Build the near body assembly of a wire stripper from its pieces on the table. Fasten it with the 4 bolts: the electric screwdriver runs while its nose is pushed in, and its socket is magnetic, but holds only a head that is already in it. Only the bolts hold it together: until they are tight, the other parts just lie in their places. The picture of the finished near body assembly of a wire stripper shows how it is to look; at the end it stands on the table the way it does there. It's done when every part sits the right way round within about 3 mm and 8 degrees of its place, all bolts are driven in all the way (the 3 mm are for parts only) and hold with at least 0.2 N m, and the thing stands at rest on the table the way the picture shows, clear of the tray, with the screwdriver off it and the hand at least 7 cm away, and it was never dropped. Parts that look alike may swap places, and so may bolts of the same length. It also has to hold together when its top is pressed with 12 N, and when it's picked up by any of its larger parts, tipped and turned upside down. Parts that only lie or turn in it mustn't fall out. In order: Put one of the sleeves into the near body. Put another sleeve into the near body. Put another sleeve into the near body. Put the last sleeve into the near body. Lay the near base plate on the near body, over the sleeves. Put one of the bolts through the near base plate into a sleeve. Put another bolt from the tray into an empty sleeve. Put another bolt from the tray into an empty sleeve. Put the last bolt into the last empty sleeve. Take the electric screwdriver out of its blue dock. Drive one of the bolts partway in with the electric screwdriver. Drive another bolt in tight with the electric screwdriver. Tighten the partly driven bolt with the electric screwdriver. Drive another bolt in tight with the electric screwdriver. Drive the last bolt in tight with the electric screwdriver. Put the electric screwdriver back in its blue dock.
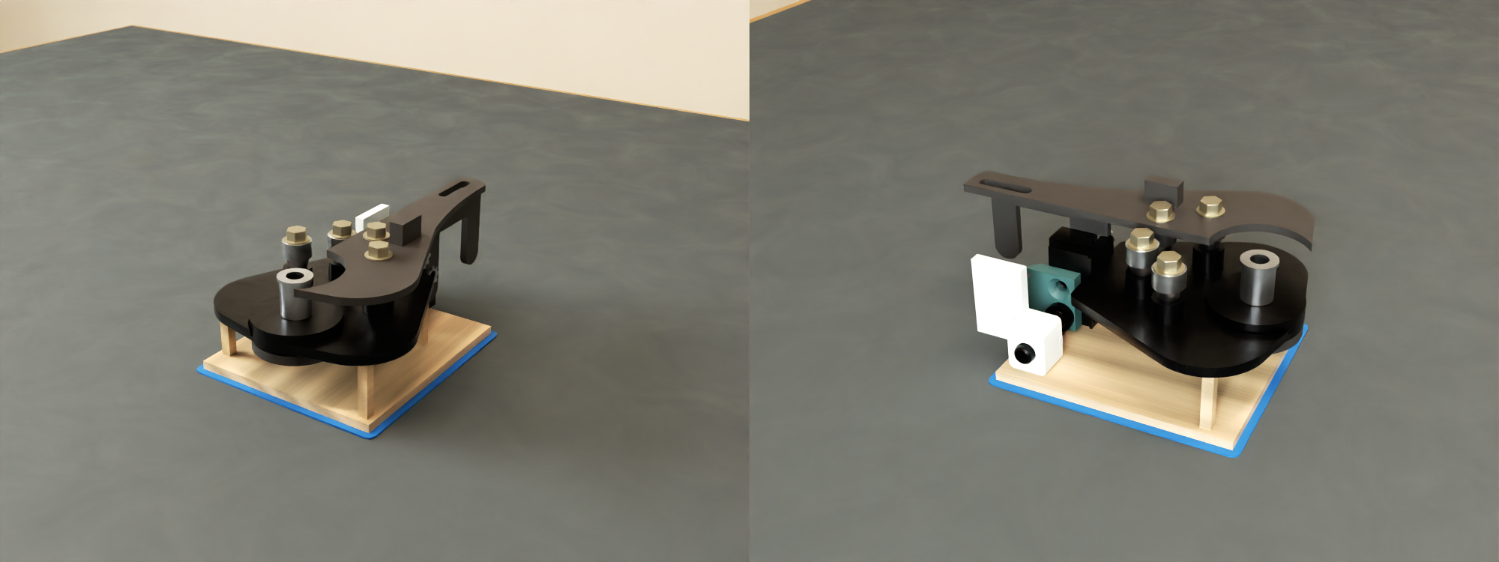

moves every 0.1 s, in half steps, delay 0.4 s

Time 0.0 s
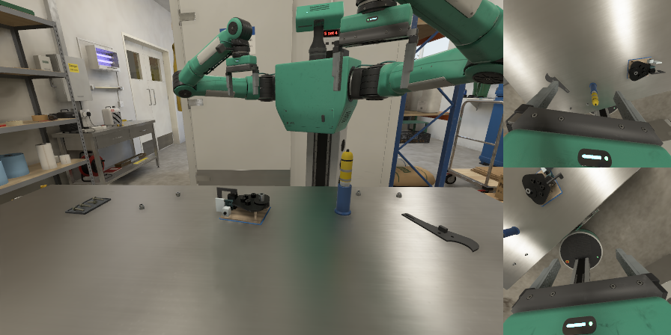C517 R493502487500600500419500559110e426488538 L558501373500600500420500560110e640486395

R500498502 L500498502
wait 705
R501500504
hold
hold
R500500502 L501500504e500492500
Re497494505
hold
Re497492505
hold
Re497488507 Le502486500
Re497486509 Le504482499
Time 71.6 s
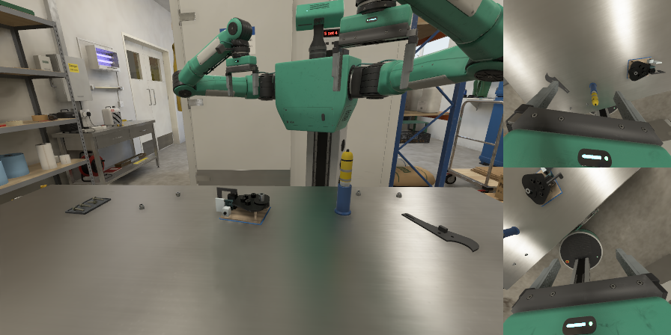C517 R493502487500600500419500559110e426486539 L558501373500600500420500560110e641483395

Re497484509 Le506476499
Re497488509 Le504478499
Re497486509 Le504476501
Re498486511 Le504476501
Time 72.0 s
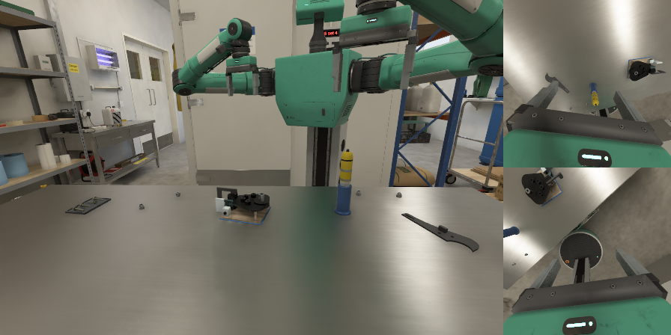C517 R493502487500600500420500559110e425483540 L558501373500600500420500560110e643479395

R500498502e500486510 Le504476499
Re500482510 Le504472499
Re500484512 Le504474501
Re502484512 Le502474502
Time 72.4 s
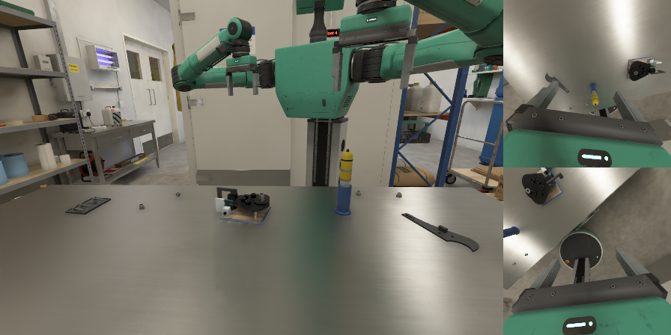C517 R493503488500600501420500559110e425480542 L558502373500600500420500560110e645474396

Re502484512 Le502476502
R500498502e502484512 Le500476502
Re504484512 Le500478502
Re504486512 Le500478502
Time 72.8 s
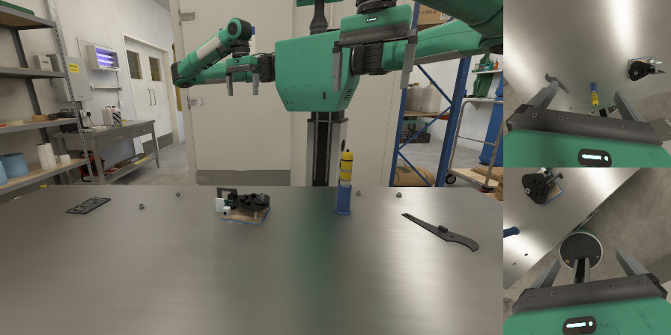C517 R493502487500600500419500559110e425476544 L558501373500600500420500560110e646468396

Re504486510 Le498480502
Le498482500
Re503490508 L500496502
R500496502
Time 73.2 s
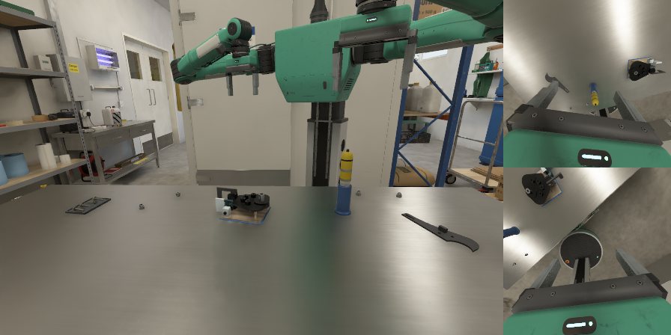C517 R493502487501600500420500559110e425472546 L558502373500600500420500560110e647463396

Re501490506
hold
hold
hold
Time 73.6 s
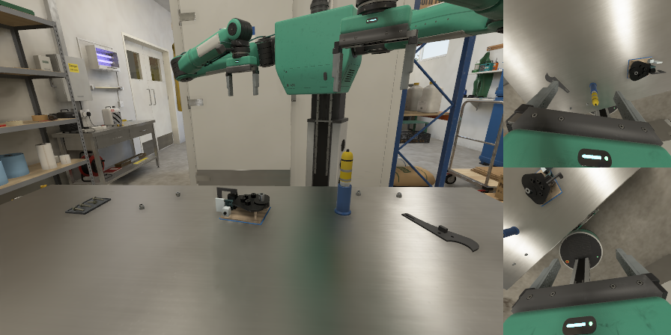C517 R493502487501600500420500559110e425469547 L558501373500600500420500560110e648458397

hold
hold
hold
hold
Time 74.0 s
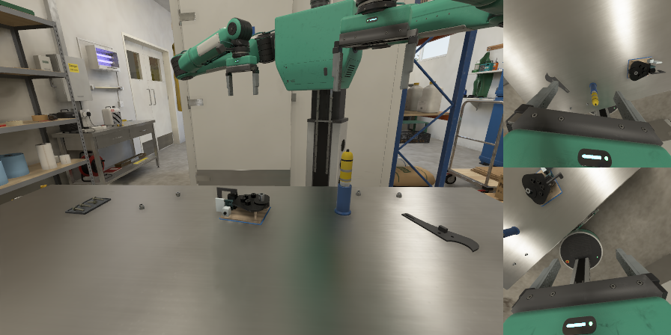C517 R493502487501600500420500559110e425469548 L558502373500600500420500560110e648457397

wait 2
B501497503
B503489511
B506478523
B510467534
B513458543
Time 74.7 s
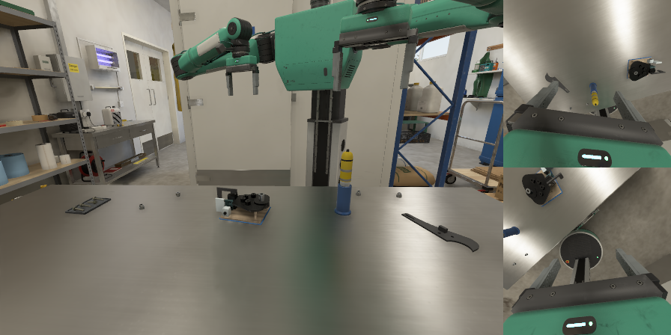C517 R493502487500600500419500559110e425469547 L559501373500600500420500559110e648457397

B516451550
B518445556
B519441561
B520439564
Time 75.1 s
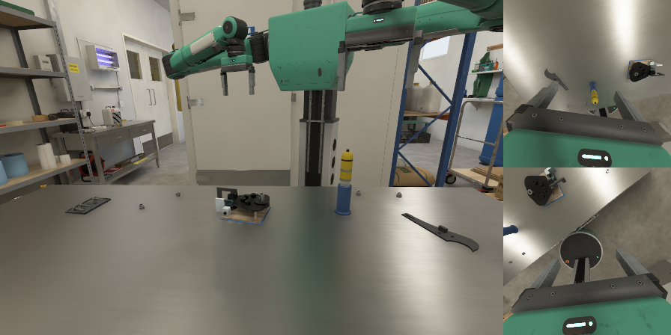C517 R485502483500600500414500551110e412469537 L562501376500600500414500551110e648457409

B520439563
B520440562
B518445557
B516451551
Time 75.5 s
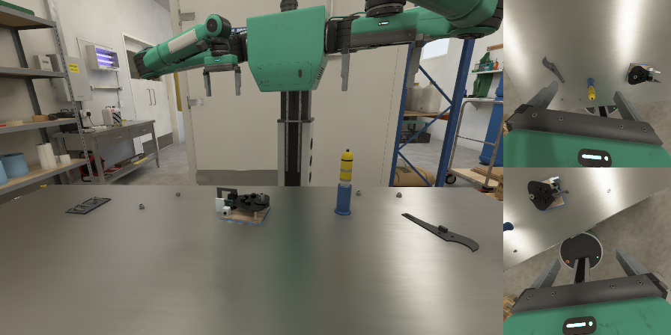C517 R472502474500600500406500534110e391469513 L567501383500600500406500535110e647457431

B513459542
B510468534
B507478523
B503489511
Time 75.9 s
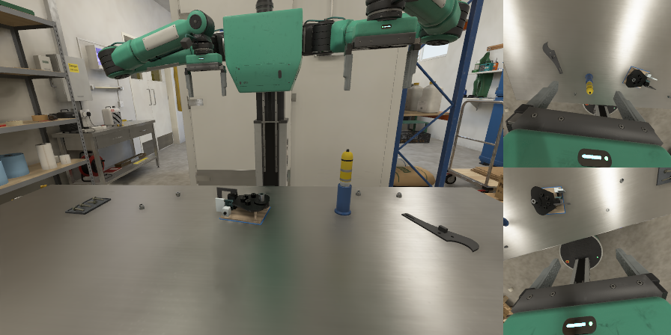C517 R461502463501600501402500517110e374469487 L570501390500600500402500518110e641457451

hold
hold
hold
hold
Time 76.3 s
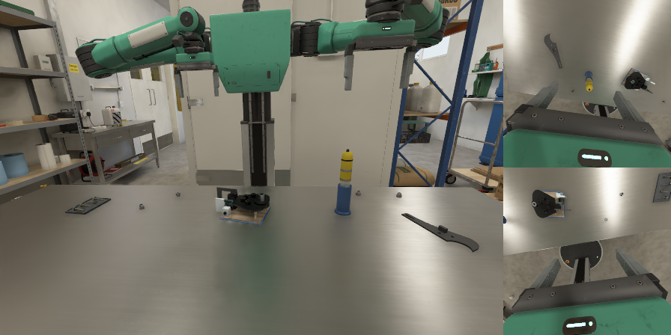C517 R457502458501600501400500510110e369469475 L572501393500600500401500510110e638457459

hold
hold
hold
hold
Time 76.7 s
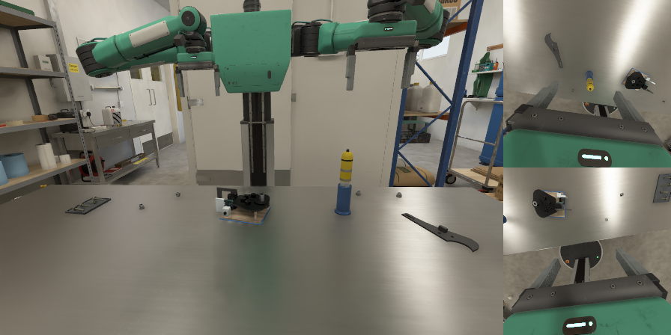C517 R458502458500600500400500510110e369469475 L573501393500600500401500510110e638457459

hold
hold
hold
hold
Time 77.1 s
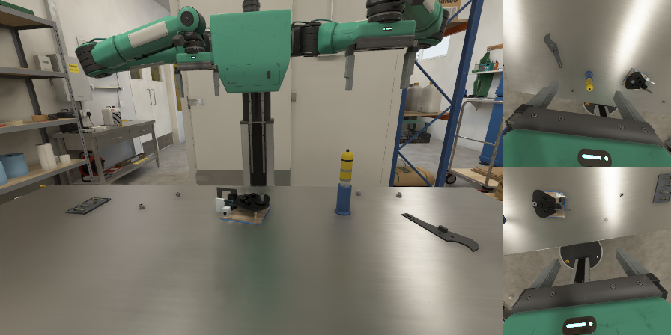C517 R458502458500600501400500510110e369469475 L572501393500600500401500510110e638457459

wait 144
R498500502
R496504501500504498500e493494505
R490510500497510496500e483488517
R481522493495522493500e469490534
R471538487494532489500
R463552482493542485500
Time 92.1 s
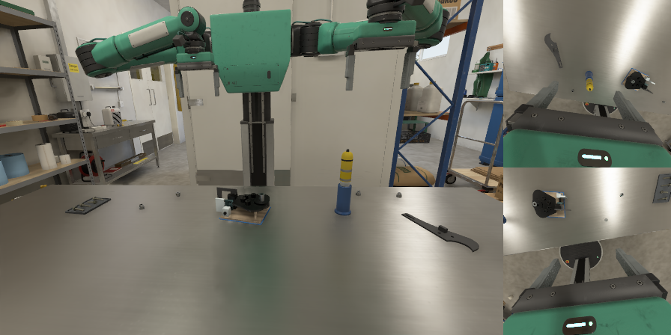C517 R458503458501600501401501511110e368468476 L572501393500600500401500510110e638457459

R458560479495550481460
R454564477494554479460
R454566477494554479460
R456568479496554476460
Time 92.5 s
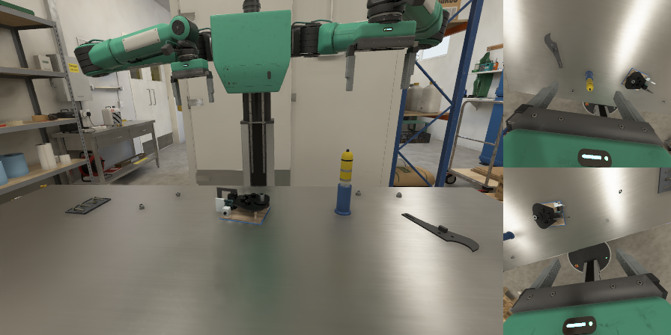C517 R452511454508600496406509534110e360469487 L572501393500600500401500510110e638457459

R456568479500554476468
R455566475502552475500
R455564475502552473500
R455566475503552471500e486496549
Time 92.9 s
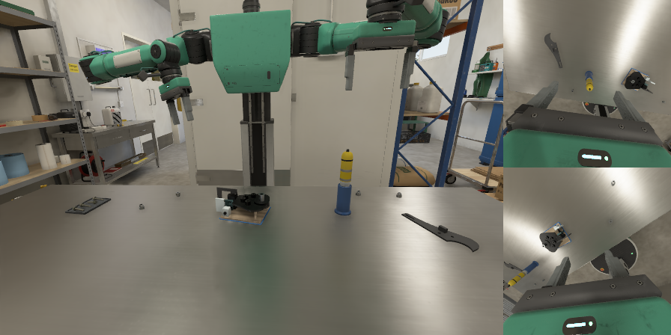C517 R442526449521597487431525568047e351474506 L572501393500600500401500510110e638457459

R456566477505550471500
R457566475507550470500
R457564475509548468500
R455562473511546468500
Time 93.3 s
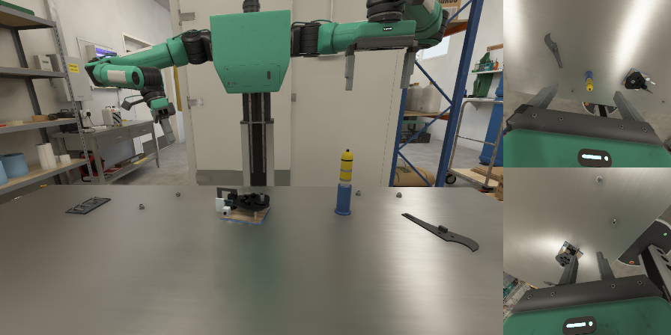C517 R431541443533592478470533589036e347474519 L572501393500600500401500510110e638457459

R451564472511546468500
R453568473512546465500
R455570475514544465500
R458564479513538467500
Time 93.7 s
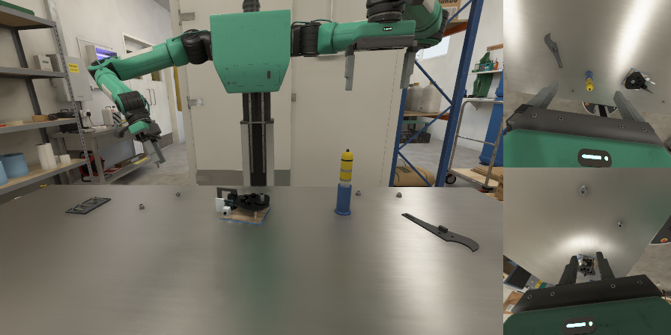C517 R421556437545584470512528595036e346476525 L572501393500600500401500510110e638457459

R463554484512532472500
R476546490509524480500
R487536494506514489500
R495520497
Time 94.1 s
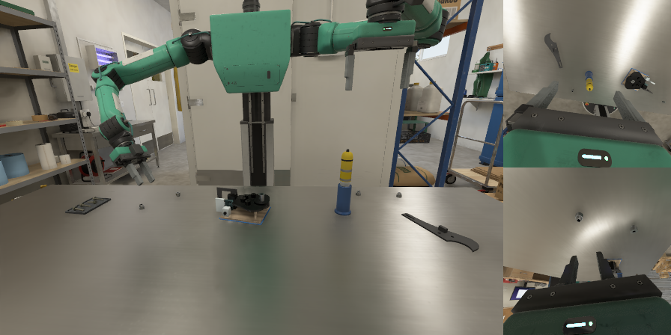C517 R411571431554575462547510587036e348483526 L572501393500600500401500510110e638457459

R498508500500502498500
R500502502
hold
hold
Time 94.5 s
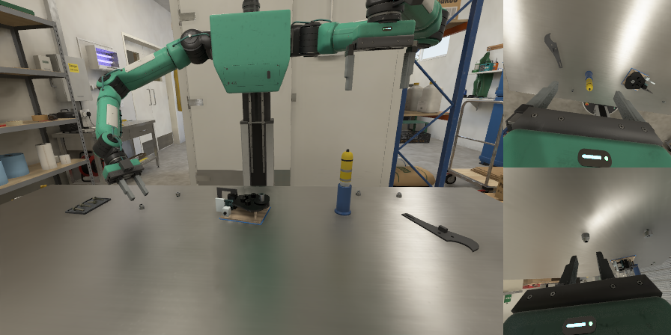C517 R407580429557571459558500581036e351489526 L572501393500600500401500510110e638457459

hold
hold
hold
hold
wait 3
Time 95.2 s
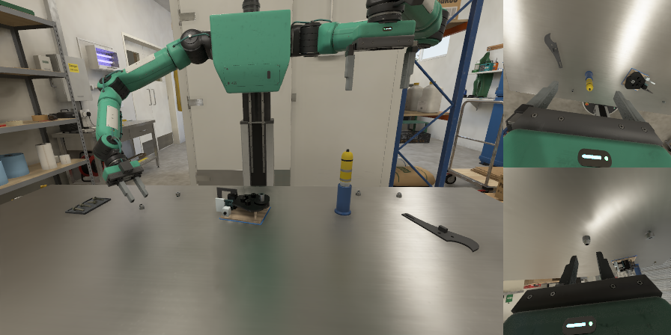C517 R407580429558570458559500581036e351490527 L572501393500600500401500510110e638457459

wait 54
R500500502
R501504504
R501514506
R499522508
R499524508
R499524506
R500518502
R500510502
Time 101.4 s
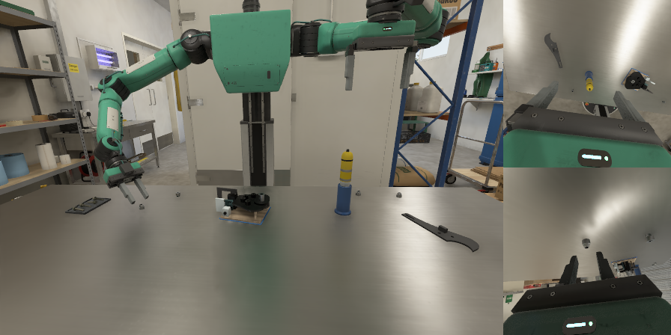C517 R407583430558570458559500581036e352492527 L572501393500600500401500510110e638457459

R501502504
hold
R500498502
R500498502500500502464
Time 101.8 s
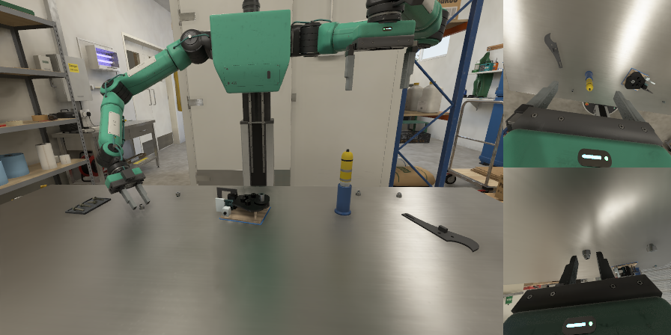C517 R406588431558570458559500581036e353494527 L572501393500600500401500510110e638457459

hold
R500498500500500500500
hold
R502498502
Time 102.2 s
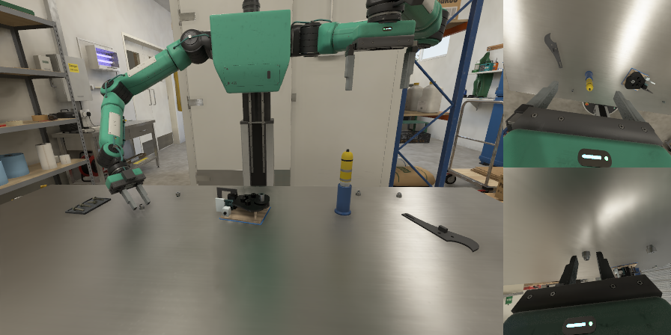C517 R406588431557571458559500581022e353494527 L572501393500600500401500510110e638457459

hold
hold
R500498502
hold
hold
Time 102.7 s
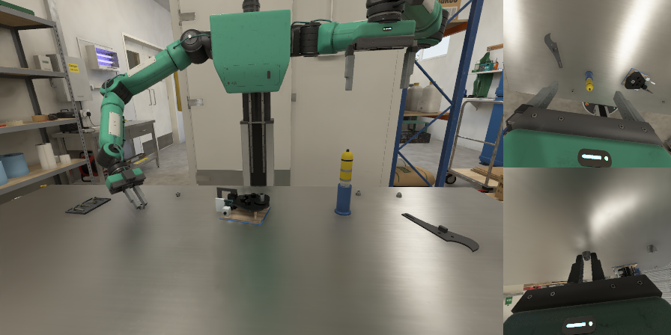C517 R407588431557571459559500581015e353494527 L572501393500600500401500510110e638457459

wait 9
R500494502 L499500504
R500490502 L497502507500500502500
R502480502502502498500 L489506510501500506500
R508470501504504497500 L480510513500500510500
R519464503511508492500 L471516523501500516500
R532460507518514485500 L464520530501500520500
R546464509525524478500 L457526536502500524500
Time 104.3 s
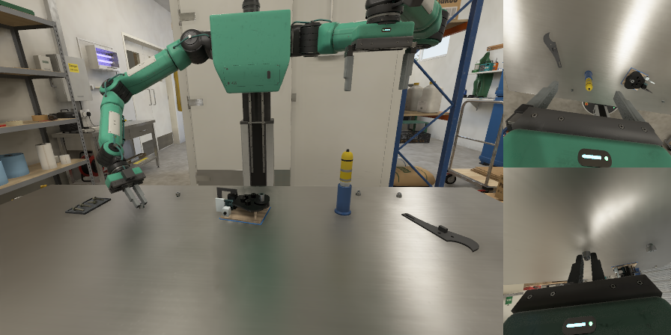C517 R407586431557571459559499581015e353493527 L571502394498600500401498510110e638458459

R556470507532530474500 L450528539502500526460
R560470508538532471500 L444532540503500528460
R563470512539532469500e502490475 L441532538503500530460
R567470513541532469500 L442530540503500530460
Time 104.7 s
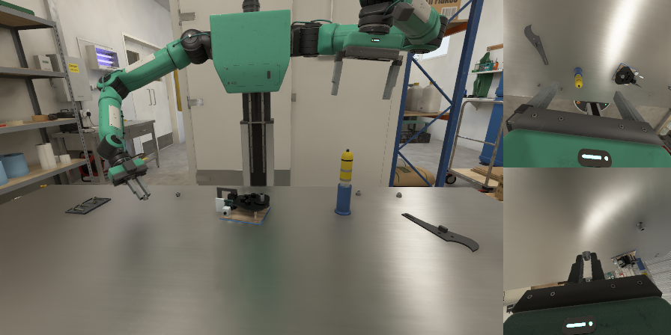C517 R413578432560569461567482572015e351489526 L563507400484599501402484510110e640462462

R567468513544532470500 L444530540503500530467
R565470513544530472500 L442530540503500530500
R566470509544530472500 L440528542503500530500e504528513
R564470508546530474500 L444528540503500530500
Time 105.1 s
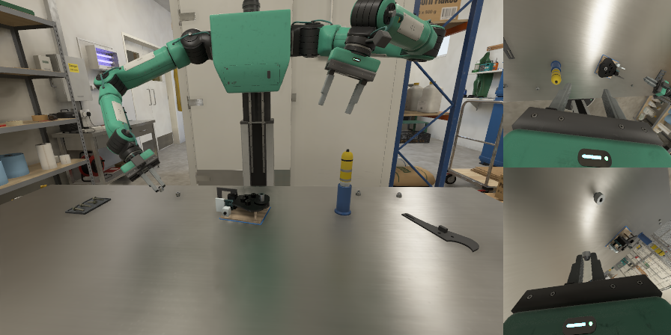C517 R427572434567566465574448543015e351486521 L550514408463593504408463510041e642468466

R560470508546530474500 L445528537503500530500
R562472508546530474500 L444530540503500530500
R564474510547528476500 L444530542501500530500
R565476512549526478500 L444528544501500528500
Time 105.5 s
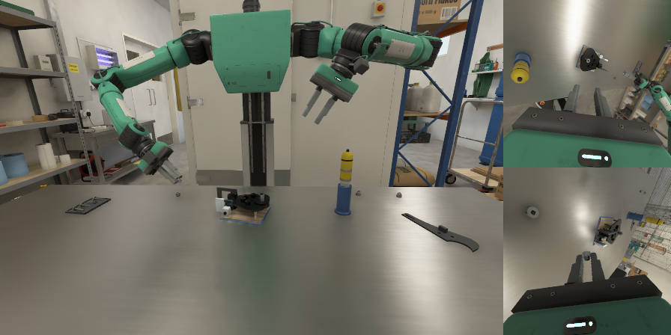C517 R442566436573562471566425504015e352486516 L537521417443582506418443508029e643475470

R565476513549526478500 L446526543503500528500
R563474512549526480500 L446526541503500530500
R562472510551526479500 L446524541503500530500
R562472510551524479500 L448522539503500528500e482546515
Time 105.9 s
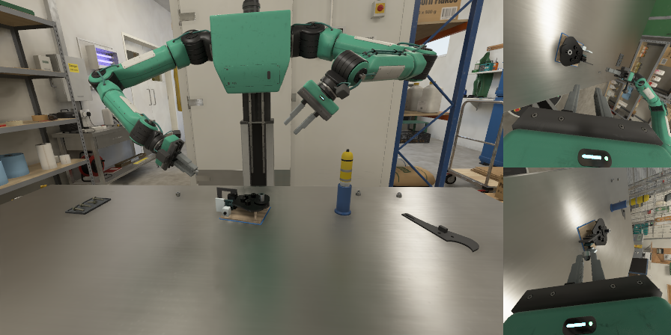C517 R456560437579557476547420463015e354485509 L525528426426567507433426507029e642484473

R564474510552524481500 L449524537502498526500
R564476508552522483500 L453526534502498522500
R564478508554522483500 L459524531501500518500
R564474508554522483500 L463520522500500514500
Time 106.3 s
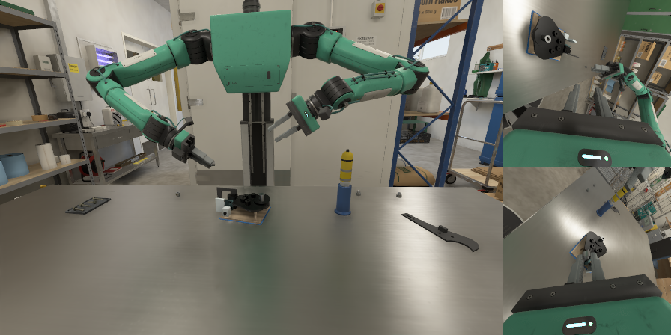C517 R470554439584552481523436427015e358485500 L513534434413549509451413505029e639494477

R562470508552520483500 L466516518502500510500
R554472507544516487500 L475510510
R544478507537512490500 L483504505
R529486505525508494500 L490500502
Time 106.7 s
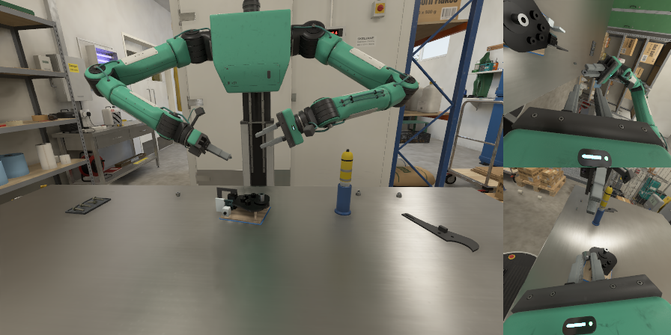C517 R484549441588547487502470405015e363484489 L503539441407536509464407503029e634505481

R515492506513504496500 L494500501
hold
hold
R500498502500500500500
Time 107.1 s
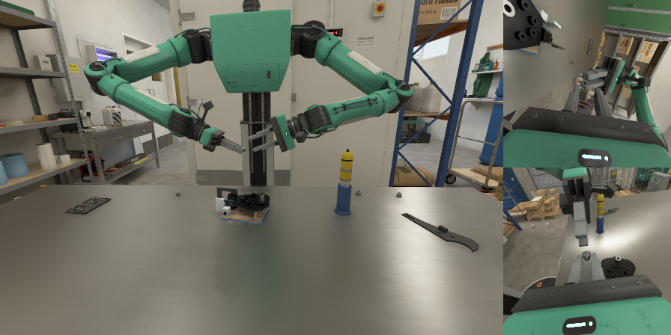C517 R494545441590542491491498400015e368483482 L499541442407534509466406503029e631507480

hold
hold
hold
hold
hold
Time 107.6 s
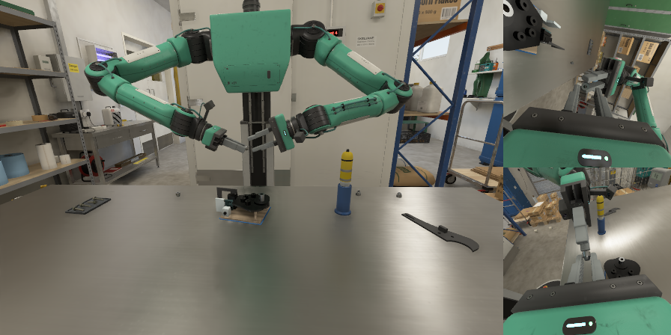C517 R495544441590542491490501401015e368483482 L499541442407534509466406503029e631508480

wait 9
L498500500
L496502501
L490504500
L486506500
L486508502
L488508502
L492504503
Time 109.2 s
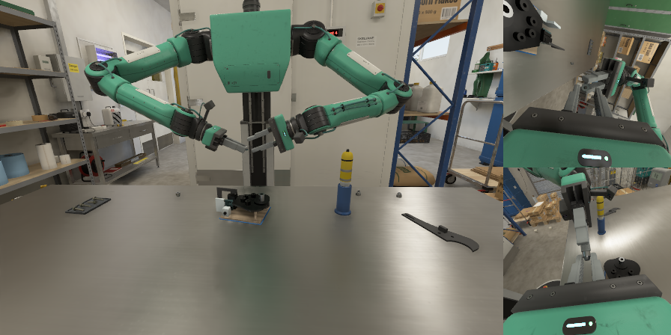C517 R495544441590542491490501401015e368483482 L498542441407534509466406503029e630508479

L496502503
L498500502
hold
L500498502498500502471
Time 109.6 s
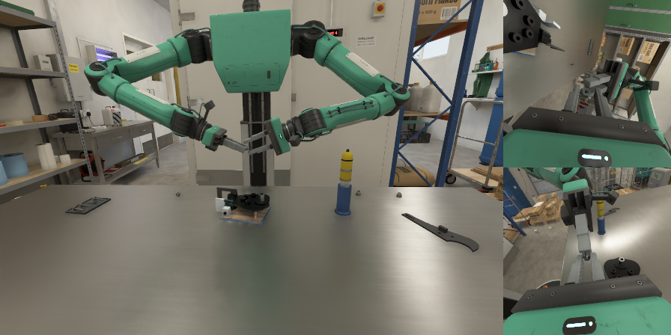C517 R495544441590542491490501400015e368483482 L495543441407534509466406503029e628510479

hold
L500498502500500500500
hold
hold
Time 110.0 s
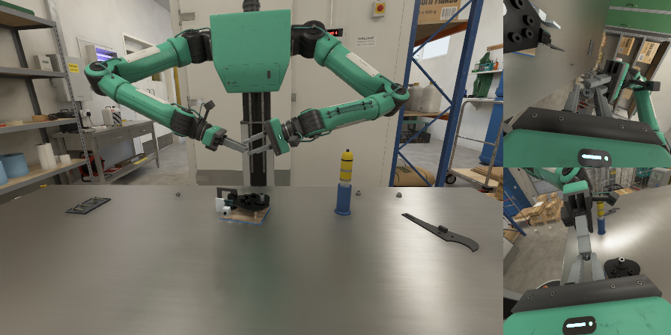C517 R495544441590542491490501400015e368483482 L495544441406534509466406503027e628510479

hold
hold
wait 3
R500498502500500502515
hold
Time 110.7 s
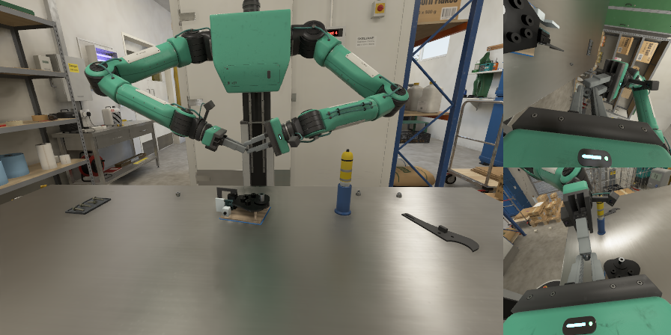C517 R495544441591541491490500401015e368483482 L495543441406533509467406503016e628511479

hold
hold
hold
hold
hold
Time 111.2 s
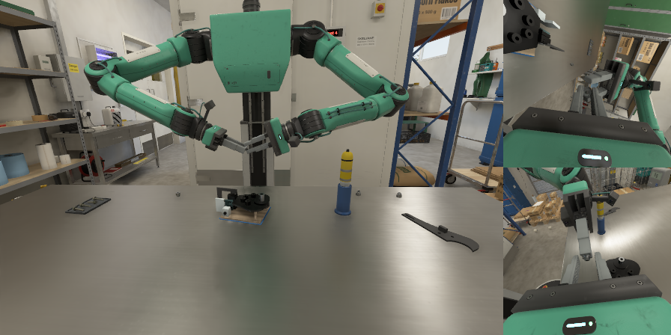C517 R495544441590542491490501401030e368482482 L495544441406534509466406503015e628510479

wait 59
R496498503
R490500504 L502496502
R481504507498500500500
R473508507494498501500 L502496502
R466512506485492505500 L504496501
R465514508475486510500 L508496501
R469514507464480514500 L510498500500500498500
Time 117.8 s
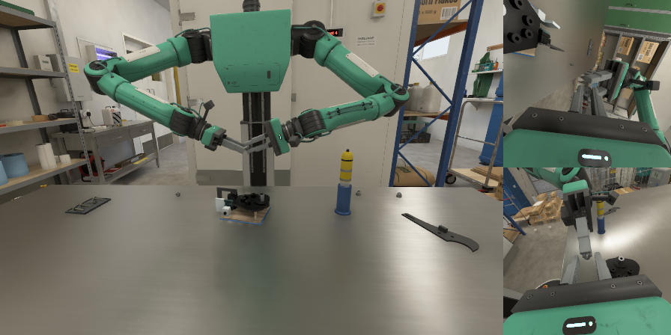C517 R493545442590542491490500400030e367482484 L495543441406534509466406503015e628510479

R475514508456476517500 L510498500
R477514508452472518500 L508498501499500496500
R475512506450470518504 L508500499499500494500e506484487
R473512509453468520500 L508500497499500492500
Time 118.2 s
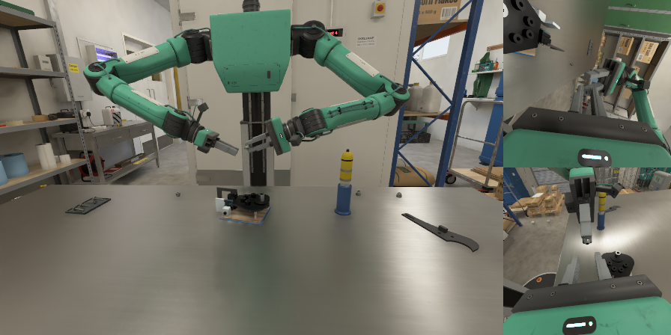C517 R486548443588546491498485401030e363481488 L496543441406534509466406503015e629509479

R473512509455466520500 L507502495498500490500
R473514511454464518500 L505504493498502488500
R473514509454464518500 L501506494498502486500
R475514508457464519500 L499508492497500482500
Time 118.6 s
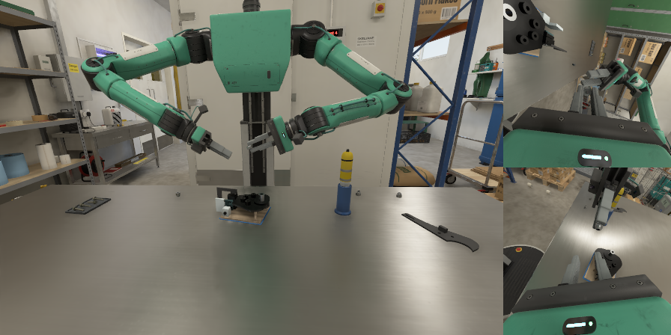C517 R480551444583555492523452415034e362477487 L498543440408538509463407504015e630506477

R475512506457462519500 L498510490497500480500
R475512506459460519500 L498512488497500480500
R475512506461458519500 L496514490498500478500
R475512508463458518500 L494514491498502476500
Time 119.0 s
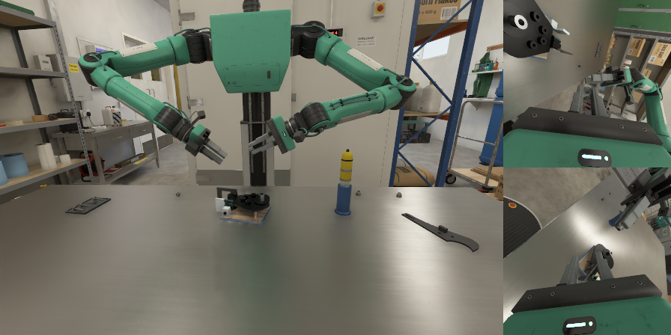C517 R474555446576564493551433446034e360473488 L499545438412546509454411505015e630502472

R473512509463456518500e499486496 L494516489496502476500
R475512508463454518500 L496516488496500476500
R477512508464454518500 L496514490496500476500
R477512508466454518500 L498514490496500476500
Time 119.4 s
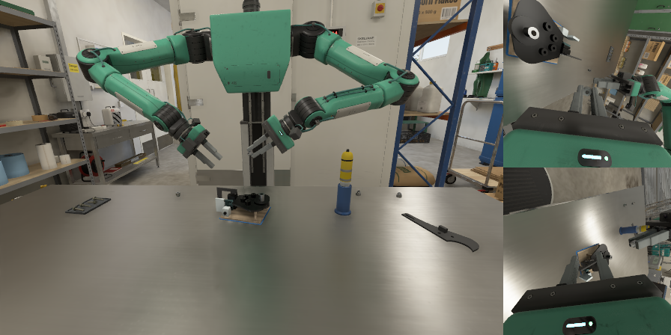C517 R468558447568573494572431488034e360471488 L498548436421560508440420507015e626499465

R475510506468452517500 L496512488496502478500
R475512506468452517500e502484489 L496512488496502476500
R475512506470452517500 L498512488496500476500e464484465
R474512504472450517500 L498512488498500476500
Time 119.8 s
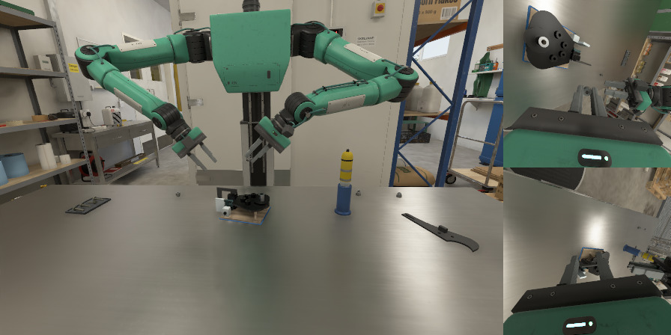C517 R463561449559580495577445533034e359468488 L497551433433574506427432510015e620496459

R474512504472448517500 L496512490498502476500
R475512506474446516500 L496516490496502476500
R473512507477446518500 L496514488496502476500
R473512507477446518500e502502500 L498514488498502476500
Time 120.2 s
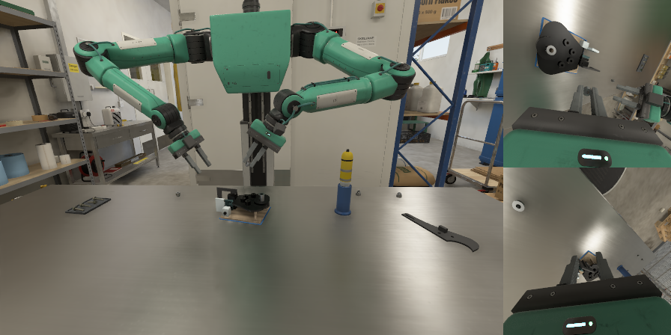C517 R457564449550586496563467570034e360464486 L496555430447585505416447512015e613493452

R475512508478446516500 L498514488498500476500
R475512508480446515500 L496512490496500478500
R475512508483444517500e502508498 L497512492496502478500
R473512509485444517500 L498512490497502480500
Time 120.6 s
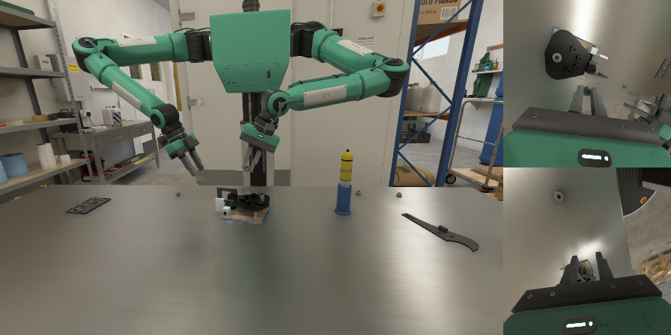C517 R450567450540592497531490595034e360463485 L495558427463593504408463514015e603491446

R471510509487444516500 L496512490499500480500
R473508507487442516500e500506500 L497512492499500482500
R475510506488442516500 L497512494497502484500e464494488
R475510508490444516500e502508500 L499512496498502488500
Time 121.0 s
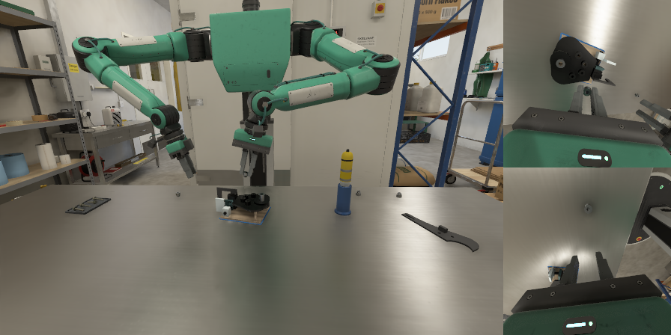C517 R444570451529596498489505599034e360464486 L494562424479598502403479516015e594491442

R477508506490442516500e502512502 L501508496498500490500
R475510510492442515500 L504510497499500492500
R477506506494442515500e507500491 L502508498499500494500
R477510506498446514500e505510495 L502506500499500496500
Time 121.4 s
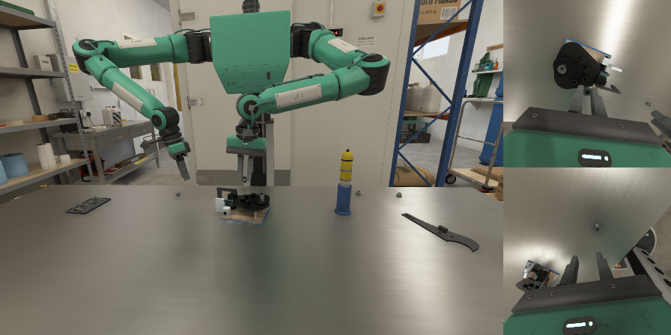C517 R438572452518598499446511584034e360464485 L493565422492600501402492517015e586489439

R479516506498452512500 L502504500499500496500
R485516505498464511500 L502502502
R493516505499478506500e507514495 L501502504
R498512502501488504500e503522504
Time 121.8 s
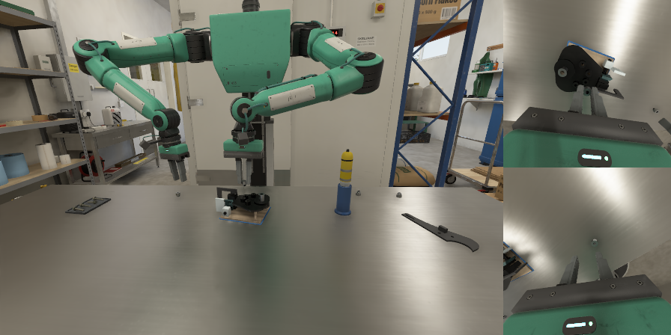C517 R433575454507600500415506552034e360466485 L493567421498600500401498517015e583490439

R501508504
hold
hold
hold
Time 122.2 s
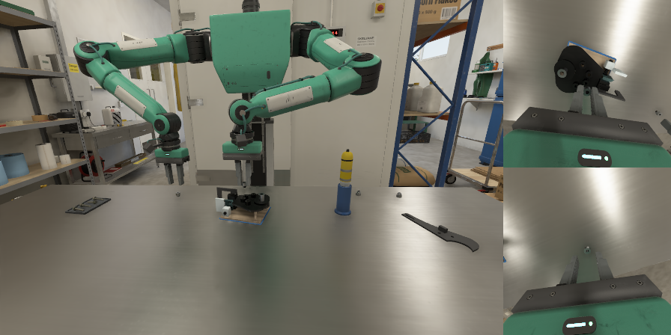C517 R429579455501600500404501530034e361468485 L493568422500600500401500517015e582490439

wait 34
L502502502
L505508503
L507518503
L506524501
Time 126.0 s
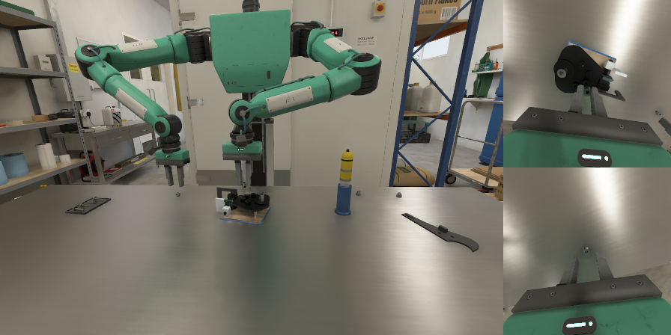C517 R429580455500600501404500529034e361469485 L493568422500600500401500517015e582490439

L504522501
L502516502
L502510502
L502506502
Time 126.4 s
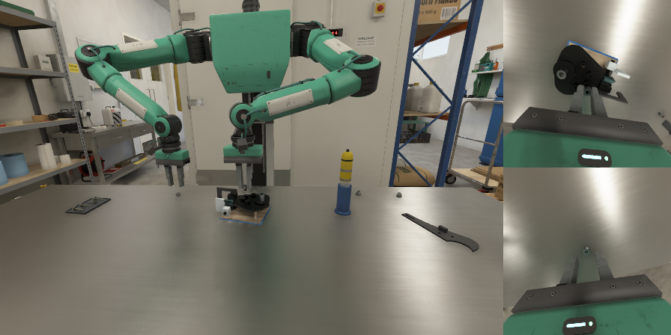C517 R429580455500600501404500529034e361469485 L494572422500600500401500516015e582492440

hold
hold
hold
hold
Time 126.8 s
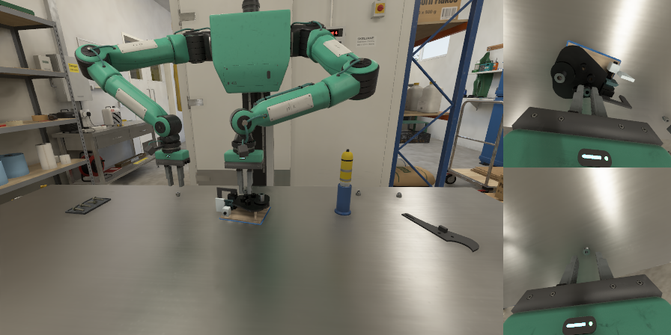C517 R429580455500600501404500529034e361469485 L494575421499600500401500517015e582493440

hold
hold
hold
hold
hold
hold
hold
hold
hold
hold
hold
hold
hold
hold
hold
L501500504
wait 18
L500500502500500500515
L500500502500500500508
hold
hold
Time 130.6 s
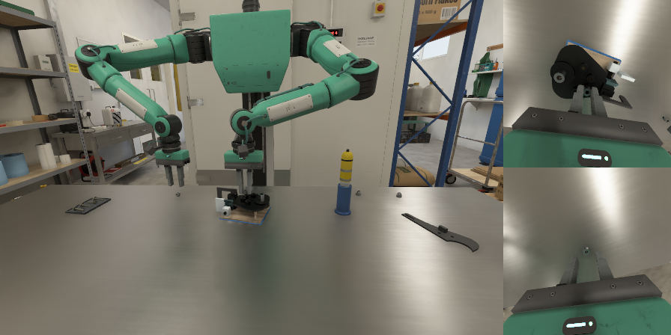C517 R429580455500600501404500529034e361469485 L494575422500600500401500516015e581493440

hold
hold
hold
hold
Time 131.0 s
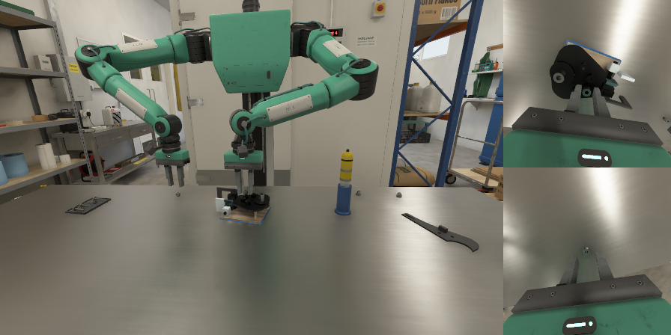C517 R429580455500600501404500529034e361469485 L494575422500600500401500516023e581494440

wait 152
R500500502
R500504500
R500512500
R502522502 L502498502
R503530504
R503528504
R502520502
R502512500
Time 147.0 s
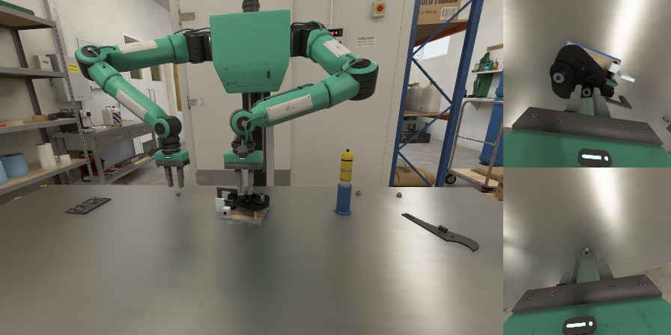C517 R429582455500600501404500529034e362471485 L494575422500600500401500516023e581494440

R502506500
hold
R500498502
R500498502500500500466
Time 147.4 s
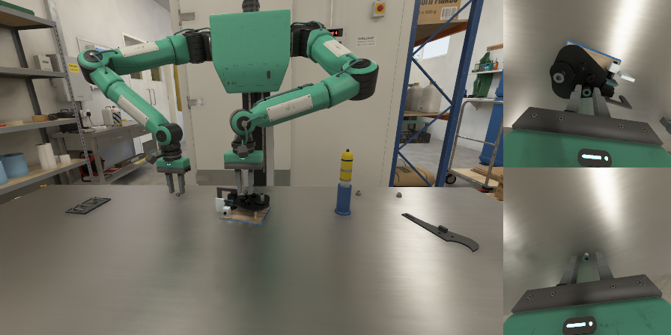C517 R429588455500600501404500529034e364474484 L494575422500600500401500516023e581494440

hold
hold
hold
hold
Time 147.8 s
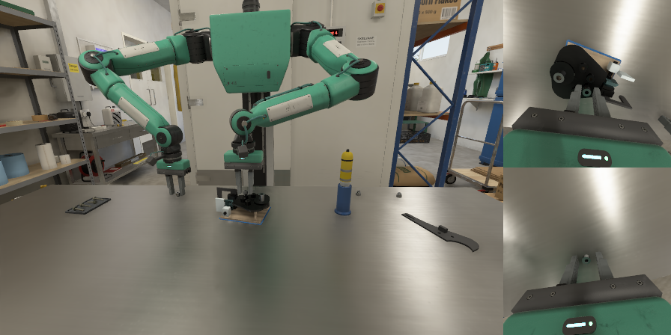C517 R429589455500600501404500529034e364474484 L494575422500600500401500516023e581494440

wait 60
L502496502
R502494502 L502494502
R502490502 L505488503500502500500
R502484502 L509478505500504500500
R506476499 L519468507498510498500e515476491
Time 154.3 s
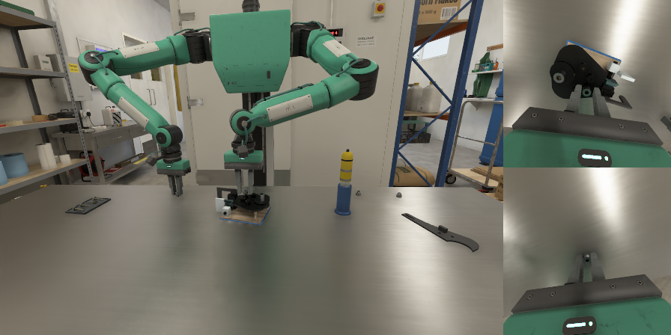C517 R429589455500600501404500529015e364474484 L494575422500600500401500517023e581493440

R513466494 L540462512495520493500
R520458488 L561462514494532489500
R529452481 L580464515495542485500
R539450477 L590468517495548481513
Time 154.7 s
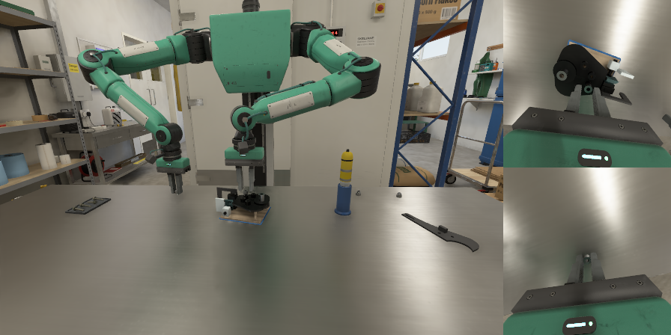C517 R430585454501600501404500529015e363472484 L496571422500600499402500520023e584491439

R550450471 L593474521494552479500e551452500
R558454470 L593482525496554478500
R563458467498502500500 L593488521498554476500
R568464468 L590494519500552474500
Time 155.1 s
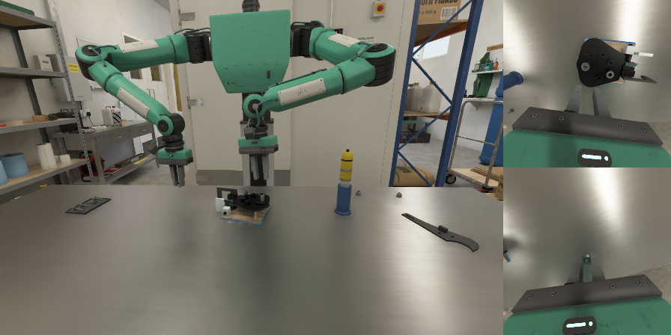C517 R436575450501600501404500529015e364469481 L512563425510599493413512548032e595482439

R571466466 L590496519501552471500e533462505
R571470462 L591498521503552471500
R569476462500502500500 L589504522505550471500
R567480463 L589512524507548470500
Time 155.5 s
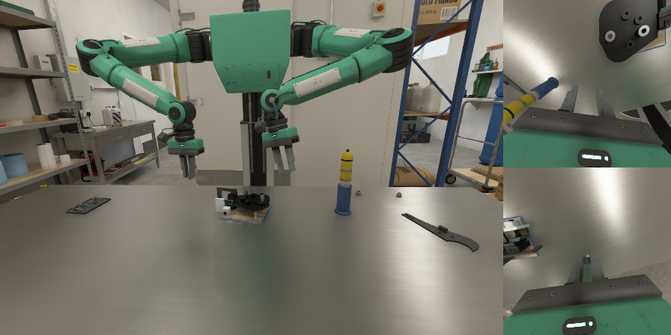C517 R449567443500600500404500530015e372467471 L532560430522596483443527578036e606473440

R569484464 L591514525507548468500
R571490462e568502458 L591518525509548466500e532500519
R572500460 L591522525511546466500e546526535
R570508458500502498500 L591528525512544465500e555542548
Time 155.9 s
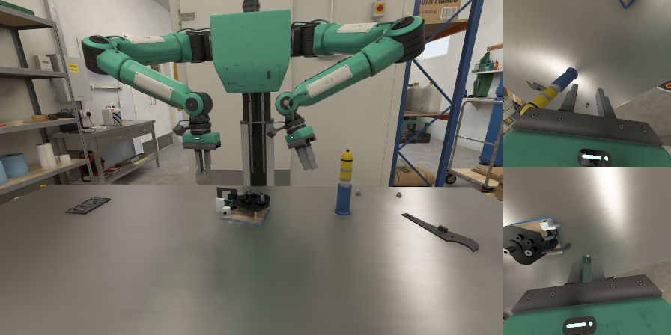C517 R464561434500600500405500531015e384467461 L552562434535590475484532594036e613467442

R566514461 L591532525514542465500e556546556
R559516466 L589534524512540465500e552542556
R546522474498500500500 L581536521513536467500e543538552
R533524480 L564534518512528474500e529530538
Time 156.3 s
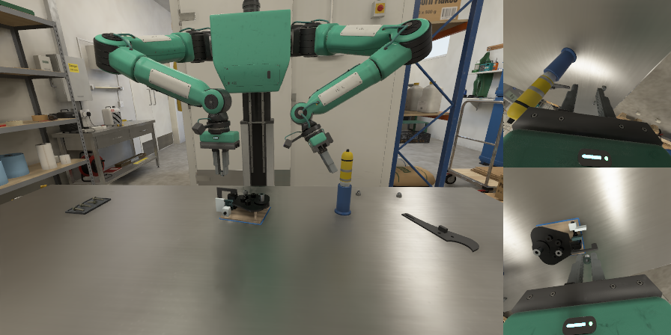C517 R480561424500600501405500531015e399469453 L572567439547582467526523594036e624471450

R520520487 L542532511507520483500
R509514492 L524526508504512489500e505520515
R501508496 L509514505501506494500e505520517
R498504500 L503508504
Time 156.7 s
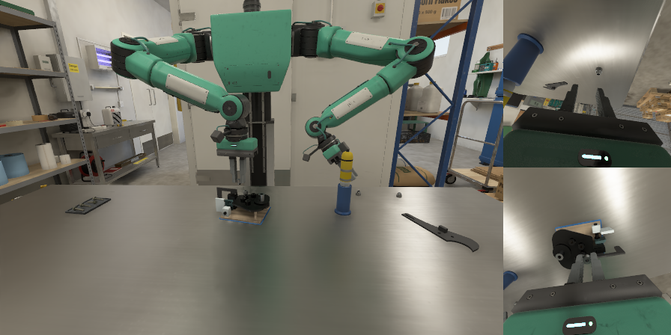C517 R491566418500600501405500532015e412473449 L590575443555574461554504584036e633479461

hold
hold
hold
hold
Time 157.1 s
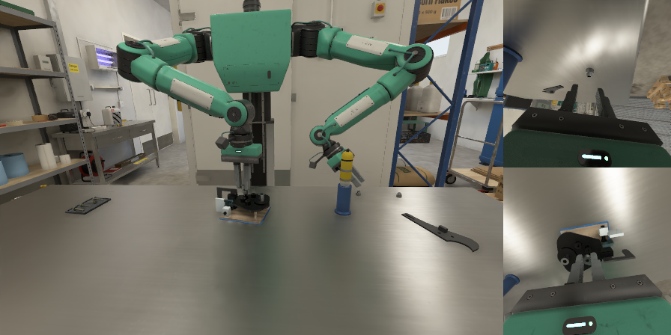C517 R493569416500600500405500532015e414475449 L594580444557571459559499581036e635483464

hold
hold
L498498502
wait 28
R498500502
R496504503
R494508503
R494516503
R496522501
R498520498
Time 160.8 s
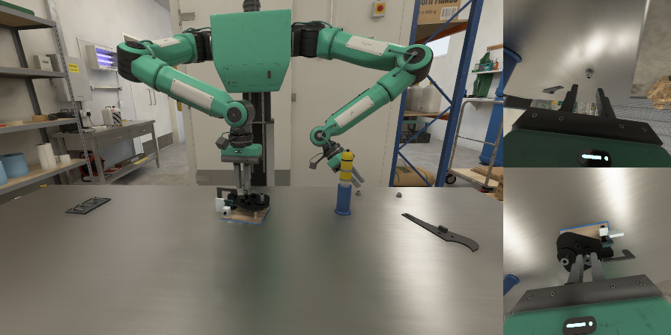C517 R493569416500600500405500532015e414475449 L594580444557571459559500581036e635483464

R498514500
R498508502
hold
R498500502
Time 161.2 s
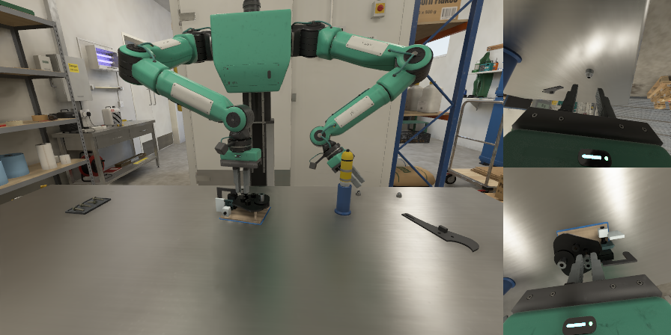C517 R492573416500600500405500531015e415478449 L594580444557571459559500581036e635483464

hold
hold
hold
hold
hold
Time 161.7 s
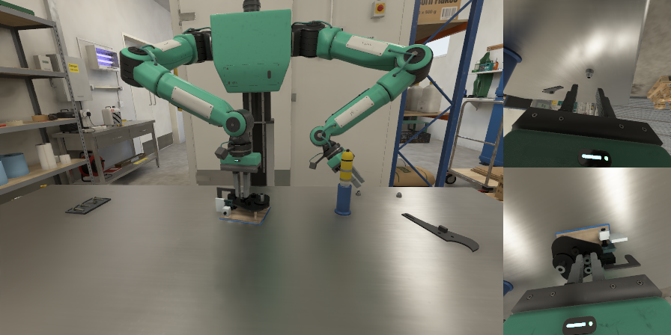C517 R492575416500600500405500532015e415478449 L594580444557571459559500581036e635483464

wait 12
R500498502
hold
R502500502
hold
hold
R498500502 L498498502
hold
hold
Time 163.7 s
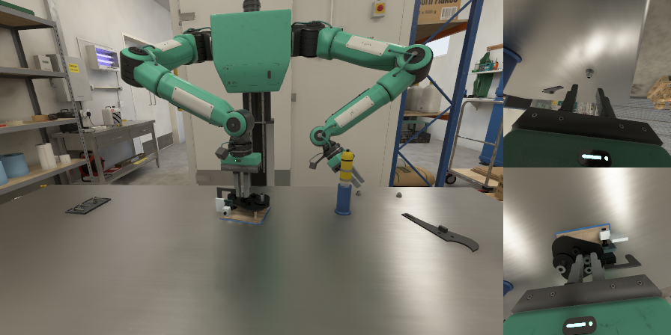C517 R492575416500600500405500532015e415479449 L594580444557571459559500581036e635483464

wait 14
R496500503
hold
hold
hold
hold
hold
hold
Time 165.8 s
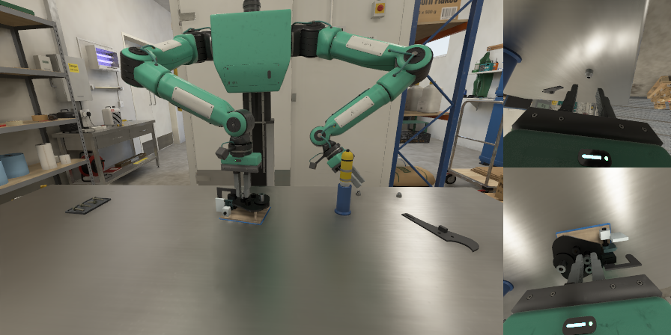C517 R492575416500600500405500532015e415479449 L594580444557571459559500581036e635483464

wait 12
R496500503500500500515
R496500503500500500508
R498498502
hold
hold
hold
hold
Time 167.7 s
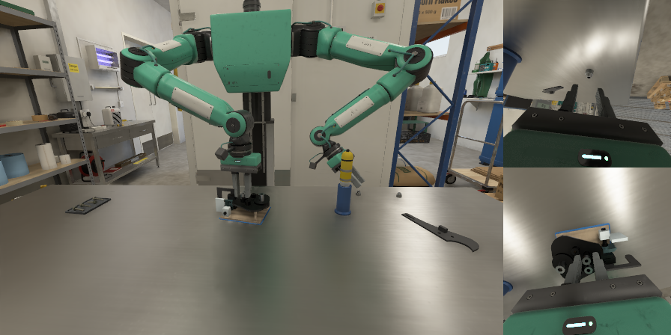C517 R492575416500600500405500532023e415479450 L594580444557571459559500581036e635483464

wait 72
L498504500
L498512500
L498520502
L501524504
L500526502
L498522500
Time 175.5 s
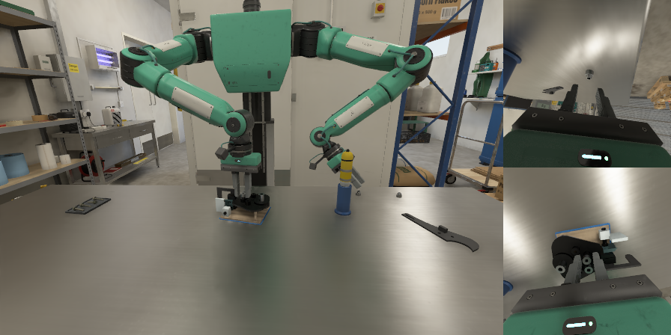C517 R492575416500600500405500532023e415479449 L594581443557571459559500581036e634483464

L498512500
L498504502
L498500502
hold
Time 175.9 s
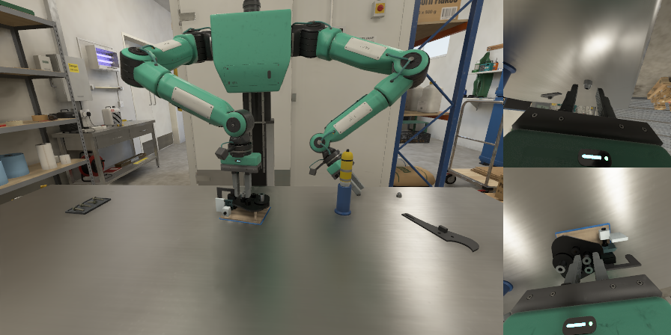C517 R492575416500600500405500532023e415479449 L594587443557571459559500581036e632487463

L498498500500500500464
hold
hold
hold
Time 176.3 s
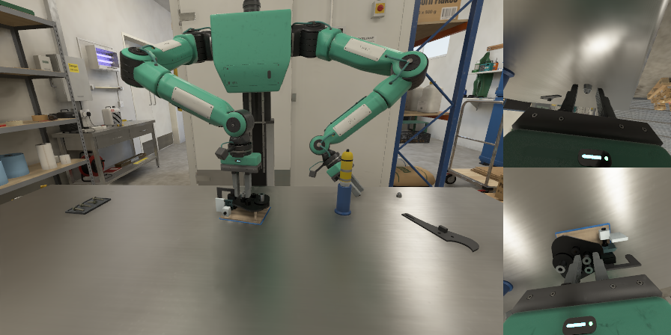C517 R492575416500600500405500532023e415479449 L594588444557571459559500581036e632487463

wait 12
R498496502 L498496502
R498494502 L498490502
R498488502 L496480501
R499482504500500498500 L492470501501500504500
R499472508499500494500 L478460500500498514500
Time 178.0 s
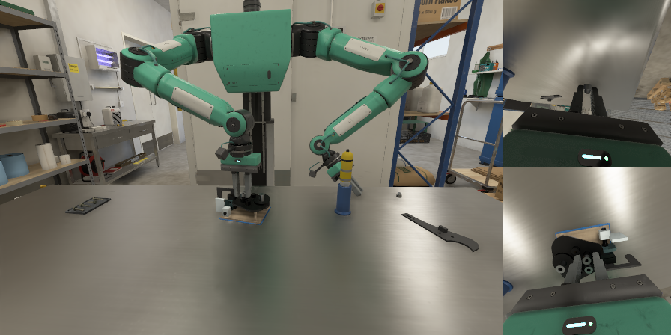C517 R492575416500600500405500532023e415479449 L594588443557571459559500581015e632487463

R498464511498498490500 L459450499500498522500
R494456515497496482500 L437446500500498535500
R493448521497496472505 L419444499502498546500
R494442525496494466500 L407444501505496552500
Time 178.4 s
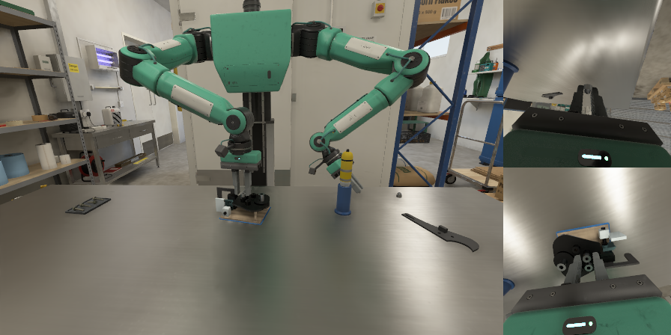C517 R492572416501600500405501531023e413477450 L593583443555573459559501581015e635484464

R495436529495494460500 L401442502505496554500e522468512
R491432532495494456500 L399442501507496556500
R488432535493492457500 L400442498512494557500
R486430535492492455500 L402442496513494557500
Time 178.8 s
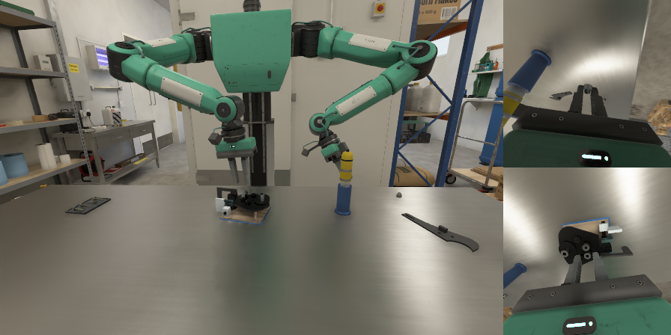C517 R491562420517598498406517529028e399473454 L578572443532586461554517582015e641477468

R486426537492494455500 L404444498513494557500e511480504
R486426537492494455500e427506571 L402442498517494554500
R488426535490492455500 L399440503519496554500
R487428533490494455500 L397438501521496555500
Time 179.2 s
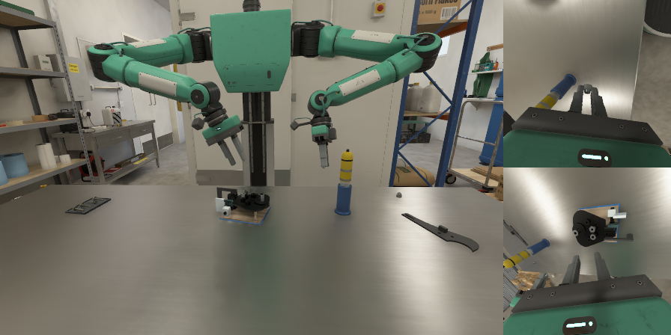C517 R490547427548588495415548522028e378473468 L556559443495595469540531586015e644472470

R489432534490496455500 L403440500525496553500
R493436534491496459500 L402438498527498552500
R499446531492496465500 L405438500527498550500
R508460523493496473500 L405436500529498550500
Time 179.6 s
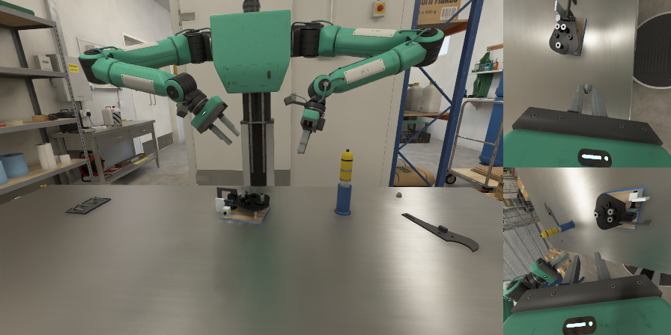C517 R486531434575566492435575514028e364475484 L535546443459589480524531592015e644469469

R515476518494498479500 L405434500530500548500
R518490511498498486500 L416442498527502542500
R517498507 L431452497522502535500
R513498504500500498500 L453466500516500524500
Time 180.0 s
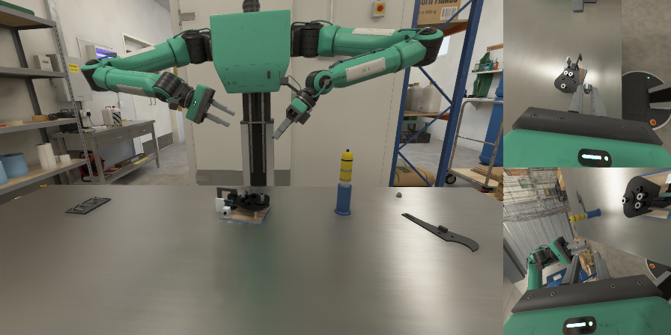C517 R485518440590542490459591507028e358482497 L513533443428569496512518598015e639470464

R509498505 L474480500509500515500
L486490502503500508500
hold
hold
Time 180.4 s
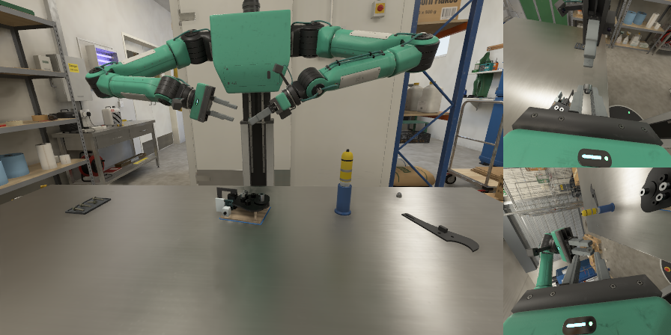C517 R489516442593534491466594505028e359485497 L497521442412546508510502599015e633477460

hold
hold
hold
hold
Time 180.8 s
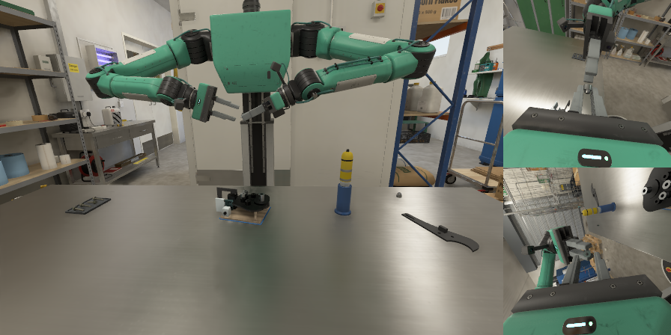C517 R489516442594534491466594505028e359486497 L494519442410542509510500599015e632480460

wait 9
R502500502
R504500501
R508502501e506498489
R514504500
R518504499
R518506499
R514506500
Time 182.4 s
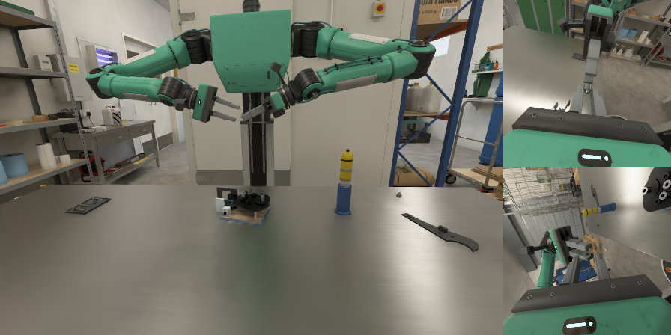C517 R490516442594534491466594505028e360485496 L494519442410542509510500599015e632479460

R508502501
R504498501
hold
hold
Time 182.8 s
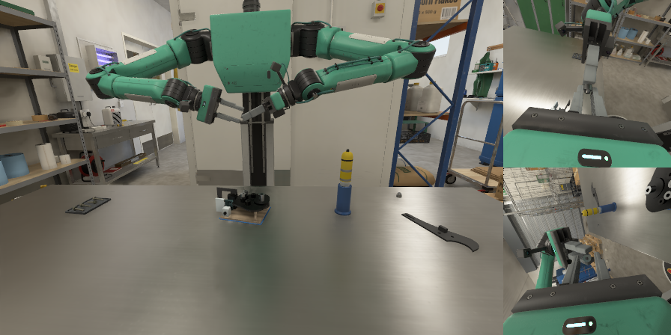C517 R494518441594534491466594504028e362486493 L494519442410542509510500599015e632479460

R501498504500500500472
hold
R500500502
hold
hold
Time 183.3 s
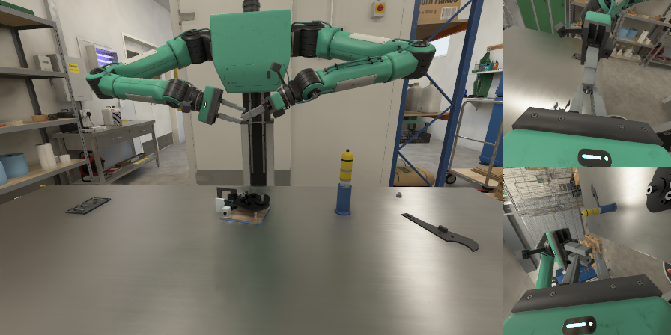C517 R494518441594534491466594505026e363486492 L494519442410542509510500599015e632479460

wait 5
L500496502500500500515
hold
hold
hold
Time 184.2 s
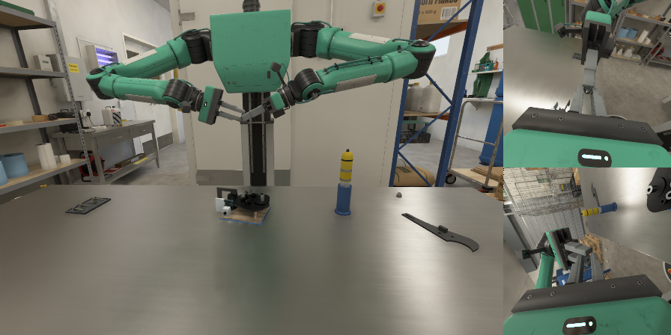C517 R494518441594534491466594505015e363487492 L494519442410542509510500599015e632479460

hold
hold
hold
hold
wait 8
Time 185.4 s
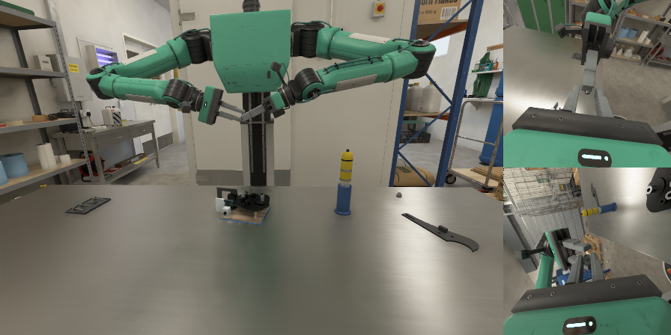C517 R494518441594534491466594505015e363486492 L494519442410542509510500599030e632479460

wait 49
L501500504
R498498502 L505502503
R496496503 L512504502e505500505
R494494503 L524510500498500498500
R492496501 L540518499495500493500
R490498500499500504500 L559526498489500486500
R488504498499500508500 L577536497484498476500
R490512491500500514500 L593544499479498469500e542452534
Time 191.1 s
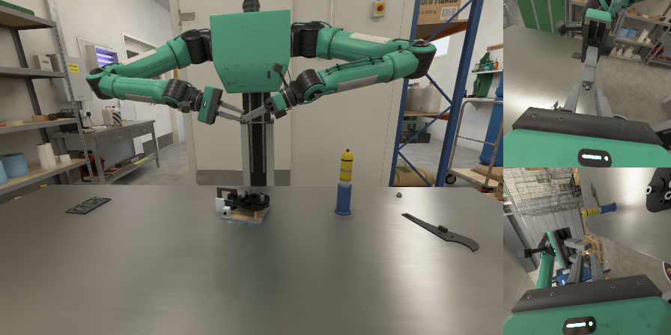C517 R493517441594534491466594505015e362486493 L497521441410543509510501599030e634479462

R494522487499498520500 L599548498476498464506
R497530482500498524500 L601552497475500460500
R500540476501498528500 L599552498475500458500
R505546471500498535500e534462436 L597546500477500457500
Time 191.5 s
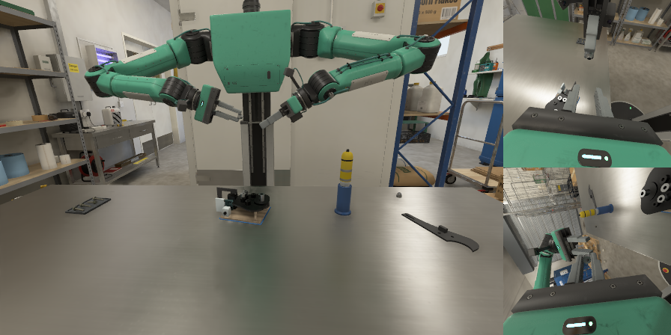C517 R491519440591540491461592505015e361483492 L513529440418557502510511599030e643472469

R507550468498498539500 L599544500477502457500
R507550468498498539500 L605548499478504455500
R507552468500498538500 L607548498480504455500e516488526
R507554468500498538500e562480437 L607548496482504452500
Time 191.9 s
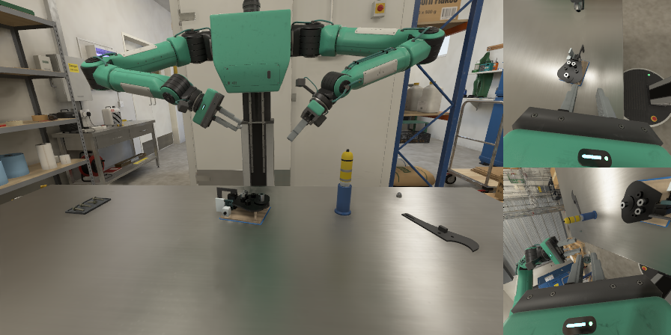C517 R491528435581558493442581504015e366476481 L536540439439579489516526595036e651466478

R507552468500498538500 L607546496484504452500
R507550470500496538500 L607544496484504454500
R508550472502496538500 L605544499486504454500
R505544471502496538500 L605544499488506451500
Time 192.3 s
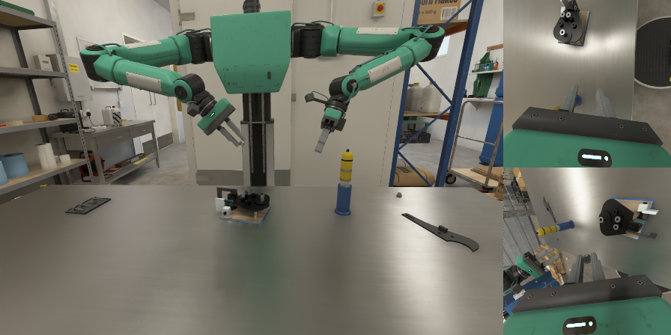C517 R493540427561579494421561503015e378471467 L559551438468592476529533590036e655463485

R505544471500498536500 L606544501490506451500
R505544471500498535500 L604542503492504451500
R502544473501496532500 L604540503494502450500
R500542476501496530500 L604540501496502450500
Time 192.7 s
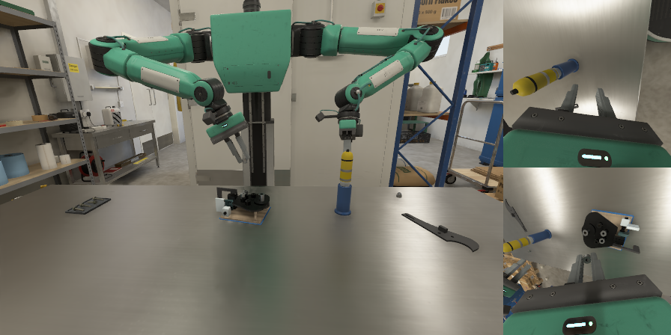C517 R495551420535594498406535501015e394468455 L583561437500594466544530585036e657464489

R499538480500498524500 L595542500498504452500e484522476
R498532486501498518500 L585544502499502456500
R499524492500498512500 L571540502498502462500
R497516496 L551532504499502472500
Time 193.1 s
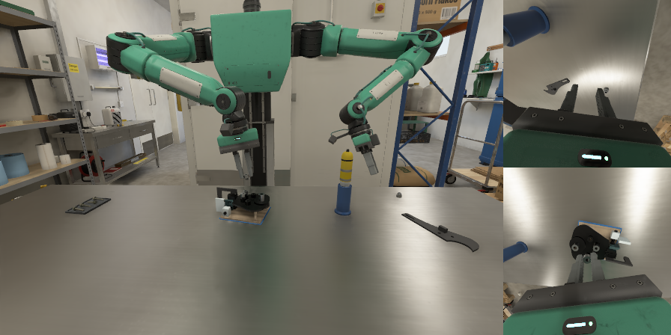C517 R496562413511599499401511499015e411469448 L607570436533586461555517582036e656467489

R500508498500500502500 L531522503501500484500
L514512502
R500502502 L503506504500500498500
hold
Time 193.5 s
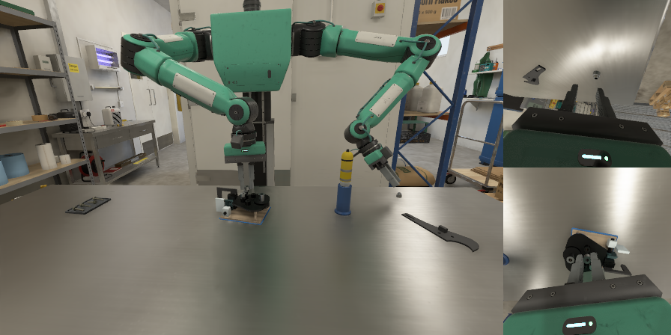C517 R496568411501600500400501498015e419471446 L623579436555573459559502581036e653473485

L498498502
hold
hold
hold
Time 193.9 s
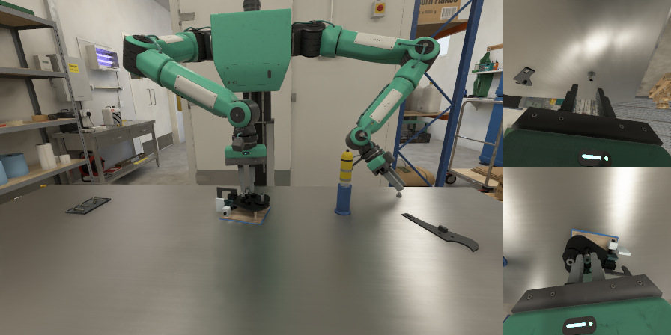C517 R496569410501600500400501498015e420472446 L625581436557571459559500581036e652474484

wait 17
R498502502
R496508503
R496516503
R496522503
R498518502
R498512502
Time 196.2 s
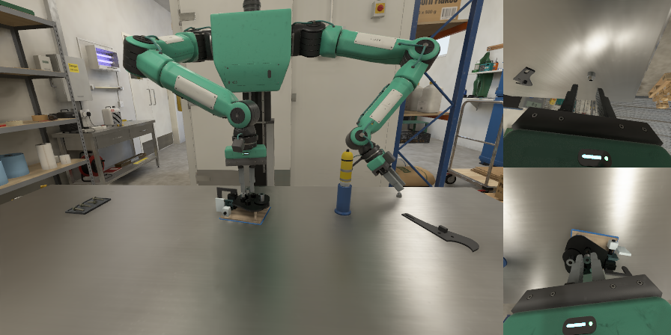C517 R496570410501600500400501498015e420472446 L625581436557571459559500581036e652474484

R498506502
R499502504
hold
R498500502
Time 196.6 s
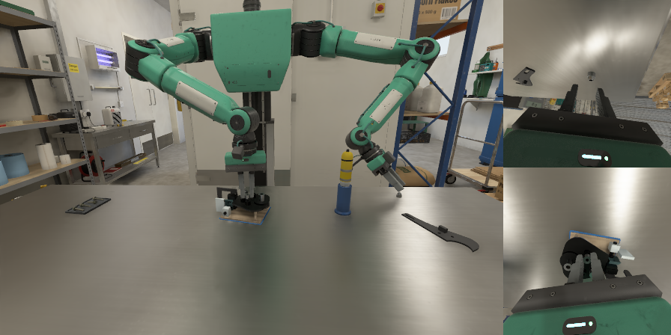C517 R496574410501600500400501498015e421475447 L625581436557571459559500581036e652474484

hold
hold
hold
hold
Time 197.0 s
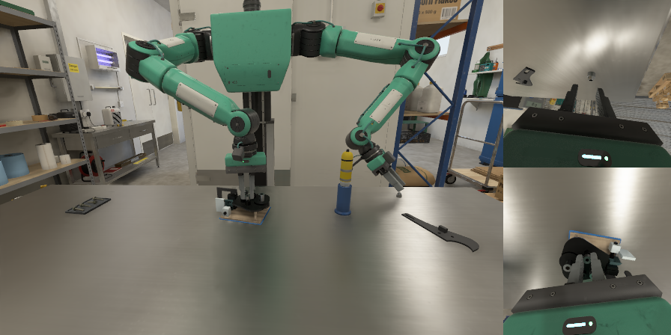C517 R496575411501600500400501498015e421475447 L625581436557571459559500581036e652474484

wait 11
R498498502500500500514
R498498502500500500508
hold
hold
hold
hold
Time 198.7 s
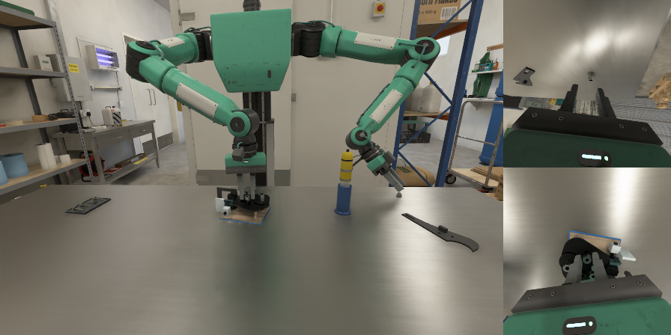C517 R496575411501600500400501498028e421475447 L625581436557571459559500581036e652474484

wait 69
L500500502
L500504502
L503514504
L503520506
L503520504
L503518504
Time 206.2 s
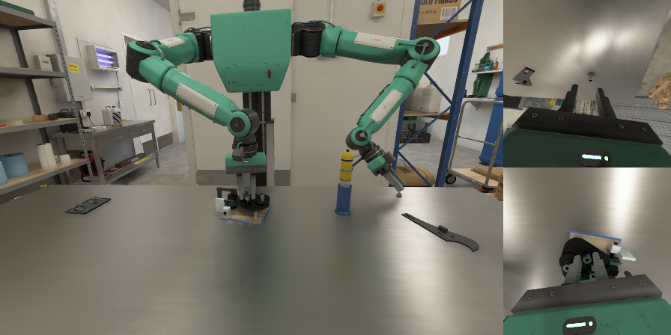C517 R496575411501600500400501498023e421475447 L625582436557571459559500581036e652474484

L501512504
L499506504
hold
hold
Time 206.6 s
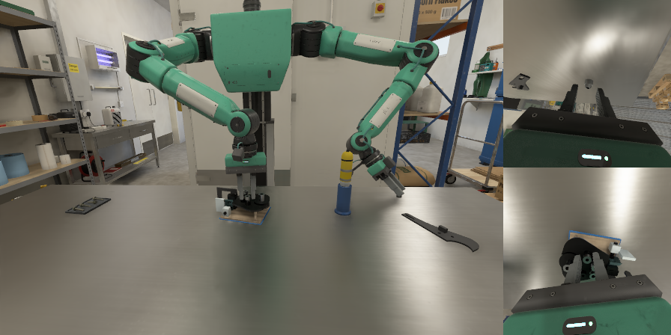C517 R496575411501600500400501498023e421475447 L626587437557571459559500581036e650477483

L498496500500500500464
Le496498490
hold
L498498502
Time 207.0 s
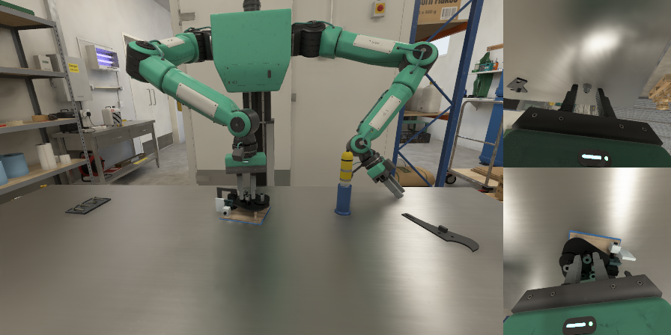C517 R496575411501600500400501498023e421475447 L626588437557571459559500581036e650478483

hold
hold
hold
hold
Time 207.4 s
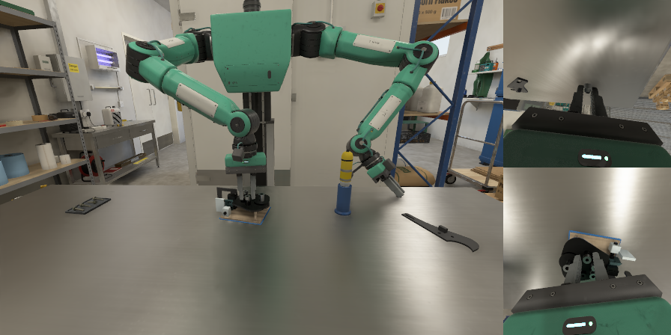C517 R496575411501600500400501498023e421475447 L626588437557571459559500581015e650477482

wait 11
R500496502
R500492502 L498494502
R500488502 L498492502
R501480504500504498500 L498486502
R499472506499510496500 L496480503
R498468511499520494500 L490474504498500502500
R496470515500530490500 L482470503499498508500
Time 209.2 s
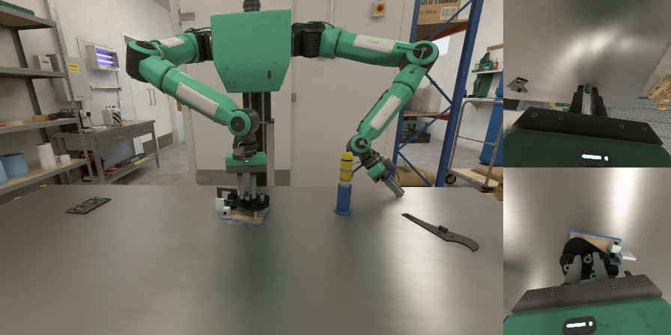C517 R496574411501600500400501498023e421475447 L626587437557571459559500581015e650477482

R493476517503542483500 L468470501500498514500
R491482518505550479505 L452472502501500518500
R493486517505552479500e454506516 L440474502500500524500
R493486519507554481500 L432476503501498530500
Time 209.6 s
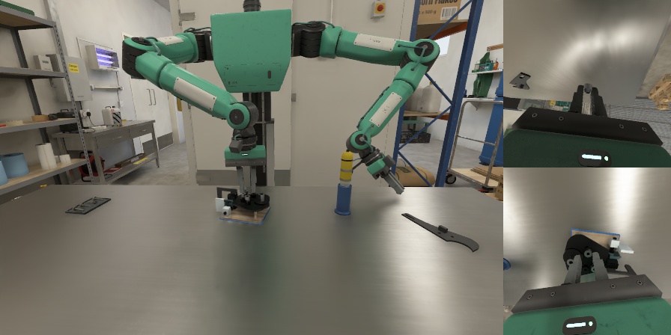C517 R496568412504600500400504509023e416472447 L625583437556572459559501581015e652474484

R493482519511554480500 L426482504501498532500e504486501
R493480521512554478500 L424484505502498534500
R491482522514552477500 L421482503502498536500
R492484524516552477500 L419480501504498536500
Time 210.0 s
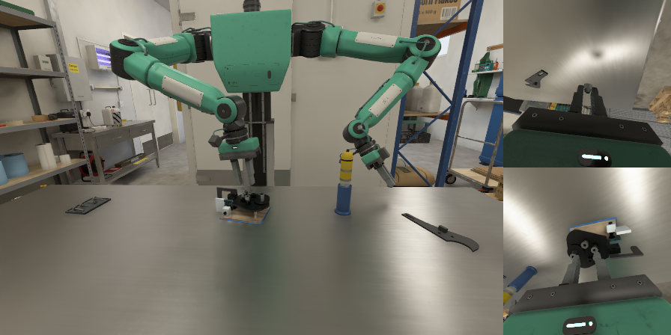C517 R495564415519598499413517546028e405473451 L614578437543581460557510582015e654471486

R491480522516552477500 L417480500506498534500
R491480522519550479500 L413480500506496536500
R493482519523548478500 L414480504506496536500e493498483
R493484519525548478500 L414480506508498535500
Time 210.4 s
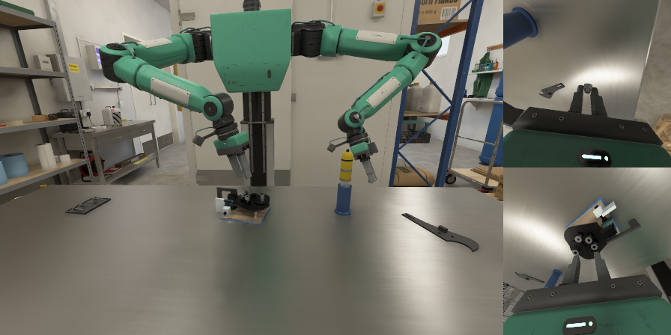C517 R493561420534594498442523578028e394476458 L597574438521590462551523583015e655469487

R493482519526548475500 L415480504510498533500
R493480521526546475500 L417478504510496533500
R491482522529544477500e467512534 L416476506510496535500
R491482520531544477500 L416472508510496535500
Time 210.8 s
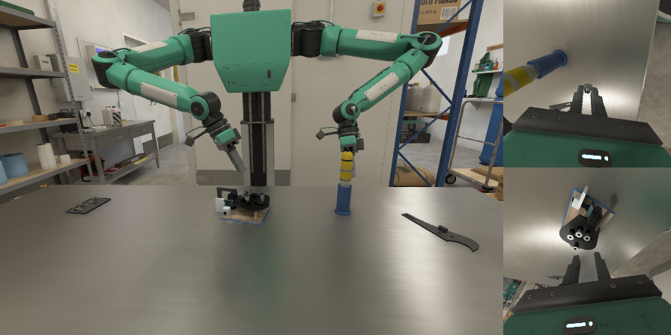C517 R492557424548588496480515597028e384480465 L578570438498594467542531586015e653469484

R491482522535542476500 L420470505512498533500
R491482522535540476500 L423472503513498532500
R491482520535538478500 L421474503513496532500
R493480519536538476500 L419474503513498532500e479508469
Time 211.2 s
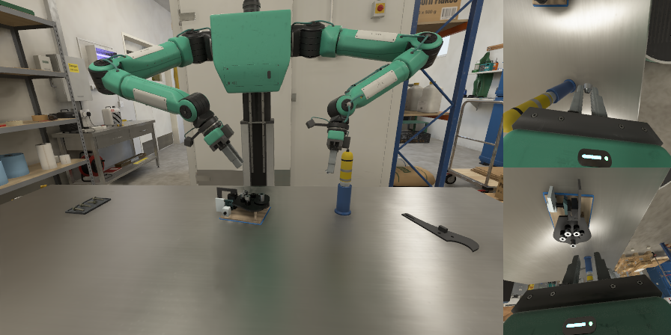C517 R490553428562579495516494599028e376483474 L560565439474593474531533589015e651470480

R491482522538536475500 L420474505513498532500
R490482524540534475500 L420474507515498532500
R491482522542532475500 L418472510517498532500
R493482519543530477500 L420470507517500532500
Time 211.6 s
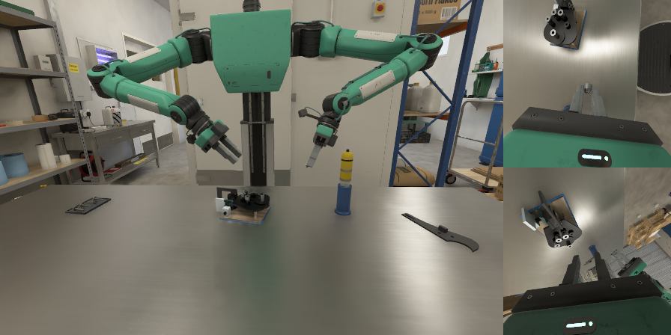C517 R489549432573568494541463584028e370487482 L542559440453586483521530593015e647472475

R493478521545530476500 L422472507517500530500e465508461
R491478522545528476500 L422474507517500530500
R493480519545524476500 L424472507517502530500
R499484516543522477500 L429474502519502527500
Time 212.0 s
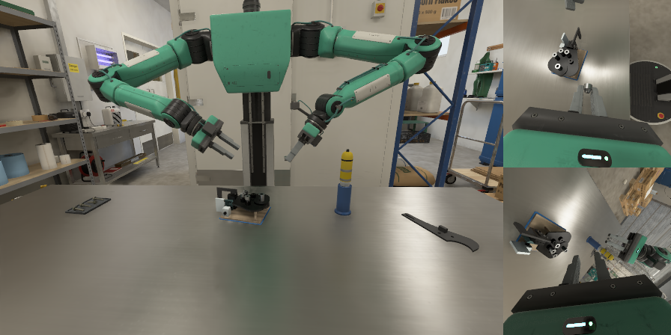C517 R487545437583555493550432554028e366490490 L525554441433574492513522597015e642475469

R508488513535518480500 L438478502518502525500
R516494510526512486500 L448480503514500524500
R521498507517508491500 L458482505511500518500
R521502505509504494500 L468486505508500513500
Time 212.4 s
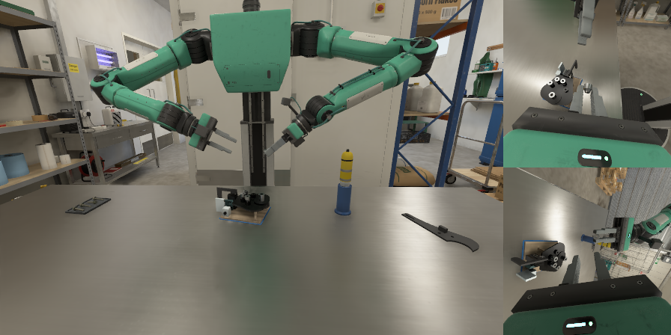C517 R485541441590542492543411517028e363493498 L508548442419558502510511599015e634480462

R515504504 L479490506505500507500
R509502503 L488494504503500504500
hold
hold
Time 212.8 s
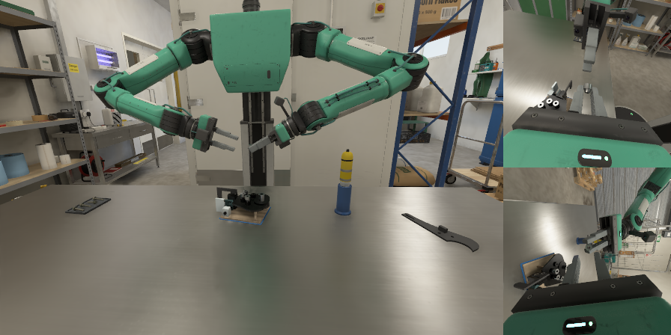C517 R489540442594534491534406497028e364497499 L497544442411544509510501599015e630491464

hold
hold
hold
hold
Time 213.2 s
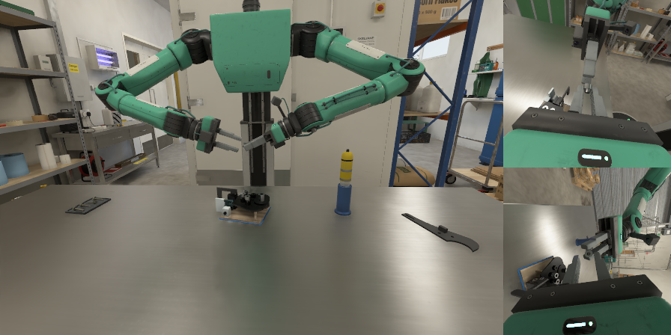C517 R490541442594534491533406496028e365497498 L495543442410542509510500599015e629492464

hold
hold
hold
R500500502
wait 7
R502496502
R507496503
R511498504500502500500
R513500506
R515500504500502500500
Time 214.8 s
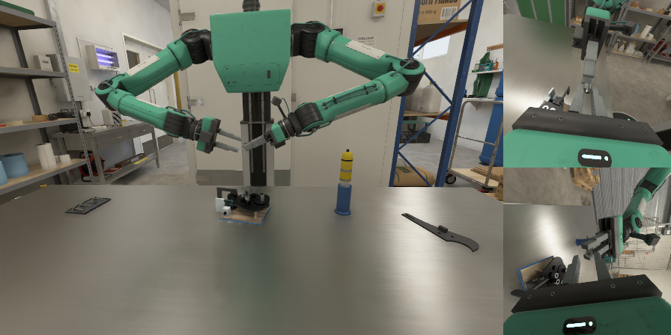C517 R490541442594534491533406496028e365497498 L495543442410542509510500599015e629492464

R514500502
R511502502
hold
hold
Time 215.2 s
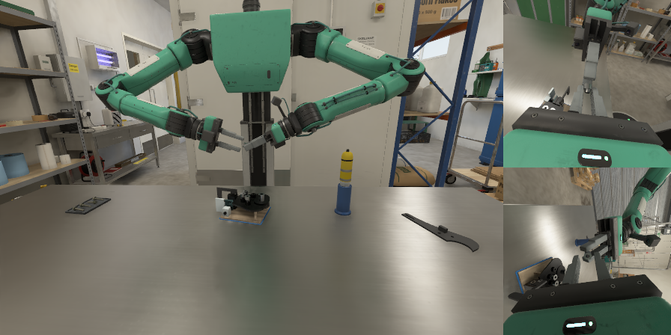C517 R493541443594534490533406496028e366497497 L495543442410542509510500599015e629492464

R500498502498500500472
hold
hold
hold
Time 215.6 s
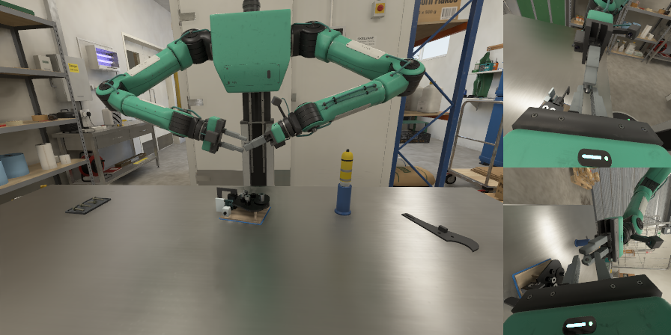C517 R494542443594534489533406496028e367498496 L495543442410542509510500599015e629492464

hold
hold
hold
hold
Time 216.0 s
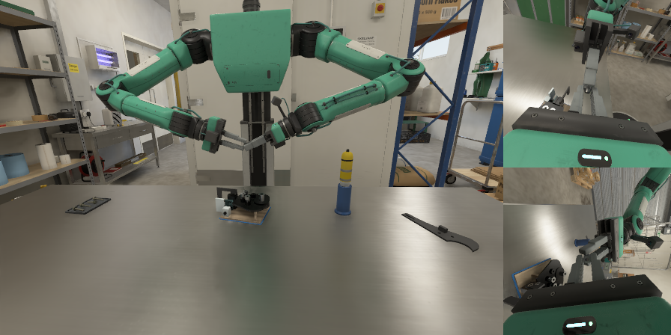C517 R495542443594534489533406496015e367498496 L495543442410542509510500599015e629492464

hold
hold
L500498502500500500515
hold
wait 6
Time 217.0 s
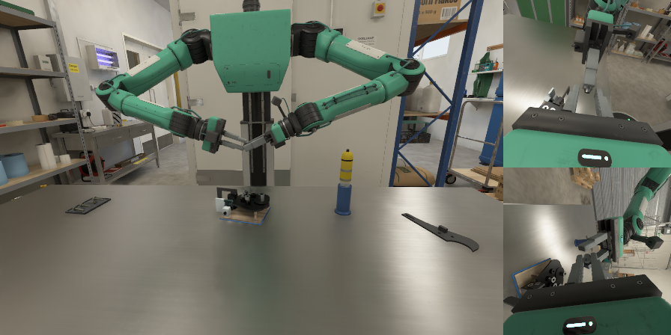C517 R495542443594534489533406496015e367498496 L495543442410542509510500599030e629492464

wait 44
L501500504
L505502503
R498498502 L514502500
R494496503 L526502496
R492496503500500502500 L537496492495502497500e520488513
R490498502503502504500 L549484488491506493500
R490498500503502506500 L555466479488508490500
R489498498503502508500 L560454472486508486500
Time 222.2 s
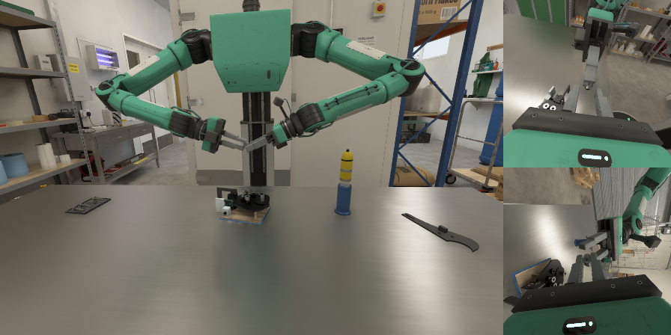C517 R494541443594534489533406496015e367497496 L498544442410542509510500599030e631493466

R491502497506502511500 L566448469481510485500e533436505
R493506495509502515500e501454459 L574448469479512483494
R499512492509504519500 L577452465479514481500
R504516489512504522500 L581460460478516477500
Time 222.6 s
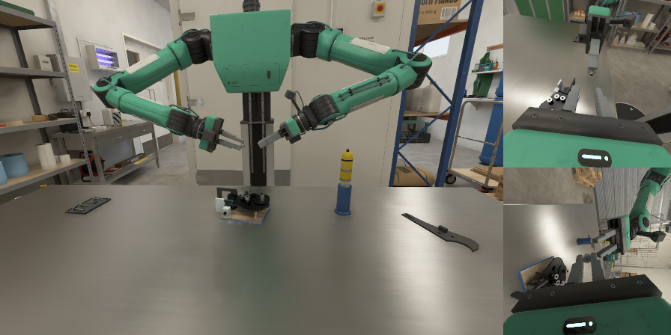C517 R492541442592538489537407493015e365493495 L510538437414550510515508599030e638484469

R508518487512506526500 L584470460478518477500
R510518486513508528500e554392400 L587478461478520477500
R510520486513508530500e567392404 L589486461478520477500
R510522486515508530500e568420424 L592494456478522477500
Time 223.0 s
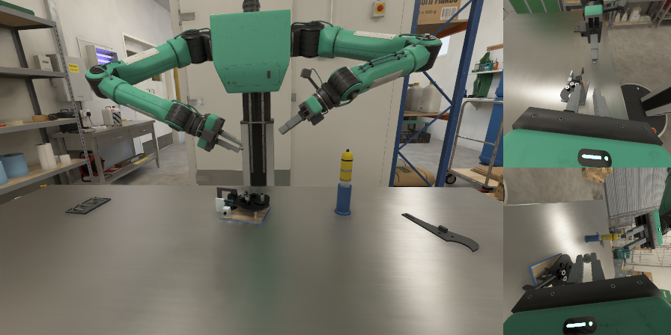C517 R491544440586550490549414485015e367481483 L527528428423563509528521594024e646471472

R510522486515510530500e556462448 L594504456480522475500
R508522487513512530500e543496466 L594514456480524475500e504486501
R508522487511512529500 L592522458482524475500
R510520484511512529500 L594524458482524475500
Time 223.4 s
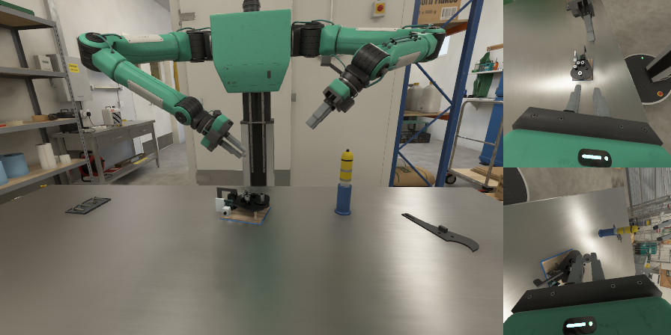C517 R494549437573568492565428474015e379460464 L547525419436576508546530584024e650464476

R508520485509512531500 L592530458484524476500
R508518487509512531500 L590536459486524476500e492498487
R506518487509512529500 L584544460488524476500
R504516487509514529500 L579550461488524478500
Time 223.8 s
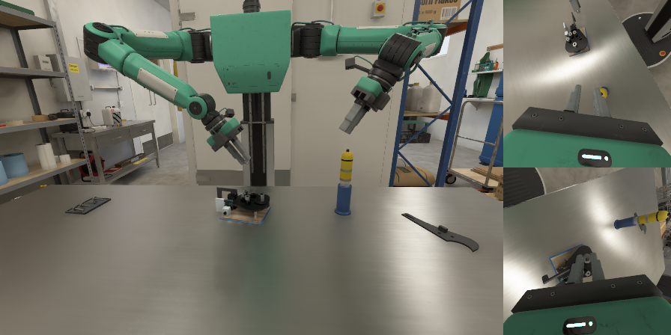C517 R496554433555583493576447462015e389459457 L568529408453588506566531568024e651462477

R502516488507514529500 L573558465490524477500
R504516487507512529500 L567560466490522479500
R506518487507512527500 L568564468490522479500
R506518489504512526500 L567566466493520481500e477516471
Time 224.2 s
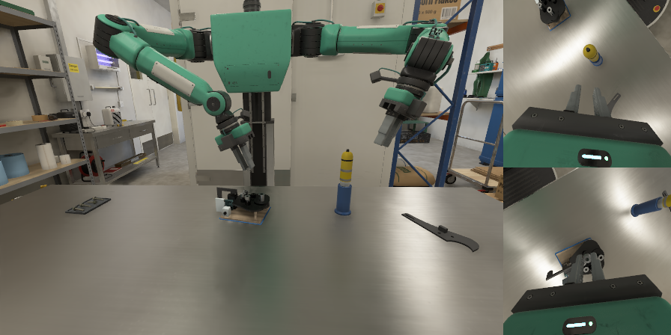C517 R497559429534594496581469451015e403456449 L588539398469595505582524552024e649463475

R503518491504510522500 L563568465495518481500
R503518491503508518500 L559570466495518483500
R501516494502506514500 L552574473495518485500
R502512498500504510500 L545572480495516485500
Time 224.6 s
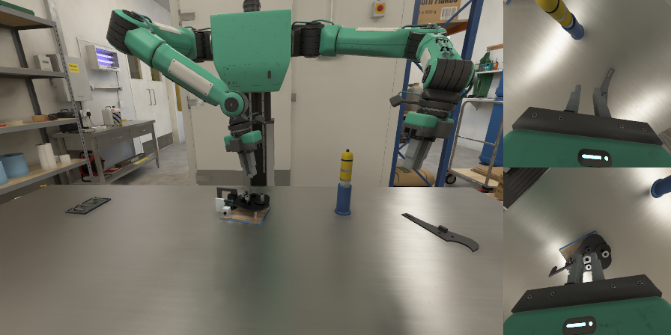C517 R499563426513599499581489442015e417456445 L604553390484599503592514536024e646466471

R502508500499502506500 L533562488496512488500
R500508502 L523550494497508492500
R500506502 L512534498
R500502502500502500500 L502516500
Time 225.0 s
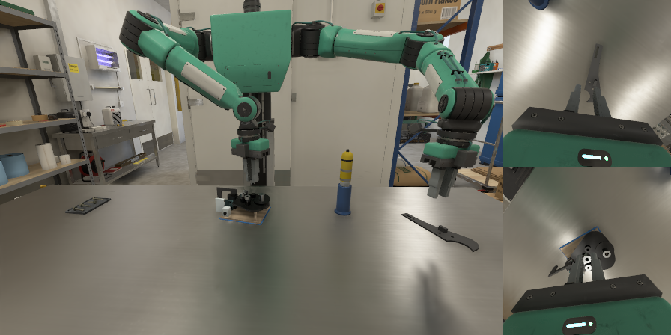C517 R500567424502600500578499438015e425458443 L616570384496600502597503523024e639473465

L498504500500500498500
R498498502
L498498502
hold
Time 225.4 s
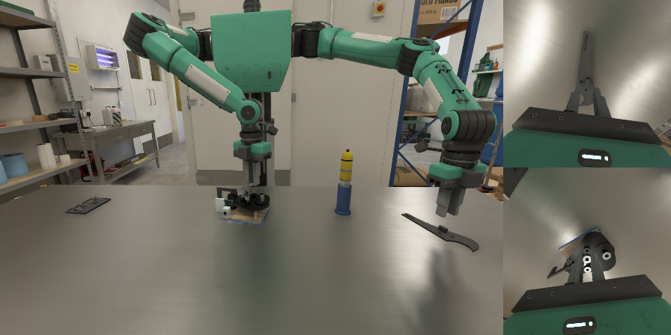C517 R500568424500600500578500437015e426459443 L620578382499600501598500519024e636478463

hold
hold
hold
hold
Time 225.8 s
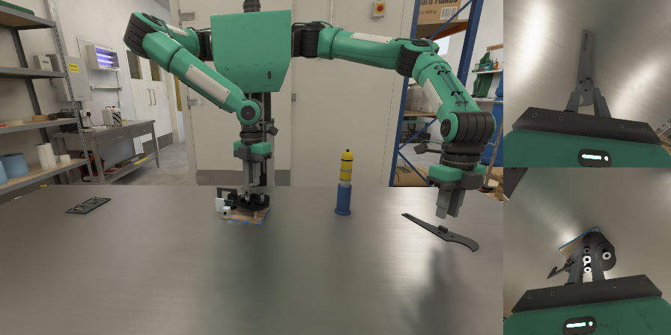C517 R500568424500600500578500437015e426459443 L620578382500600501598500519024e636478463

hold
L498496502
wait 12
R498502502
R498508502
R498514502
R498520502
R496520503
R496514503
R498508502
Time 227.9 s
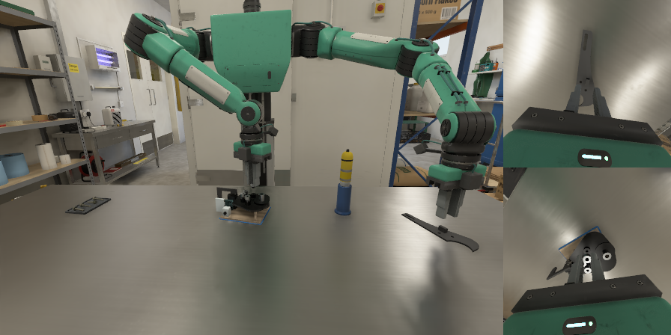C517 R500570424500600500578500437015e427460443 L620578382500600501598500519024e636478463

hold
R498500502
hold
hold
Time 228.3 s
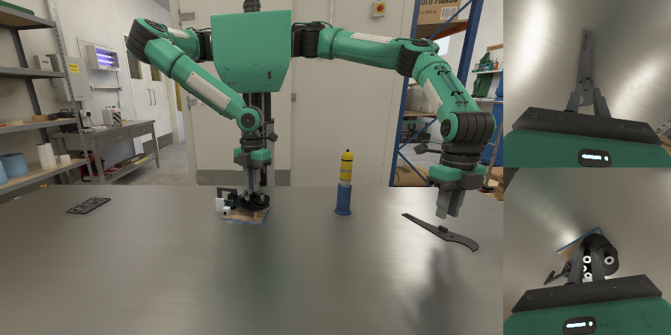C517 R500574424500600500578500437015e428463443 L620578382500600501598500519024e636478463

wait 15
R498498502500500500514
R498498502500500500508
hold
hold
hold
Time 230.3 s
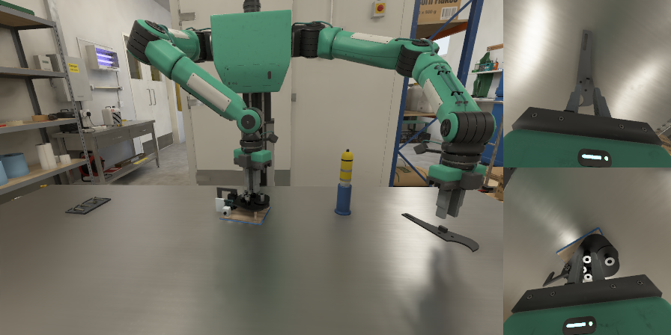C517 R500574424500600500578500437016e428463443 L620578382500600501598500519024e636478463

hold
hold
hold
hold
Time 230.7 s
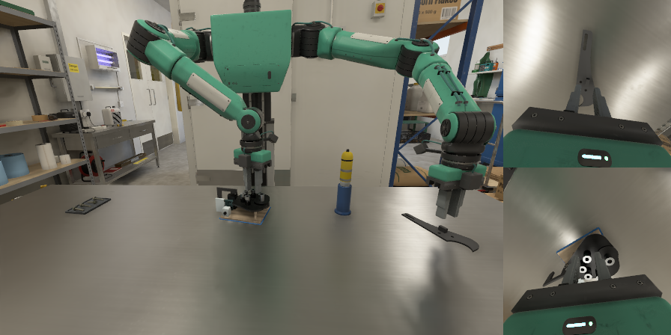C517 R500574424500600500578500437023e428463443 L620578382500600501598500519024e636478463

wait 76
L498498502
L498502502
L499514504
L499524504e484512488
L499528504
L500528502
L500524502
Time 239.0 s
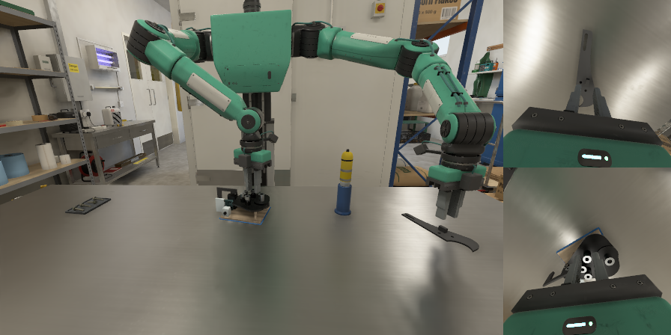C517 R500574424500600500578500437023e428463443 L620580382500600501598500519024e635479463

L498518502
L498508502
L498502502
L496500503
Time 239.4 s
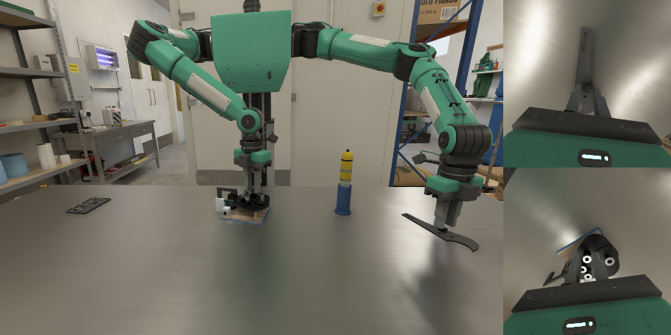C517 R500574424500600500578500437023e428463443 L620587382500600501598500519024e632482461

hold
hold
L498496502500500500476
hold
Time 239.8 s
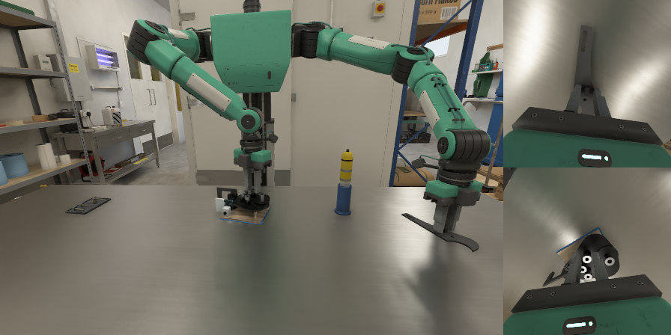C517 R500574424500600500578500437023e428463443 L620589382500600501598500519024e632483461

hold
hold
hold
hold
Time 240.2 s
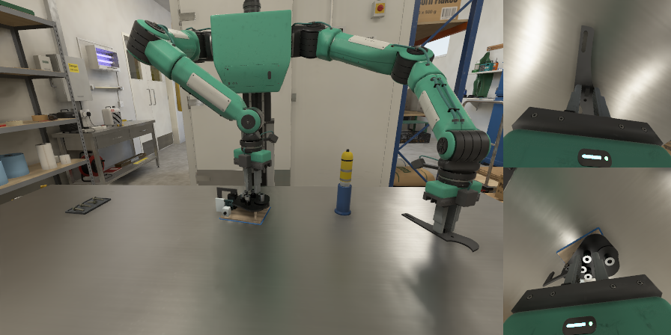C517 R500574424500600500578500437023e428463443 L620589382500600501598500519008e632483461

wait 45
R498496502 L498494502
R499494504 L496490503
R496488503 L496478503
R494482503 L495464505
R487476504500502500500e492480499 L491446506498498500500
R476474504500504500500 L483430509500496500500
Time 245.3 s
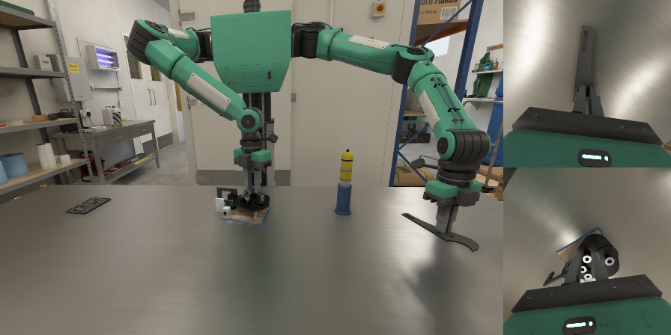C517 R500574424500600500578500437023e428463443 L619588382500600501598500519007e632483461

R462472504500506500500 L474418512500494500500
R448472505500510500500 L465410512500492500500
R436476507500514500500 L459404511500490500500e517458505
R426482508500516500495 L453402512500490500500
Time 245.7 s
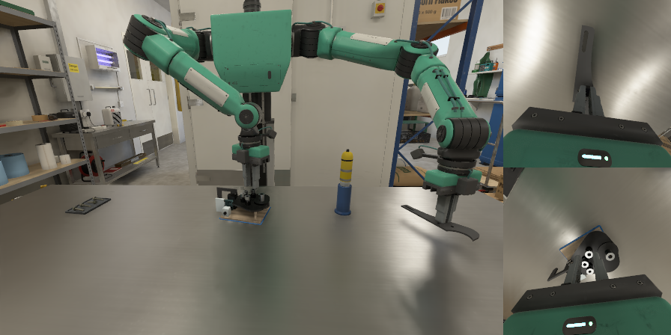C517 R497569424500600500577500436023e425458443 L618578383500600500598500520007e637477463

R424484509500516500500 L452404514500490500500
R424480507500516500500 L452408516502490500500
R422484507500518500500e420508532 L453410520502488500500
R420492509500518500500 L449414525500488502500e506468499
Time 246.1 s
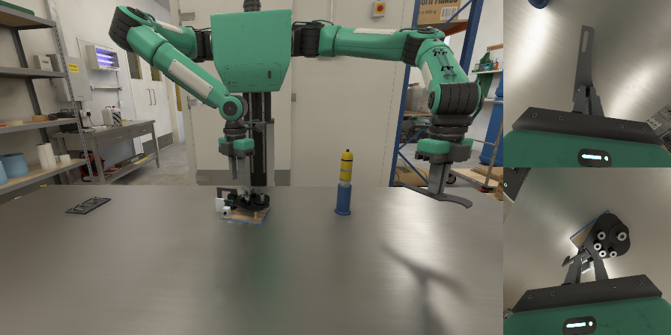C517 R484565425500600500570500429018e412453446 L609558386500600500596500527007e642467466

R420492509500518500500 L445414523500486502500
R424490507500518500500 L440412518500486500500
R423496511500516500500e432516544 L435424521502486500500
R420494507500516500500e427522551 L430426520500484500500e484480478
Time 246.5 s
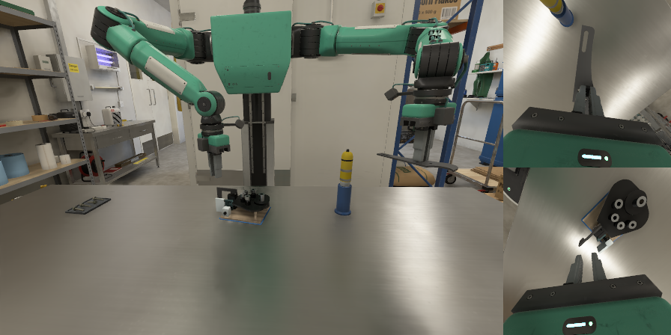C517 R467562427500600500560500420018e395452453 L599539390500600500594500535007e645461468

R416500510500518500500 L425432525500482500500
R419504512500518500500 L420438530500482500500
R420500505500518500500 L416444530500482500500
R422504505500518500500 L412458531500480500500
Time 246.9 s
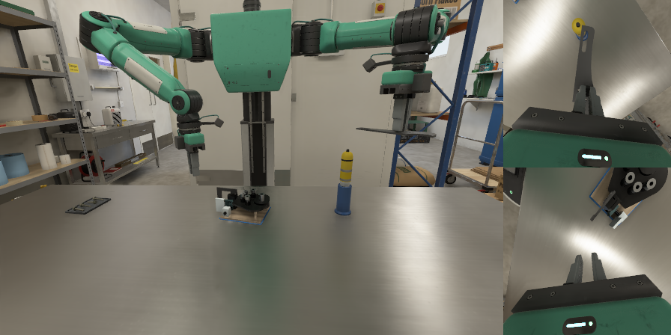C517 R450560428500600500549500413018e380453462 L585521394500600500589500546007e644454466

R418504506500518500500e452518553 L408466532500478500500e461488458
R414504506500518500500 L406472532500478502500
R416506508500516500500 L406482534500478502500
R422506509500516502500 L406494534500478500500
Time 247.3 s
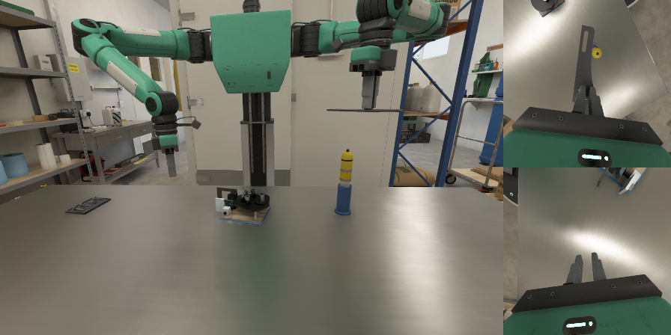C517 R432561430501600500536500407018e368453473 L567510400500600500581500559007e639452460

R424508509500518502500 L406506534500478500500e439502451
R424510507500518500500 L408516534500478500500
R424512507500518500500 L412528533500478500500
R422510509498518500500 L416542532500480502500
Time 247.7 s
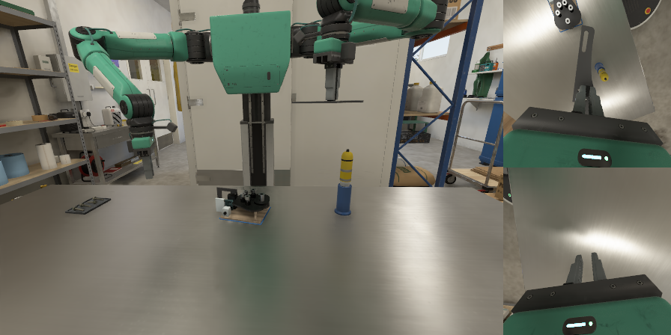C517 R414563431500600500524500403018e359455485 L546507408500600500570500572007e629451451

R422510509498516500500e483500533 L424550531500482502500
R424510509500516500500 L430556530500482500500
R428514508500518502500 L438562527498484500500
R427518510500518502500 L443574524500486502500
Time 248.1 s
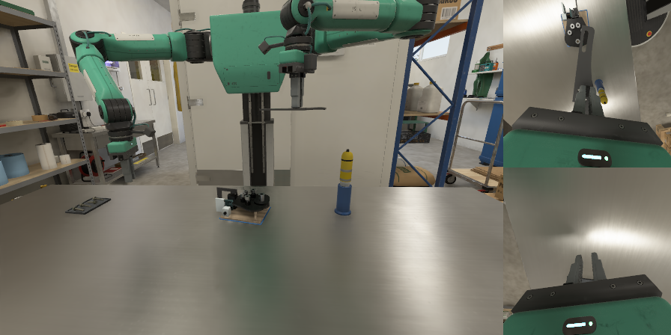C517 R397565432501600500510500400018e353456495 L526513414500600500557500582007e615455442

R426516508500516500500 L448578517500486502500
R426520508500516500500 L452584516500488500500
R430524506498516500500 L454584516498488500500
R432526505498516500500 L454586516498488500500e446550493
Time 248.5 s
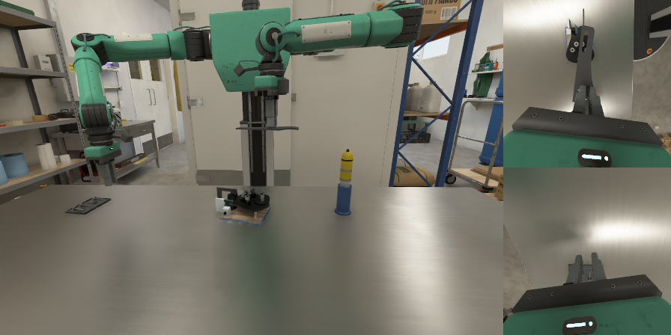C517 R380569434500600500497500400018e350456502 L512528420500600500546500589007e603463437

R446526505500512502500e503510491 L458580513500490500500
R460524505500510502500 L464572512500492500500
R474516500 L475560510498494502500
R485514505500504500500 L486546511498496502500e477524506
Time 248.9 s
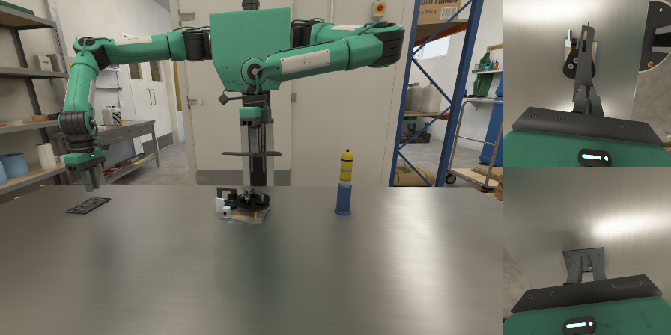C517 R363575435501600500484500401018e349460506 L500548423500600500537500593007e591474435

R492508503 L495528507
R498502502 L498512502
R502500502 L500506502
hold
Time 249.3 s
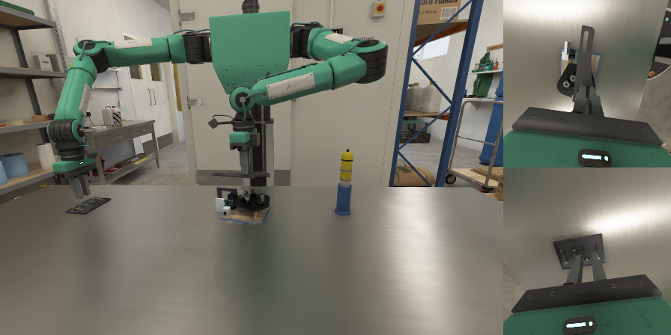C517 R356580435501600500479500402018e349461504 L494562425500600500532500595007e583483436

L502496502
hold
hold
hold
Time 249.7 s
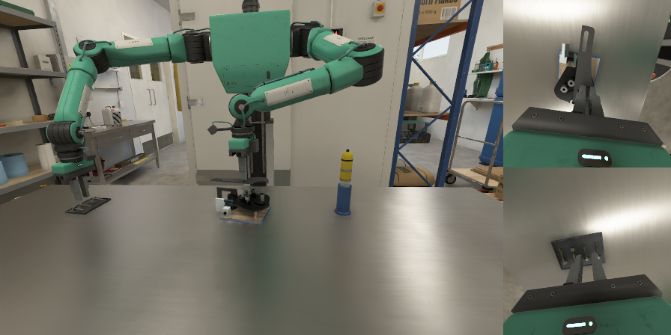C517 R356581435501600500479500402018e350461504 L493565426500600500532500595007e583484436

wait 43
L502500502
L504504501
L504512501
L504520501
L505524503
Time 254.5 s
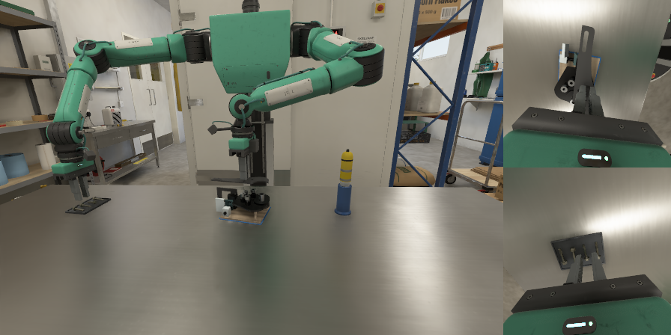C517 R356581435501600500479500402018e350461504 L493564426500600500532500595007e583484436

L505520503
L504512501
L502504502
L502500502
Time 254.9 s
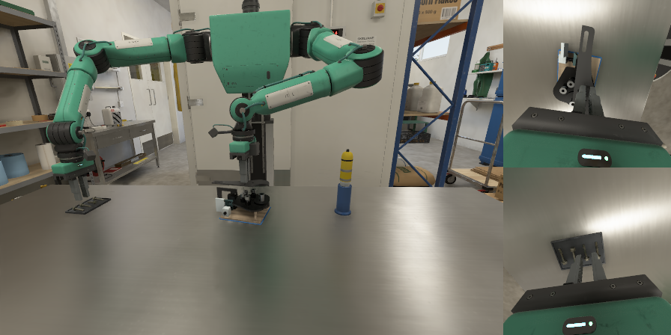C517 R356581435501600500479500402018e350461504 L494568425500600500532500595007e582486437

hold
hold
hold
hold
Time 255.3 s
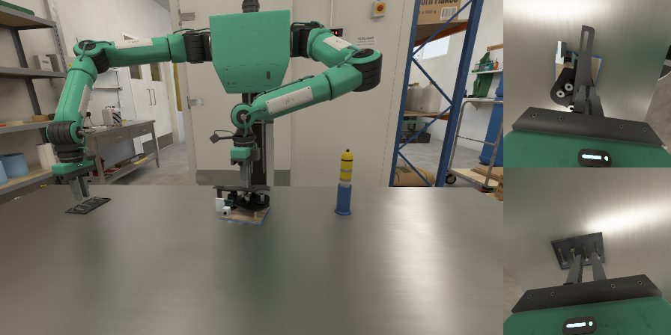C517 R356581435501600500479500402018e350461504 L494571426500600500532500595007e582488437

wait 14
L500498502
L499498504
hold
hold
hold
hold
hold
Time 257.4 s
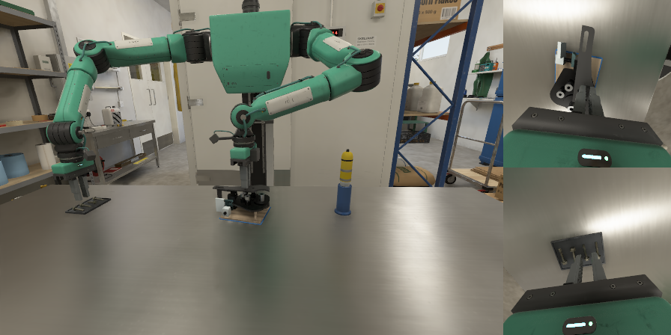C517 R356581435501600500479500402018e350461504 L494571426500600500532500595007e582488437

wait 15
L504496499
hold
L502498502
hold
hold
hold
hold
hold
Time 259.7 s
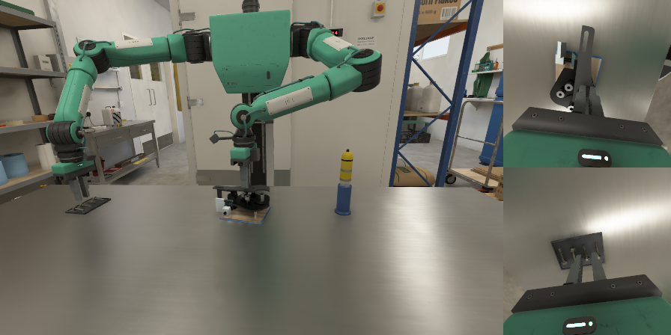C517 R356581435501600500479500402018e350461504 L494571426500600500532500595007e582488437

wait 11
L502498502502500500514
L502498502502500500509
hold
hold
hold
hold
hold
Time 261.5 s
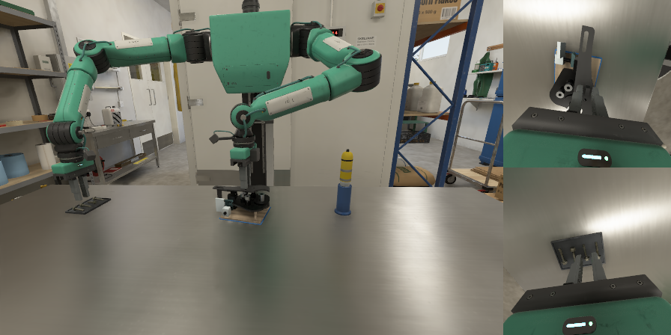C517 R356581435501600500479500402018e350461504 L494571426500600501532499595016e582488437

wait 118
R502498502500500500493
R503500504500498500500
R501504504500496500500
R501512506500494500500
R503518508500494502500
R505520505498496502500
R505520503498496500500
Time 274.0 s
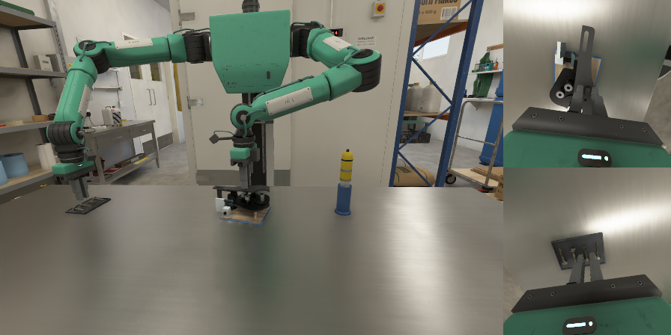C517 R356582436501600500480500402011e350462503 L494571426500600501532499595016e582488437

R503518504
R500514502500500500500
R500508502
R500502502
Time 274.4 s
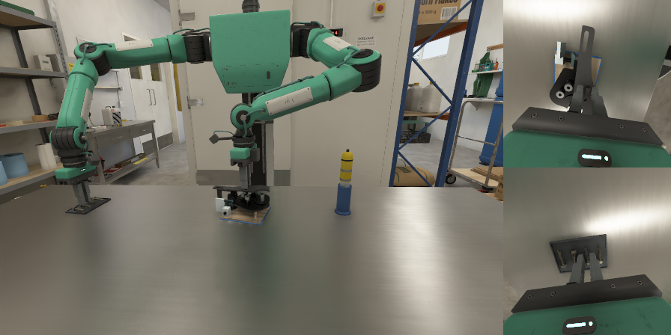C517 R356587437500600500484500401011e351464502 L494571426500600501532499595016e582488437

hold
R502498502
R502498502500500500489
hold
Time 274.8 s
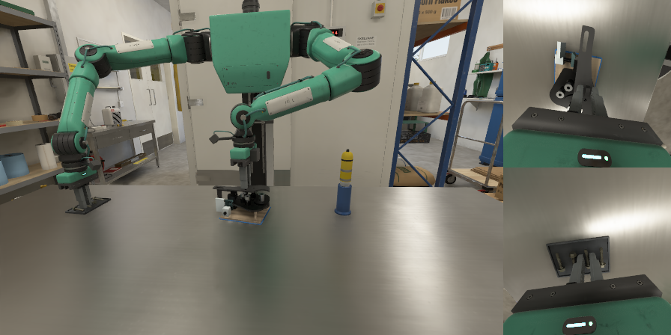C517 R356589437500600500484500401011e351466501 L494571426500600501532499595016e582488437

hold
hold
hold
hold
hold
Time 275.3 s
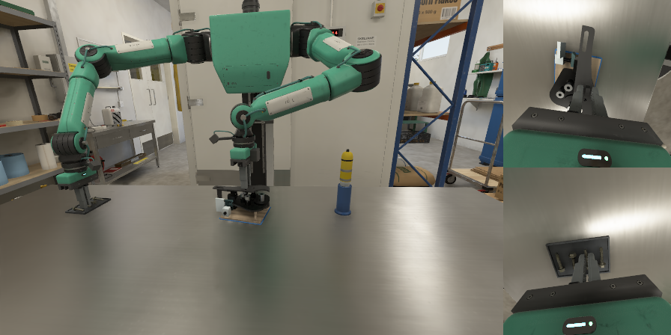C517 R356589437500600500484500401005e352466501 L494571426500600501532499595016e582488437

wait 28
R502496502
R504492501
R504486501 L500496502
R506476501500498500500 L500494502
R512468502500492498500 L502492502
R529462501499482496500 L502490502
R549462500497470494500 L500486502498500502500
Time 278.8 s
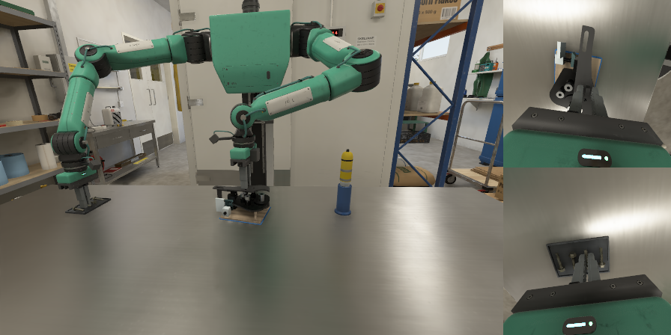C517 R356588437500600500484500401005e351465501 L494571426500600501532499595016e582488437

R565468503497458492500 L501482504
R576472506496450490500 L501480504501502504500
R585472508496446488500 L503476506501502508500
R587470510494444489500 L505474507500504510500
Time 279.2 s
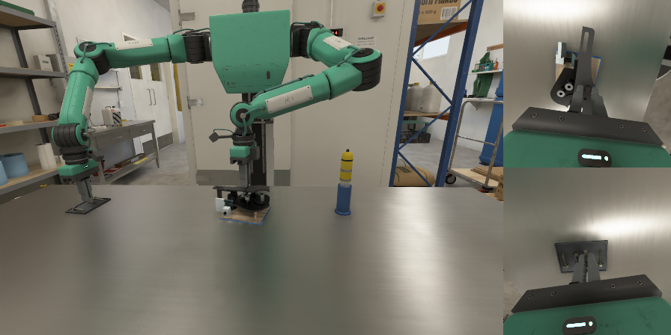C517 R362581436503600499498499400005e349462504 L494569426499600501532500595016e583487437

R590472507492442489500e504492489 L508472511500504512500
R590474505492442489500 L508470513500506514500
R590476505490442488500 L510468512501506518500
R588476508488444488500 L511466514501508520506
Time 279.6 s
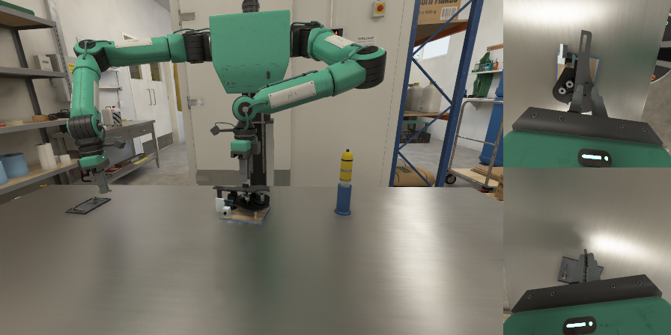C517 R380575438511599498538494408005e349460506 L494564426494600501534501594016e587485437

R588474508486444490500 L509464519502508522500
R588474506486444490500e510498476 L508462521500508524500
R588476506486444488500 L511462518500510526500
R588478506484444488500 L513462518500510526500
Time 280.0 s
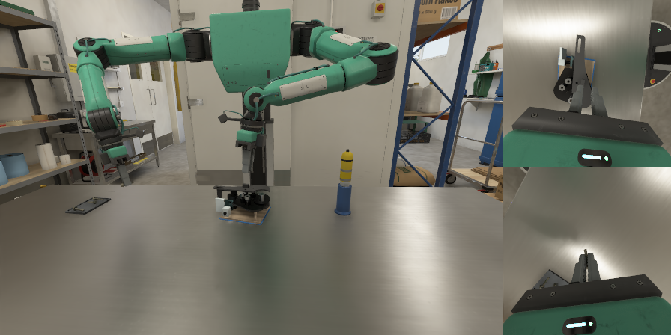C517 R399570438521598497573483433005e350459503 L496557429482598502538505592020e596483440

R584478504482444489500 L512462520498508527500
R584476502480446489500e515502469 L512464522498508527500
R588472506478446489500 L514464522498508527500e554494530
R590472507478446491500 L513464520498508525500
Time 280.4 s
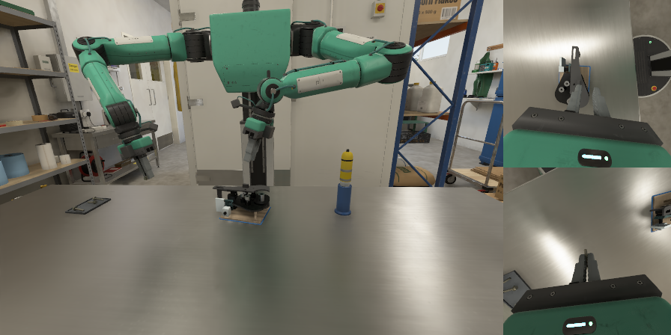C517 R418565439529596497592471473005e352459499 L498549433463593504543513589022e609483445

R590470505478448489500 L511466516498508525500
R588472504476448490500 L507472517498508523500
R587472500474448490500 L503476516497506521500
R585474502474448490500 L500482512499506516500
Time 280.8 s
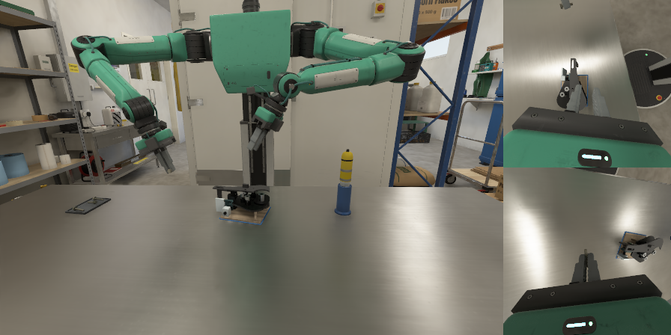C517 R437560440538592496591464518005e355459492 L501541437446584506545523586022e620481451

R586474506472448490500e532504458 L497486509498504512500
R587474510470450491500 L495488509500502510500
R589474510470450491500 L493494509499502508500
R590474507470450489500e541504455 L493500507499502506500
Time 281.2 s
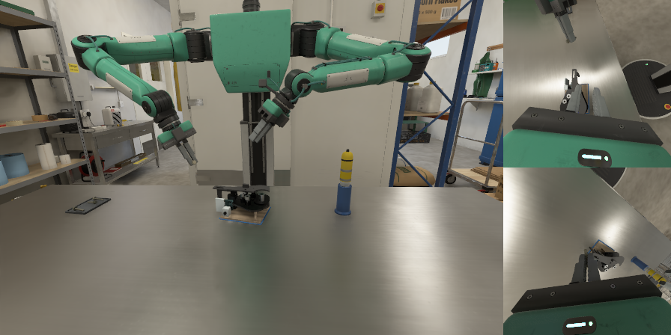C517 R456554439546589495573465559005e361461484 L501536440434575508545531584022e627482456

R586474506468454491500 L493504505
R578474505470458491500 L492504503
R568480507474464492500 L494504503
R552484506479472493500 L496502503
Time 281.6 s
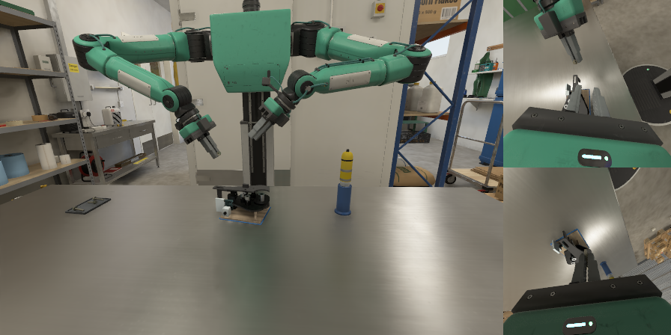C517 R476549440554584495541479589005e369462474 L500535441430571508544534583022e628483458

R532490507487482496500
R515494504494492499500 L498500502
hold
hold
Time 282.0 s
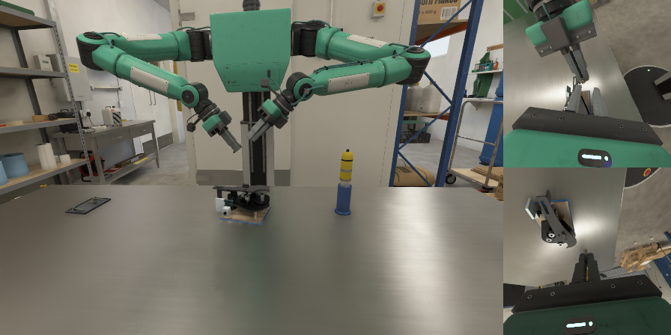C517 R491544441560580494514497599005e376463467 L499536441429570508544534583022e627484458

hold
hold
hold
hold
hold
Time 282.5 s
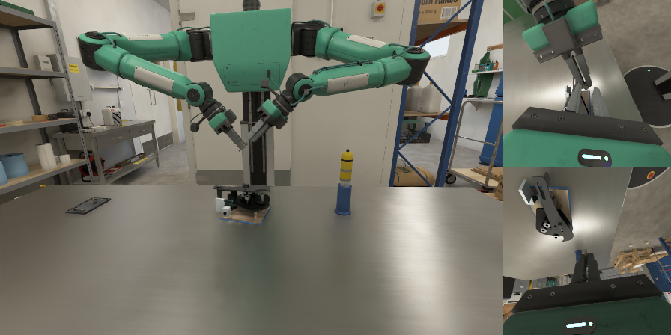C517 R493544441561579494510499599005e377463466 L499536441429570508544534583022e627484458

hold
R501498504
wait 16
L498500502
L496502503
L492506501
L490510500
L488510500
L490508500
L492504501
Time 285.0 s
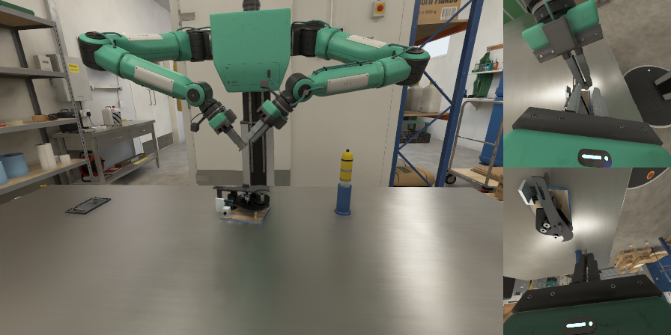C517 R493544441561579494510499599005e377463466 L498537441429570508544534583022e626485457

L496502503
hold
hold
L500498502500500502490
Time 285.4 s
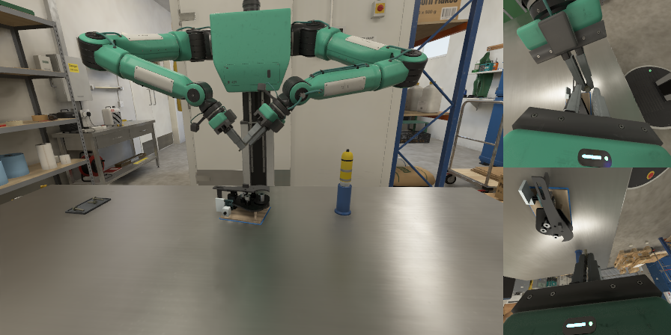C517 R493544441561579494510499599005e377463466 L496539441430570508544534583022e624486456

hold
hold
hold
L499498504
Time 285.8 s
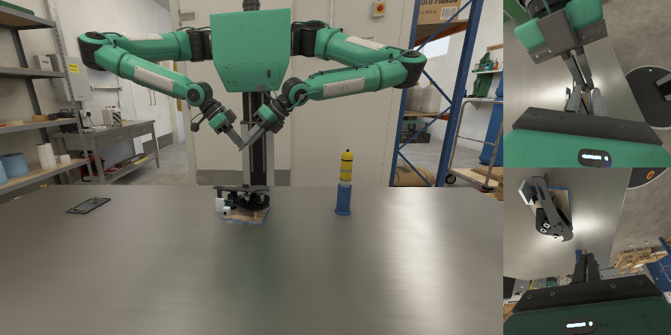C517 R493544441561579494510499599005e377463466 L496540441429570508544535583022e624486456

L499500504
hold
L496500503
L496500503
hold
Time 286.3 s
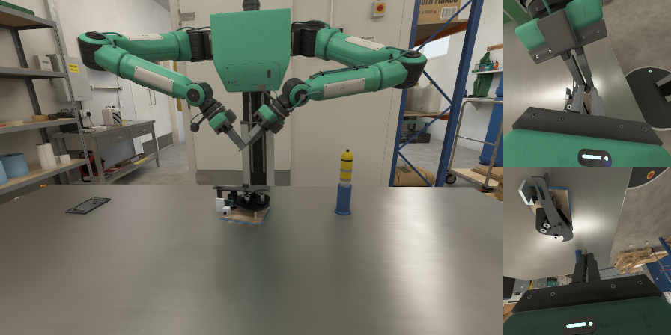C517 R493544441561579494510499599005e377463466 L496540441429570509544535583012e624487457

L498500502498500498488
hold
L498498502500500500500
hold
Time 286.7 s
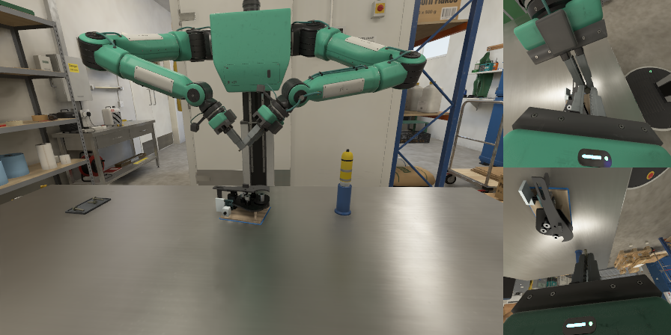C517 R493544441560579494510499599005e377463466 L495540441429570509544535583012e624487456

hold
hold
hold
hold
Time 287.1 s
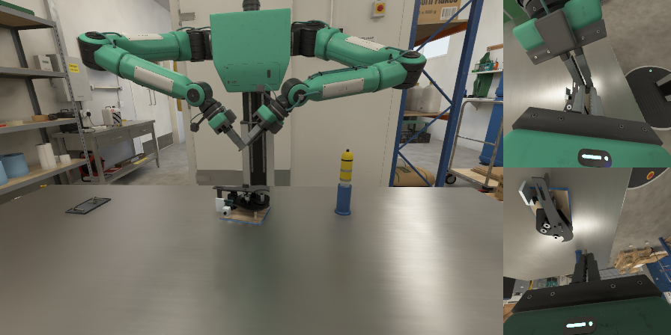C517 R493544441560579494510499599005e377463466 L495540441429570508544535583009e623487456

hold
hold
R500498502500498498515
hold
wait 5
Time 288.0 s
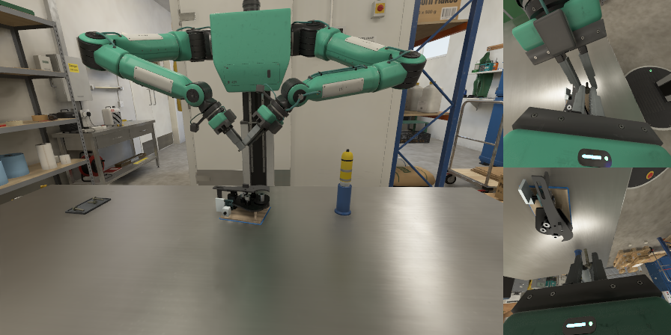C517 R493544441561579495510499600020e377463466 L495540441429570508544535583009e623487456

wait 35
R497496505e499492496 L500498500
R488490504 Le499500496
R478484504500502502500 L502496500
R466482506 L504494501
R448492505501500506500 L505496503
R431500501501502508500 L506492501500500498500
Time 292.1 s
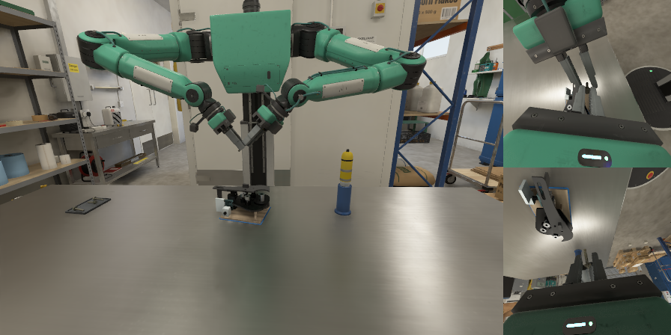C517 R492543441561579495510499600020e376462466 L495540441429570508544535583009e624487456

R416512506504502510500 L508494499499500494500
R404524510504502513503 L507498495499500492500
R400528507502504514500e459488547 L505500493498502490500
R397532505502504514495 L507502493498502486500e487488484
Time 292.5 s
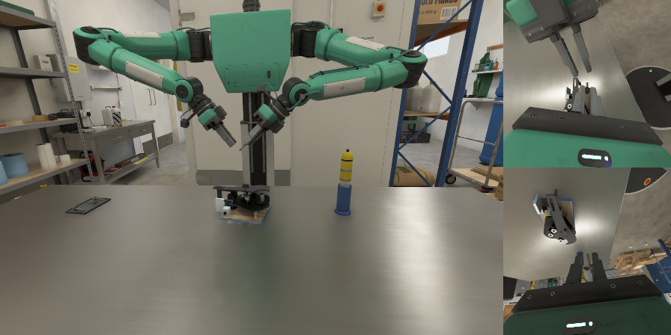C517 R481541442558581494511499599020e369458473 L496539441430571508544534583009e624486456

R399532503505504515500 L508506488497500484500
R399530503505504515500 L508510487497500480500
R399530505503504516505 L506518487496502476500
R399524503503504516500 L503518483496502476500
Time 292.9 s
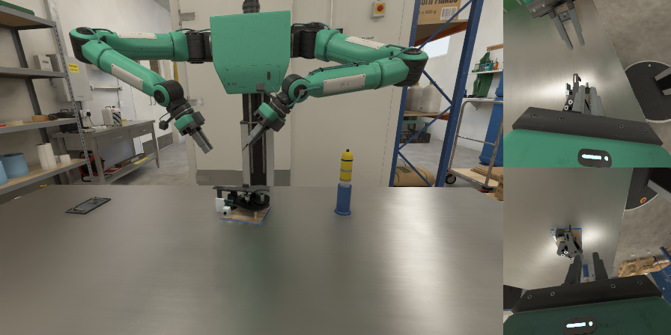C517 R459547443550587495514498599023e359455485 L498539439436576508548532582009e623484454

R395526501503504516500 L503520481496500474500
R395526501503504516500 L503522479495502472500
R397526503503506516500 L505524479497502472500
R399528503503506516500 L505524481497502472500
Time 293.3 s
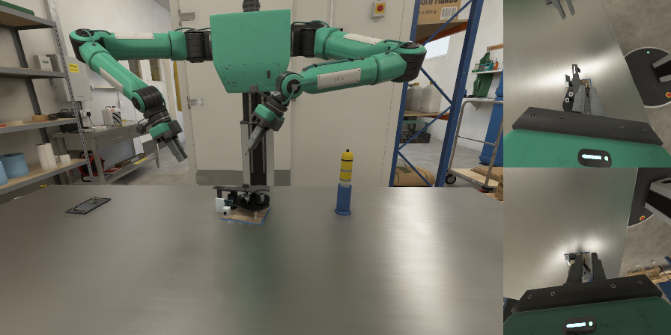C517 R436554443540592496517496598018e353454496 L499543435449586506553526581009e617481449

R401528504502504514500e487512533 L503522483495502472500
R403528504502504514500 L501520484496502474500e447488472
R403526500503504516500e495506519 L504522485496500476500
R402524498503504516500 L504520485496500478500
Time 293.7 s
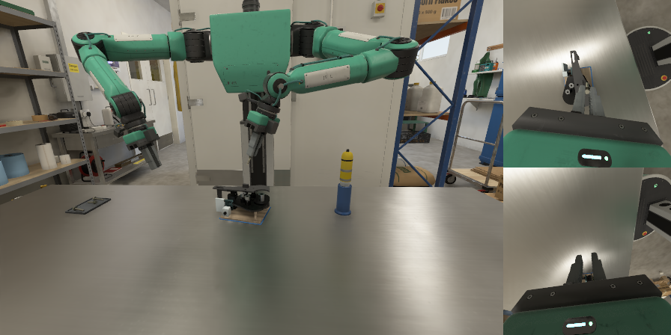C517 R413560444529596497521497598018e348455505 L499549430468595505559516579009e607479443

R397528505503506516500 L505524491497502480500
R399522505501506516500 L505520491497502484500
R399522503501504516500 L503514491498500486500
R405526500500504514500 L503512493498500490500
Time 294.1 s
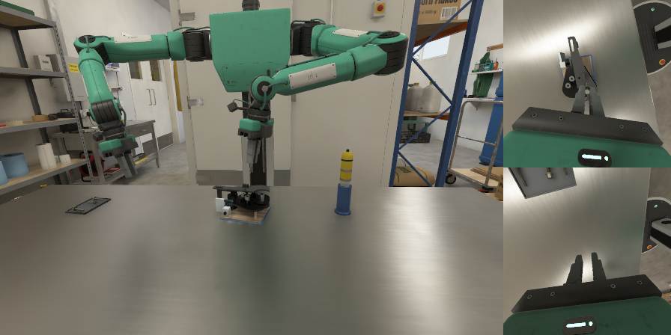C517 R390567444519598499524496597018e347456511 L499554426486599502561507579009e596477438

R413530500500504514500e504506485 L504512497499502494500
R427530502502504512500 L504510499499500496500
R449524498502502510500 L502506500500500498500
R472520501e506518489 L500502500
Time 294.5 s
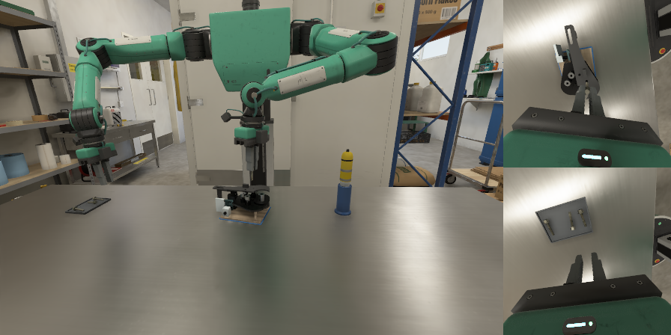C517 R368573444508600499528499596018e346458514 L500558424497600500562502578009e590477436

R490516502
R500508502498500502500 L502500502
R502502500
hold
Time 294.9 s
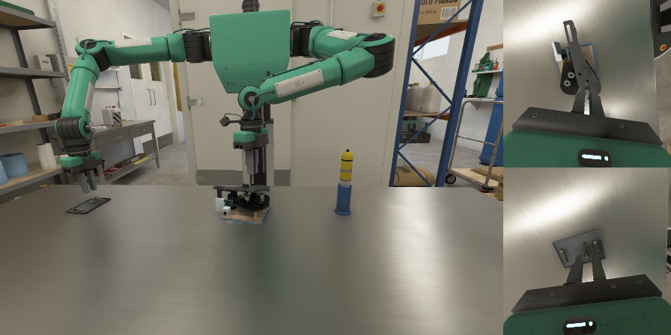C517 R355579444501600500530499595018e347460512 L500560424499600500563500578009e589478436

hold
hold
hold
hold
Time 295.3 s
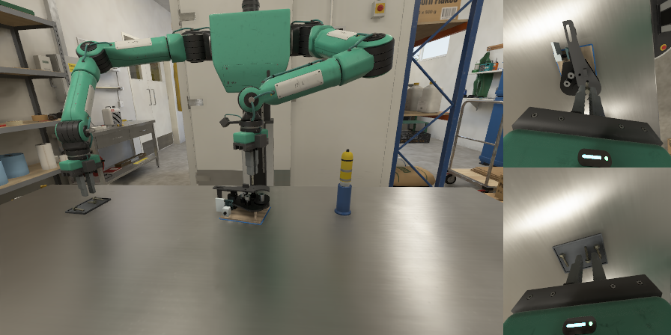C517 R355581444500600500530500595018e347461511 L500560424499600500563500578009e589478436

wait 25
L502502502
L504504501
L504506501
L504508501
L502508502
L500506502
L500504502
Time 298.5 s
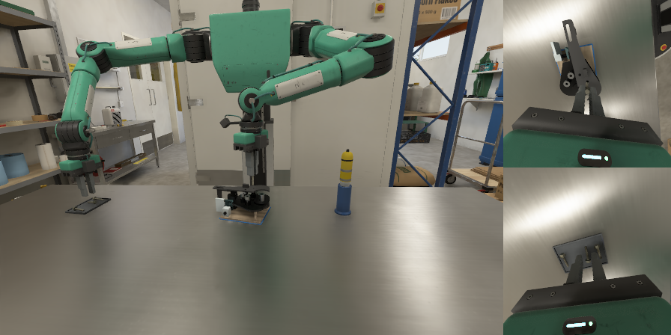C517 R355581444500600500530500595018e347461511 L500561424499600500563500578009e589479436

L502504502
hold
L503500504
hold
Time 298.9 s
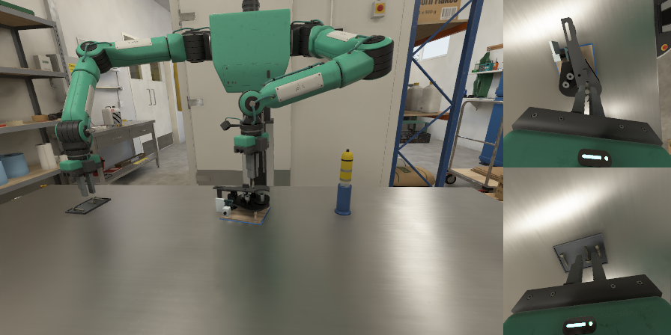C517 R355581444500600500530500595018e347461511 L500563424499600500563500578009e588480436

L501498504
L500498502
L502500500
L504502501
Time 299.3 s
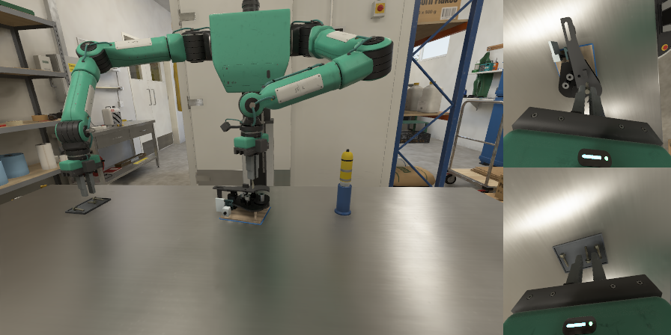C517 R355581444500600500530500595018e347461511 L500563424499600500563500578009e588480436

hold
L505504503
hold
L505506503
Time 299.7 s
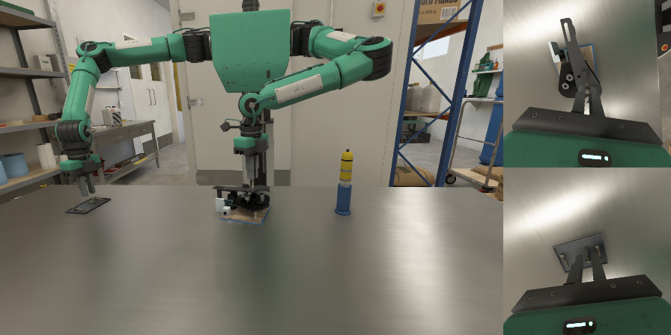C517 R355581444500600500530500595018e347461511 L500563424499600500563500578009e588480436

L502506502
L502506500
hold
L502500502
L503500504
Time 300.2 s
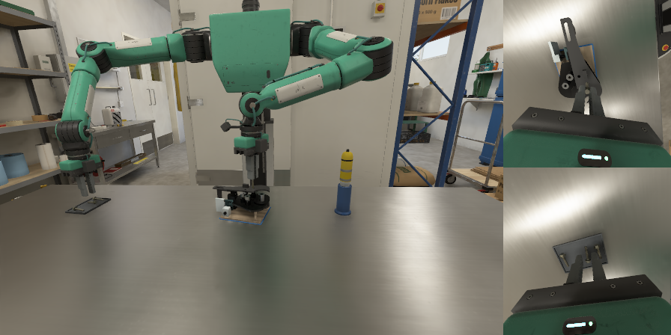C517 R355581444500600500530500595018e347461511 L500564424499600500563501578009e588481437

L502502502
L502506502
L500508502
L502506502
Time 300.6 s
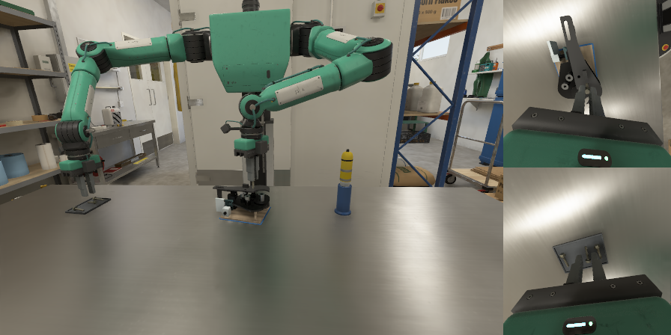C517 R355581444500600500530500595018e347461511 L500565424499600500563500578009e588481437

L502506502
L502506502
L502506502
hold
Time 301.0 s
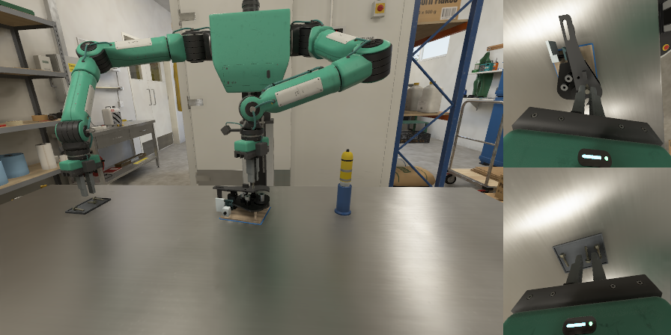C517 R355581444500600500530500595018e347461511 L500566424499600500563500578009e588482437

hold
L503498504
L501498504
L498500502
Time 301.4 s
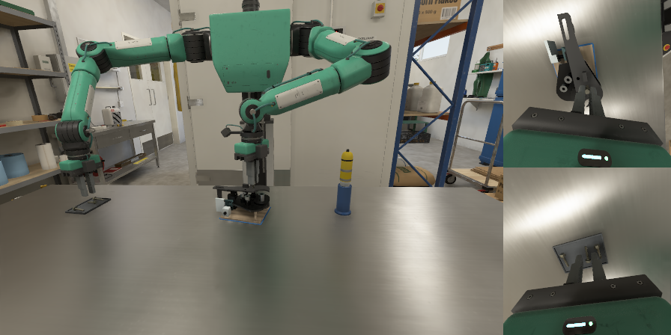C517 R355581444500600500530500595018e347461511 L500568424499600500563500578009e588483437

hold
L502500500
hold
L504498501
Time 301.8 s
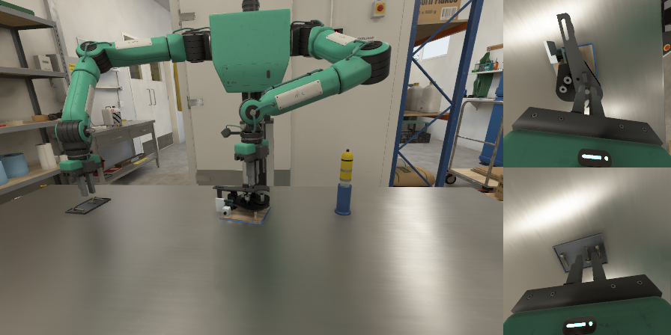C517 R355581444500600500530500595018e347461511 L500568424499600500563500578009e587483437

hold
hold
hold
L500498502
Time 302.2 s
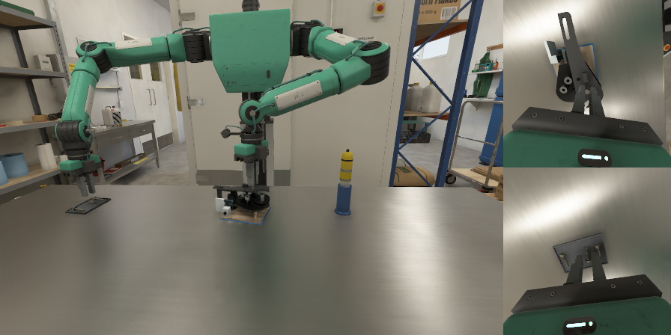C517 R355581444500600500530500595018e347461511 L500568424499600500563500578009e588483437

hold
hold
L502500502
L502502502
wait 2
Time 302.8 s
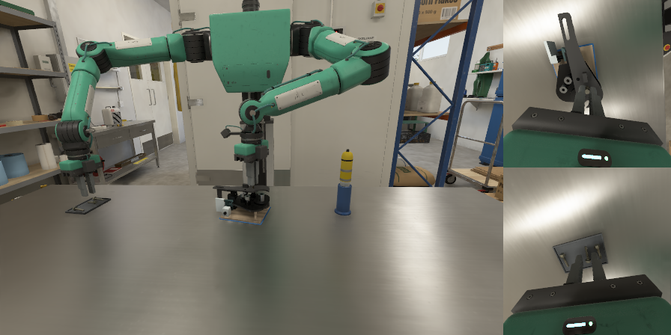C517 R355581444500600500530500595018e347461511 L500568424499600500563500578009e587483437

L502498502
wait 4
L502500502
L502502502
L502502502
hold
L500500502
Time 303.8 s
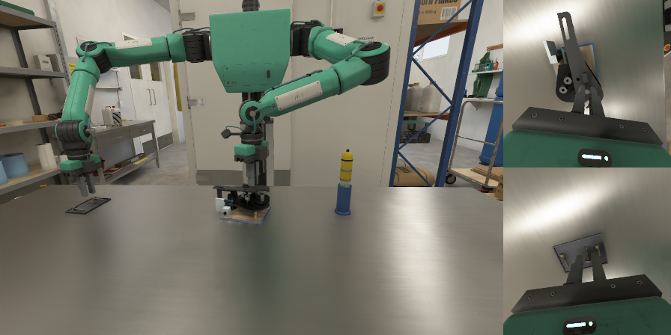C517 R355581444500600500530500595018e347461511 L500569424499600500563500578009e587483437

hold
L502500502500500500514
L502498502500500500506
hold
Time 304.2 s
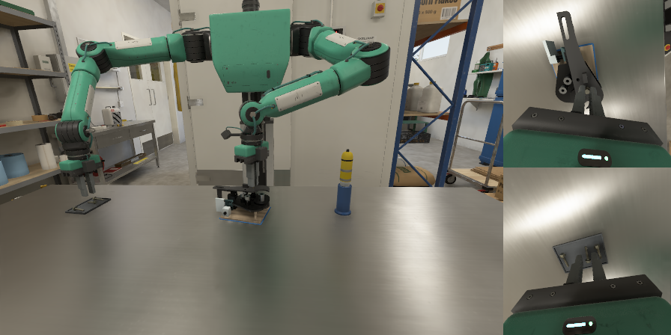C517 R355581444500600500530500595018e347461511 L500569424499600500563500578009e587484437

hold
hold
hold
hold
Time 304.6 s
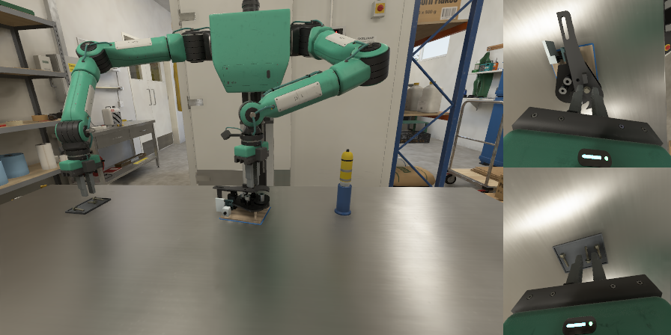C517 R355581444500600500530500595018e347461511 L500570424499600500563500578015e587484437

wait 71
R502498502500500500493
R502500502
R504502501500502500500
R506510501
R506516501
R504518501
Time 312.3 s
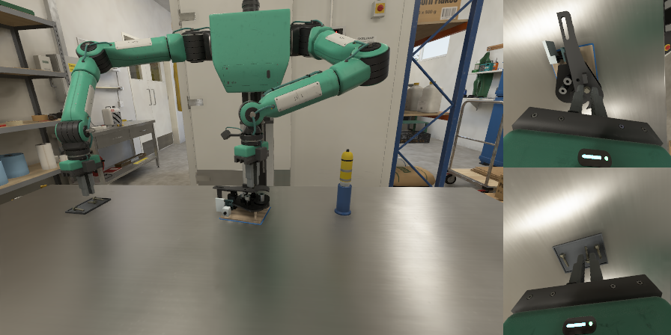C517 R355581444501600500530500595011e347461511 L500570424499600500563500578015e587484437

R502518502
R502518500
R502514500
R502508502
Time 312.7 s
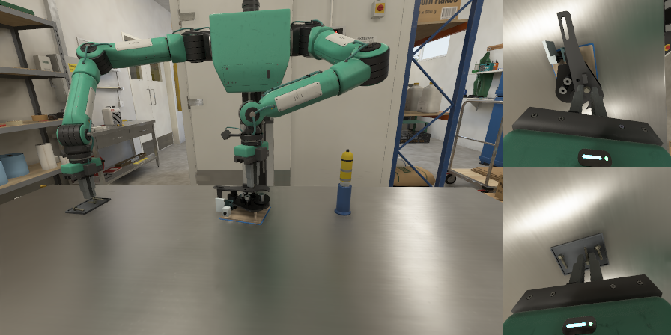C517 R356585444501600500531500595011e348463509 L500570424499600500563500578015e587484437

R502502502
hold
R502498502
R502498502500500500489
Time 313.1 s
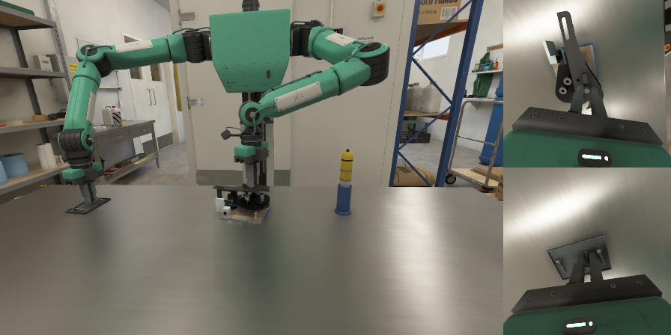C517 R356589444501600500531500595011e349465507 L500570424499600500563500578015e587484437

hold
hold
hold
hold
hold
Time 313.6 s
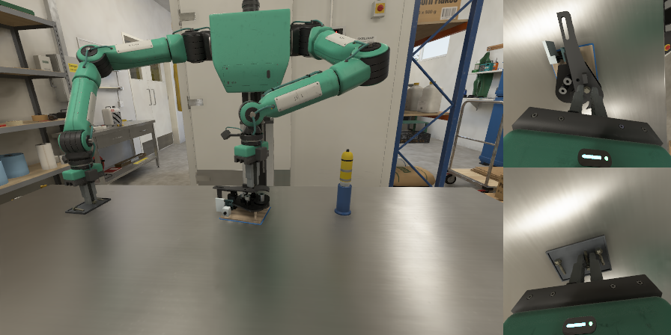C517 R356589444501600500531500595005e349465507 L500570424499600500563500578015e587484437

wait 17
R502496502
R502494502
R502488500 L502496502
R504478499 L502490502
R512468502500500498500 L502486502
R531462505499500496500 L503480504500496502500
R549462504499498494500 L503474506501492506500
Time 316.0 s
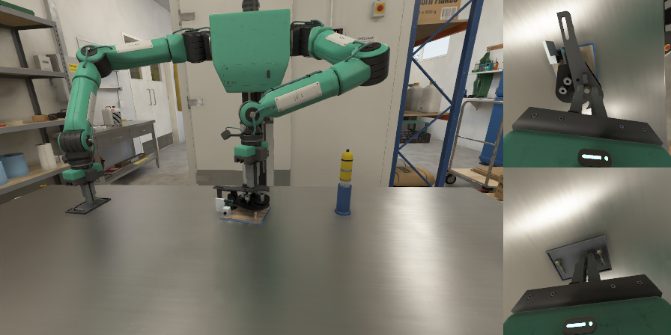C517 R356588444501600500531500595005e349465507 L500570424499600500563500578015e587484437

R571464502498496490500 L503470508501488508500
R589466501498496488500 L502468510502484512500e523490502
R601468499500496486500 L502468512504480513500
R606470501500496486500 L503468516505476517507
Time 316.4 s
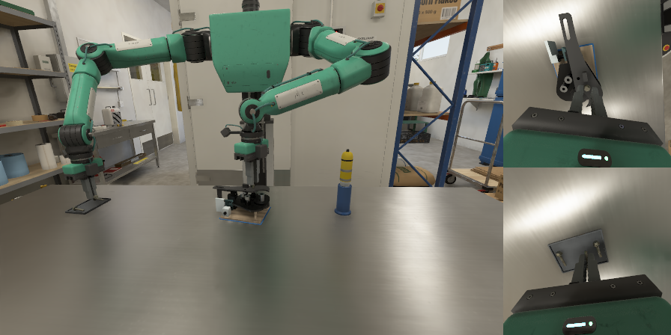C517 R360582443503600500531500595005e347461511 L500566424498600501561501579015e589482437

R604474501498496486500 L503468518505472519500
R602476501498496486500 L503470520508470521500
R599474500497496484500e510500472 L501468520510470523500
R597472500497494484500 L501470520512470522500
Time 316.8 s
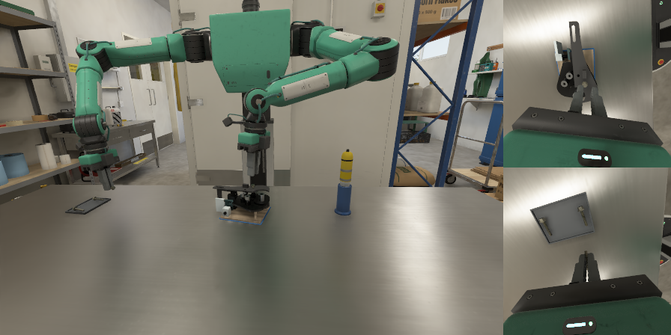C517 R380575443512599499527498596005e347460510 L500559426489599502550504587017e597481439

R601466499498494486500 L503468520512470520500
R606464503498496486500 L503466518512472520500e540500524
R606466501498496486500 L505466519514472522500
R601468499498496486500 L505466519516472522500
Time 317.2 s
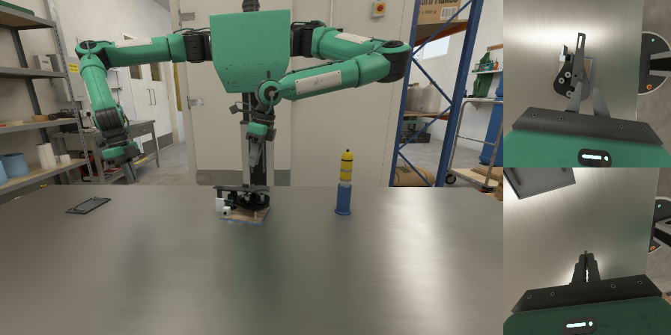C517 R402570443523597497524497597005e349460506 L500553430472596504528504596022e607483444

R604470501498496486500 L503466518518472521500
R604470503497496484500 L503466518518472521500
R604472505497496484500e527508453 L503468518520474521500
R606472505496496487500 L499470518520476521500
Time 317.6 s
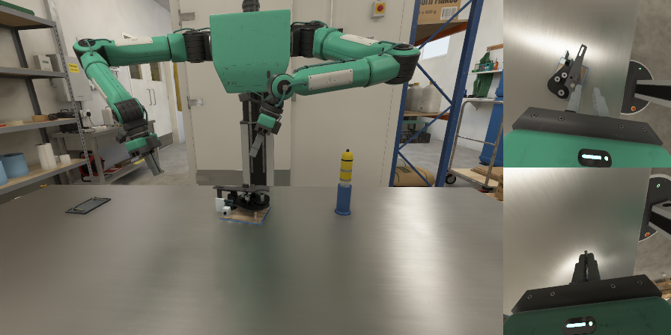C517 R425563442533594497520496598005e352461499 L501545434456590505505497600022e616484449

R606470503496496487500 L499472516517478519500
R604470501496496487500 L499478516517480515500
R600470502496496487500e540512451 L494486513514484512500
R599468500495496485500 L490492512512488510500
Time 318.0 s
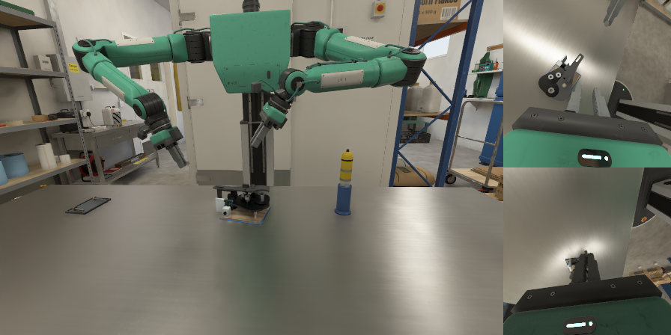C517 R448557442543590496517496599005e357463489 L501538437441581507486481597022e624486456

R597468500495496485500 L489498508508492509500
R591470501496496487500e545512454 L489504506505496505500
R577472501498496488500 L490506504
R559478500499498492500 L492506503
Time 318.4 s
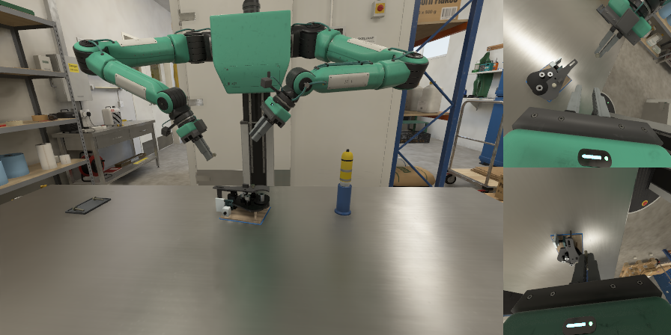C517 R471550442552585495513498599005e366466479 L500534440432573507476468592022e627488459

R535490502497500494500 L494504503
R517496503 L496500503
hold
hold
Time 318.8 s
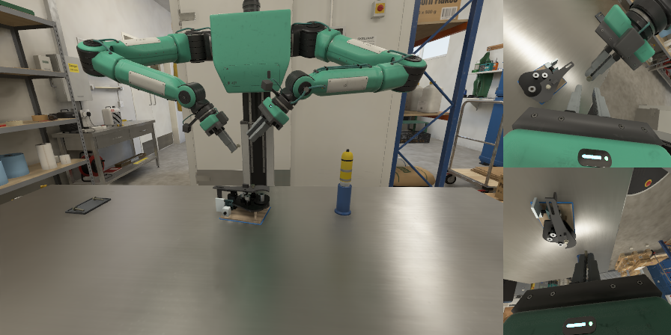C517 R489544441560580495510499599005e374468470 L498536441430571508474464590022e626490460

L500500502
hold
hold
hold
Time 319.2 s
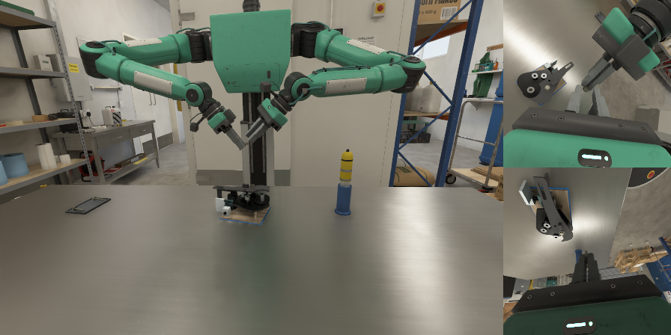C517 R493543441561579494510500599005e375469470 L497536441430571508474464590022e626490459

hold
hold
hold
hold
hold
hold
R501498504
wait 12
L498500502
L496502501
L492506501
L488508502
L490506504
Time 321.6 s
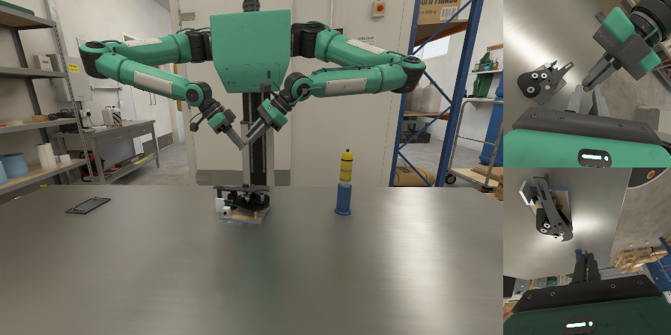C517 R493543442561579494510500599005e375469470 L497536441430571508474464590022e626490459

L492504503
hold
hold
L501498504500500500490
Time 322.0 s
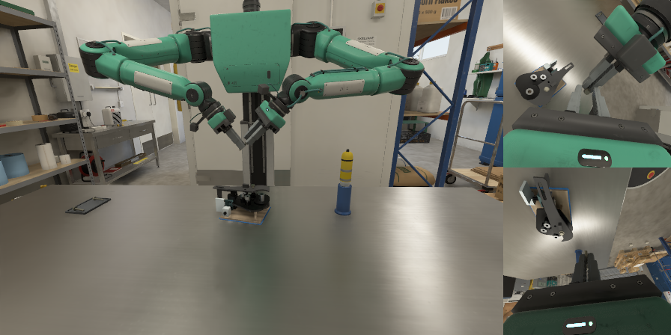C517 R493543442561579494510500599005e375469470 L495538441430571508474464590022e624492459

hold
L500498502
hold
hold
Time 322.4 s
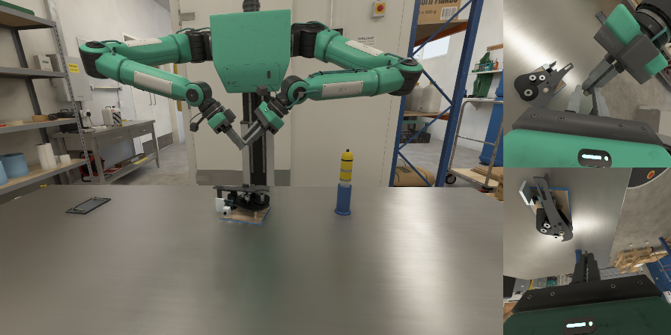C517 R493543442561579494510500599005e375469470 L495538441430571508474464590022e623492459

hold
L498500502
L496502503
hold
L498500502
L498500502500500500488
hold
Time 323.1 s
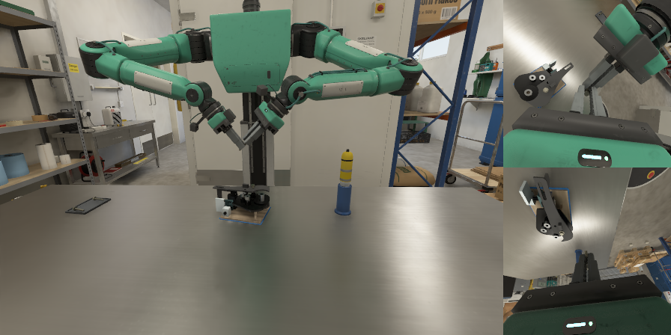C517 R493543442561579494510500599005e375469470 L495538441430571508474464590012e623492459

hold
hold
hold
hold
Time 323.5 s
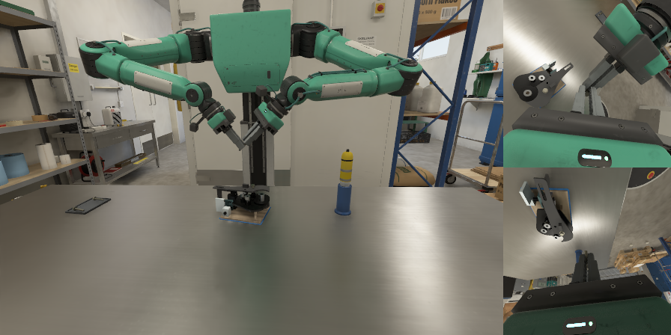C517 R493543442561579494510500599005e375469470 L495539441430571508474464590009e623492458

hold
hold
hold
hold
R500498502500498500515
hold
R500498502
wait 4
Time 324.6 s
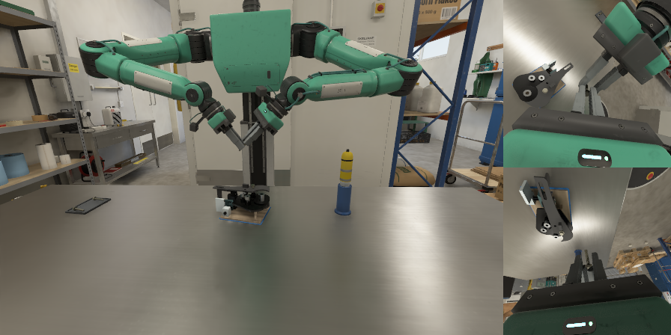C517 R493543442561579495510499600020e375469469 L494539441430571508474464590009e623492458

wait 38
R496496503 L500496502
R492492503
R484484503 L502494502
R472482503 L504494501
R452488502501502504500 L507492503500498500500
R433498501501502508500 L506492501502498498500
R418510497502502510500e464478536 L508496497503496493500
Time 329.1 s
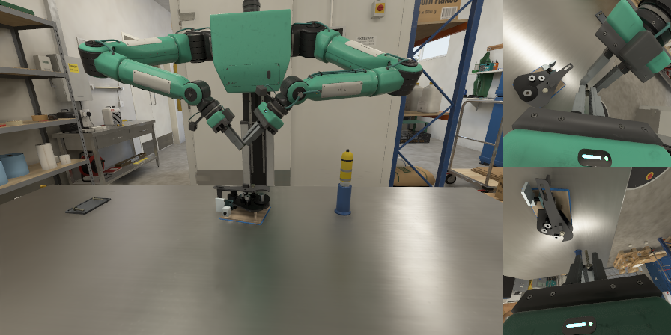C517 R491542442561579495510499600020e373468471 L495538441430571508474464590009e623492458

R408522493502502512508 L507498493503494491500
R401528492504502513500 L505502491504492487500
R399528492505502515500 L502506489506492485500
R399530490503502516500e472488537 L500510486507490481500
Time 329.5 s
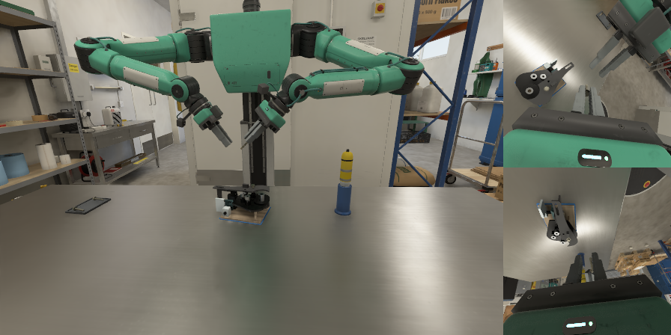C517 R477541441557582494511499599020e365464478 L496537440431572507471464589009e624491458

R401528488503502516500 L499514484507486479500e469490473
R401528488503502516500 L499520480506484477500
R401528492501502516500 L497524480506484477500
R400530494502504514500 L495524481506482477500
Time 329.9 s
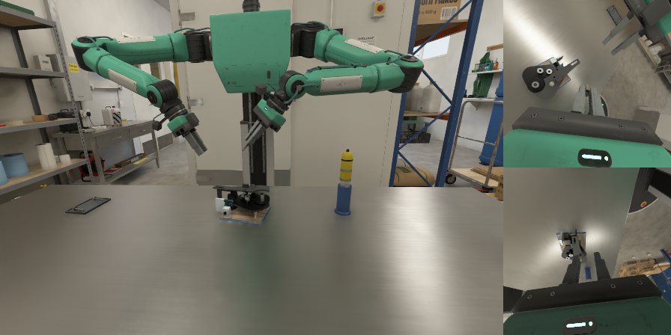C517 R454548439548588496513498599028e358461488 L497539437439579506462464585009e620490455

R400528494502504514500 L495522481506482475500
R397528493503502516500 L497520482506482475500
R399526492503502516500 L497518482504482475500
R401526492501502516500e492494515 L497520482504480475500
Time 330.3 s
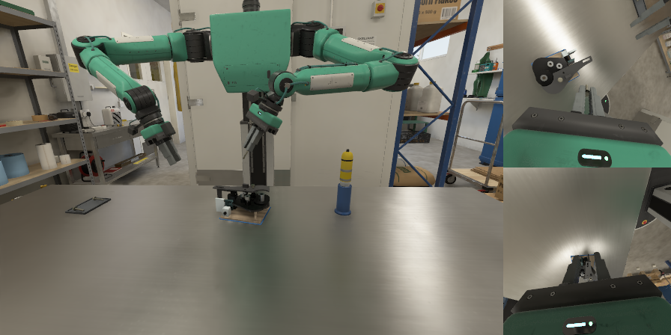C517 R432555437538593497515497599028e353460497 L496544433454589504445468577009e612489449

R400526494501502516500 L497520482502480475500
R399524490501504516500 L497518480502482477500
R399524488503504516500 L497520482500482478500
R399528488503502516500 L499520484501482480500
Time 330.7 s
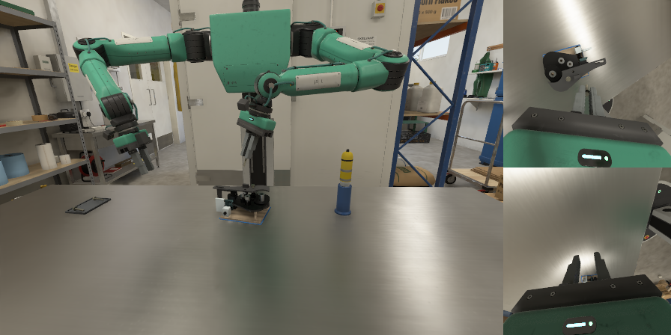C517 R409561435527596498517498598028e350459503 L494549428472596502429478567009e601488444

R401530490500502514500e503506493 L500520486499486482500
R402530494500502514500 L498518490500488486500e464496488
R402528496501502516500 L499514494500490488500
R410532495501504516500 L501510494499492492500
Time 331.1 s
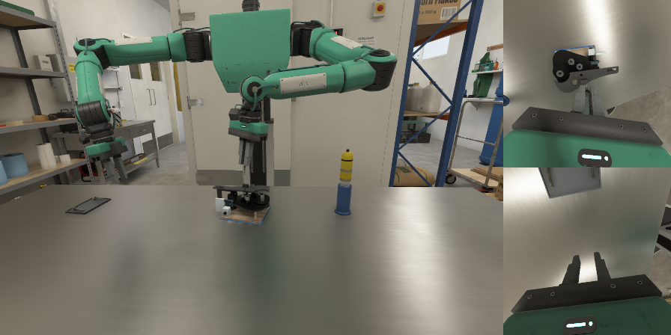C517 R386568433516599499519498598028e349460505 L493554424488599500417490556009e591488440

R423530490500502512500 L501510496499496494500
R444526493502502510500 L502508500
R465520496 L500504502500498498500
R484512501499500504500 L500502502500498500500
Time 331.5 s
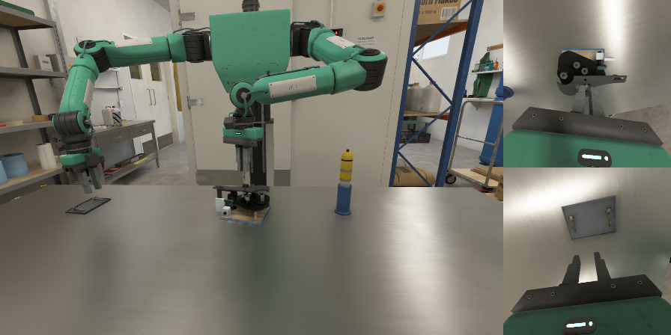C517 R364575431506600499522499598028e350462504 L493558421498600499413499549009e585487438

R494504503
R500500502
hold
hold
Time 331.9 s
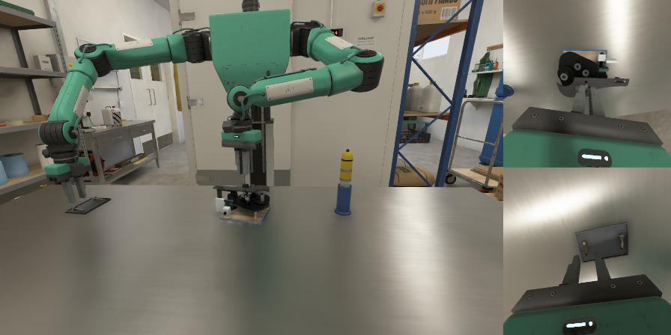C517 R355580430501600500522500597028e351465502 L493559421500600499412500548009e583488438

R502498502
hold
hold
hold
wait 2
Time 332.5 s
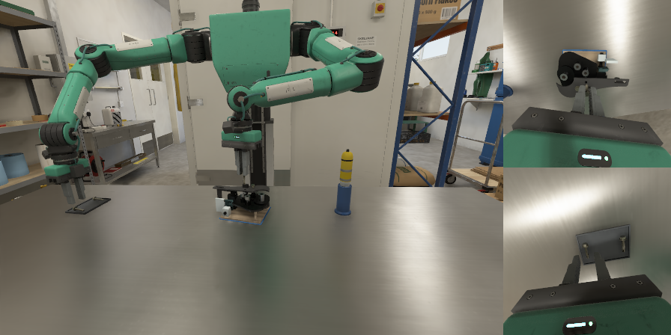C517 R354581430500600500522500597028e351465502 L493559421500600499412500548009e583488438

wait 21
L502500502
L504504499
L506506499
L504506499
L502506502
L502506502
L502508502
L502508502
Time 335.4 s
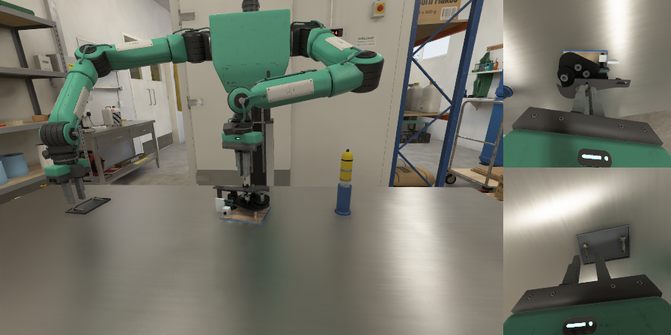C517 R354581430500600500522500597028e351465502 L493561421500600500412500548009e583489438

L503506504
L503504504
L502504502
hold
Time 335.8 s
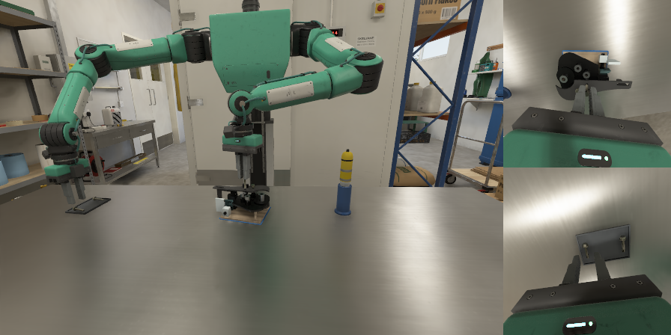C517 R354581430500600500522500597028e351465502 L493563421500600499412500548009e583490439

L500500502
hold
L502498502
L504498501
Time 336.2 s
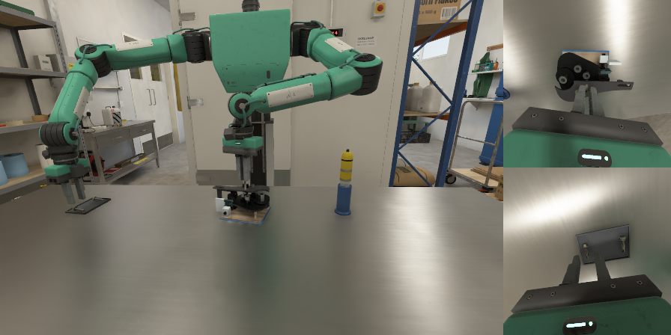C517 R354581430500600500522500597028e351465502 L493564421500600499412500548009e583490439

L504500501
L504500501
L504500499
L502500500
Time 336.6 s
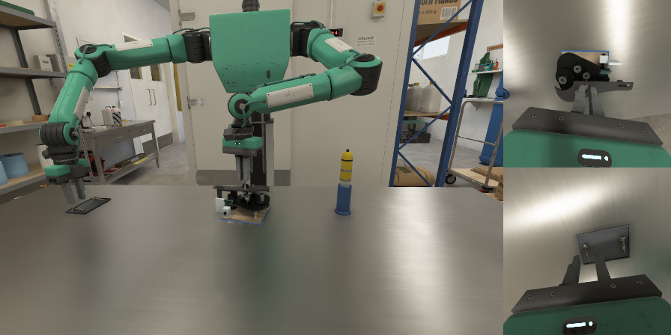C517 R354581430500600500522500597028e351465502 L493564421500600499412500548009e583490439

L500502502
hold
L502500502
hold
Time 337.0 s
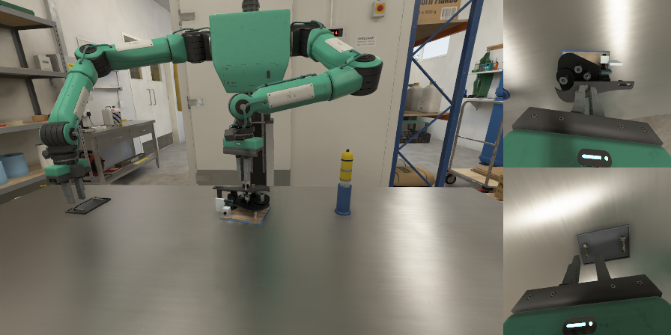C517 R354581430500600500522500597028e351465502 L493564420500600500412500548009e583491439

hold
L503498504
L503500504
L502504502
L502506502
L502508502
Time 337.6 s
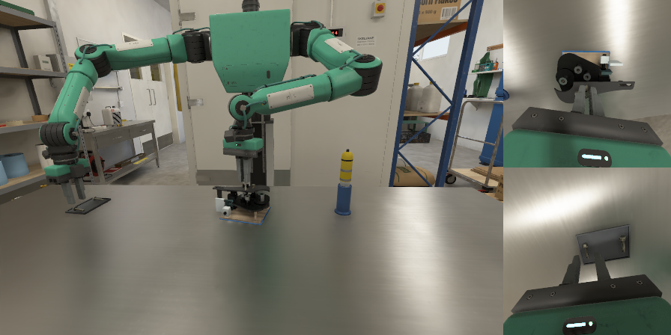C517 R354581430500600500522500597028e351465502 L493565420500600499412500548009e583491439

L500508502
L500506502
L502504502
L503504504
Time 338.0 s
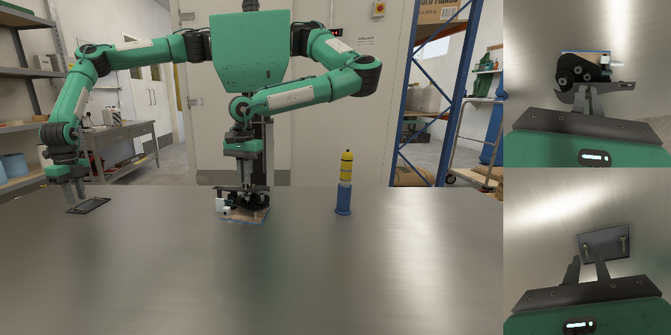C517 R354581430500600500522500597028e351465502 L493566420500600499412500548009e583492440

hold
L502502502
L500500500
L502498500
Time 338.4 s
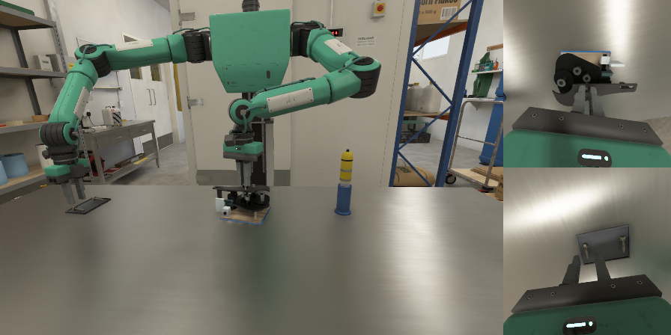C517 R354581430500600500522500597028e351465502 L493568421500600499412500548009e582492440

L504498499
hold
L504500501
L503500504
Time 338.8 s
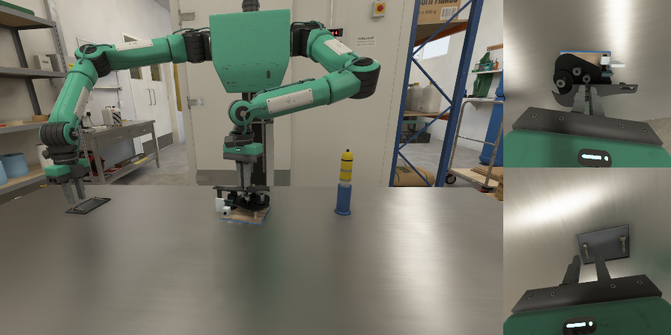C517 R354581430500600500522500597028e351465502 L493568420500600500412500548009e582493440

hold
L498498502
hold
L502500500
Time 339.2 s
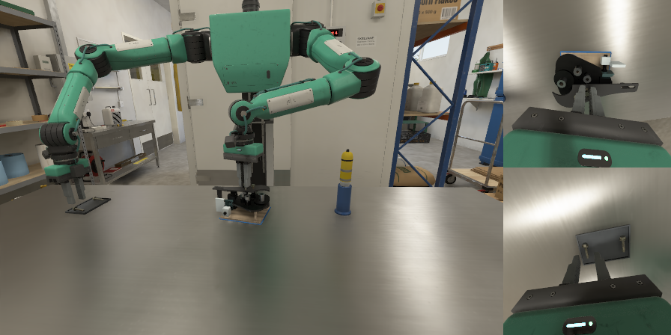C517 R354581430500600500522500597028e351465502 L493568420499600499412500548009e583493440

hold
L504500501
hold
L503500504
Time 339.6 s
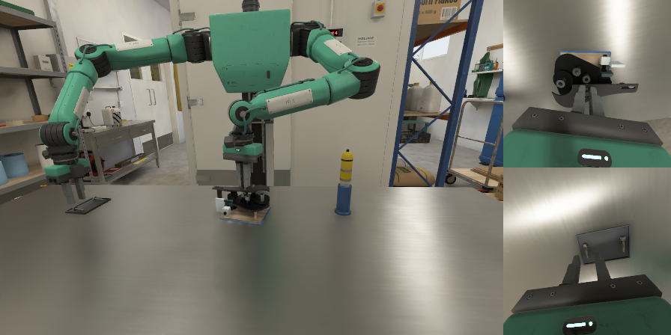C517 R354581430501600500522500597028e351465502 L493569420500600499412500548009e582493440

hold
hold
hold
hold
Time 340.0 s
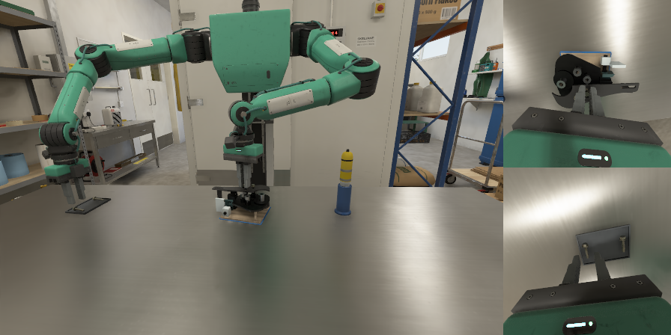C517 R354581430500600500522500597028e351465502 L493569420500600499412500548009e582493440

hold
hold
hold
hold
L502500502
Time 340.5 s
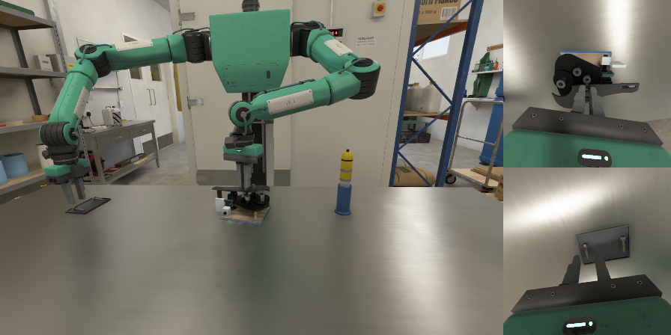C517 R354581430500600500522500597028e351465502 L493569420500600499412500548009e582493440

L502504502
hold
L501500504
hold
L503500504500500500514
L502498502500500500506
L502498502
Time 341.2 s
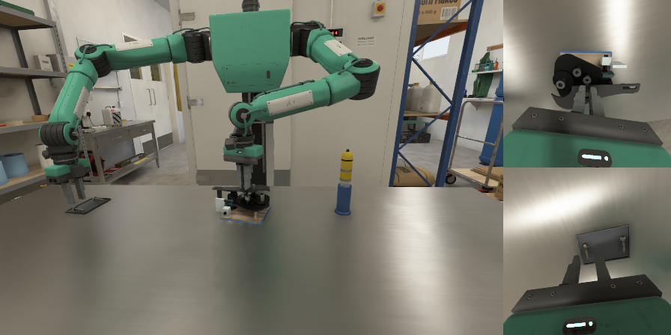C517 R354581430500600500522500597028e351465502 L493570420500600499412500548009e582493440

hold
hold
hold
hold
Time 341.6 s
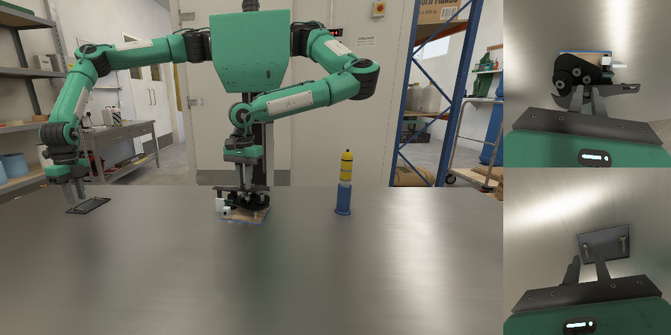C517 R354581430500600500522500597028e351465502 L493570421500600499412500548015e582493440

hold
hold
hold
hold
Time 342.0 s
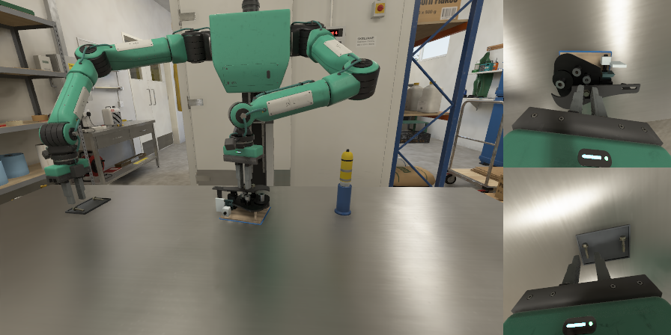C517 R354581430500600500522500597028e351465502 L493570421500600499412500548015e582493440

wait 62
R503500504
R503506506
R503512508
R505516507500498500500
R505518503
R504518499
R502514500
R500510502
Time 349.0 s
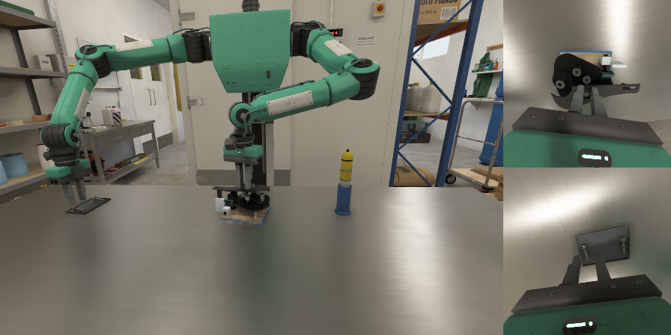C517 R355583431501600500522500597028e352466501 L493570421500600499412500548015e582493440

R500506502
R501504504
hold
hold
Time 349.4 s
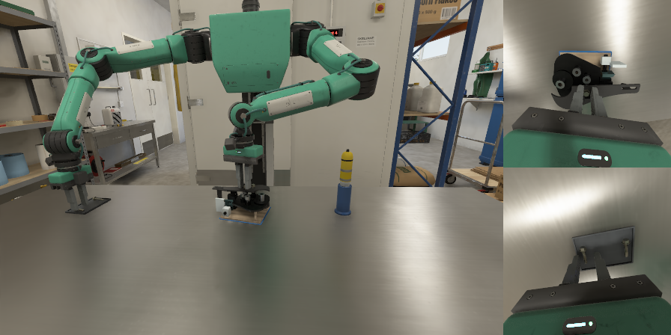C517 R355587431501600500522500598028e353469500 L493570421500600499412500548015e582493440

R502498502500500500481
hold
hold
hold
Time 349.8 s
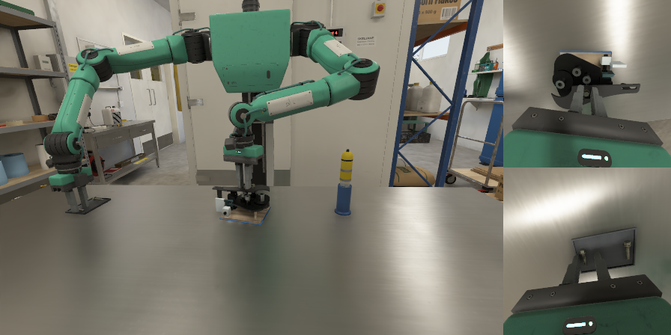C517 R355589431501600500522500598028e353469500 L493570421500600499412500548015e582493440

R502498502
R502500502
R502502502
hold
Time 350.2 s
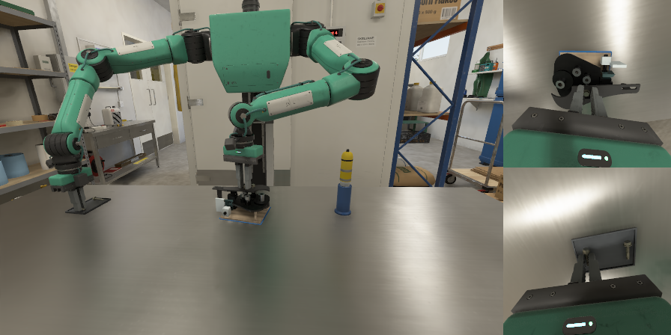C517 R355589431501600500522500598007e353469500 L493570421500600499412500548015e582493440

hold
R502496502500500500493
hold
hold
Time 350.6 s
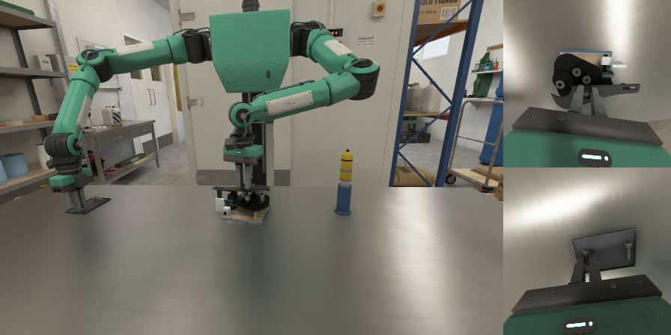C517 R355590431501600500522500598007e353470499 L493570421500600499412500548015e582493440

hold
hold
hold
hold
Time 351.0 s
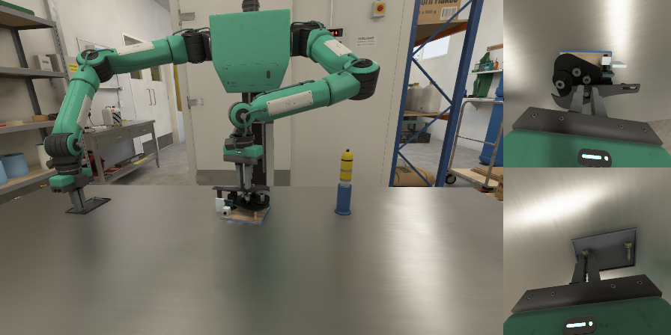C517 R355589431501600500522500598005e353470499 L493570421500600499412500548015e582493440

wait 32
R502494502
R502490502 L502496502
R504482501500502500500e499488494 L502494502
R511472502502506500500 L502492502e497494496
R527462504504514497500 L503490504
R544458507505526495500 L503484504500500502500
R566460509509538492500 L503482506501500504500
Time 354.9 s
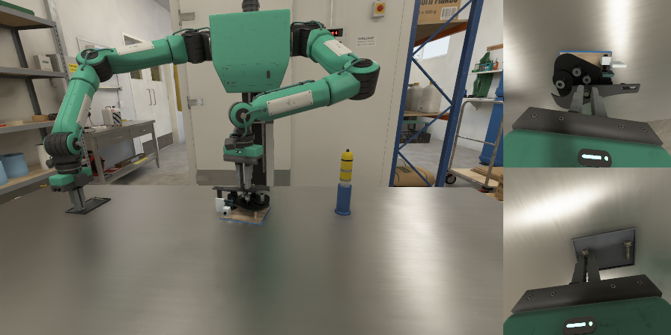C517 R355588431501600500522500598005e353468499 L493569421500600499412500548015e582494440

R586464508513548492500 L503478506499502506500
R599468510515554491500 L504472510500502510500
R601472512515558491500 L508466513500502514500
R599472512517558493500 L509464517501502518500
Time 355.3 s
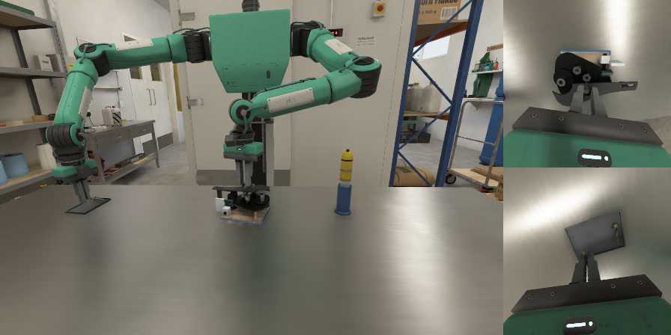C517 R364580432505600504540495591005e352463500 L493567421498600500412499548015e584492440

R599472510519558493500 L508464521501504520507
R599472512519556495500 L508462523502504522500
R602470515522556496500e517494469 L512464524502504526500
R604466513524556498500 L514462526503504528500
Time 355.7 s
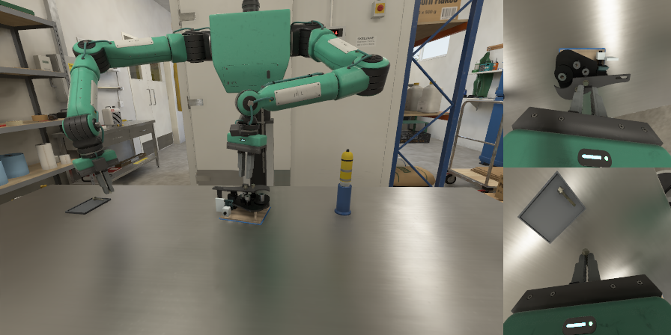C517 R386574434514598511574482565005e353462497 L495560424488599500414490549015e591491441

R603466511524556498500 L515458530503504530500
R603466511526554500500 L513458530501504530500
R603464511528554499500e527494457 L513460528501504530500e560496531
R603466509529554501500 L514462526501506528500
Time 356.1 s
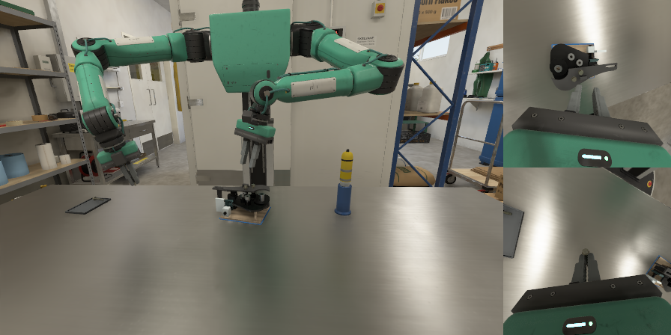C517 R408567436524595519593472524005e356461491 L497552429470595502419473552022e604490446

R601468510529554503500 L514460524501504528500
R599472508531552505500 L512464524500504526500
R597474510533550505500 L508470523500504522500
R595476511533550505500 L501476520501502520500
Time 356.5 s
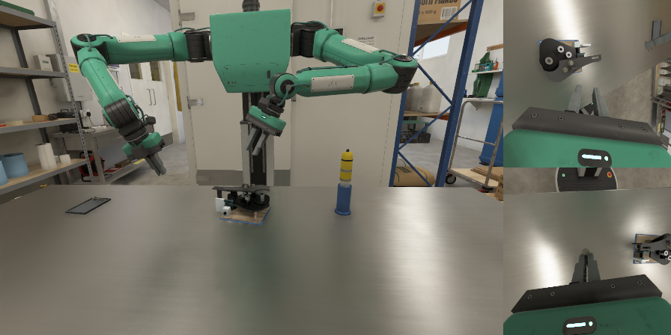C517 R431560438534590527593472478005e361460483 L500543434449586504429455554022e618490453

R597474508534550507500 L497482517501502516500
R599470510536548508500e549496451 L494490513500502512500
R600468514538546508500 L492496512500502510500
R600468514538546510500 L491500510
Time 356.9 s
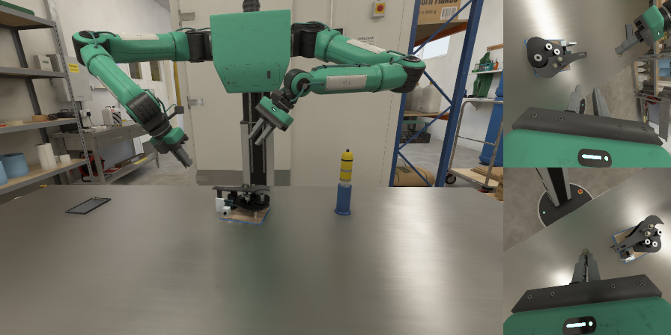C517 R453554440542584534577486438005e369461474 L501536439435576506439443555022e626490460

R599470510538544510500 L493502505500500502500
R586476508534536509500 L493504505500500502500
R570480507528530508500 L494504503
R548484506519522505500 L496502503
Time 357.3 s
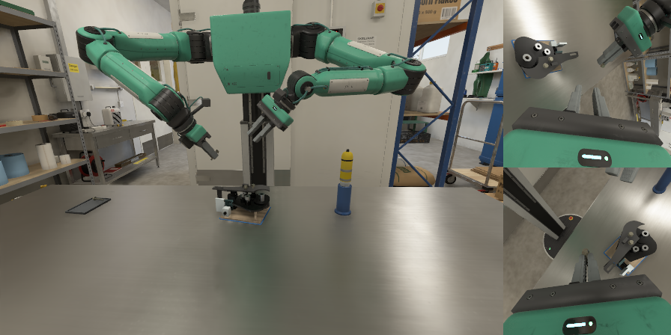C517 R475548442550577540550512414005e379459463 L500535441430571507444439556022e628492462

R525490506511512502500 L497500505
R509494505
R503498504
R500498502500500500500 L498498502
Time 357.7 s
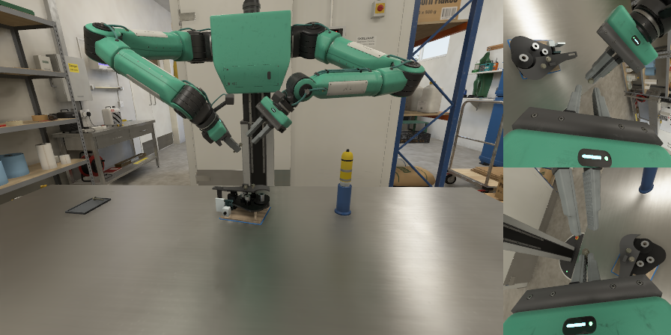C517 R491544442556570544528534410005e388460457 L499536441429570507445438556022e627493462

hold
hold
hold
hold
hold
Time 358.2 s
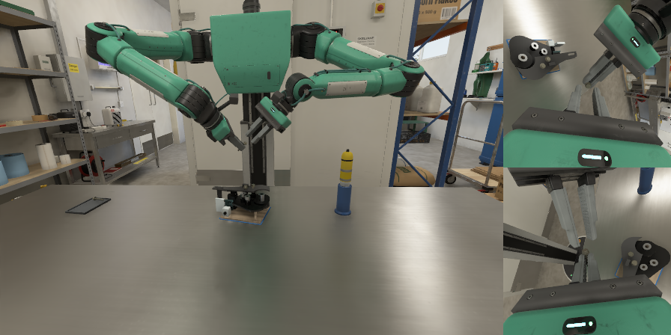C517 R492543443556570544526536410005e389460457 L498536441429570507444438556022e627493462

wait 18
L498500502502498500500
L498502502504496499500
L496502503510490498500
L492502503518482497500
L490502502522478496500
L492502501522476498500
L492504503520480499500
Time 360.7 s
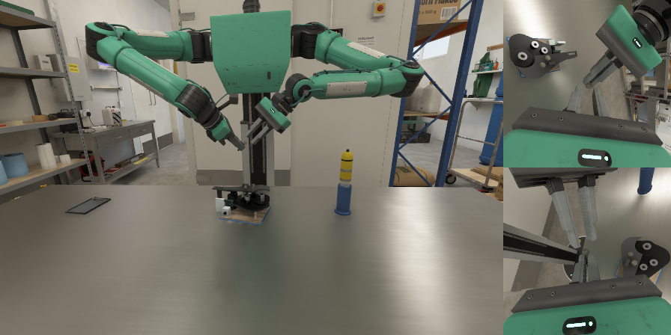C517 R492543443556570544526536410005e389460457 L498537441429570507442437551022e626494462

L490506504514486498500
L490506502508490499500e489500496
L494506501504496499500
hold
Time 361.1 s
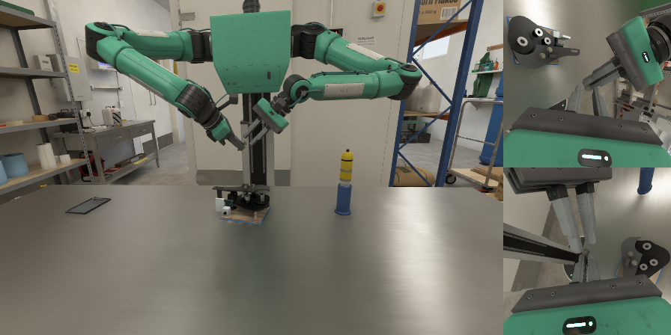C517 R492543443556570544526536410005e389460457 L496538442430571507434431530022e625496462

L498500502
L498498502500500500490
hold
hold
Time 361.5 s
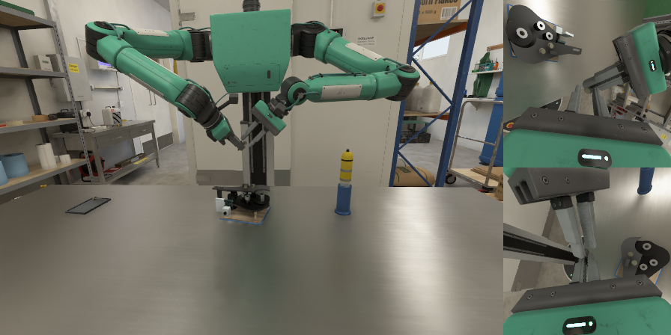C517 R492543443556570544526536410005e389459457 L495539441430571507432431524022e623496461

hold
hold
hold
L498498502
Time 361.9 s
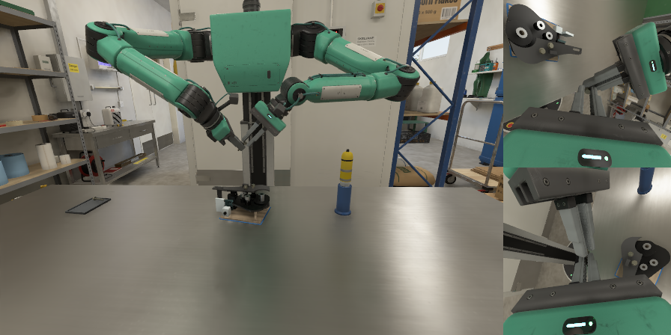C517 R492543443556570544526536410005e389459457 L495539441430571507432430524012e623496461

L496500503
L496502503
hold
L499500504498500500488
R500498502
hold
L498500502
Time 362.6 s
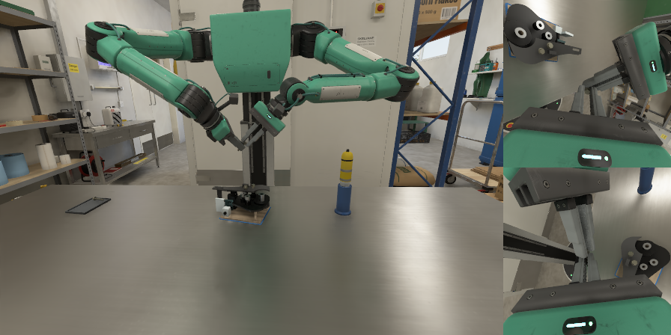C517 R492543443556570544526536410005e389459457 L494540441430571507432430524012e623497461

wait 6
R500498502500500500515
hold
hold
hold
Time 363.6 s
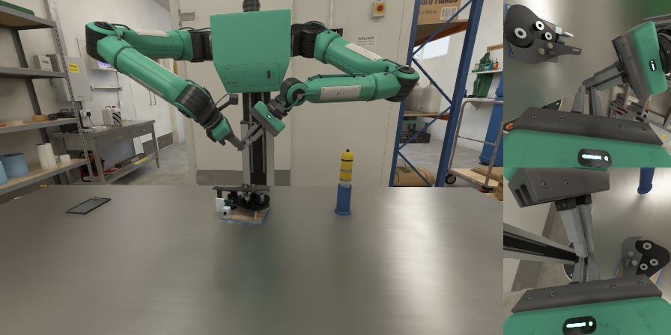C517 R492543443556570544526536410005e390459457 L494540442430571507432430524009e623497461

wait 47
R498496500 L500498502
R498496498
R491492497 L502498502
R483484495498498498500 L505496503
R468482491491492497500 L505494503
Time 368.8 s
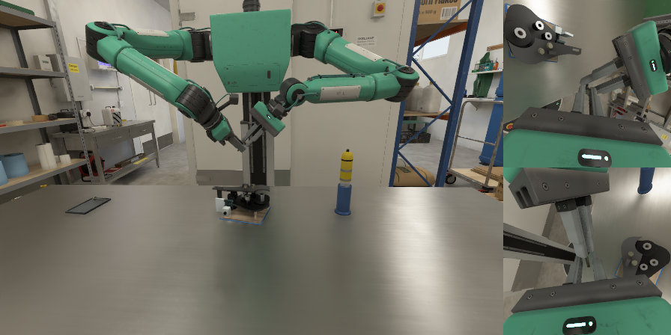C517 R492543443556570544526536410020e390459457 L494540442430571507432431524009e623497461

R452486490485484494500 L504494501500500498500
R436496492476476492500 L504494499
R423512501468466491500 L504496497499500496500
R416522508464460490509 L503498495499500494500
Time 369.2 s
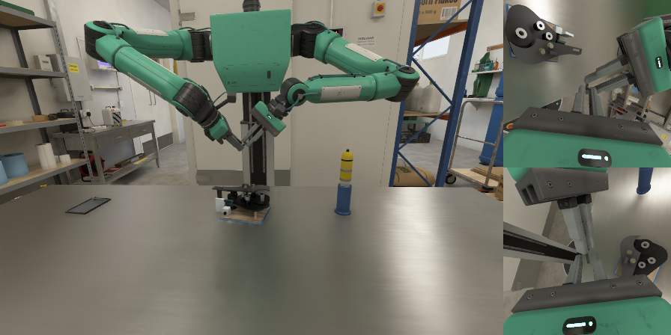C517 R490541441556570544528534410020e387457458 L495539442430571507432430524009e623496461

R413526513464456490500 L505500491499500492500
R411528511464454490500 L504502489498500488500
R406530508462454492500 L504504485499502484500
R406530508464452494500 L501508482499502484500
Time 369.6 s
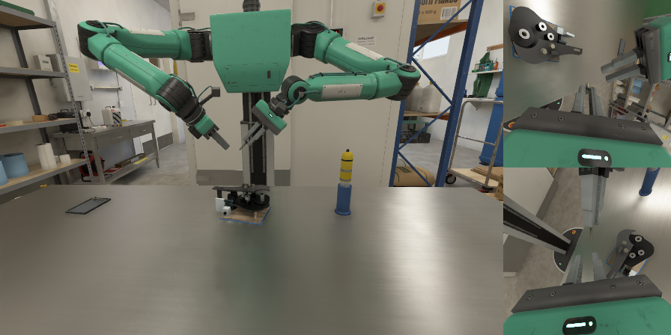C517 R474542440551576540548513414023e377457466 L496539441431572506431432525009e623495461

R409530511466450493500e463500543 L499512480497500480500
R409530513466450493500 L496514478496500478500
R408526509467450495500 L496518474496502476500
R408526507469448497500 L494520475496502474500
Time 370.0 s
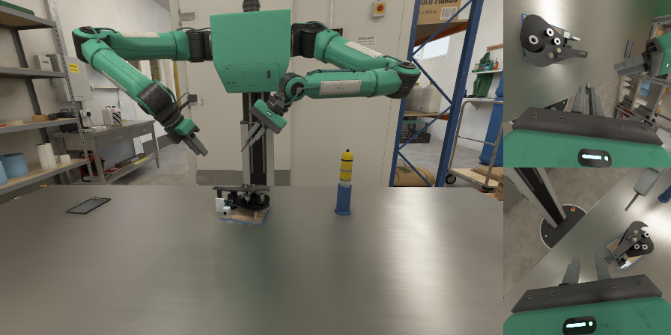C517 R454549442544583534575487436029e366458477 L497540437439579506425439526009e620493457

R412526507471446497500 L494520475496500474500
R414524506471446499500 L496522474498502474500
R414522508474446500500e478494538 L496522476498502474500
R410522509474444500500 L496522476496502474500
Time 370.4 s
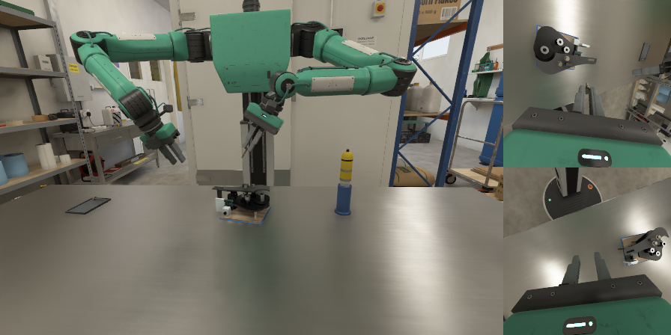C517 R433556444536589528592471474029e358459488 L496544432453588505416454528009e610491450

R408522509476444502500 L496520476496502476500
R410522509476444504500 L498520476496500478500
R414520504478444504500 L498520478496500478500
R414522504480444503500 L499520480499502480500
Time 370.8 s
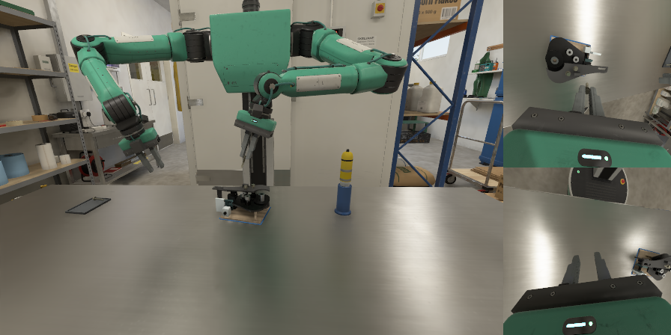C517 R413561445526594521593469521029e352458498 L494549426471596503409472530009e599489443

R410524509481442505500e488498528 L499520484499502484500
R411526513481442507500 L498518486498500488500e467496487
R411524511483444509500 L498514490496500490500
R413526511488446510500 L501508492499500492500
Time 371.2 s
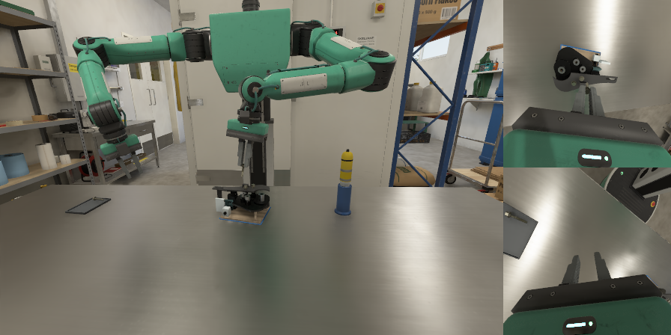C517 R393567447517598513575478562029e348458507 L493554421488599501406489531009e588488439

R418530508488448510500 L503508495499500494500
R434530505489456508500 L502506498
R454524504493470505500 L502504500
R474516502497482505500 L502502502500500500500
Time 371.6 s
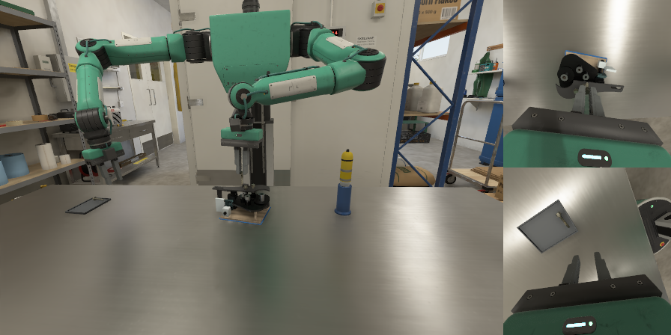C517 R372573449507600505542492590029e346458514 L492558417498600500405498532009e583487437

R490510502 L502500502
R498506502
hold
hold
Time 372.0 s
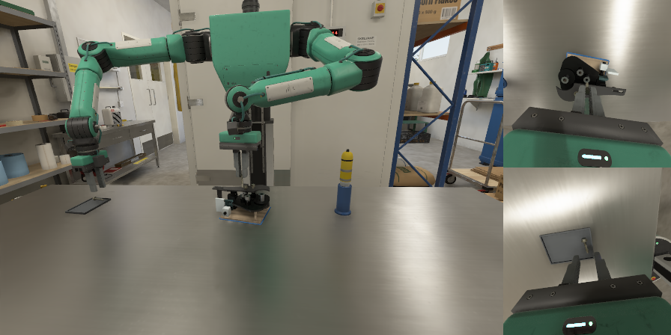C517 R359580449502600500514500599029e345460516 L492560417500600500405500532009e582488437

hold
hold
hold
hold
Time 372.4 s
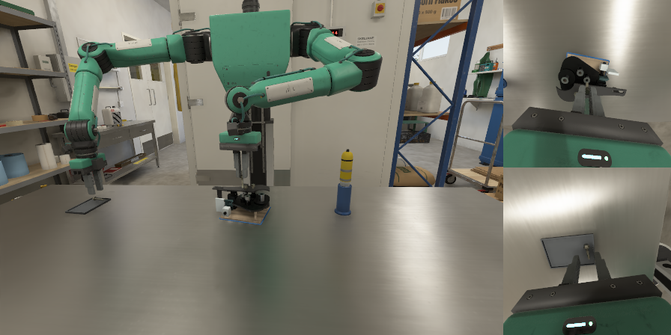C517 R358581449501600500513500599029e346461516 L492560417500600500405500532009e581488437

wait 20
L502500502
L502504502
L502508502
L502508502
L502508502
L502508502
L502508502
L500508502
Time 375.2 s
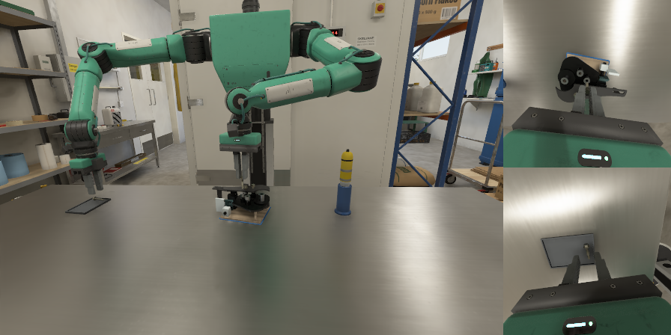C517 R358581449501600500513500599029e346461516 L492561416500600500405500532009e581488438

L500508502
L502506502
hold
L502500502
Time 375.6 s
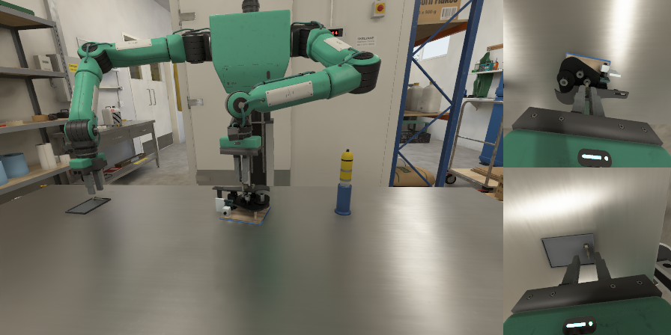C517 R358581449501600500513500599029e346461516 L492563416500600500405500532009e581490438

L500500502
hold
hold
hold
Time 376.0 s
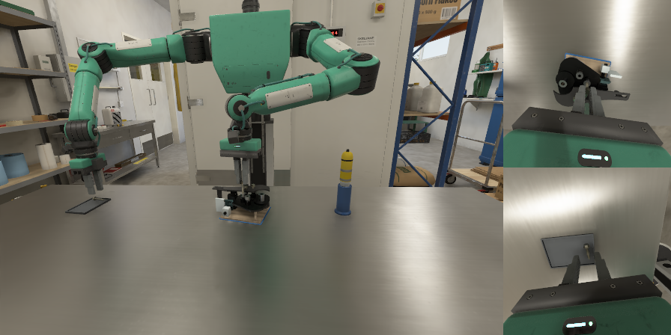C517 R358581449501600500513500599029e346461516 L492565416500600500405500532009e581490438

L502500502
L502504502
L500506502
L500506502
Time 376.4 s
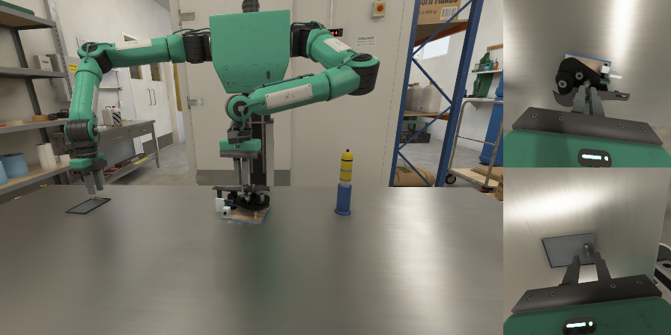C517 R358581449501600500513500599029e346461516 L492565416500600500405500532009e581490438

L502508502
L502508502
L502506502
L504504499
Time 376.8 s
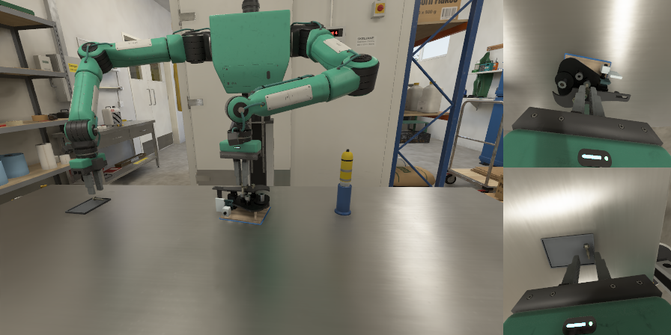C517 R358581449501600500513500599029e346461516 L492566416500600500405500532009e580491439

L504502499
L502500502
L501498504
hold
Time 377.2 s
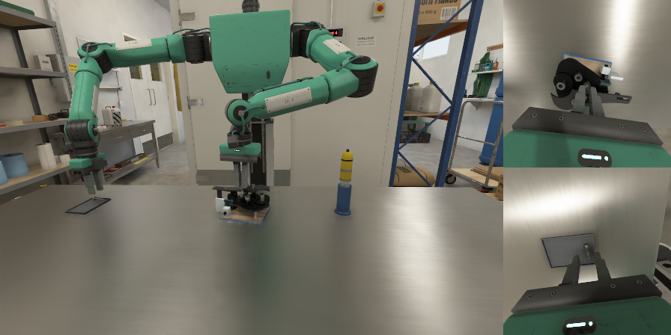C517 R358581449501600500513500599029e346461516 L492568416500600500405500532009e580492439

L500498500
hold
L502500500
hold
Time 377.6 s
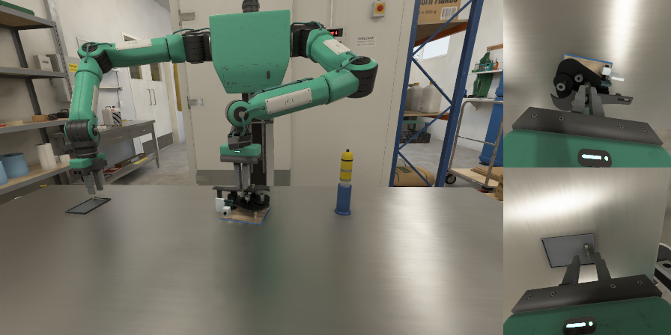C517 R358581449501600500513500599029e346461516 L492568416500600499405500532009e580492439

hold
L503498504
hold
hold
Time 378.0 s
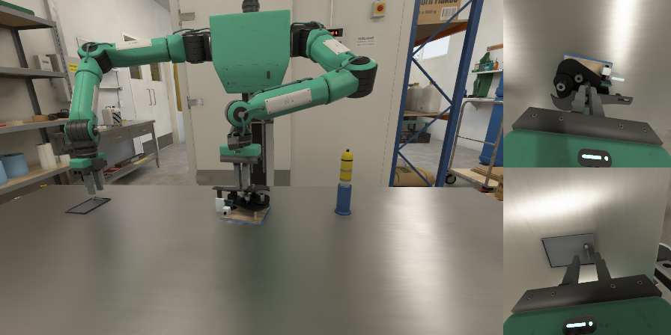C517 R358581449501600500513500599029e346461516 L492569416500600500405500532009e580492439

L502500500
hold
L502498502
L505498503
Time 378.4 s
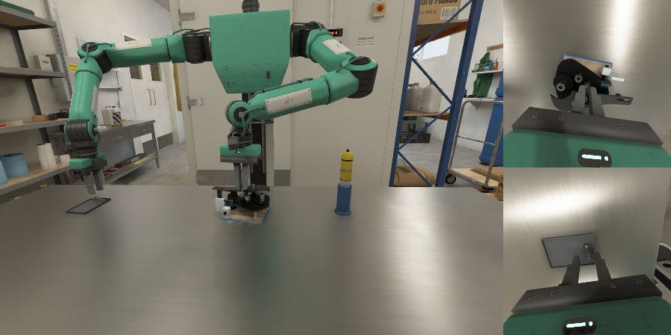C517 R358581449501600500513500599029e346461516 L492569416500600500405500532009e580492439

L504500501
L502500502
hold
hold
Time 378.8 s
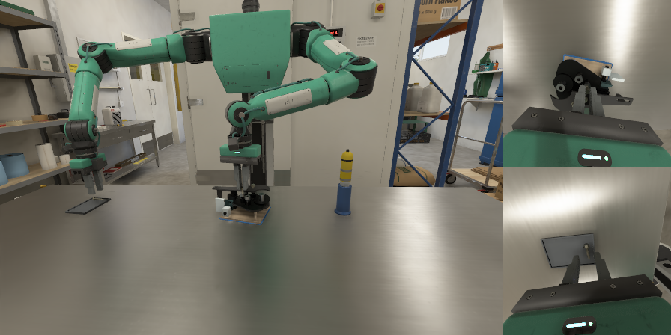C517 R358581449501600500513500599029e346461516 L492569416500600500405500532009e580492439

hold
hold
hold
L502500502
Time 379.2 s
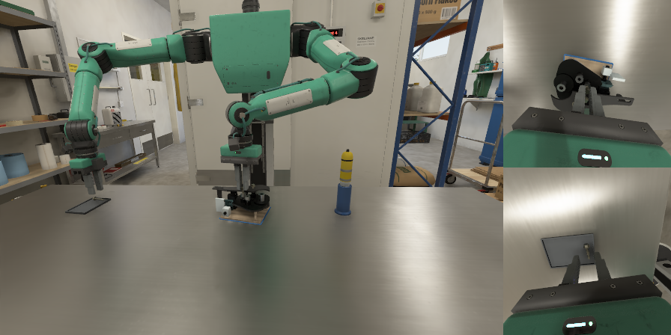C517 R358581449501600500513500599029e346461516 L492569416500600500405500532009e580492439

L502502502
L502504502
L500504502
L500506502
hold
L503502504
hold
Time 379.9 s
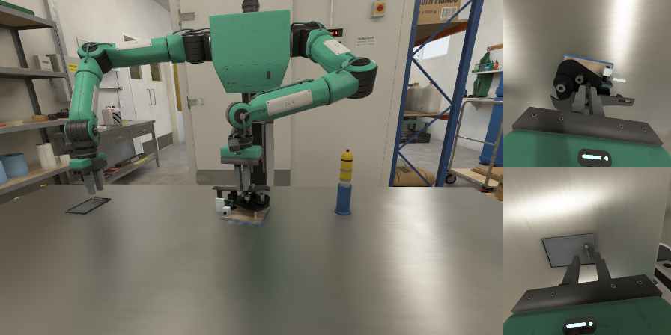C517 R358581449501600500513500599029e346461516 L492570416500600500405500532009e580493439

L503500504500500500514
L502500502500500500506
hold
L502498502
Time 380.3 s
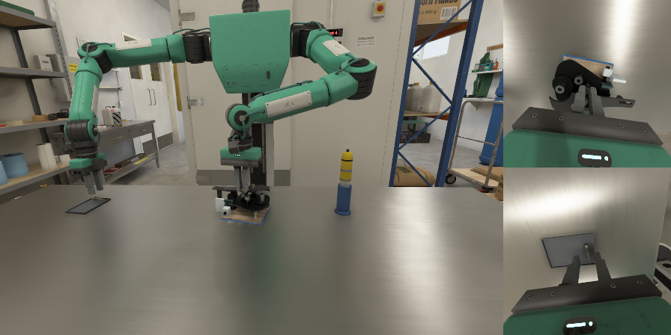C517 R358581449501600500513500599029e346461516 L492571416500600500405500532009e580493440

hold
hold
hold
hold
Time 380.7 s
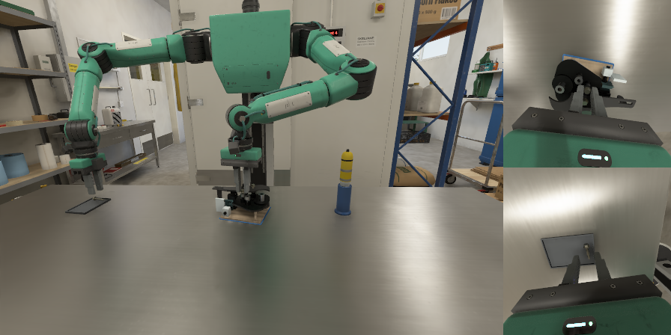C517 R358581449501600500513500599029e346461516 L492571416500600500405500532015e580493440

hold
hold
hold
hold
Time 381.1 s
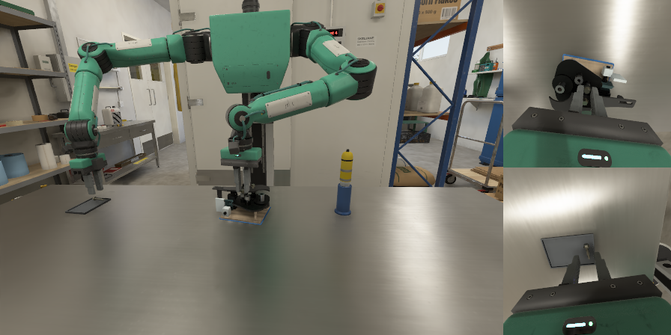C517 R358581449501600500513500599029e346461516 L492571416500600500405500532015e580493440

hold
hold
hold
hold
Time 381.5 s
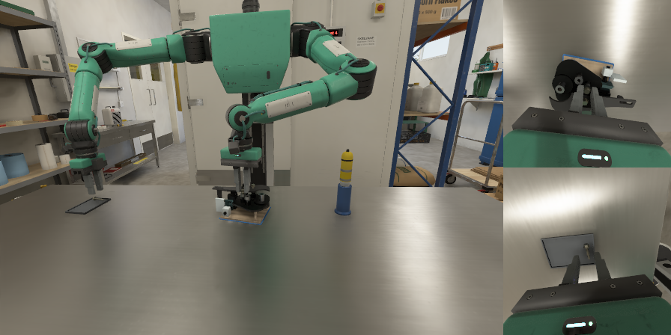C517 R358581449501600500513500599029e346461516 L492571416500600500405500532015e580493440

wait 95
R504500501
R504502499
R506508497
R507514495e508506476
R506518497
R502518500
R502516502
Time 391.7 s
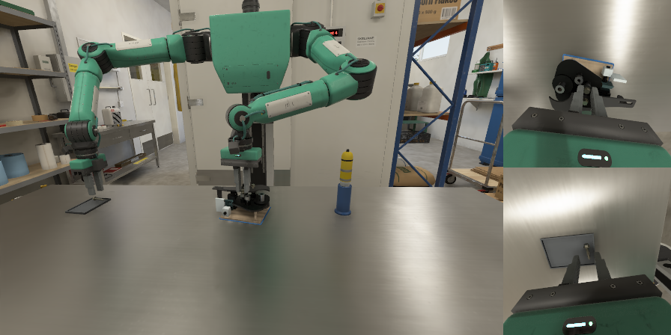C517 R358582449501600500513500599029e346461514 L492571416500600500405500532015e580493440

R502512502
R500506502
R502504502
hold
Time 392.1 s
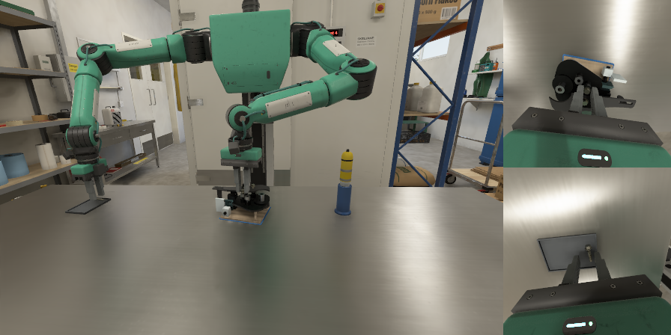C517 R359587448501600500513500599029e347463511 L492571416500600500405500532015e580493440

R503498504
R503498504498498500480
hold
hold
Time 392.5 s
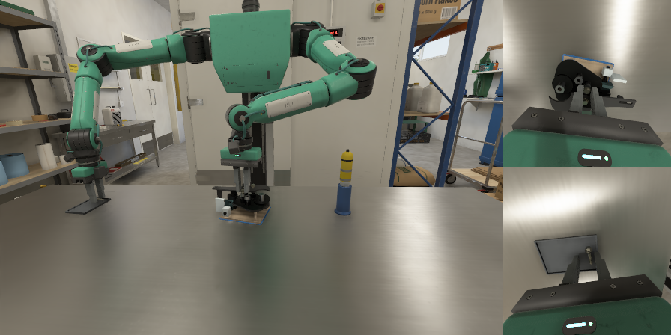C517 R359589448501600500513500599029e348464510 L492571416500600500405500532015e580493440

hold
hold
R502498502
R502502502
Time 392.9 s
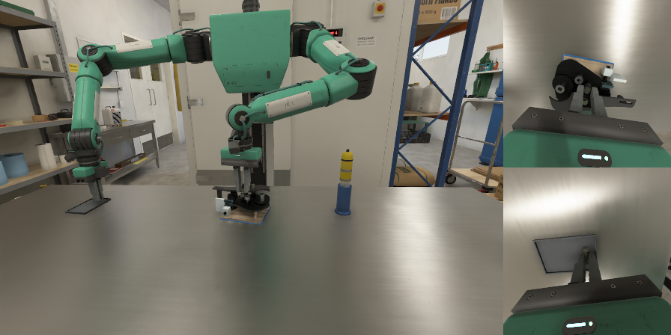C517 R359589448501600499512501599007e348464511 L492571416500600500405500532015e580493440

hold
hold
R502498502500500500493
hold
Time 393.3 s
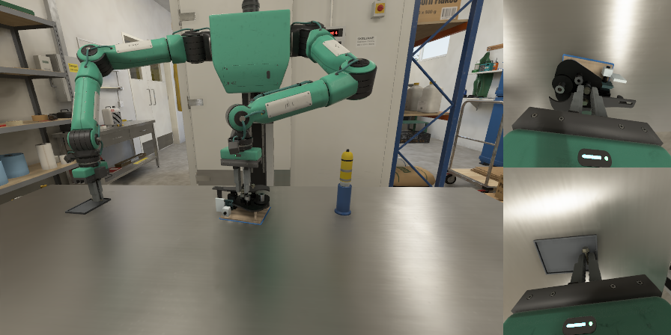C517 R359589448501600499512501599007e348464510 L492571416500600500405500532015e580493440

hold
hold
hold
hold
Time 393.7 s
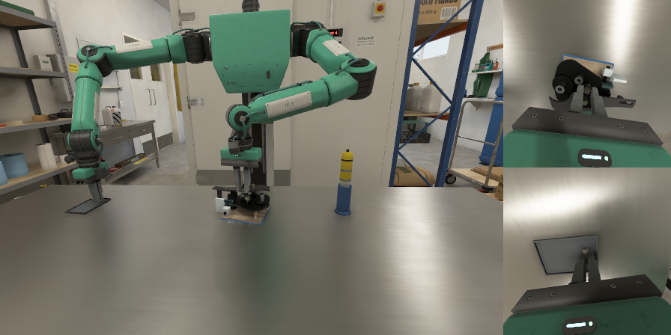C517 R359589448501600499512500599005e348464510 L492571416500600500405500532015e580493440

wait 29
R502496502
R502492502 L500496502
R502484502500502500500 L500494502
R504476501502504500500 L500492502
R514468502502508500500 L502488502
R529462501504518497500 L503484504
R548462498507530495500 L505482505501498504500
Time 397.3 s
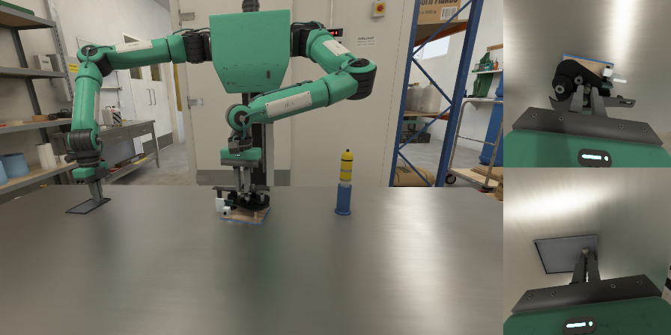C517 R359588448501600500513500599005e347464511 L492571416500600500405500532015e579493440

R566466497509542492500 L505478507501494506500
R583470496511550492500e508494474 L508472509501492508500
R589472499515552491500 L510470512502490512500
R593472501515554493500 L511468518502486514500e537494506
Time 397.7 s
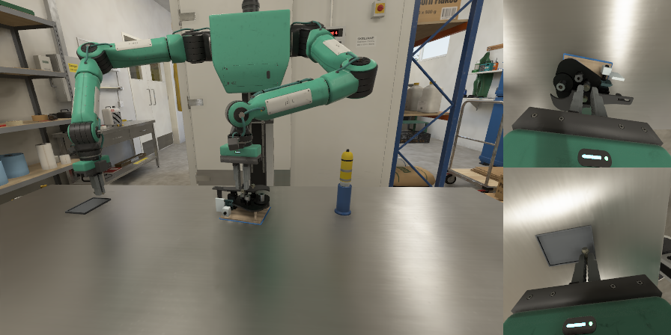C517 R365581448503600503526496596005e347461512 L492568417499600500405499531015e581492439

R593472501517556493500 L510466523505484517500
R593472501517556493500 L508464525505482519507
R595474500519556495500e517500459 L509464527506480521500
R595474500520554497500 L511464527508478523500
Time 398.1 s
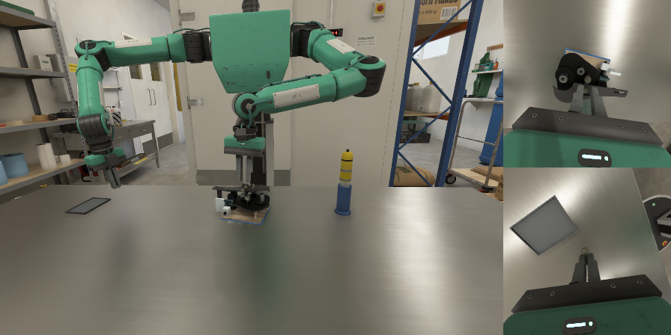C517 R384575447512599510561485578005e348460507 L494562419491600501403491523015e588491440

R595470496522554498500 L512466524508478523500
R595468496524554498500 L512466526510480523500
R595470496524554500500 L511468529510480523500
R593472501525552502500e528500451 L511468529510480523500
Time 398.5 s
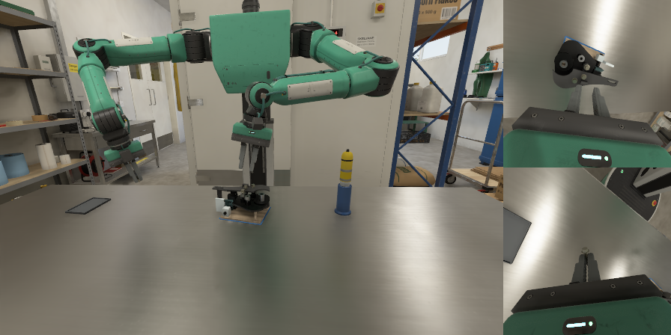C517 R405569447521596517586473543005e351460499 L495554424474597503404474507022e600492445

R593472501527552502500 L513466528512480522500e548502531
R595472500527552502500 L513464528514480522500
R595476500529550503500 L511464527514482522500
R593476501531550505500 L509466529514484522500
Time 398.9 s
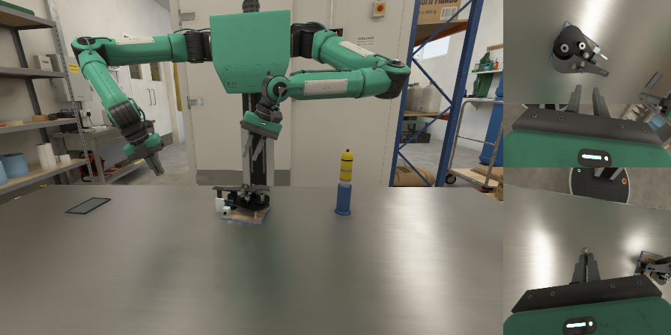C517 R425563446530592524595469499005e357461490 L498547430458591504410458490022e611495451

R589470497531550505500 L508470525513484520500
R589470497531548505500 L506476523513486518500
R588472495534546507500 L501480520511488516500
R592474495534546509500 L499488516508490513500
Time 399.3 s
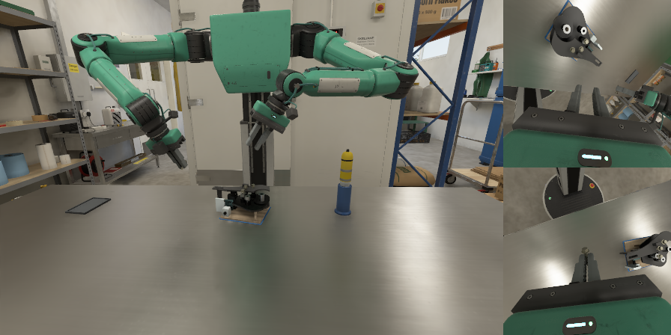C517 R446558446538587531587477456005e364461479 L500539436443582507420446473022e621495458

R594474494536546510500 L496494513506492509500
R593472497536544510500 L494498511505496507500
R587470498536542510500e554496459 L491502508503498506500
R577472499534538509500 L491506506
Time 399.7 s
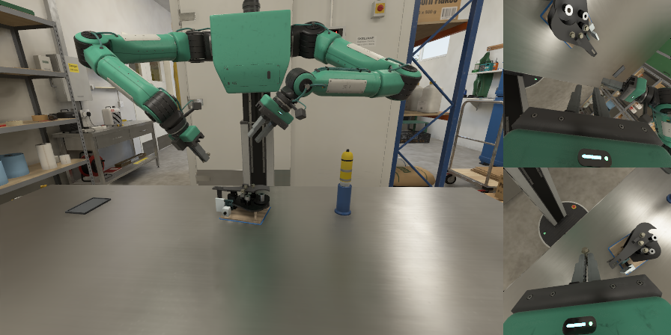C517 R466552444547580537566497425005e374462469 L501535440433574507430440460022e626496464

R563476500528532508500 L492506503
R547482500521522507500 L494504501
R528488499513514504500 L496502503
R514494502506508501500
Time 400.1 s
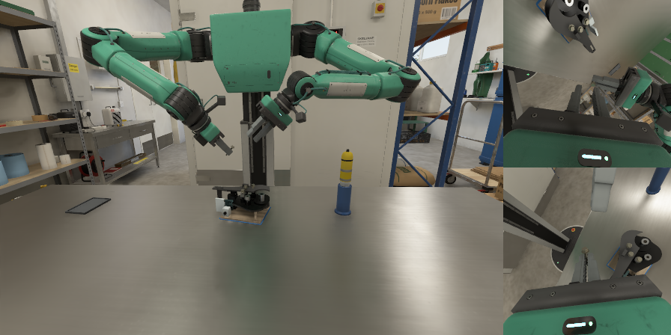C517 R486546443553573543538524411005e385461460 L499536441430571507434439457022e626497465

R505496503
L498498502
hold
hold
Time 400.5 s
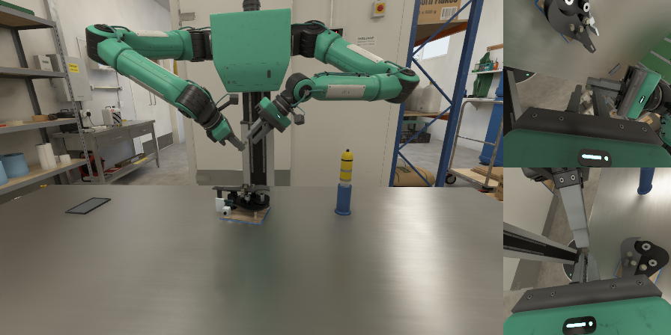C517 R493543442557570544526536410005e389461457 L499537441430571507434439457022e626498465

hold
hold
hold
R500498502
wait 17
L498498502498502500500
L498500502492508501500
L496500503486514502500
L496500503480518501500
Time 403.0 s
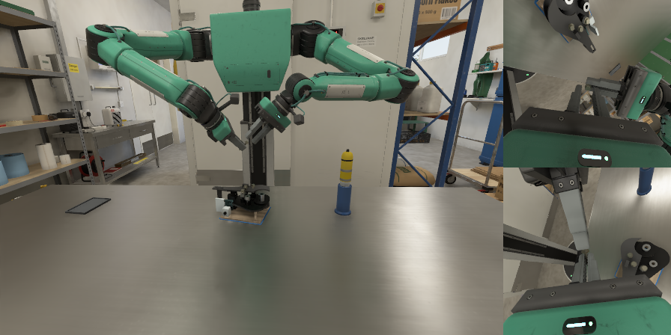C517 R493543442557569544526536410005e389461457 L498537441430571507434439457022e626498465

L496500503478522502500
L494500503478522504500
L494502503478522504500
L494504503482518501500
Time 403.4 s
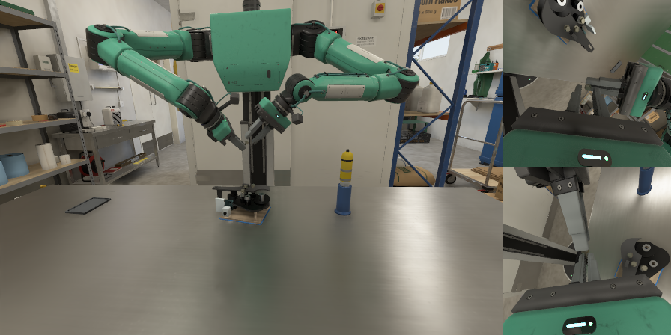C517 R493543442557569544526536410005e389461457 L498537441430571507431434470022e625498465

L494506503488512500500
L494506503492506501500
L494504503496502501500
hold
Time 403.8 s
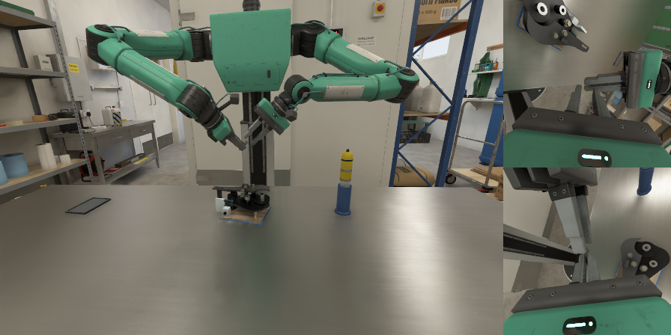C517 R493543442557569544526536410005e389461457 L497538441429570507429430492022e625498464

hold
L500498500500500500490
hold
hold
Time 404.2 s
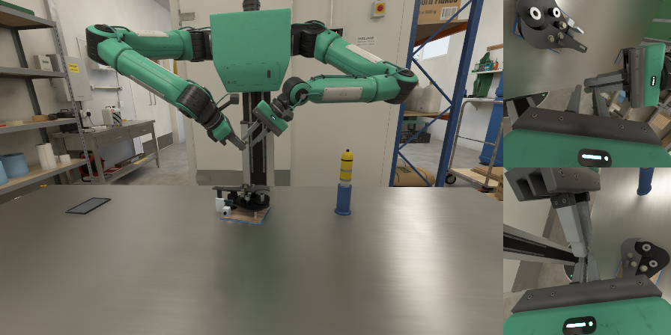C517 R493543442557569544526536410005e389461457 L496539442429570507429429497022e624499464

hold
hold
L499500504
hold
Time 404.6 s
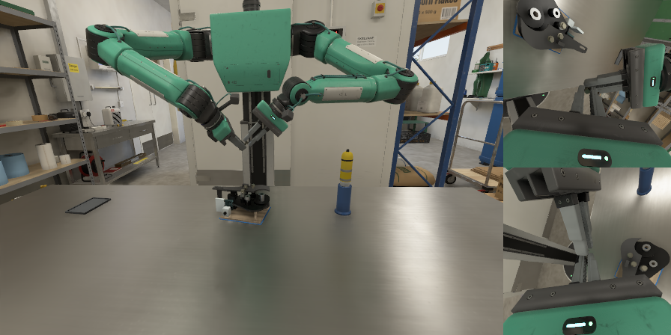C517 R493543442557569544526536410005e389461457 L496539441429570507429429497012e624499464

L496500503
L496502501
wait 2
L498500502500500500488
hold
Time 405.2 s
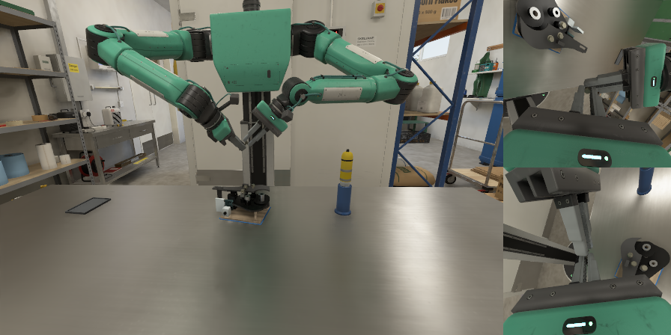C517 R493543442556570544526536410005e389461457 L496539441429570507429429497012e623499464

hold
hold
hold
hold
hold
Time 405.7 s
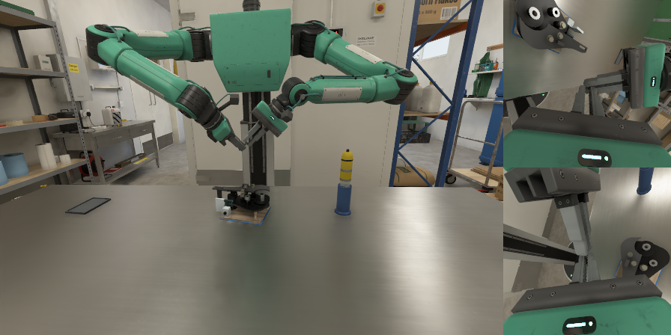C517 R493543442556570544526536410005e389461457 L495539441429570507430429497009e623499464

hold
hold
hold
R500496502500500500515
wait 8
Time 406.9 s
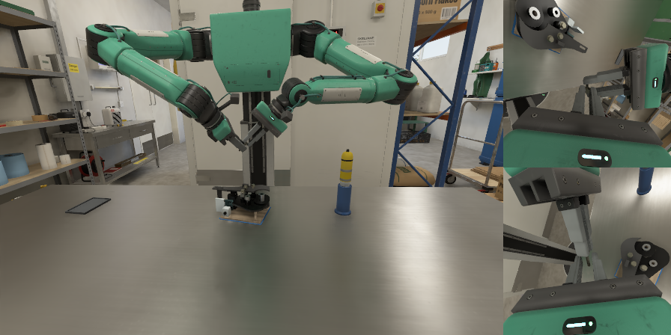C517 R493543442556570544526536410020e390461457 L495540441429570507429429497009e623499464

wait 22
L500496502
R498496500 L502494502
R491490497 L506492497500500498500
R483482493 L511492492499500494500
R471476495 L511500480501498484500
R456474501 L509512466502494473500
R437476512 L500524453502492463500e448482444
R421478523 L491534447502490453500
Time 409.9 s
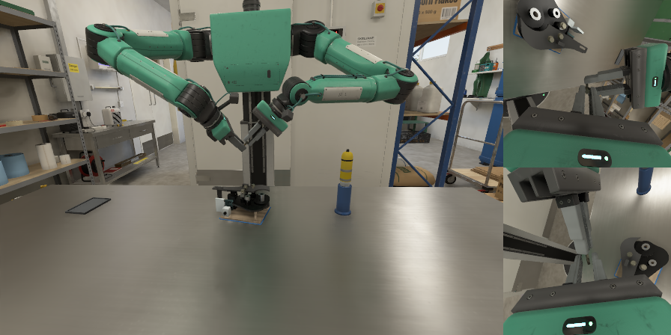C517 R492542442556570544526536410020e388460458 L496538440430571507429430497009e624498463

R410482529 L488540439499488447500
R408484534 L491544433497486446500
R413484535 L493548436497488448500
R414482533 L495548446498490454500
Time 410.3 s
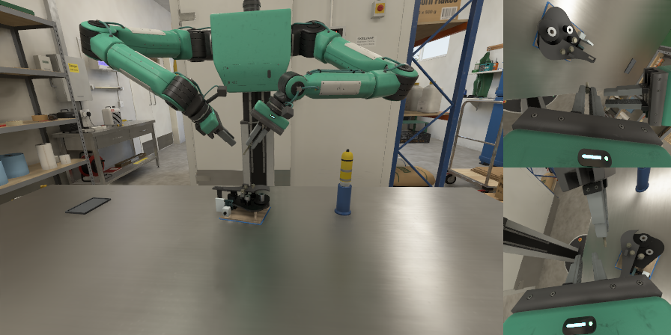C517 R481537442556570544526536410020e377456465 L498543432447585505415448492009e613494452

R422482529500498500500e455484556 L497542458498492466500
R435484525 L501532471496494478500
R456490517 L504520485496496488500
R478496512 L503512495499498494500
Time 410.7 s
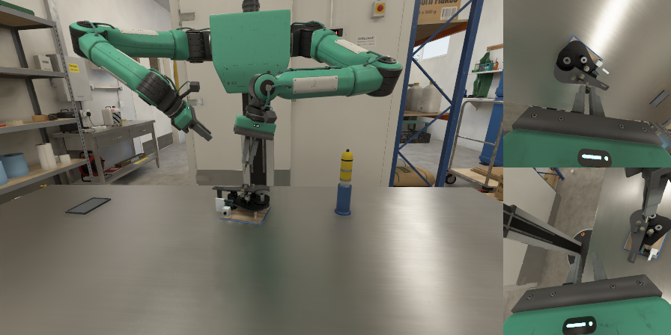C517 R460533449557570544526536410020e363452480 L495553417484599502402485484009e591491441

R493496505 L502504500
hold
hold
L502498502
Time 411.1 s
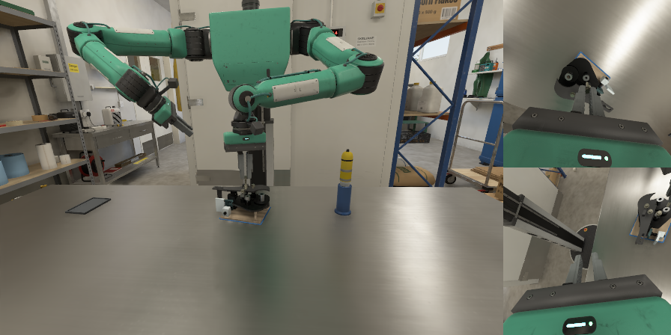C517 R447531454557570544526535410020e357450488 L495560412499600499402499480009e583490440

hold
hold
hold
hold
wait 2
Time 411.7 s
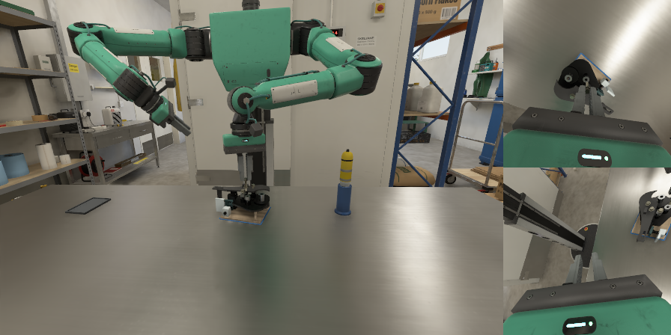C517 R447530454556570544527536410020e357450489 L495560411500600500402500480009e582490440

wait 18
L502500502
L504502501
L506504501
L504506501
L502508502
L502506502
L503506504
L503506504
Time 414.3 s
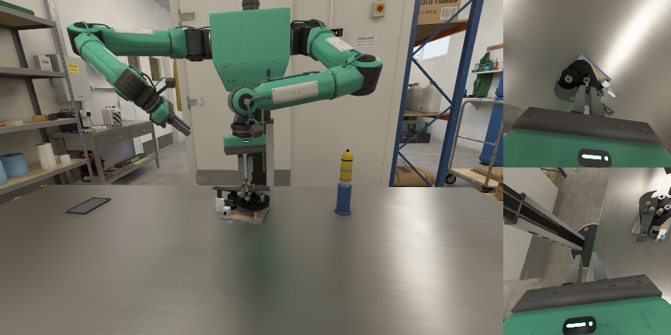C517 R447530454556570544527536410020e357450489 L495561411500600500402500480009e583491440

L502506502
L502502502
L502500502
L502500502
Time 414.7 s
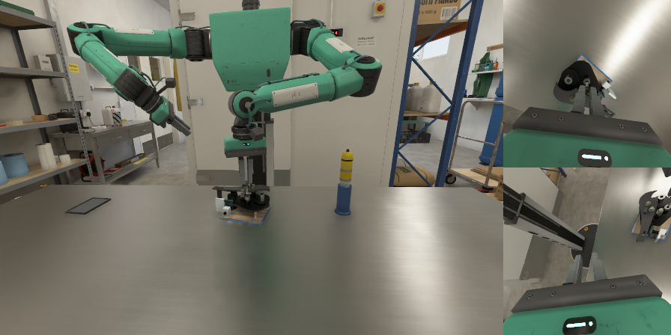C517 R447530454556570544527536410020e357450489 L495563411500600500402500480009e583492440

hold
L502500500
hold
hold
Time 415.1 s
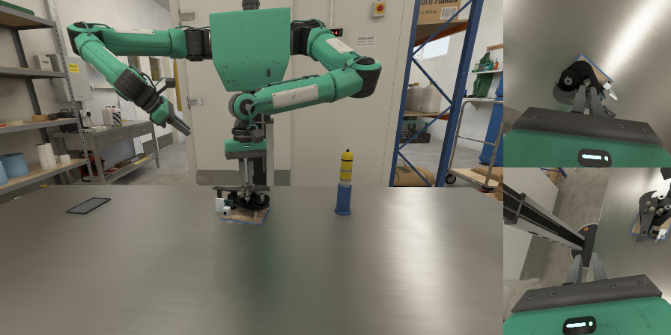C517 R447530454556570544527536410020e357450489 L495564411500600500402500480009e583492441

L504500501
L504504501
L502506502
L502506502
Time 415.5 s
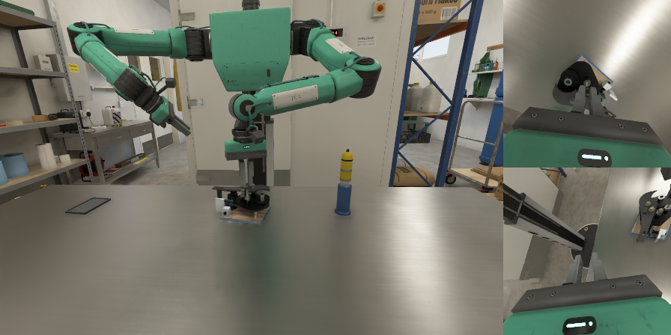C517 R447530454556570544527536410020e357450489 L495564411500600500402500480009e582492441

L503508504
L503508504
L502506502
L504504499
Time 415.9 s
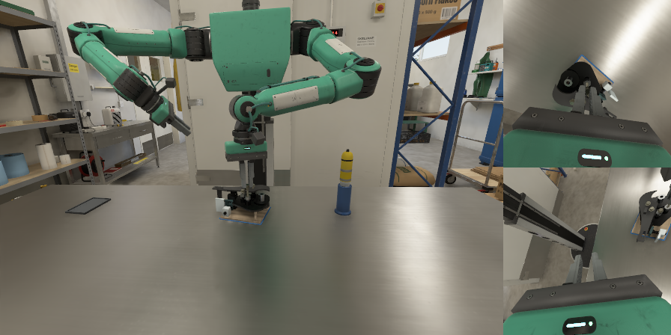C517 R447530454556570544527536410020e357450489 L496566411500600500402500480009e582493441

hold
L503498504
L501498506
L500500502
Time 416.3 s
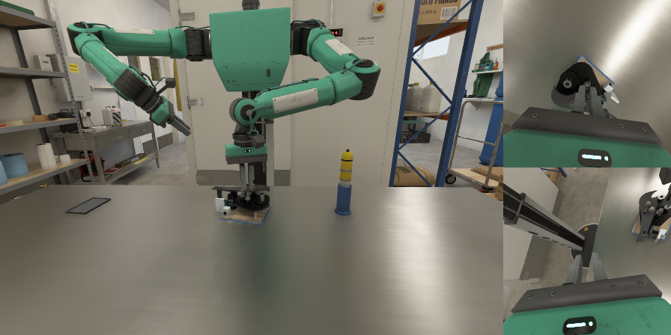C517 R447530454556570544527536410020e357450489 L496567411500600500402500480009e582494441

L500500500
L500500500
hold
L504498501
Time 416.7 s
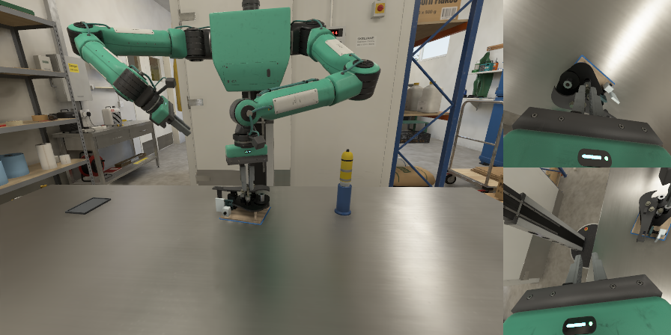C517 R447530454556570544527536410020e357450489 L496568411500600500402500480009e582494441

hold
L503498504
L499498504
hold
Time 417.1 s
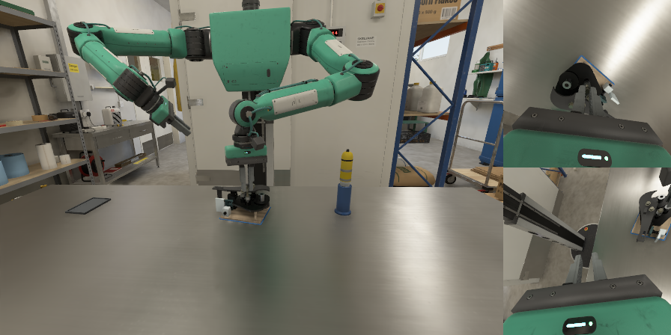C517 R447530454556570544527536410020e357450489 L496568411500600500402500480009e582494441

hold
L502500500
hold
hold
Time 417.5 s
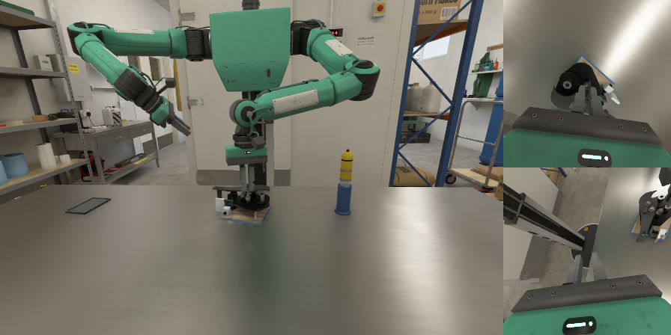C517 R447530454556570544527536410020e357450489 L495568411500600500402500480009e582494441

L503500504
hold
hold
hold
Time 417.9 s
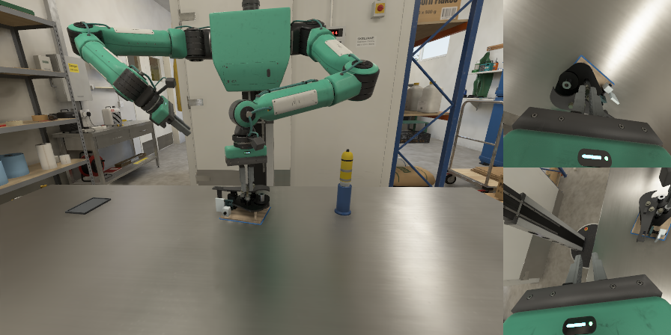C517 R447530454556570544526536410020e357450489 L495568411500600500402500480009e582494441

hold
hold
hold
L502500502
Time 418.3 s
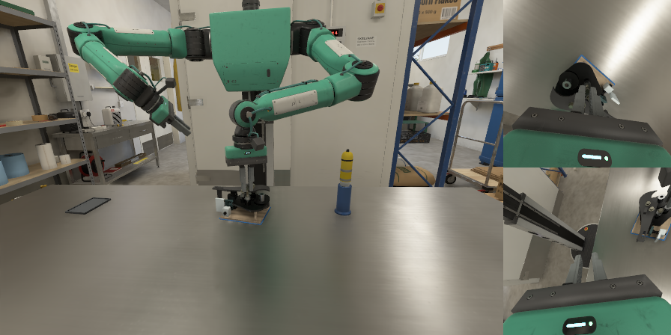C517 R447530454556570544527536410020e357450489 L496568411500600500402500480009e582494442

hold
L502502502
L502504502
L502506502
L502504502
L502502500
hold
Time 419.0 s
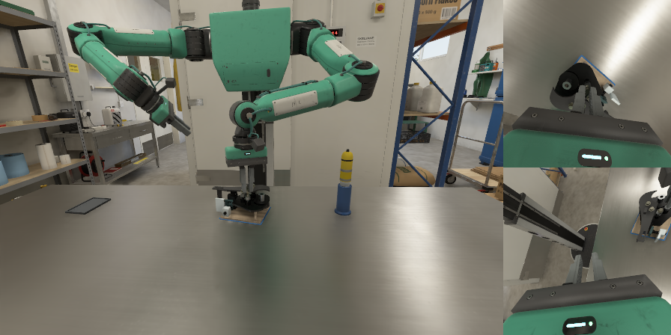C517 R447530454556570544527536410020e357450489 L496569411500600500402500480009e582495442

hold
L500498502500500500514
L502498502500500500506
L502498502
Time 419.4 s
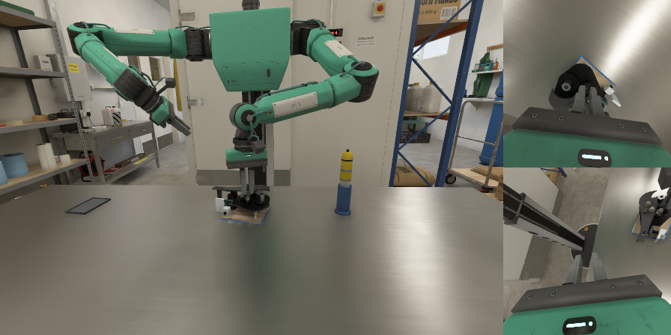C517 R447530454556570544527536410020e357450489 L496570411500600500402500480009e582495442

hold
hold
hold
hold
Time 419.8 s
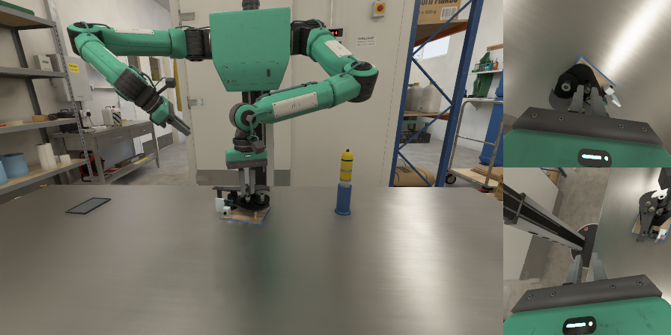C517 R447530454556570544527536410020e357450489 L496570411500600500402500480015e581495442

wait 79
L503494504
L505482503498502500500
L509468503498504500500
L521454503500510500500e523472490
L536442506502516500500
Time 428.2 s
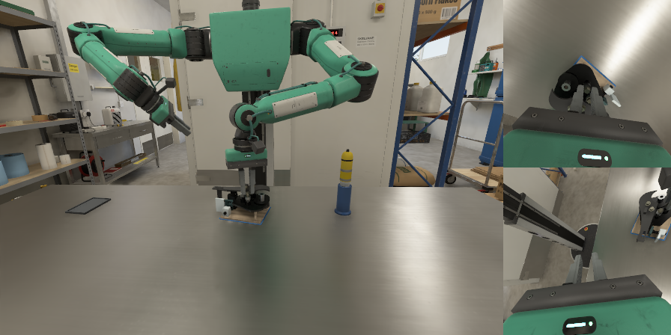C517 R447530454556570544527536410020e357450489 L496570411500600500402500480015e582495442

L553430503500524500500
L569428501500532502540
L579430499500536500540
L585434502500538500540
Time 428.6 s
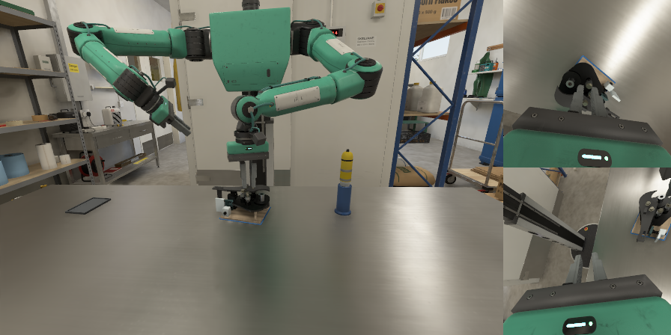C517 R447530454556570544527536410020e357450489 L499562411500600499401500486015e587490440

L588438506502542500522e578450517
L588444508502544500500
L593450509500544500500
L597456510500544500500
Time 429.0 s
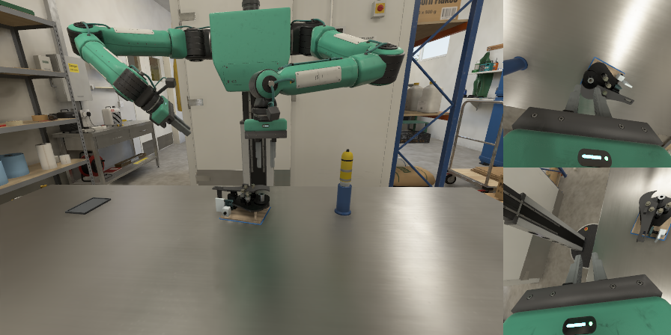C517 R447530454556570544527536410020e357450489 L514547411499600499401499510047e604480442

L599464508500546498500
L598474506500548498500e568466545
L596484506502546500500
L592494507502544500500
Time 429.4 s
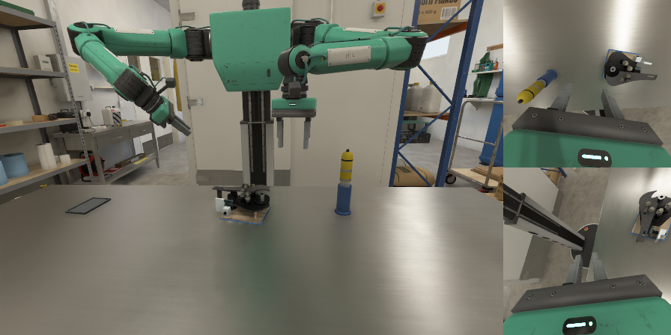C517 R447530454556570544526536410020e357450489 L534535412499600499410499543058e623471449

L579504509500538500500
L562512508500528500500
L539512506500518498500
L517508503500508498500
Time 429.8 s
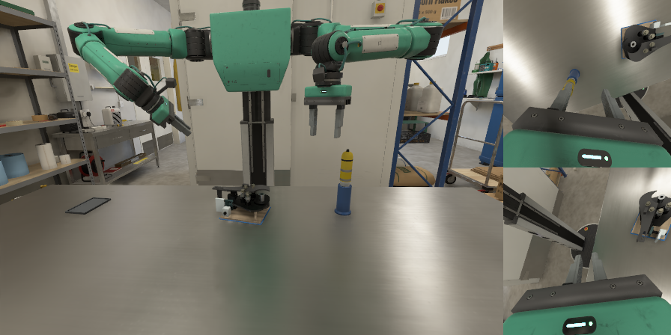C517 R447530454556570544526536410020e357450489 L555531413499600500430499571058e638465461

L504504501
hold
hold
hold
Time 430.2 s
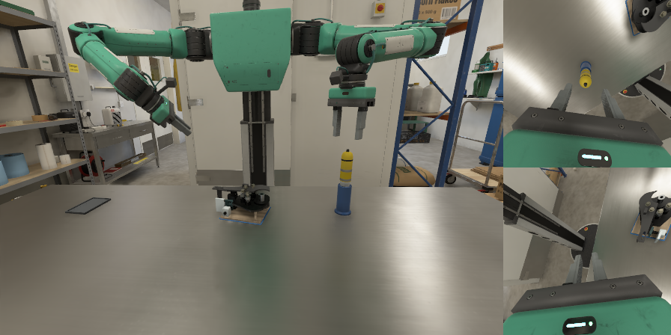C517 R447530454556570544526536410020e357450489 L567533414499600500445500584058e643464467

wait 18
L502502502
L503510504
L503526504
L503544504e493510497
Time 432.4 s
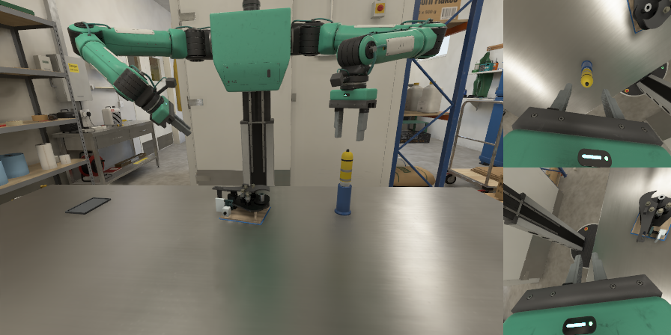C517 R447530454556570544526536410020e357450489 L567534414499600500445500584058e643464467

L501558504
L499564504
L500564502
L502558500
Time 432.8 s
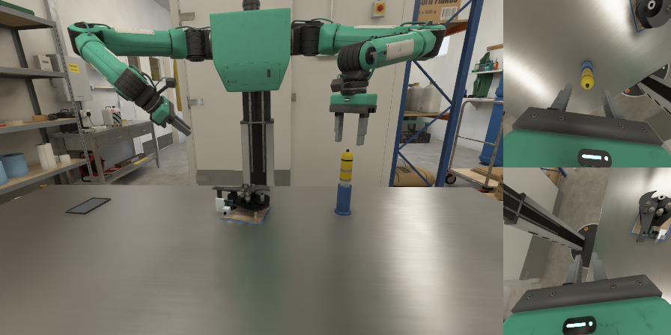C517 R447530454556570544526536410020e357450489 L568540414499600500445500584058e643466467

L500546502
L498536502
L498522502
L500510502
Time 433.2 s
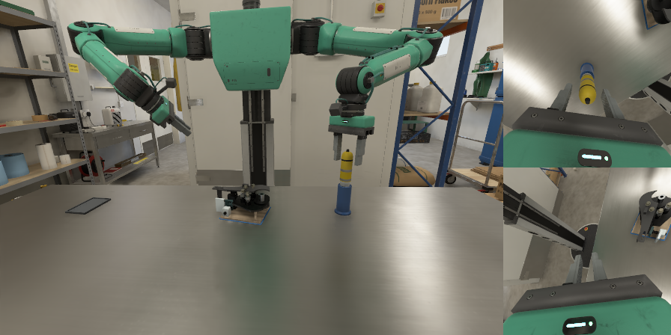C517 R447530454556570544526536410020e357450488 L568554414499600500445499584058e641471466

L500502502
L500500502
L500498502498500500460
L500498502500500500460
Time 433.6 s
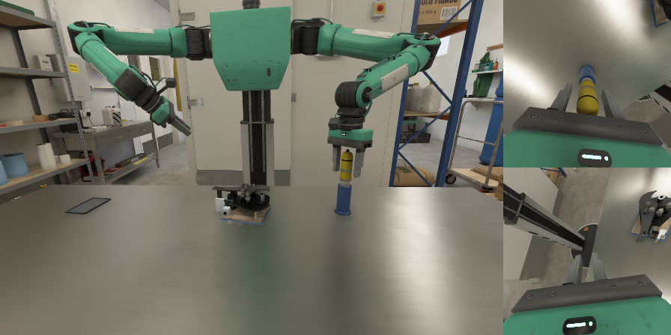C517 R447530454556570544526536410020e357450488 L568560414499600500445499584058e639474466

L500498502500500500460
L500498502500500500465
hold
hold
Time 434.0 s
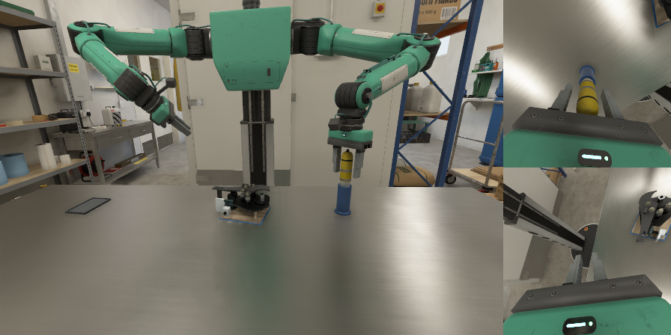C517 R447530454556570544526536410020e357450488 L568560415499600500445500584035e640474466

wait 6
L500494500
L500488500
L500472502
L499454504
L500436502e510472496
L500424502
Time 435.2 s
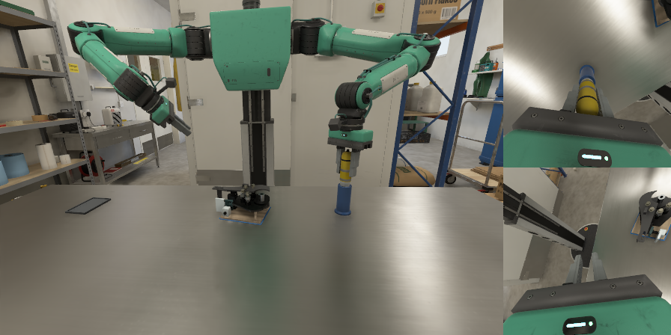C517 R447530454556570544526536410020e357450488 L568559414499600500445499584032e640474466

L498420500
L496422501500502500500
L486432502500504500500
L472440505500508500500
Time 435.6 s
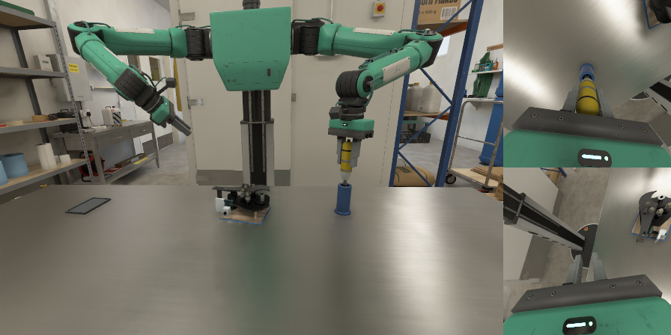C517 R447531454556570544526536410020e357451489 L568549415499600500445500584032e642468467

L450458506500518500500
L430476508500526500500e460496454
L414488508500530500500
L402494508500534500500
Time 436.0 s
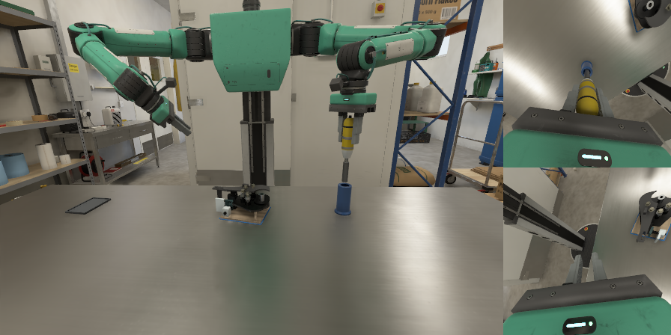C517 R447530454556570544526536410020e357451489 L566533415499600500447500585032e642464466

L396496509500538500500
L394494512498538500500
L397492513498536500500e420504444
L397490515500536502500
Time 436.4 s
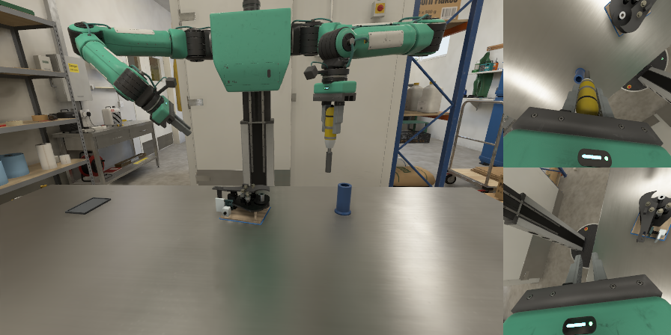C517 R447530454556570544526536410020e357450489 L550529416499600500465500594032e631464455

L397490515500536502500
L395496515498536500500
L399500513498536500500e404504461
L409502511500532500500
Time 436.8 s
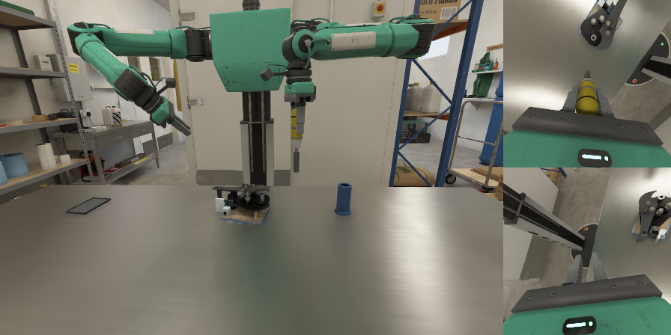C517 R447530454556570544527536410020e357450489 L527528418500600500493500600032e614466442

L431506510500524502500
L452510506500518502500
L476510504500510500500
L494508503498504500500
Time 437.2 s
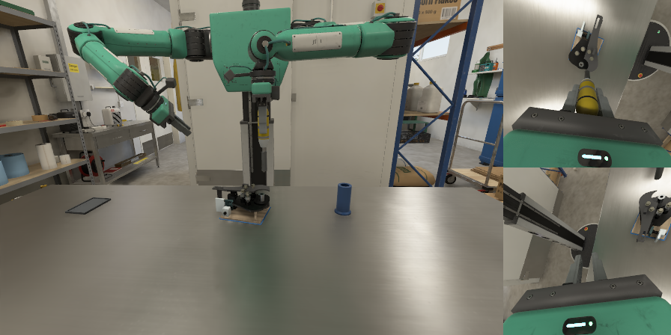C517 R447531454556570544527536410020e357450489 L504528421500600500521500598032e593467434

hold
L502498502
hold
hold
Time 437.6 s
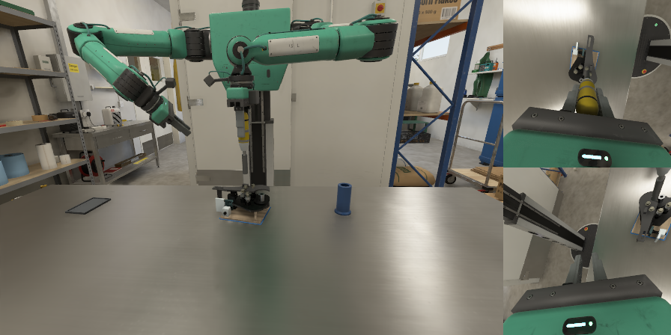C517 R447530454556570544527536410020e357450489 L494531422500600500532500595032e587469433

hold
hold
hold
hold
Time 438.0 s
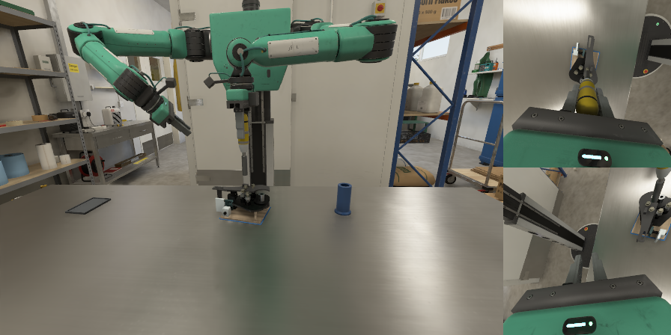C517 R447530454556570544527536410020e357450489 L494531422499600500532500595032e586469433

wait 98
L503502504
L505506503
L504514501
L502522500
L500522500
L500520502
L502514502
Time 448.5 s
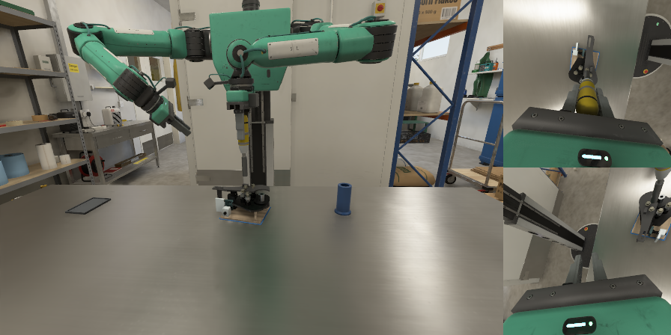C517 R447530454556570544527536410020e357450489 L494533422499600500532500595032e587470433

L502506502
L500500502
hold
hold
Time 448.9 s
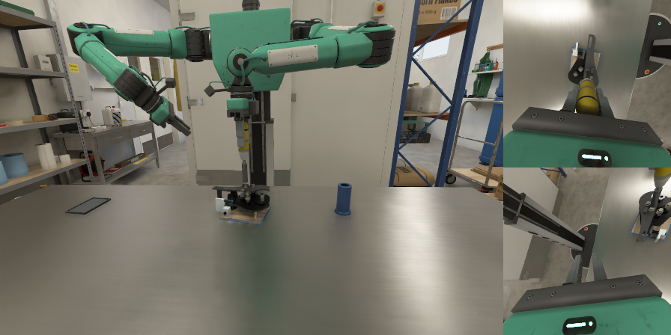C517 R447530454556570544527536410020e357450489 L494538422500600500532500595032e586473434

hold
hold
hold
hold
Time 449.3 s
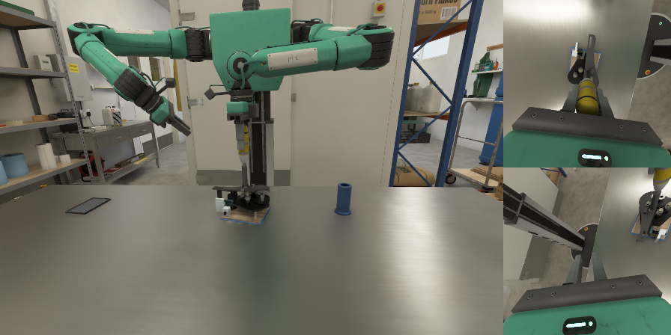C517 R447530454556570544527536410020e357450489 L494539422499600500532500595032e586473434

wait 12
L502498502
L505500503
L505502503
hold
L503500504
L503502504
L502502502
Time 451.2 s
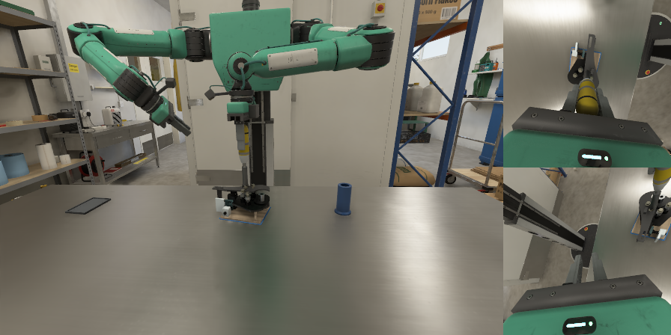C517 R447530454556570544527536410020e357450489 L494540422499600500532500595032e586474434

L502504502e496498499
L502506502
L502508502
L502508502500500500500
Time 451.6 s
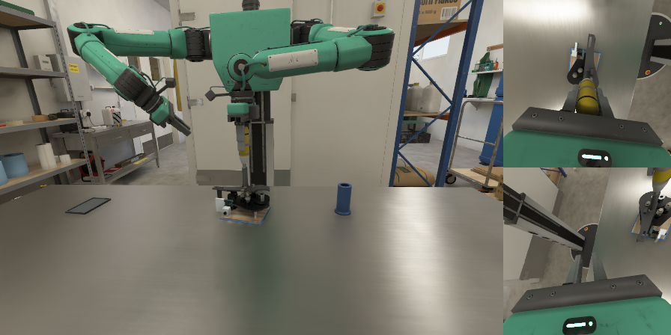C517 R447530454556570544527536410020e357450489 L494540422499600500532500595032e586474434

L502508502
L502510502
hold
hold
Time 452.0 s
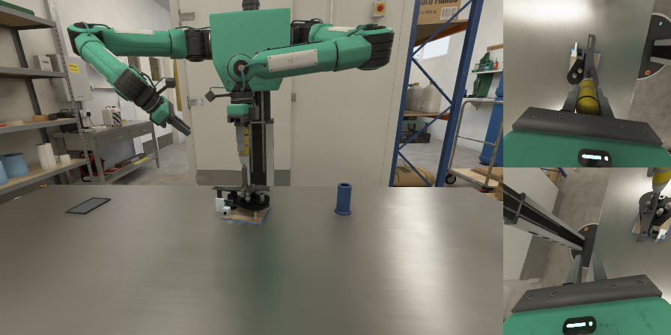C517 R447530454556570544527536410020e357450489 L494541422499600500532500595032e586473434

L506508499
L504510499
hold
L500512502
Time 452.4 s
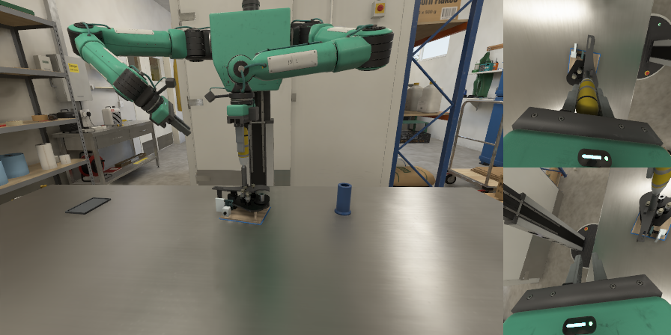C517 R447530454556570544527535410020e357450489 L494541422499600501532499595032e586474434

hold
L503512504
hold
L502514502
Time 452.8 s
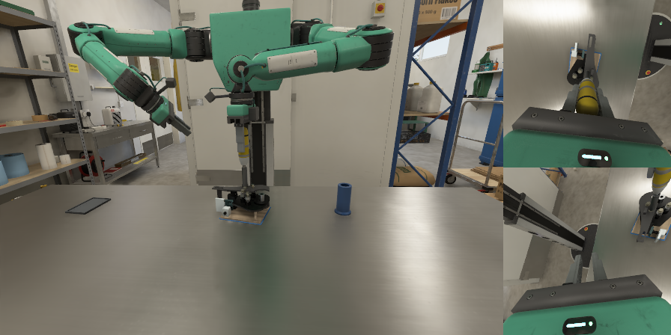C517 R447530454556570544527536410020e357450489 L494541422499600500532500595032e586474434

hold
L506516501
hold
hold
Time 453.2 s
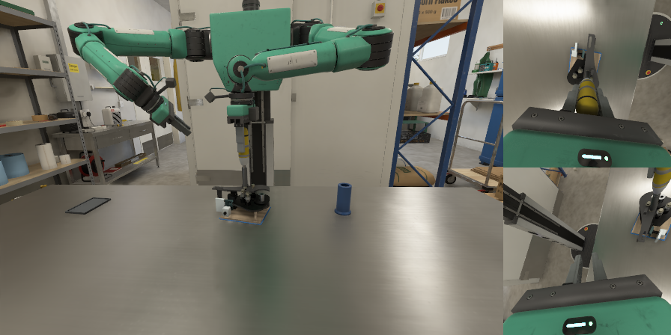C517 R447530454556570544526536410020e357450489 L494541422498600500532501595032e586474434

hold
hold
hold
hold
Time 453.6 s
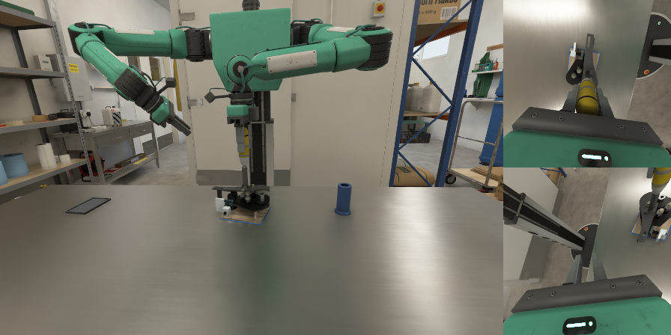C517 R447530454556570544526535410020e357450489 L494541422500600500532500595032e585474434

hold
hold
hold
hold
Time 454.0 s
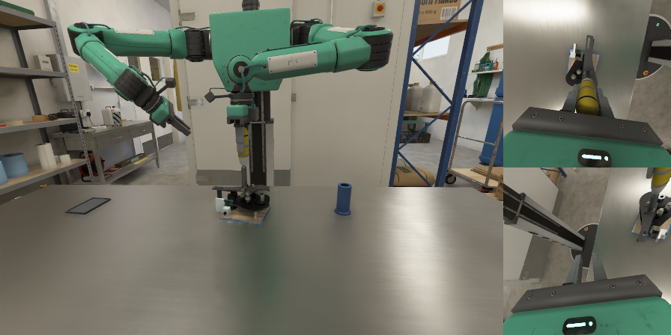C517 R447530455556570544526535410020e357450489 L494541422500600501532499595032e585474434

hold
hold
hold
hold
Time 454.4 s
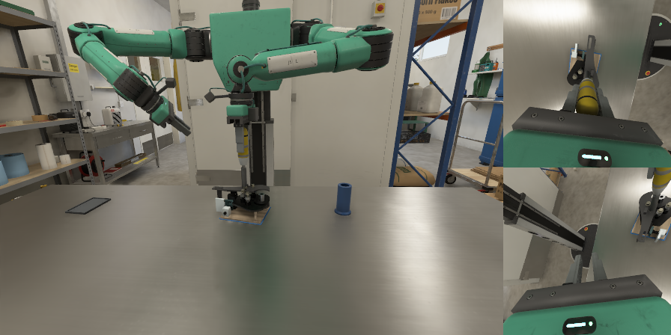C517 R447530454556570544527536410020e357450489 L494541422499600502532499595032e586474434

hold
hold
hold
hold
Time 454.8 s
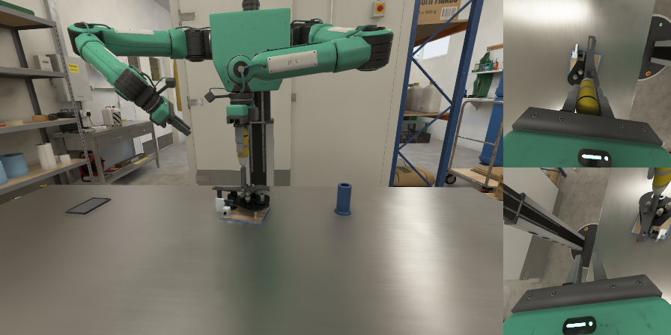C517 R447530454556570544527536410020e357450489 L493541422498600501532500595032e586474434

hold
hold
hold
hold
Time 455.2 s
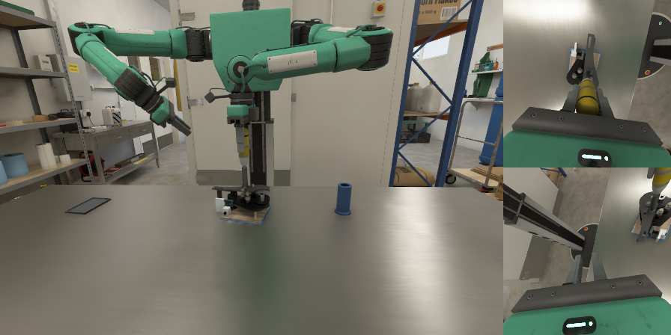C517 R447530454556570544527536410020e357450489 L494541422499600500532500595032e585474434

hold
hold
hold
hold
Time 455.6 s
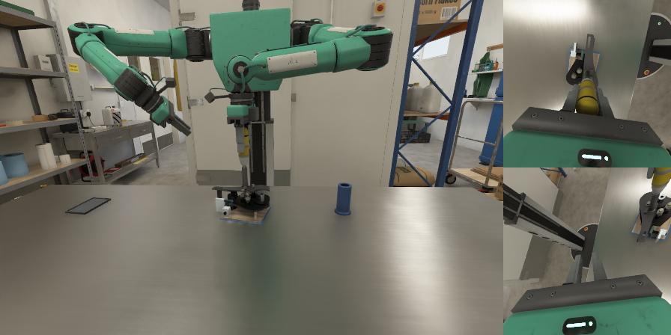C517 R447530454556570544526535410020e357450489 L494541422500600500532500595032e585474434

hold
hold
hold
hold
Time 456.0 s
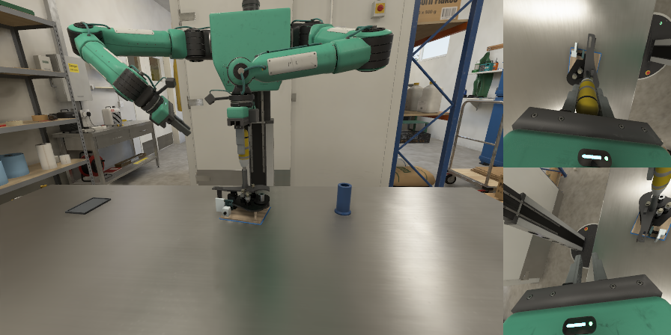C517 R447530454556570544527536410020e357450489 L494542422499600500532500595032e586474434

hold
hold
hold
hold
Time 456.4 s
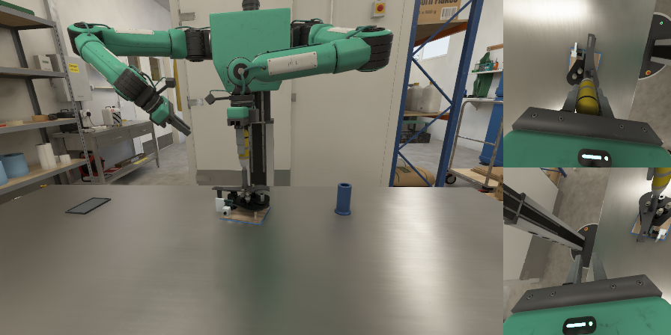C517 R447530454556570544526536410020e357450489 L494542422499600500532500595032e586474434

hold
hold
hold
hold
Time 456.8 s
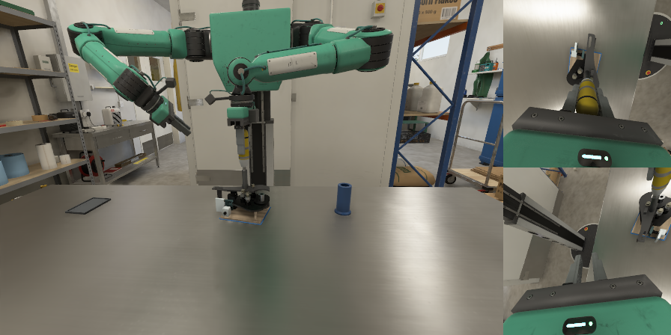C517 R447530454556570544527536410020e357450489 L494542422499600500532500595032e586474434

hold
hold
hold
hold
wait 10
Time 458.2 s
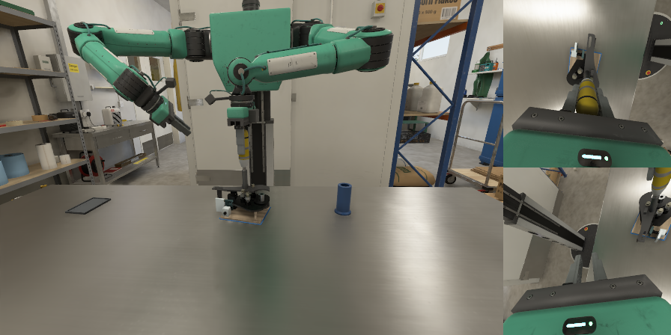C517 R447530454556570544527536410020e357450489 L494542422499600500532500595032e586474434

hold
hold
hold
hold
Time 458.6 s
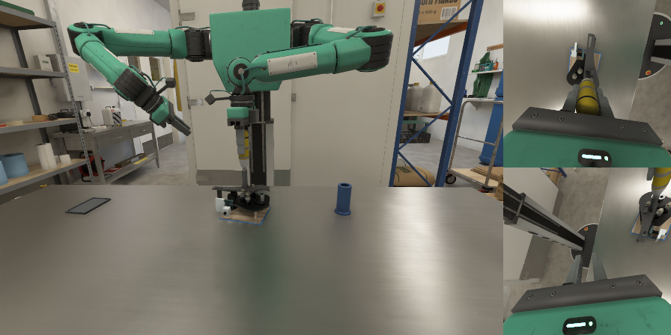C517 R447530454556570544527536410020e357450489 L494543422499600500532500595032e586474434

hold
hold
hold
hold
L502502502
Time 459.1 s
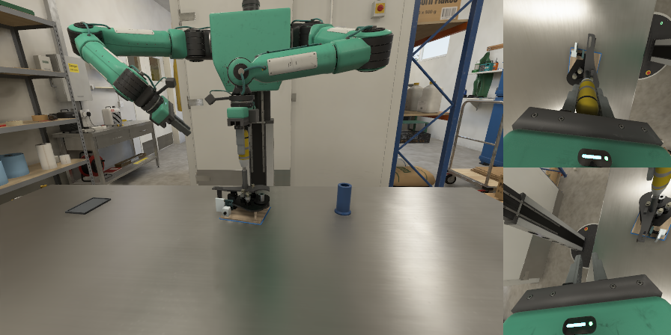C517 R447530454556570544527536410020e357450489 L494543422499600500532500595032e586474434

L502500502
L502496502
L505490503
L509484507
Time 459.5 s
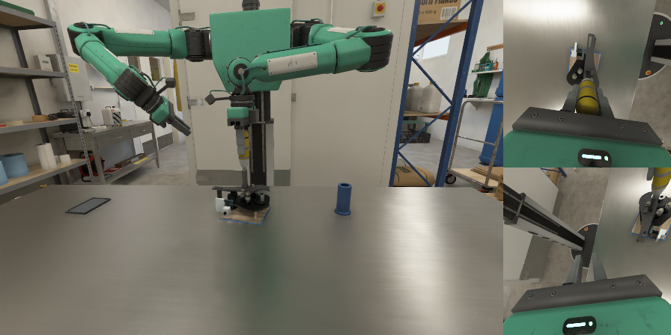C517 R447530454556570544527536410020e357450489 L494543422499600500532500595032e586474434

L516478512502500502500
L525480516
L525488514504500499500
L520496511
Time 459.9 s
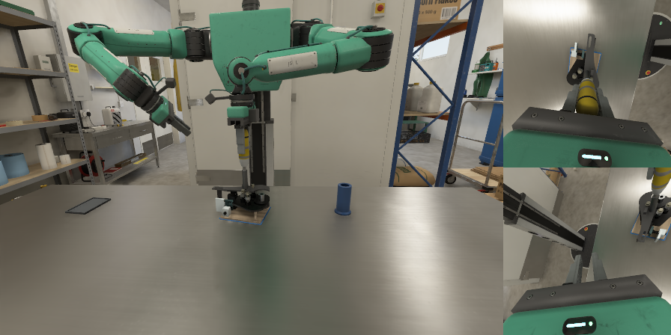C517 R447531454556570544527536410020e357450489 L494542422499600500532500595032e587474434

L511500506
L505500503500500502500
hold
hold
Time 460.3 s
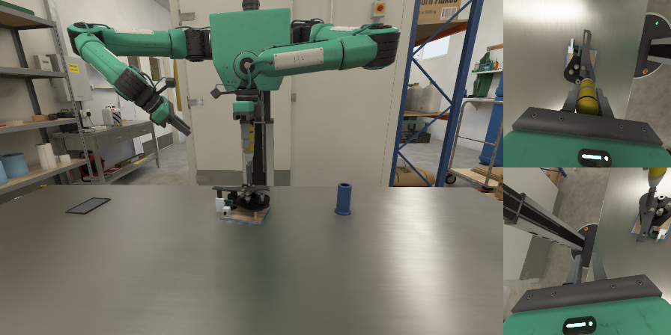C517 R447530454556570544526536410020e357450489 L499539424499600502532498595032e591473435

hold
hold
hold
hold
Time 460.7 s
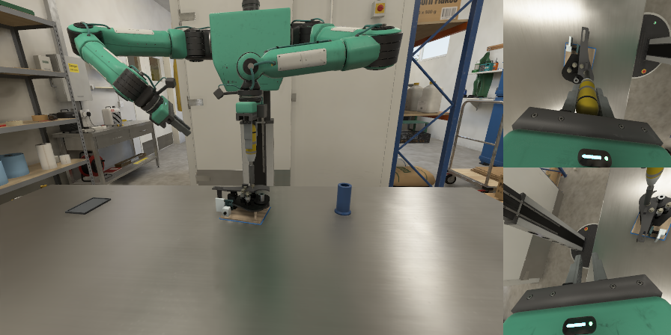C517 R447530454556570544527536410020e357450489 L499539425498600503532498595032e592473435

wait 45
L504496501
L506498497
L507498493
L507500495
L504500499
L502502502
L500502502
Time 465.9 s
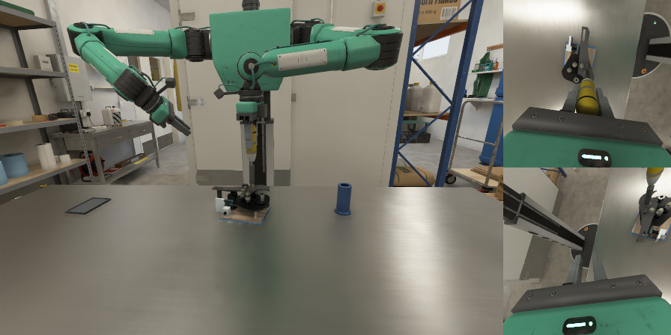C517 R447530454556570544527536410020e357450489 L500539424498600503532498595032e593473436

L502504502
L502506502
L504508499
L504508499
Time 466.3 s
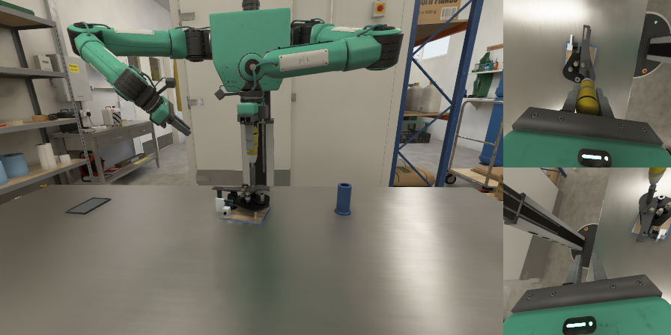C517 R447530454556570544527536410020e357450489 L500540423498600503532498595032e593474436

L504508499
L502510500
L502510502
hold
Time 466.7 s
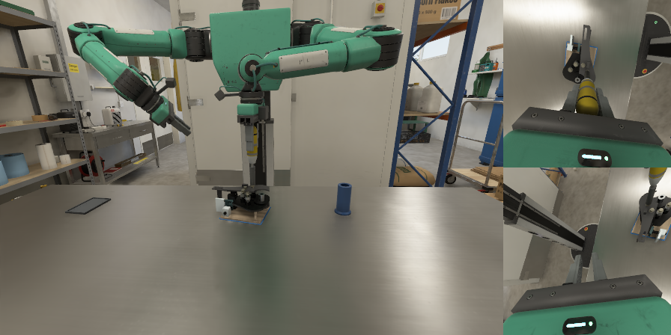C517 R447530454556570544527536410020e357450489 L500541423498600503532498595032e593474436

L503504504
L503506504
hold
L502506502
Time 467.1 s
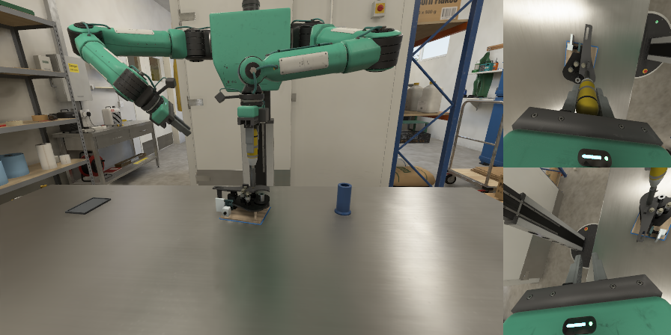C517 R447530454556570544527536410020e357450489 L500542423498600503532498595032e593475436

hold
hold
hold
L502506502
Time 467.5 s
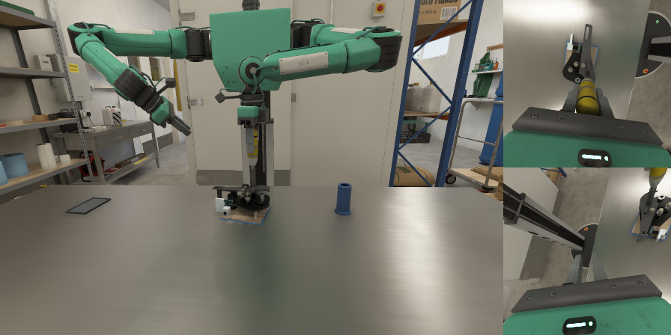C517 R447530454556570544527536410020e357450489 L501542423498600502532498595032e593475436

hold
L502506502
L502506502
L502506502
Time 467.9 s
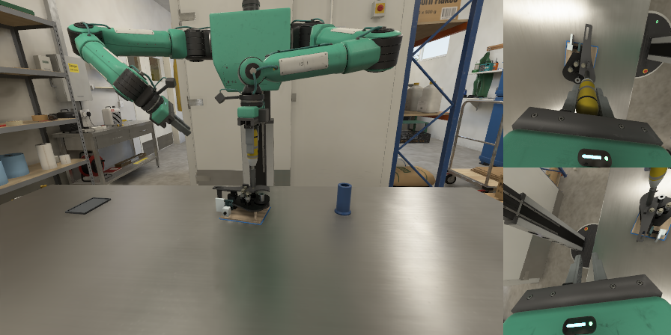C517 R447530454556570544527536410020e357450489 L501542423498600503532498595032e593475436

L502506502
hold
L504508501
hold
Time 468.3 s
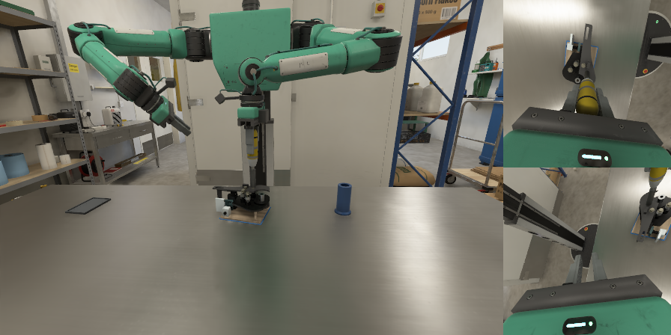C517 R447530454556570544527536410020e357450489 L501543423498600503532498595032e592475436

hold
L503506504
hold
L502506502
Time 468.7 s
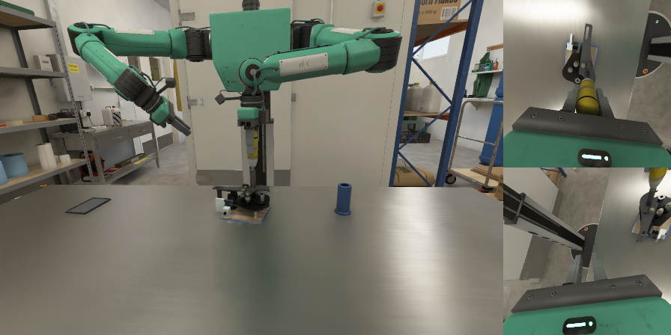C517 R447530454556570544527536410020e357450489 L501543423498600503532498595032e593475436

L502506502
hold
L503508504
L503510504
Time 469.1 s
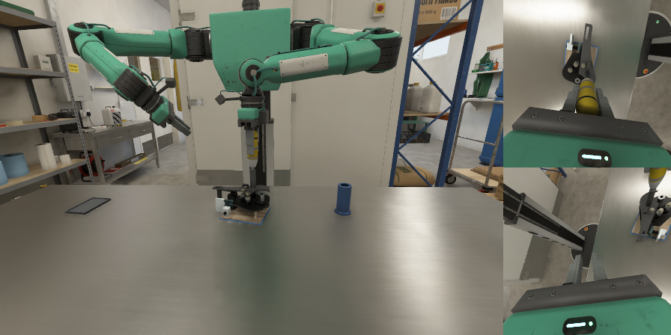C517 R447530454556570544527536410020e357450489 L501543423498600503532498595032e593475436

hold
hold
hold
hold
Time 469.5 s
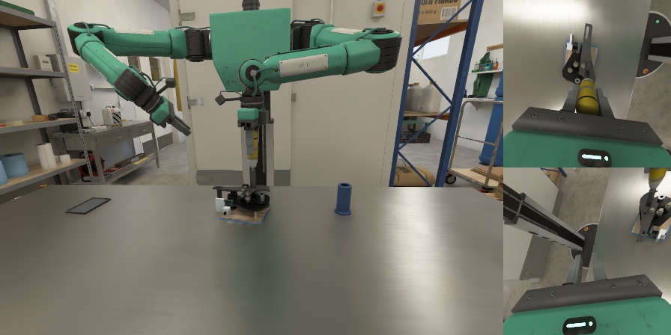C517 R447530454556570544527536410020e357450489 L501544423498600503532498595032e592476436

hold
hold
hold
hold
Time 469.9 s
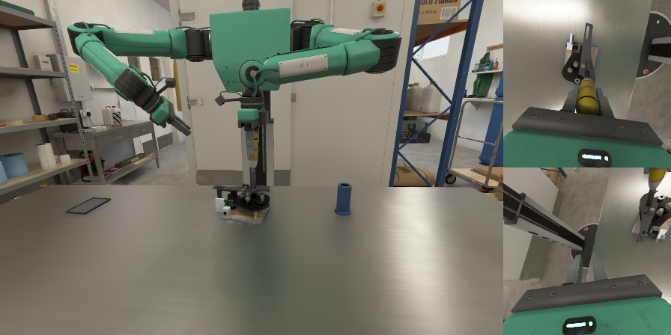C517 R447530454556570544527536410020e357450489 L501544423498600502531498595032e592476436

hold
hold
hold
hold
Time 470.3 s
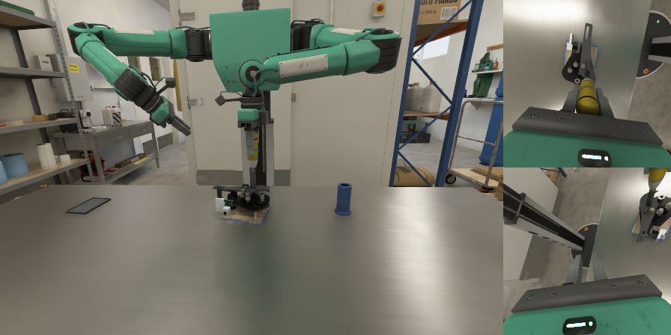C517 R447530454556570544526536410020e357450489 L501544423498600502532498595032e592476436

hold
hold
hold
hold
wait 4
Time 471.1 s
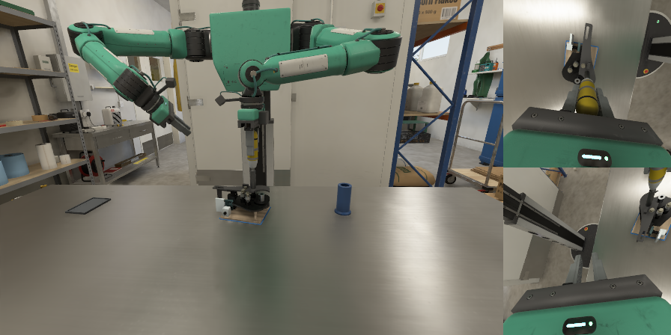C517 R447530454556570544527536410020e357450489 L501544423498600502532498595032e592476436

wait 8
L504504501
L504502501
L504494501
L502484500e497486496
L498478500
L492470499498500498500
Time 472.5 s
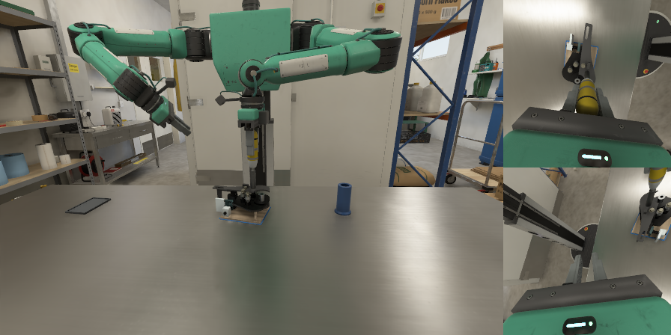C517 R447530454556570544527536410020e357450489 L501544423498600503532498595032e593476436

L482476499496500499500
L475482498496500499500
L477494498
L486502498
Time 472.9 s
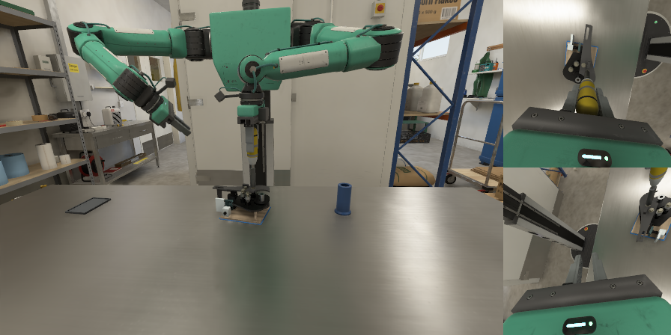C517 R447530454556570544527536410020e357450489 L500540422498600502532498595032e592473435

L494504501
L500502502
hold
L502498502
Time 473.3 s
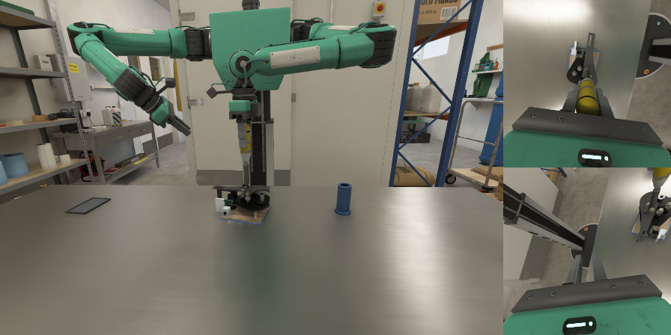C517 R447530454556570544527536410020e357450489 L495539422499600501532500595032e587472434

hold
hold
hold
hold
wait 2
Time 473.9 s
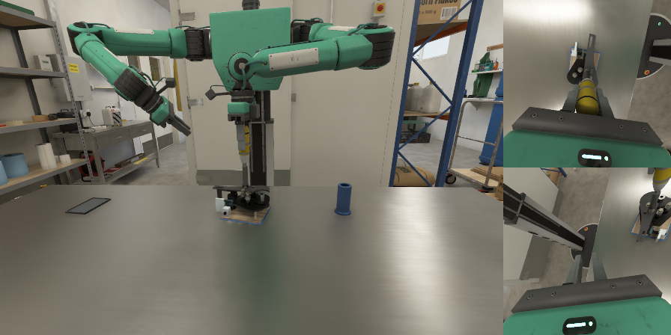C517 R447530454556570544527536410020e357450489 L494539422499600501532500595032e586473434

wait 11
L502500502
L500504502
L500506502
L502504502
L502502502
L502504502
L502504502
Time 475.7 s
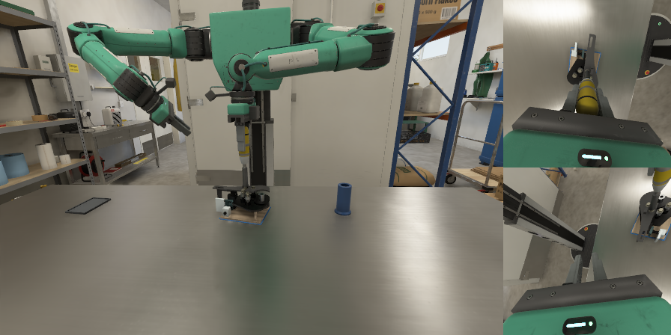C517 R447530454556570544527536410020e357450489 L494541422499600501532500595032e586474434

L500502502
L500500502
L502502502
L502506502498500500500
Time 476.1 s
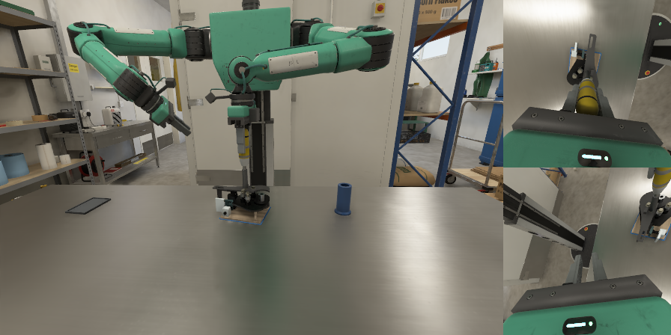C517 R447530454556570544526536410020e357450489 L494542421499600501532500595032e586474434

hold
L502506502
L502506502
L502506502
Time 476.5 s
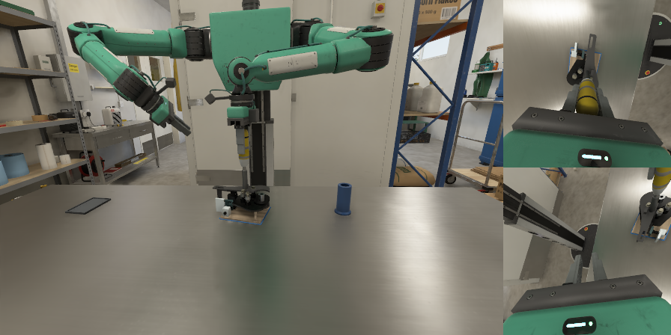C517 R447530454556570544527536410020e357450489 L494542422499600501532500595032e586475434

L503506504
hold
L502506502
hold
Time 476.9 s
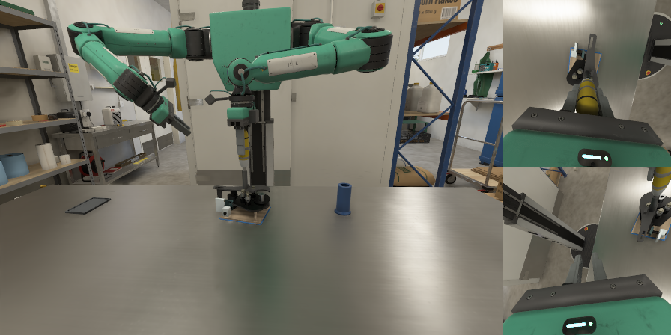C517 R447530454556570544527536410020e357450489 L494543422499600500532500595032e585475434

L502506502
L502506502
L502506502
L502506500
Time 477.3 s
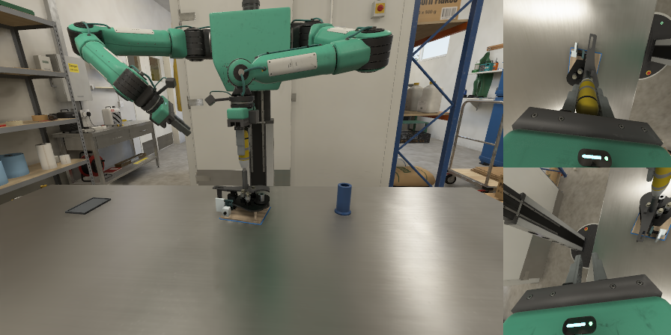C517 R447530454556570544527536410020e357450489 L494543422499600500532500595032e585475434

hold
L502508502
hold
hold
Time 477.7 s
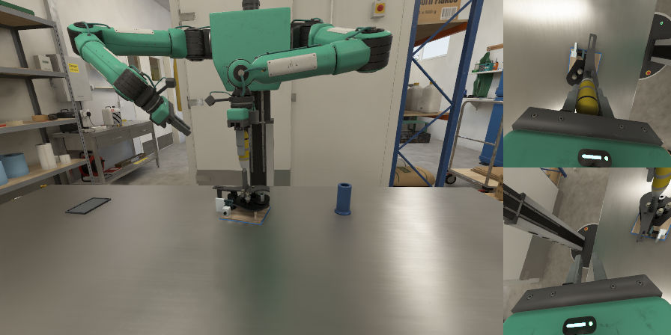C517 R447530454556570544527536410020e357450489 L494543422500600501532500595032e585475434

hold
hold
hold
L502508502
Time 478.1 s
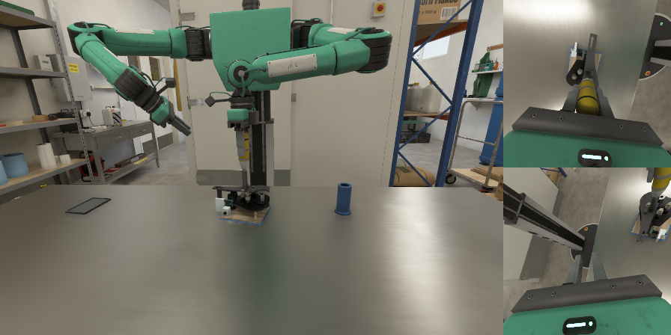C517 R447530454556570544526536410020e357450489 L494544422500600500531500595032e585475435

L502510502
hold
hold
hold
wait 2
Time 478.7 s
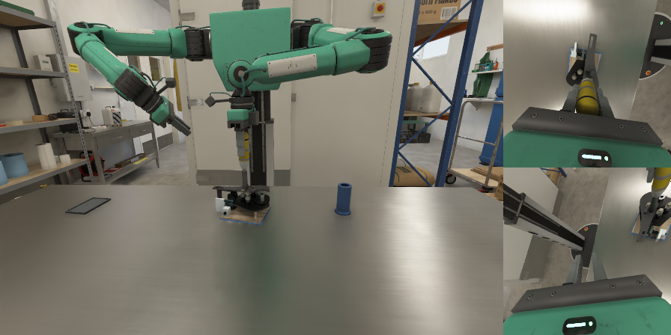C517 R447530454556570544527535410020e357450489 L494544422500600500532500595032e585475435

hold
hold
hold
hold
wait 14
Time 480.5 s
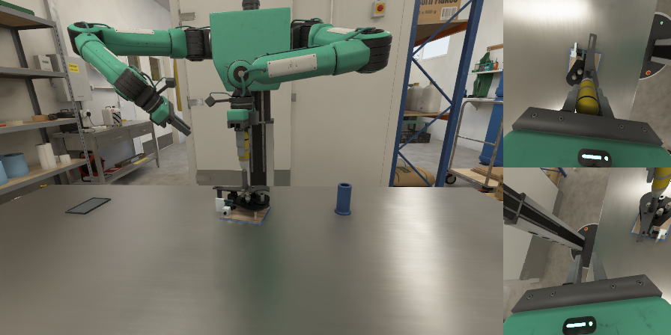C517 R447530454556570544526536410020e357450489 L494544422500600500532500595032e585475434

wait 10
L502506500
L502500500
L502490502
L502482500
L501476496
L498472486
L494478479
L494492479
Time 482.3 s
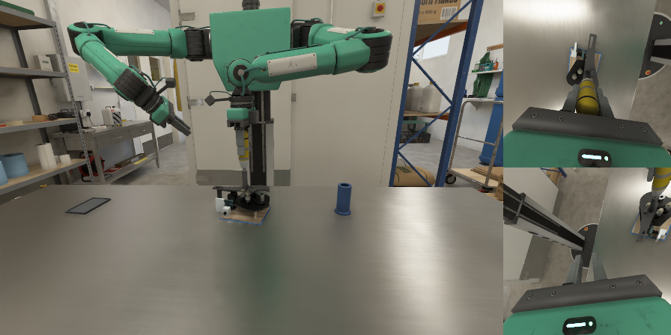C517 R447531454556570544527536410020e357450489 L494543422499600500532500595032e586475434

L497502482
L499506492
L502504500
hold
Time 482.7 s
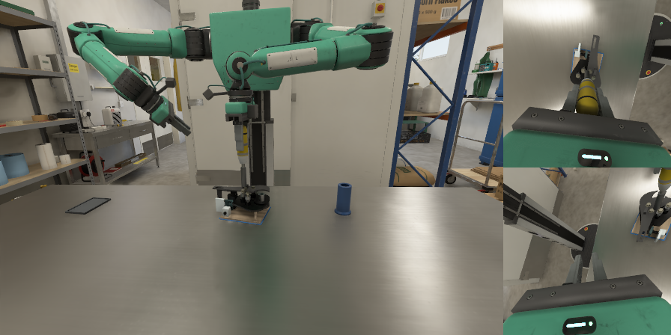C517 R447530454556570544526536410020e357450489 L493539418499600500532500595032e584473433

hold
hold
hold
hold
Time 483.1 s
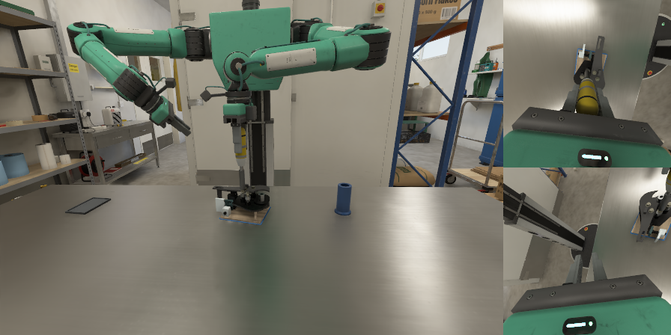C517 R447530454556570544527536410020e357450489 L492540416499600500532500595032e583473434

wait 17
L503500504
hold
L503502504
L503502504e496496499
L501502504
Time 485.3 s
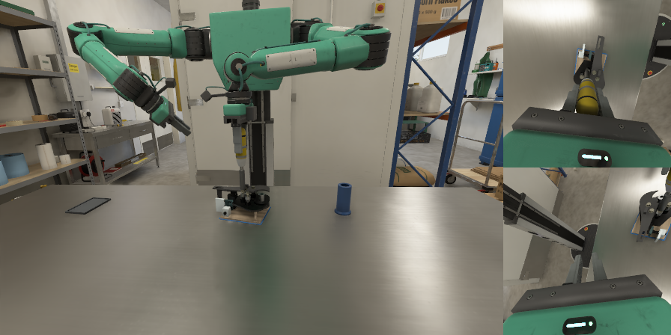C517 R447530454556570544527536410020e357450489 L492540416499600500532500595032e583474434

L501504504
L503506504
L502508502
L502508502
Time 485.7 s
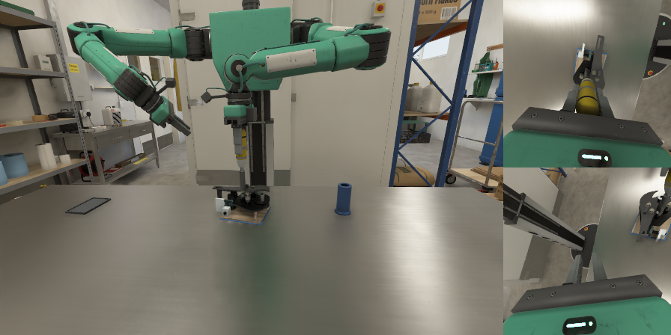C517 R447530454556570544527536410020e357450489 L492541416499600500532500595032e583473434

L502508502
L502510502
L503510504
L505510503
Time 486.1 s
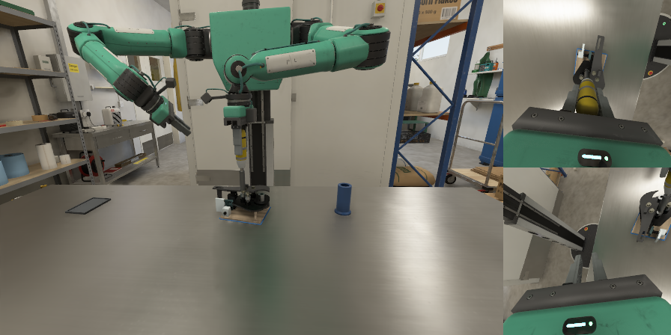C517 R447530454556570544527536410020e357450488 L492542416499600500532500595032e583473434

hold
L502510500
hold
L502506502
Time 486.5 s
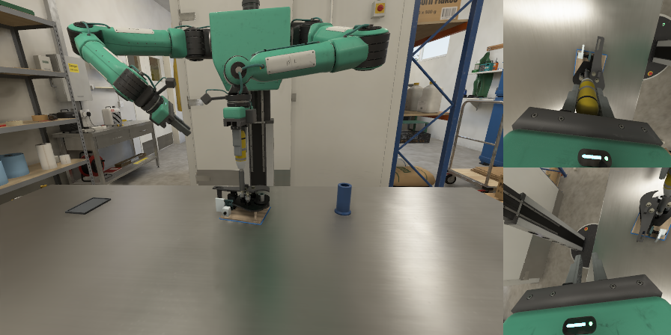C517 R447530454556570544527536410020e357450488 L492542416499600500532500595032e583474434

L502508502
hold
L502508502
hold
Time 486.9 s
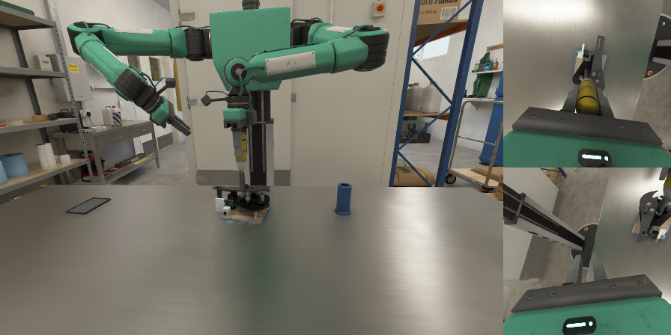C517 R447530454556570544527536410020e357450488 L492543416499600500532500595032e583474434

hold
hold
L502508502
hold
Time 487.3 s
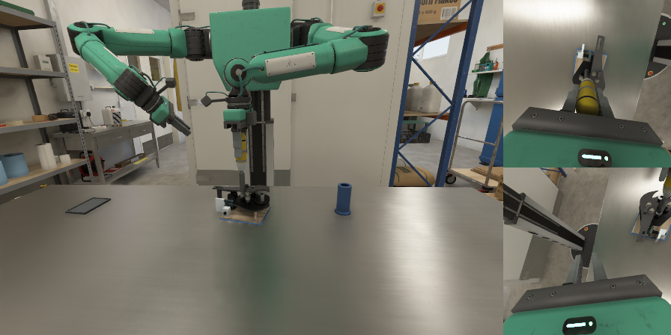C517 R447530454556570544527536410020e357450488 L492544416500600500532500595032e583474434

hold
hold
L502508502
L502510502
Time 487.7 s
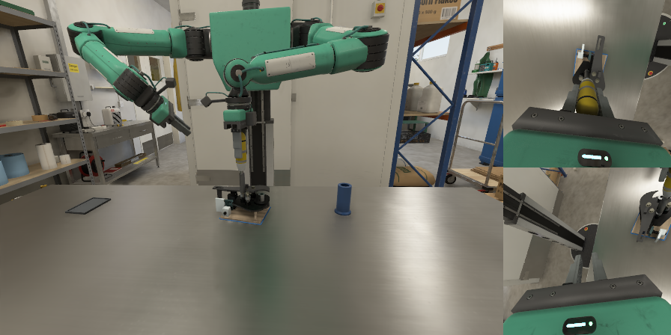C517 R447530454556570544527536410020e357450488 L492544416500600500532500595032e583475434

L502510502
hold
L502510502
hold
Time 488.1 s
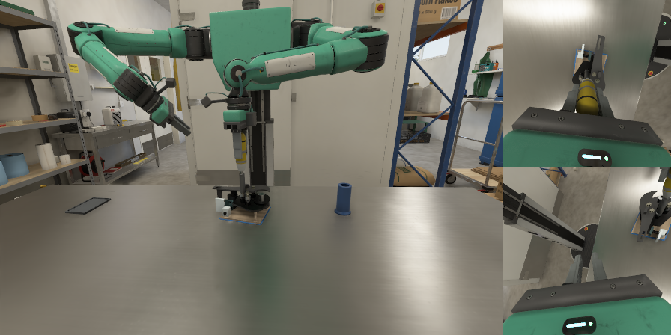C517 R447530454556570544527536410020e357450488 L492544416500600500532500595032e582475434

hold
hold
L502510502
hold
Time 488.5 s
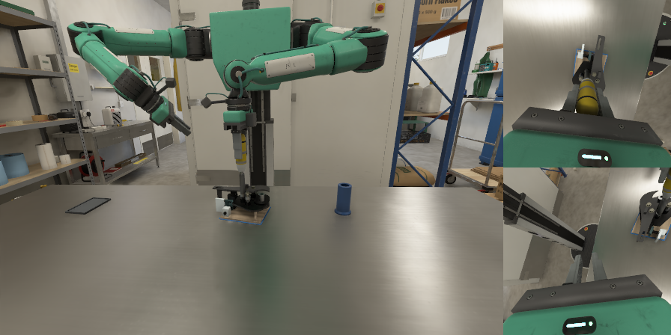C517 R447530454556570544526536410020e357450488 L492545416500600500532500595032e582475434

hold
hold
hold
hold
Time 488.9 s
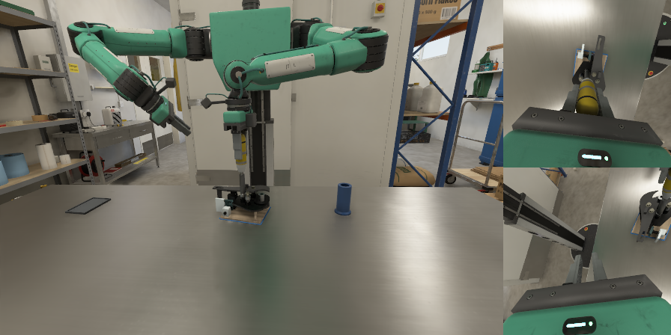C517 R447530454556570544527536410020e357450488 L492545416500600500532500595032e582475434

hold
hold
hold
hold
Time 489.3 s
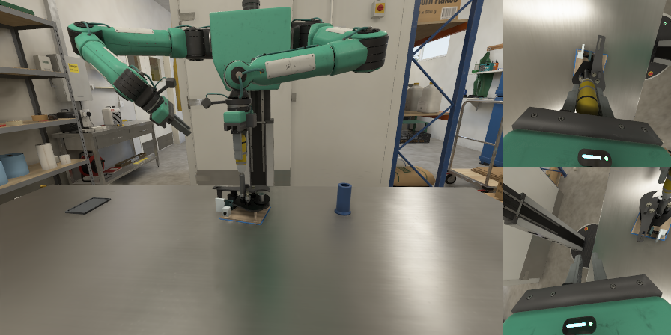C517 R447530454556570544527536410020e357450488 L492545416500600500532500595032e582475434

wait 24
L502504502
L502498502
L502490502
L504482499
L506472499
L511464492
L518474485
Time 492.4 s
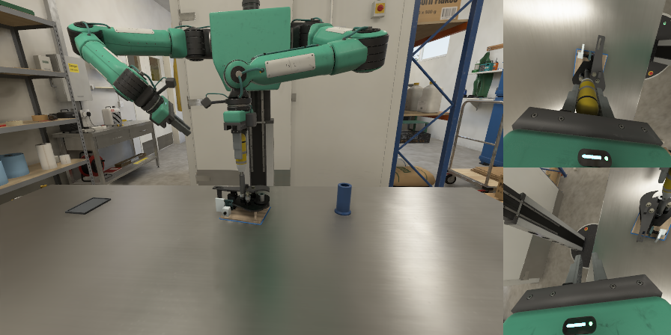C517 R447530454556570544527536410020e357450488 L492544416500600500532500595032e583475434

L519486481
L515498481
L510506488
L503508495
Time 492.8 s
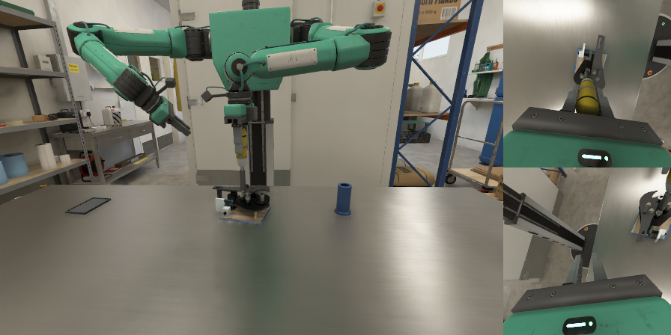C517 R447530454556570544527536410020e357450489 L493539415499600500532500595032e585472434

L500504502
hold
hold
hold
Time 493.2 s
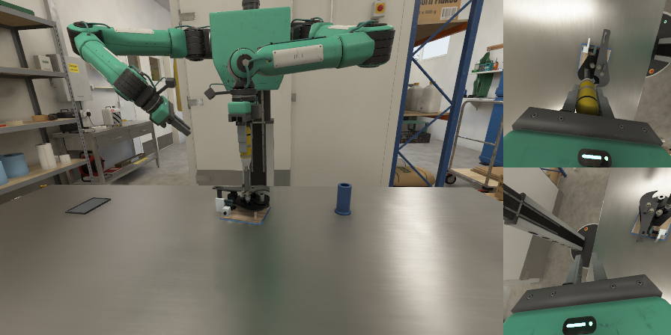C517 R447530454556570544526536410020e357450489 L496539411499600500532500595032e586472434

hold
hold
hold
hold
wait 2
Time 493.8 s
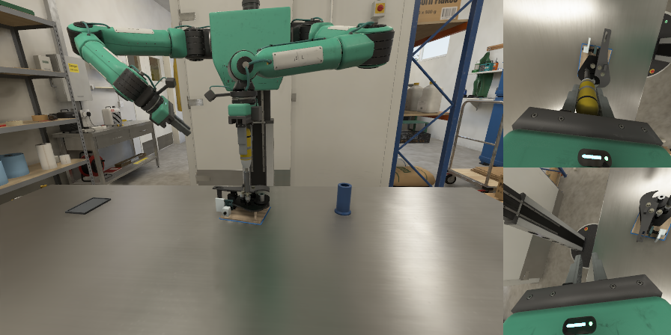C517 R447530454556570544527536410020e357450489 L496540411499600500532500595032e586472434

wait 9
L502498502
hold
L502500502
L502502502
hold
L502500502
L500504502
L501506504
L501508504
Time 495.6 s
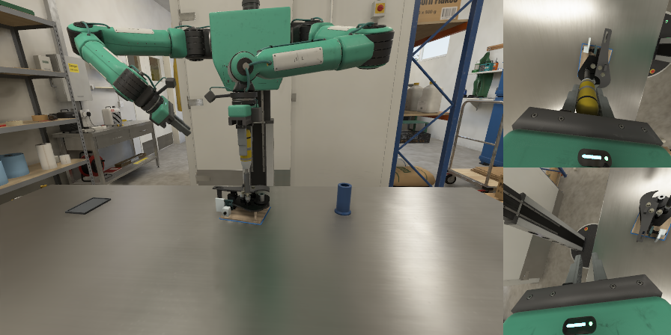C517 R447530454556570544527536410020e357450489 L496541411499600500532500595032e586473434

L502508502
L502510500
L502510500
L500510502
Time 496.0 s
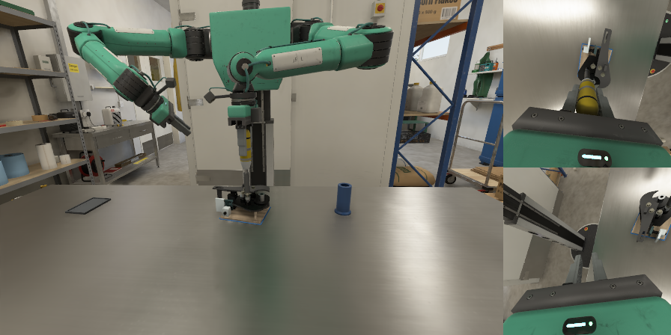C517 R447530454556570544527536410020e357450489 L496541411500600500532500595032e585473434

L503506504
hold
L505506503
hold
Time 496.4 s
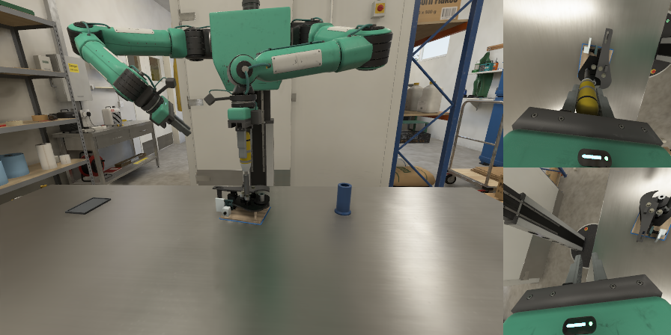C517 R447531454556570544527536410020e357450488 L495542411500600500532500595032e585474434

L502508502
hold
L505506503
L505510503
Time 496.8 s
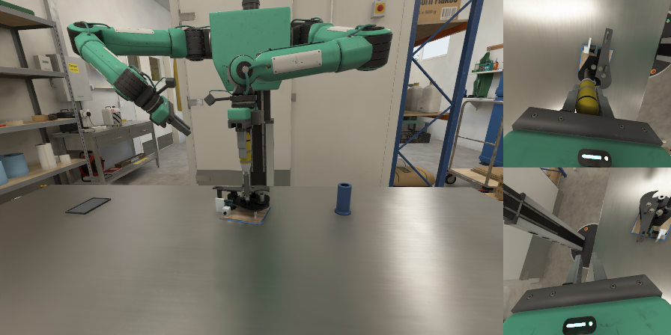C517 R447530454556570544526536410020e357450489 L495543411499600499532501595032e585474434

L505508503
L505508503
L505510503
hold
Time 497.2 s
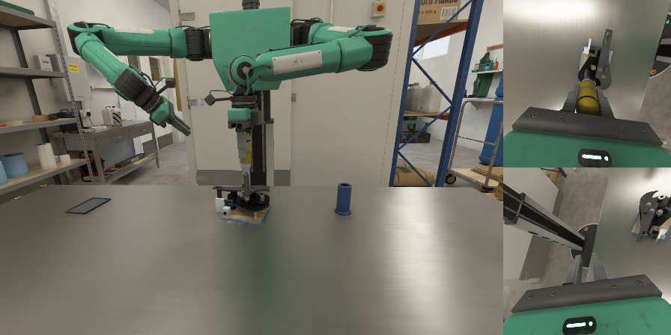C517 R447530454556570544526536410020e357450488 L495543411499600500532501595032e585474434

hold
hold
L504512501
hold
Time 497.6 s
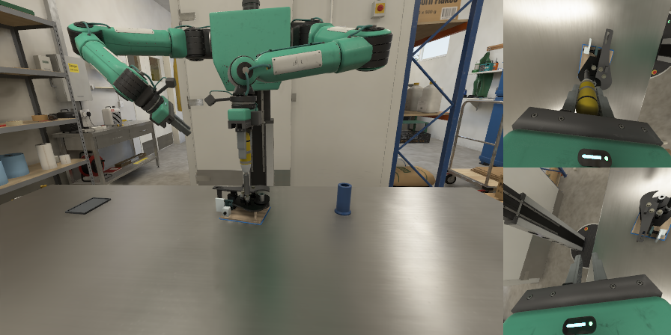C517 R447530454556570544527535410020e357450488 L495543411499600499532501595032e585474434

hold
L507512503
L505514503
L504514501
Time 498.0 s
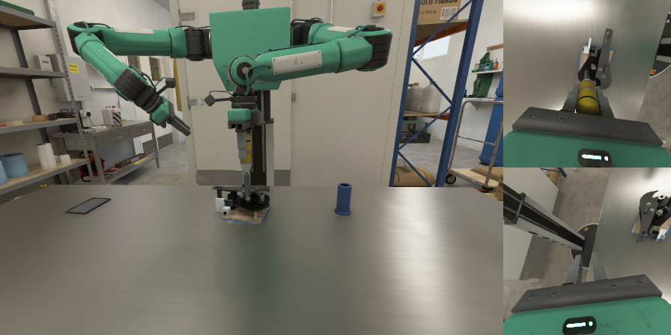C517 R447530454556570544527536410020e357450488 L495543411499600500532501595032e585474434

hold
L505516503
hold
hold
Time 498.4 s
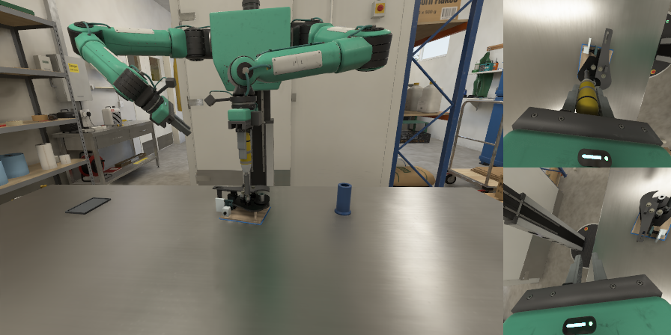C517 R447530454556570544526535410020e357450488 L496543411499600500532501595032e585474434

L505518503
hold
L502498500
L505498503
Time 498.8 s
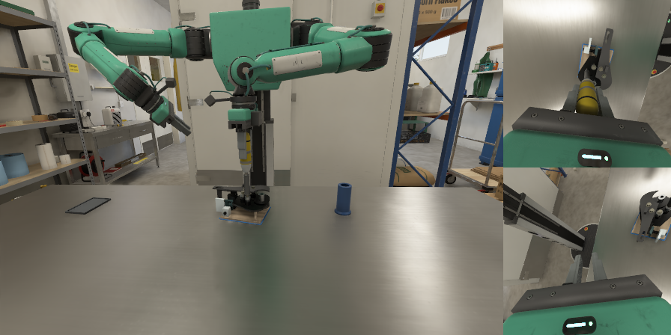C517 R447530454556570544527535410020e357450488 L495543411499600499532501595032e585474434

hold
hold
hold
hold
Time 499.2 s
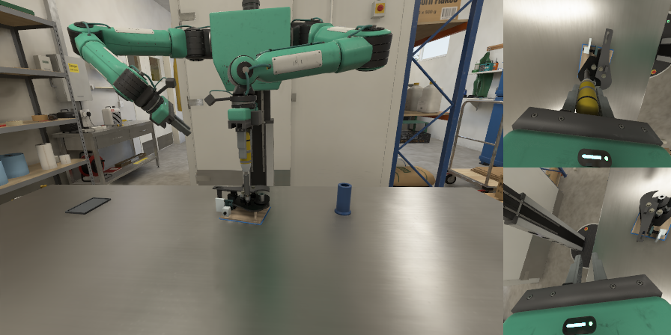C517 R447531454556570544527536410020e357450488 L496543411499600500532500595032e585474434

hold
L502504502
hold
hold
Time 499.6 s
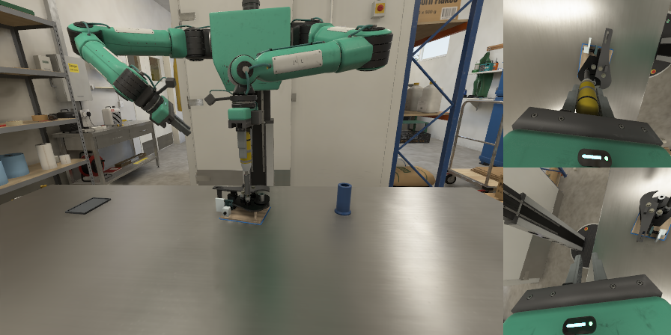C517 R447530454556570544527535410020e357450489 L496543411499600500532501595032e585474434

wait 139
L503502504
hold
L503504506
hold
hold
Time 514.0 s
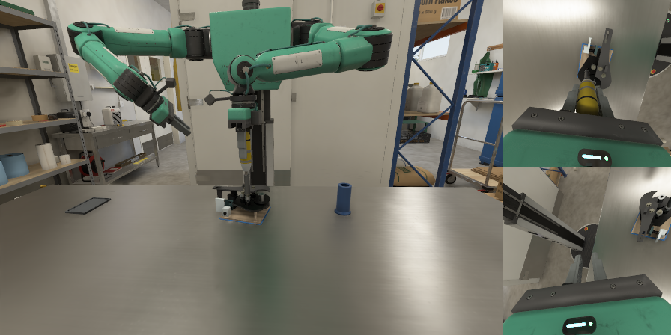C517 R447530454556570544527536410020e357450489 L496543411499600500532500595032e585474434

hold
hold
hold
hold
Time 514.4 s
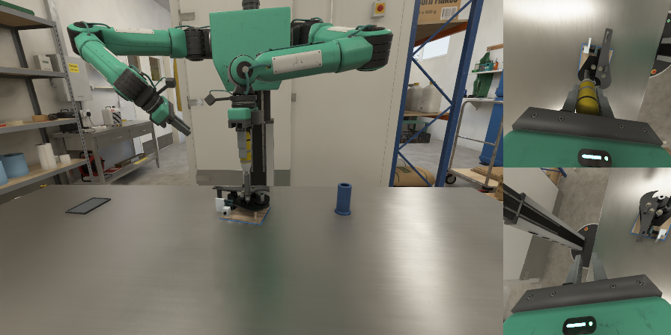C517 R447530454556570544527536410020e357450489 L496543411499600499532501595032e585474434

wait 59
L501502504
L503500504
L505498503
L505498505
hold
L503498504
hold
hold
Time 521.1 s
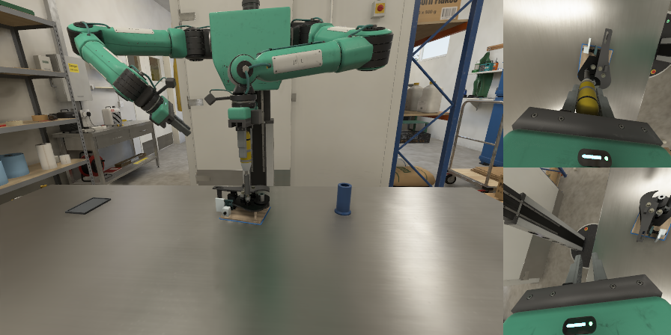C517 R447530454556570544527536410020e357450489 L496542411499600500532501595032e586474434

hold
hold
hold
hold
hold
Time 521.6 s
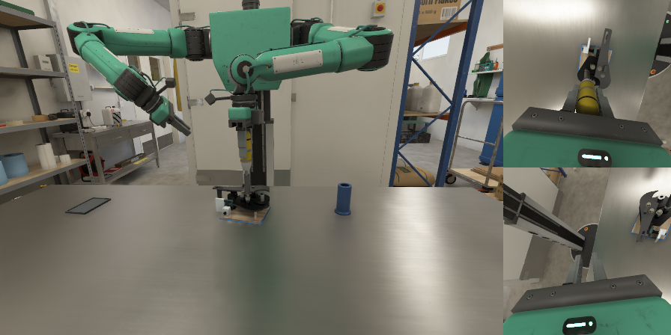C517 R447530454556570544527536410020e357450489 L496542412499600500532501595032e586474434

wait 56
L500496500
hold
hold
hold
hold
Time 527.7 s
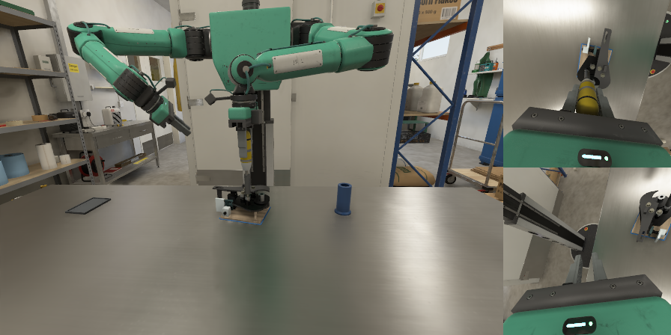C517 R447530454556570544527536410020e357450489 L496542411499600500532500595032e585474434

hold
hold
hold
hold
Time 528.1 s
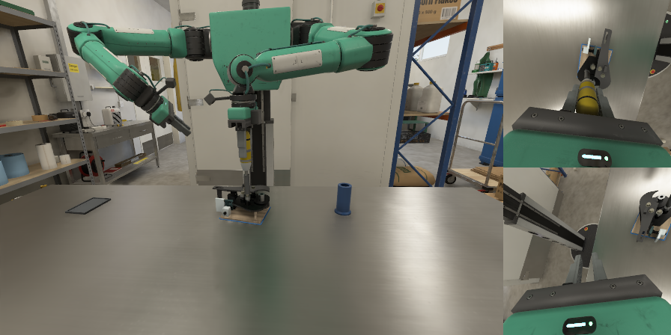C517 R447530454556570544527536410020e357450489 L495542411499600500532500595032e585474434

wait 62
L502498502
L502500502
hold
L502502502
hold
hold
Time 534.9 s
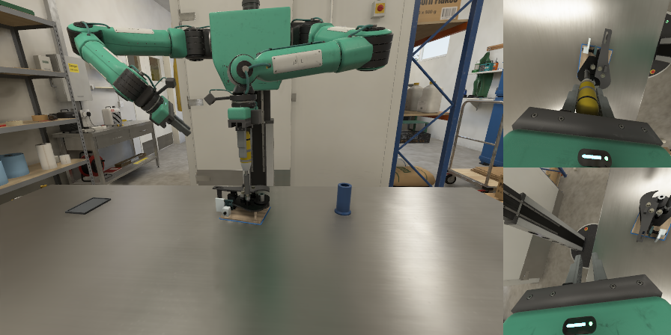C517 R447530454556570544527536410020e357450489 L495542411499600500532500595032e585474434

L504504501
L504506501
hold
L503504504
L502506502
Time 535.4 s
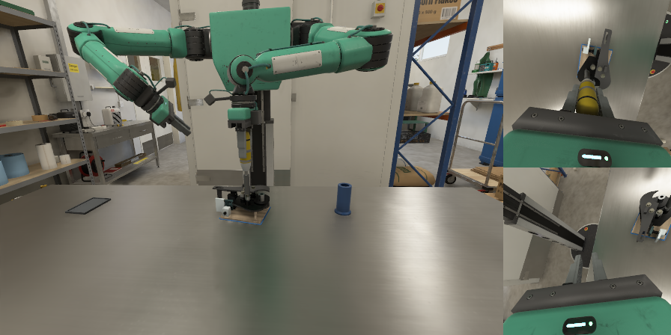C517 R447530454556570544527536410020e357450489 L495543411499600500532500595032e585474434

L502508502
hold
hold
L504508501
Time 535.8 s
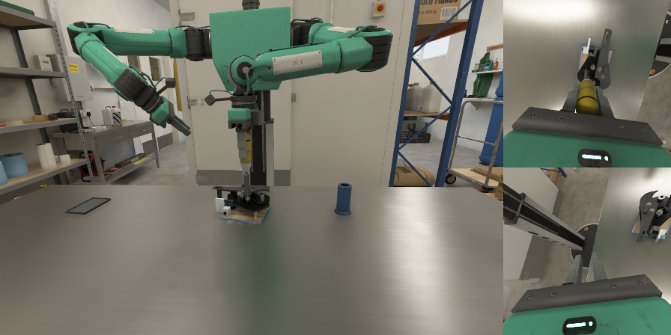C517 R447530454556570544527536410020e357450488 L495543411499600500532500595032e585474434

hold
L504508501
hold
L502508502
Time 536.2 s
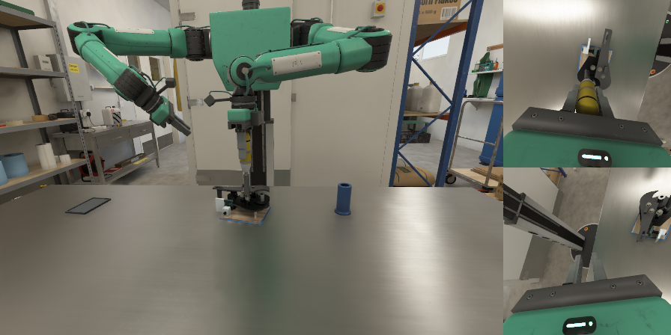C517 R447530454556570544527536410020e357450488 L495543411499600500532500595032e585475434

L502508502
L502508502
L502508502
L502510502
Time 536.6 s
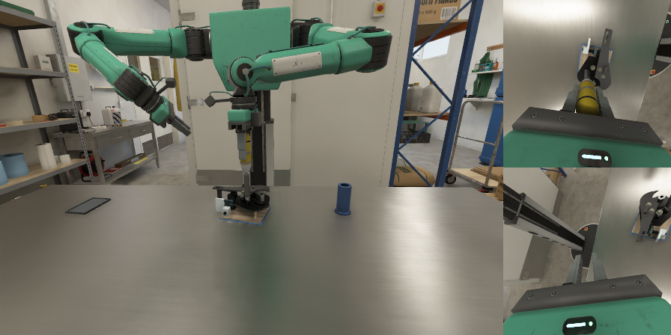C517 R447530454556570544527536410020e357450488 L495544411499600500532500595032e585475434

hold
L503510504
hold
L503510504
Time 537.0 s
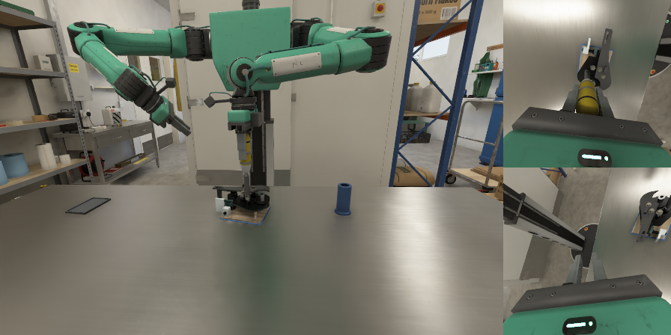C517 R447530454556570544527536410020e357450488 L495544411499600500532500595032e585475434

hold
L503510504
hold
L503510504
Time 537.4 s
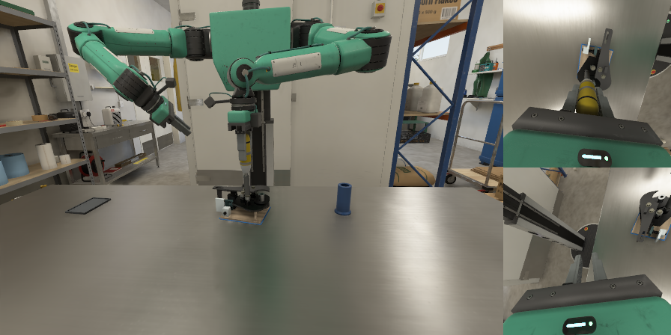C517 R447530454556570544527536410020e357450488 L495544411499600500532500595032e585475434

L503512504
hold
hold
hold
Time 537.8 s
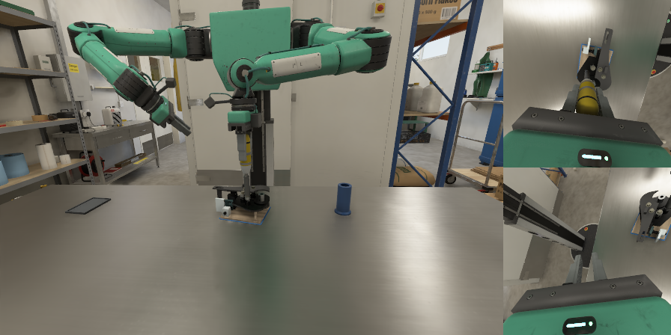C517 R447530454556570544527536410020e357450488 L495544411499600500532500595032e585475434

hold
hold
hold
hold
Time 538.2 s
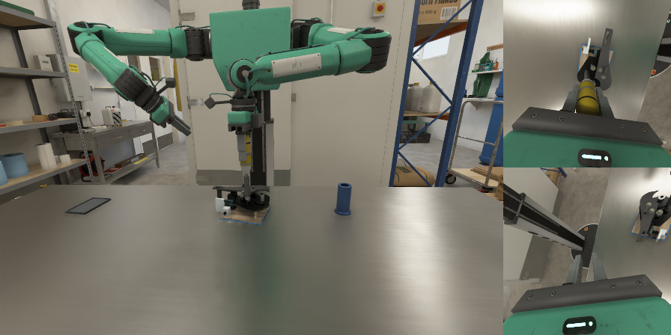C517 R447530454556570544527536410020e357450488 L495545411499600500532500595032e585475434

hold
hold
hold
hold
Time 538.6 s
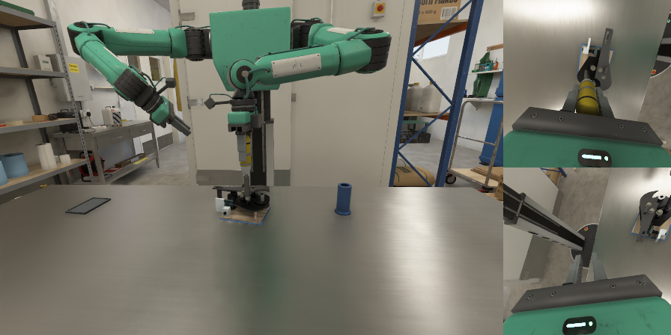C517 R447530454556570544527536410020e357450488 L495545411499600500532500595032e585476435

hold
hold
hold
hold
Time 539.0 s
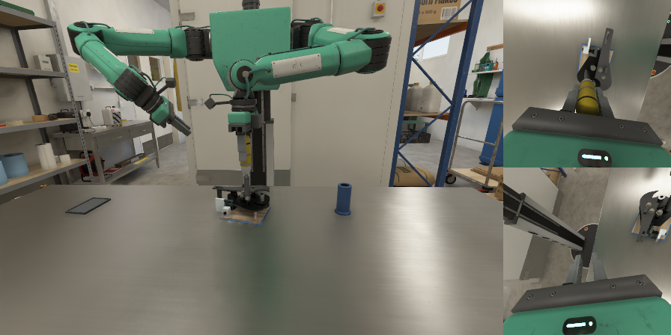C517 R447530454556570544527536410020e357450488 L495545411499600500532500595032e585476435

hold
hold
hold
hold
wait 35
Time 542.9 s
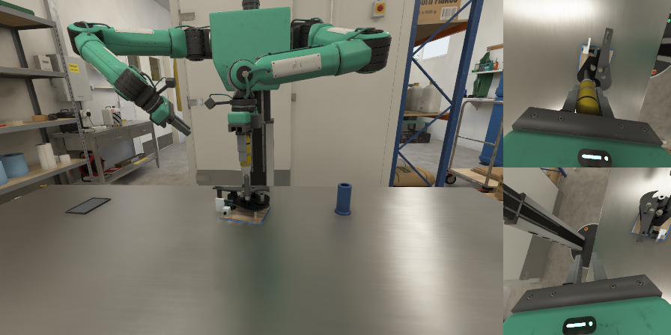C517 R447530454556570544526536410020e357450488 L495545411500600500532501595032e585476435

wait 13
L502506502
L502502502
L505496503
L505490503
L509478503500498500500
L515462504500496500500
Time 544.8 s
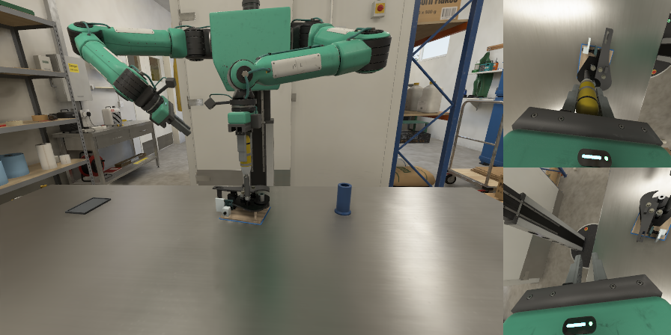C517 R447530454556570544526536410020e357450488 L495545411499600500532500595032e585475434

L533450505500490498500
L547448504500484498500
L563448502502478500500
L580452503502472500500e570472517
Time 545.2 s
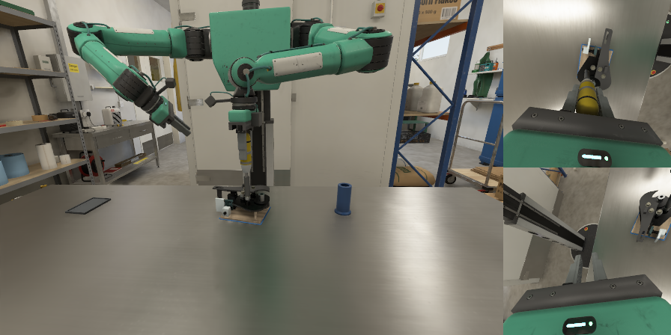C517 R447531454556570544527536410020e357450489 L496542411499600500531500595032e587474434

L592460505500468500500
L595468509500466500500
L599476508500466500500
L601482508500466500500
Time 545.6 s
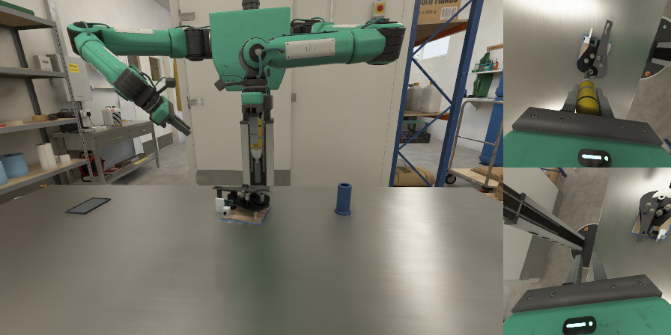C517 R447530454556570544527536410020e357450489 L508531412499600500518500598032e600468437

L603486507500464500500e579486550
L602494505500464500500
L600504506502464500500
L599516510502464500500
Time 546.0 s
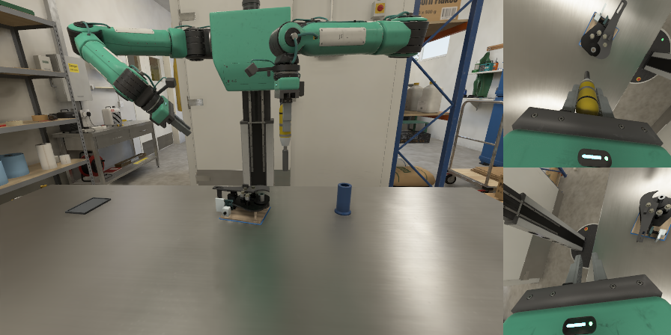C517 R447530454556570544526536410020e357450489 L529525412499600500492500600032e619465446

L589526510500468500500
L576532506500472498500
L555530503500478498500e525500530
L533524503500486500500
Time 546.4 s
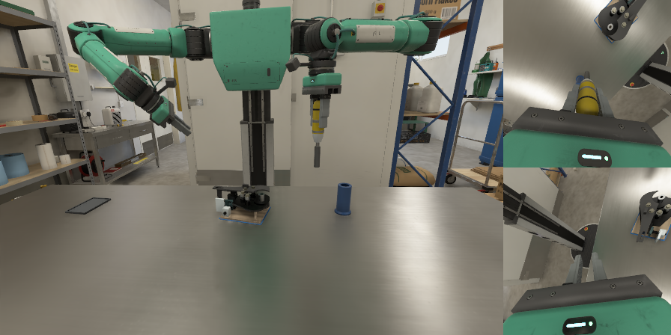C517 R447530454556570544526536410020e357450488 L551525413499600500464499593032e636464459

L517516503
L507508503
hold
hold
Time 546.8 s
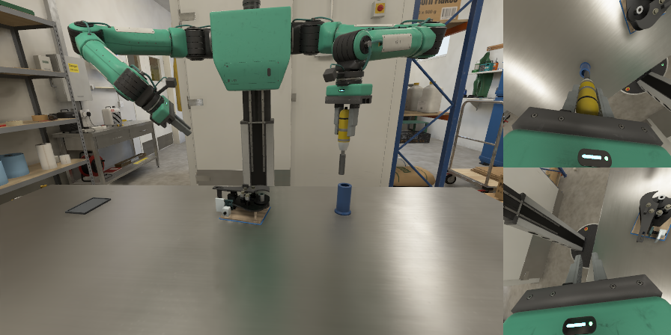C517 R447530454556570544526536410020e357449488 L566532414499600500447500585032e643464467

hold
hold
L501496504500498500500
hold
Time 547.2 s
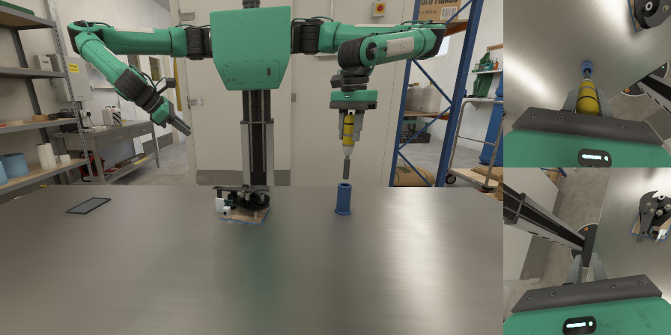C517 R447530454556570544526536410020e357449488 L568534414499600500446500584032e643464467

L500498502
hold
hold
hold
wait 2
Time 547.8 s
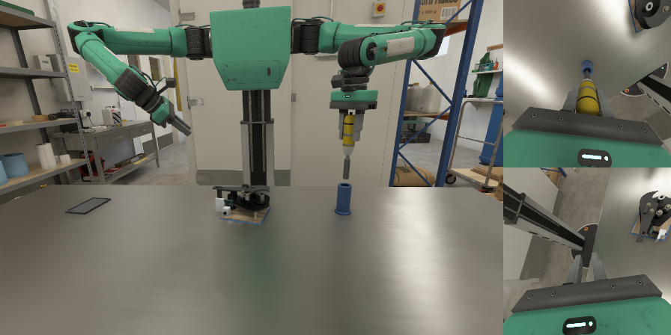C517 R447530454556570544526536410020e357449488 L568534414499600500445499584032e643464467

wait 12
L501498504498500500500
L501504504
L501518506498500502500
L503534506
L503546506498500500500
L501554504
L500556502
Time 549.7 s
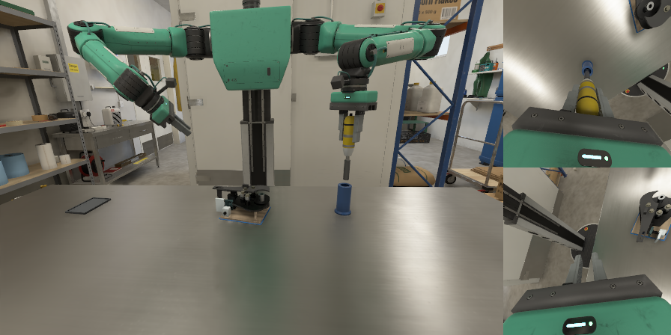C517 R447530454556570544526536410020e357449488 L568537415498600499445500584032e643465468

L500550502
L499538504e492512491
L499524504
L500508502
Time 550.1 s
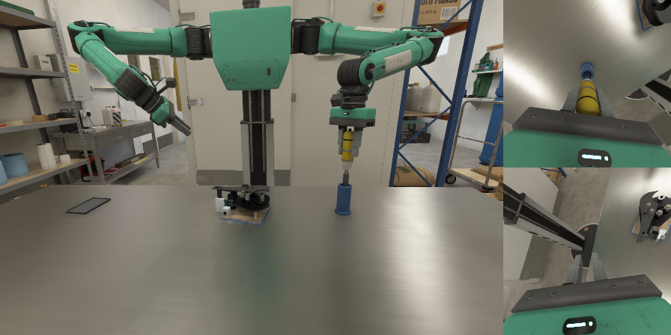C517 R447530454556570544526536410020e357449488 L568549415498600499445500584032e642470468

hold
hold
hold
hold
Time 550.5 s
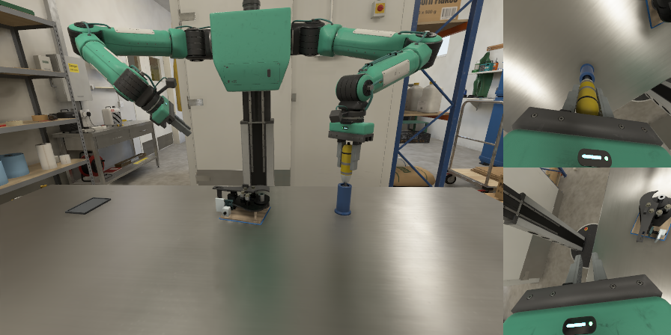C517 R447530454556570544526536410020e357450489 L568555415498600498445500584032e641472468

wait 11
L498500500
L498504500
L498506502
L498506502
L500506502
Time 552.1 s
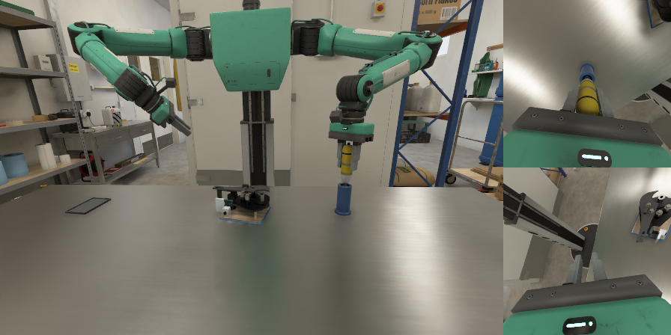C517 R447530454556570544526536410020e357450489 L568556415498600498445500584032e641472467

L500506502
L500506502
L500504502
L500502502
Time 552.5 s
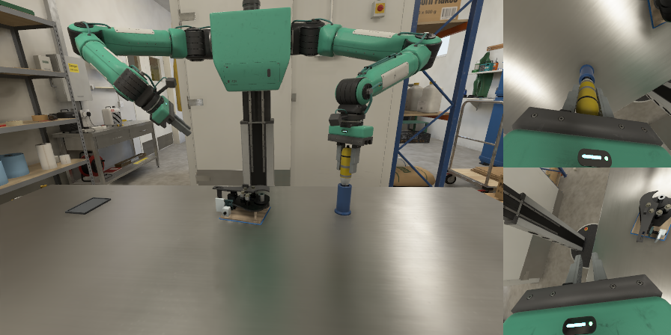C517 R447530454556570544526536410020e357450489 L568558415498600499445500584032e641473467

L500502502
hold
hold
L501498504
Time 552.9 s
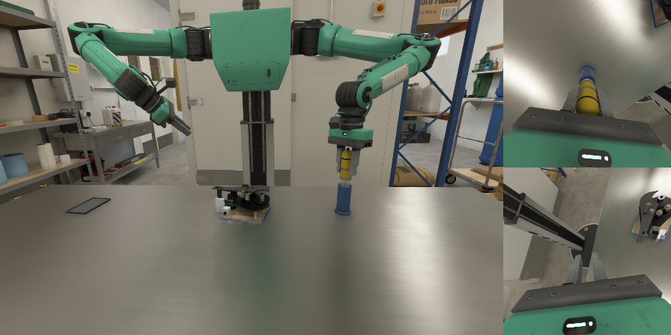C517 R447530454556570544526536410020e357450489 L568559415498600498445501584032e641474467

hold
Le497542519
L501500504500500500526
hold
L500498500500500500500
hold
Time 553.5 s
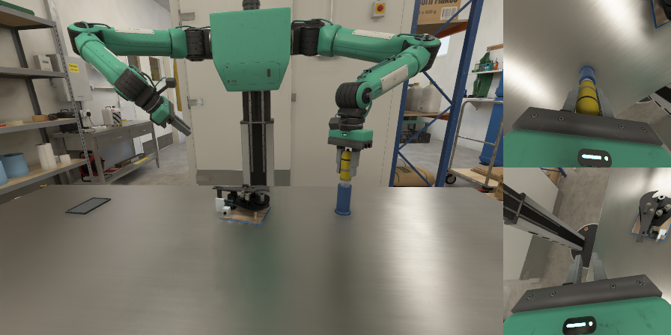C517 R447530454556570544526536410020e357450489 L568560415498600498445501584032e640478469

L498496502
L498490502
L498478502
L498460502
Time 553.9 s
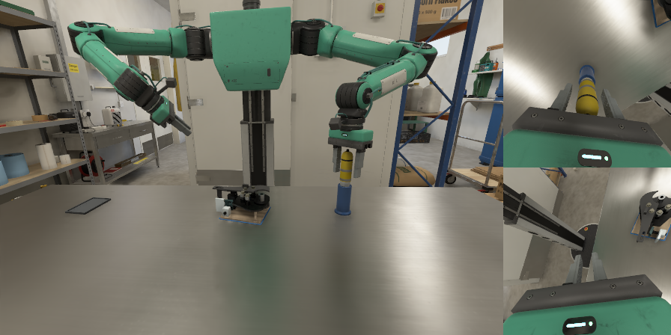C517 R447530454556570544526536410020e357450488 L568560415498600498445500584058e640479470

L499442504
L499426504
L497418507
L496422513
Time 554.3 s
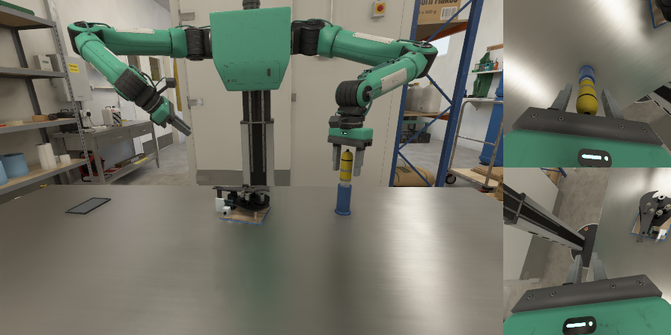C517 R447530454556570544526536410020e357450488 L568557415498600499445500584058e641478470

L495428519
L492438526e508474499
L488452528
L489470522
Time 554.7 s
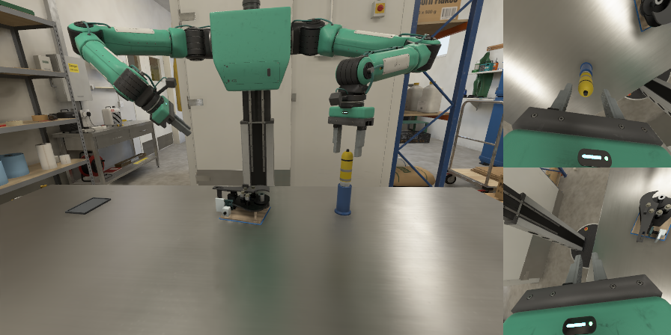C517 R447530454556570544526536410020e357450488 L567540416498600498445500584058e644472471

L494482513
hold
hold
hold
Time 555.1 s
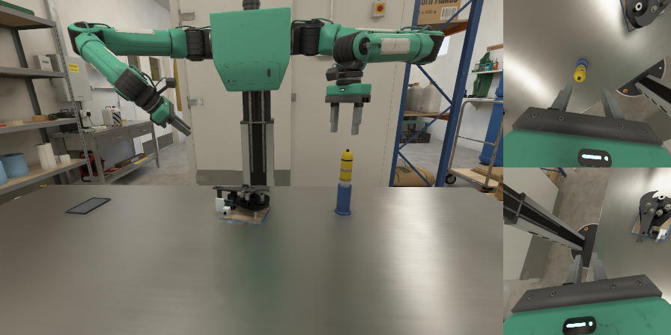C517 R447530454556570544526536410020e357450489 L565528421498600498445501584058e645468471

hold
hold
hold
hold
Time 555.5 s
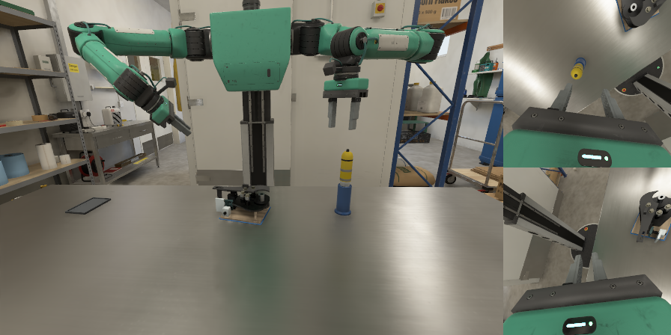C517 R447530454556570544526536410020e357450489 L565527422498600498445500584058e645467471

hold
hold
hold
hold
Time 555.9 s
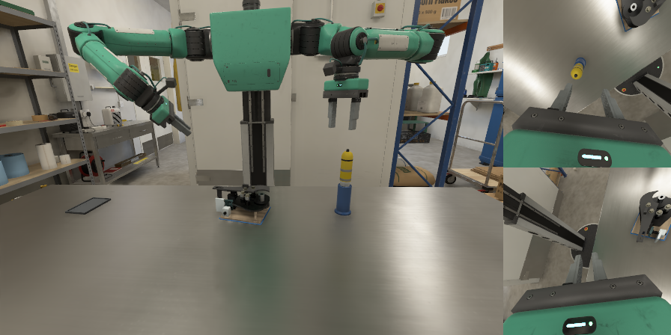C517 R447530454556570544526536410020e357450489 L565527422498600499445500584058e645467471

hold
hold
hold
hold
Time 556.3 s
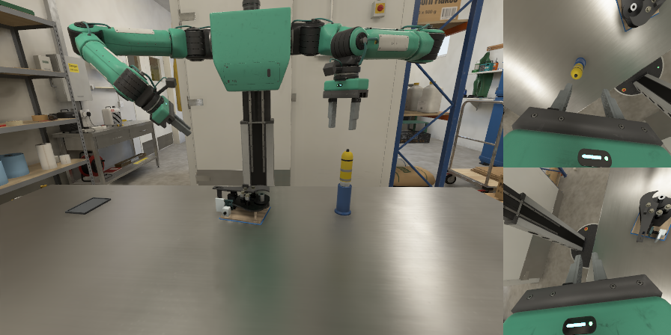C517 R447530454556570544526536410020e357450489 L565527422498600499445500584058e645467471

done
